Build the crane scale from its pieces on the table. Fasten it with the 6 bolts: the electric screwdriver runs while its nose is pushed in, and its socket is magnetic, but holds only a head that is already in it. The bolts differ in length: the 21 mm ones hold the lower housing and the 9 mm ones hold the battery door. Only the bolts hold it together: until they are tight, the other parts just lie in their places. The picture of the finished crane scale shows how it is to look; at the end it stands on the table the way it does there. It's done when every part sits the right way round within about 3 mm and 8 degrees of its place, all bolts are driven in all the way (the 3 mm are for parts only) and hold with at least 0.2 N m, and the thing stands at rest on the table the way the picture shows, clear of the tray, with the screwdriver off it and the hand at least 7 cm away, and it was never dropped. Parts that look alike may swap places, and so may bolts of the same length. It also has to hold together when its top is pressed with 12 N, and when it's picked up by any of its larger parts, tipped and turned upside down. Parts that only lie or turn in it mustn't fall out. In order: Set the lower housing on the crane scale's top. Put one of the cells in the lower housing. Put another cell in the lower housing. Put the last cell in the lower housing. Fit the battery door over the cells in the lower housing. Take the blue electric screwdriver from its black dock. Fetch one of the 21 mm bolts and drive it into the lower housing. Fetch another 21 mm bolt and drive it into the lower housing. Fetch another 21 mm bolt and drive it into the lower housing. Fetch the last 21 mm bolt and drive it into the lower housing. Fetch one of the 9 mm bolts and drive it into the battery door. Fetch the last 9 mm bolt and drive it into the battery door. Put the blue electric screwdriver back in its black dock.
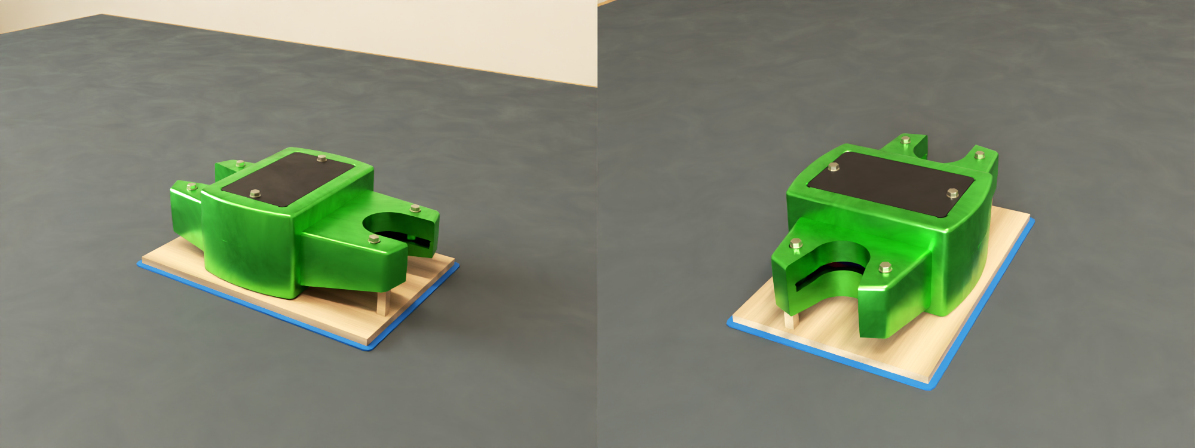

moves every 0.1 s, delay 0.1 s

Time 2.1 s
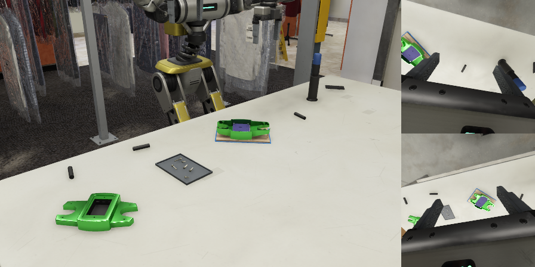C525 R487542571500600500577501563110e421491598 L564566601500600500577500563110e596523665

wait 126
R500505500 L500505500
R500512500e500512500 L500512500e500512500
R500519500e500521501 L500519500e500520500
R500520500e501524501 L500521500e499522500
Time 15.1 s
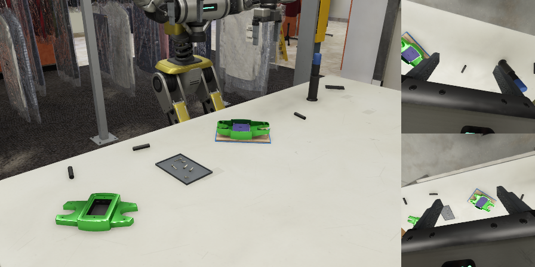C525 R487546571499600500577501563110e420496598 L564569601500600500577500563110e596528664

R500516500e501518501 L500516500
R500509500 L500508500
hold
hold
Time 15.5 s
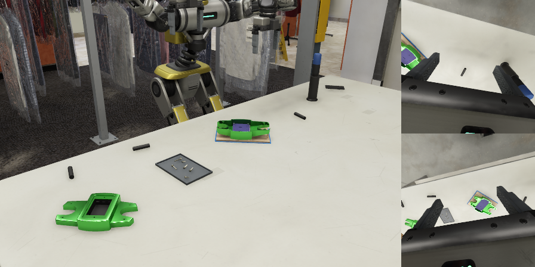C525 R487552571500600500577501563110e421500598 L564575601500600500577500563110e596532665

hold
hold
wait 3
B500500498
R497500500500501500500 L498500498500501500500 B500500492
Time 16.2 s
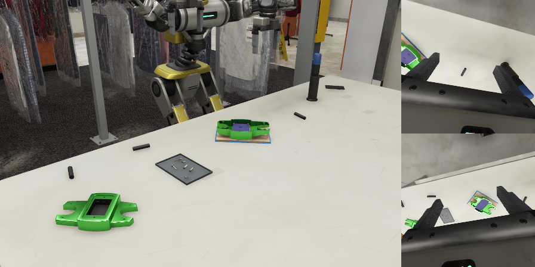C525 R487552571500600500577501563110e420500598 L564575601500600500577500563110e596532664

R492500500500502500500 L494500495500502500500 B500500483
R487500501500503500500 L490500492500503500500 B500500473
R484500501500504500500 L488500491500504500500 B500500464
R484500502500504500500 L487500491500504500500 B500500456
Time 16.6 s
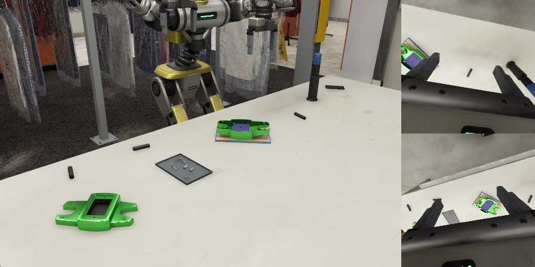C525 R476552572499600500583501555110e410503605 L556575594500600500583500556110e591532653

R485500502500504500500 L487500492500503500500 B500500448
R485500503500503500500 L487500493500504500500 B500500441
R486500504500503500500 L488500494500504500500 B500500435
R488500504500503500500 L489500495499503500500 B500500430
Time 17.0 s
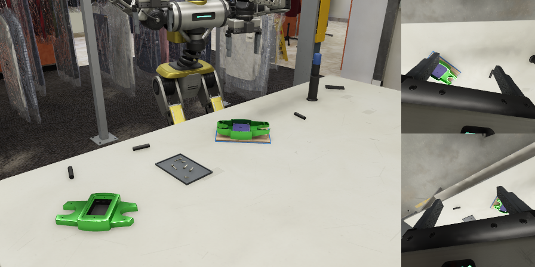C525 R451552578500600500593500536110e391507623 L534575582500600501593500536110e578532634

R490500504500503501500 L490500496499502500500 B500500426
R492500504 L492500497500502500500 B500500423
R494500504500502500500 L494500499500502500500 B500500420
R495500503 L495500500 B500500419
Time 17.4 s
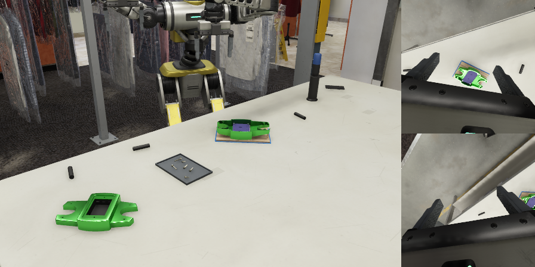C525 R424552592499600500599501510110e376510650 L504575575500600500599500510110e560532614

R497499502 L496500500 B500500419
B500500420
R501500500 B500500422
R502500499 L502500500 B500500425
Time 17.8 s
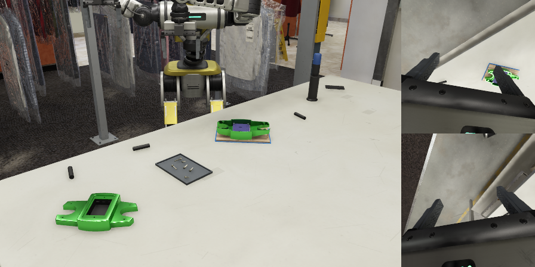C525 R402552612500600500599500485110e371511680 L475575575500600500599500485110e539532600

R503500497500499500500 L505500499 B500500430
R504500494 L507500498500499500500 B500500435
R505500492501498500500 L508500498500498500500 B500500441
R505500492501497500500 L509500498500497500500 B500500448
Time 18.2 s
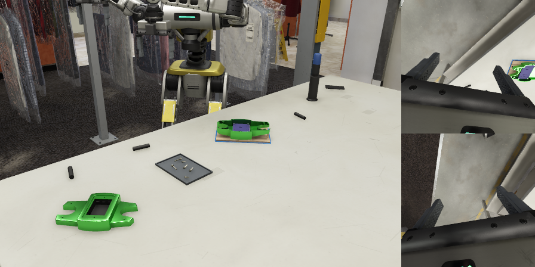C525 R389552631500600500594500466110e372508702 L454575580500600500594500466110e523532591

R506500490500497500500 L511500496500497500500 B500500455
R506500488500497500500 L512500495500497500500 B500500463
R506500487500497500500 L513500495500496500500 B500500472
R507500486500496500500 L514500494500496500500 B500500482
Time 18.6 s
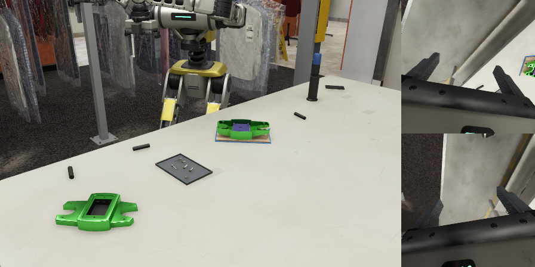C525 R385552639500600501591500458110e376505710 L445575584500600500591500458110e516532586

R508499485499496500500 L515500494500496500500 B500500491
R508500486500496500500 L515500494500496500500 B504500497
R506500488500497500500 L513500495500497500500 B514500500
R503501491500498500500 L508501496500498500500 B528500500
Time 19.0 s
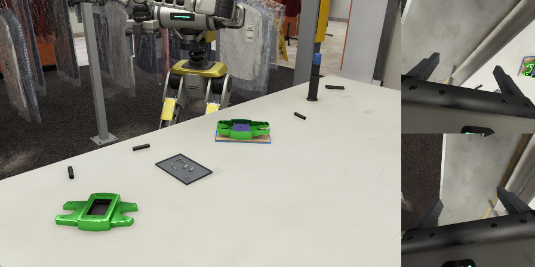C525 R386552635500600500592500461110e377501704 L449575581500600500592500461110e520533582

R501501494 L503502497 B541500499
R500501497500499500500 B551500499
B557500499
L500500499 B561500499
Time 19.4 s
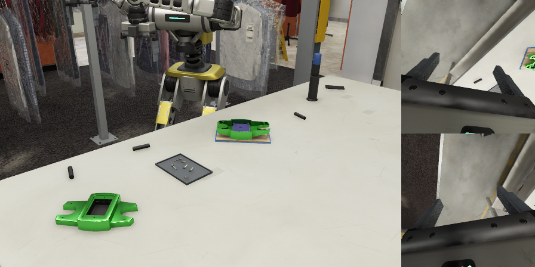C525 R380552616499600500593501463110e370501684 L443575563500600499593500462110e513533562

B561500499
B557500499
B550500499
R501499500 L501499501 B541500500
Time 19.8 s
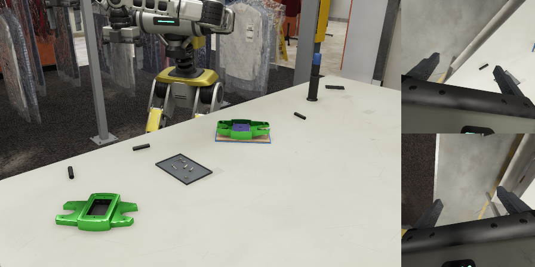C525 R370552592499600500593501463110e360501662 L433575539500600500593500462110e503533539

B529500500
L501499501500499500500 B515500500
B504500501
R501499500 L502499501 B499500507
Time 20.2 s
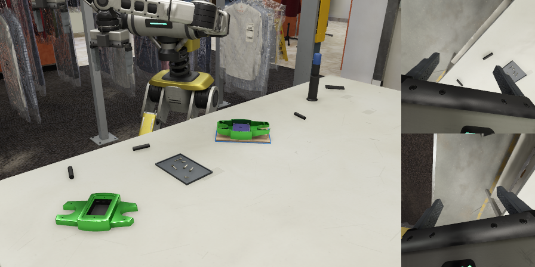C525 R366552582500600500593501463110e357500653 L429575529500600500593500463110e500533531

R503500495500498500500 L506500498500499500500 B499500516
R506501490500497500500 L511501495500497500500 B500500524
R507500487500497500500 L513501495500496500500 B500500532
R508499488500497500500 L513500497500497500500 B500500539
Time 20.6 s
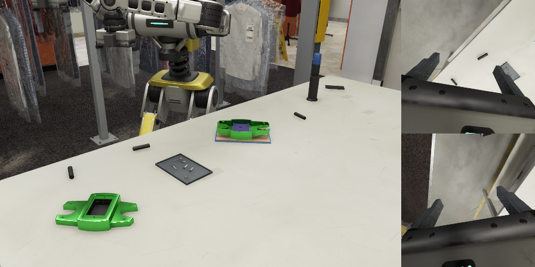C525 R371552574500600500595500470110e358499643 L438575526500600500596500471110e511533534

R508500489500496500500 L513500497500497500500 B501500547
R509500489500496500500 L513500497500497500500 B501500553
R508500489500497500500 L513500498500497500500 B500500559
R508500491500497500500 L512500500500497500500 B500500565
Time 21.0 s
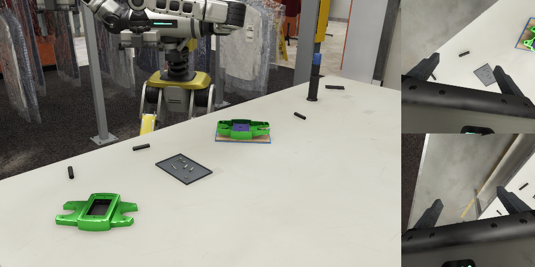C525 R385552555500600501600501490110e361497620 L460575522500600500599500490110e532533542

R508500493499497500500 L511500500500497500500 B500500570
R508500494499498500500 L510500500501497500500 B500500574
R507500495500498500500 L508500501 B500500577
R506500497 L506499501500498500500 B500500579
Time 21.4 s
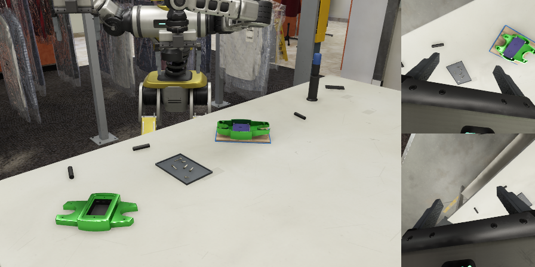C525 R408552536499600500599501516110e370496593 L490575524500600500599500516110e555534559

R505500498500499500500 L505500501 B500500581
R504500498 L504500501500499500500 B500500582
R503500499500499500500 L503500501 B500500582
B500500582
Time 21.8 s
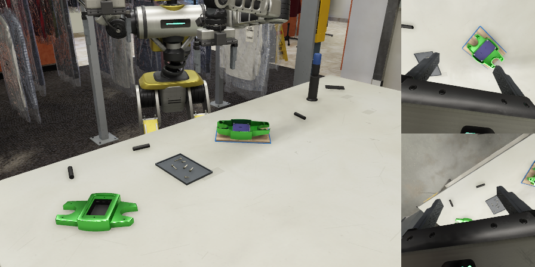C525 R437552524499600500591501541110e385495569 L518575533500600500591500541110e573534584

B500500580
R498500500 L499500500 B500500578
R496500500 L497500499500501500500 B500500574
R495500500500501500500 L496500497 B500500570
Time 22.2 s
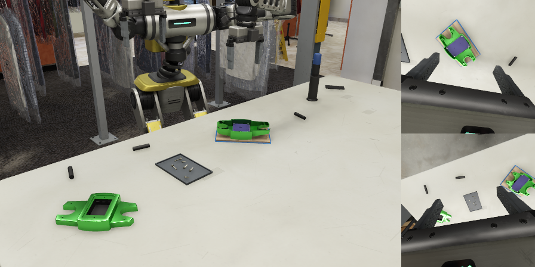C525 R464552519499600500579501562110e402495550 L541575547500600500579500562110e582534609

R493500500500502500500 L495500495500501500500 B500500566
R492500500500502499500 L494500495500502500500 B500500561
R491500500500502499500 L493500494500503500500 B500500554
R489500499500503500500 L493500492500503500500 B500500547
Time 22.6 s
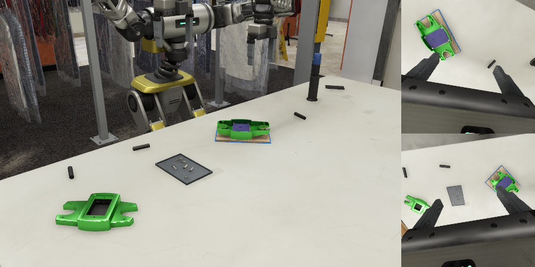C525 R484552520500600500567500574110e416496540 L555575561500600500567500574110e583534628

R488500498500503500500 L493500491500503499500 B500500541
R488500498500503500500 L493500491500503499500 B500500534
R487500498500503500500 L492499490500503500500 B500500525
R486500497500504500500 L491500489500503500500 B500500517
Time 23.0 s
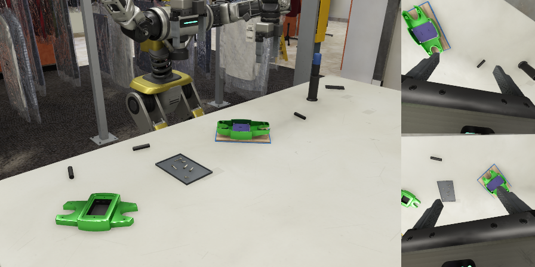C525 R492552521500600500561500579110e421498535 L561575567500600500562500579110e581533635

R485500497500504500500 L491500488500503500500 B500500509
R486500497500503500500 L492500489500503500500
R488500498500503500500 L493500491500503500500
R491500498 L494500493500503500500
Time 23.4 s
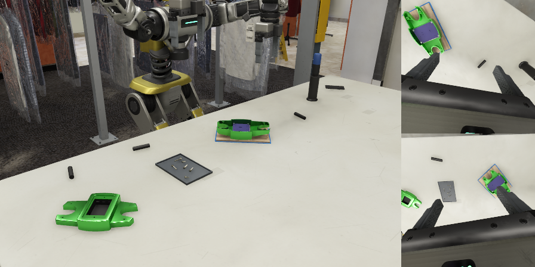C525 R489552520500600500564500577110e417500534 L558575564500600500563500577110e578533632

R496500499
R499500500 L499500499
R499500501500501500500
hold
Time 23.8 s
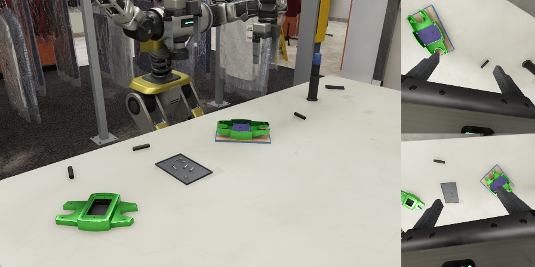C525 R487552520500600500565500576110e416501534 L557575563500600500565500576110e578533631

R500500500
hold
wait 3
R499500497500501499500
R497499492499503498500
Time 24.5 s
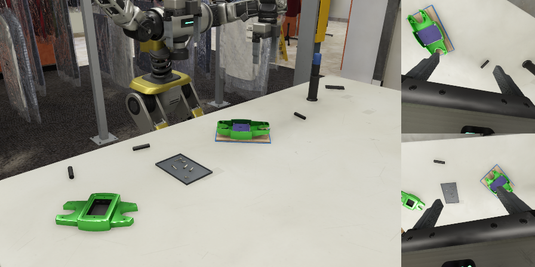C525 R487552520500600500565500576110e416501534 L557575563500600500565500576110e578533631

R495497486498505497500
R493496479497507496500e490503503
R490496472496510494500
R485496467496512493500e483508503
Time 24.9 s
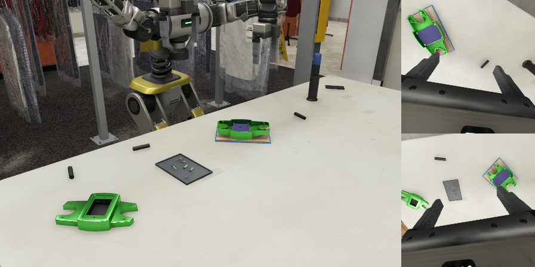C525 R484550513505600496572499569110e411504535 L557575563500600500565500576110e578533631

R481497461496514492500
R477498457495516491500e480514503
R472501454494517491500e479516504
R467504452494518492500
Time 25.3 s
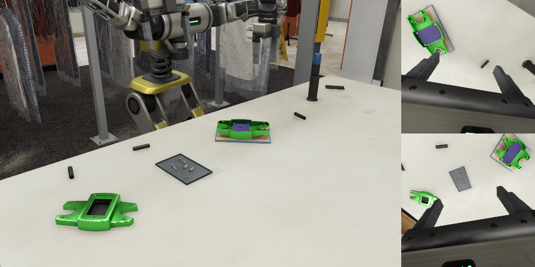C525 R475550495516598487585493552110e402510536 L557575563500600500565500576110e578533631

R464510451495518492500e480523501
R462516451496518492500
R460521452496518493500
R461527454497518494500e487529497
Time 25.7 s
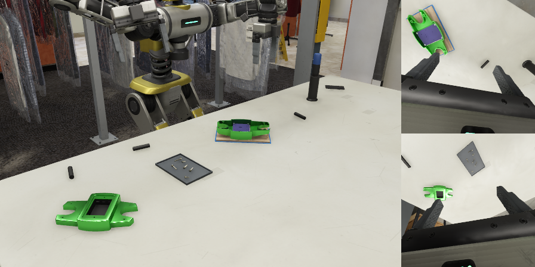C525 R459555474523594475594484529110e394521536 L557575563500600500565500576110e578533631

R464532457497517496500e491530495
R468537461497515498500e495531493
R472540465498513499500e498530492
R478542467498511500500e502528490
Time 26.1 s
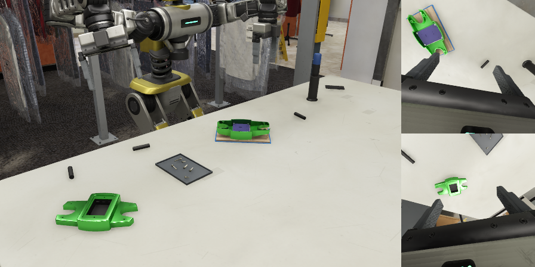C525 R444569457522592467598479506110e391535533 L557575563500600500565500576110e578533631

R484541470497509502500e506526489
R490539473497508503500
R494536476497506504500
R498531477497504506500
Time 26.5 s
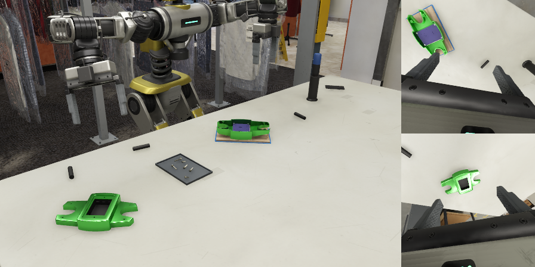C525 R437587444515591461598481494110e395544528 L557575563500600500565500576110e578533631

R502526478496503507500
R504520480495502506500e515512489
R505514482495501506500e514506491
R505509483495500506500e514503491 Le500502500
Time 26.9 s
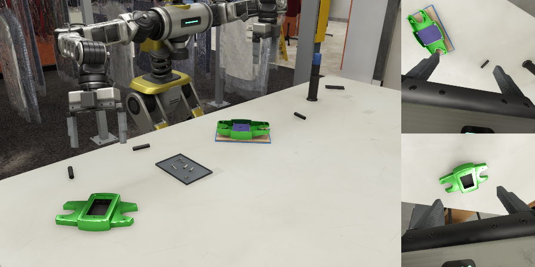C525 R438597435506589456599490492110e402550523 L557575563500600500565500576110e578532631

R506506485495499506500
R505501485494499506500
R504500489496500505500e510498494
R503501492497500504500
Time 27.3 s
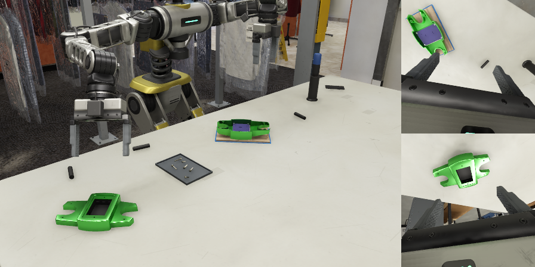C525 R440599429499586449600498493110e407551520 L557575563500600500565500576110e578533631

R503499494
R501501497499500501500
hold
R500500500
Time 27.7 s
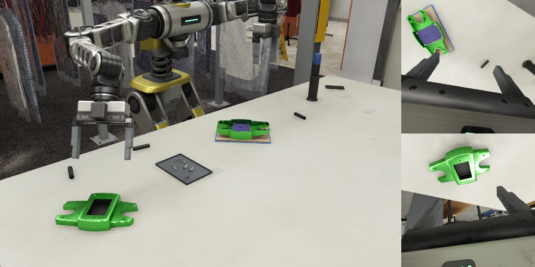C525 R441599427496585447600500493110e409551519 L557575563500600500565500576110e578533631

hold
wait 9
R500502500500500500482 L501500502
R500511500 L506498510
R501520500 L512496520
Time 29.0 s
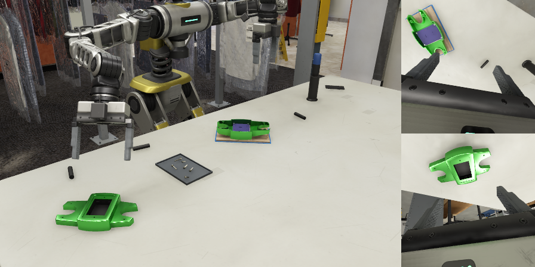C525 R441601427496585447600501493092e409552519 L558575565500600500565500576110e579533633

R501527501 L518495529
R500529501500499500500 L522495535
R499525500 L523495539
R500518500 L524495541
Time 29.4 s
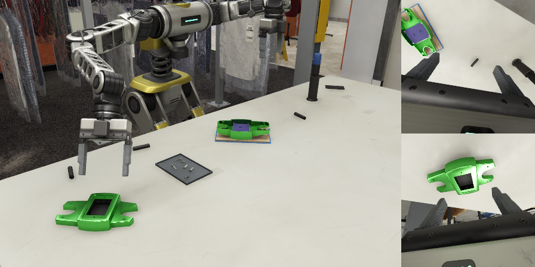C525 R441613427496585447600501494092e410554519 L567573579500600500565500576110e586533647

R500509500 L525494542e509498544
L525493541e505491545
L522494537
L518495531
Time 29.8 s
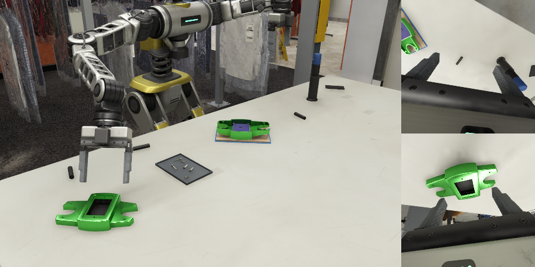C525 R441615427496585447600500494092e410555518 L578570597500600500565500576110e589532666

L514496524
L509496518
L504498509
hold
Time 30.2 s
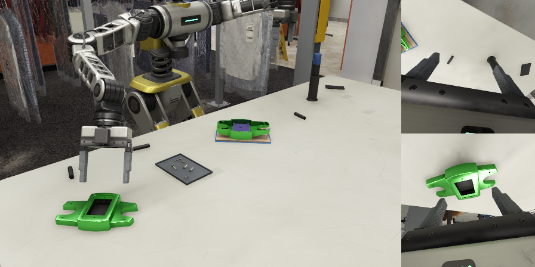C525 R441615427496585447600501494092e410555518 L582568605500600500565500576110e589533674

hold
hold
hold
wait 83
R500502499
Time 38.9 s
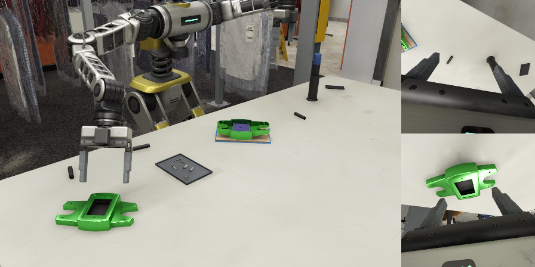C525 R441615427496585447600501494092e410555518 L582569604500600500565500576110e589533674

R498509495
R495518489
R495523485
R496523485499500500500
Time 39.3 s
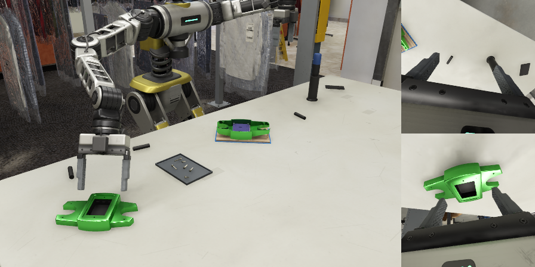C525 R439621422496585447600501494092e416559517 L582569604500600500565500576110e589533674

R498518489
R499512492
R500506496
hold
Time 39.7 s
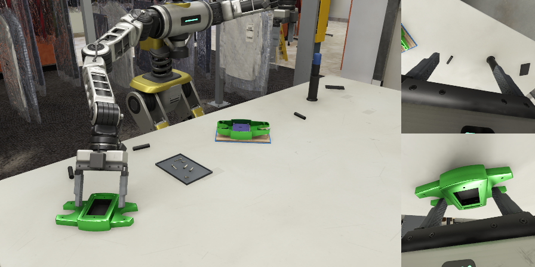C525 R439627419497585447600500494092e422562515 L582569604500600500565500576110e589533674

hold
R500500500500500501460
R500500500500500501460
R500500500500500500460
R500500500500500499490
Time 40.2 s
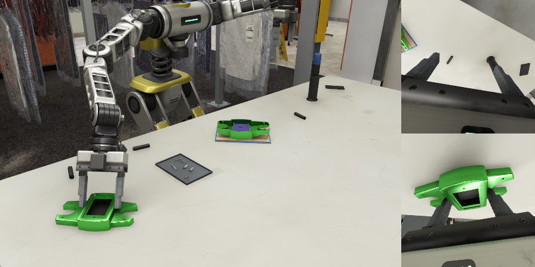C525 R439627419496585447600501494073e422562515 L582569604500600500565500576110e589533674

R500499500500500500490
R500493500500500500490
R501486499
R500480499 L500500501
R499478500
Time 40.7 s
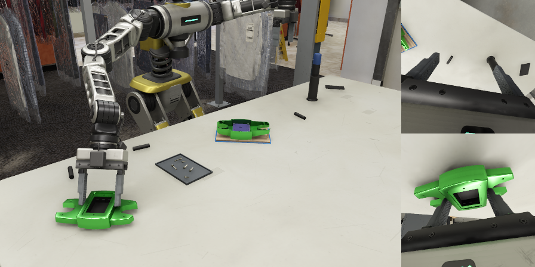C525 R439624419496585447600501494073e420560515 L582569604500600500565500576110e589533674

R499479500
R500484500
R501492500
hold
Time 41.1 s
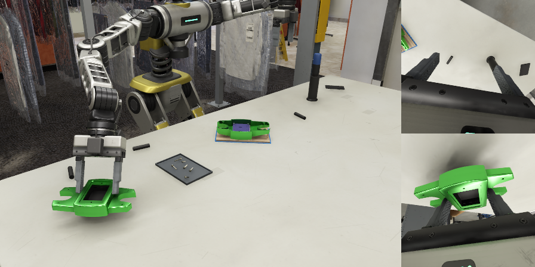C525 R439616419496585447600501494073e418558515 L582569604500600500565500576110e589533674

hold
R500499500
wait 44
R504499505500504500500
R510498512500511500500
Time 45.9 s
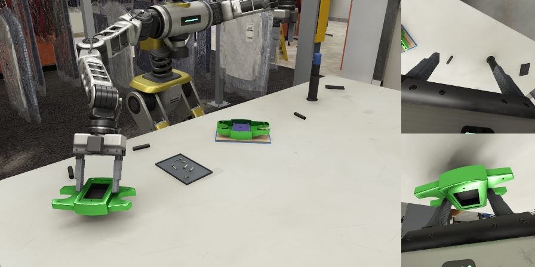C525 R439616419496585447600501493073e418558516 L582569604500600500565500576110e589533674

R516497520500519500500
R521498527500524500500
R525498532500527500500
R528498534500529500500
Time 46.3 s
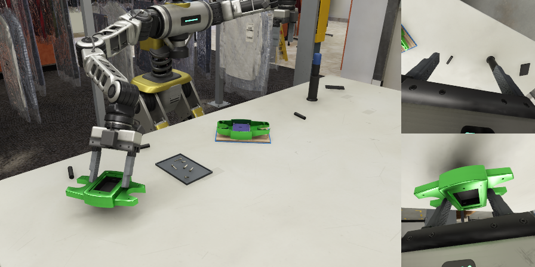C525 R447615428480584450593501464073e419558515 L582569604500600500565500576110e589533674

R529498536500530500500
R530499537500531501500
R530498537500531501500
R531497538500531500500
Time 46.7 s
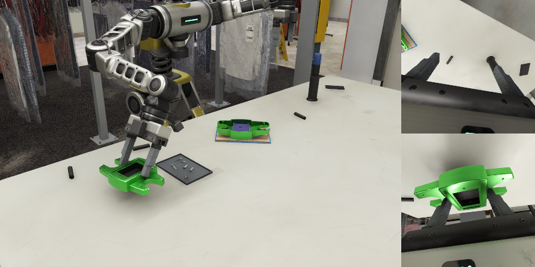C525 R459615444460584464568501427073e431560513 L582569604500600500565500576110e589533674

R530497539500531500500
R529497539501531500500
R530497539501531500500
R530497538501531500500e533500502
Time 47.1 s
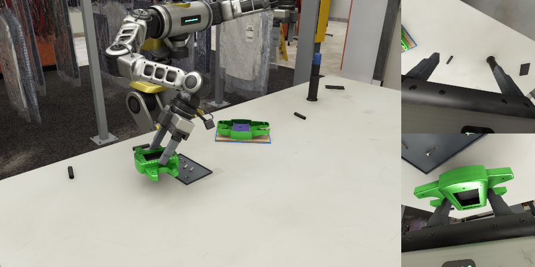C525 R472614460448584485528500404073e445563512 L582569604500600500565500576110e589533674

R531498539501531500500e531494502
R532498539500531500500e528488501
R533497539500530500500e525485502 Le499498501
R533496539500531500500e522486502
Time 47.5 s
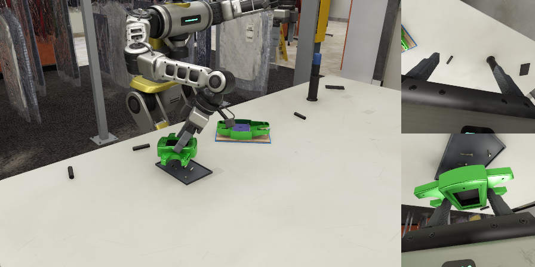C525 R486613477447584510482500402073e458559513 L582569604500600500565500576110e588532674

R533496539500531500500e519490503
R534497537501531500500
R535498537501531499500e512496503
R535499538500531500500e507493501
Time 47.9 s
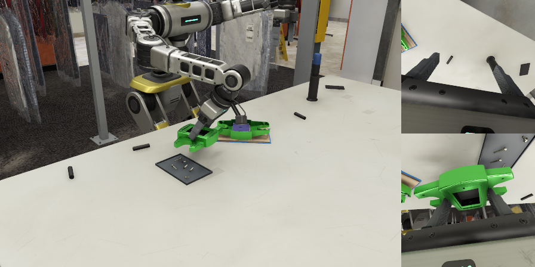C525 R501612493457584533439501420073e465556514 L582569604500600500565500576110e588532674

R535497538500531500500
R536497538500531499500
R535497537501531499500
R535497537501530499500
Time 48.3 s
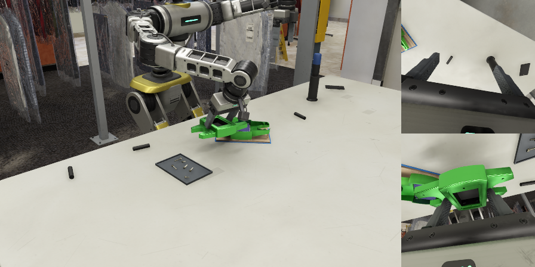C525 R516611509477585548410500456073e464556514 L582569604500600500565500576110e588532674

R533498534501528500500
R529499528500525500500
R525498523500522499500
R520498519500518499500
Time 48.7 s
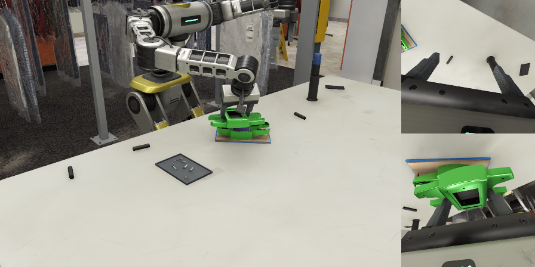C525 R530611523497585553400500495073e462558514 L582569604500600500565500576110e588532674

R514498513501512499500
R507498506501506499500
hold
R500499500500500500500
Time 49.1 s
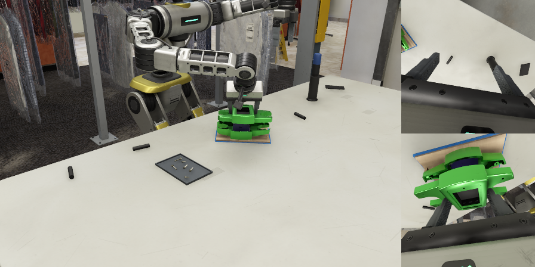C525 R535610528507584553401502510073e461558513 L582569604500600500565500576110e588532674

hold
hold
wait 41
R500500500
R499507503
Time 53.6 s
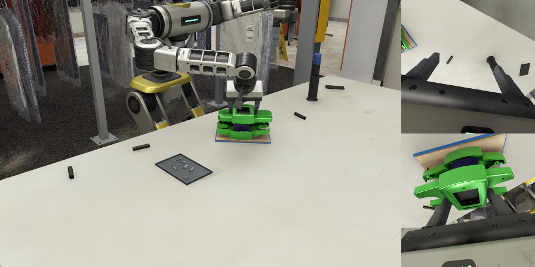C525 R535610528506584553400501510073e461558513 L582569604500600500565500576110e588532674

R498514507
R498516506
R499514503
R500508501
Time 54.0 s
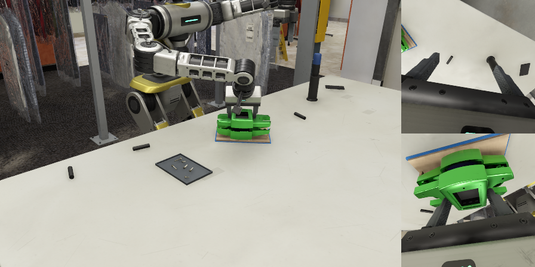C525 R534616530506584553400501510073e460561514 L582569604500600500565500576110e588532674

hold
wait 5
R500500500
R500501500
R500502500
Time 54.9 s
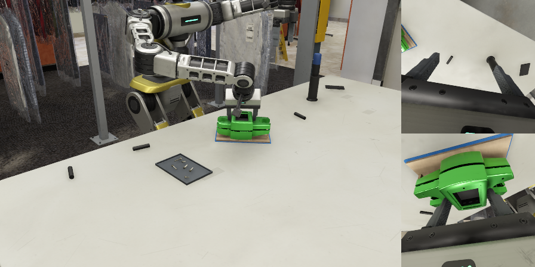C525 R534617530506584553400501510073e460562514 L582569604500600500565500576110e588532674

R500502500
R500502500
hold
hold
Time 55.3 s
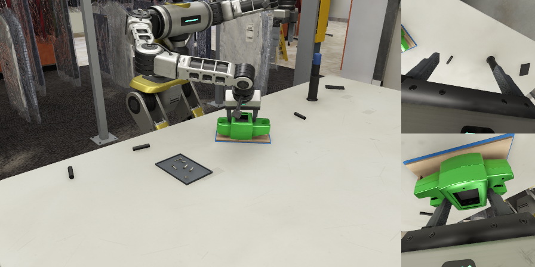C525 R534618530506584553400501510073e461562514 L582569604500600500565500576110e588532674

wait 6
R500501501500500500514
R500501501500500500513
hold
hold
R499496497
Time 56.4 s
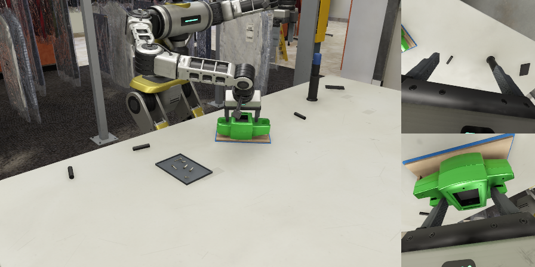C525 R534619530506584553400501510087e461562514 L582569605500600500565500576110e588532674

R498489492
R498482488
R498479487
R499479487
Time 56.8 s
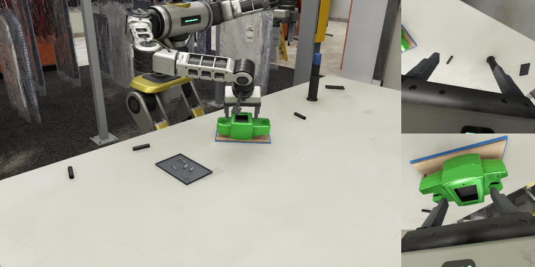C525 R534612526506584553400501510086e460559513 L582569604500600500565500576110e588532674

R499483489
R500489493
hold
R500499500
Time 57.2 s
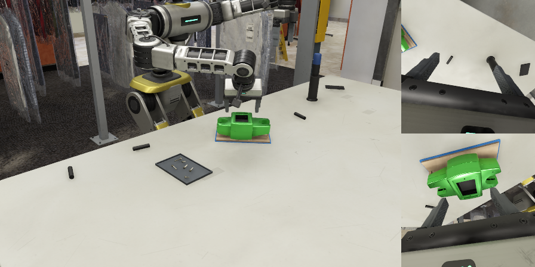C525 R533607523506584553400501510086e460557513 L582569605500600500565500576110e588532674

hold
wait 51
R499500499 L500500499 B500500495
R494500496500502500500 L499500494500502500500 B500500481
R484500491500505500500 L495500484500504500500 B500500463
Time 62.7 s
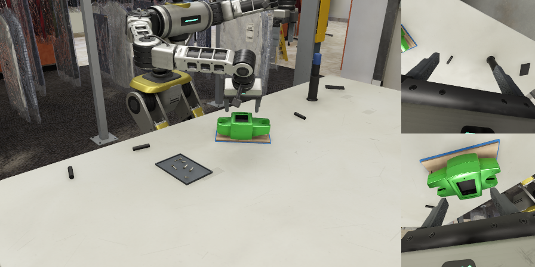C525 R532607522507584553401501511086e456557513 L582569603500600500566500575110e589532670

R475501487500506500500 L491500476500506500500 B500500450
R475501489500506500500 L491500477500506500500 B500500447
R486500495 L495500487 B500500454
R502499501500499500500 L501500501500500500500 B500500470
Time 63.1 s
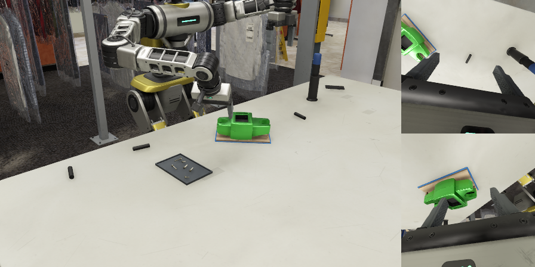C525 R505607511519585550406501534086e428557517 L572569579500600501581500558110e592531644

R517499506500496500500 L508500515500496500500 B500500488
R527499508500494500500 L513500522499494500500
R525500508500494501500 L511500520499494500500
R515501505 L506500513
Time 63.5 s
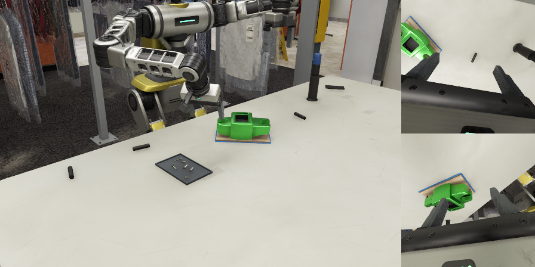C525 R508607512518584551405501531086e436557517 L573569581500600500580500560110e594532649

R505501501500499500500 L502500505
R501500500
hold
L500500501
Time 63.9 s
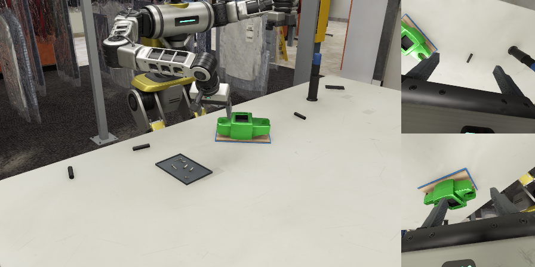C525 R510607512516584551404501529086e437557517 L574569583500600500579500562110e594533650

hold
L500500500
R500500500 L500500500
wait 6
R494501499498498500490 L503505498500496500466
R482504498496494501500 L507514495500490500500
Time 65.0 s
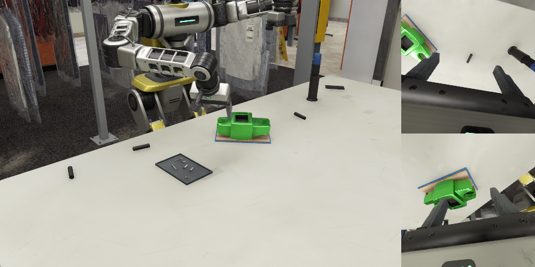C525 R510607512516585551404501529086e436557517 L574569584500600500578500562110e594533651

R469506496493489502500 L511524492500483500500
R459508495490486503500 L514531488500477500500
R453509494488484502500 L517536487500473500500
R451508492487482501500 L517539487500471500500
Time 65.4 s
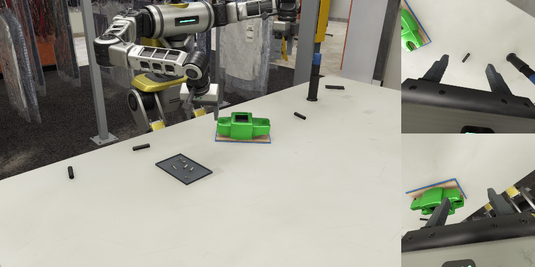C525 R496610511505591542401500512076e425555517 L579580579500600500558500582076e594538649

R449509492487482500500 L518540487500470499500
R449510494487482500500 L520540486500470499500
R449510495487482499500 L520539486499470500500
R451509494487482498500 L518540487499471500500
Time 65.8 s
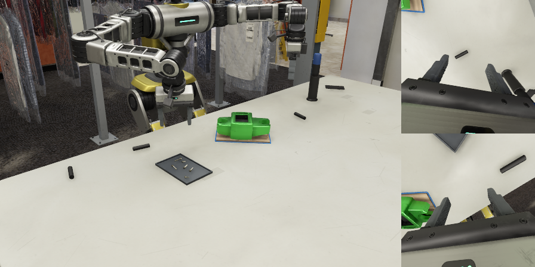C525 R474614508497597523401500484076e406553522 L588598573500600501516499599076e594545644

R454509493488483497500 L517538488499472499500
R459508493489485497500 L515534488500475499500e497511488
R466506494491488497500e468493521 L513528490500479500500
R474505496494490498500 L511520492499484500500
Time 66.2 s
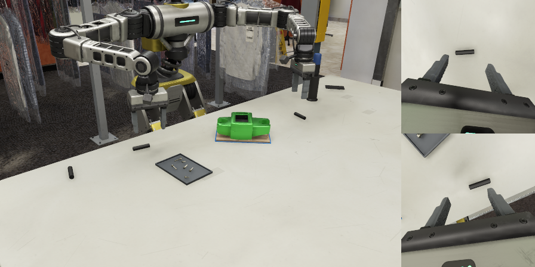C525 R454618505497600505408499461076e389551532 L595614568500600501476499597076e593550639

R484502497496494498500 L507513495499490500500
R493502499
hold
R500500500500500500500 L500499500500500499500
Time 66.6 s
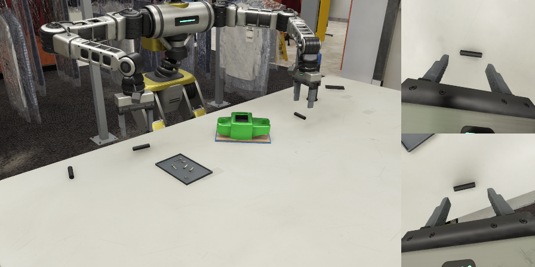C525 R448618504499600500411499454076e385550535 L597618567500600500464500593076e592551638

hold
L500500500500500500500
hold
hold
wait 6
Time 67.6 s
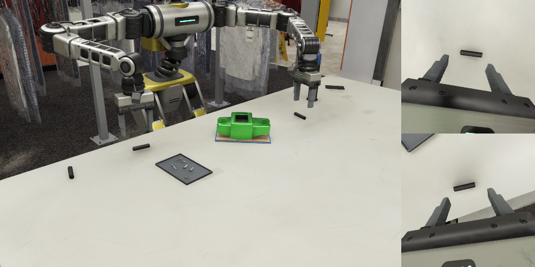C525 R448618505499600500411499454076e385550535 L597618567500600500464500593076e592551638

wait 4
R501502500
R504511499
R506519499
R506521500
R504519501
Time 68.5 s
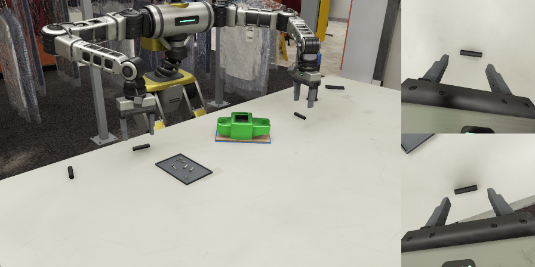C525 R450624504499600500411499454076e387551533 L597618567500600500464500593076e592551638

R502516501
R501511500
R500506500
hold
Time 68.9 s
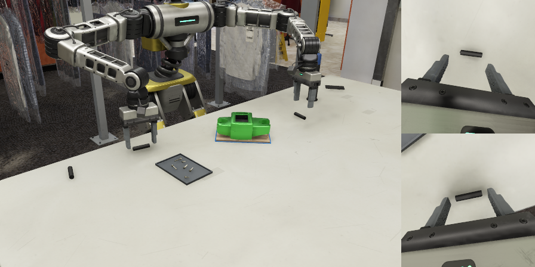C525 R451630504499600500411499454076e388553532 L597618567500600500464500593076e592551638

hold
R500499500500500500460
R500499500500500500460
R500500500500500500460
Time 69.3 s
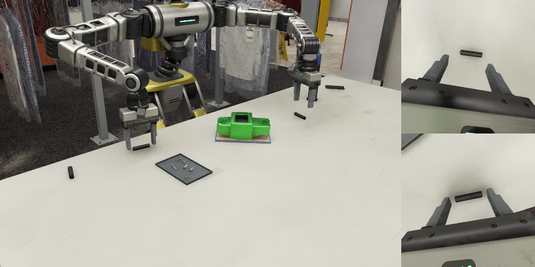C525 R451630504499600500411499454054e388553532 L597618567500600500464500593076e592551638

R500500500500500500490
R500497500500500500490
R500488500500500500490
R500479499
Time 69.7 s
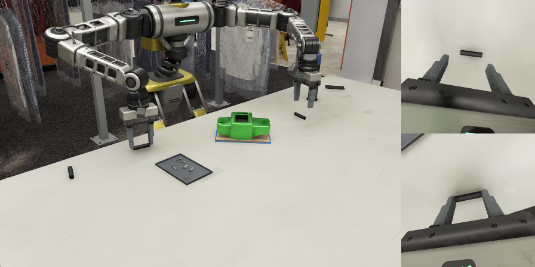C525 R451628504499600500411499454053e388552533 L597618567500600500464500593076e592551638

R499477500
R499481500
R500490500
R500497500
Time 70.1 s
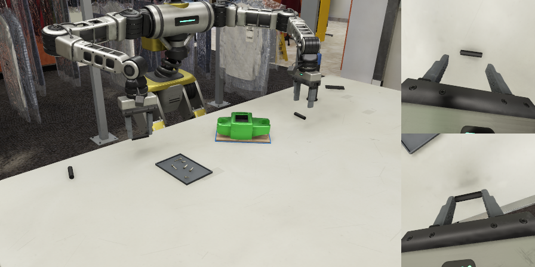C525 R451620504499600500411499454053e387551534 L597618567500600500464500593076e592551638

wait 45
R501500500500499500500
R505499502500493500500
R511498503500486500500
R516497505500478500500
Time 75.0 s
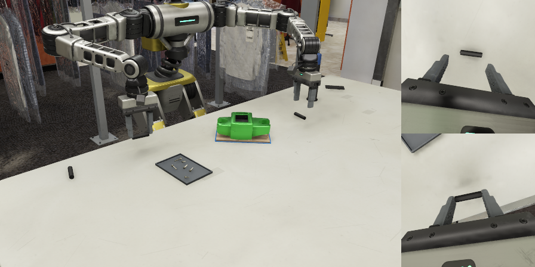C525 R452620505499600500415499448053e388551532 L597618567500600500464500593076e592551638

R520497506500473500500
R522496507500471500500
R522496507500470500500
R522496507500470500500e516499490
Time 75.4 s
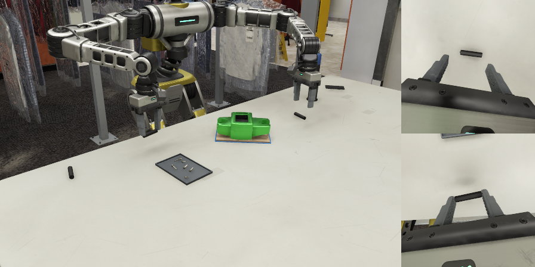C525 R461618507499600499442499418053e394553528 L597618567500600500464500593076e592551638

R522496506500470500500 Le500504501
R522496506500469500500
R522496507500469500500
R523495507500470500500e519498491
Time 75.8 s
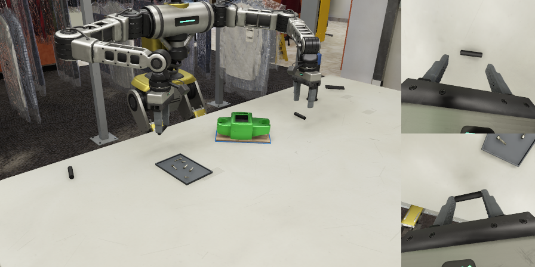C525 R471617510499600499486499401053e402553524 L597618567500600500464500593076e592552638

R523496507500470500500
R523496507500469500500
R522496506500469500500
R522496506500470499500
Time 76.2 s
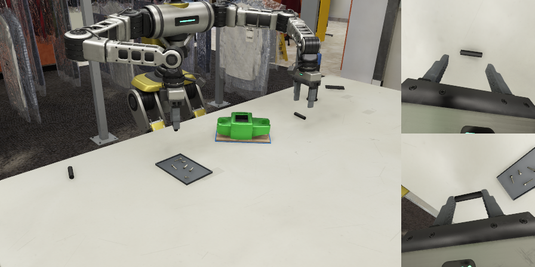C525 R481615513499600499532499405053e411553520 L597618567500600500464500593076e592552638

R523496507500470499500
R523496507500469500500
R522496507500469500500
R522496507500469500500
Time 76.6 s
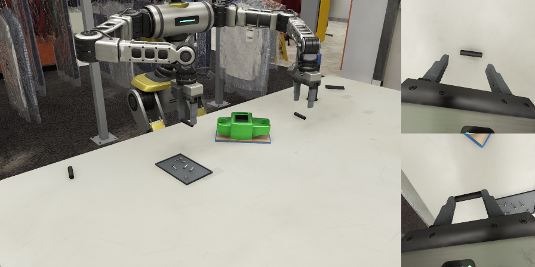C525 R491613516500600499571500429053e420553518 L597618567500600500464500593076e592552638

R522496507500469500500e523495496
R523496507500469500500
R523495507500470500500
R522495508500470500500
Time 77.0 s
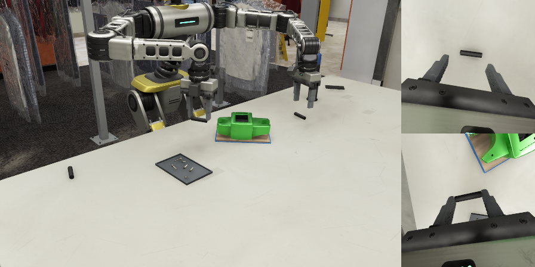C525 R500611519500600499595500469053e430552517 L597618567500600500464500593076e592553638

R522497508500469500500
R522497507500469500500
R522497506500470500500
R522498506500470500500
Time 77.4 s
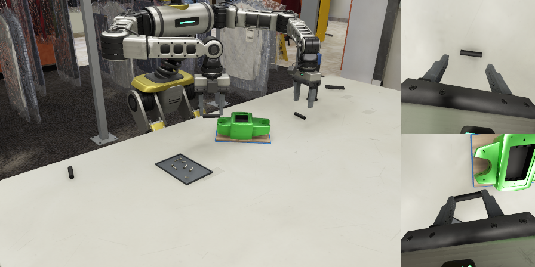C525 R510610522500600499599500515053e440552517 L597618567500600500464500593076e592553638

R523498507500469500500
R522498507500469499500
R521498506500469499500
R522499506500469500500
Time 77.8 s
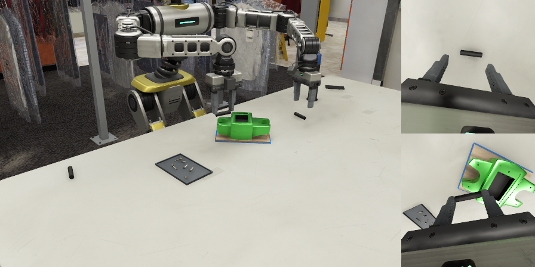C525 R520609525500600500582500558053e449551518 L597618567500600500464500593076e592553638

R522499507500469500500
R522500507499469500500
R522500507499470499500
R521500506500472499500
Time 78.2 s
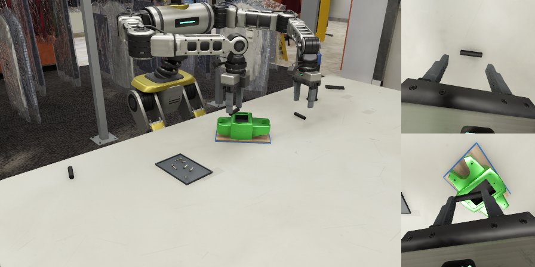C525 R530608527500600499547501588053e459551521 L597618567500600500464500593076e592553638

R519500505500475500500
R515500505500481500500
R510500504500486500500
R505500502500492500500
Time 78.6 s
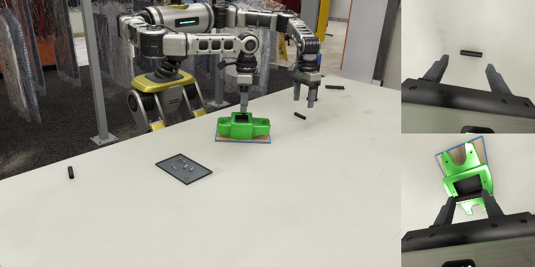C525 R537609530500600500515500599053e466551523 L597618567500600500464500593076e592553638

hold
hold
hold
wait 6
R500502500
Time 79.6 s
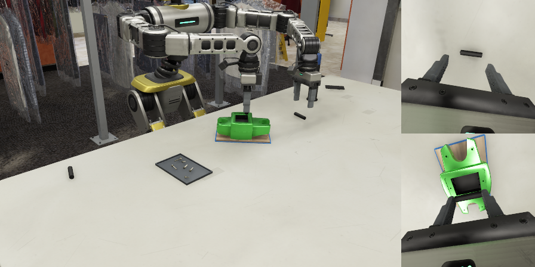C525 R538609530500600500511500599053e466551524 L597618567500600500464500593076e592553638

R499510500
R499516500
R498516499
R499512499
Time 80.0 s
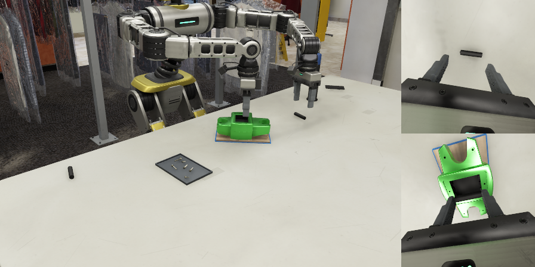C525 R537614530500600500510500599053e466554524 L597618567500600500464500593076e592553638

R500507500
hold
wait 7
R501501500
R501503500
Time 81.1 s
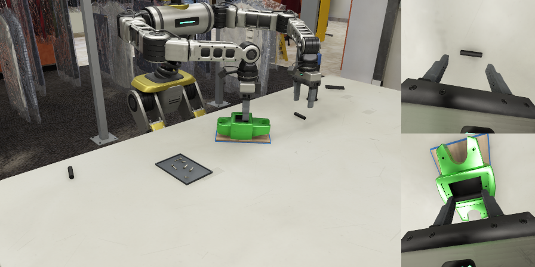C525 R537616530500600500511500599053e466555524 L597618567500600500464500593076e592553638

R501504500
hold
R500501500
hold
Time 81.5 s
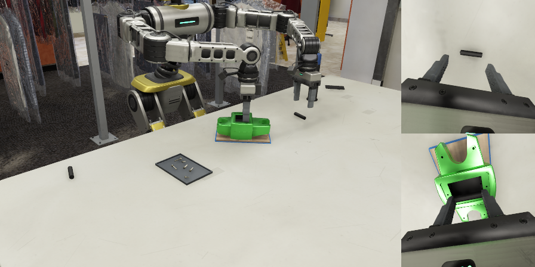C525 R538617530500600500510500599053e466555524 L597618567500600500464500593076e592553638

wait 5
R500500501
hold
R500500501
R500500501500500500515
R500500500500500500506
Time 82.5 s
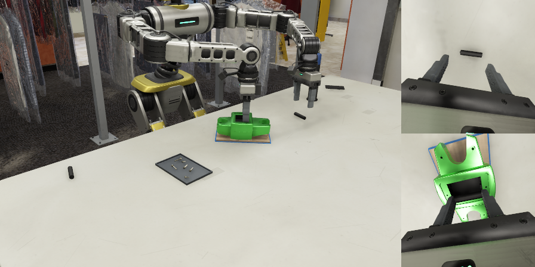C525 R538617530500600499511501599053e466556524 L597618567500600500464500593076e592553638

R500500500
hold
R499498500
R497495499
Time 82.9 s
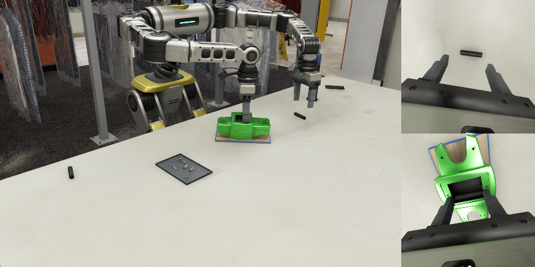C525 R538617530500600500510501599059e466555524 L597618567500600500464500593076e592553638

R497494498500500500472
R498497499
hold
hold
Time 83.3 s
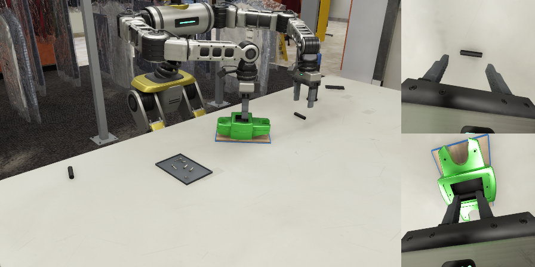C525 R537615530500600499510501599031e465555523 L597618567500600500464500593076e592553638

R500501500
R500504500
R500507500
R500508500
R500506500
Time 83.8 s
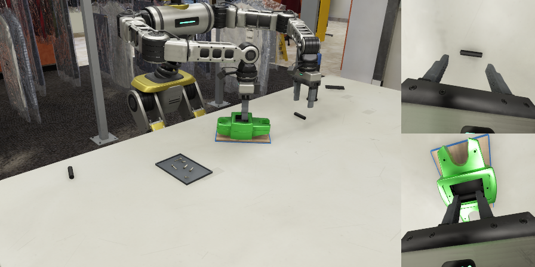C525 R537617530500600500511500599031e465556524 L597618567500600500464500593076e592553638

R500503499
hold
hold
hold
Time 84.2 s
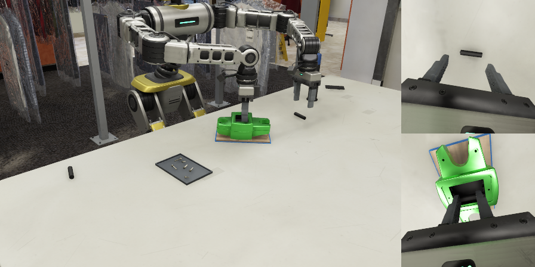C525 R537618529500600500510500599032e465556524 L597618567500600500464500593076e592553638

hold
R499498500
R500492500
R501484501500500500536
R503478501
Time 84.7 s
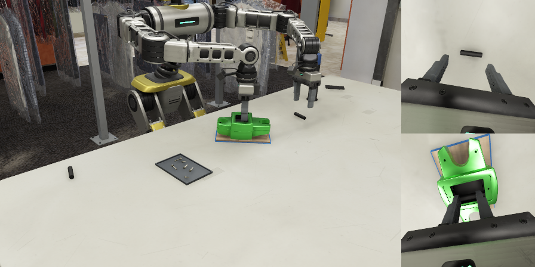C525 R537615529500600500511501599052e465554523 L597618567500600500464500593076e592553638

R504475501
R505477500
R504483500
R502491500
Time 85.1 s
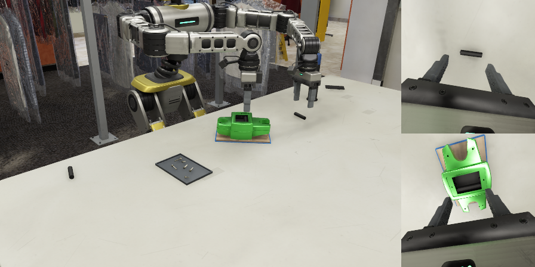C525 R538605530500600500511501599067e467550524 L597618567500600500464500593076e592553638

hold
hold
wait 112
R500500500500501500508
R495500497500507500500
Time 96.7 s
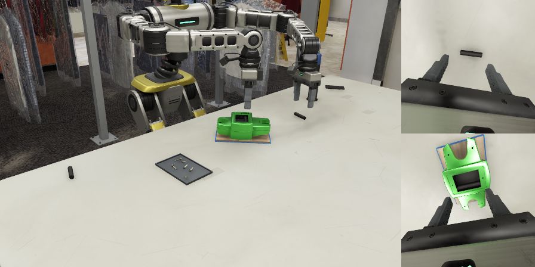C525 R538605530500600500511500599067e467550524 L597618567500600500464500593076e592553638

R489501494500515500500
R484502492500520500500
R483502492500521500500
R481502491500524500500
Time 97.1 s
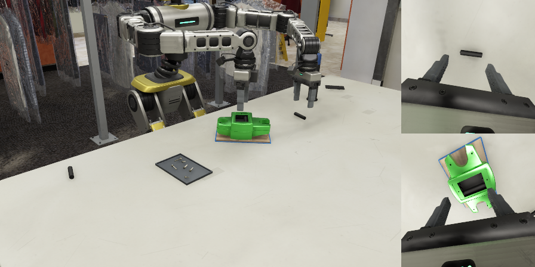C525 R532605527500600499537501593075e460550521 L597618567500600500464500593076e592553638

R478502490500529500500
R476502489500531500500
R475502488500531500500
R475502488500531500500
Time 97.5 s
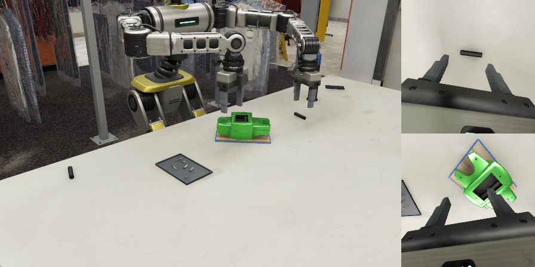C525 R522606522500600499574501568075e450551518 L597618567500600500464500593076e592553638

R476502488500531500500
R476503488500531500500
R475503488501531500500
R475503489501531500500
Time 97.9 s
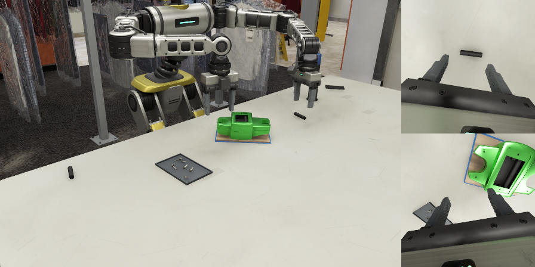C525 R511607517500600499596500527075e439552517 L597618567500600500464500593076e592553638

R475502490500531501500
R475502489500531501500
R476502489500531500500
R476503489500531500500
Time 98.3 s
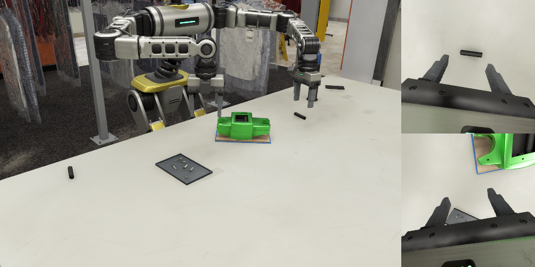C525 R500608512500600499598500480075e428552517 L597618567500600500464500593076e592553638

R476503488500531500500
R476503488500531500500e477497503
R476502488500531500500
R476502488500531500500
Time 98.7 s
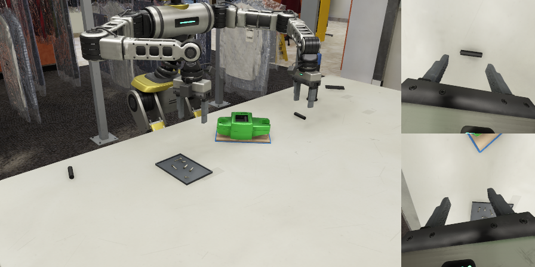C525 R490610507500600499578499437075e418552518 L597618567500600500464500593076e592553638

R475504488500531500500
R476504488500531500500
R476503489500531500500
R476502489500531500500
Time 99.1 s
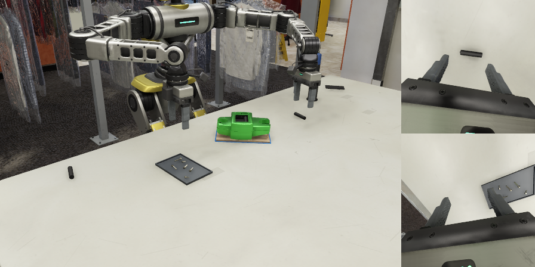C525 R479611502500600499541499409075e409552521 L597618567500600500464500593076e592553638

R476502488500531500500
R476503487500531500500
R476503487500531501500
R475503488500531501500
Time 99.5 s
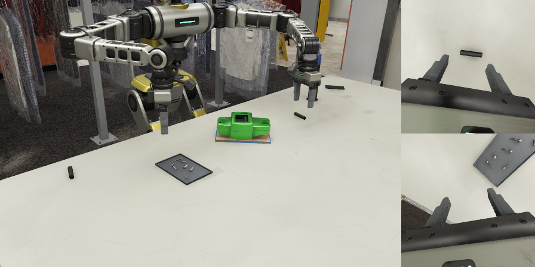C525 R469612497499600499495499400075e402552524 L597618567500600500464500593076e592553638

R475502488500531500500
R475502488500531500500
R476503488500531500500
R476503488500531500500
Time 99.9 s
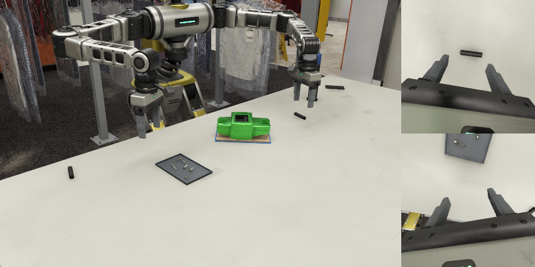C525 R458613492499600500450499414075e395552527 L597618567500600500464500593076e592553638

R476502488500531500500
R476502489500531500500
R476502489500531500500
R476502489500530500500
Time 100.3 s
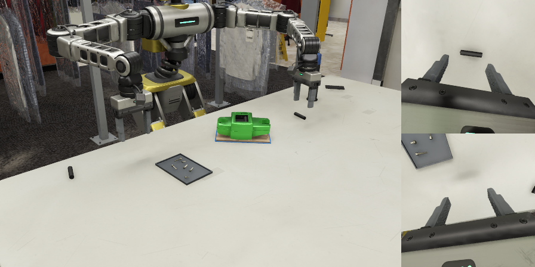C525 R447614487499600500416499446075e390552531 L597618567500600500464500593076e592553638

R476502488500530500500
R476503489500531500500
R476503490500531500500
R475503489500531500500
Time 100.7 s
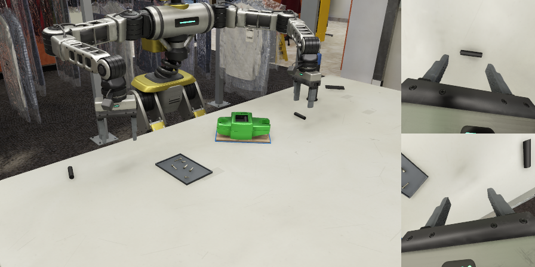C525 R436615483500600500401500490075e386551534 L597618567500600500464500593076e592553638

R475503488500531500500
R475503488500531501500
R476502488500531501500
R476501489500531500500
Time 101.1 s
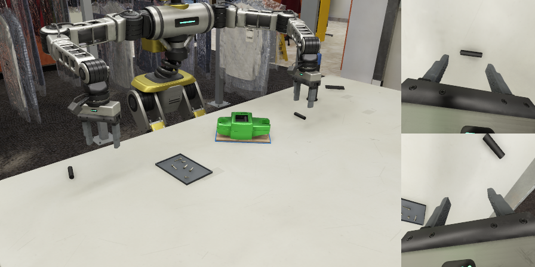C525 R425616478499600501407499537075e384551535 L597618567500600500464500593076e592553638

R476502489500531500500
R476502489500530500500
R477502489500530500500
R479502490499527501500
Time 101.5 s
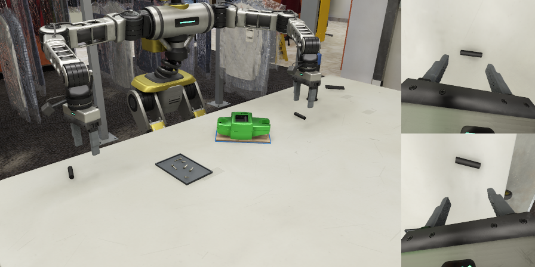C525 R415617473500600501433499575075e383551536 L597618567500600500464500593076e592553638

R482502492499522501500
R485502493500519500500
R486501494500518500500
R491501496500512500500
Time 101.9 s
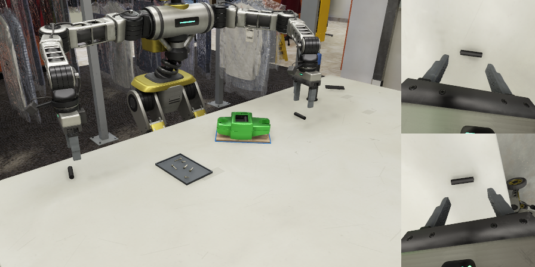C525 R408618470499600500460500592075e383551536 L597618567500600500464500593076e592553638

hold
hold
hold
hold
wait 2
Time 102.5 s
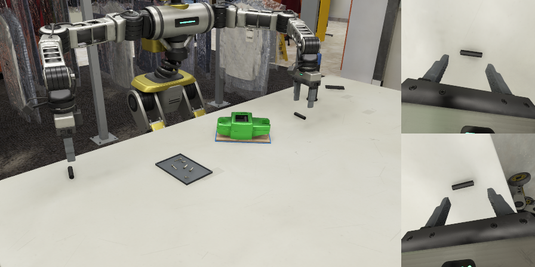C525 R407618469500600500463500593075e383551536 L597618567500600500464500593076e592553638

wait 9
R498506496
R497514492500499500500
R497521491
R497523493
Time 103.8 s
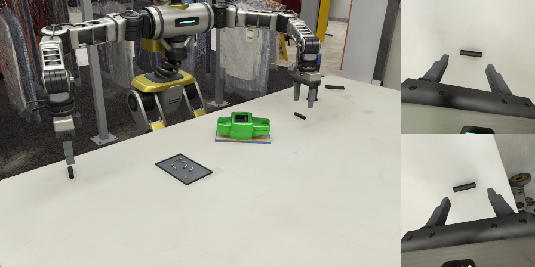C525 R406622467500600500462499593075e386553534 L597618567500600500464500593076e592553638

R499520495
R500515498
R500508500
hold
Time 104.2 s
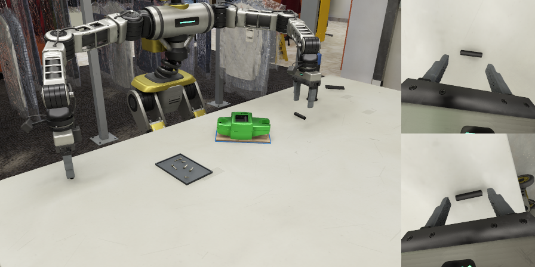C525 R406630466500600500462499593075e388555532 L597618567500600500464500593076e592553638

R500501500
R500500500500499500460
R500500500500499500460
R500500500500500500460
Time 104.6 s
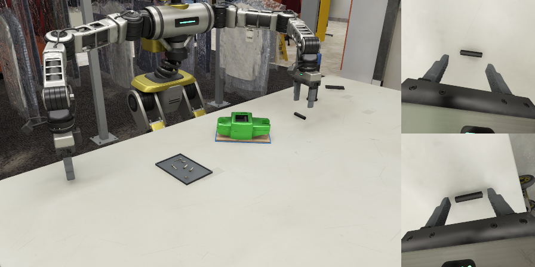C525 R406630466500600500462499592054e388555532 L597618567500600500464500593076e592553638

R500500500500500500490
R500500500500500500490
R500493500500500500490
R501483500
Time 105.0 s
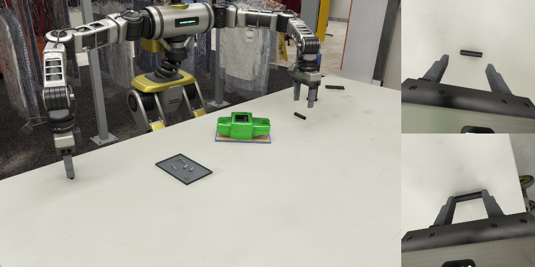C525 R406629466500600500462500592053e388555533 L597618567500600500464500593076e592553638

R501478500
R500478500
R499484500
hold
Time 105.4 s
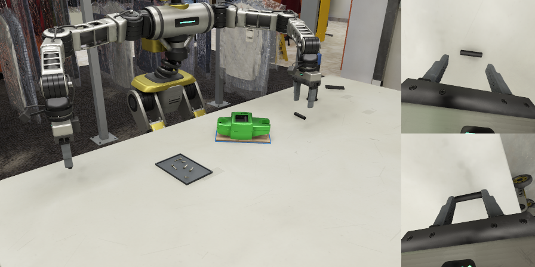C525 R406621466500600500462500592053e386553534 L597618567500600500464500593076e592553638

R500499500
R500500500
hold
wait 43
R503500502500498500500
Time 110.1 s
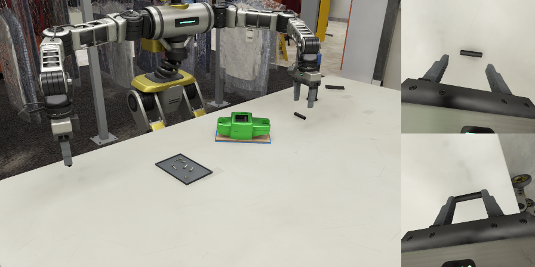C525 R406620466500600500462500592053e386553534 L597618567500600500464500593076e592553638

R513499507500493500500
R523497513500486500500
R532495518500480500500
R538495521500476500500
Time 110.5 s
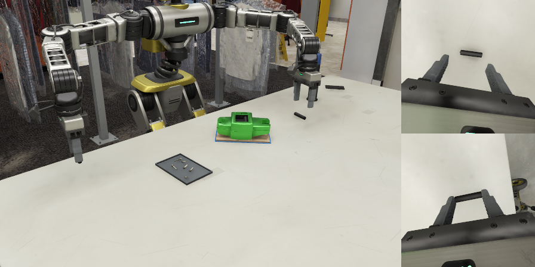C525 R415619471499600500445500583053e385552535 L597618567500600500464500593076e592553638

R542496524500474500500
R544496525501473500500
R545495525501472500500
R546494523500472500500
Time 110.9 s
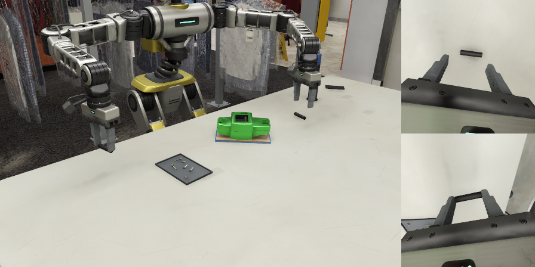C525 R434617481499600500416499554053e386552534 L597618567500600500464500593076e592553638

R545493523500473500500
R545493523501473500500e516501488
R545494523501472500500
R546495523500472499500
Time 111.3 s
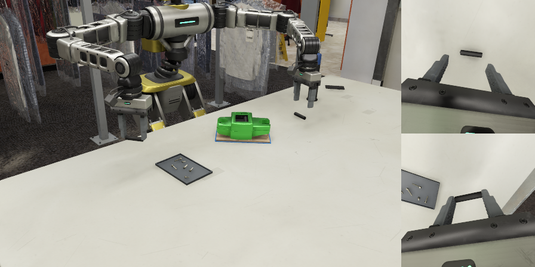C525 R454614491499600500401499515053e393553529 L597618567500600500464500593076e592553638

R546497524500473499500
R546496525500473500500
R546495524500473500500
R544494523500473500500
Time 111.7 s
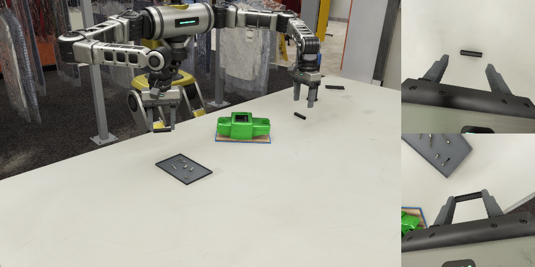C525 R474612501499600499403499474053e406556522 L597618567500600500464500593076e592553638

R544494522500473499500
R545494522500473499500
R546495523501473500500e542499491
R546497524500472500500
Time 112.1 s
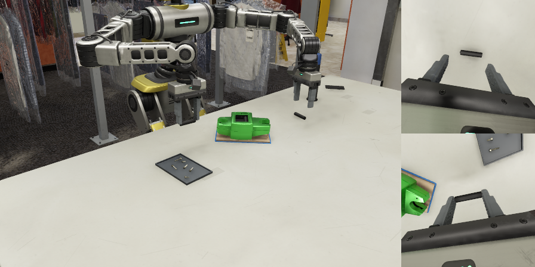C525 R494610511499600500422499437053e422557518 L597618567500600500464500593076e592553638

R547498524500472500500
R547498525500473500500
R546498524500473499500
R544497522500474499500
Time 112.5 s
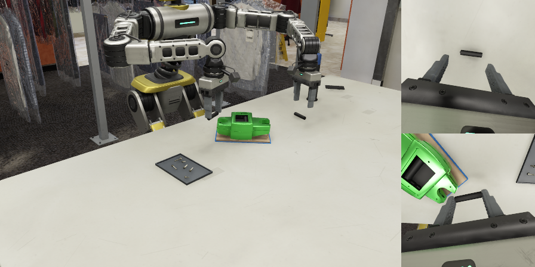C525 R514609521499600500455499411053e443557517 L597618567500600500464500593076e592553638

R540498521500476499500
R535499519500479500500
R526500515500484500500
R518500511500489499500
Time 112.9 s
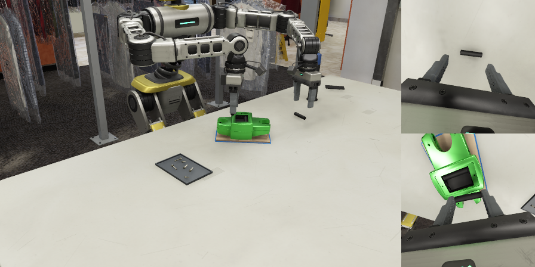C525 R530608529499600500485500401053e458556521 L597618567500600500464500593076e592553638

R509500505500494499500
hold
hold
hold
hold
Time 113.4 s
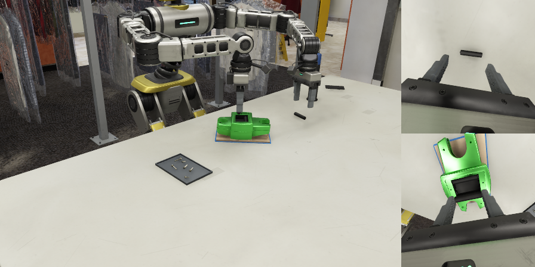C525 R532608530500600500490500400053e460556522 L597618567500600500464500593076e592553638

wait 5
R500503500
R499510501
R499515501
R500515501
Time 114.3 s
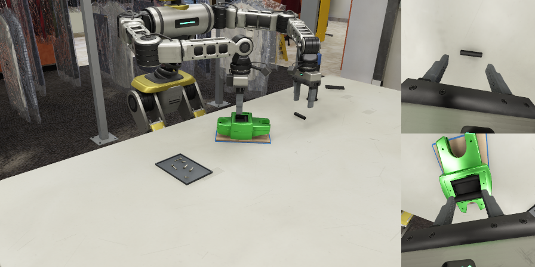C525 R532612531500600500490500400053e460558522 L597618567500600500464500593076e592553638

R500512500
R500507500
R500502500
hold
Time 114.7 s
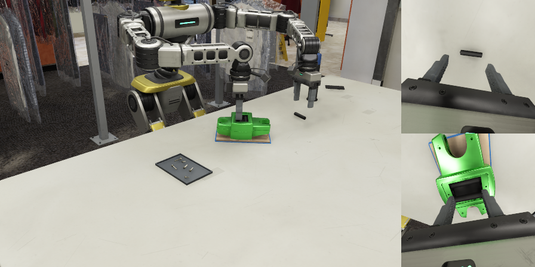C525 R532615531500600500490500400053e460560522 L597618567500600500464500593076e592553638

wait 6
R499501500
R499504500
R499506501
hold
hold
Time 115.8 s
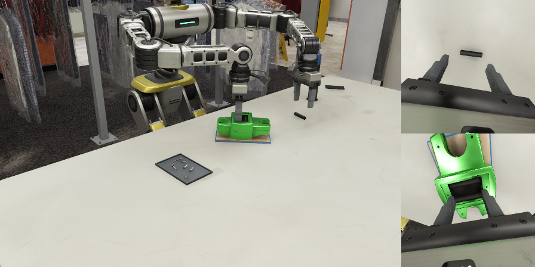C525 R531617531500600500490500400053e460561522 L597618567500600500464500593076e592553638

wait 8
R500501501
R500501501500500500515
R500500501500500500506
hold
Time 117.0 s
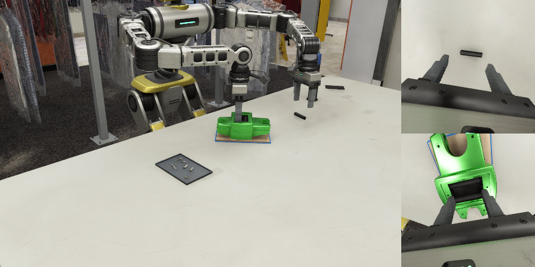C525 R531617531500600500490500400059e460561522 L597618567500600500464500593076e592553638

hold
R501498499
R502494499
R502492499500500500472
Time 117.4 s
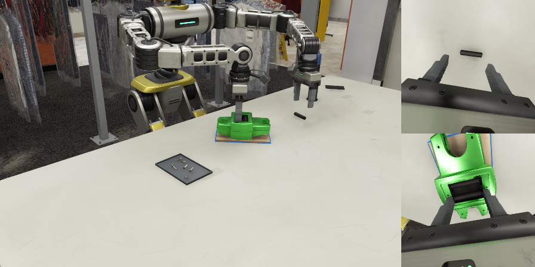C525 R532616531500600500490500400059e460560522 L597618567500600500464500593076e592553638

hold
hold
hold
R500502500
R500505499
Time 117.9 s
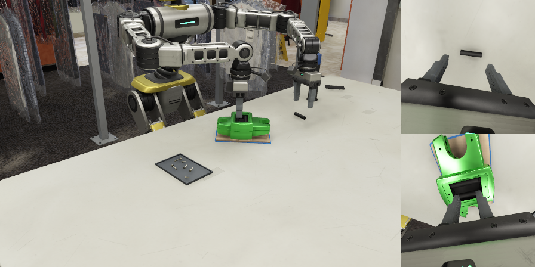C525 R532615531500600500490500400031e460560522 L597618567500600500464500593076e592553638

R500507499
R500508500
R500506500
R499503500
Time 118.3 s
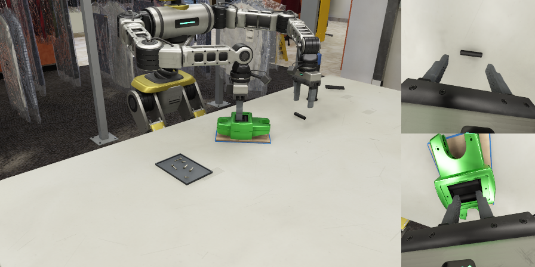C525 R532618531500600500490500400031e460561522 L597618567500600500464500593076e592553638

hold
hold
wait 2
R500497500
R501490500
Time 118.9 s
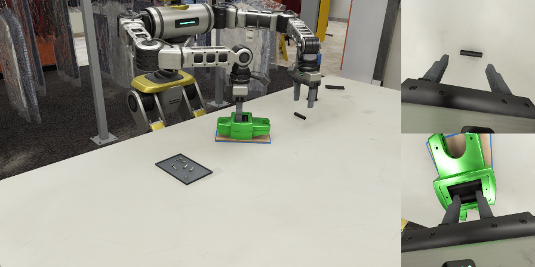C525 R532618531500600500490500400031e460561522 L597618567500600500464500593076e592553638

R499482500500500500536
R496476500
R495475499
R496479500
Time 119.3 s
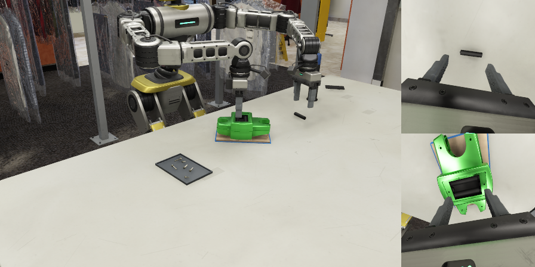C525 R531610531500600499490499400067e459557521 L597618567500600500464500593076e592553638

R498485500
hold
hold
hold
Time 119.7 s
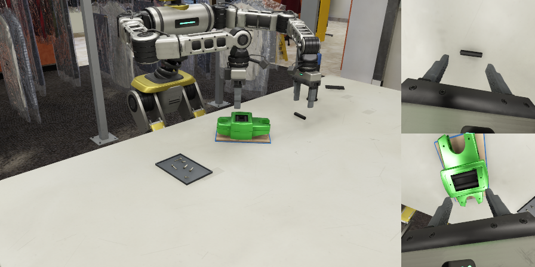C525 R530605530500600500490500401067e459555521 L597618567500600500464500593076e592553638

hold
hold
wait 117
L499504501500498500500
L498513503500495500500
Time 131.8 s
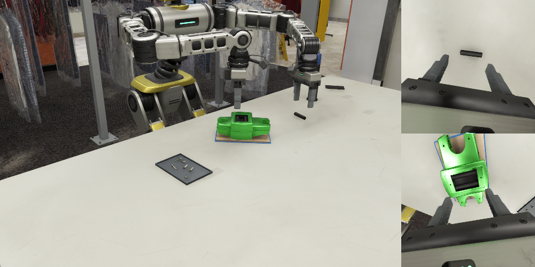C525 R530605531500600500490500400067e459555521 L597619567500600500462500593076e592553638

L497520504500494500500
L498522503500495500500
L499520501500497500500
L500516500
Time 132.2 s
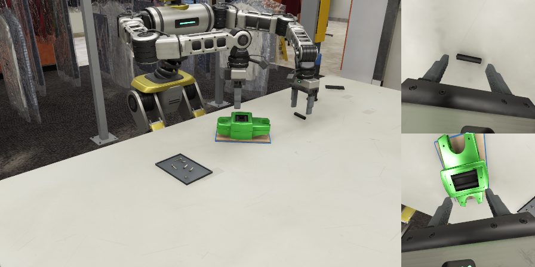C525 R530605531500600500490500400067e459555521 L596627568500600500456500590076e592557638

L500510500
hold
L500501500
L500500500500500500460
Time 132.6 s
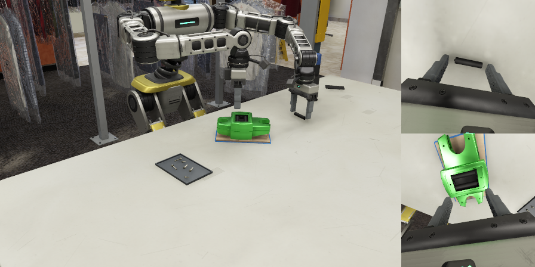C525 R530605531500600500490500400067e459555521 L596630568500600500456500590076e592559638

L500500500500500500460
L500500500500500500460
L500500500500500500490
L500499500500500500490
L500490500500500500490
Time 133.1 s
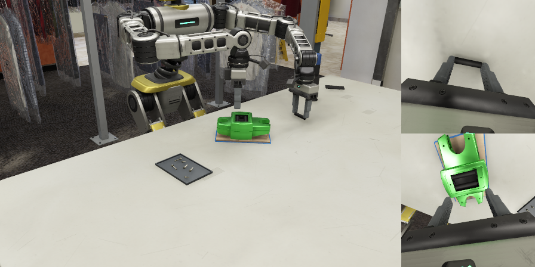C525 R530605531500600500490500400067e459555521 L596630568500600500456500590054e592559638

L500480500
L499477500
L499479500
L500487500
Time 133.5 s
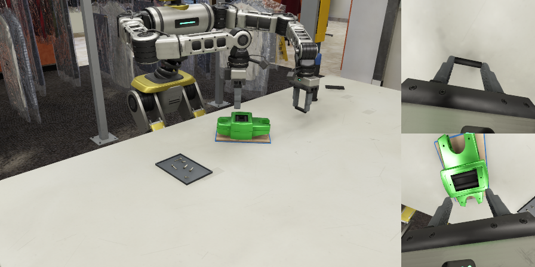C525 R530605531500600500490500400067e459555521 L596621568500600500456500590054e593555639

hold
L500500500
hold
hold
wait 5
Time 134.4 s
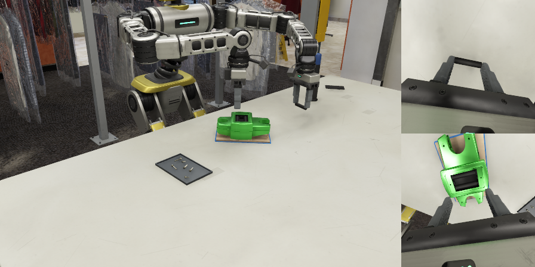C525 R530605531500600500490500400067e459555521 L596620568500600500456500590054e593554639

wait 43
R496500495500502500540 L497499498500496500500
R490501486500505500540 L491496494500489500500
R483502476500509500534 L484493490500481500500
R476504468500512500500 L478491487500475500500
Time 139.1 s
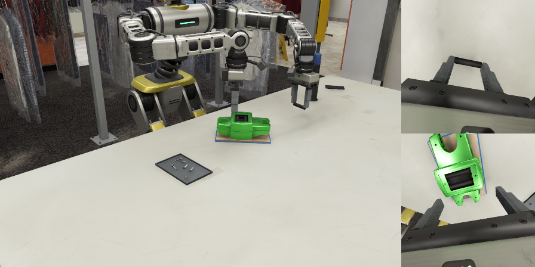C525 R526605525500600500483500402110e454555519 L592619566500600500442500581054e592554637

R472505463500514500500 L475491485500471500500
R470506460500515500500 L475490484500469500500e494493483
R470506459500515500500 L475490484500468500500
R470504460499515500500 L474491484500468500500
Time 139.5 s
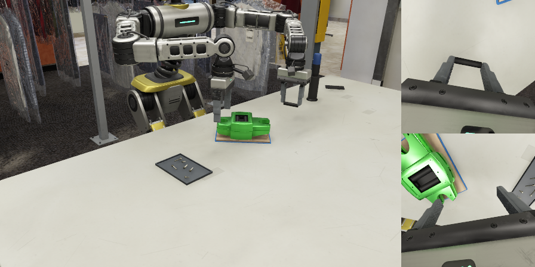C525 R513608508500600500462500408110e441555517 L581614559500600500412500548054e589551630

R470503460499515501500 L474492484500468500500
R471503460500515501500 L475491484500468500500
R470505460500515500500 L474492484500468500500
R470505458500515500500 L474494484500468500500
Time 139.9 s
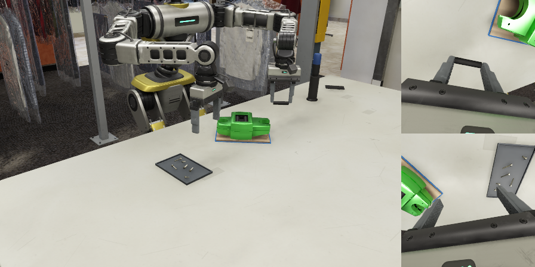C525 R500609491499600500442499419110e433555517 L570611552500600500400500501054e586551622

R471505460500514500500 L474495484500469500500
R475504465499513500500 L475496484500469500500
R479503471499510500500 L475497484499468500500
R484502478500508500500 L474497485499468500500
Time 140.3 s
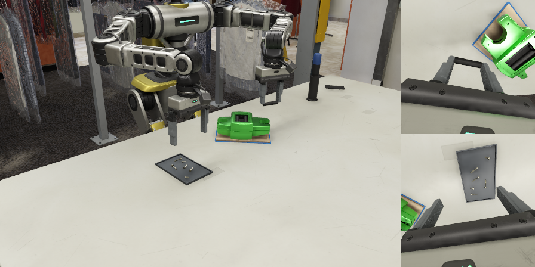C525 R488611475499600500427499431110e430555517 L559609545500600500410500455054e580550614

R490501486500505500500 L474498485500468500500
R496500494 L474500484500468500500
L474501483500468500500
L474500483500468500500
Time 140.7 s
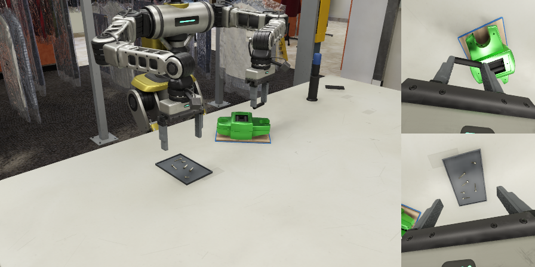C525 R486611472499600500424500435110e430555517 L547609538500600500441500419054e572551606

L475500484500470500500
L477500486499472500500
L481500488499477500500
L485501491500482500500
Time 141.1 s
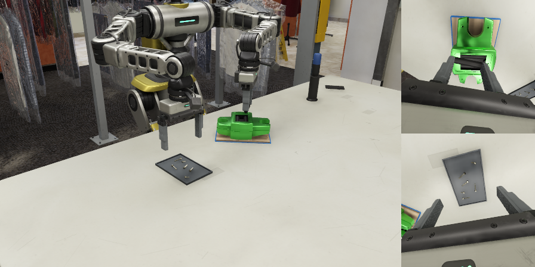C525 R486611472499600500424499435110e430555517 L537608532500600500479500402054e564551599

L490501494500489500500
L496500498500495500500
hold
hold
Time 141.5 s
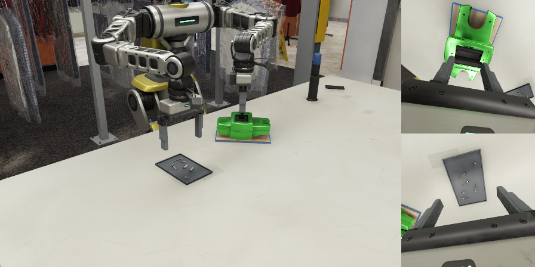C525 R486611472499600500424499435110e430555517 L535609531500600500490500401054e562551597

hold
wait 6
L500502499
L500508499
L499514499
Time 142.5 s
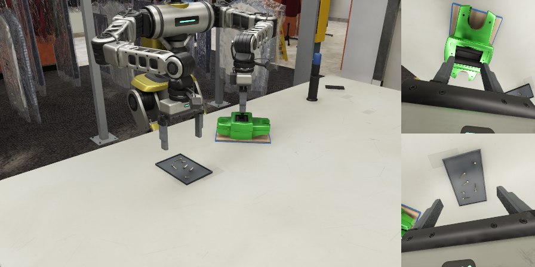C525 R486611472499600500424499435110e430555517 L535610531500600500490500401054e562552597

L499516500
L500513500
L500508500
hold
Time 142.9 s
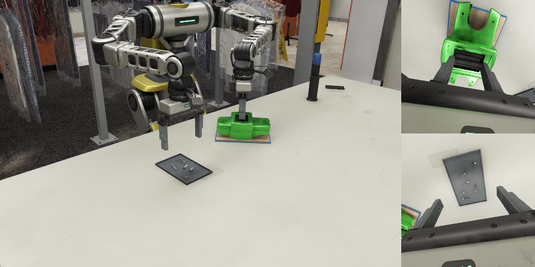C525 R486611472499600500424499435110e430555517 L534616531500600500490500401054e561555597

hold
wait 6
L501501501
L501503501
L501504500
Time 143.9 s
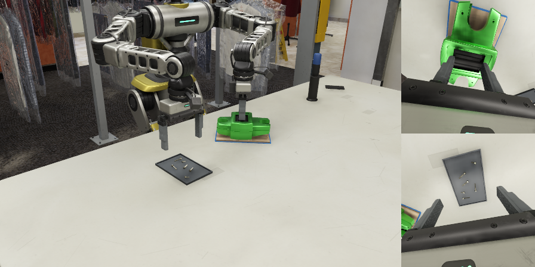C525 R486611472499600500424499435110e430555517 L535616531500600500490500401054e561555597

hold
hold
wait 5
L499501500
hold
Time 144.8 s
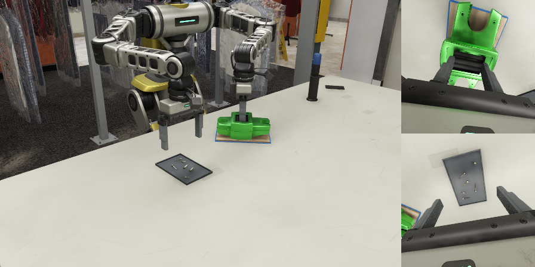C525 R486611472499600500424499435110e430555517 L535617531500600500490500401054e561555597

L499501499
L499500499500500500514
L500500500500500500506
hold
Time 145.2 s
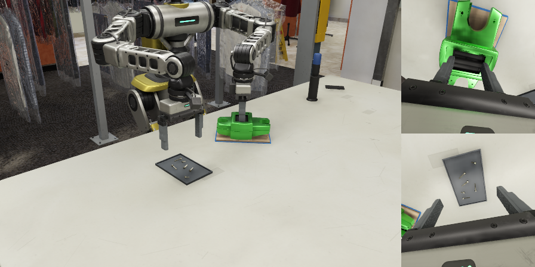C525 R486611472499600500424499435110e430555517 L534617530500600500490500401067e561555597

hold
hold
L500497500
L500493500500500500472
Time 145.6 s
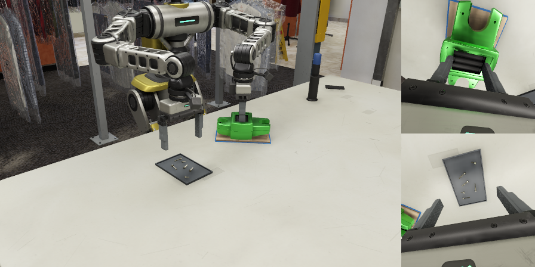C525 R486611472499600500424499435110e430555517 L534617530500600500490500401060e561555597

L500493500
hold
L500502500
L500506500
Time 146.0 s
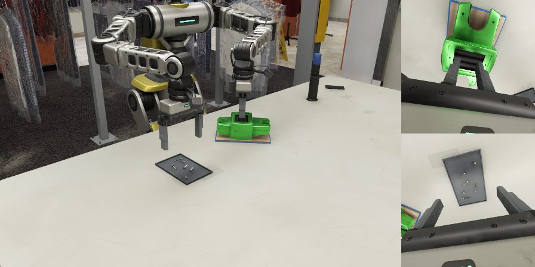C525 R486611472499600500424499435110e430555517 L534615530500600500490500401032e561554597

L500508500
L500508500
L500506500
hold
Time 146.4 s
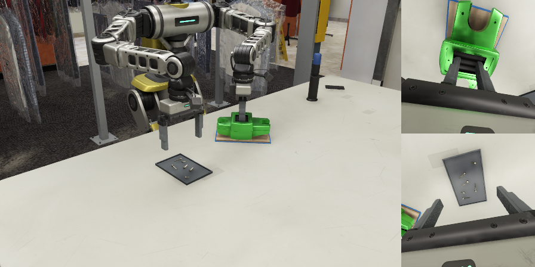C525 R486611472499600500424499435110e430555517 L534618530500600500489500401032e561556597

hold
hold
hold
hold
L500495500
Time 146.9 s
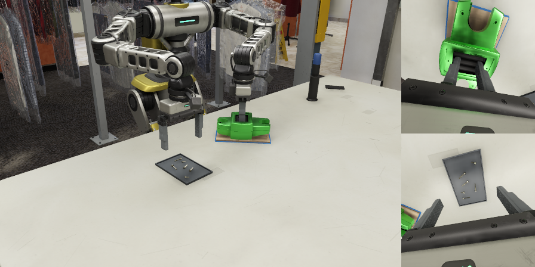C525 R486611472499600500424499435110e430555517 L534618530500600500489500401032e561556597

L500488500500500500536
L499481500
L496476500
L495475501
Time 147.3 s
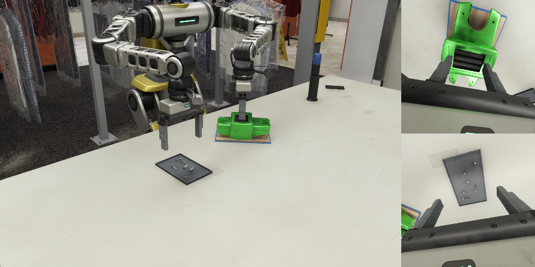C525 R486611472499600500424499435110e430555517 L534612530500600500490500401068e561552597

L495479501
L497487501
hold
hold
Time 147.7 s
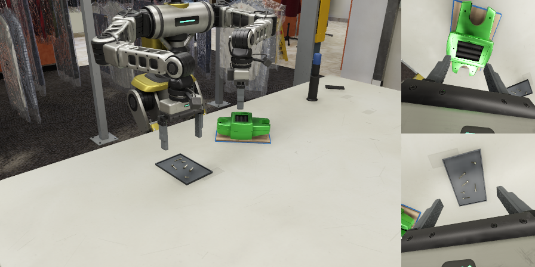C525 R486611472499600500424499435110e430555517 L532605531500600500490500401068e561549597

L500500500
hold
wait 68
L506501499500500500528
L518502497
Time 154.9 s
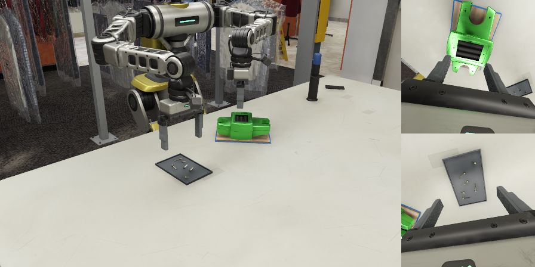C525 R486611472499600500424499435110e430555517 L533605531500600500489500401082e561549597

L531507496
L542514496
L544521496
L539525496
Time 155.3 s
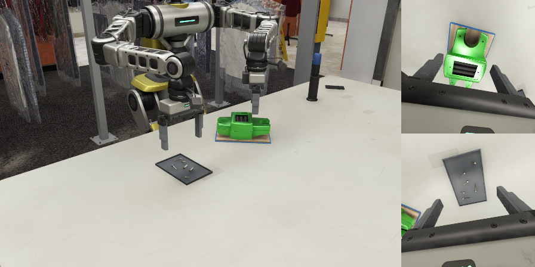C525 R486611472499600500424499435110e430555517 L549610529500600500489500401096e564552599

L528526496
L514525498
L504523500
L501519500
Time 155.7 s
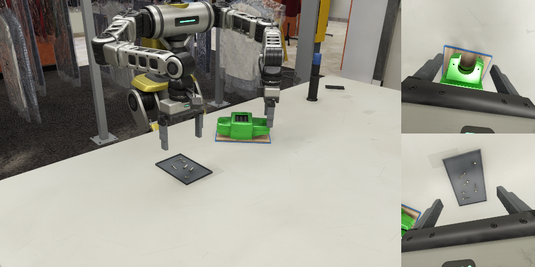C525 R486611472499600500424499435110e430555517 L557621528500600500489500401096e563557599

L500513499
hold
hold
L500499500500501500460
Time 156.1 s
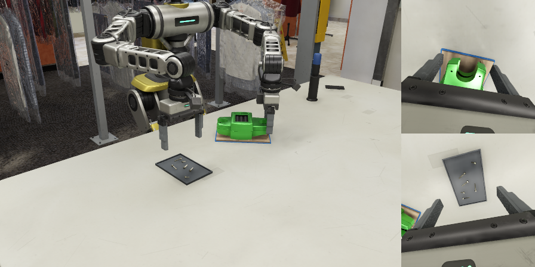C525 R486611472499600500424499435110e430555517 L557625528500600500489500401096e562559599

L500500500500500500460
L500500500500500500460
L500500501500500500490
L500500501500500500490
L500500501500500500490
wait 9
L500500501500500500518
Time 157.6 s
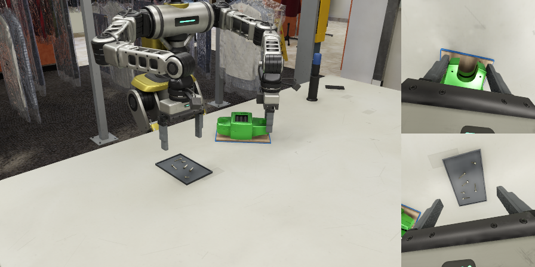C525 R486611472499600500424499435110e430555517 L557625527500600500489500401074e562559599

hold
hold
L500495500
L499488499
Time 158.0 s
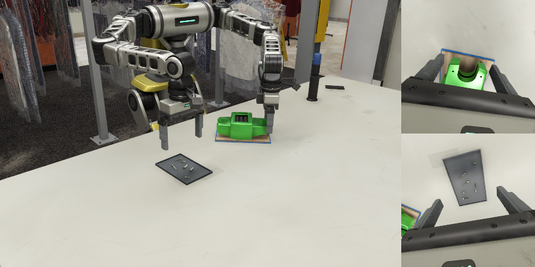C525 R486611472499600500424499435110e430555517 L557625528500600500489500401092e563559599

L499482499
L499480500
L500481500
L500485500
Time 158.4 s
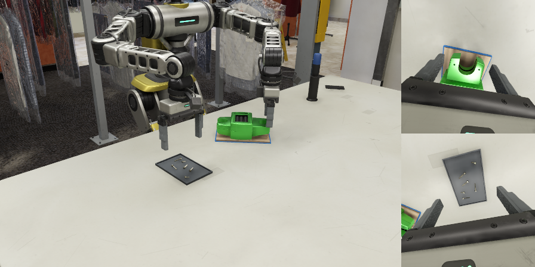C525 R486611472499600500424499435110e430555517 L557617527500600500489500401092e564554599

L500491500
hold
hold
hold
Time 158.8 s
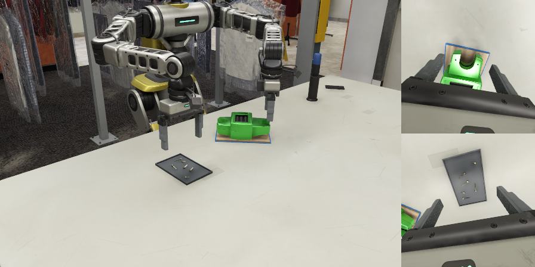C525 R486611472499600500424499435110e430555517 L557614527500600500489500401092e564553599

hold
L500500500
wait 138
L505500502500500500478
L514500508
L526500515
L535498520500501501500
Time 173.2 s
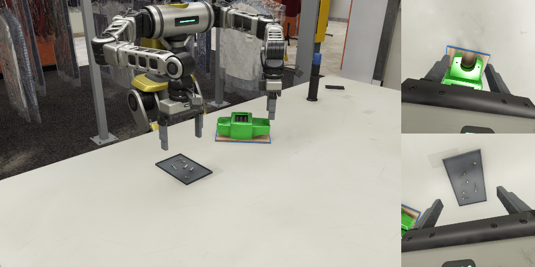C525 R486611472499600500424499435110e430555517 L561614530500600500489500401070e569553603

L541498523
L545500524500501500500
L546501525
L546500526500502500500
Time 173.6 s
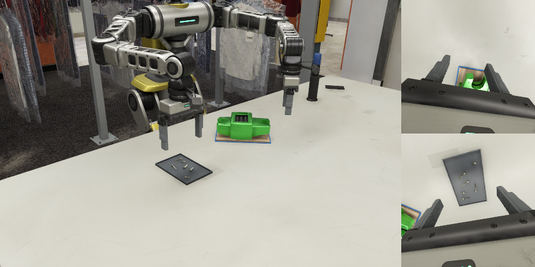C525 R486611472499600500424499435110e430555517 L579613540500600499487499401070e579553613

L545500526
L545501525501501500500
L545501525501501500500
L546501525
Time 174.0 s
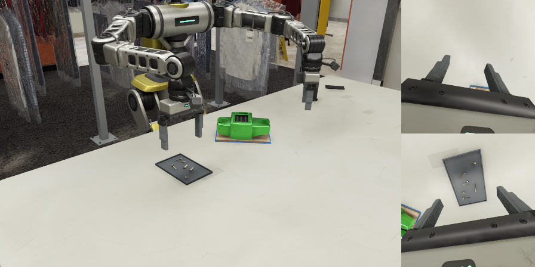C525 R486611472499600500424499435110e430555517 L599613551500600500485500401070e585553622

L545501525500501500500
L544501526
L542500529500501499500
L541501532500501499500
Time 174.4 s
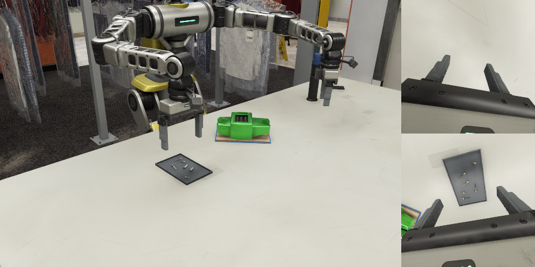C525 R486611472499600500424499435110e430555517 L619614562499600500484500401070e588553627

L538501535500502500500
L535502538
L531502541500501499500
L527502544500501499500
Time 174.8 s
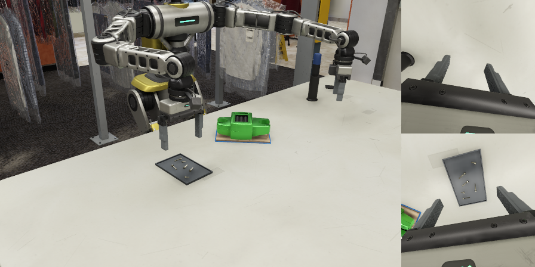C525 R486611472499600500424499435110e430555517 L635614578499600500481500402070e591553636

L523502546500501500500
L518503548500501500500
L515503549500501500500
L514503551500501500500
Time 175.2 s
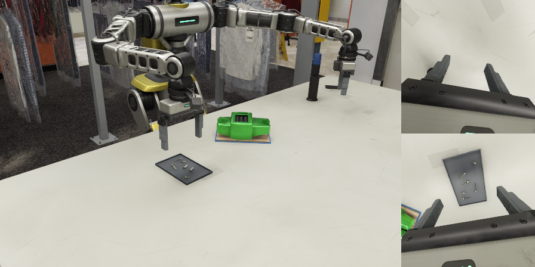C525 R486611472499600500424499435110e430555517 L645615598500600500480500402070e595553652

L514503551500501500500
L514503550500501500500
L514503549500501500500
L513504549500501500500
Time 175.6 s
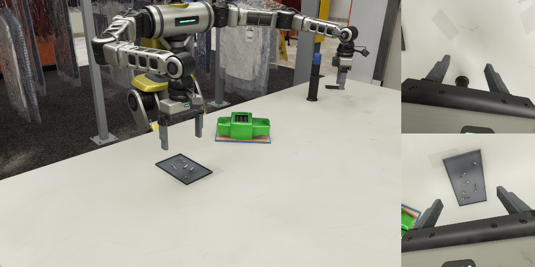C525 R486611472499600500424499435110e430555517 L651617620500600500478500402070e595553667

L513504550500502500500
L514503550
L514503548501501500500
L512504543
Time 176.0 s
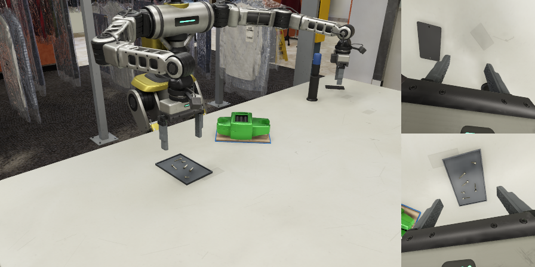C525 R486611472499600500424499435110e430555517 L657618642500600500476500403070e594553676

L510504536500501500500
L508504529
L505503519
L502501508
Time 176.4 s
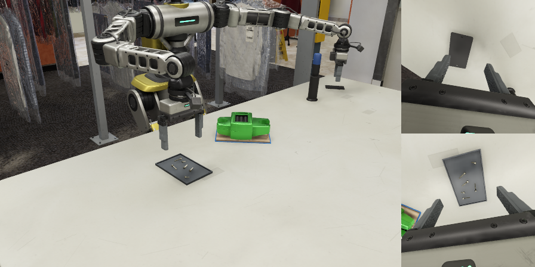C525 R486611472499600500424499435110e430555517 L661620656500600500475500403070e593554677

hold
hold
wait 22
L500501501
L500509503
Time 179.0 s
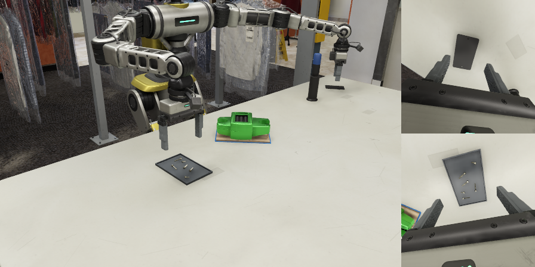C525 R486611472499600500424499435110e430555517 L662620657500600500475500403070e593554678

L501517505
L502521504
L501520502
L501516501
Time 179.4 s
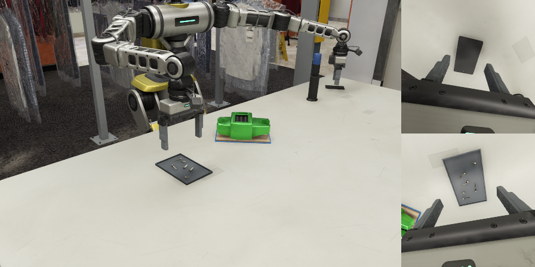C525 R486611472499600500424499435110e430555517 L662627659500600500475500403070e593558675

L500512501
L500507500
hold
L500500500
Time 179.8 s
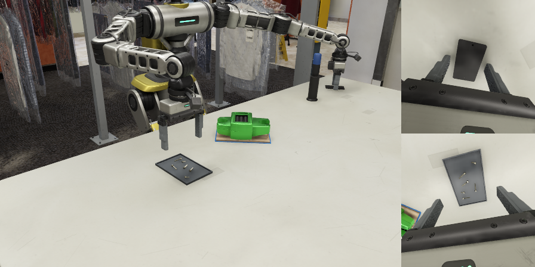C525 R486611472499600500424499435110e430555517 L662632659500600500475500403070e593559673

L500500501500500500460
L500500501500500500460
L500500500500500500460
L500500500501500500490
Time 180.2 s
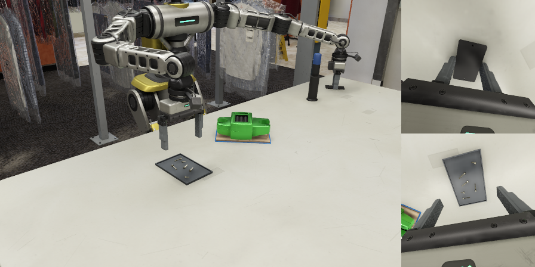C525 R486611472499600500424499435110e430555517 L662632659500600500475500403049e593559673

L500498500500500500490
L500490500500500500490
L500480500
L500477500
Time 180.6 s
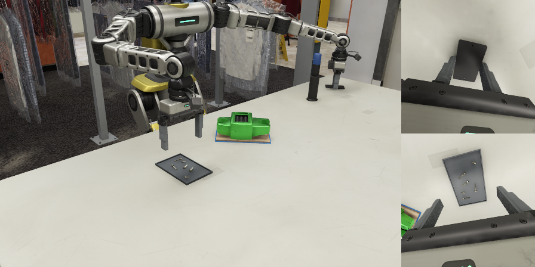C525 R486611472499600500424499435110e430555517 L662629659500600500475500403049e593557675

L499479500
L499488500
hold
hold
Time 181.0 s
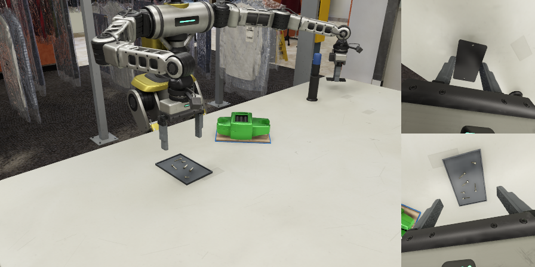C525 R486611472499600500424499435110e430555517 L662622659500600500475500403049e593555678

hold
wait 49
L499497498
L494488493500502500500
L489477488500504500500
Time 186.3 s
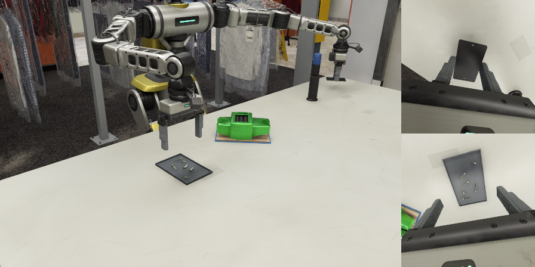C525 R486611472499600500424499435110e430555517 L661620658500600500474500404049e593554679

L484467484500505500500
L481460481500506501500
L480457480500506501500
L480457479500507501500
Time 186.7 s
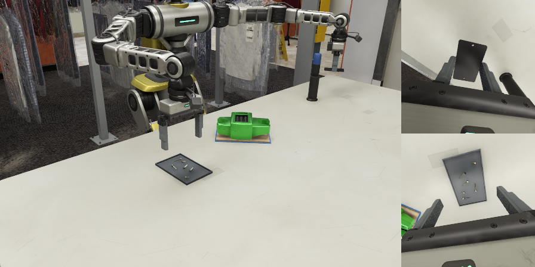C525 R486611472499600500424499435110e430555517 L653603650500600500466500406049e591549686

L479457478500507501500
L478457478500507501500
L478458477500507500500
L479458476500507500500e502488493
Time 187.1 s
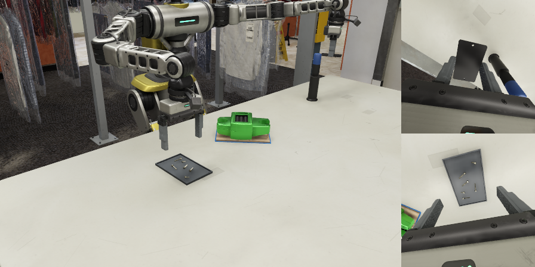C525 R486611472499600500424499435110e430555517 L644584640500600500456500410049e591545687

L477459475500508501500
L475463473500509501500
L471469470500509501500
L468475467500510501500
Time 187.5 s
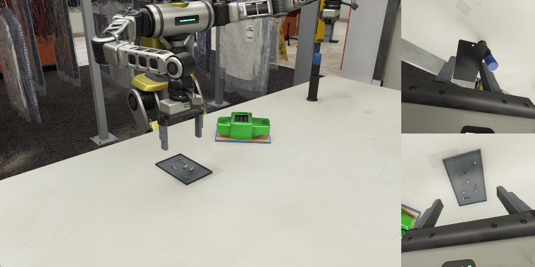C525 R486611472499600500424499435110e430555517 L632568629500600500445500417049e592541682

L465484465500511500500e503492486
L463495464500512500500
L463505464500512501500
L464513464500512501500
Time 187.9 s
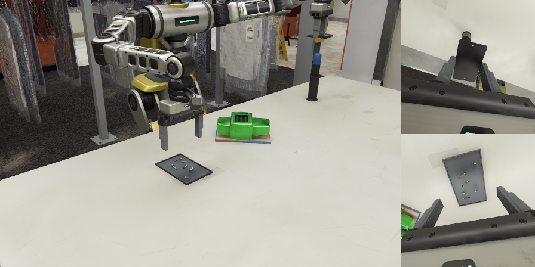C525 R486611472499600500424499435110e430555517 L617565613500600501431501428049e594539675

L466516464500512501500
L466518464499511500500
L465520465499511500500e502501479
L464521466500511501500
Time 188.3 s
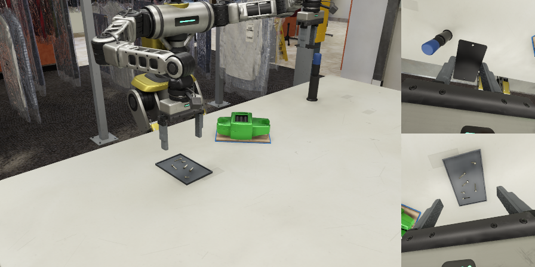C525 R486611472499600500424499435110e430556517 L601573598500600501419501441049e595540666

L464519465500511501500
L465519464500511500500
L466520463500512500500
L465520463499512500500
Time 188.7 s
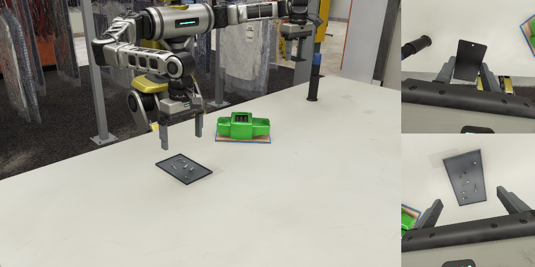C525 R486611472499600500424499435110e429556517 L586582583500600501410500456049e595541652

L465519464499511500500
L464518465500511500500
L465518465500511500500
L466518465500511500500
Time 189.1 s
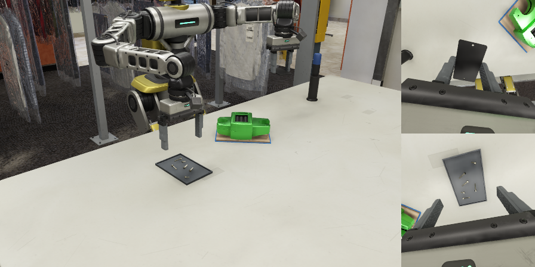C525 R486611472499600500424499435110e430556517 L570590567500600502404501472049e591544634

L467518464499511500500
L467517464499512500500
L466518464500512500500
L466519465500511500500
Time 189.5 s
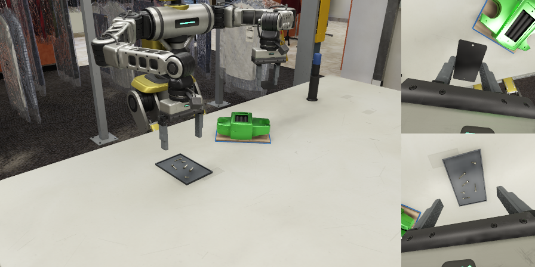C525 R486611472499600500424499435110e430556517 L555598552500600502401501489049e582547617

L467520465499511500500
L468519467499511500500
L471517469499510500500
L474515472499508500500
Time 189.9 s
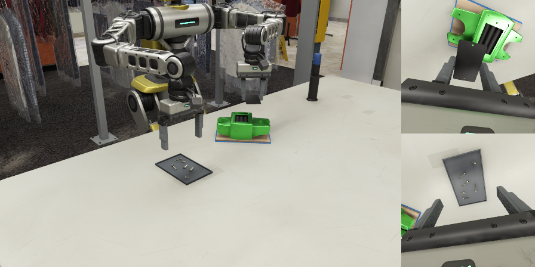C525 R486611472499600500424499435110e430556517 L541606537500600502400500505049e569551603

L480512478500507500500
L486508485500505500500
L493504493
hold
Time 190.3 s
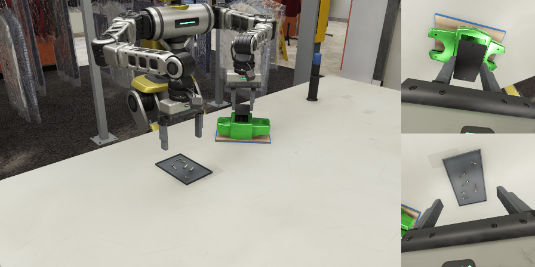C525 R486611472499600500424499435110e430556517 L534610530501600502401500512049e560553597

hold
hold
L500500500
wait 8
L501506499499500500500
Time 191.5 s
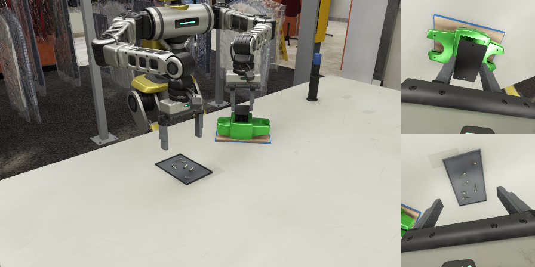C525 R486611472499600500424499435110e430556517 L534610530501600501401500512049e561553597

L501514499
L501516499499501501500
L500514499
L500509500
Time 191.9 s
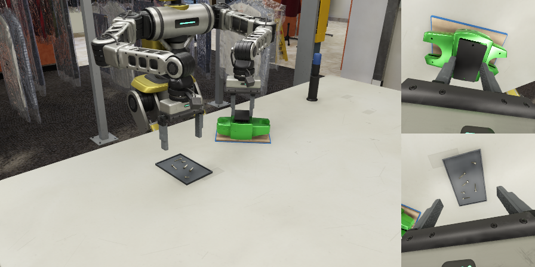C525 R486611472499600500424499435110e430556517 L535616530500600500401500513049e561556597

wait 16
L499500500
hold
hold
hold
hold
hold
hold
hold
hold
hold
L500500500500500500515
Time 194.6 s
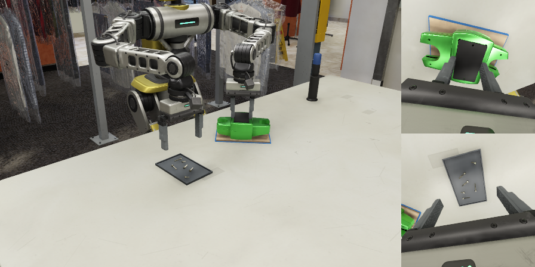C525 R486611472499600500424499435110e430556517 L534617530500600500401500513049e561557597

L500500500500500500507
hold
hold
L500497500
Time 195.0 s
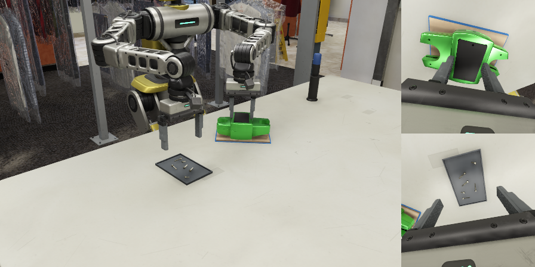C525 R486611472499600500424499435110e430556517 L534617530500600500401500513056e561557597

L500490500
L500482500500499500504
L499476501
L499475502
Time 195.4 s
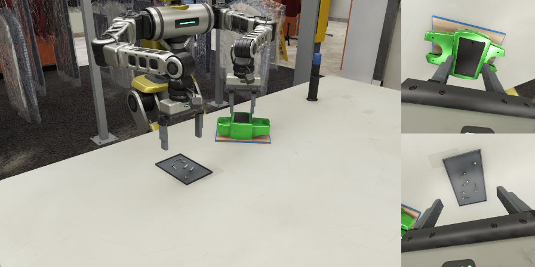C525 R486611472499600500424499435110e430556517 L534610530500600500401500512060e561553597

L500477502
L501484502
L500492501
hold
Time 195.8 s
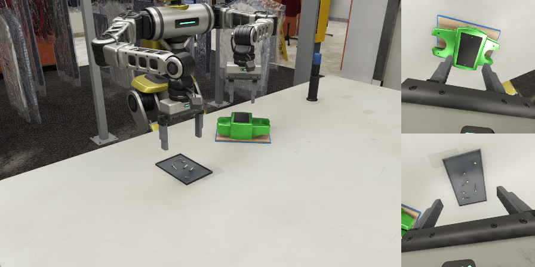C525 R486611472499600500424499435110e430556517 L534602531500600500401500512060e562549597

hold
hold
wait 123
L500506498500500500460
L500516494500500500460
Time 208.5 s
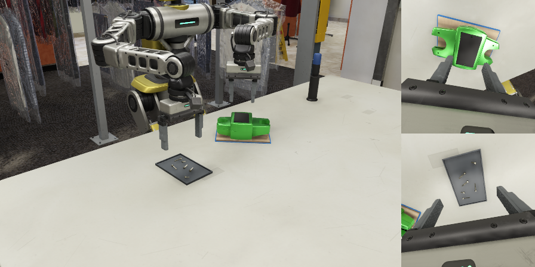C525 R486611472499600500424499435110e430556517 L534603531500600500401500512060e562550597

L499524491500501500460
L499526491500501499487
L500522494
L500515497
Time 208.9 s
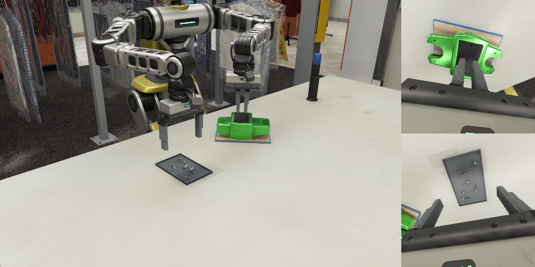C525 R486611472499600500424499435110e430556517 L534612528500600500401500513014e558555595

L500509499
L499507500
hold
L501502500
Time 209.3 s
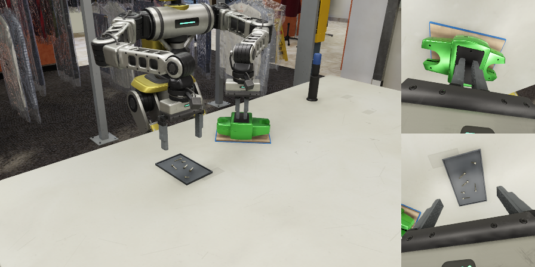C525 R486611472499600500424499435110e430556517 L534616527501600500401500513014e557556595

hold
hold
L501498500
L502491501
L501481504500499500540
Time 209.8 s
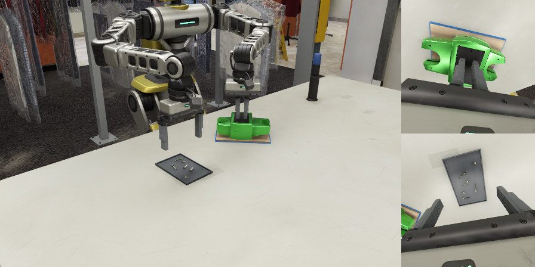C525 R486611472499600500424499435110e430556517 L534615527500600500401500513014e558555595

L500473508500500500540
L500473509500500500528
L500478508
L501485505
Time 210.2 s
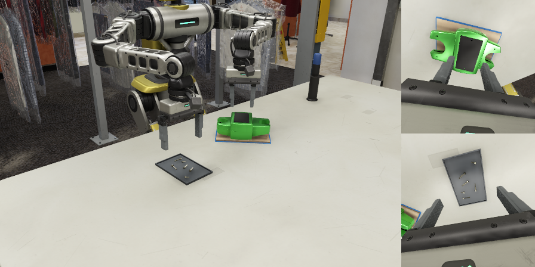C525 R486611472499600500424499435110e430556517 L534604531500600500401500513060e562550597

hold
hold
hold
hold
hold
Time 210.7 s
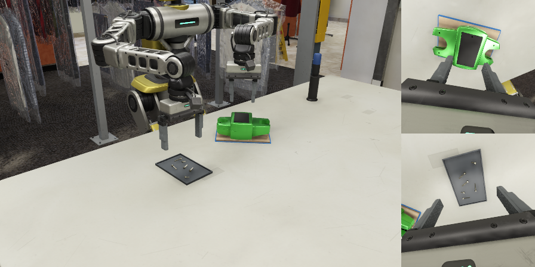C525 R486611472499600500424499435110e430556517 L534602531500600500401500512060e562549597

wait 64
L500500500500500500460
L499507496500500500460
L497516490500500500463
L495523485
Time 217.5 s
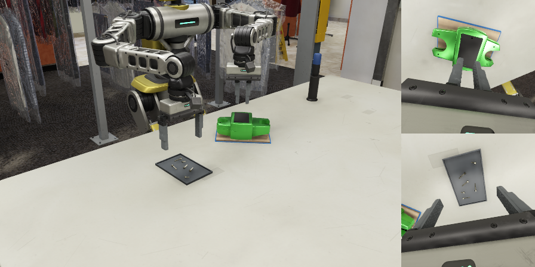C525 R486611472499600500424499435110e430556517 L534606529500600500401500512014e560551596

L495524484
L497520487
L498515492
L499510496
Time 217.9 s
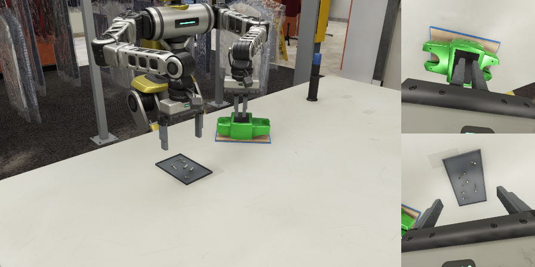C525 R486611472499600500424499435110e430556517 L532614524500600501401500512014e553555592

L499508499
hold
hold
hold
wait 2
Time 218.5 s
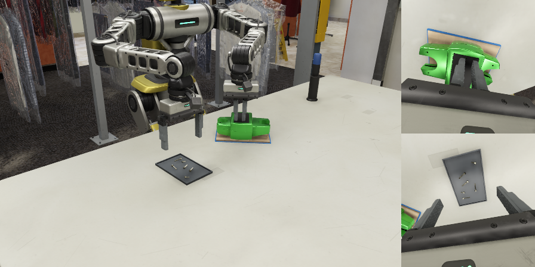C525 R486611472499600500424499435110e430556517 L532616523500600500401500513014e552556592

hold
L501502500
hold
L502502500
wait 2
L503502500
hold
L503502500
hold
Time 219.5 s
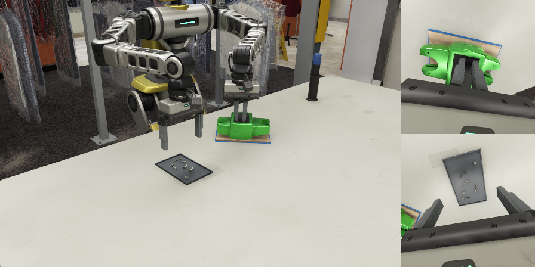C525 R486611472499600500424499435110e430556517 L533617523500600500401500513014e552556592

hold
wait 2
L501497500
L501491502
L501483505500500500540
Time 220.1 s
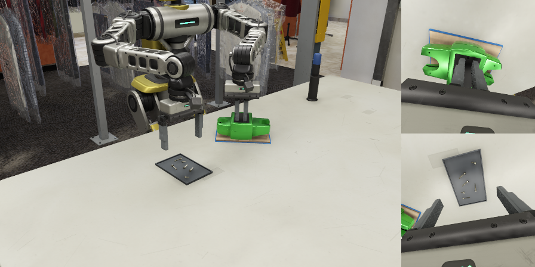C525 R486611472499600500424499435110e430556517 L533615524500600500401500512014e553555593

L502477512500500500540
L503475517500500500534
L503477517
L502482512
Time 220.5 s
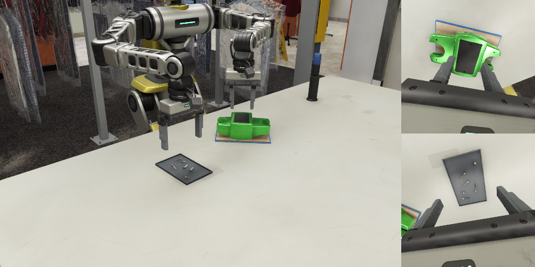C525 R486611472499600500424499435110e430556517 L534605530501600500401501512060e561550597

L501491506
hold
hold
hold
hold
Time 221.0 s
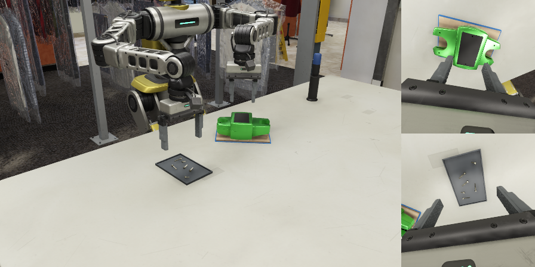C525 R486611472499600500424499435110e430556517 L534603531500600500401500512060e562549598

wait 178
R499500500500501500500 B500500496
R493500499500502500500 L496500497500501500500 B500500485
R483500498500503500500 L489500493500503500500 B500500474
R478500498500503500500 L485500492500504500500 B500500473
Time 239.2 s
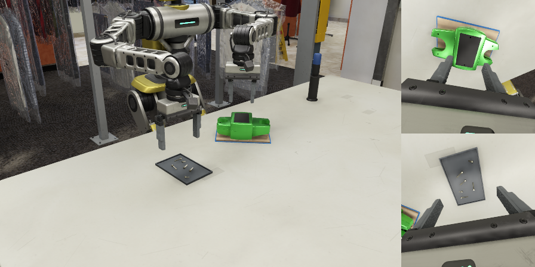C525 R479611471499600500421499438110e422556519 L531603529500600500401500516060e558549592

R489500500 L493499497 B500500485
R509500501500499500500 L506500503500499500500
R521500501500497500500e517497497 L515500506500496500500
R517500500500497500500 L512500506
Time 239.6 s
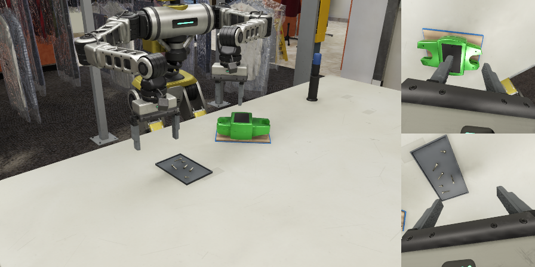C525 R471611471499600500418499442110e420556520 L525602526500600500402500521060e558549591

R508500500
L501501501
R501500500
hold
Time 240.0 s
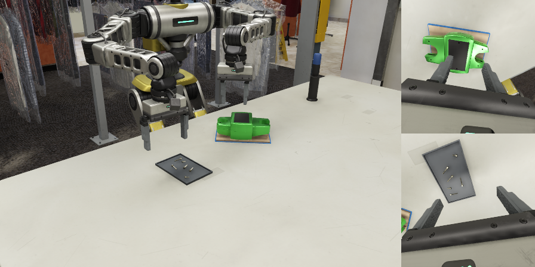C525 R474611471499600500420499441110e422555520 L527602527501600500402501520060e560548591

hold
hold
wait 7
R504500500500499500500 L503499503500499500494
R516500501500497500500 L511496511500498500500
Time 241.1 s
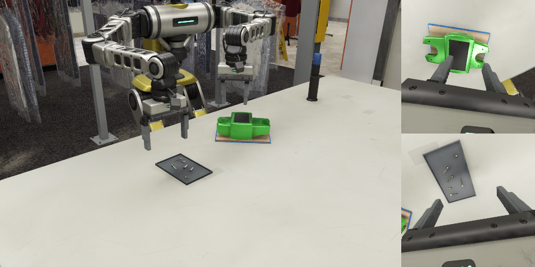C525 R475611471500600500420500440110e422555520 L528602527501600500402501519055e560548592

R525500501500496500500 L521492520500497500500
R526500501500495500500 L529489527500495500500
R520500500500496500500 L532487532500494500500
R510500500 L534486534500494500500
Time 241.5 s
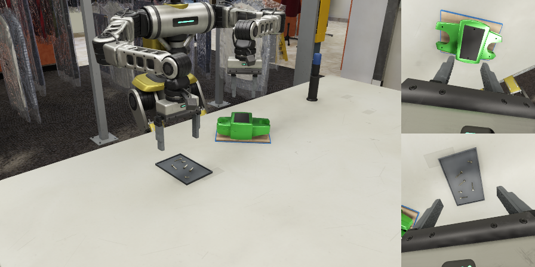C525 R485611471500600500424500435110e432555519 L539598538501600500401501513054e574546602

R503500500 L535486535501494500500
L536486535501494501500
L536486535501494501500
L537486535500494500500
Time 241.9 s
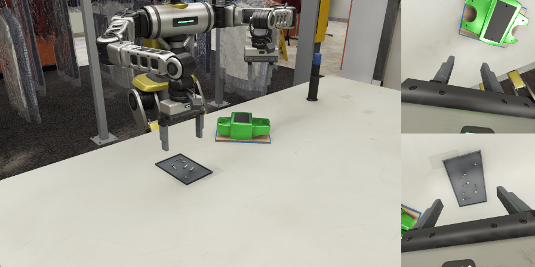C525 R486611471500600500424500435110e432555519 L555592553500600500400500504054e587544618

L537486535500494500500
L537486535501493500500
L537487536501493500500
L537487536501494500500
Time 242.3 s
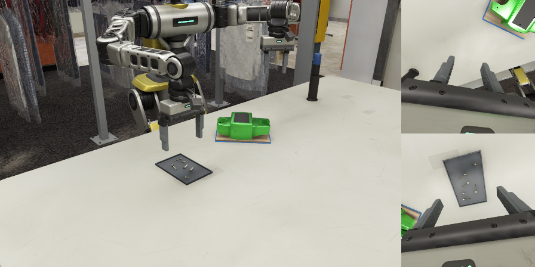C525 R486612471500600500424500435110e432555519 L571586569500600500400500493054e594543636

L537487536501494500500
L536486535500494500500
L536486535500494500500
L536488535501494500500
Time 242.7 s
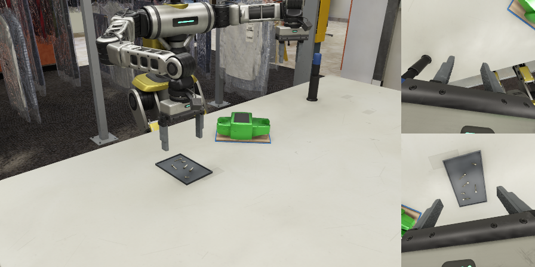C525 R486611471500600500424500435110e432555519 L587580584500600500401500485054e597542654

L537490536501493500500
L537491536500493500500
L537493536500494499500
L537495537501494499500
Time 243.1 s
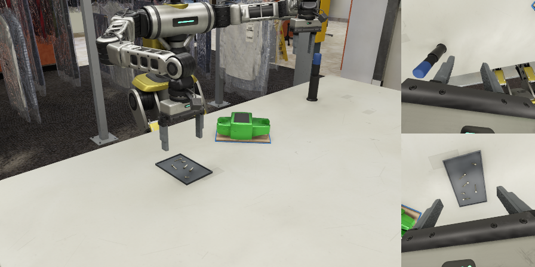C525 R486611471500600500424500435110e432555519 L604576600500600500403500475054e596543668

L536498536500493500500
L533499533500494500500
L528500528500495500500
L521500520501496500500
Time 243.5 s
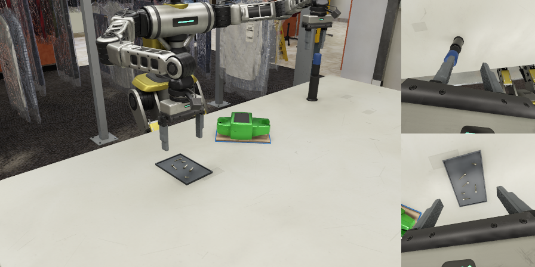C525 R486611471500600500424500435110e432555519 L618575614499600500406499466054e594544678

L515500513
L507500506500499499500
hold
L500500500500500500500
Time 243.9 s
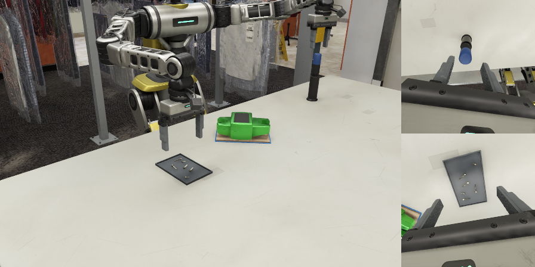C525 R486611471500600500424500435110e432555519 L622575618500600500407500464054e594544680

hold
hold
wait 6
L500502500
L501512502
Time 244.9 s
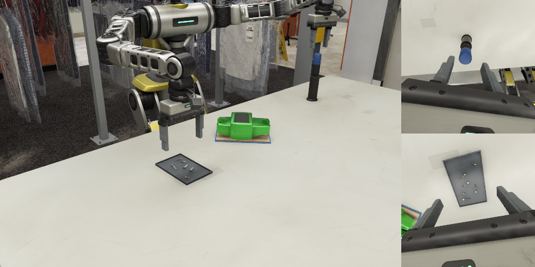C525 R486611471500600500424500435110e432555519 L622575617500600500407500464054e594544679

L503524504
L503532504
L501535503
L500534501
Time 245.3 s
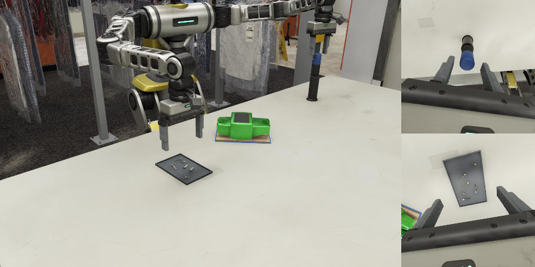C525 R486611471500600500424500435110e432555519 L623586619500600500407500464054e592546683

L500531500
L501524500
L501517500
L501509501
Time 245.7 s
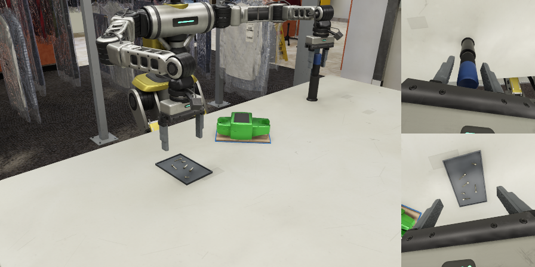C525 R486611471500600500424500435110e432555519 L623598619500600500407500464054e592548684

L500503501
hold
L500499499500500500460
L500500499500500500460
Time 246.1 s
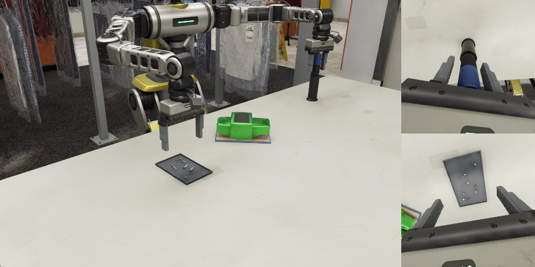C525 R486611471500600500424500435110e432555519 L623600619500600500407500464054e592548684

L500500500500500500460
L501500501500500500490
L500499501500500500490
L500492501500500499490
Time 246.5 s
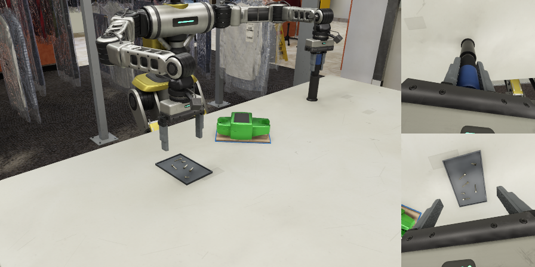C525 R486612471500600500424500435110e432555519 L623600619499600500407499464031e592548684

L500483501e500494500
L499472500500500500500
L499467499
L499464499
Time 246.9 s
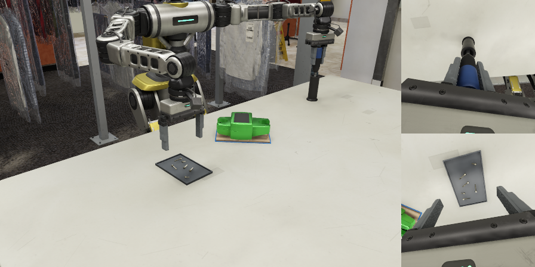C525 R486611471500600500424500435110e432555519 L623589619500600500407500464031e592546683

L500461499
L500460500
L500462500
L500469500
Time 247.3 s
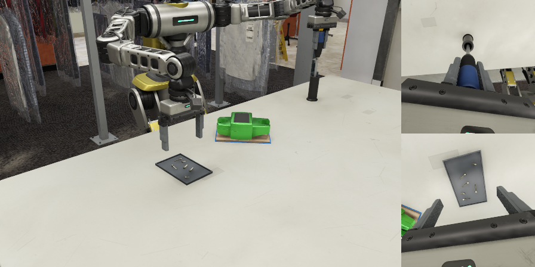C525 R486611471500600500424500435110e432555519 L623573619500600500407500464031e593543680

L499477499e501491494
L499487500
hold
hold
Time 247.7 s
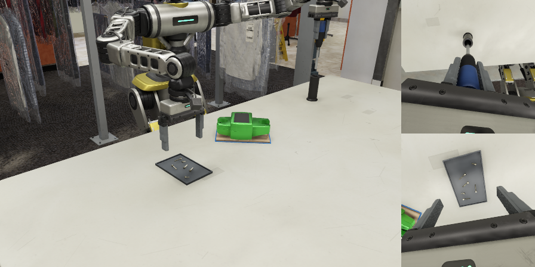C525 R486611471500600500424500435110e432555519 L623566619500600500407500464031e594541678

hold
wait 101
R500505500
R500514500
R499524501
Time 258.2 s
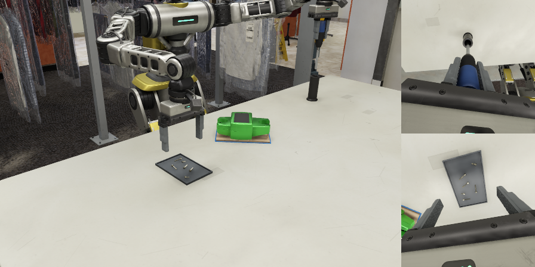C525 R486614471500600500424500435110e433556519 L623566619500600500407500464031e594541678

R499532501
R499533501
R500529501
R501522500
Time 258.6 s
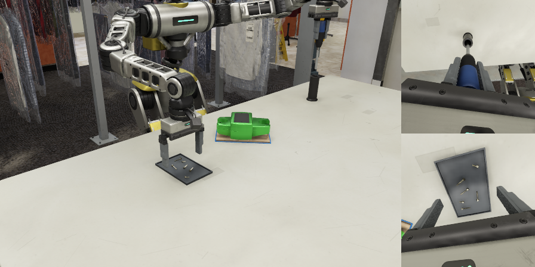C525 R486628472499600500424500435110e434562521 L623566619500600500407500464031e594541678

R501517500
R500510499
R500505500
hold
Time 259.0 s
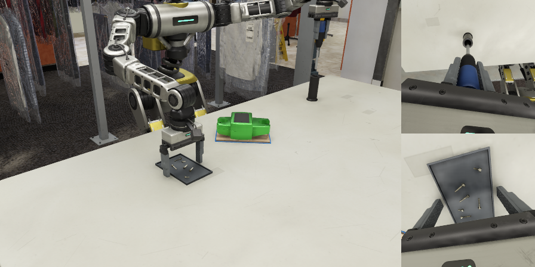C525 R486633472499600500424500435110e435564521 L623566619500600500407500464031e594541678

hold
R500499500500500501460
R500499500500500501460
R500500500500500500460
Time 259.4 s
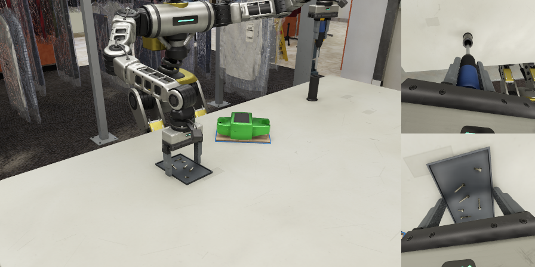C525 R486633472499600500424499435095e436564521 L623566619500600500407500464031e594541678

R500500500499500500490 L500499500
R500498500499500500490
R500493500500500500490
R500488500
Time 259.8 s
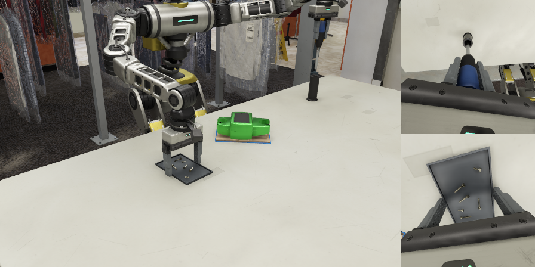C525 R486632472499600500424499435095e435564521 L623567619500600500407500464031e594541678

R501482499
R501480500
hold
hold
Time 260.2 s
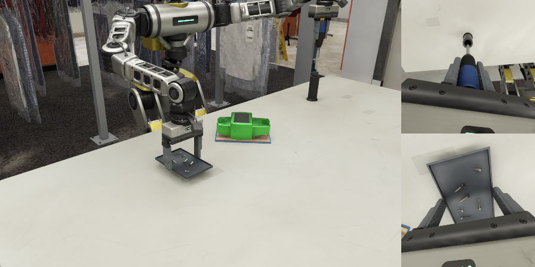C525 R486627472499600500424499435095e434561520 L623566619500600500407500464031e594541678

R499497500
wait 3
R500497500
hold
hold
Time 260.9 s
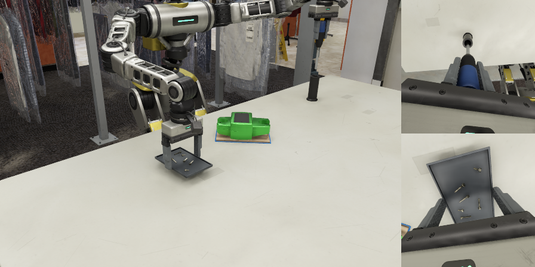C525 R486627472499600500424499435095e434561520 L623566619500600500407500464031e594541678

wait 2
R499497502
R495496507
R489496513
R483496520
R481496523
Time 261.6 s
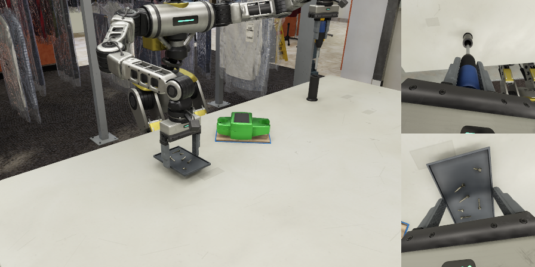C525 R483627476499600500424499435095e426561521 L623567619500600500407500464031e594541678

R481497522
R484499519
R489503513
R494506507
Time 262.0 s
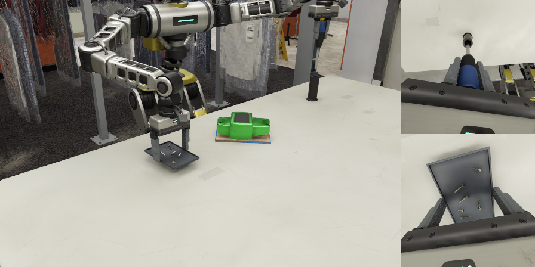C525 R475627484499600500424499435095e415561522 L623566619500600500407500464031e594541678

R497508503500500501500
R500507501
R501502500
hold
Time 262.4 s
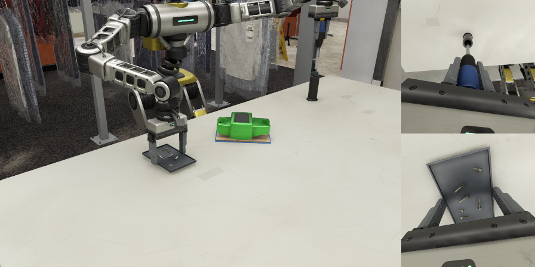C525 R475632486498600500424499435095e415563522 L623566619500600500407500464031e594541678

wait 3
R500497500
R500498500
R500499501
R500499501
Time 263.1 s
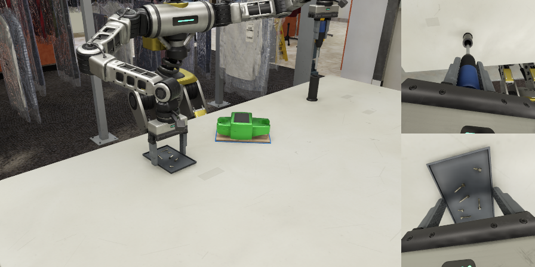C525 R474632485498600500424499435095e415563523 L623566619500600500407500464031e594541678

R500499500
R500499500
R500500500
R500501500
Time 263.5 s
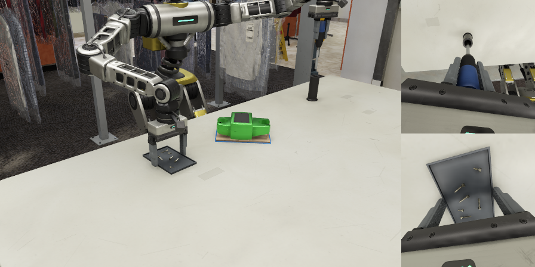C525 R474633485499600500424499435095e415563523 L623566619500600500407500464031e594541678

R500497500
hold
hold
hold
hold
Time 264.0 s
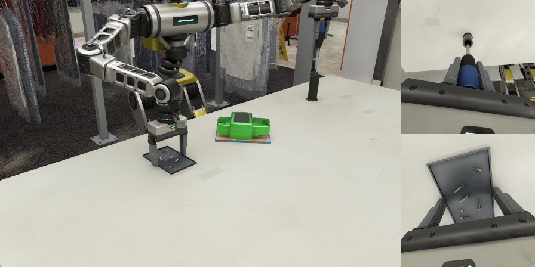C525 R475633485498600500424499435095e415563523 L623566619500600500407500464031e594541678

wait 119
R500500500500500500514 L499499500
L491500494499501501500
L482501485498503501500
L473502477497504501500
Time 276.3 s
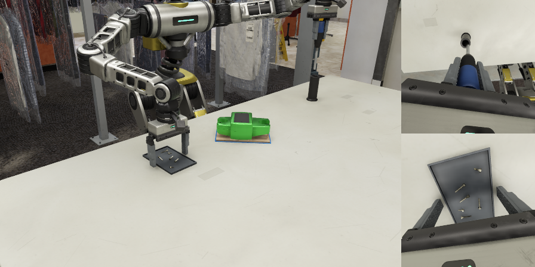C525 R475632485499600500424499435109e415563523 L619567616499600498406499466031e594541678

R499500501 L465503473496505502500
R500491501 L461504470495506503500
R500482501500502500500 L460503468494506504500
R500481501500511500500 L459502466495505504500
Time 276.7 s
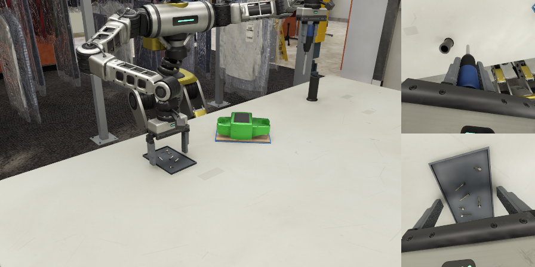C525 R475629486498600500423499436109e414562522 L603569603495600492404493474031e595542674

R501485502500520500500 L459501466495505503500
R502490503500525500500 L459502466495506503500e504497479
R503494503500527500500 L459504467495506504500
R503496503500528500500 L458504467495505504500
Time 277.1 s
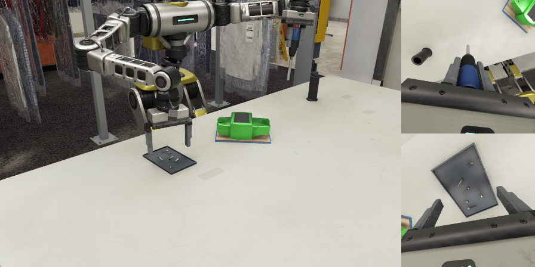C525 R476623487499600500406499466109e414559522 L584570589489598485402487483031e597541664

R502497503500528500460 L457504468495505504500
R502496503500528500460 L458503469495506504500e500499471
R502496503500527500460 L459503469496506504500
R502496502500525500460 L459502468496505504500
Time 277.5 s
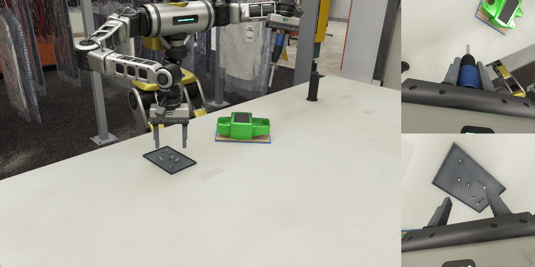C525 R477622488499600500400499507064e414561522 L566572575482596480402480492031e597542651

R502496502500522500460 L459502468495505504500
R501498502500517500478 L460503468495505504500
R501499501500512500500 L460502467496505504500
R500499500500507500500 L459503467496505504500
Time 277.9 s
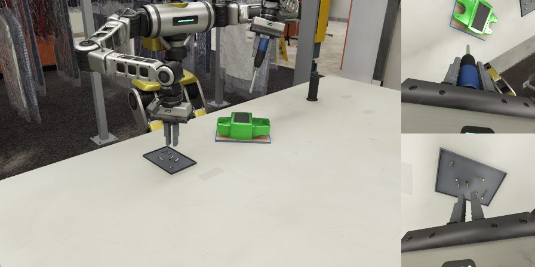C525 R477621488499600500406499534011e414561522 L548574561475594476403474501031e594543635

L457504467496505504500e487501464
Re499498500 L457505467496504505500
L456504467496504505500
L458503468496505505500
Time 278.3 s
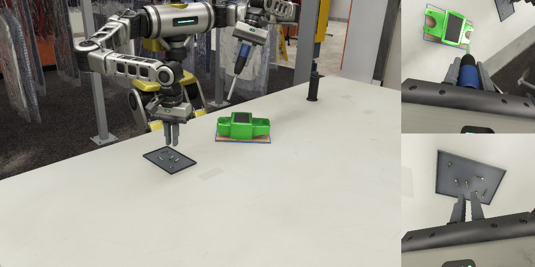C525 R477621488499600500407499536011e414560522 L528576547466590473406468510031e587543619

L461504469496505504500
L466505472497504504500
L470508476497503503500
L479512483498501502500
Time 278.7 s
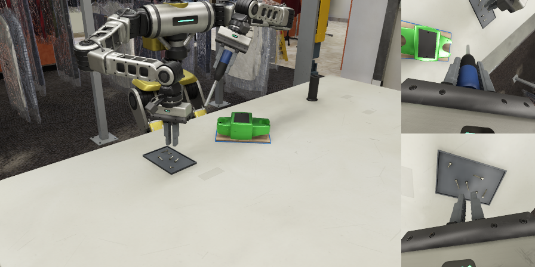C525 R477621488499600500407499536011e414560522 L513579535459587472409463517031e578546606

L488514490
L495510495
hold
hold
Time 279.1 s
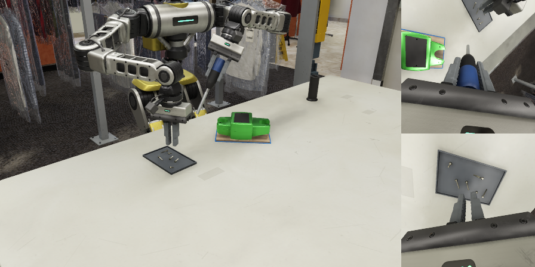C525 R477621488499600500407499536011e414560522 L509583532459587472409462517031e575548603

hold
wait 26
R500506500
R499513499500501500500
R498518498
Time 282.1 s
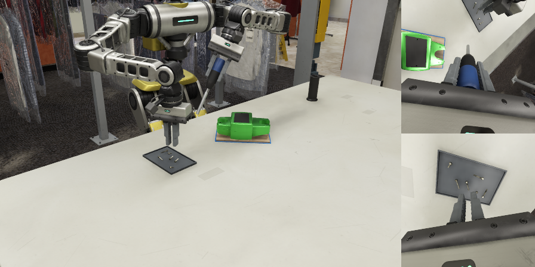C525 R477623488499600500407499536011e414561522 L509583532459587472409462517031e575548603

R498519497500501499500
R499516498
R499513499499501500500
R500508499
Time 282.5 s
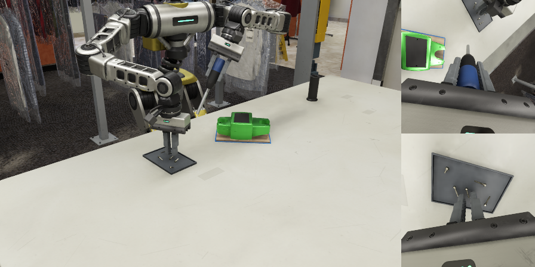C525 R476630487500600500407500537011e415564523 L509583532459587472409462517031e575548603

R500503500500500500500
hold
R500500500
hold
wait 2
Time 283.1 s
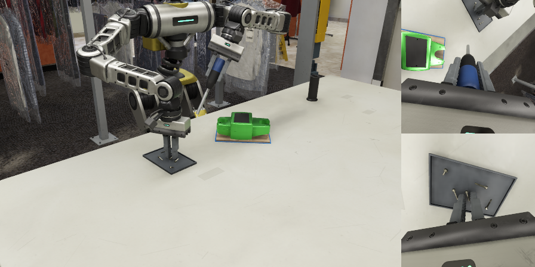C525 R476632487499600500407500537011e415565523 L509583532459587472409462517031e575548603

hold
R500501500
R500502500
R500503501
R500503501
R501503501
R500500500
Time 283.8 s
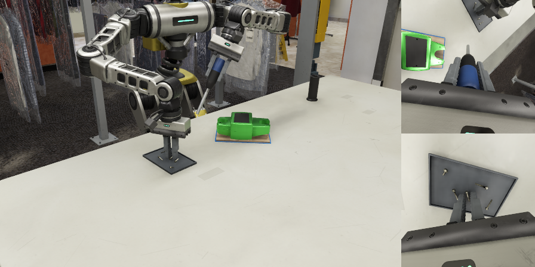C525 R476632487500600499407500537011e415565523 L509583532459587472409462517031e575548603

hold
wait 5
R500500500500500500497
R501500501
hold
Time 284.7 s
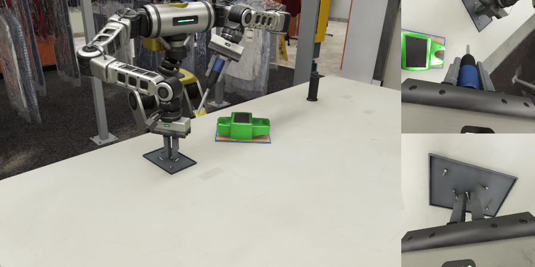C525 R477632487499600500407500537011e415565523 L509583532459587472409462517031e575548603

hold
hold
hold
R500500500500500500497
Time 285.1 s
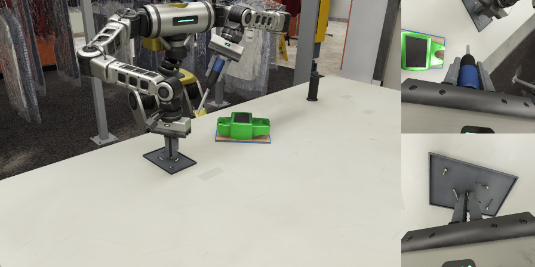C525 R477632487499600500407500537007e415565523 L509583532459587472409462517031e575548603

hold
hold
R499497500
R499493500
R500487500
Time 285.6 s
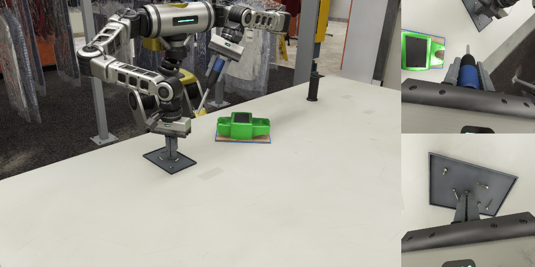C525 R477631487499600500407499537001e415564523 L509583532459587472409462517031e575548603

R500483500
R500482499
R500483500
R500488500
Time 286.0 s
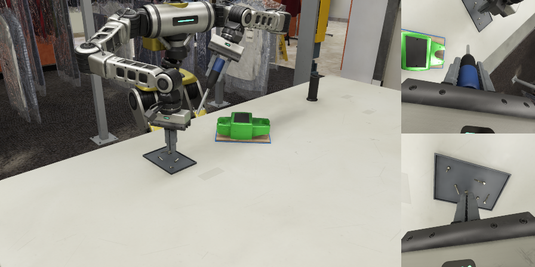C525 R477624487499600500407500537001e414562522 L509583532459587472409462517031e575548603

hold
hold
hold
hold
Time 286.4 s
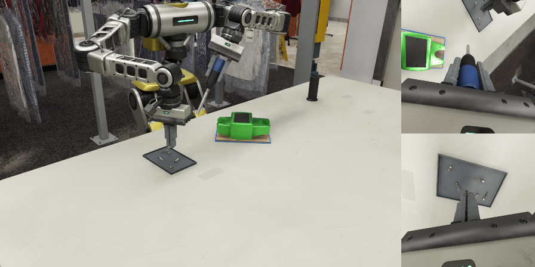C525 R477622487500600500407500537001e414561522 L509583532459587472409462517031e575548603

hold
hold
hold
hold
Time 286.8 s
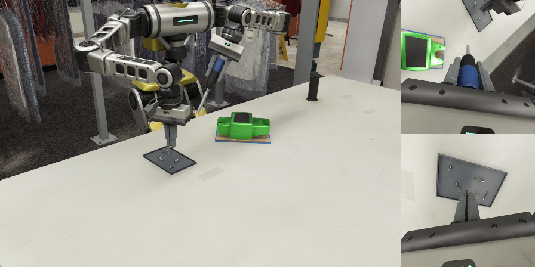C525 R477622487499600500407500537001e414561522 L509583532459587472409462517031e575548603

hold
hold
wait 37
R500500501499498500500
R501500503497492501500
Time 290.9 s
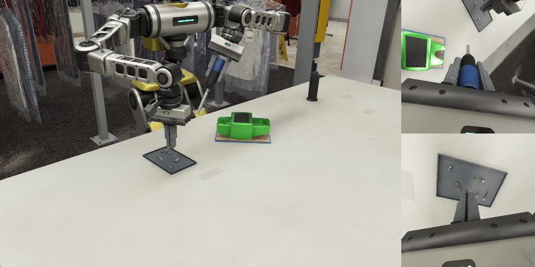C525 R477622487499600500407500537002e414561522 L509583532459587472409462517031e575548603

R502500504494485502500
R503500506491479502500
R503501507490475501500
R504501508489473500500
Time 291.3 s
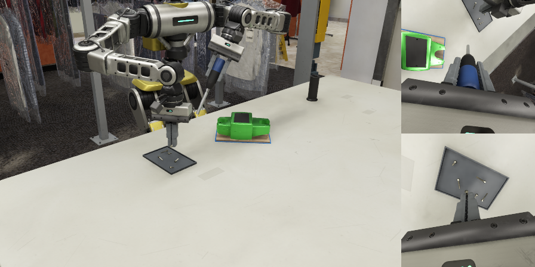C525 R478622489498599489401500512002e411561523 L509583532459587472409462517031e575548603

R505501509488472499500
R506501509488471498500
R506500509489471497500
R507500510490472496500
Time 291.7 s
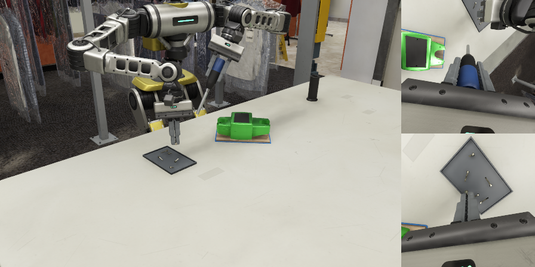C525 R480623493508596473405500470002e405560525 L509583532459587472409462517031e575548603

R507500510490472494500
R507500510490471493500
R508500511491471492500
R509499512492472491500e480494509
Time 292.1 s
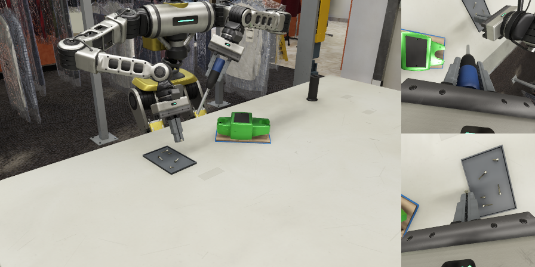C525 R483623498530590467426499432002e396560529 L509583532459587472409462517031e575548603

R508499513493472490500
R508498514494471489500
R507499515496471489500
R507499514497473490500
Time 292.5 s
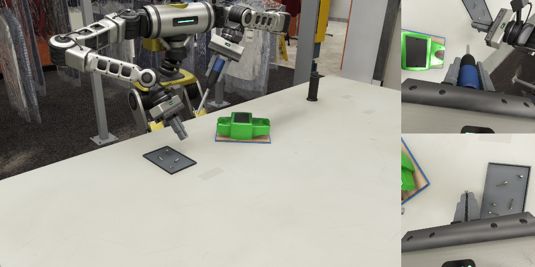C525 R487622504555580477462500408002e389558533 L509583532459587472409462517031e575548603

R506500512498476490500
R506499512499477490500
R505499512499477491500
R505498514500476491500
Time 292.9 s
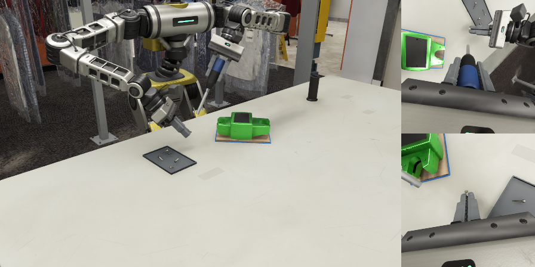C525 R490622509571571498497501400002e388559534 L509583532459587472409462517031e575548603

R504499516501474489500
R504498517502473488500
R504498516503474489500
R504497514504477491500
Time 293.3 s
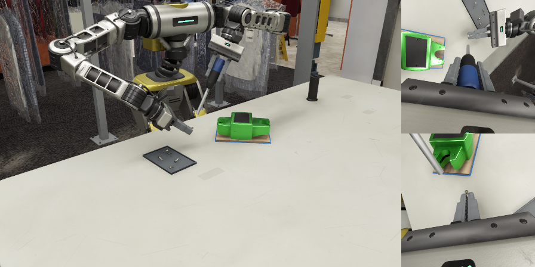C525 R491622516576559528535500406002e392565533 L509583532459587472409462517031e575548603

R502498511503482493500
R501499508502487495500
R500499505
hold
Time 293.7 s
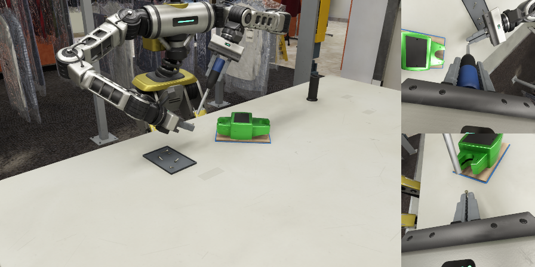C525 R492621520571550549556500417002e396569531 L509583532459587472409462517031e575548603

R500500500500500500500
hold
hold
hold
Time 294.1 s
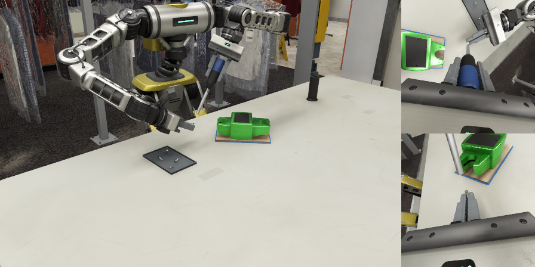C525 R492621520571550549557500418002e397569531 L509583532459587472409462517031e575548603

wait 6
L499501499
L497507496
L494512495
L494513496
L496510497
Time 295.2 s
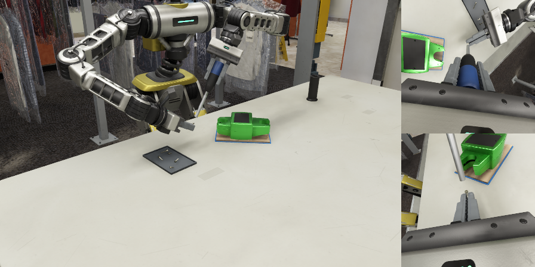C525 R492621520571550549557500417002e397569531 L507587530459587472409462517031e574550602

hold
hold
L500499500
hold
hold
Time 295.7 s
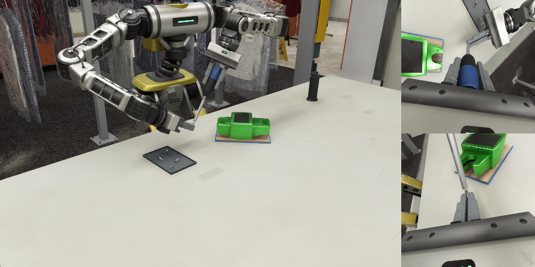C525 R492621520571550549557500417002e397569531 L507589530459587472409462517031e573551602

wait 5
L499502499
L497505498
L496507497
L496507497
L496507497
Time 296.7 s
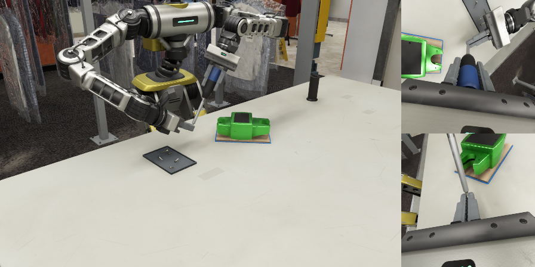C525 R492622520571551549556500417002e396569531 L506590529459587472409462517031e572552601

L496507498
R502496502 L496506498
hold
L500501500
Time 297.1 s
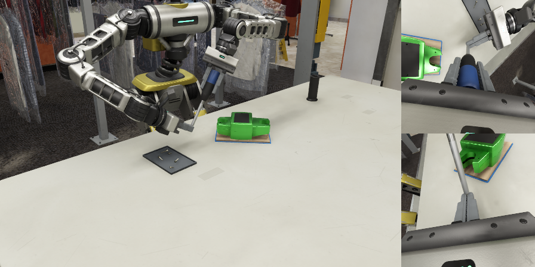C525 R491622520571551548556500417000e396569531 L505592528459587472409462517031e571553600

L501497502
L501497502
L500499501
hold
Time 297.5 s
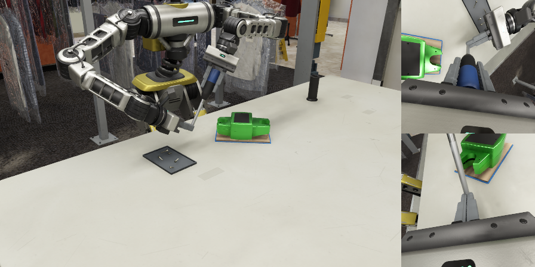C525 R492621520571551548556500417000e396569531 L505591529459587472409462517031e572552601

hold
hold
hold
hold
hold
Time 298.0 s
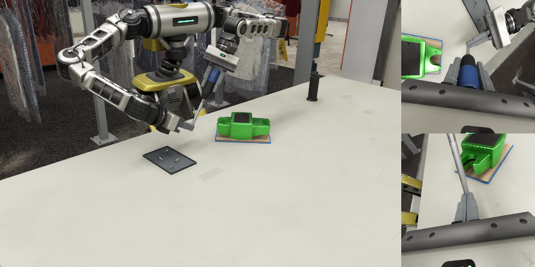C525 R492621520571551549556500417000e396569531 L505591529459587472409462517031e572552601

hold
hold
R501499500500499500514
hold
L500500500
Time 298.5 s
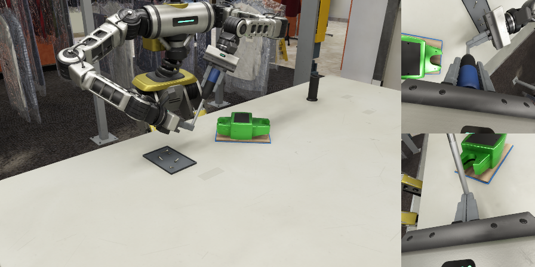C525 R492621520571551549557500418014e397569531 L505591529459587472409462517031e572552601

L501497500
L502496501
L503494502
L504492502
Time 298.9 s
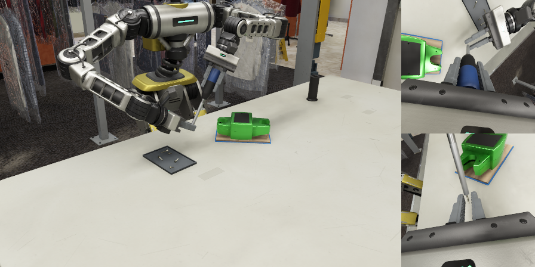C525 R492621520571551549557500418014e397569531 L506590529459587472409462517031e573552601

L505490503
L505489504
L505489504
L505490504
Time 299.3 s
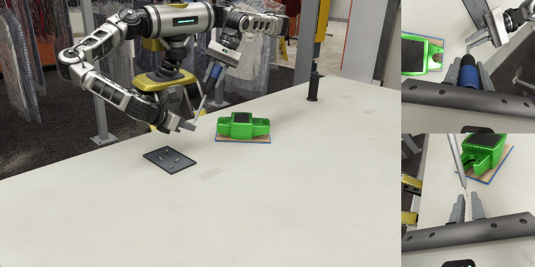C525 R492621520571551549557500418014e397569531 L508586530459587471409462517031e574550602

L503493502
L501497501
L500499500
hold
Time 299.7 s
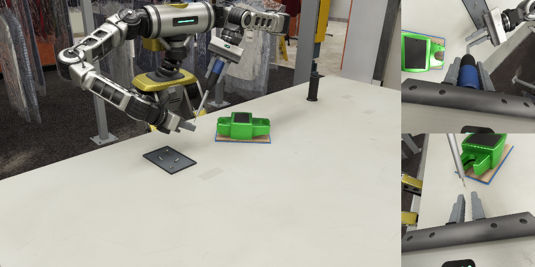C525 R492621520571551549557500418014e397569531 L509584531459587472409462517031e575549603

hold
hold
hold
hold
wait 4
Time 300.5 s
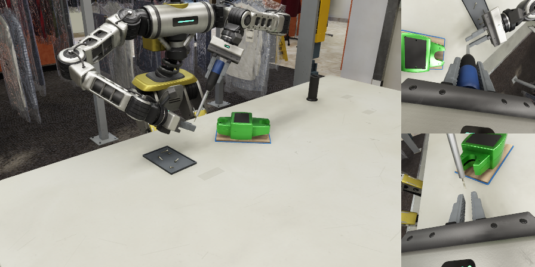C525 R492621520571551549557500418014e397569531 L509584531459587472409462517031e575549603

hold
hold
hold
hold
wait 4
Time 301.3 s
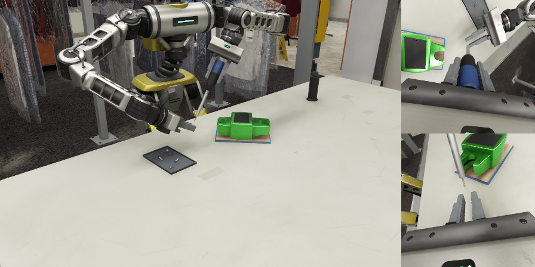C525 R492621520571551549557500418014e397569531 L509584531459587472409462517031e575549603

hold
hold
hold
hold
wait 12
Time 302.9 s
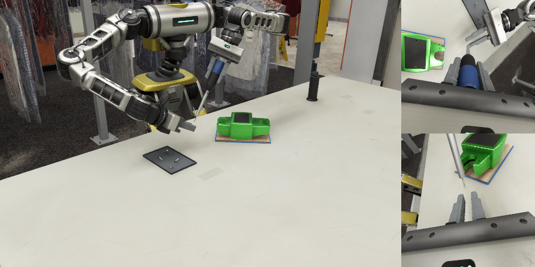C525 R492621520571551549557500418014e397569531 L509584531459587472409462517031e575549603

hold
hold
hold
hold
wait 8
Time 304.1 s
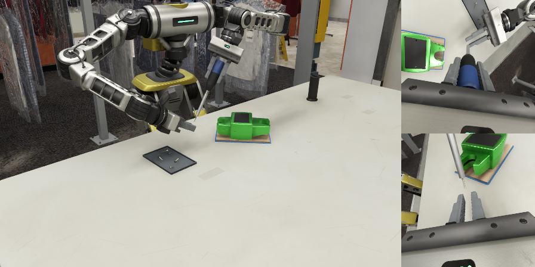C525 R492621520571551549557500418014e397569531 L509584531459587472409462517031e575549603

hold
hold
hold
hold
R495496497500501500500 L507496499501500498500
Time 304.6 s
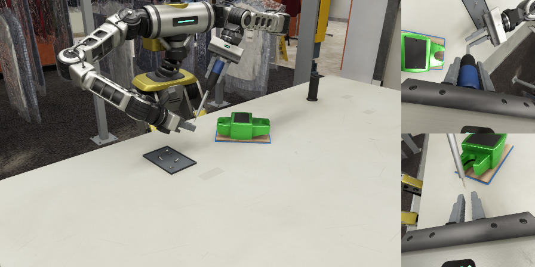C525 R492621520571551549557500418014e397569531 L509584531459587472409462517031e575549603

R489491493500502501540 L518491497503501495500
R497491497498507505540 L530487494505501492500
R513495506495515510540 L539484492507501489500
R523497512494519512540 L541483492507501489500
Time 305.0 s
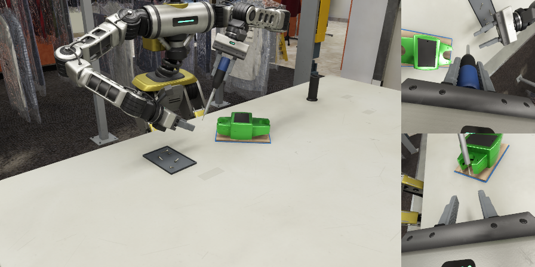C525 R491618519572556542550501414065e393565532 L518580529467591477406470516031e573543602

R525497513495518511534 L538484492507500489500
R524498513496517511500 L535486492507500490500
R523498513497517511500 L535488492506500490500
R522498513498517511500 L536491492506499490500
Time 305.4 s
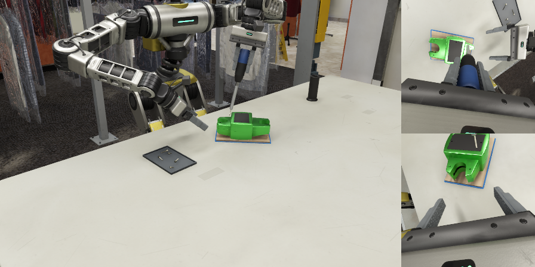C525 R502617524569570518525500403099e397560529 L535574526481598488402483515031e568535598

R522499512498517511500 L536495493507499490500
R522499512498517511500 L535506492507499490500
R520499512499517510500 L531516492506499491500
R517499510500514508500 L519520496503499494500
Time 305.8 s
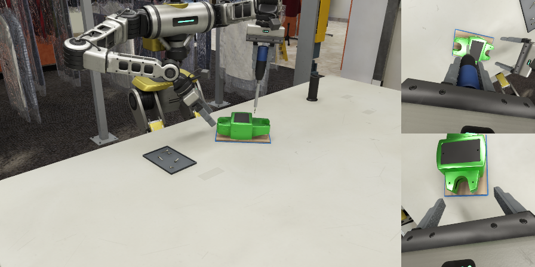C525 R511617530559581500501500400099e410560523 L550574522496600498401497512031e560533593

R512499507500510506500 L508517499
R505499503500505504500 L502509500500500499500
R501500501
hold
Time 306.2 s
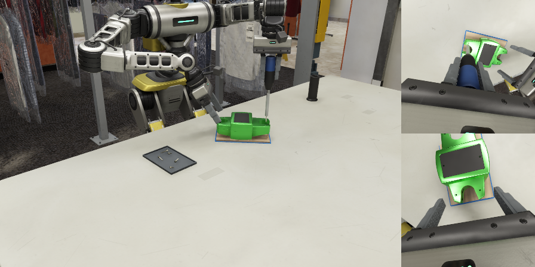C525 R516616532552585493488499401099e416561522 L554580521500600500401500511031e560535593

hold
hold
hold
hold
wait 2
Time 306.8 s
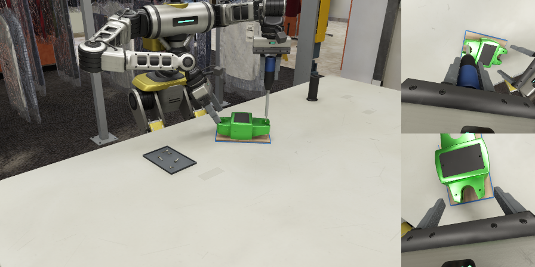C525 R516616532552585493489499401099e416561522 L554580521500600500401500512031e560535593

hold
hold
hold
hold
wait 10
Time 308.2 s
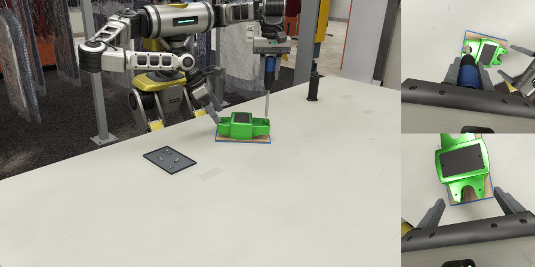C525 R516616532552585493489499401099e416561522 L554580521500600500401500512031e560535593

hold
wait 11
R502503500500500500496
R506511499
R509517498
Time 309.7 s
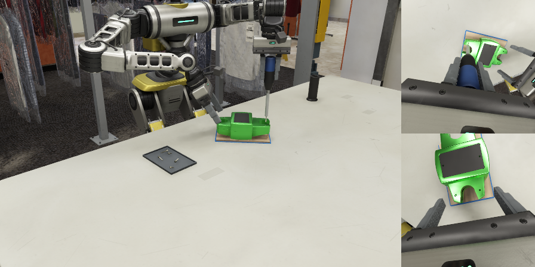C525 R516617532552585493489499401095e418562522 L554580521500600500401500512031e560535593

R510516499
R509513499500500499500
R507512499
R506510500
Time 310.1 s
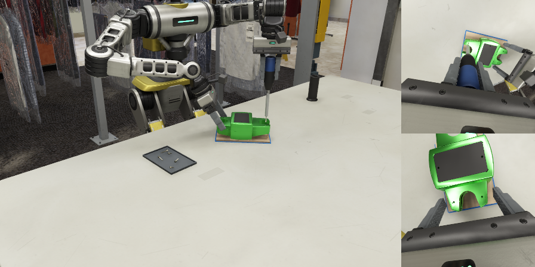C525 R520624531553585494489500401095e422566522 L554580521500600500401500512031e560535593

hold
hold
R500500500
R500500500500500500460
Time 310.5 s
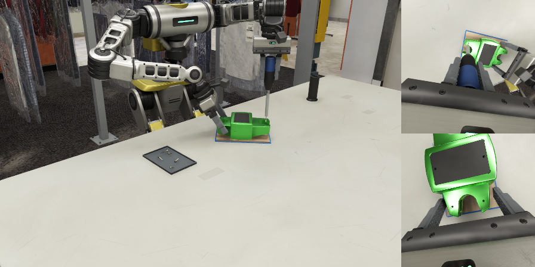C525 R521626531553585494489499401095e422567522 L554580521500600500401500512031e560535593

R500500500500500500460
R500500500500500500460
R500500500500500500490
R500500500500500500490
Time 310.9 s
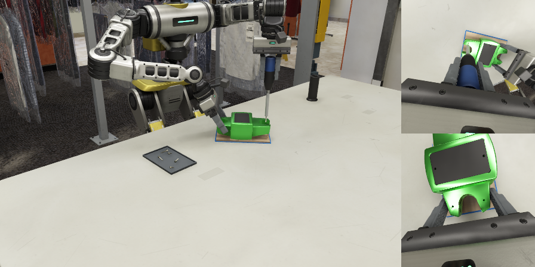C525 R521626531553585494489499401081e422567522 L554580521500600500401500512031e560535593

R500500500500500500490
hold
hold
hold
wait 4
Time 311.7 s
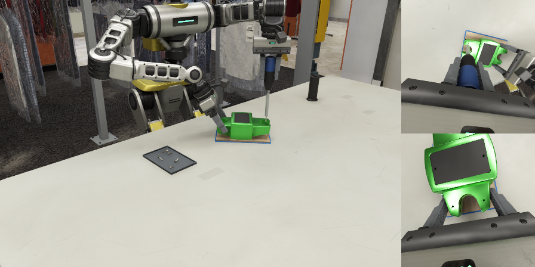C525 R521626531553585494489499401081e422567522 L554580521500600500401500512031e560535593

hold
hold
hold
hold
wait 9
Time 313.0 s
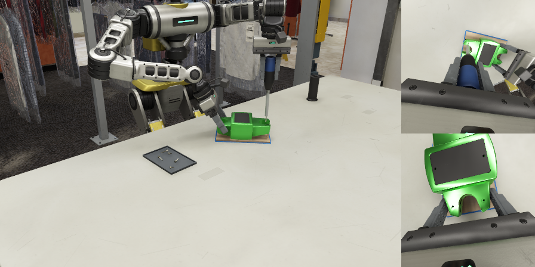C525 R521626531553585494489499401081e422567522 L554580521500600500401500512031e560535593

hold
hold
hold
hold
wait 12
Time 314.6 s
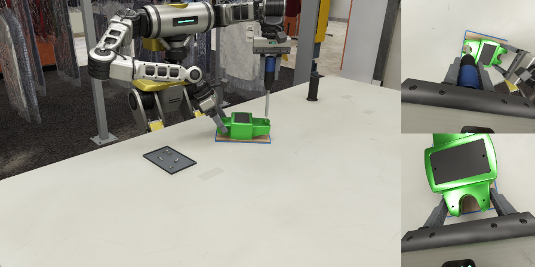C525 R521626531553585494489499401081e422567522 L554580521500600500401500512031e560535593

hold
hold
hold
hold
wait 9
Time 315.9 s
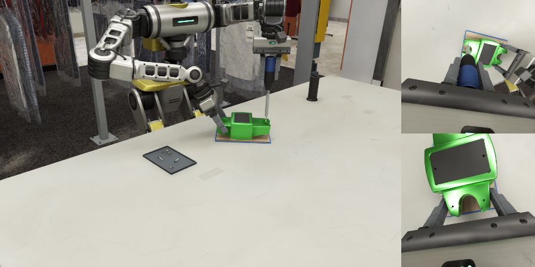C525 R521626531553585494489499401081e422567522 L554580521500600500401500512031e560535593

hold
hold
hold
hold
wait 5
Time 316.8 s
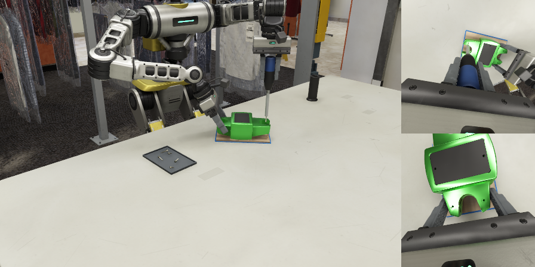C525 R521626531553585494489499401081e422567522 L554580521500600500401500512031e560535593

hold
hold
hold
hold
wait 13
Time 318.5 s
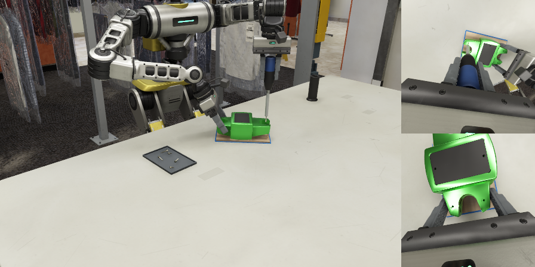C525 R521626531553585494489499401081e422567522 L554580521500600500401500512031e560535593

hold
hold
hold
hold
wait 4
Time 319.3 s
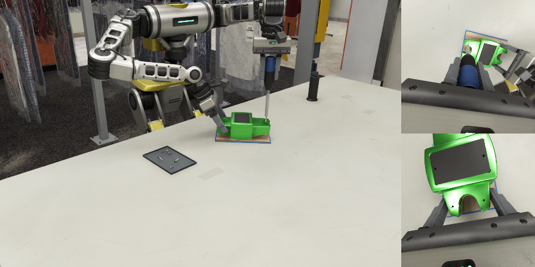C525 R521626531553585494489499401081e422567522 L554580521500600500401500512031e560535593

hold
hold
hold
hold
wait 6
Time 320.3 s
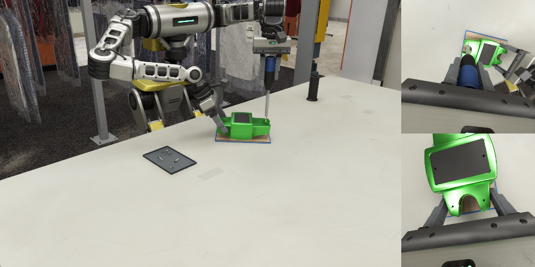C525 R521626531553585494489499401081e422567522 L554580521500600500401500512031e560535593

hold
hold
hold
hold
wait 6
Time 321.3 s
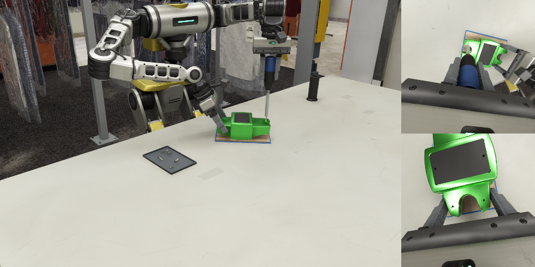C525 R521626531553585494489499401081e422567522 L554580521500600500401500512031e560535593

hold
hold
hold
hold
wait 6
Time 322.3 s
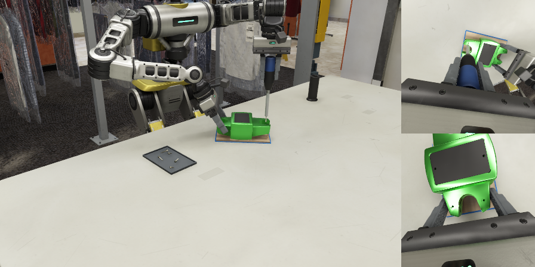C525 R521626531553585494489499401081e422567522 L554580521500600500401500512031e560535593

hold
hold
hold
hold
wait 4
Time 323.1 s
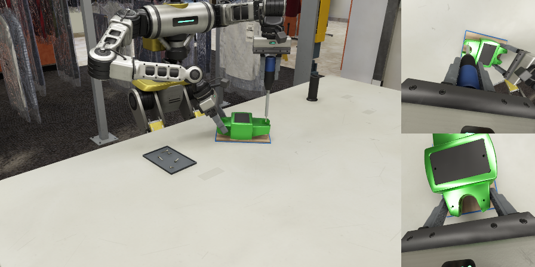C525 R521626531553585494489499401081e422567522 L554580521500600500401500512031e560535593

hold
hold
hold
hold
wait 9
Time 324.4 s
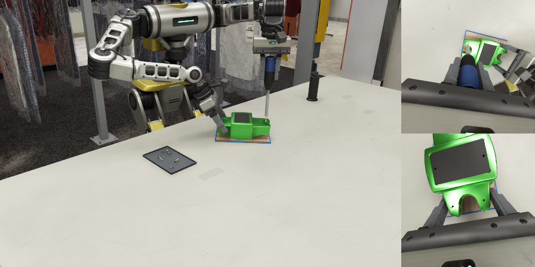C525 R521626531553585494489499401081e422567522 L554580521500600500401500512031e560535593

hold
hold
hold
hold
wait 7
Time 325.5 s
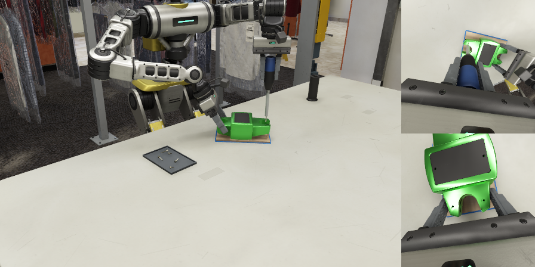C525 R521626531553585494489499401081e422567522 L554580521500600500401500512031e560535593

hold
hold
hold
hold
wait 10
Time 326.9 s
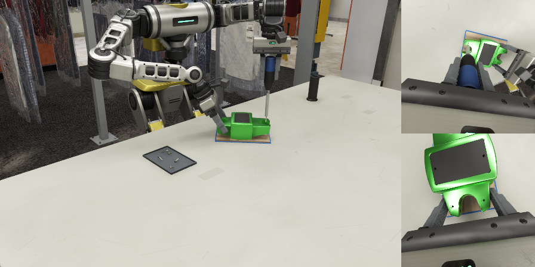C525 R521626531553585494489499401081e422567522 L554580521500600500401500512031e560535593

hold
hold
hold
hold
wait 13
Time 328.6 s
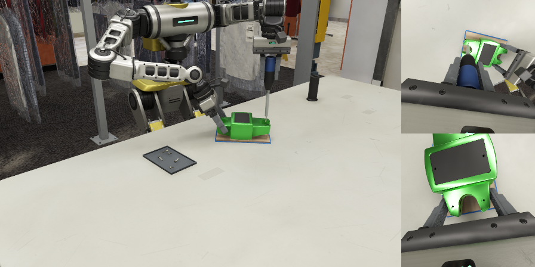C525 R521626531553585494489499401081e422567522 L554580521500600500401500512031e560535593

hold
hold
hold
hold
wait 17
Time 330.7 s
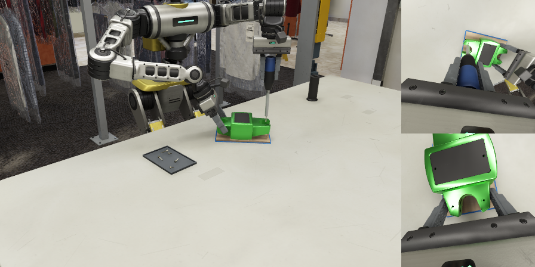C525 R521626531553585494489499401081e422567522 L554580521500600500401500512031e560535593

hold
hold
hold
hold
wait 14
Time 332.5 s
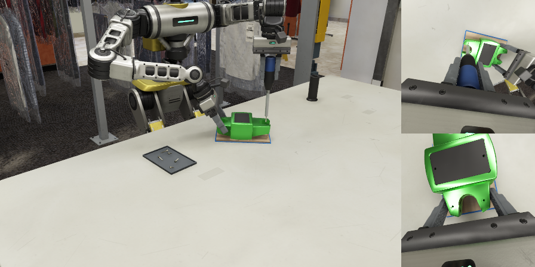C525 R521626531553585494489499401081e422567522 L554580521500600500401500512031e560535593

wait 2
L500503500
L499507499
L499506499
hold
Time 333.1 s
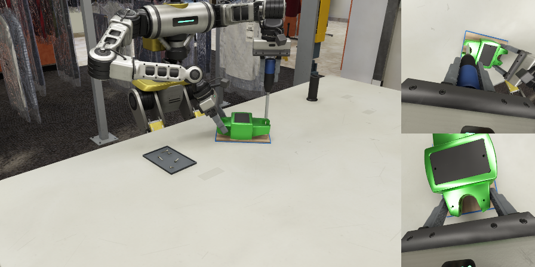C525 R521626531553585494489499401081e422567522 L553582521500600500401500512031e560536592

hold
hold
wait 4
L500503500
L499509500
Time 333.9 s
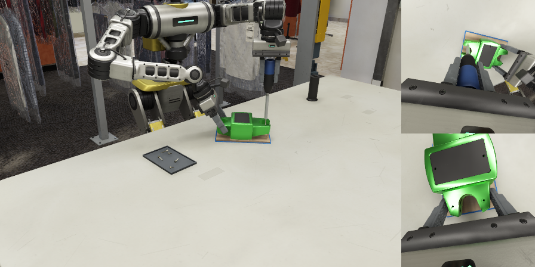C525 R521626531553585494489499401081e423567522 L553583521500600500401500512031e560537592

L499509500
hold
hold
hold
hold
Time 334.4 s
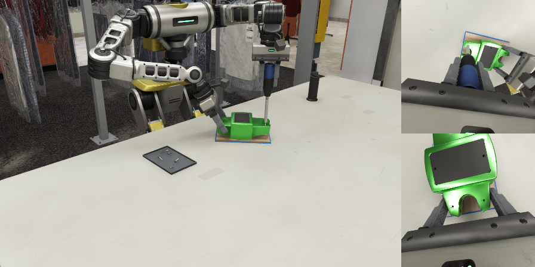C525 R521626531553585494489499401081e422567522 L553586521501600500401501511031e560538592

hold
L500502500
L500507500
L500510501
L500510501
L500510500
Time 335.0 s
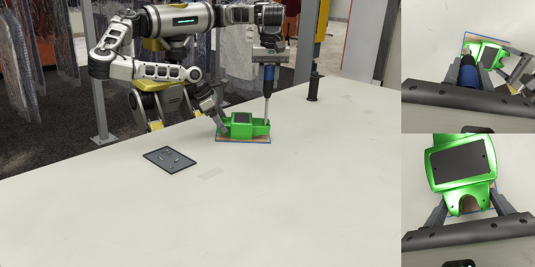C525 R521626531553585494489499401081e423567522 L553587521500600499401501511031e561539593

L500507500
L500506500
hold
L500505500
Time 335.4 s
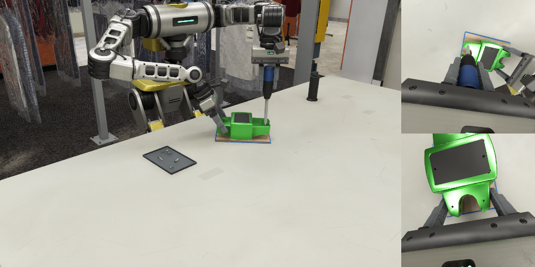C525 R521626531553585494489499401081e423567522 L553588521500600499401501511031e561539593

hold
hold
L500506500
hold
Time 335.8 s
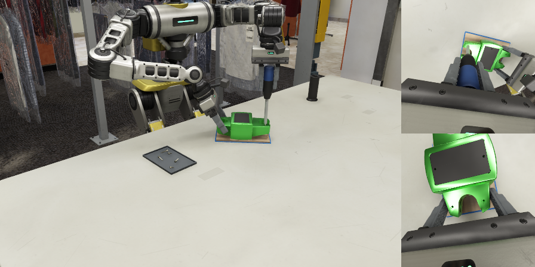C525 R521626531553585494489499401081e423567522 L553588521500600499401501511031e561539593

hold
hold
hold
hold
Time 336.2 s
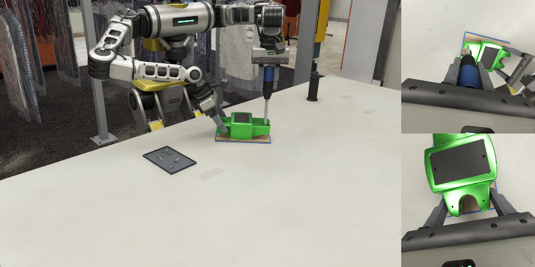C525 R521626531553585494489499401081e423567522 L553588521500600499401501511031e561539593

hold
hold
hold
L500506500
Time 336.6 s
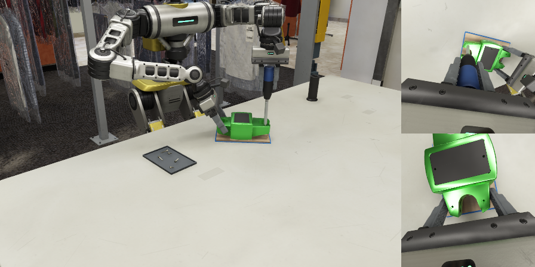C525 R521626531553585494489499401081e423567522 L553588521500600499401501511031e561539593

hold
hold
hold
hold
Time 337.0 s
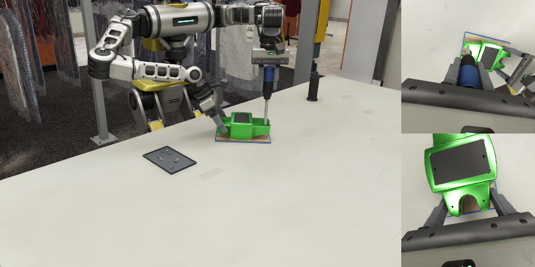C525 R521626531553585494489499401081e423567522 L553588521500600499401501511031e561539593

hold
L500506500
hold
hold
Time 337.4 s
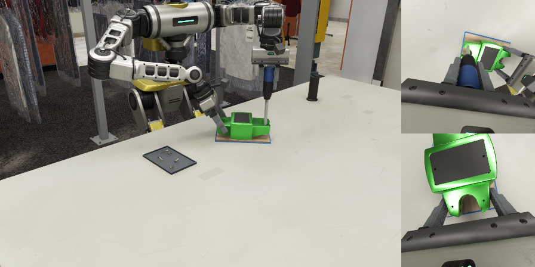C525 R521626531553585494489499401081e423567522 L553588521500600499401501511031e561539593

hold
hold
hold
hold
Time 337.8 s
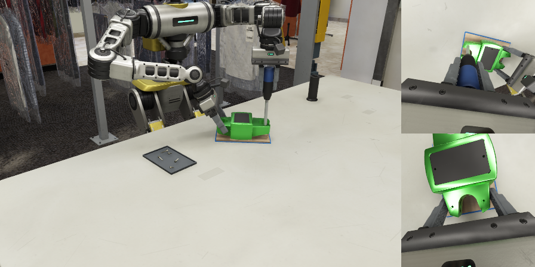C525 R521626531553585494489499401081e423567522 L553589521500600499401501511031e561540593

hold
hold
L500506500
hold
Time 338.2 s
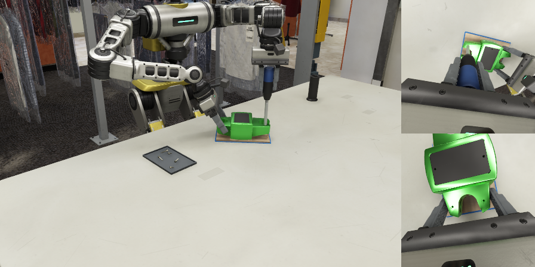C525 R521626531553585494489499401081e423567522 L553589521500600499401501511031e561540593

hold
hold
hold
L500506500
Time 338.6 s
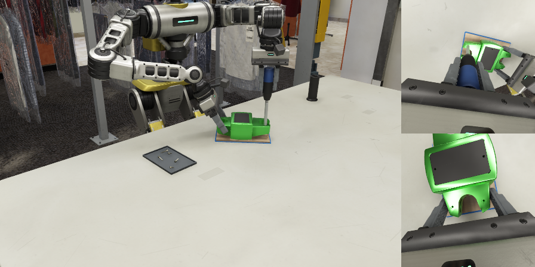C525 R521626531553585494489499401081e423567522 L553589521500600499401501511031e561540593

hold
hold
hold
hold
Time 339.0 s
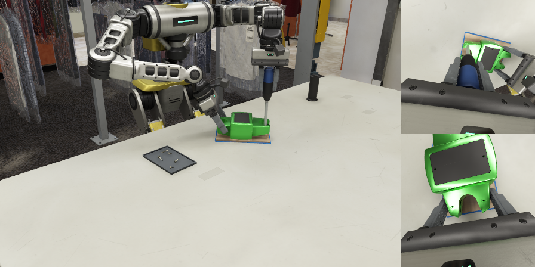C525 R521626531553585494489499401081e423567522 L553589521500600499401501511031e561540593

hold
hold
hold
hold
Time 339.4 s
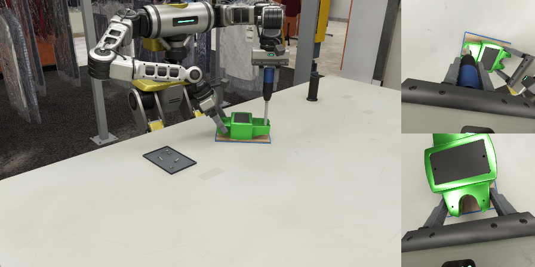C525 R521626531553585494489499401081e423567522 L553589521501600499401501511031e561540592

hold
hold
hold
hold
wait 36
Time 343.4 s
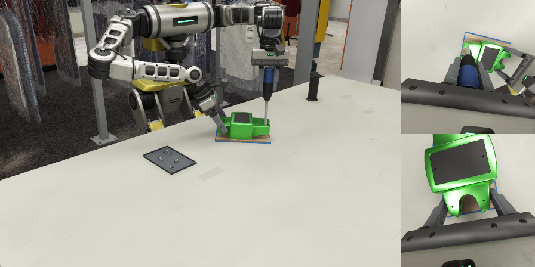C525 R521626531553585494489499401081e423567522 L553589521500600499401501511031e561540593

hold
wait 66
R500500500500500500515
hold
hold
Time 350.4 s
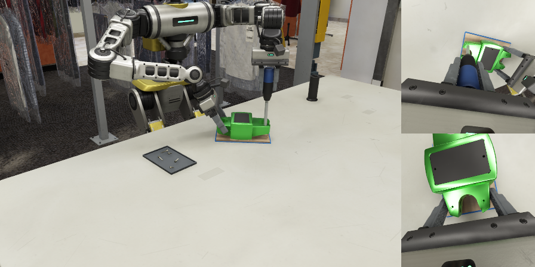C525 R521626531553585494489500401096e423567522 L553589521500600499401501511031e561540593

L500506500
hold
R500500500
R499499500
R494491500
R488482500
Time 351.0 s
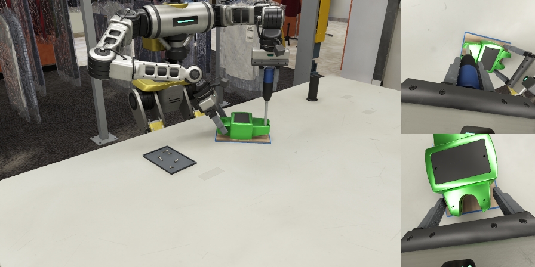C525 R521625532553585494489499401096e421566522 L553589521500600499401501511031e561540593

R483476496501504501500
R480476491501509503500
R480487483501517506500
R482498476502524508500 L500504500
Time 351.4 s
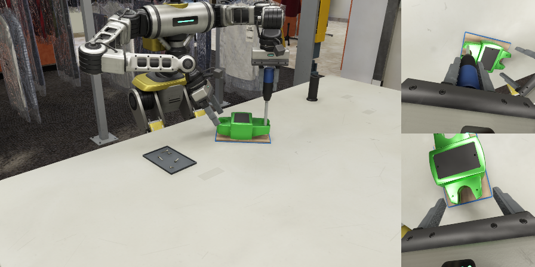C525 R513616529549586489479500402096e415561522 L553589521501600499401501511031e561540593

R482503472503528508500 L500500500
R481503472504528508500e503495499 L500493500
R481504472505528507500 L500485500
R481504473505528507460 L497476501500500502500
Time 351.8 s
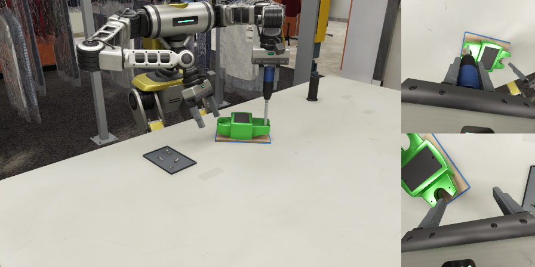C525 R505617517532592477441500419096e416560522 L553587521500600500401500512031e560538592

R481503474506528506460 L482473505496501506500
R482503474507528506460 L465475510492501510500
R483503474507528505460 L453481515490501513500
R483502475507528504460 L447487516489501516500
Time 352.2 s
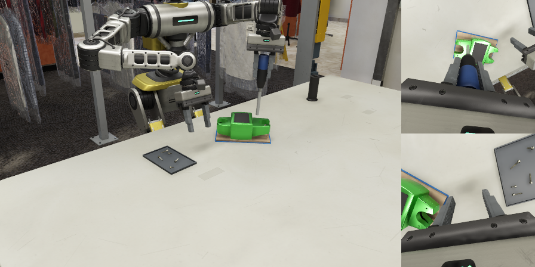C525 R497618506513596477413500451041e417560521 L543577524490599492401491513031e568535598

R482503475508528503485 L445496517489500517500
R483503475508528502500 L448503517489499517500
R483503476508528502500 L453510514491499515500
R484503478508528501500e502498499 L460514511493499512500
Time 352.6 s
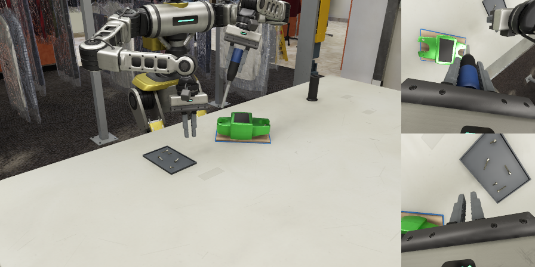C525 R489619495501599486400500492012e419560521 L520576531467591476406470516031e576543604

R485503480508525499500 L471516504496499508500
R487502482507522499500 L483516499
R490502486505518499500 L493510497
R494502490503513499500 L498504499
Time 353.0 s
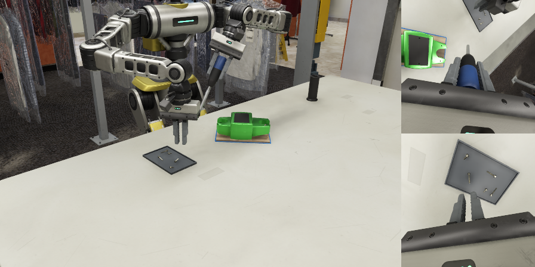C525 R483620487499600497404500528012e419560521 L509583533459587471409462517031e576548604

R497501495
R499500499
R500500500500500500500
hold
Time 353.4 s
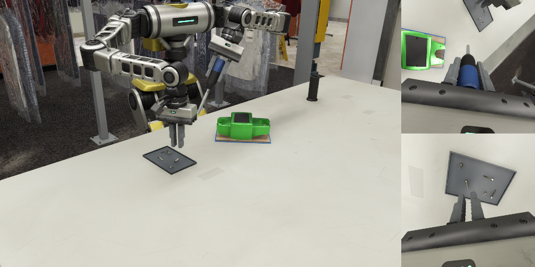C525 R481621485500600500407500536012e419560521 L509583532459587471409462517031e576548604

hold
hold
L500499500499500500500
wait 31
R499505499
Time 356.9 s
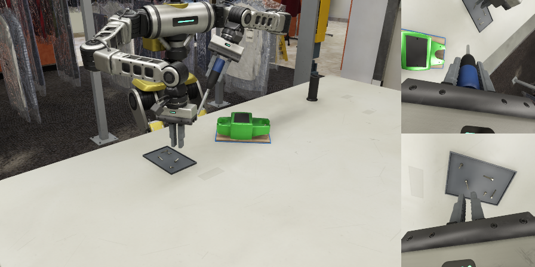C525 R481621485500600500407500536012e419560521 L509583532459586471409463517031e576549604

R498514497
R498520496500501500500
R499520496
R499516498
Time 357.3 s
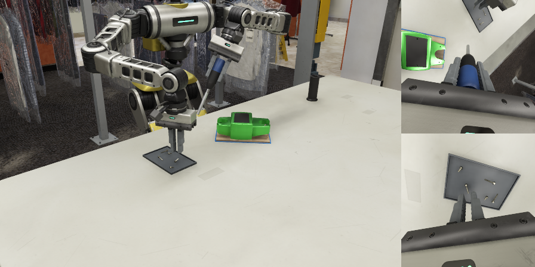C525 R481627484500600500407500537012e420563521 L509583532459586471409463517031e576549604

R500511500
R500508500
R500506500
R500504500
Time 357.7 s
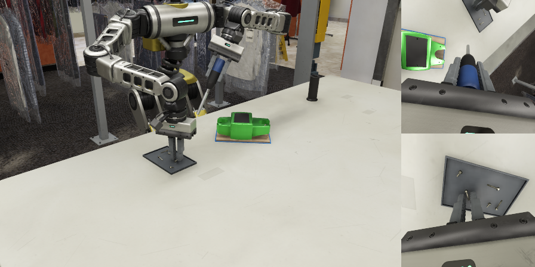C525 R481632483500600500407500537012e421565522 L509583532459586471409463517031e576549604

hold
R500501500500500500497
hold
R500501500500500500497
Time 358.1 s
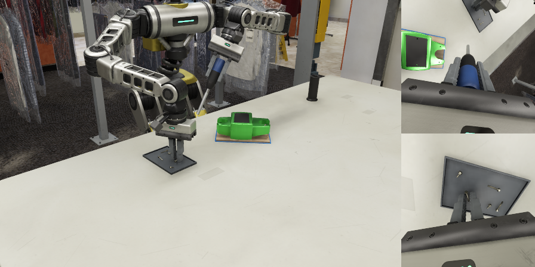C525 R481632483500600500407500537007e421565522 L509583532459586471409463517031e576549604

hold
R500500500
R500496500
R500490500500500500497
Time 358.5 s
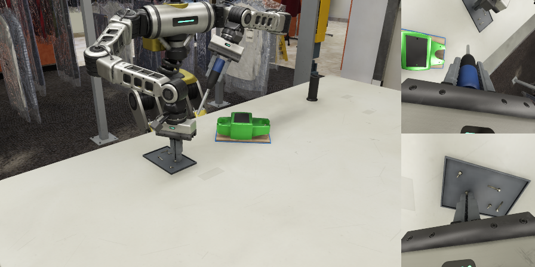C525 R481632483500600500407500537002e421564522 L509583532459586471409463517031e576549604

R500484500
R501481500
R500482500500500501506
R500486500
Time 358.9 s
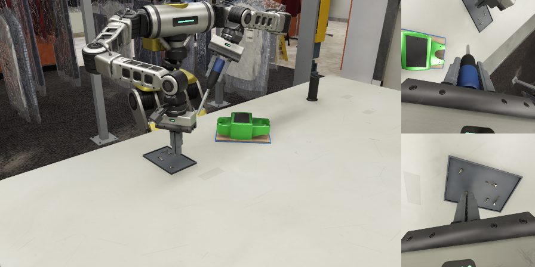C525 R481624483499600499407500537001e420562521 L509583532459586471409463517031e576549604

R500492500
hold
hold
hold
hold
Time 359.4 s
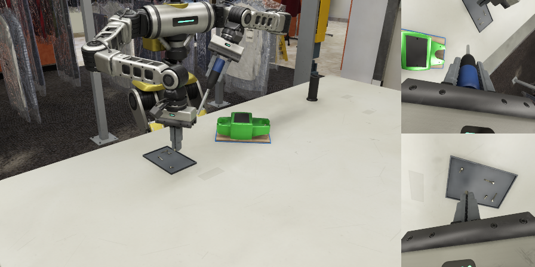C525 R481622483499600500407499537002e420561521 L509583532459586471409463517031e576549604

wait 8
R501500502498494500500
R501500505495487501500
R501500507492481502500
R501500509490476502500
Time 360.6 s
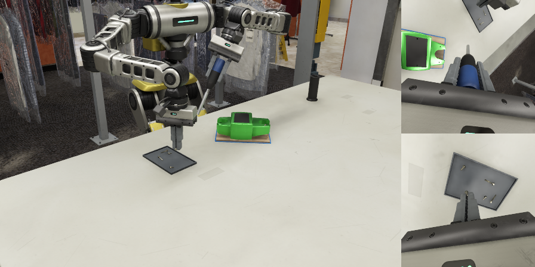C525 R481622485498600492402500520002e418560521 L509583532459586471409463517031e576549604

R502501510489473501500
R503502510489472499500
R503502510489472498500
R504501511489471497500
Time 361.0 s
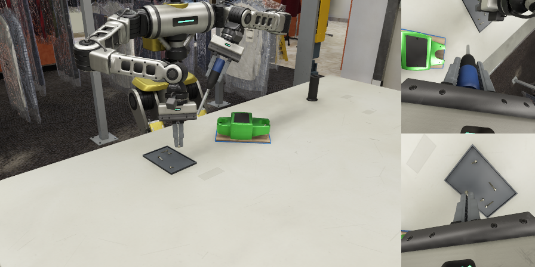C525 R482623489505597476402500478002e411560523 L509583532459586471409463517031e576549604

R505500512489471495500e479496506
R506499512490472494500
R507498511490472493500
R506499512491471493500
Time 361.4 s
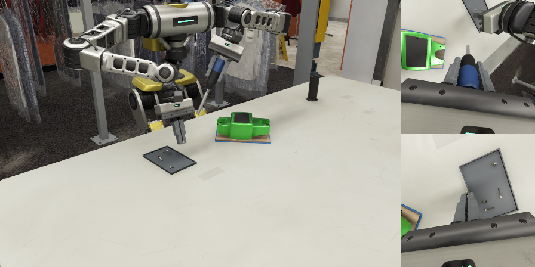C525 R485623494525591467421500439002e402559526 L509583532459586471409463517031e576549604

R506500513492471492500
R506500514493472490500
R506500515494472489500
R506499516495471489500
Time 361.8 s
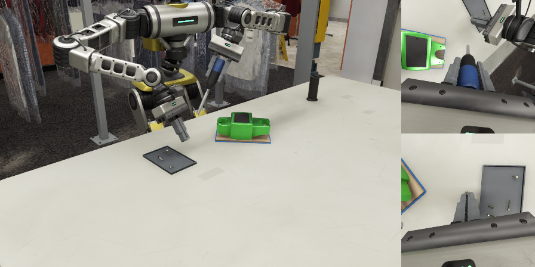C525 R488622500550582474454500411002e392559531 L509583532459586471409463517031e576549604

R505499516497473490500
R504499514497475490500
R504499514498476490500
R503500513499477491500
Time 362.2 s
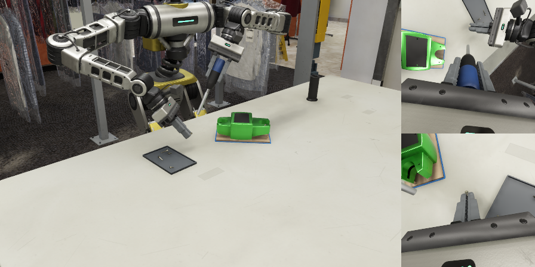C525 R490622507568573494491501400002e388558533 L509583532459586471409463517031e576549604

R504499514500477491500
R504499517501475490500e503519503
R503498519502472488500
R501498518503474489500
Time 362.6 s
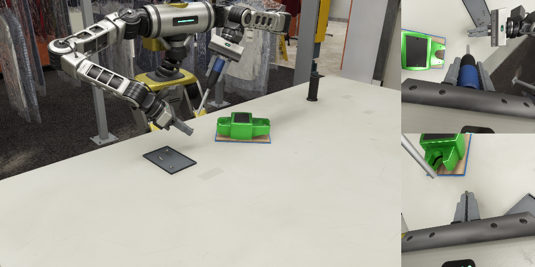C525 R491622514575562522528501404002e390565534 L509583532459586471409463517031e576548604

R502497515503477490500
R501498513503481492500
R501498510503485494500
R500499506502491497500
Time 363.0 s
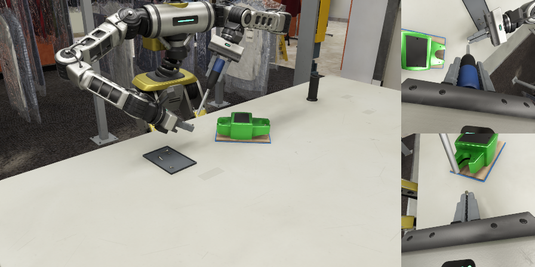C525 R492621519572551547554500416002e395570533 L509583532459586471409463517031e576548604

hold
hold
hold
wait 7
L499502499
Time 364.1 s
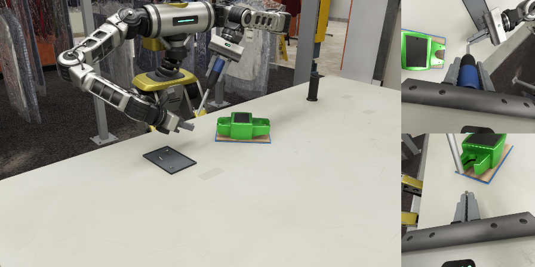C525 R492621520571550549557500418002e396571532 L509583532459586471409463517031e576548604

L495507496
L492512493
L492512494
L495509496
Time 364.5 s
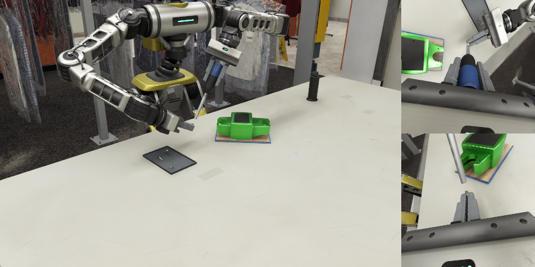C525 R492621520571550549557500418002e396571532 L507588530459587471409463517031e574550602

R500500501 L498504499
hold
R500500500
hold
hold
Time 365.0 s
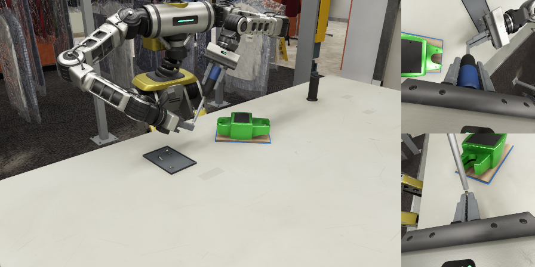C525 R492621520571550549557500418002e396571532 L506589530459586471409463517031e573551602

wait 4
L500500500
L498503499
L496507498
L495508497
L496507497
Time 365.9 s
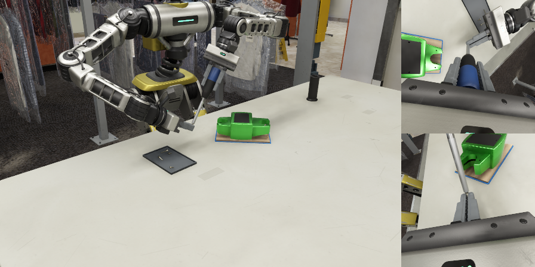C525 R491621520571550549557500418002e396571532 L505591529459587471409463517031e572552601

L497506498
L497506498
L497505498
R502496501501499499490
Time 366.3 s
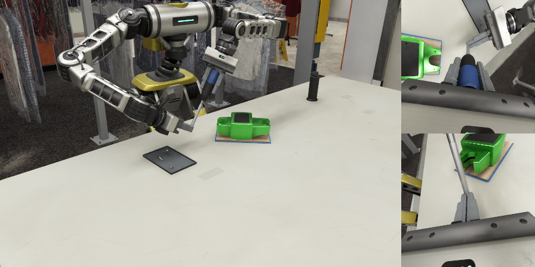C525 R491622520571551548556500417000e396571532 L504592529459587471409462517031e572553600

L499500500
L500497501499500500500
L500498501
L499500501
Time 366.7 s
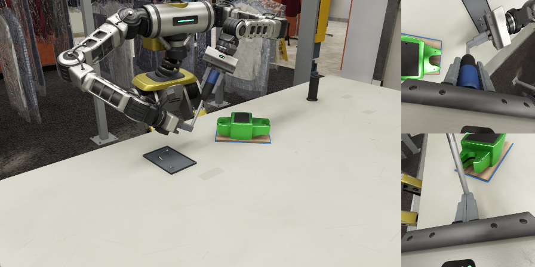C525 R491622520571551549556501417001e396571532 L505591529459587471409463517031e572552601

hold
R501498501500500499500
hold
R502498501500500499506
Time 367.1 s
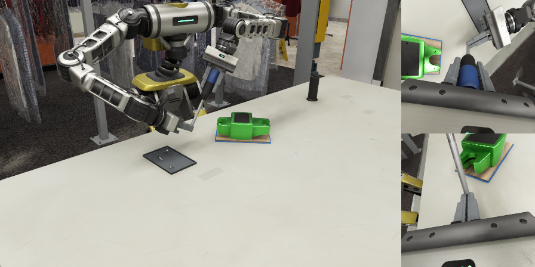C525 R491622520571551549557500418001e396571532 L505591529459586471409463517031e572552601

hold
hold
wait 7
R501498501501500500514
R501498501501500500512 L499500500
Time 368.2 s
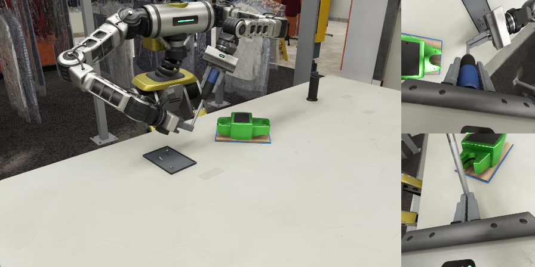C525 R491622520571551549557500418002e396571532 L505591529459587471409463517031e572552601

hold
L501497500
L501495501
L502493502
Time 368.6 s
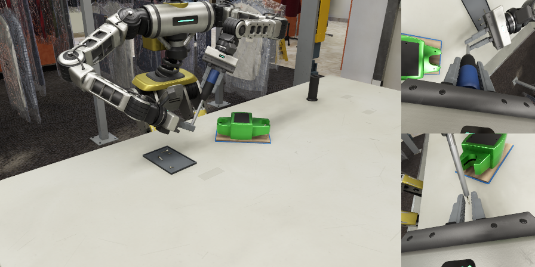C525 R492621520571550549557501418014e396571532 L505591529459586471409462517031e572552601

L503492503
L505490504
L506488504
L505489503
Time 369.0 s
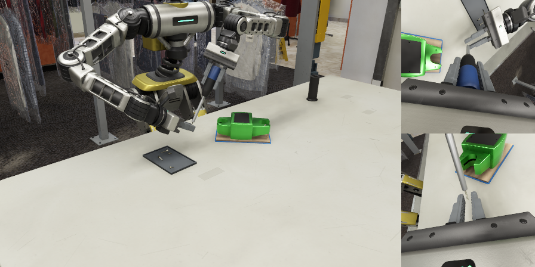C525 R492621520571550549557501418014e396571532 L506588530459586471409462517031e574550602

L503491502
L502494502
hold
hold
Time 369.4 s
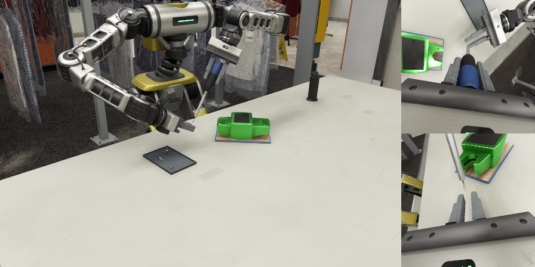C525 R492621520571550549557501418014e396571532 L508584531459586471409462517031e575549603

hold
hold
hold
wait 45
R497498498 L502498501501500498500
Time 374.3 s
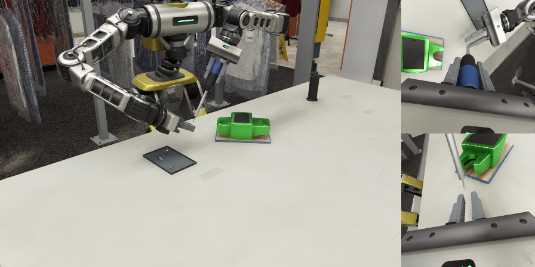C525 R492621520571550549557501418014e396571532 L508584531459586471409462517031e575549603

R490493492499499500500 L506493504504501493500
R484490487497494503500 L511488507508501487500
R483494485494486507500 L516483510512501482500
R485499484491479510500 L520483512514501480500
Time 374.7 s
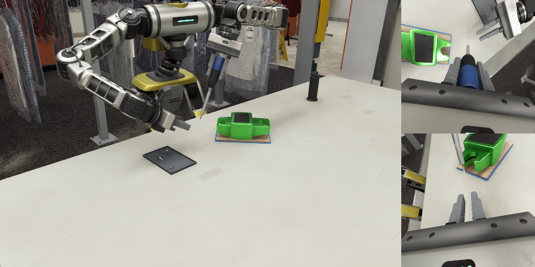C525 R486618515563556554565500424014e398569531 L512580534475595482404478515031e571540599

R486502484488475511500 L519487512514500480500
R487502485486474511500 L515495511512499483500
R488503484485474510500 L509507507507499490500
R488503483484474508503 L505514503503499496500
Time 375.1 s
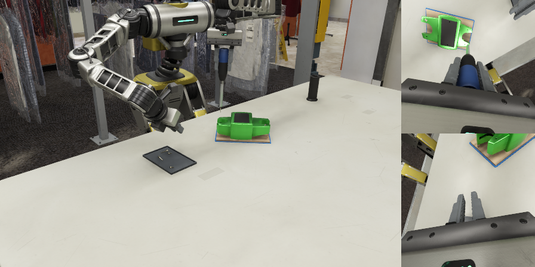C525 R480619508531575559588500453014e411566524 L519578538498600498401499512031e564532596

R489503482484474507500
R489503481484474505497e518487493 L500502500
R490502480483474503500
R490501480483475501500
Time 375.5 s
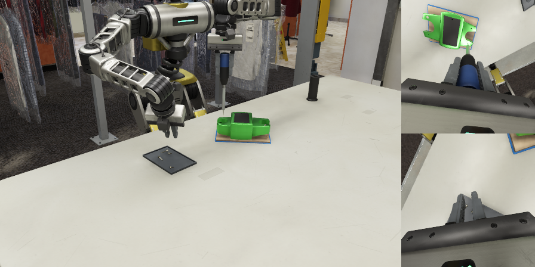C525 R475620500504589546600500490012e418561521 L519581538499600499401499512031e564534595

R492501481483475500500
R492502481483474498500
R493501480483474496500
R493501481484476495500
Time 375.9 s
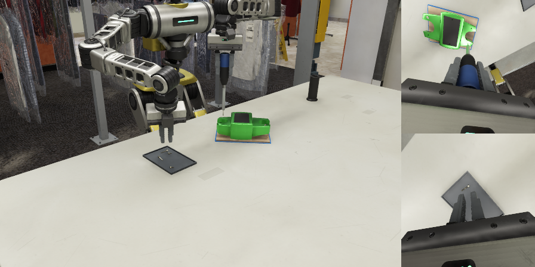C525 R471621491493598521596500529012e416559521 L519581538499600499401499512031e564534595

R495501483486478495500
R496500485488481495500
R497500488492485495500
R499500492495490496500
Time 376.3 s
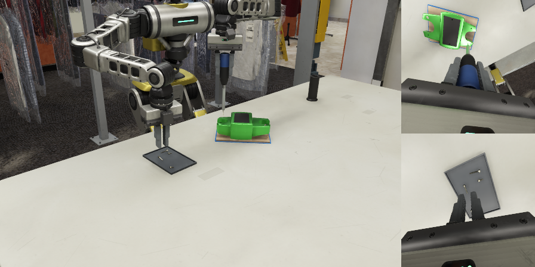C525 R469621485498600502583501555012e411558523 L519581538499600499401499512031e564534595

R500500496497496498500
R500500500499499499500
hold
hold
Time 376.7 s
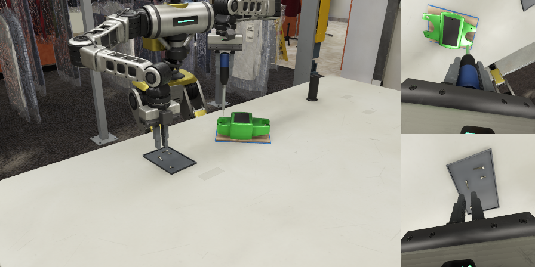C525 R469621484500600499581501559012e409558523 L519581538499600499401499512031e564534595

R500500500
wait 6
L500501500
L500503500
L500503500
hold
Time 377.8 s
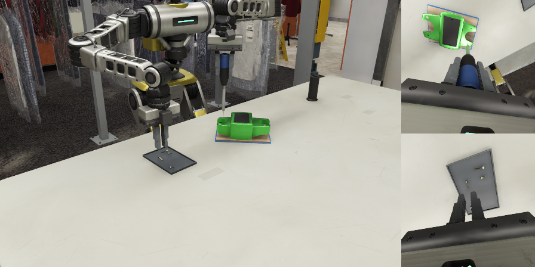C525 R469621484500600499581501559012e409558523 L519582538499600499401499512031e564534595

hold
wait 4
L500501500
L500506500
L500509501
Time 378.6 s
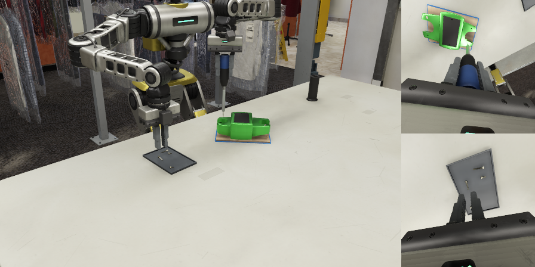C525 R469621484500600499581501559012e409558523 L519583538499600499401499512031e564535595

L500506501
hold
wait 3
L500500500
L500503500
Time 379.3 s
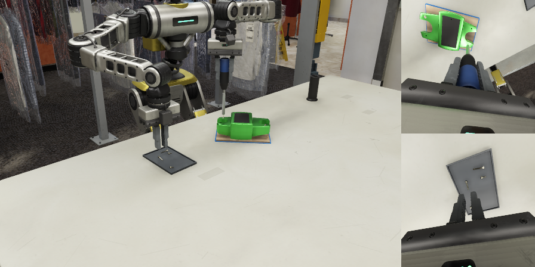C525 R469621484500600499581501559012e409558523 L519585538499600499401499512031e565536595

L500508500
L500510500
L500510500
L500510500
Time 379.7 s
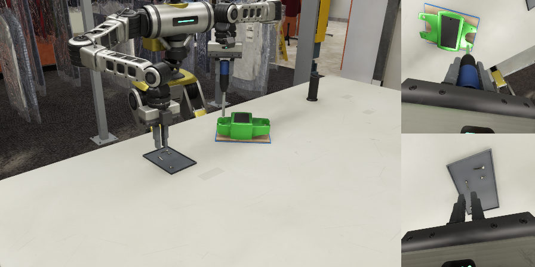C525 R469621484500600499581501559012e409557523 L519587538499600498401499512031e565537595

L500506500
L500505500
hold
L500504500
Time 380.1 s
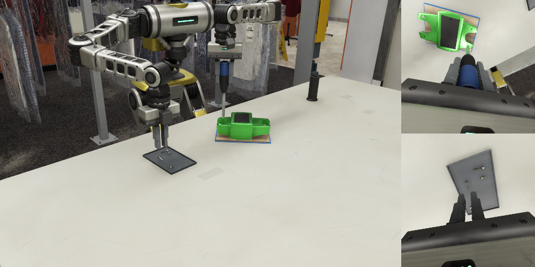C525 R469621484500600499581501558012e409558523 L519588538499600498401500512031e565537595

hold
hold
hold
hold
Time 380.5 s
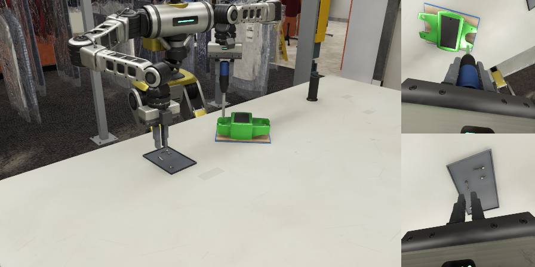C525 R469621484500600499581501559012e409558523 L519588538499600498401500512031e565537595

hold
hold
hold
hold
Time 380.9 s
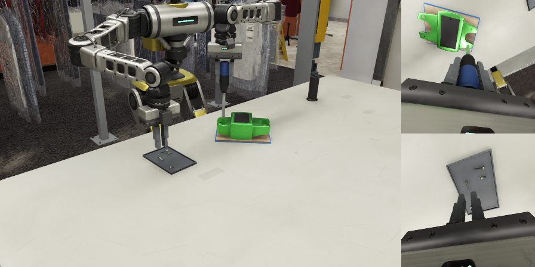C525 R469621484500600499581501559012e409558523 L519588538499600498401500512031e565537595

hold
hold
L500504500
hold
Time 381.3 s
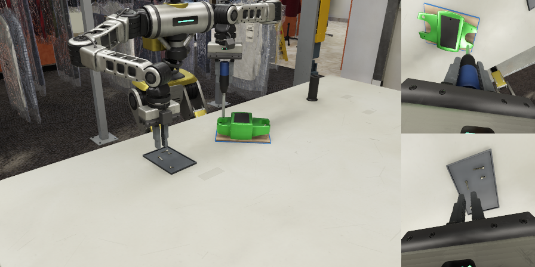C525 R469621484500600499581501559012e409558523 L519588538499600498401500512031e565537595

hold
L500505500
hold
L500504500
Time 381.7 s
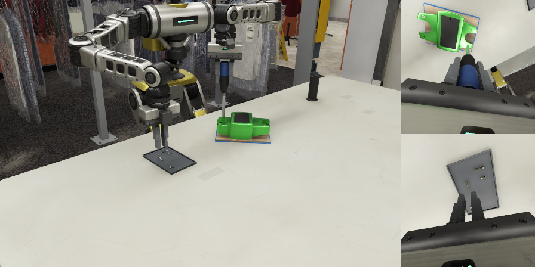C525 R469621484500600499581501559012e409558523 L519588538499600498401500512031e565538595

L500504500
hold
hold
hold
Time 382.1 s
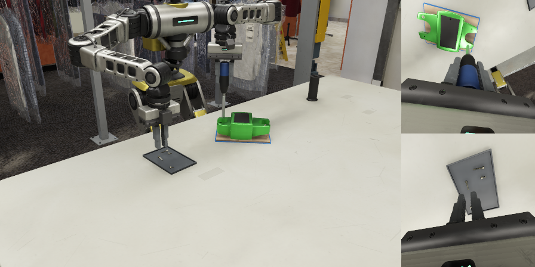C525 R469621484500600499581501559012e409558523 L519588538499600498401500512031e565538595

L500504500
hold
hold
L500505500
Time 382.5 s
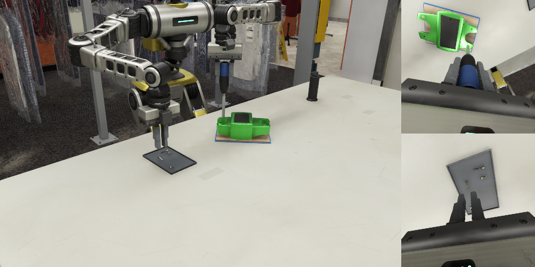C525 R469621484500600499581501559012e409558523 L519588538499600498401500512031e565538595

hold
L500504500
hold
L500504500
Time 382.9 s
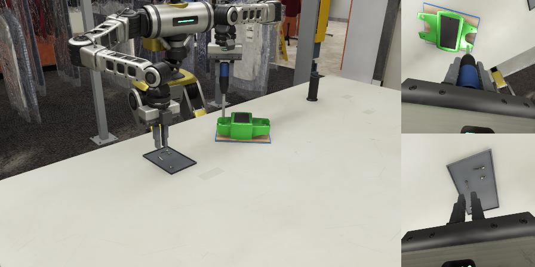C525 R469621484500600499581501559012e409558523 L519589538499600498401500512031e565538595

hold
hold
L500504500
hold
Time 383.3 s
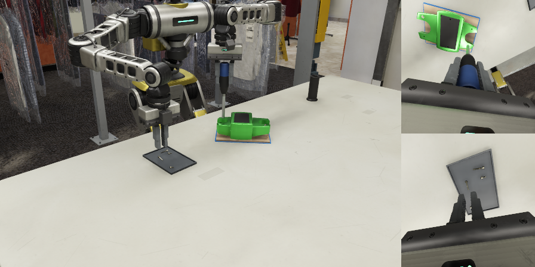C525 R469621484500600499581501559012e409558523 L519589538499600498401500512031e565538595

L500505500
hold
hold
hold
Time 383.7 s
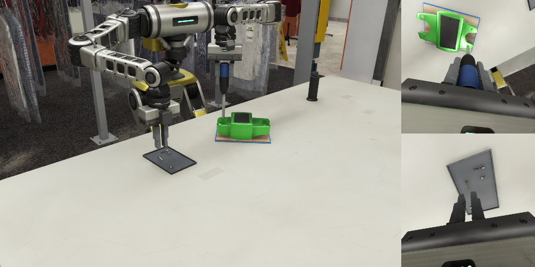C525 R469621484500600499581501559012e409558523 L519589538499600498401500512031e565538595

hold
L500505500
hold
hold
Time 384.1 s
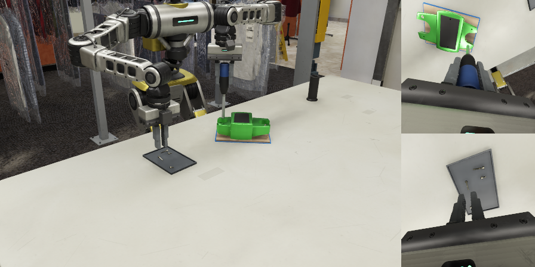C525 R469621484500600499581501559012e409558523 L519589538499600499401499512031e565538595

R500504500
R499512502500501500500
R498519503
R498520502
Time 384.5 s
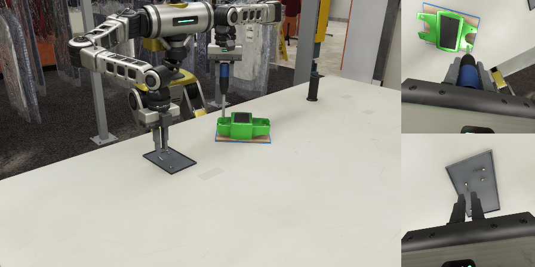C525 R469625485500600499582501558012e409559523 L519589538499600499401499512031e565538595

R498518500500501500500
R499514500
R500509500
R501506500
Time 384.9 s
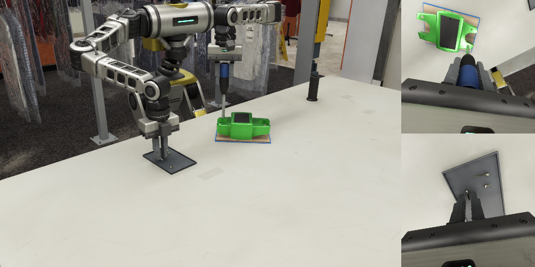C525 R468631485500600499582501557012e409561524 L519589538499600499401500512031e565538595

R501504500
hold
R500501500500500500497
hold
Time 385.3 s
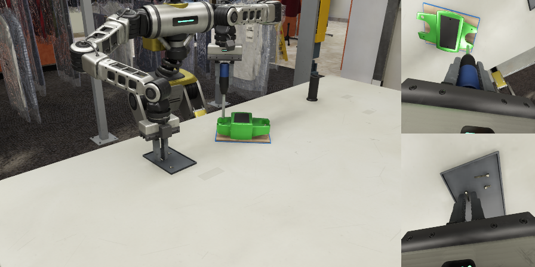C525 R469632485500600499582501557009e410562524 L519589538499600498401500512031e565538595

R500502500500500500497
L500505500
R500501500500500500497
R500497500
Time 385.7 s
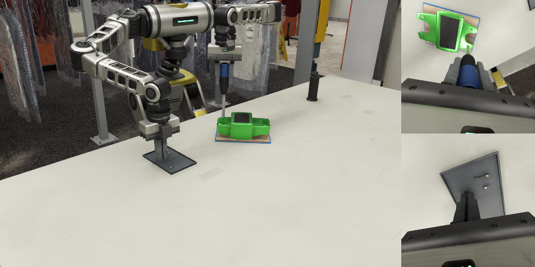C525 R469632485500600499582501557001e410562524 L519589538499600498401500512031e565538595

R499492500
R500485499
R500481500
R500482500500500500506
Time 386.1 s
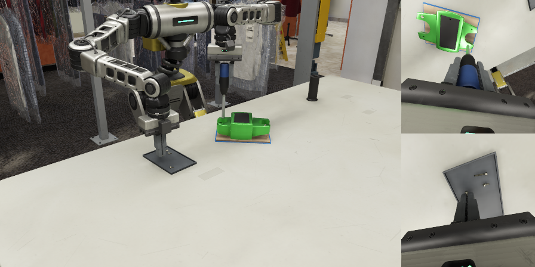C525 R469626485500600499582501557001e408560524 L519589538499600499401500512031e565538595

R500485499
R501491499
hold
hold
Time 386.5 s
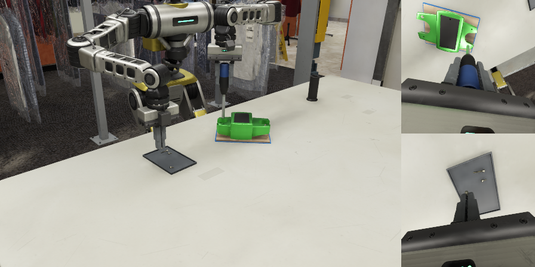C525 R469622485500600499582501557002e408558523 L519589538499600498401500512031e565538595

hold
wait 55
R501500501501501501500 L500503500
R502500505504506503500 L500499500
R504501510507512504500 L500493500
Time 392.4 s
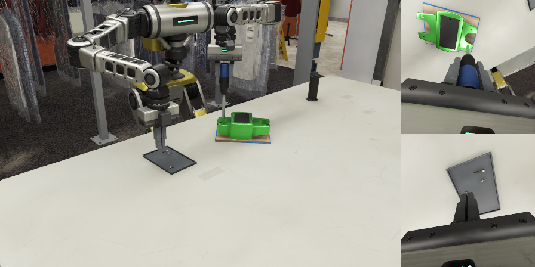C525 R469622486499600500583501556002e410558523 L519589538499600498401500512031e565538595

R506502515511518505500 L500487500
R507501518513521506500 L499479500499500502500
R508500520514523506500 L495479498494501508500
R510500521515524504500 L491482495489502514500
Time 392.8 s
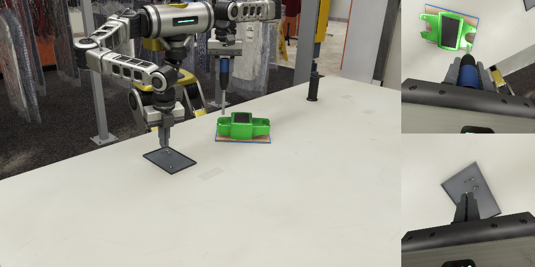C525 R472622492493598518595501531002e416560522 L519583538497600497401497512031e566536597

R511500522516524502500 L488489493486501519500
R511500521516524501500 L487495492486500521500
R511501520516524500500 L487500492487499520500
R512501519516524498500 L488504493490499516500
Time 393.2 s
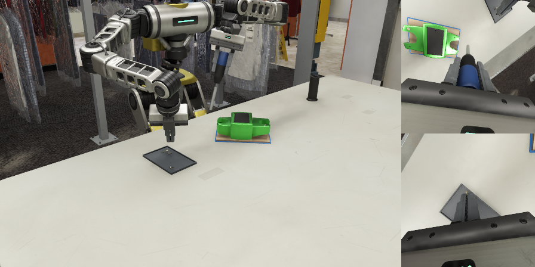C525 R476622501502591542600501495002e418563522 L514579535469592478405472516031e575544604

R512501519516524497500 L489510494495499509500
R513500519516524495500 L492512495498500503500
R514499518515524493500e481507507 L495508497
R514498517514524492500
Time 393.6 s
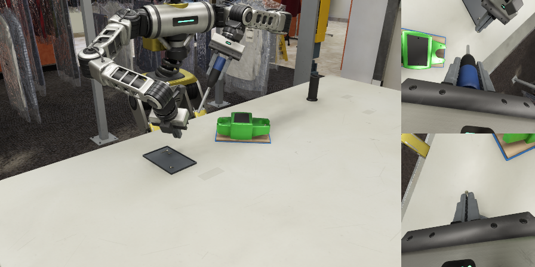C525 R482623510525578557591501459002e413567524 L509583533459586471409463518031e576549604

R514498516514524491500
R513499515513523491500
R513498513510521491500
R511498511508518491500
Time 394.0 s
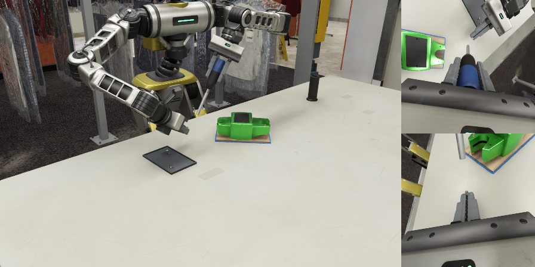C525 R488622517555561557572501430002e402571529 L509583532459586471409463518031e576549604

R508498508506514492500
R505498505504510495500
R503499502502505498500
hold
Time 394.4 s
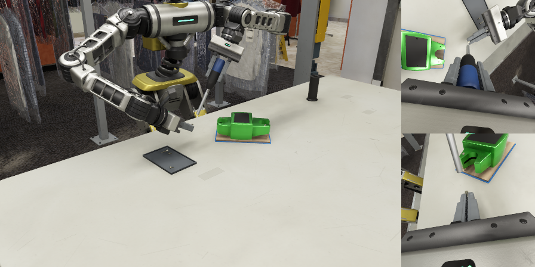C525 R492621520570551549557501418002e397572532 L509583533459586471409463518031e576549604

hold
hold
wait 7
L499501499
L495507495
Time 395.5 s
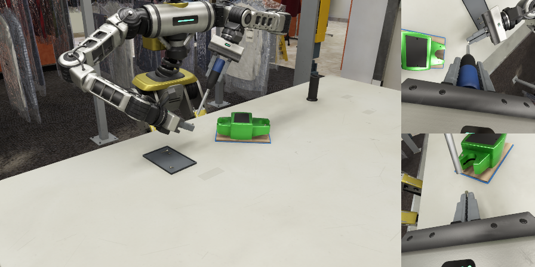C525 R492621520571551549557501418002e397572532 L509583532459586471409463518031e576549604

L492512492
L493512493
L495509496
hold
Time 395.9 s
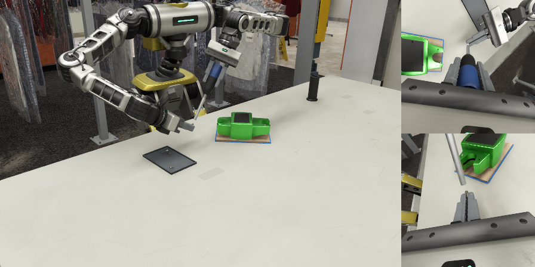C525 R492621520571551549557501418002e397572532 L506588530459587471409463518031e573551601

L500501500
hold
hold
L500499500
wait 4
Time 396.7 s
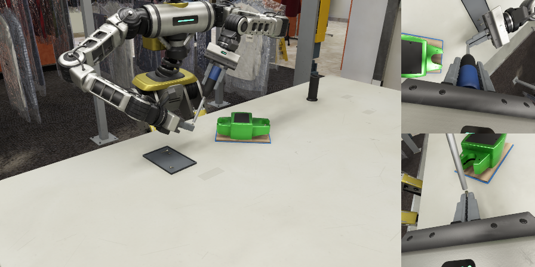C525 R492621520571551549557501418002e397572532 L506589529459586471409463518031e573551601

hold
L498503499
L496507497
L496508497
L496506498
L497506498
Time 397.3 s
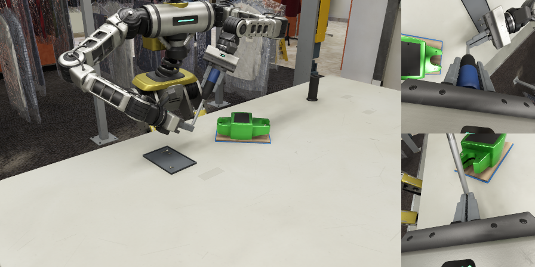C525 R491622519570552549557501418002e397572532 L505591528459587471409463518031e572552600

L496507498
R502496502501500498500
L498503499499500501500
R503495502501500498506 L500500500
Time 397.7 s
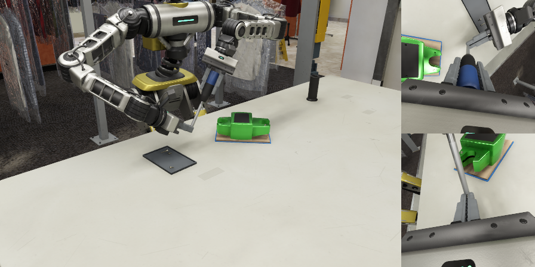C525 R491622519570552548556501417001e396572533 L504592528459587471409463518031e571553600

L501497501
L501498501
hold
hold
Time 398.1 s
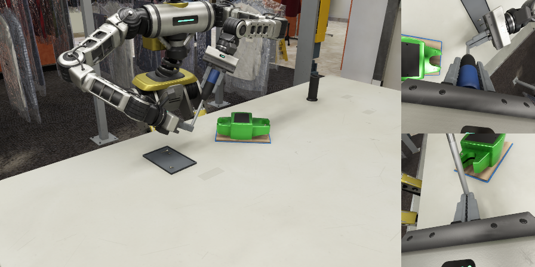C525 R491622520571551549556500417002e396572533 L505591528459586471409462518031e572552601

hold
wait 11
R501499501500499499515
R501499501500499499512 L499500500
L499499500
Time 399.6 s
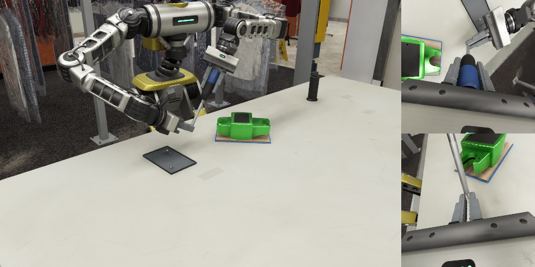C525 R492621520571551549557500418014e397572532 L505592528459586471409462518031e572553601

L500497500
R500500500 L501495501
L503493502
L504491503
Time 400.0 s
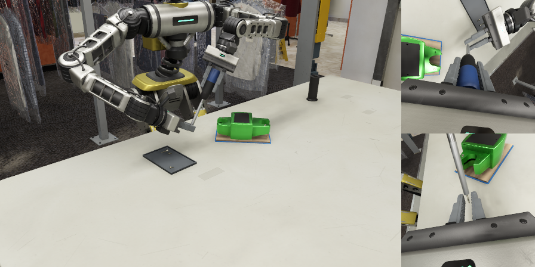C525 R492621520571550549557500418014e397572532 L505590529459586471409462518031e572552601

L504489503
L505488504
L506489504
L505491503
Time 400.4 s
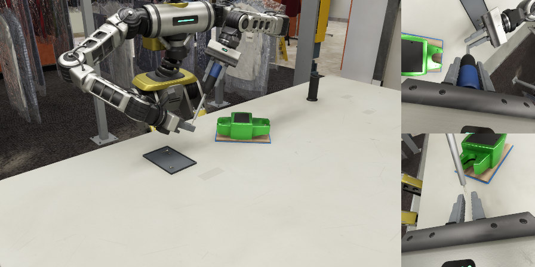C525 R492621520571550549557500418014e397572532 L507586530459586471409462518031e574550602

L502495501
hold
hold
hold
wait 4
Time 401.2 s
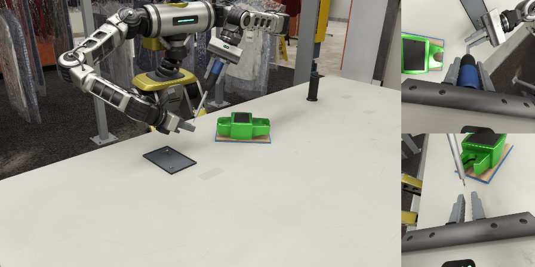C525 R492621520571550549557500418014e397572532 L508584531459586471409462518031e575549603

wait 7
R499499499 L502498500
R491495494499500501500 L511494501502500497500
R483491487498501504500 L523489502504500494500
R479493482492501512500 L534484503506501491500
R479499480486500521500 L542481504507501489500
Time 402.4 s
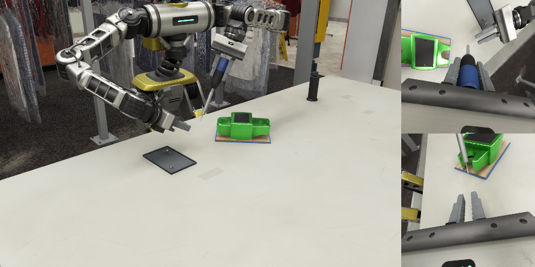C525 R486619515567559546556500417014e394568532 L517581531466591476406469517031e575545603

R480503478482500526500 L548480505508500487500
R481504478482501527500 L550481506509500487500
R480504478482501527500 L551484506509500487500
R480504478482501526497 L551490506509499486500
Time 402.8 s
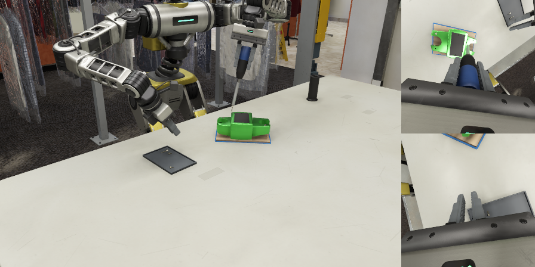C525 R477620505537589525555501417014e396561529 L538573533484598488402485514031e575535604

R482502479483501524500 L545503505509499487500
R483501481485501522500e515491491 L536515503508499490500
R487501484488501518500 L523520502505499494500
R490500489491500513500 L510519501
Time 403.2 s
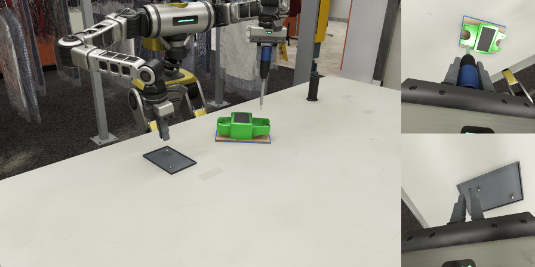C525 R470621497506600504554500416011e402558526 L554577535498600499401498512031e574534604

R495500495495500507500 L503511500500500499500
R498500499498500503503
R500500500
R500500500500500500497
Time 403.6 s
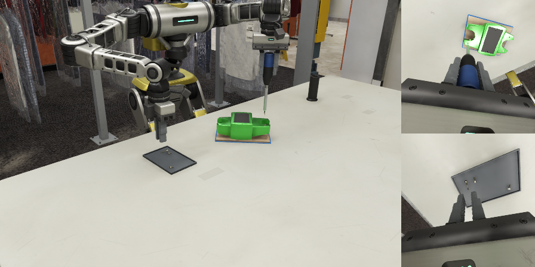C525 R468621496499600499554500416014e403557525 L555580535499600499401499512031e575536604

hold
hold
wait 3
R500500501500500500503
hold
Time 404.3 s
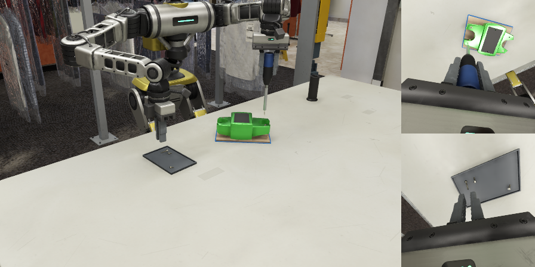C525 R468621496499600499554500416013e403557525 L555580535499600499401499512031e575536604

R500500500500500500497
L500500500
R500500500500500500497
hold
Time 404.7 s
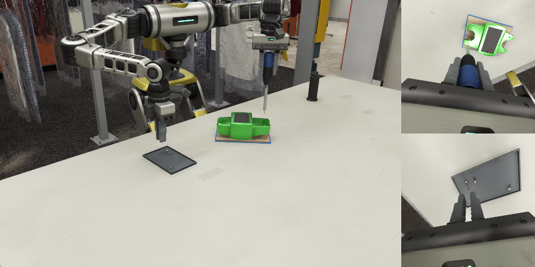C525 R468621496499600499554500416007e403557525 L555580535499600499401499512031e575536604

hold
L499502499
L499506498
L499506499
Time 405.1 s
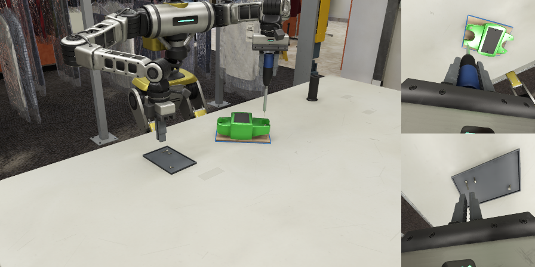C525 R468621496499600499554500416007e403557525 L555582534499600499401499512031e575536604

hold
hold
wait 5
L501499499
L502499499
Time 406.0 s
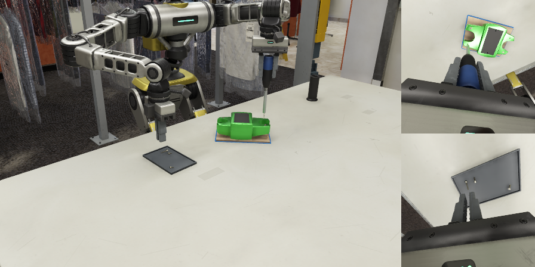C525 R468621496499600499554500416007e403557525 L554582534499600499401499512031e575537604

hold
hold
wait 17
L500500501
hold
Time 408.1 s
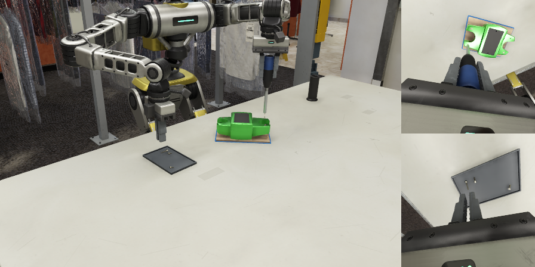C525 R468621496499600499554500416007e403557525 L555582534499600499401499512031e575537604

hold
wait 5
L500502500
L500507500
L500508500
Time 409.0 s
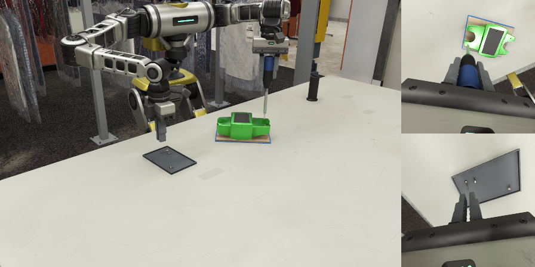C525 R468621496499600499554500416007e403557525 L555584534499600499401499512031e575538604

hold
hold
L500499501
hold
hold
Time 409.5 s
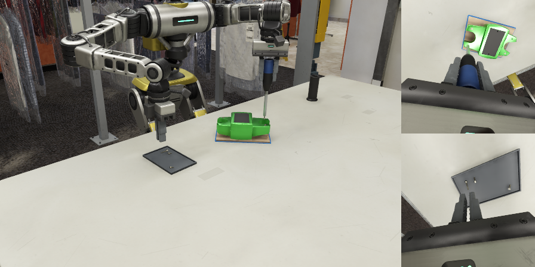C525 R468621496499600499554500416007e403557525 L555585534499600499401499512031e575538604

L500499500
L500501500
L500506500
L500509500
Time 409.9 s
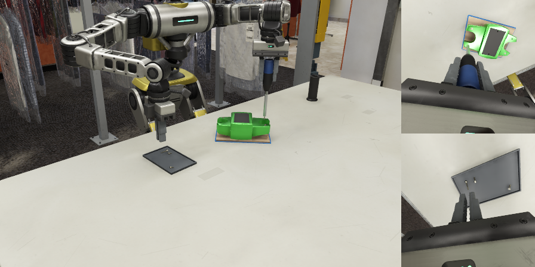C525 R468621496499600499554500416007e403557525 L555586534499600499401499512031e575539604

L500510500
L500510500
L500507500
L500505500
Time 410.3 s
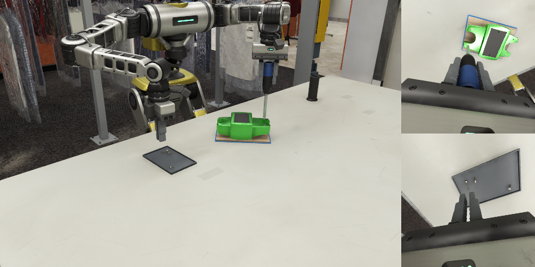C525 R468621496499600499554500416007e403557525 L555588534499600499401499511031e575540604

hold
hold
hold
hold
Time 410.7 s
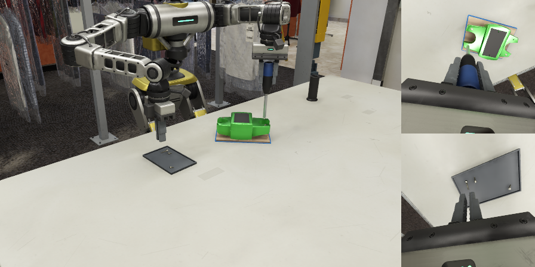C525 R468621496499600499554500416007e403557525 L555588534499600499401499511031e575540604

hold
hold
hold
hold
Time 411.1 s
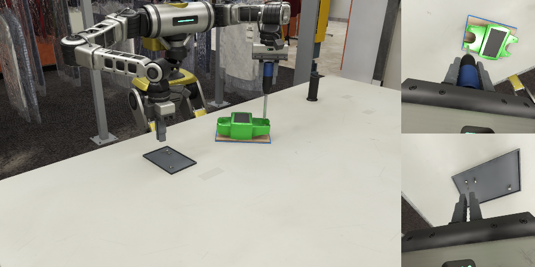C525 R468621496499600499554500416007e403557525 L555588534499600499401499511031e575540604

hold
hold
hold
hold
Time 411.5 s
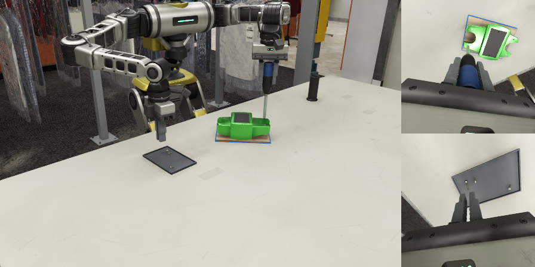C525 R468621496499600499554500416007e403557525 L555588534499600499401499511031e575540604

hold
hold
hold
L500505500
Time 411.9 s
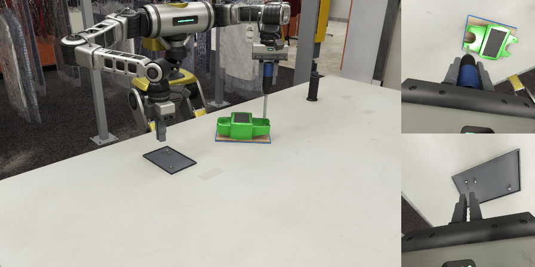C525 R468621496499600499554500416007e403557525 L555588534499600499401499511031e575540604

hold
hold
hold
hold
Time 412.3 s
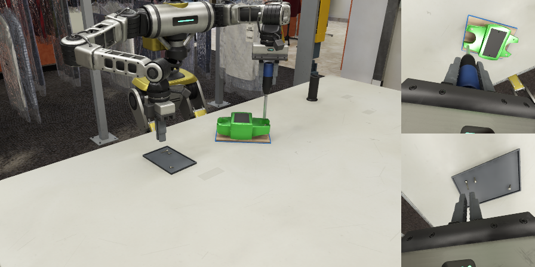C525 R468621496499600499554500416007e403557525 L555588534499600499401499511031e575540604

hold
hold
hold
hold
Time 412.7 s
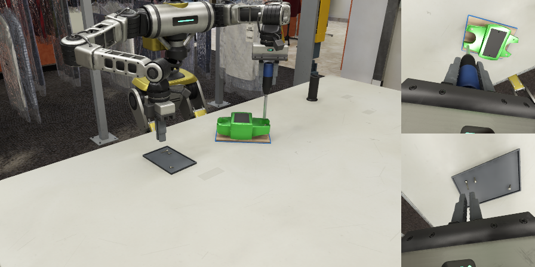C525 R468621496499600499554500416007e403557525 L555588534499600499401499511031e575540604

hold
hold
hold
L500504500
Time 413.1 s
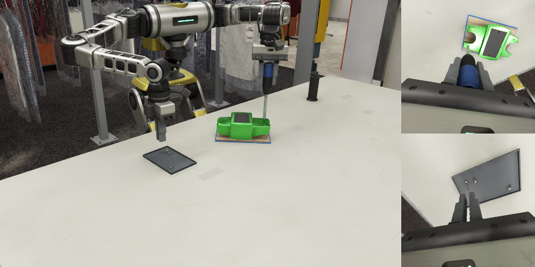C525 R468621496499600499554500416007e403557525 L555588534499600499401499511031e575540604

hold
hold
L500504500
hold
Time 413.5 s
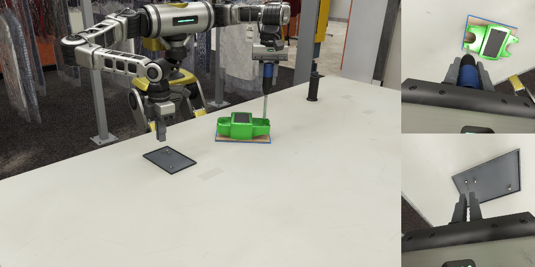C525 R468621496499600499554500416007e403557525 L555588534499600499401499511031e575540604

hold
L500504500
hold
hold
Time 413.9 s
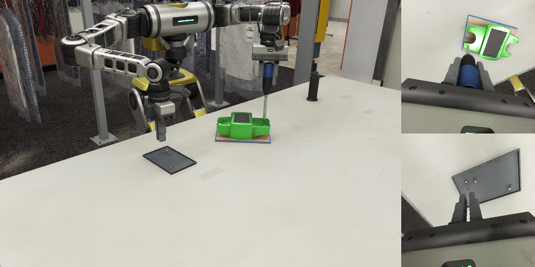C525 R468621496499600499554500416007e403557525 L555589534499600499401499511031e575540604

hold
L500504500
R501503500
R501511501501500500500
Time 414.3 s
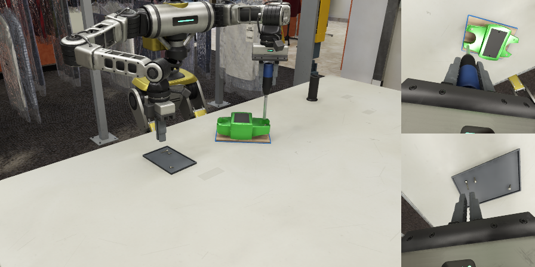C525 R468621496499600499554500416007e403557525 L555589534499600499401499511031e575540604

R501518503
R502520502500501500500
R503517501
R502513500
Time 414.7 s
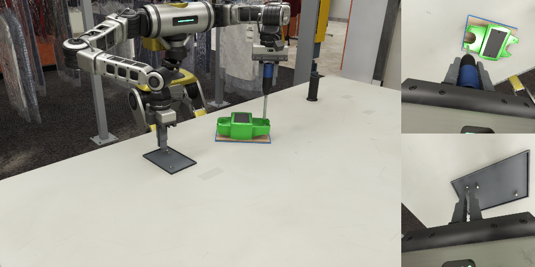C525 R469629497499600500553500415007e405560525 L555589534499600499401499510031e575540604

R500510500 L500504501
R500508500
R501505499 L501505500
hold
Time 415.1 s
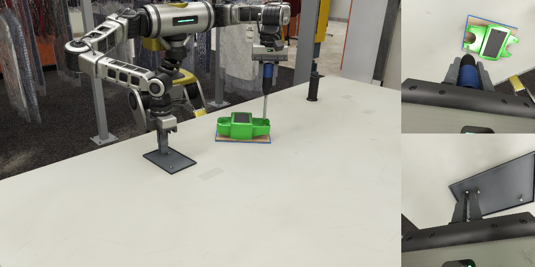C525 R469632497499600500553500415007e405562525 L555589534499600499401499511031e576540604

hold
R500501500500500500497
hold
L500505500
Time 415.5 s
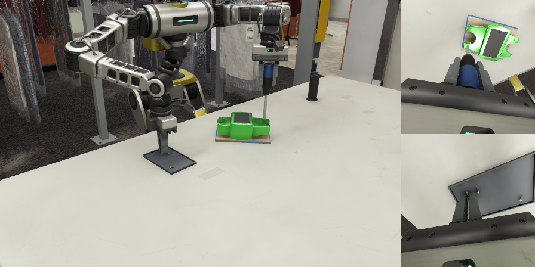C525 R469632497499600500553500415002e405562525 L555589534499600499401499511031e575540604

hold
hold
R501498500
R501494500
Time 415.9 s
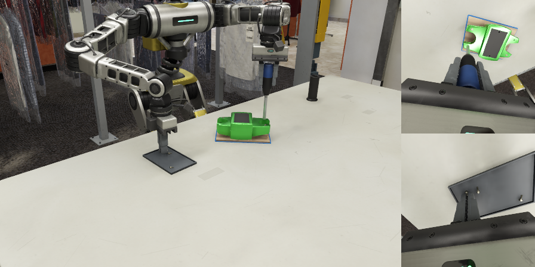C525 R469632497499600500553500415002e405562525 L555589534499600499401499511031e575540604

R501487499
R500482499
R500482500
R500484501
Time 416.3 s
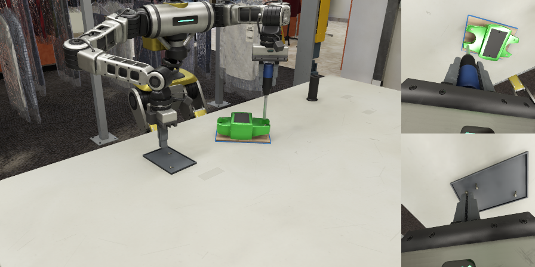C525 R469625497499600500553500415002e404559525 L555589534499600499401499511031e575540604

R500490500
hold
hold
hold
hold
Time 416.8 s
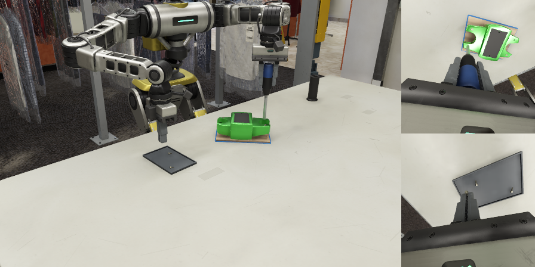C525 R469622497499600500553500415002e404558525 L555589534499600499401499512031e575540604

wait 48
R501500501501500499500 L500503501
R506500505504500494500 L501499501
R511501510507499488500 L501493501
R516501516511499483500 L500485500
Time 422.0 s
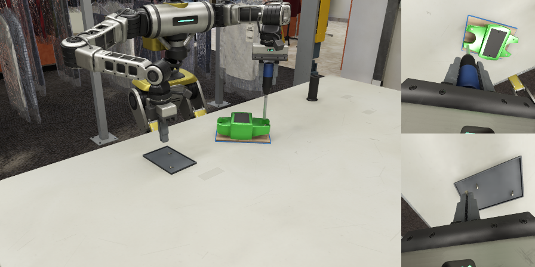C525 R472623499508600505553500415002e402559526 L555588534499600499401499512031e576540604

R519500521514499479500 L497474500500500500500
R521499523516499476500 L480471499496501504500
R522500522516499475500 L462474498492501510500
R523499522516499475500 L449481499490501514500
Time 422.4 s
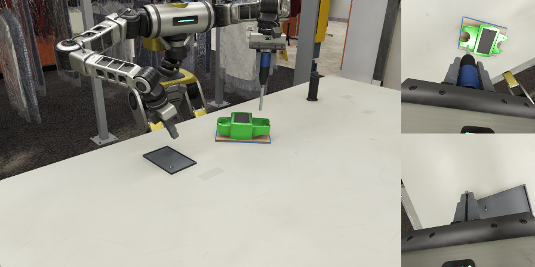C525 R481623508540587527555500416002e397563529 L547577534492599493401493513031e575536604

R522498522516499476500 L444488499489501516500
R519497520515499478500 L443497499489500516500
R517497518514499480500 L445504499490500516500e503524500
R513498514511499484500 L450511499491499515500
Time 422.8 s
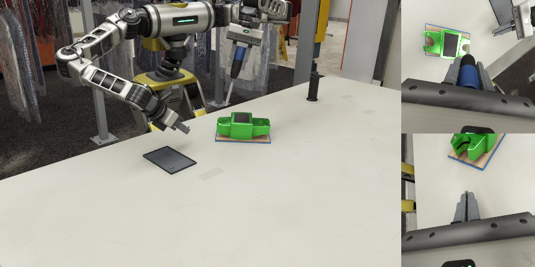C525 R490622517565561545556500417002e396569532 L522575534469593478405473516031e577542605

R509499510508500488500 L459515498493499513500
R504500506504500494500 L472518496496499507500
L484516495498500503500
L493510497
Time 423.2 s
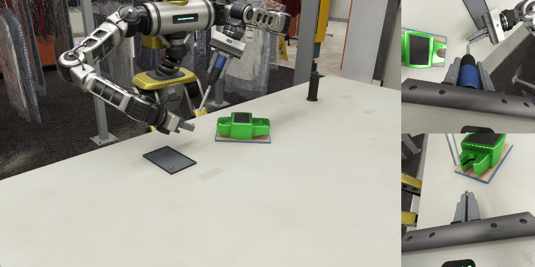C525 R492621520571550549557500417002e397571533 L509582532459586471409462517031e575550604

R500500500
hold
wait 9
L498504498
L496510494
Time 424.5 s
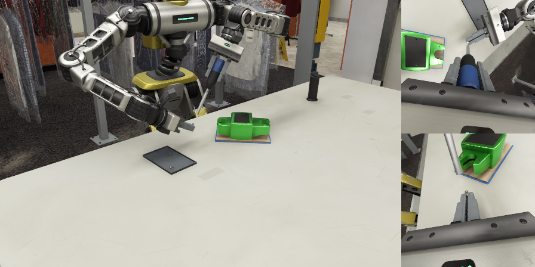C525 R492621520571551549557500418002e397571533 L509583532459586471409462517031e575551603

L495513493
L495512495
L496508498
hold
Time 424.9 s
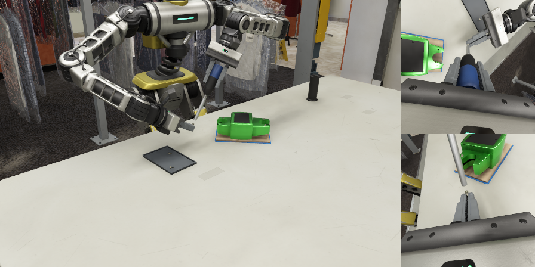C525 R492621520571551549557500418002e397571533 L507589530458586471409462518031e573553602

L500500500
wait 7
L500500500
L498503498
L496507497
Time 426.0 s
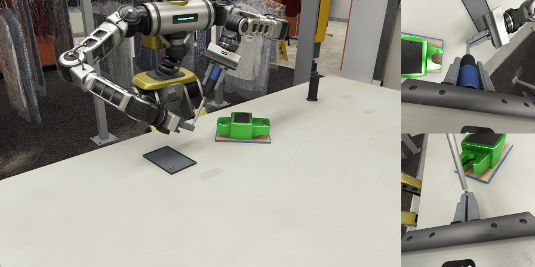C525 R492621520571551549557500418002e397571533 L506589529459586471409462517031e572554601

L496507497
L497507498
L497507498
L497507498
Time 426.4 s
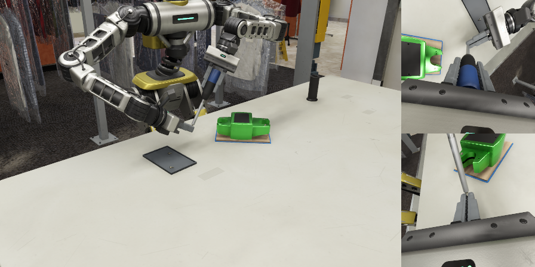C525 R491622519571552548556500417002e397571533 L505592528458586471409462518031e571555601

hold
L499503500
L501499501
L502497502
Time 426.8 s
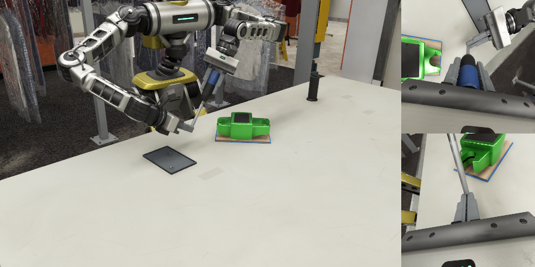C525 R492622520571552548556500417001e397571533 L505592528458586472409462518031e571555601

hold
hold
hold
hold
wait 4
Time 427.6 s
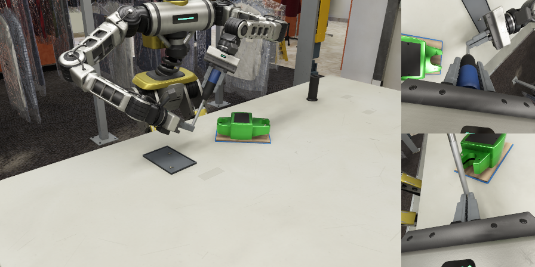C525 R492622520571551549557500417002e397571533 L506591529458586471409462518031e572555601

hold
R500499501501500499512
hold
L500500500
L499499501
L500498501
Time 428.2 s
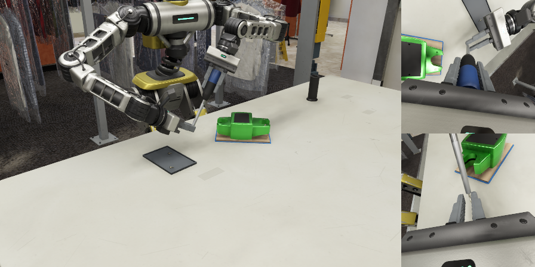C525 R492621520571550549557500418014e397571533 L506591529459586471409462517031e572555601

L502494501
L504491502
L505489503
L506488504
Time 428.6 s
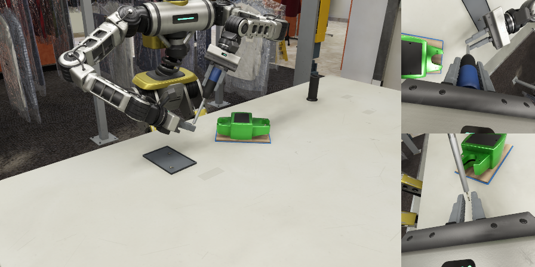C525 R492621520571550549557500418014e397572533 L507589529459586471409462518031e573553602

L506488503
L506490503
L503493502
hold
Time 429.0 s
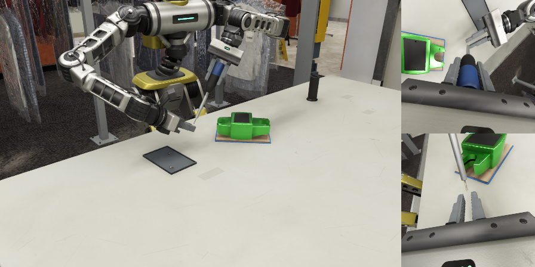C525 R492621520571550549557500418014e397572533 L509585531459586471409462517031e575551603

L500499500
hold
hold
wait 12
R496497496
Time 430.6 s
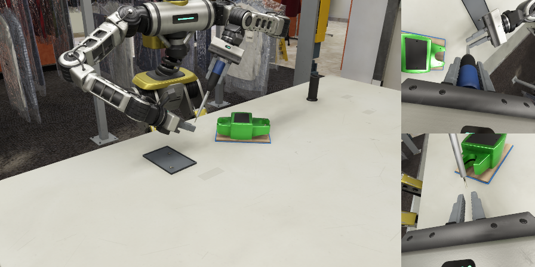C525 R492621520571550549557500417014e397572533 L509585531459586471409462517031e575551603

R488491490499501501500
R485488486498508503500
R490491486497518505500 L500499500
R495495487497526508500
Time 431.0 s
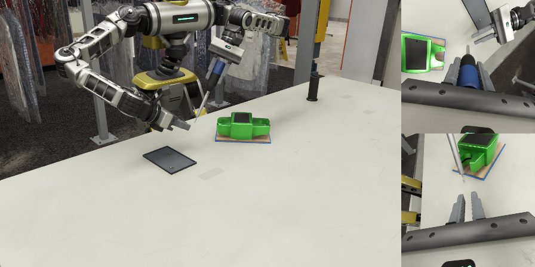C525 R487618515575554538545500411014e390566535 L509585531459586471409462518031e575551603

R498497489497528509500
R499497490497527509500
R499498491499525508500
R498498491500524507503
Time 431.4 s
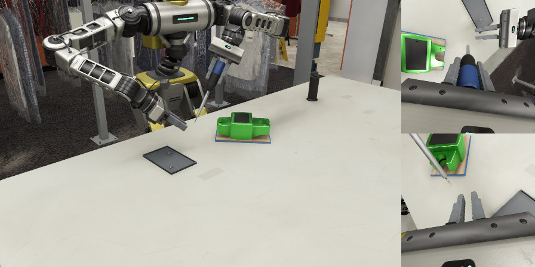C525 R486616510575566505506500400014e383558538 L509585531459586471409462517031e575551603

R498498492501523507500
R497498492501522507497
R496498491502523508500
R496499491503527509500
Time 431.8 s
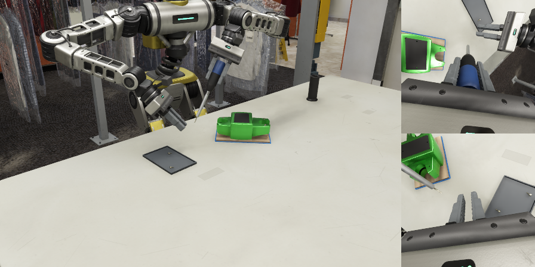C525 R485616507565573482473500404014e383556538 L509585531459586471409462518031e575551603

R496498491503529509500
R495498490504530508500
R494498491506530508500
R495499492507530507503
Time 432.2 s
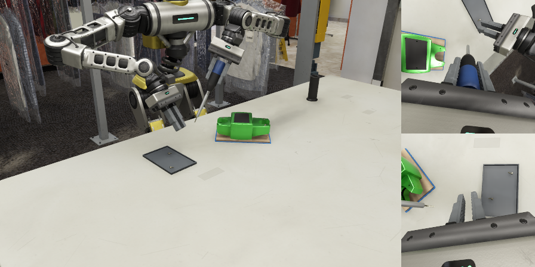C525 R483615503543582463434500425014e389560534 L509585531459586471409462517031e575551603

R495500493507530507500
R495502494508530506497
R495502495508529505500
R495502496509529504500
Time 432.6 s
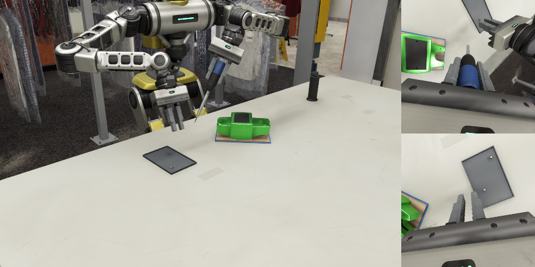C525 R481615500518589459408500460014e399565529 L509585531459586471409462517031e575551603

R495504497510529503500 L502498499501500498500
R495505497510529502500 L505493497504500493500
R496504496509529501500 L509488495508501487500
R496504497509529500503 L512483492512501482500
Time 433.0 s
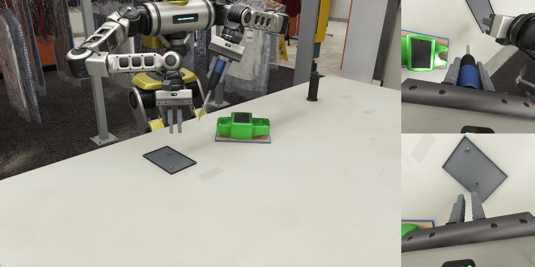C525 R479617499499595469400500504014e408568526 L512582529468592477406471516031e571546599

R497505498510529499500 L514482491514500479500
R498505498510529498497 L513486491514499480500
R499504497509529496500e507501498 L512495493511499483500
R499504498508528495500 L508507496507499490500
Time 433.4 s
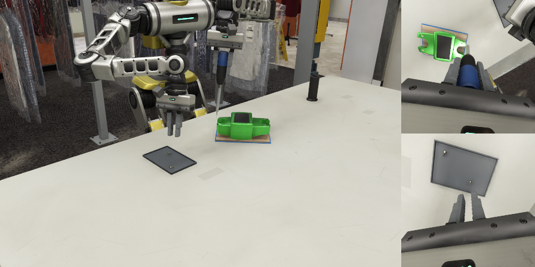C525 R478619498492599485411500546014e413570526 L517577526496600496401496512031e555534590

R499504497507527495500 L504512499503499496500
R500504498507525495500 L502508500
R500503498505522495500
R500502498504517496503
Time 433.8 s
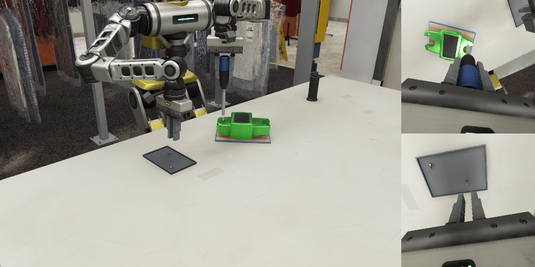C525 R478620497497600497435500576014e413571526 L518580525499600499401500511031e553535589

R500501498502511497500
R500501499501505498497
hold
R500500500500500500500
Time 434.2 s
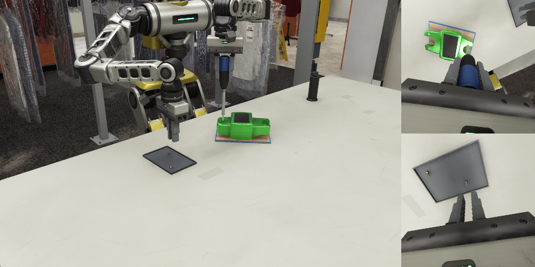C525 R478621496500600500443500582014e412571526 L518580525499600499401499511031e553535589

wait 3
R500500500500500500503
hold
R500500500500500500497
hold
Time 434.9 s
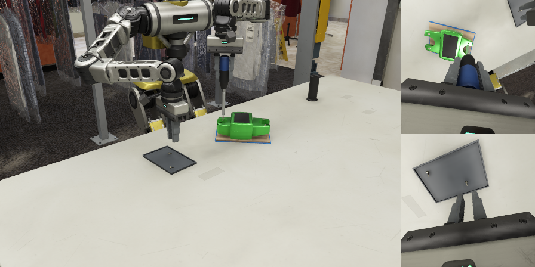C525 R478621496500600500443500582016e412571526 L518580525499600499401499511031e553535589

hold
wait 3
L499501500
L499504499
L499505498
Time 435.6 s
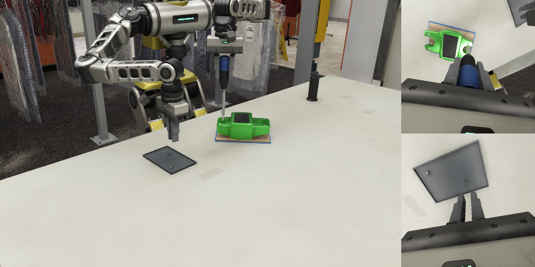C525 R478621496500600500443500582012e412571526 L518581525499600499401499511031e553535589

hold
hold
hold
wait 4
L500503500
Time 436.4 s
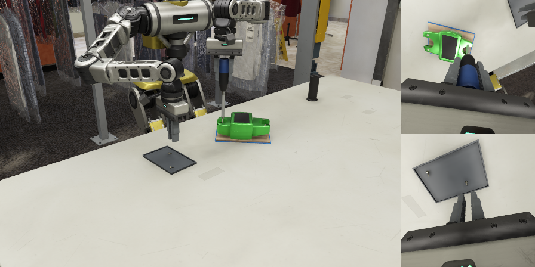C525 R478621496500600500443500582012e412571526 L518582525499600499401499511031e552536588

L500509499
L500509499
hold
hold
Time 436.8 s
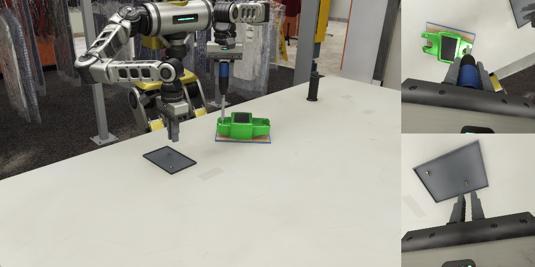C525 R478621496500600500443500582012e412571526 L518585525499600499401499511031e552537588

hold
hold
hold
L500502500
L500507500
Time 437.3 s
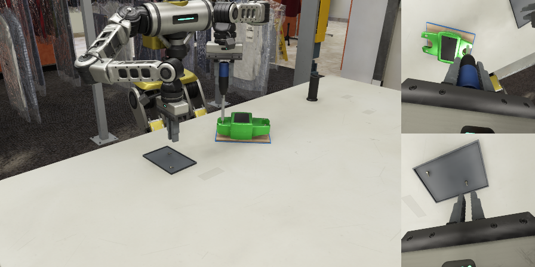C525 R478621496500600500443500582012e412571526 L518585525499600499401499511031e552538588

L500510500
L500509500
L500509500
hold
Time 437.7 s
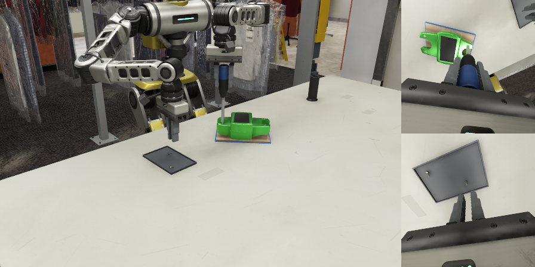C525 R478621496500600499443500582012e412571526 L518588525499600499401500511031e553539588

L500505499
L500504499
hold
hold
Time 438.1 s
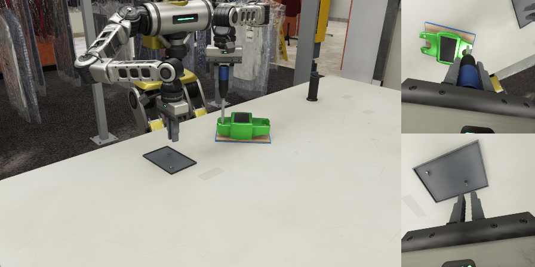C525 R478621496500600499443500582012e412572526 L518588525499600499401499511031e552539588

L500505500
hold
hold
hold
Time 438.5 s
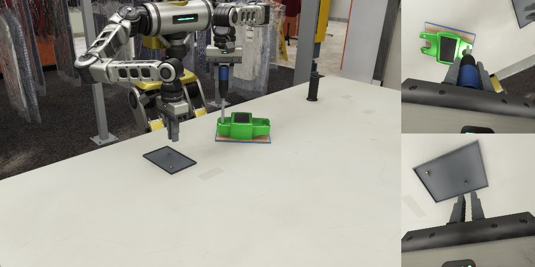C525 R478621496500600499443500582012e412572526 L518588525499600499401500511031e553539588

hold
hold
hold
hold
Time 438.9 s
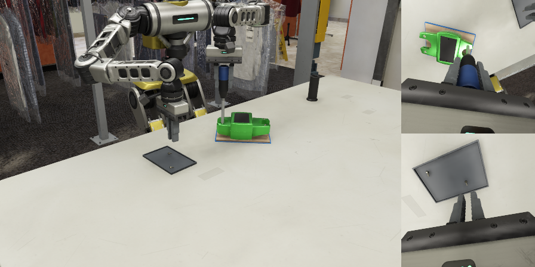C525 R478621496500600499443500582012e412572526 L518588525499600499401500511031e553539588

hold
hold
hold
hold
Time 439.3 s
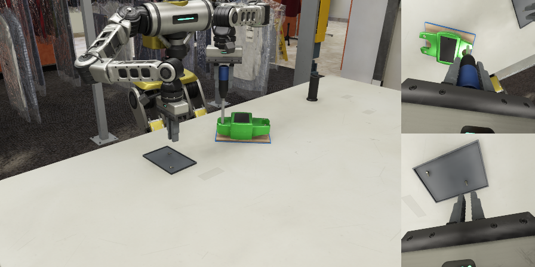C525 R478621496500600499443500582012e412571526 L518588525499600499401500511031e553539588

hold
hold
hold
hold
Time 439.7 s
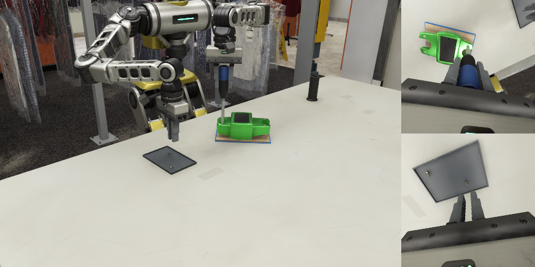C525 R478621496500600499443500582012e412571526 L518588525499600499401499511031e553539588

L500505499
hold
L500504500
hold
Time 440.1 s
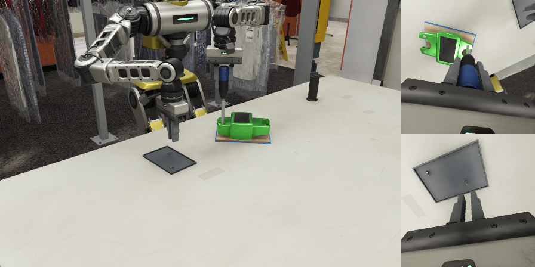C525 R478621496500600499443500582012e412571526 L518588525499600499401499511031e553539588

hold
hold
L500504499
hold
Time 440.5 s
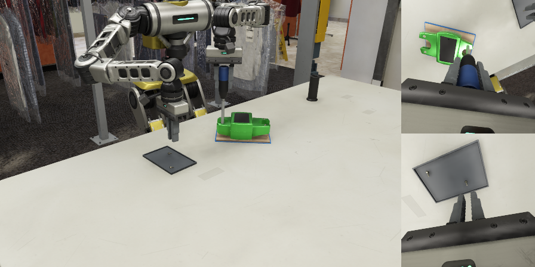C525 R478621496500600499443500582012e412571526 L518588525499600499401500511031e553539588

hold
L500504500
hold
hold
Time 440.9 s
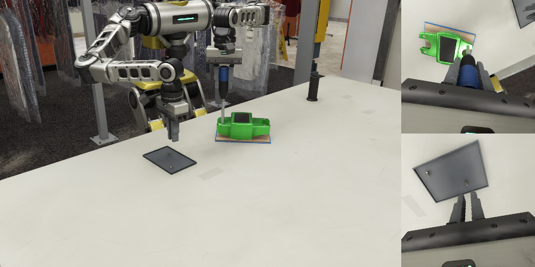C525 R478621496500600499443500582012e412571526 L518588525499600499401500511031e553539588

hold
hold
hold
L500504500
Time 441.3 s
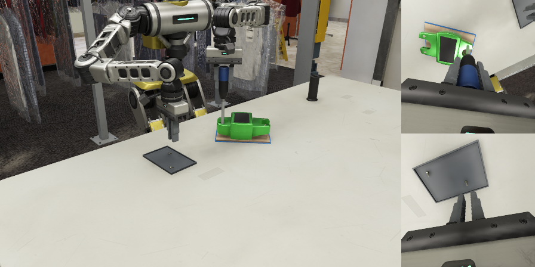C525 R478621496500600499443500582012e412571526 L518589525499600499401500511031e553539588

hold
hold
L500504499
hold
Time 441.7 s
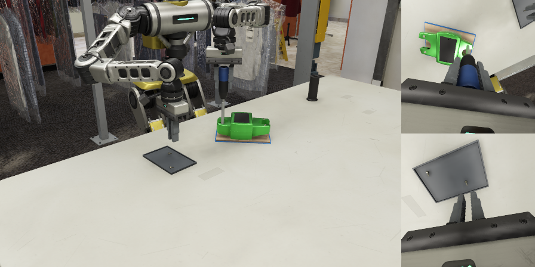C525 R478621496500600499443500582012e412571526 L518589525499600499401500511031e553539588

hold
R499506498 L500504500
R498515497
R498520497500501500500
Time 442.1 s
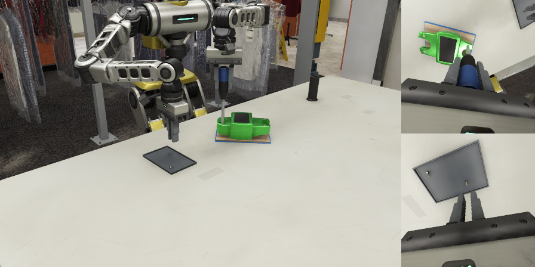C525 R477622496500600499443500582012e412572527 L518589525499600499401500511031e553539588

R499520497
R499517498 L500505500
R500512499
R500508500
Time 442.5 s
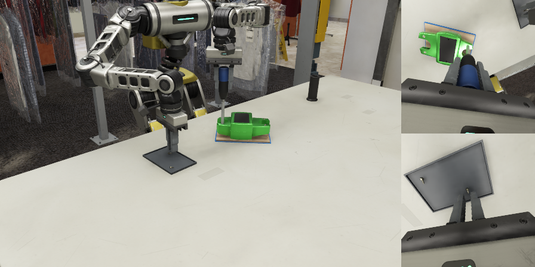C525 R477630495500600500444500583012e413575528 L518589525499600499401500511031e553539588

R500506500
hold
hold
R500501499500500500497
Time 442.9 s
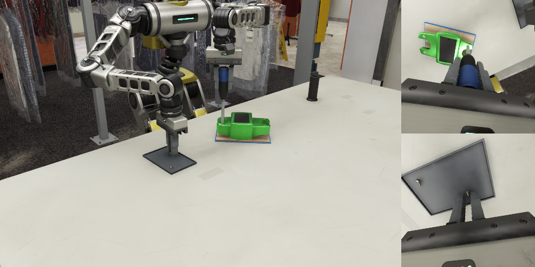C525 R477632495500600499444500583012e413575528 L518589525500600499401500511031e553539588

hold
R500501499500500501497
hold
R501500500500500500497
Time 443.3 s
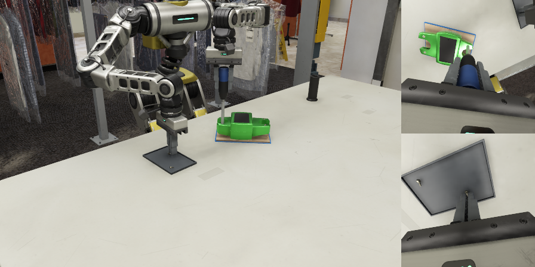C525 R477632495499600499444500583002e413575528 L518589525499600499401500511031e553539588

R501496500
R500490499
R500484499500500500506
R500481500
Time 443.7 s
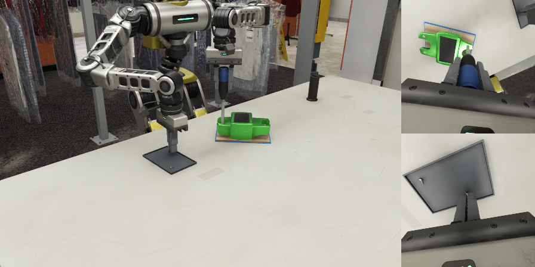C525 R477628495499600499444500583002e413574527 L518589525499600499401500511031e553539588

R500482500
R500486500
hold
hold
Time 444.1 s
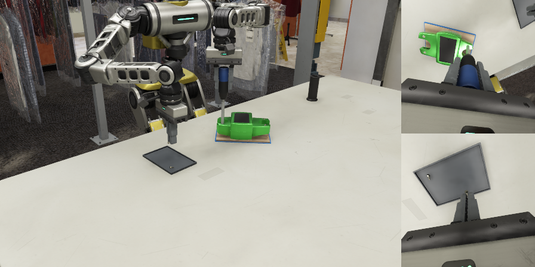C525 R477622495499600499444500583002e412572526 L518589525499600499401500511031e553539588

R500501500
hold
hold
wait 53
R500498500499495501500 L500500500
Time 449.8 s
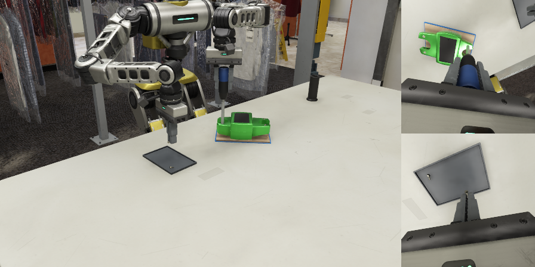C525 R477622495499600499444500583002e412572526 L518589525499600499401500511031e553539588

R501496502498488503500 L500495500
R502493503496480504500 L500489500
R503491505494474505500 L500481500
R502491506493471505500 L497478504495501505500
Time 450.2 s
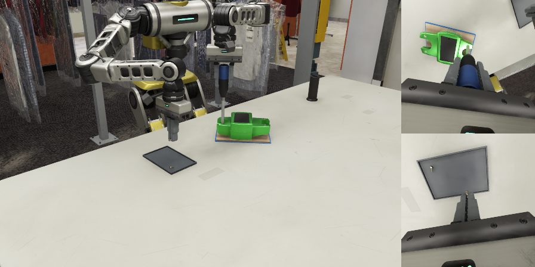C525 R478619496494600493423500564002e413570526 L518585525499600499401499511031e553537588

R502493505493470505500 L493480509491502512500
R503494504492470504500 L492486513487501518500
R504495505491470503500 L490493516485500521500e545517530
R504496505491470502500e490495501 L489499516486500521500
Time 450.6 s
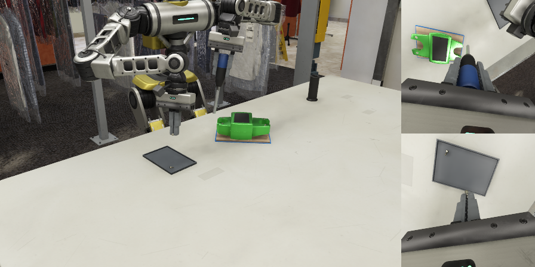C525 R479617498495597478403500524002e411569525 L514579530476595481403479515031e569540598

R505497505492470501500 L489502513489499518500
R506498505492470499500 L489507506493499512500
R506500506491470499500 L490514499
R506499506491470498500 L494511497
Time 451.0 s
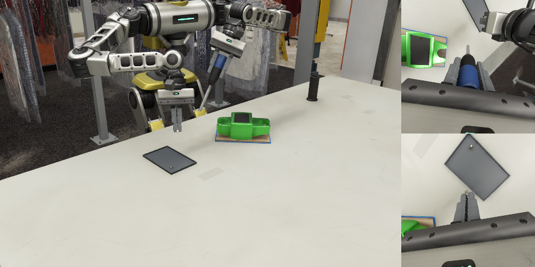C525 R481615500507594466402499478002e406566527 L510582533459586470409463517031e576548604

R506499507492470496500 L498504499
R507500507493470495500
R507500507493470495500
R507499507493470494500 L500500500500500501500
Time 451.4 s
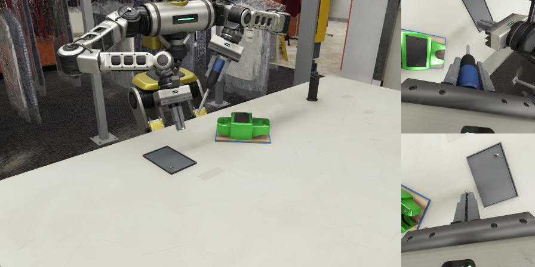C525 R484615503529588463422500437002e396564530 L509583532460587471409463517031e576549604

R507498508494470493500
R507499509495470493500 L500499500
R507500510496470492500
R507501512497469492500
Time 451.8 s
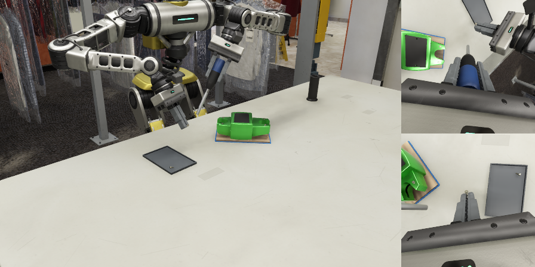C525 R488615507552582476458500409002e388561534 L509583532459586471409462517031e576549604

R506501512497469491500
R505502512498470491500
R504503512499471491500
R504505512500470491500
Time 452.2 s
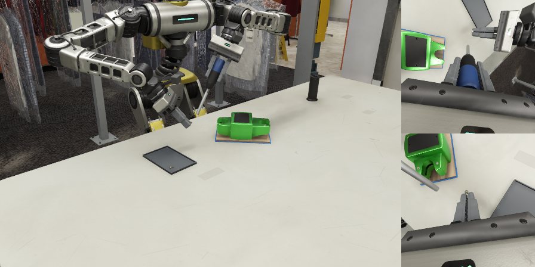C525 R490616513568573501501500400002e386560536 L509583532459586471409462517031e576549604

R504507512501470491500
R504508513502471492500e516514493
R503508512503473492500
R502506510502478494500
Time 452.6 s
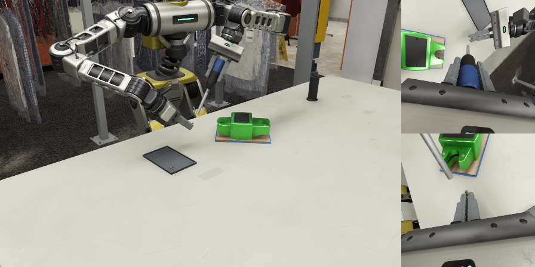C525 R491620518569564533543501410002e392566533 L509583532459586471409462517031e576549604

R501505508502484496500
R501504505501490498500
R500502502
hold
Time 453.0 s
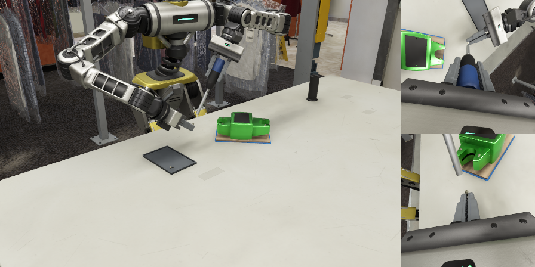C525 R492621520565561545557500418002e397570532 L509583532459586471409462517031e576549604

hold
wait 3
R500500500500500499500
hold
hold
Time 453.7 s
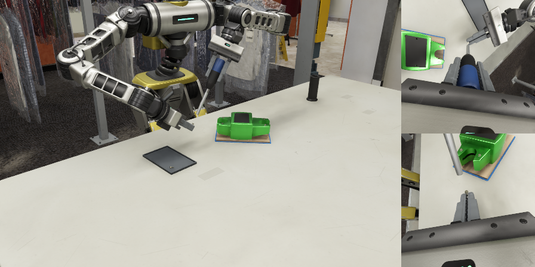C525 R492621520566560545557500418002e396570532 L509583532459586471409462517031e576549604

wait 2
L499502499
L496508495
L493512493
L493512493
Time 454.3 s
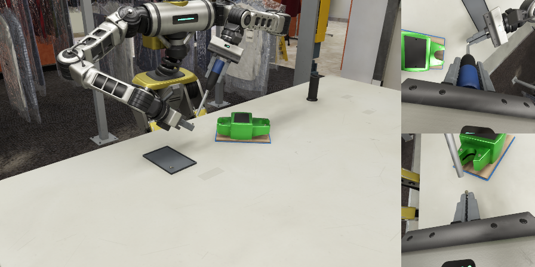C525 R492621520566560545557500418002e396570532 L508586531459586471409462517031e574550603

L496509496
L498504498
R500499500
hold
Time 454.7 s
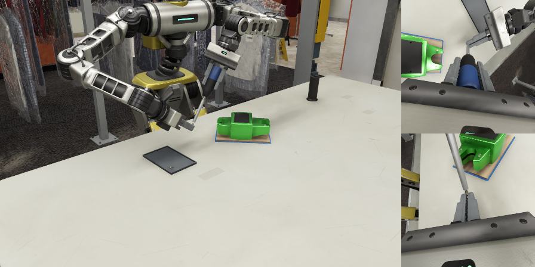C525 R492621520566560545557500418002e396570532 L506589529459586471409462517031e573552602

hold
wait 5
L500500500
L498503499
L497506499
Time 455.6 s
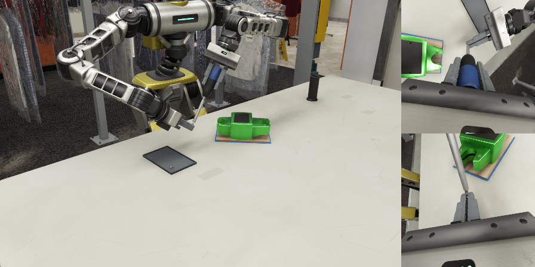C525 R492621520566560545557500418002e396570532 L506589529459586471409462517031e573552601

L497507498
L497508498
L497508498
R502497501501500499506 L497507499
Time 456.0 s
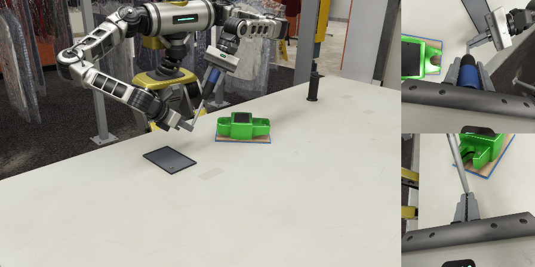C525 R491622519565561545557500418002e396569532 L505591528458586471409462517031e572553601

hold
hold
L500500500
R502497502500499499506 L501496501
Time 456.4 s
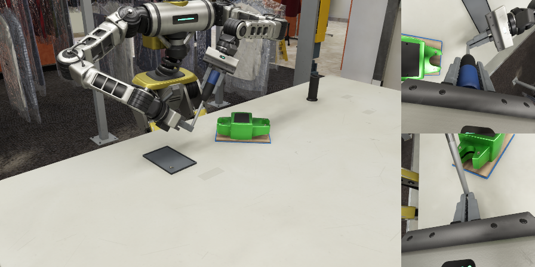C525 R491622519565561545556500417001e396570532 L505592529459586471409462517031e572553601

hold
hold
hold
hold
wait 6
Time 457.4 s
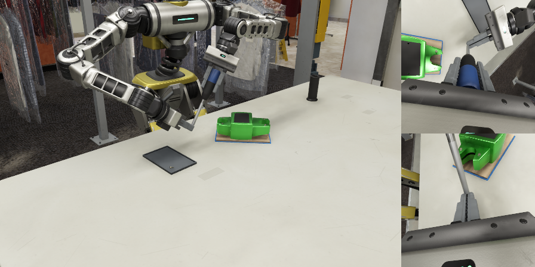C525 R491621520565561545557500418001e396569532 L505591529459587471409462517031e572553601

hold
R501500501501500500514
R501500501501500500512
L500499500
L501498500
L501497500
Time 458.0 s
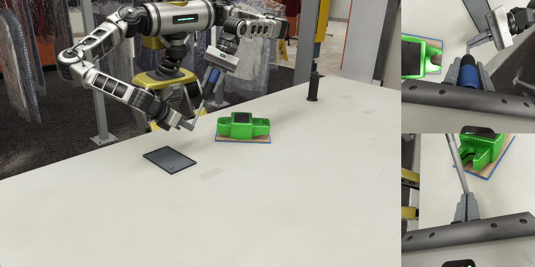C525 R492621520565561545557501418001e397570532 L506591529459587471409463517031e572553601

L502494501
L503492503
L504491504
L505491503
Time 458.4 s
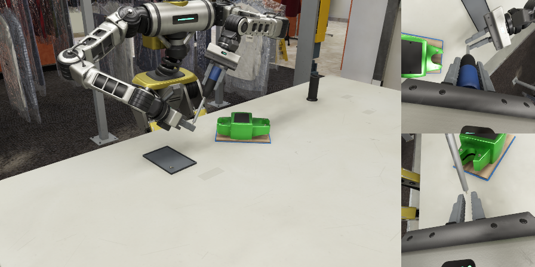C525 R492621520565560546557501418013e397570532 L507588530459586471409462517031e574551602

L504493501
L501497501
hold
hold
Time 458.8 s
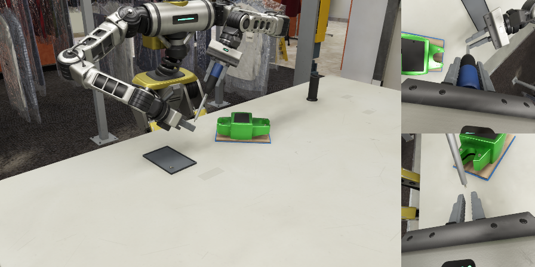C525 R492621520565560546557501418013e397570532 L508587530459586471409462517031e574551603

hold
hold
hold
hold
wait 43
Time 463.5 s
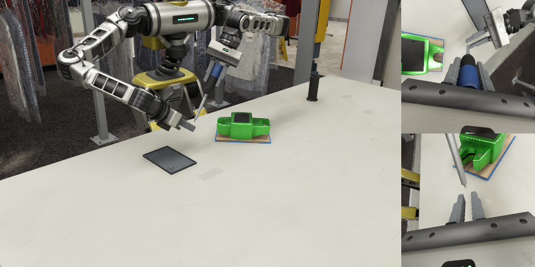C525 R492621520565561546557501418013e397570532 L508587530459586471409462517031e574551602

hold
R496497497499501500500 L504497498501500498500
R488490491499502500500 L511491495503501495500
R486488485499508502500 L519485493505501491500
R491493481498519505500 L527479491508501487500
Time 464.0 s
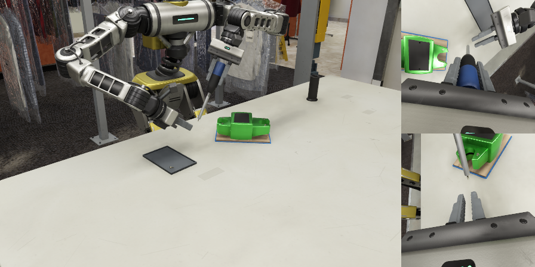C525 R488618516567562541552500415013e393567533 L512584528465590475407469517031e572546600

R497498480497527507500 L533476489510501485500
R498501481497530508500 L535475487511500483500
R499502481498531508500 L535480487511499483500
R500502482499530508500 L532488488511499485500
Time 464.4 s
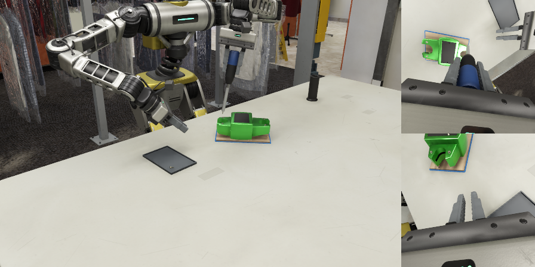C525 R487618508570571508512500401013e386561536 L527574523488599491401489514031e561533593

R500501484500530508497 L526498491508499488500
R498501484501530508500 L514508495504499493500
R497501484502530508497 L505512498501499497500
R497502483503531508500 L501508499
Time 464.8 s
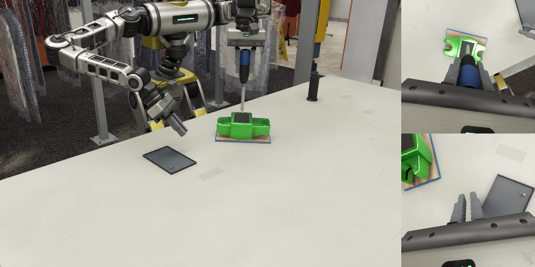C525 R486619501558579480468500405008e387559535 L534576520500600499401500512031e554532590

R496502483503532507500
R495501484504532507500
R495501485506532507500e522506489
R496501485507531506500
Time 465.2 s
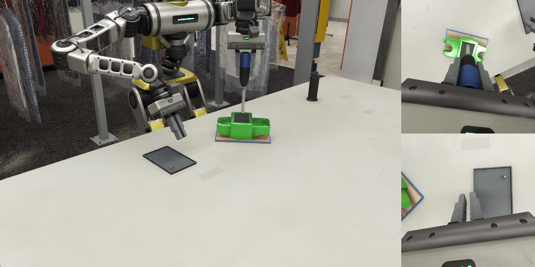C525 R484619494535586463428500431008e395563531 L534577520500600498401500512031e554532590

R497501486507531505500
R496502487507531505500
R496501488507531504500
R496501489508531503500
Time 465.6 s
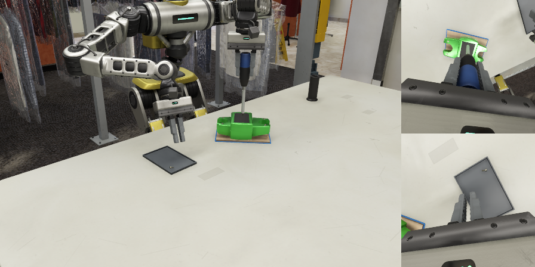C525 R482620488511592462404500471008e406566527 L534577520500600499401500512031e554532590

R497501489508531501500
R497501490508531500500
R497501491509531500500
R498500491509531499500
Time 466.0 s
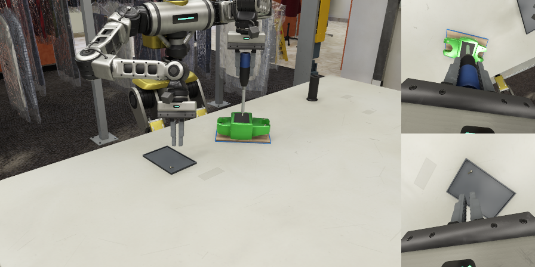C525 R481620483495596473402500517008e416568524 L534577520500600499401500512031e554532590

R499500490508530498500
R500500490507530497500
R500501490507531495500
R501501489506531494500
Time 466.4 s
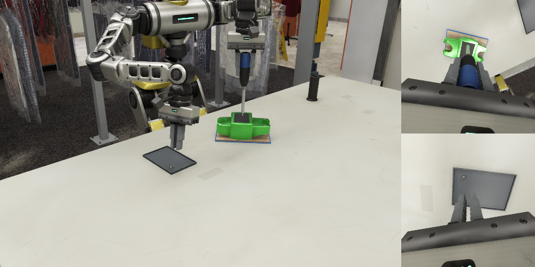C525 R481620479491599488420500560008e424568523 L534577520500600498401500512031e554532590

R501501489506529495500
R501500491505526495500
R501499492503522495500
R501499493502519495500
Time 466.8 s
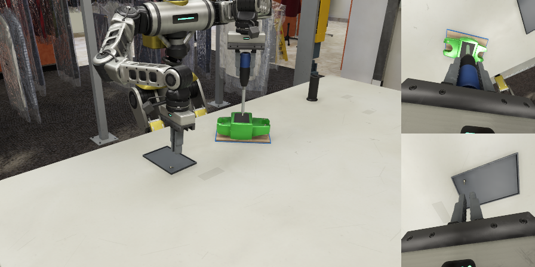C525 R481621475496600498450500587008e428568523 L534577520500600499401500512031e554532590

R501500495502514496500
R500501497501507498500
hold
hold
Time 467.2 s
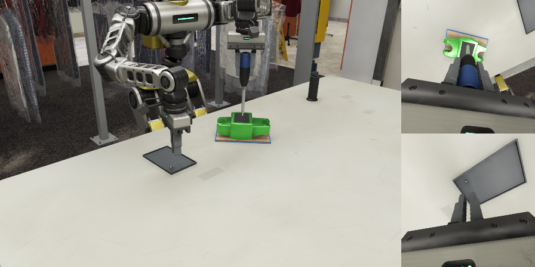C525 R481621473500600500462500592008e429569523 L534577520500600499401500512031e554532590

hold
hold
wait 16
L499502500
L497509500
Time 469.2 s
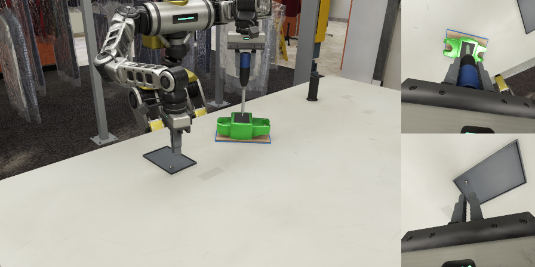C525 R481621473499600500462500592008e429569523 L534577520500600498401500512031e554532590

L497513499
L499510499
L500505500
hold
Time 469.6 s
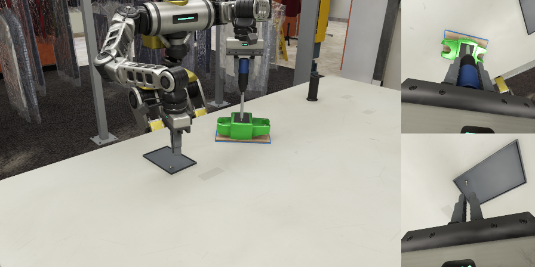C525 R481621473499600500462500592008e429569523 L533582520500600499401500512031e554535589

hold
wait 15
L501500501
hold
hold
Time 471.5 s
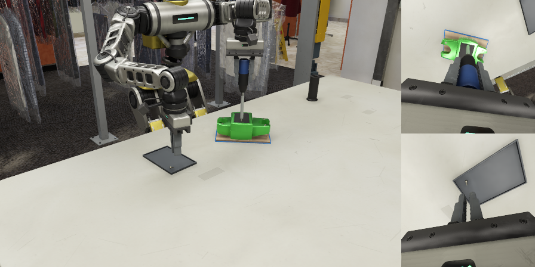C525 R481621473499600500462500592008e429569523 L533582520500600499401500512031e555535590

L500499500
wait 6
L500501500
L500504500
L500504500
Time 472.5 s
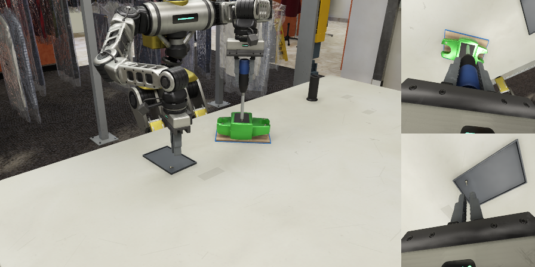C525 R481621473499600500462500592008e429569523 L533582520500600499401500512031e555535590

hold
hold
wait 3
L500501501
L500505500
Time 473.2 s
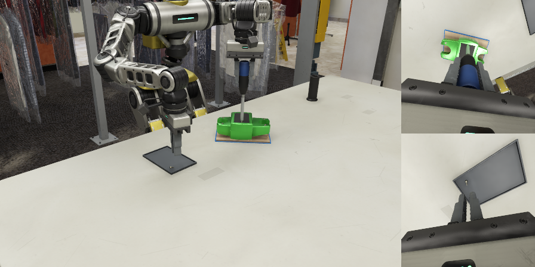C525 R481621473499600500462500592008e429569523 L533583520500600498401500512031e555536590

L500508500
L500508500
hold
L500506500501500500500
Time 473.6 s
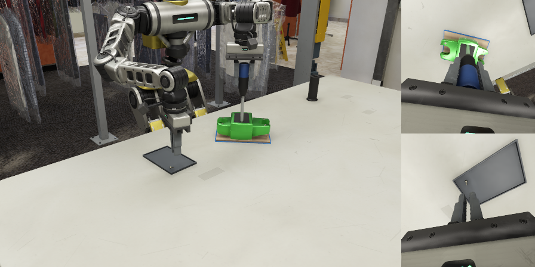C525 R481621474499600500462500592008e429569523 L533585520500600498401500512031e555536590

L500505500
hold
hold
hold
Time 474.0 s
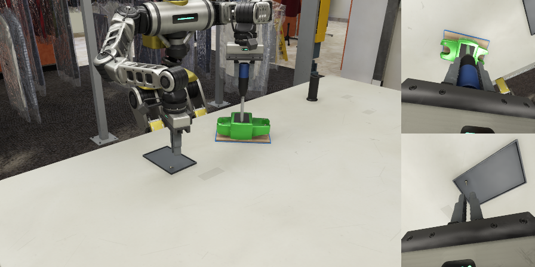C525 R481621474499600500462500592008e429569523 L533585520500600499401500512031e555536589

L500506500
hold
L500505500
hold
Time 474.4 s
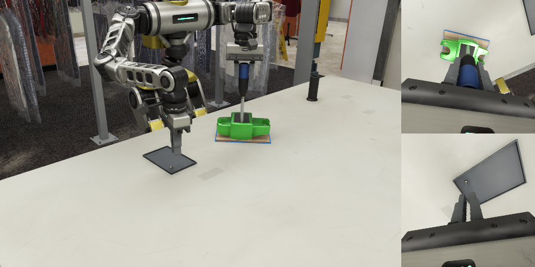C525 R481621474499600500462500592008e429569523 L533585520500600499401500512031e555537589

hold
hold
hold
R500500500
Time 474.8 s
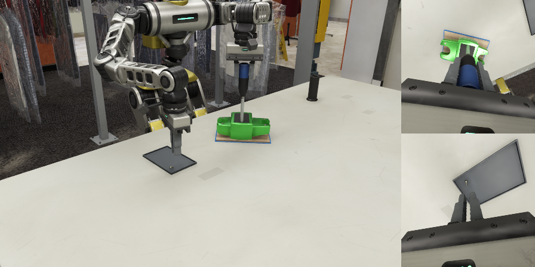C525 R481621474499600500462500592008e429569523 L533585520500600499401500512031e555537589

L500505501
hold
hold
L501505500
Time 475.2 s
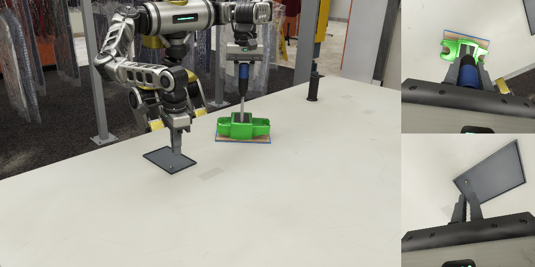C525 R481621474499600500462500592008e429569523 L533585520500600498401500512031e555537590

hold
L500505500
L500506500
hold
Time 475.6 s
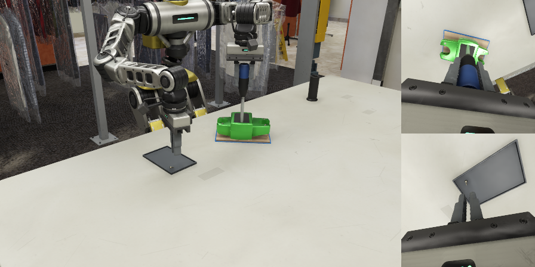C525 R481621474499600500462500592008e429569523 L533585520500600499401500512031e555537589

hold
hold
L500506501
hold
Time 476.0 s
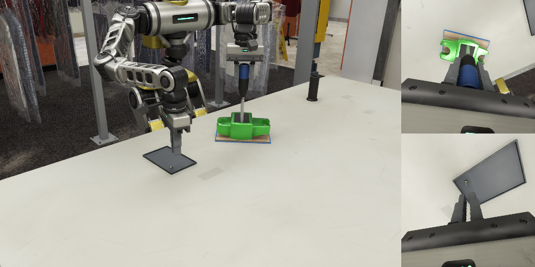C525 R481621474499600500462500592008e429569523 L533586520500600499401500511031e555537589

hold
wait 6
L500505500
hold
hold
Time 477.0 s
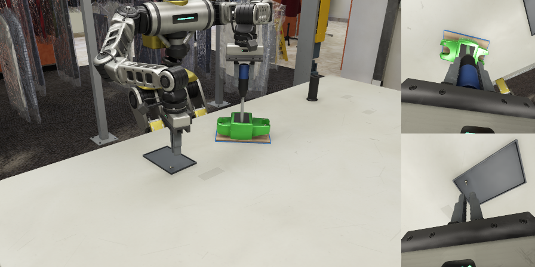C525 R481621474499600500462500592008e429569523 L533586520500600499401500511031e555537589

hold
hold
hold
hold
R500501500500500500503
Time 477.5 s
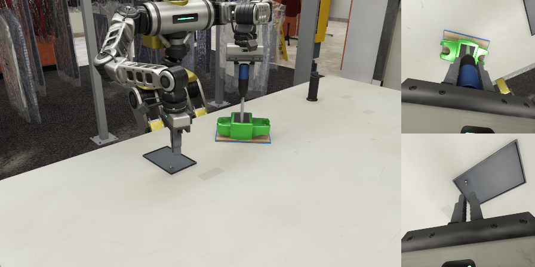C525 R481621474499600500462500592008e429569523 L533586520500600499401500512031e555537589

R499506499500498500500
R497515499500494500500
R497520499500492500500
R498520499500493500500
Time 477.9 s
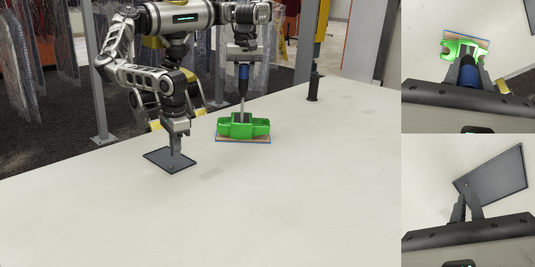C525 R480626473500600500455500589011e429570524 L533586520500600499401500512031e555537589

R499516499
R500512500
R500508500
R500506500
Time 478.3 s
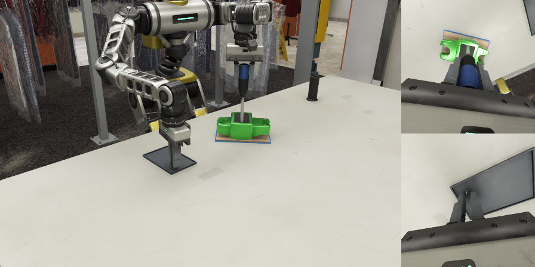C525 R480631473499600500452500588011e429572524 L533586520500600499401500512031e555537589

R500504500500499500500
hold
hold
R500500500500500500497
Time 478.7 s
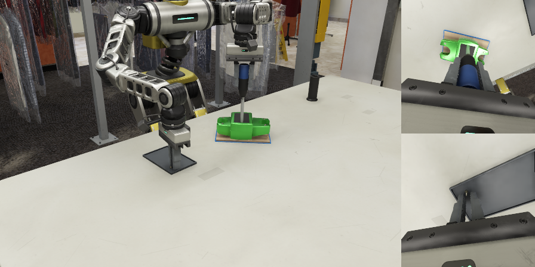C525 R480632473500600500451500587011e429572524 L533586520500600499401500512031e555537589

hold
R500501499500500500497
hold
R501500500
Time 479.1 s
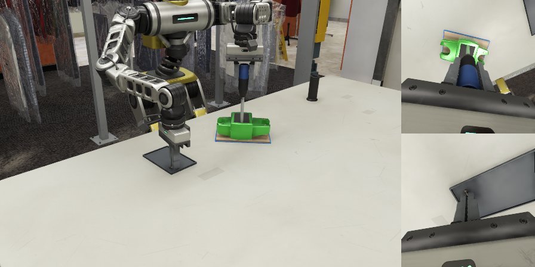C525 R480632473500600500451500587002e429572524 L533586520500600499401500512031e555537589

R501497500
R500493500
R500487500
R500482500
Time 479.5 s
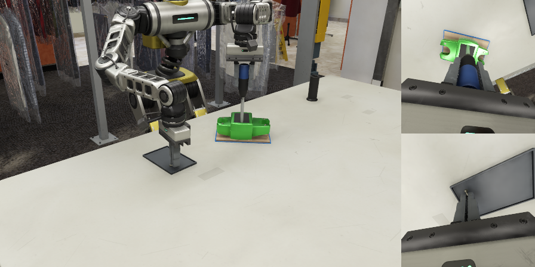C525 R480629474500600500451500587002e429571524 L533586520500600499401500512031e555537589

R500481500
R499484500
R500490500
hold
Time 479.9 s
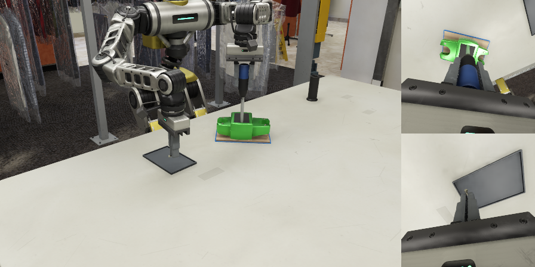C525 R480622474500600499451500587002e427569523 L533586520500600499401500512031e555537589

hold
hold
hold
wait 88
R500500501500498501500 L500504500
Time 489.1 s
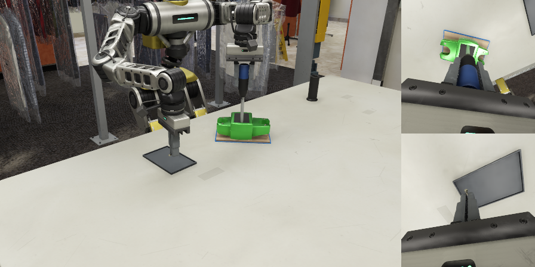C525 R480622474500600500451500587002e427569523 L533586520500600499401500512031e555537589

R500501503499492503500 L500500500
R501501506497485504500 L500494501
R501501508496479504500 L501488501
R500501509495475505500 L497480503499500502500
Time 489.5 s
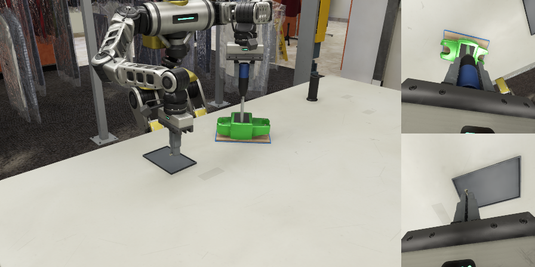C525 R480622476495600495435500576002e426569523 L534583520500600499401500512031e555536590

R501500510494473505500 L484480509494501508500
R502500511494472505500 L473486516489502514500
R502500512493471504500 L464495523486501520500
R502500512492471503500 L460502525485500522500
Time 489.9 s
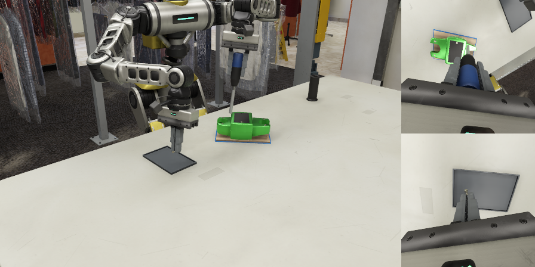C525 R481622480492598483409500542002e421569524 L523577527481597485403483515031e568537597

R502501511492471502500 L462506522487499521500
R503501510492471502500 L469508516491499517500
R503501510492471501500 L480513506495499509500
R504500511492471500500 L489514499498500503500
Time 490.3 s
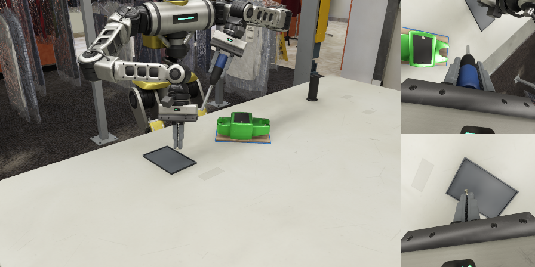C525 R482622485500595469400499499002e414568525 L510581533460587471408463517031e577547605

R504500512492471498500 L495508498
R505500512492471497500 L499502499
R505500513493471497500e478493506
R506499513493471496500
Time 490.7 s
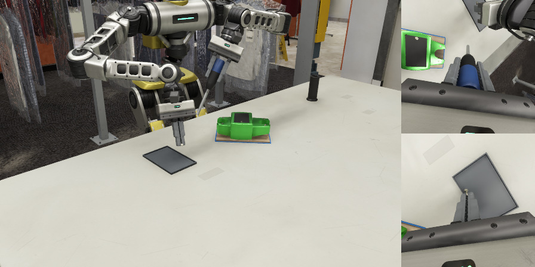C525 R484622490518591462410499456002e404567528 L509584533459587471409463517031e576548604

R506499513493471495500
R506500514494471494500
R505500515495471494500
R505500516495471493500
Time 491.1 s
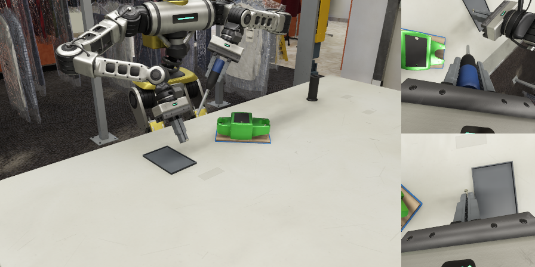C525 R487622497541585467438500422002e395564531 L509584533459587471409463517031e576548604

R505499516496471492500
R505499517497471492500
R505500517498471492500
R505500518498471492500
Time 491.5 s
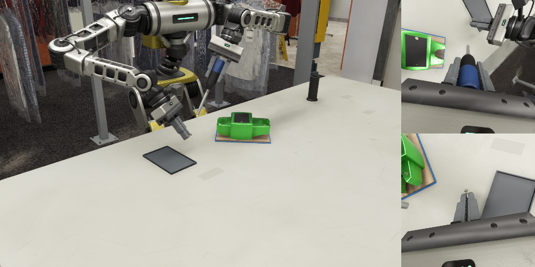C525 R489622504562577486477501403002e389561534 L509584533459587471409463517031e576548604

R504499518499471492500
R504499519500470492500
R504499520501470491500
R503498519501472491500
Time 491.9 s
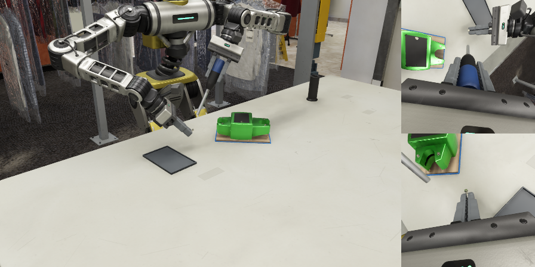C525 R491622512570569515520501402002e390564534 L509584533459587471409463517031e576548604

R502498517502475492500
R501499514502478494500
R500499512502482495500
R500499510502486497500
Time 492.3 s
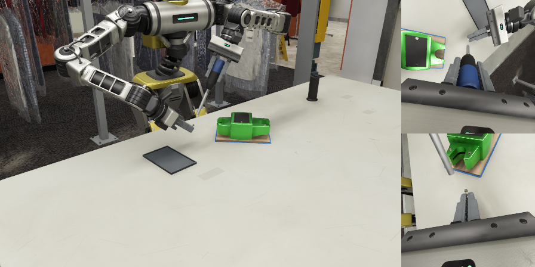C525 R491621518568561540551500414002e395568533 L509584533459587471409463517031e576548604

hold
R500500501500498500500
R500500500
hold
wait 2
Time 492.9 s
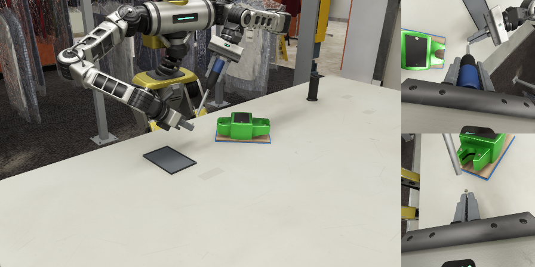C525 R491621520566560545557500418002e397569532 L509584533459587471409463517031e576548604

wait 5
L500500500
L497504496
L495509491
L494511491
L494510495
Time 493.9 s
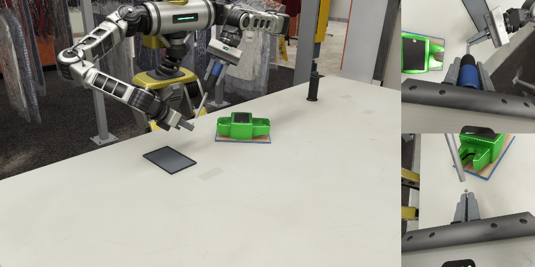C525 R491621520566560545557500418002e397569532 L507587530459587471409463517031e574550602

L496506498
R500499500 L499502499
hold
hold
hold
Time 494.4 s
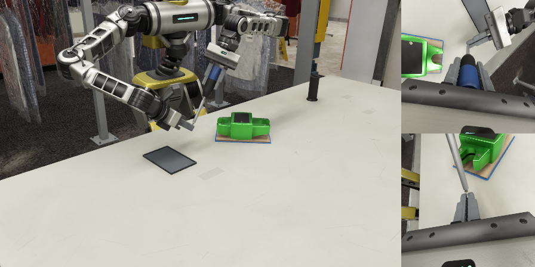C525 R491621520566561545557500418002e397569532 L506589529459587471409463517031e573551601

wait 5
L499501500
L498503499
L497506498
L496507497
L496508497
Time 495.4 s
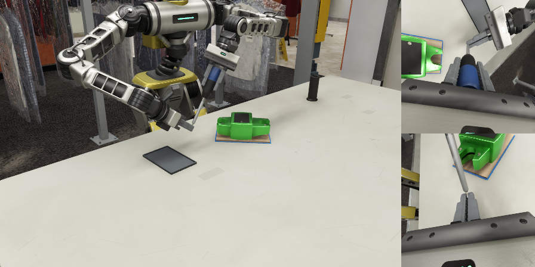C525 R491622519565561545556500417002e397569532 L505590529459587471409463517031e572552601

L496508498
L497506498
hold
L499502500
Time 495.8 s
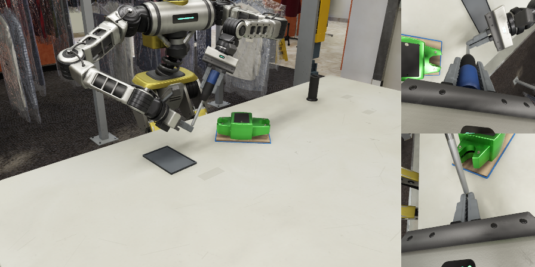C525 R491622519565562545556501417002e397569532 L505592528459587471409463517031e571552600

L501498501
L501497501
hold
hold
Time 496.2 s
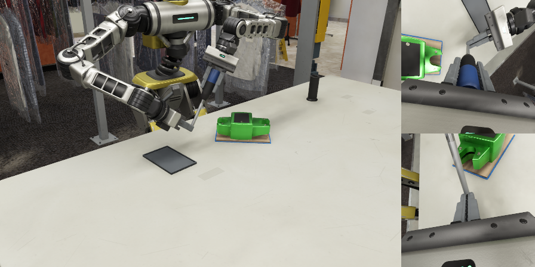C525 R491621519565561545556500417002e397569532 L505591529459587471409463517031e572552601

hold
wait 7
R501500501500500499512 L500500500
hold
R500499501 L500499500
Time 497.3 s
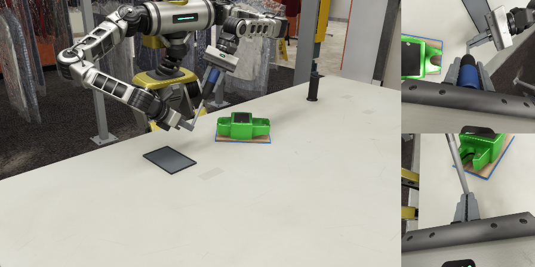C525 R492621520566560545557500418014e397569532 L505591529459587471409463517031e572552601

R499500500 L501497500
L502494501
L503492502
L504491503
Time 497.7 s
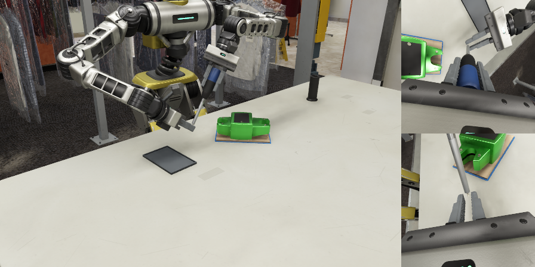C525 R491621520566560545557500418014e396569532 L506589529459587471409463517031e572551601

L504490503
L504492502
L502496501
hold
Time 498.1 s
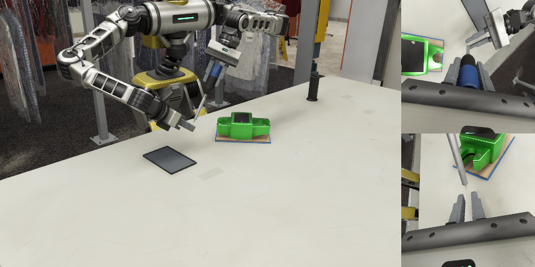C525 R491621520566560545557500418014e396569532 L507587530459587471409463517031e574550602

hold
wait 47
R499499499 L501498501
R492492495 L508494503502500497500
R483483489 L517488506505501493500
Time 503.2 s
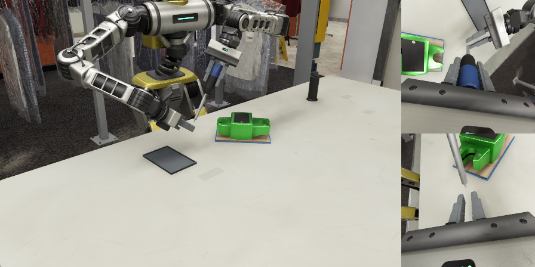C525 R490620519566560545557500418014e396569533 L509586530461588472408464517031e574549602

R476473484 L525482508508501489500
R474466481 L531478510509501486500
R475464481 L537476512511500484500
R478466483 L541477514512499483500
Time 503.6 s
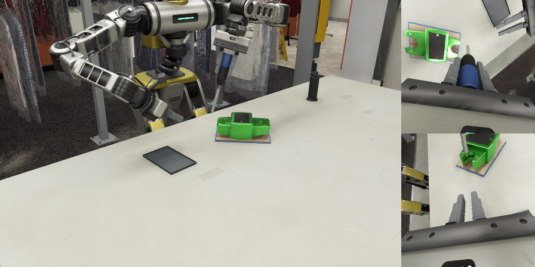C525 R479606511566560545556500417014e390562534 L522577535479597485403481514031e573538602

R482473487 L539485514511499484500
R488480491 L533495512510499486500
R494490496 L521506507507499491500
L508512502
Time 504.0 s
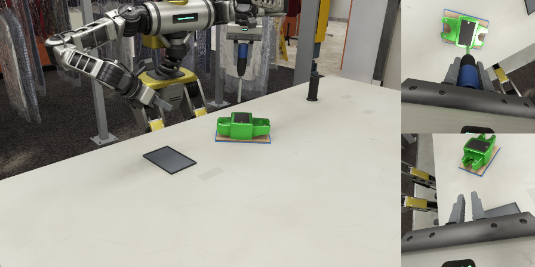C525 R474597507566560545556500417014e388558534 L535574539498600498401499512031e572531602

R500500500 L502509501501500499500
R500500500
hold
hold
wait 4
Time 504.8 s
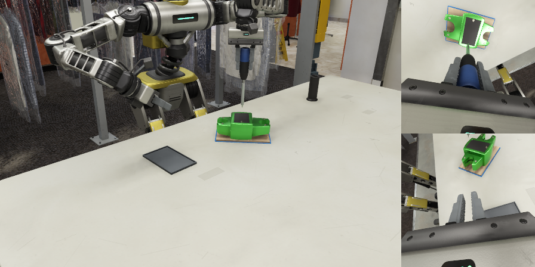C525 R474597507566560545556500417014e388558534 L536577539499600499401499511031e572532601

hold
L500500500
hold
L499505499
L498511498
L499512499
L500508500
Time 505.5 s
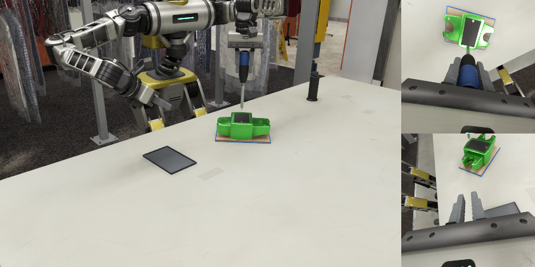C525 R474597507566560545556500417014e388558534 L535581539499600499401499512031e572534601

L500503500
hold
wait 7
L500500501
hold
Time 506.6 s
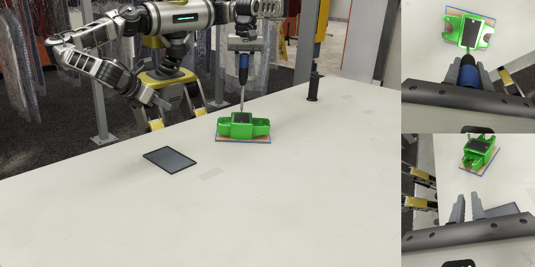C525 R474597507566560545556500417014e388558534 L535582539499600499401499512031e572535601

hold
L500499500
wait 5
L500502500
L500504500
hold
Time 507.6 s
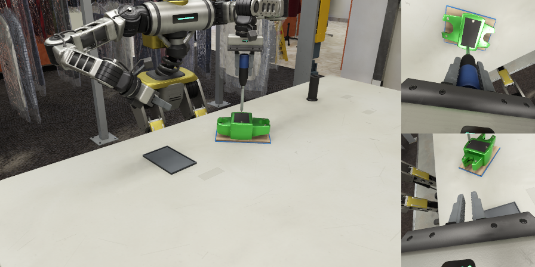C525 R474597507566560545556500417014e388558534 L535583539499600499401499512031e572535601

hold
L499500500
hold
hold
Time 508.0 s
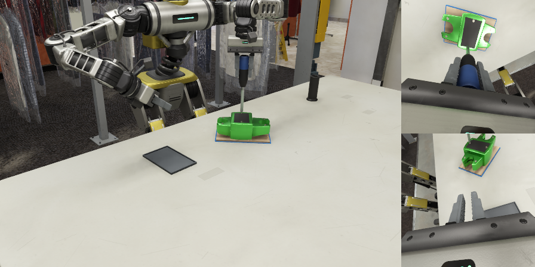C525 R474597507566560545556500417014e388558534 L535583539499600499401500511031e572536601

hold
L500502500
L500506500
L500508500
L500509500
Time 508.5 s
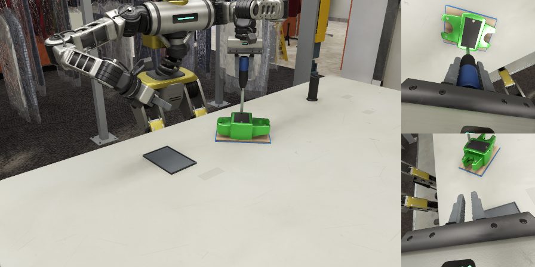C525 R474597507566560545556500417014e388558534 L535584539500600499401500512031e572536601

L500507500
L500504500
hold
hold
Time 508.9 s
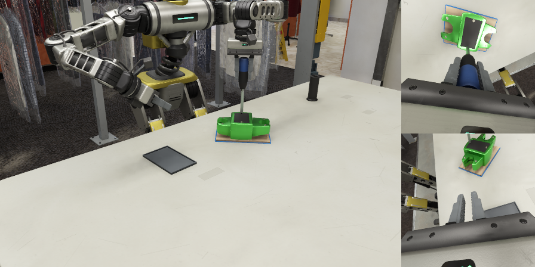C525 R473597507566560545556500417014e388558534 L535585539500600499401500512031e572536601

hold
hold
hold
hold
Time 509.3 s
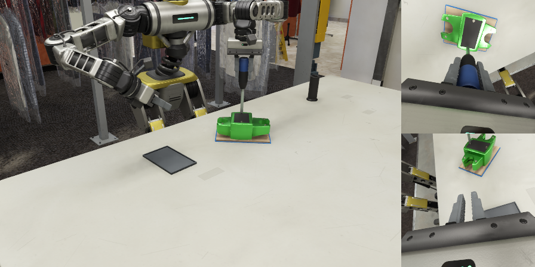C525 R473597507566560545556500417014e388558534 L535585539500600499401500512031e572536601

hold
L500505500
hold
hold
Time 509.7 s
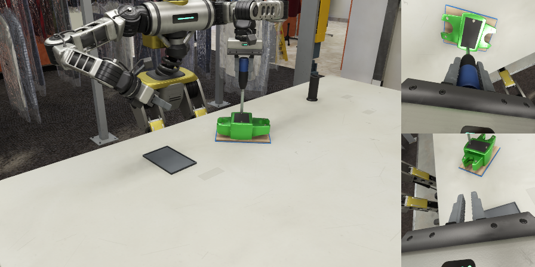C525 R473597507566560545556500417014e388558534 L535585539500600499401500512031e572537601

hold
hold
hold
hold
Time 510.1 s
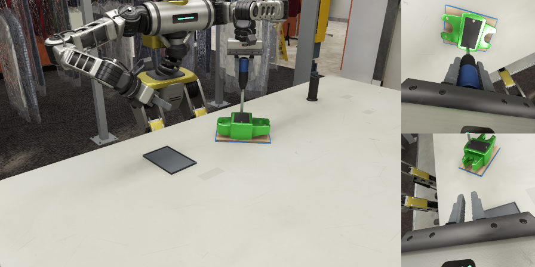C525 R473597507566560545556500417014e388558534 L535585539500600499401500512031e572537601

L500505500
hold
hold
hold
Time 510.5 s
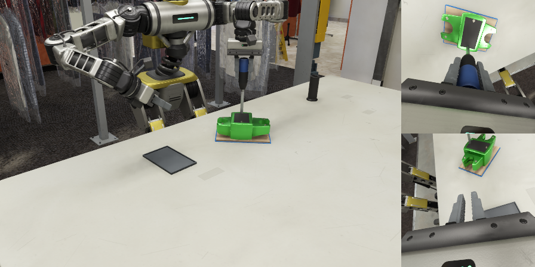C525 R473597507566560545556500417014e388558534 L535585539500600499401500512031e572537601

hold
L500505500
hold
hold
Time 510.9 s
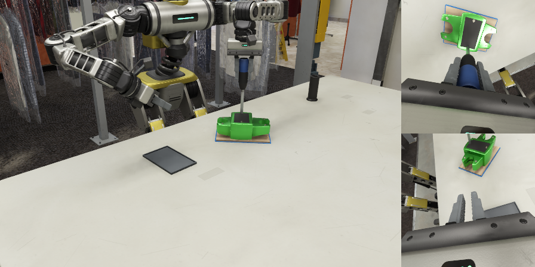C525 R473597507566560545556500417014e388558534 L535585539500600499401500512031e572537601

hold
hold
hold
hold
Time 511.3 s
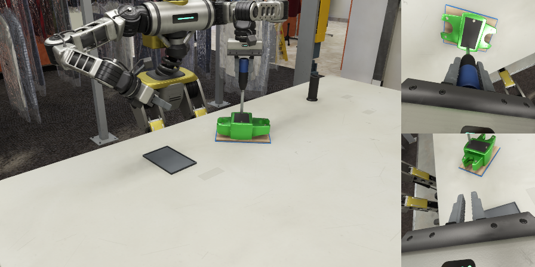C525 R473597507566560545556500417014e388558534 L535586539500600499401500511031e572537601

Le500508500
hold
hold
hold
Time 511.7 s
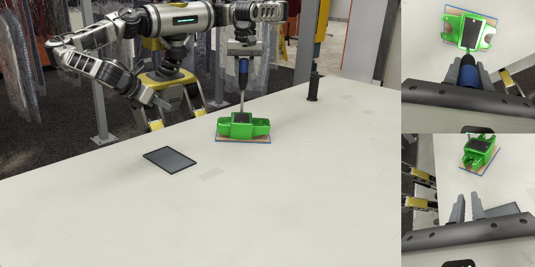C525 R473597507566560545556500417014e388560534 L535585539500600499401500511031e572538601

hold
hold
L500505500
hold
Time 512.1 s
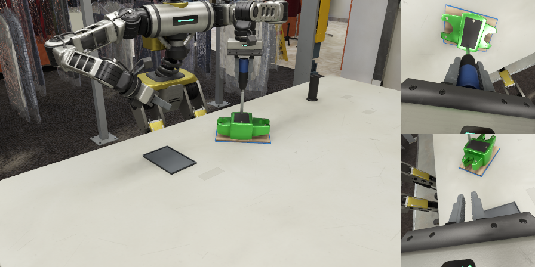C525 R473597507566560545556500417014e388560534 L535585539500600499401500511031e572538601

hold
L500505500
hold
hold
L500506500
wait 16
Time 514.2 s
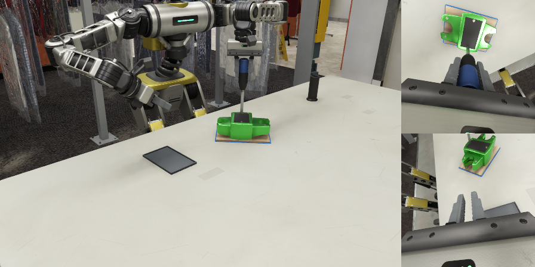C525 R473597507566560545556500417014e388560534 L535586539500600499401500512031e572538601

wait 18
L500501500
L500497500
L500491500
L500484499
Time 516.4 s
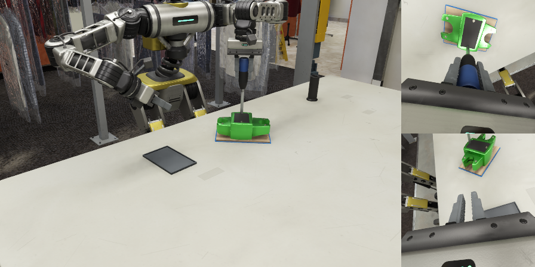C525 R474597507566560545556500417014e388560534 L535585539500600499401500512031e572538601

L499478500
L499479500
L500486500
hold
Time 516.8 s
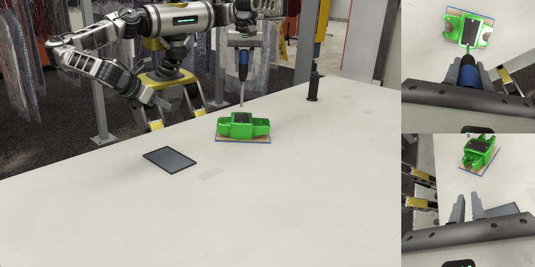C525 R474597507566560545556500417014e388560534 L535577539499600499401499511031e571534601

hold
hold
hold
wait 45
L506498506
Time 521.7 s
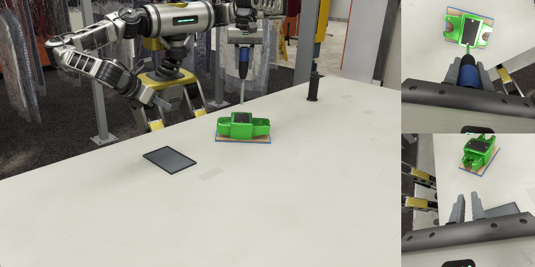C525 R474597507566560545556500417014e388560534 L535576539499600499401499511031e571534601

L515498514
L525497523
L532497529
L535495533
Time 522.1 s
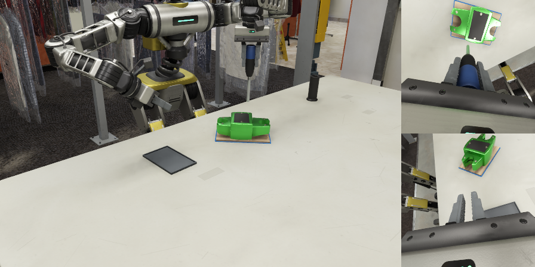C525 R474597507566560545556500417014e388560534 L545575548499600499401499512031e580534610

L536495534
L537495535
L537496536
L536497535
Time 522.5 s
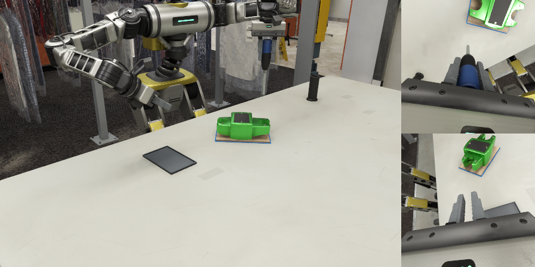C525 R474597507566560545556500417014e388560534 L561574563499600499401499511031e591535628

L536498534
L537497534
L539496535
L539495536
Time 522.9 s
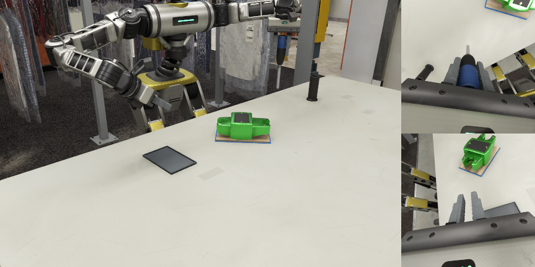C525 R474597507566560545556500417014e388560534 L578573578499600499401499512031e596538645

L538495536500500499500
L537496535
L537497535e498501537
L537497535
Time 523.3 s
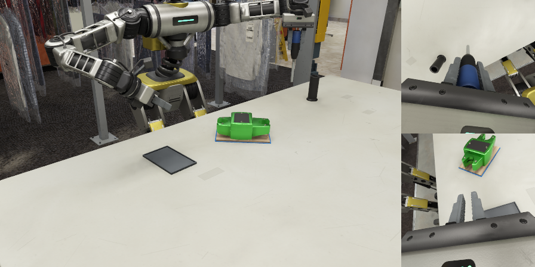C525 R474598507566560545556500417014e388560534 L595571593500600499401500512031e597539662

L537495534
L537494534
L537495534
L534497532
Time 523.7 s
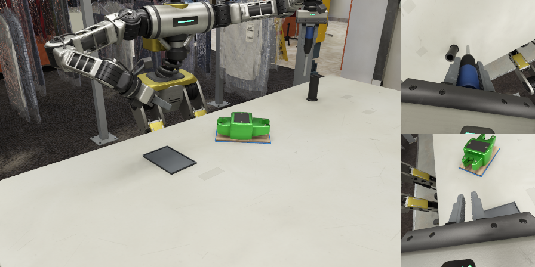C525 R474597507566560545556500417014e388561534 L611569608500600499401500512031e595541674

L530499529
L525499524
L520499519
L512499511
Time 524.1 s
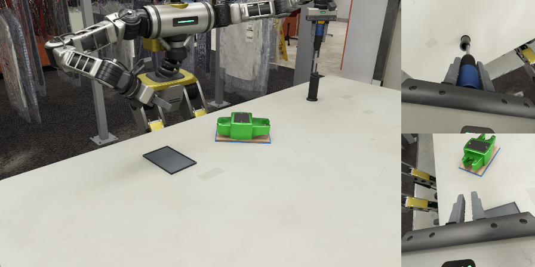C525 R474597507566560545556500417014e388561534 L622569619500600499401500512031e593542680

L504499504
hold
hold
L500499500
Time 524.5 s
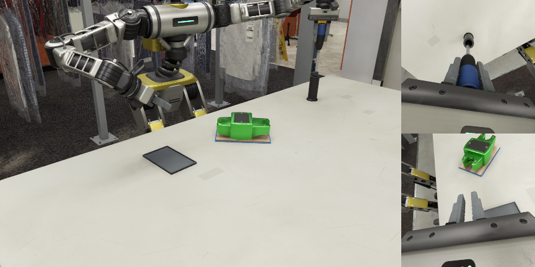C525 R474597507566560545556500417014e388561534 L624569620500600499401500512031e593542680

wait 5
L499502499
L498512497
L498524497
L498531498e497503509
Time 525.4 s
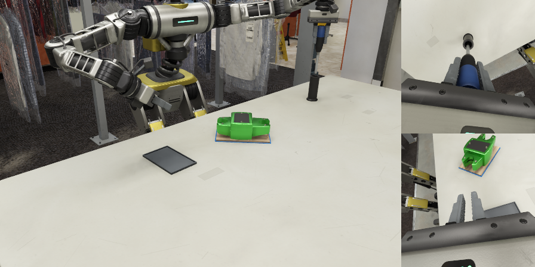C525 R474597507566560545556500417014e388561534 L623575619500600499401500512031e593543681

L498534500
L499533500
L500530500
L500525500
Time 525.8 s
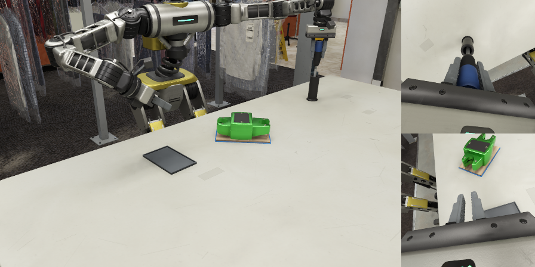C525 R474598507566560545556500417014e388560534 L623589619500600499401500512031e592545684

L500521500
L500516499
L500513500
L499512500
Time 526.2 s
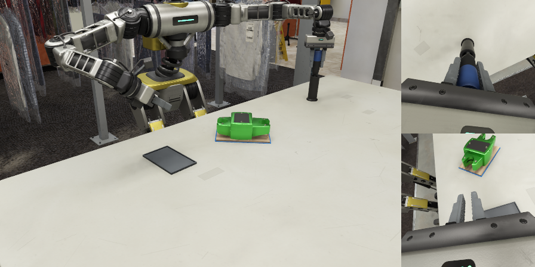C525 R474597507566560545556500417014e388560534 L623597619500600499401500512031e592546684

L499510501
L498505501
L498502500500500501500
hold
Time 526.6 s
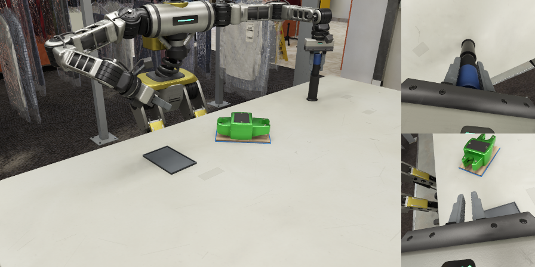C525 R474597507566560545556500417014e388560534 L623600619501600499401501511031e592546685

hold
hold
L498503500500500501525
hold
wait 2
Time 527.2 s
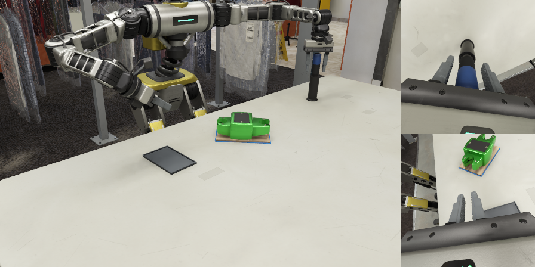C525 R473597507566560545556500417014e388560534 L622600619500600499401500511056e592547685

L500497501
L500488500
L500479500
L500472500
L501468500
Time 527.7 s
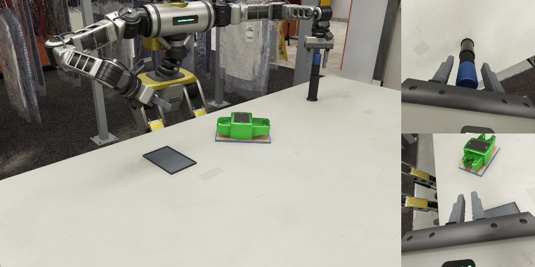C525 R474597507566560545556500417014e388560534 L622594619500600499401500511056e592546685

L501466500
L500468500
L499474500
L500482500
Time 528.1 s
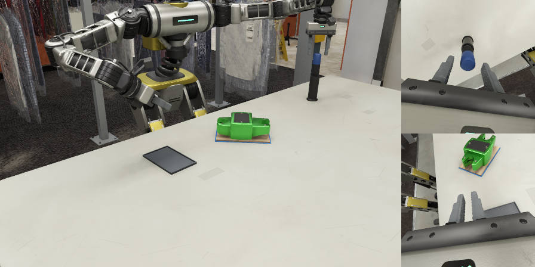C525 R474597507566560545556500417014e388560534 L622580619500600498401500511056e592544683

L500491500
hold
hold
hold
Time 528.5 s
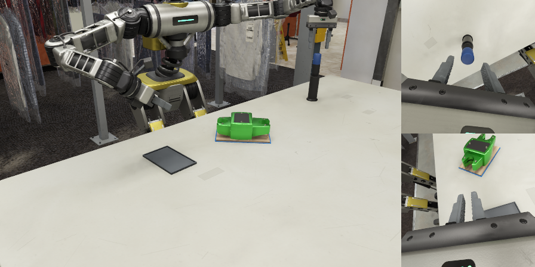C525 R474597507566560545556500417014e388560534 L622576619500600499401500511056e593543682

hold
hold
hold
hold
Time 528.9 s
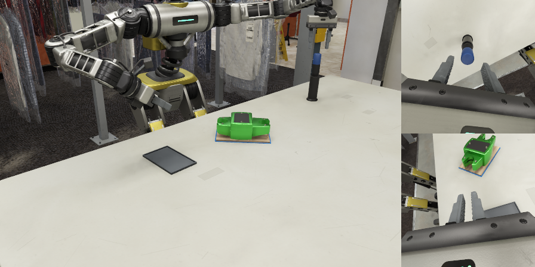C525 R474597507566560545556500417014e388560534 L622577619500600499401500511056e593543682

hold
hold
hold
hold
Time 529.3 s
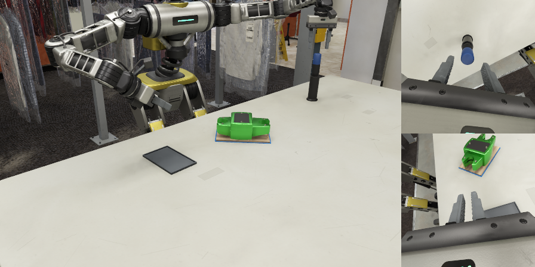C525 R474597507566560545556500417014e388560534 L622577619500600499401500511056e593543682

done
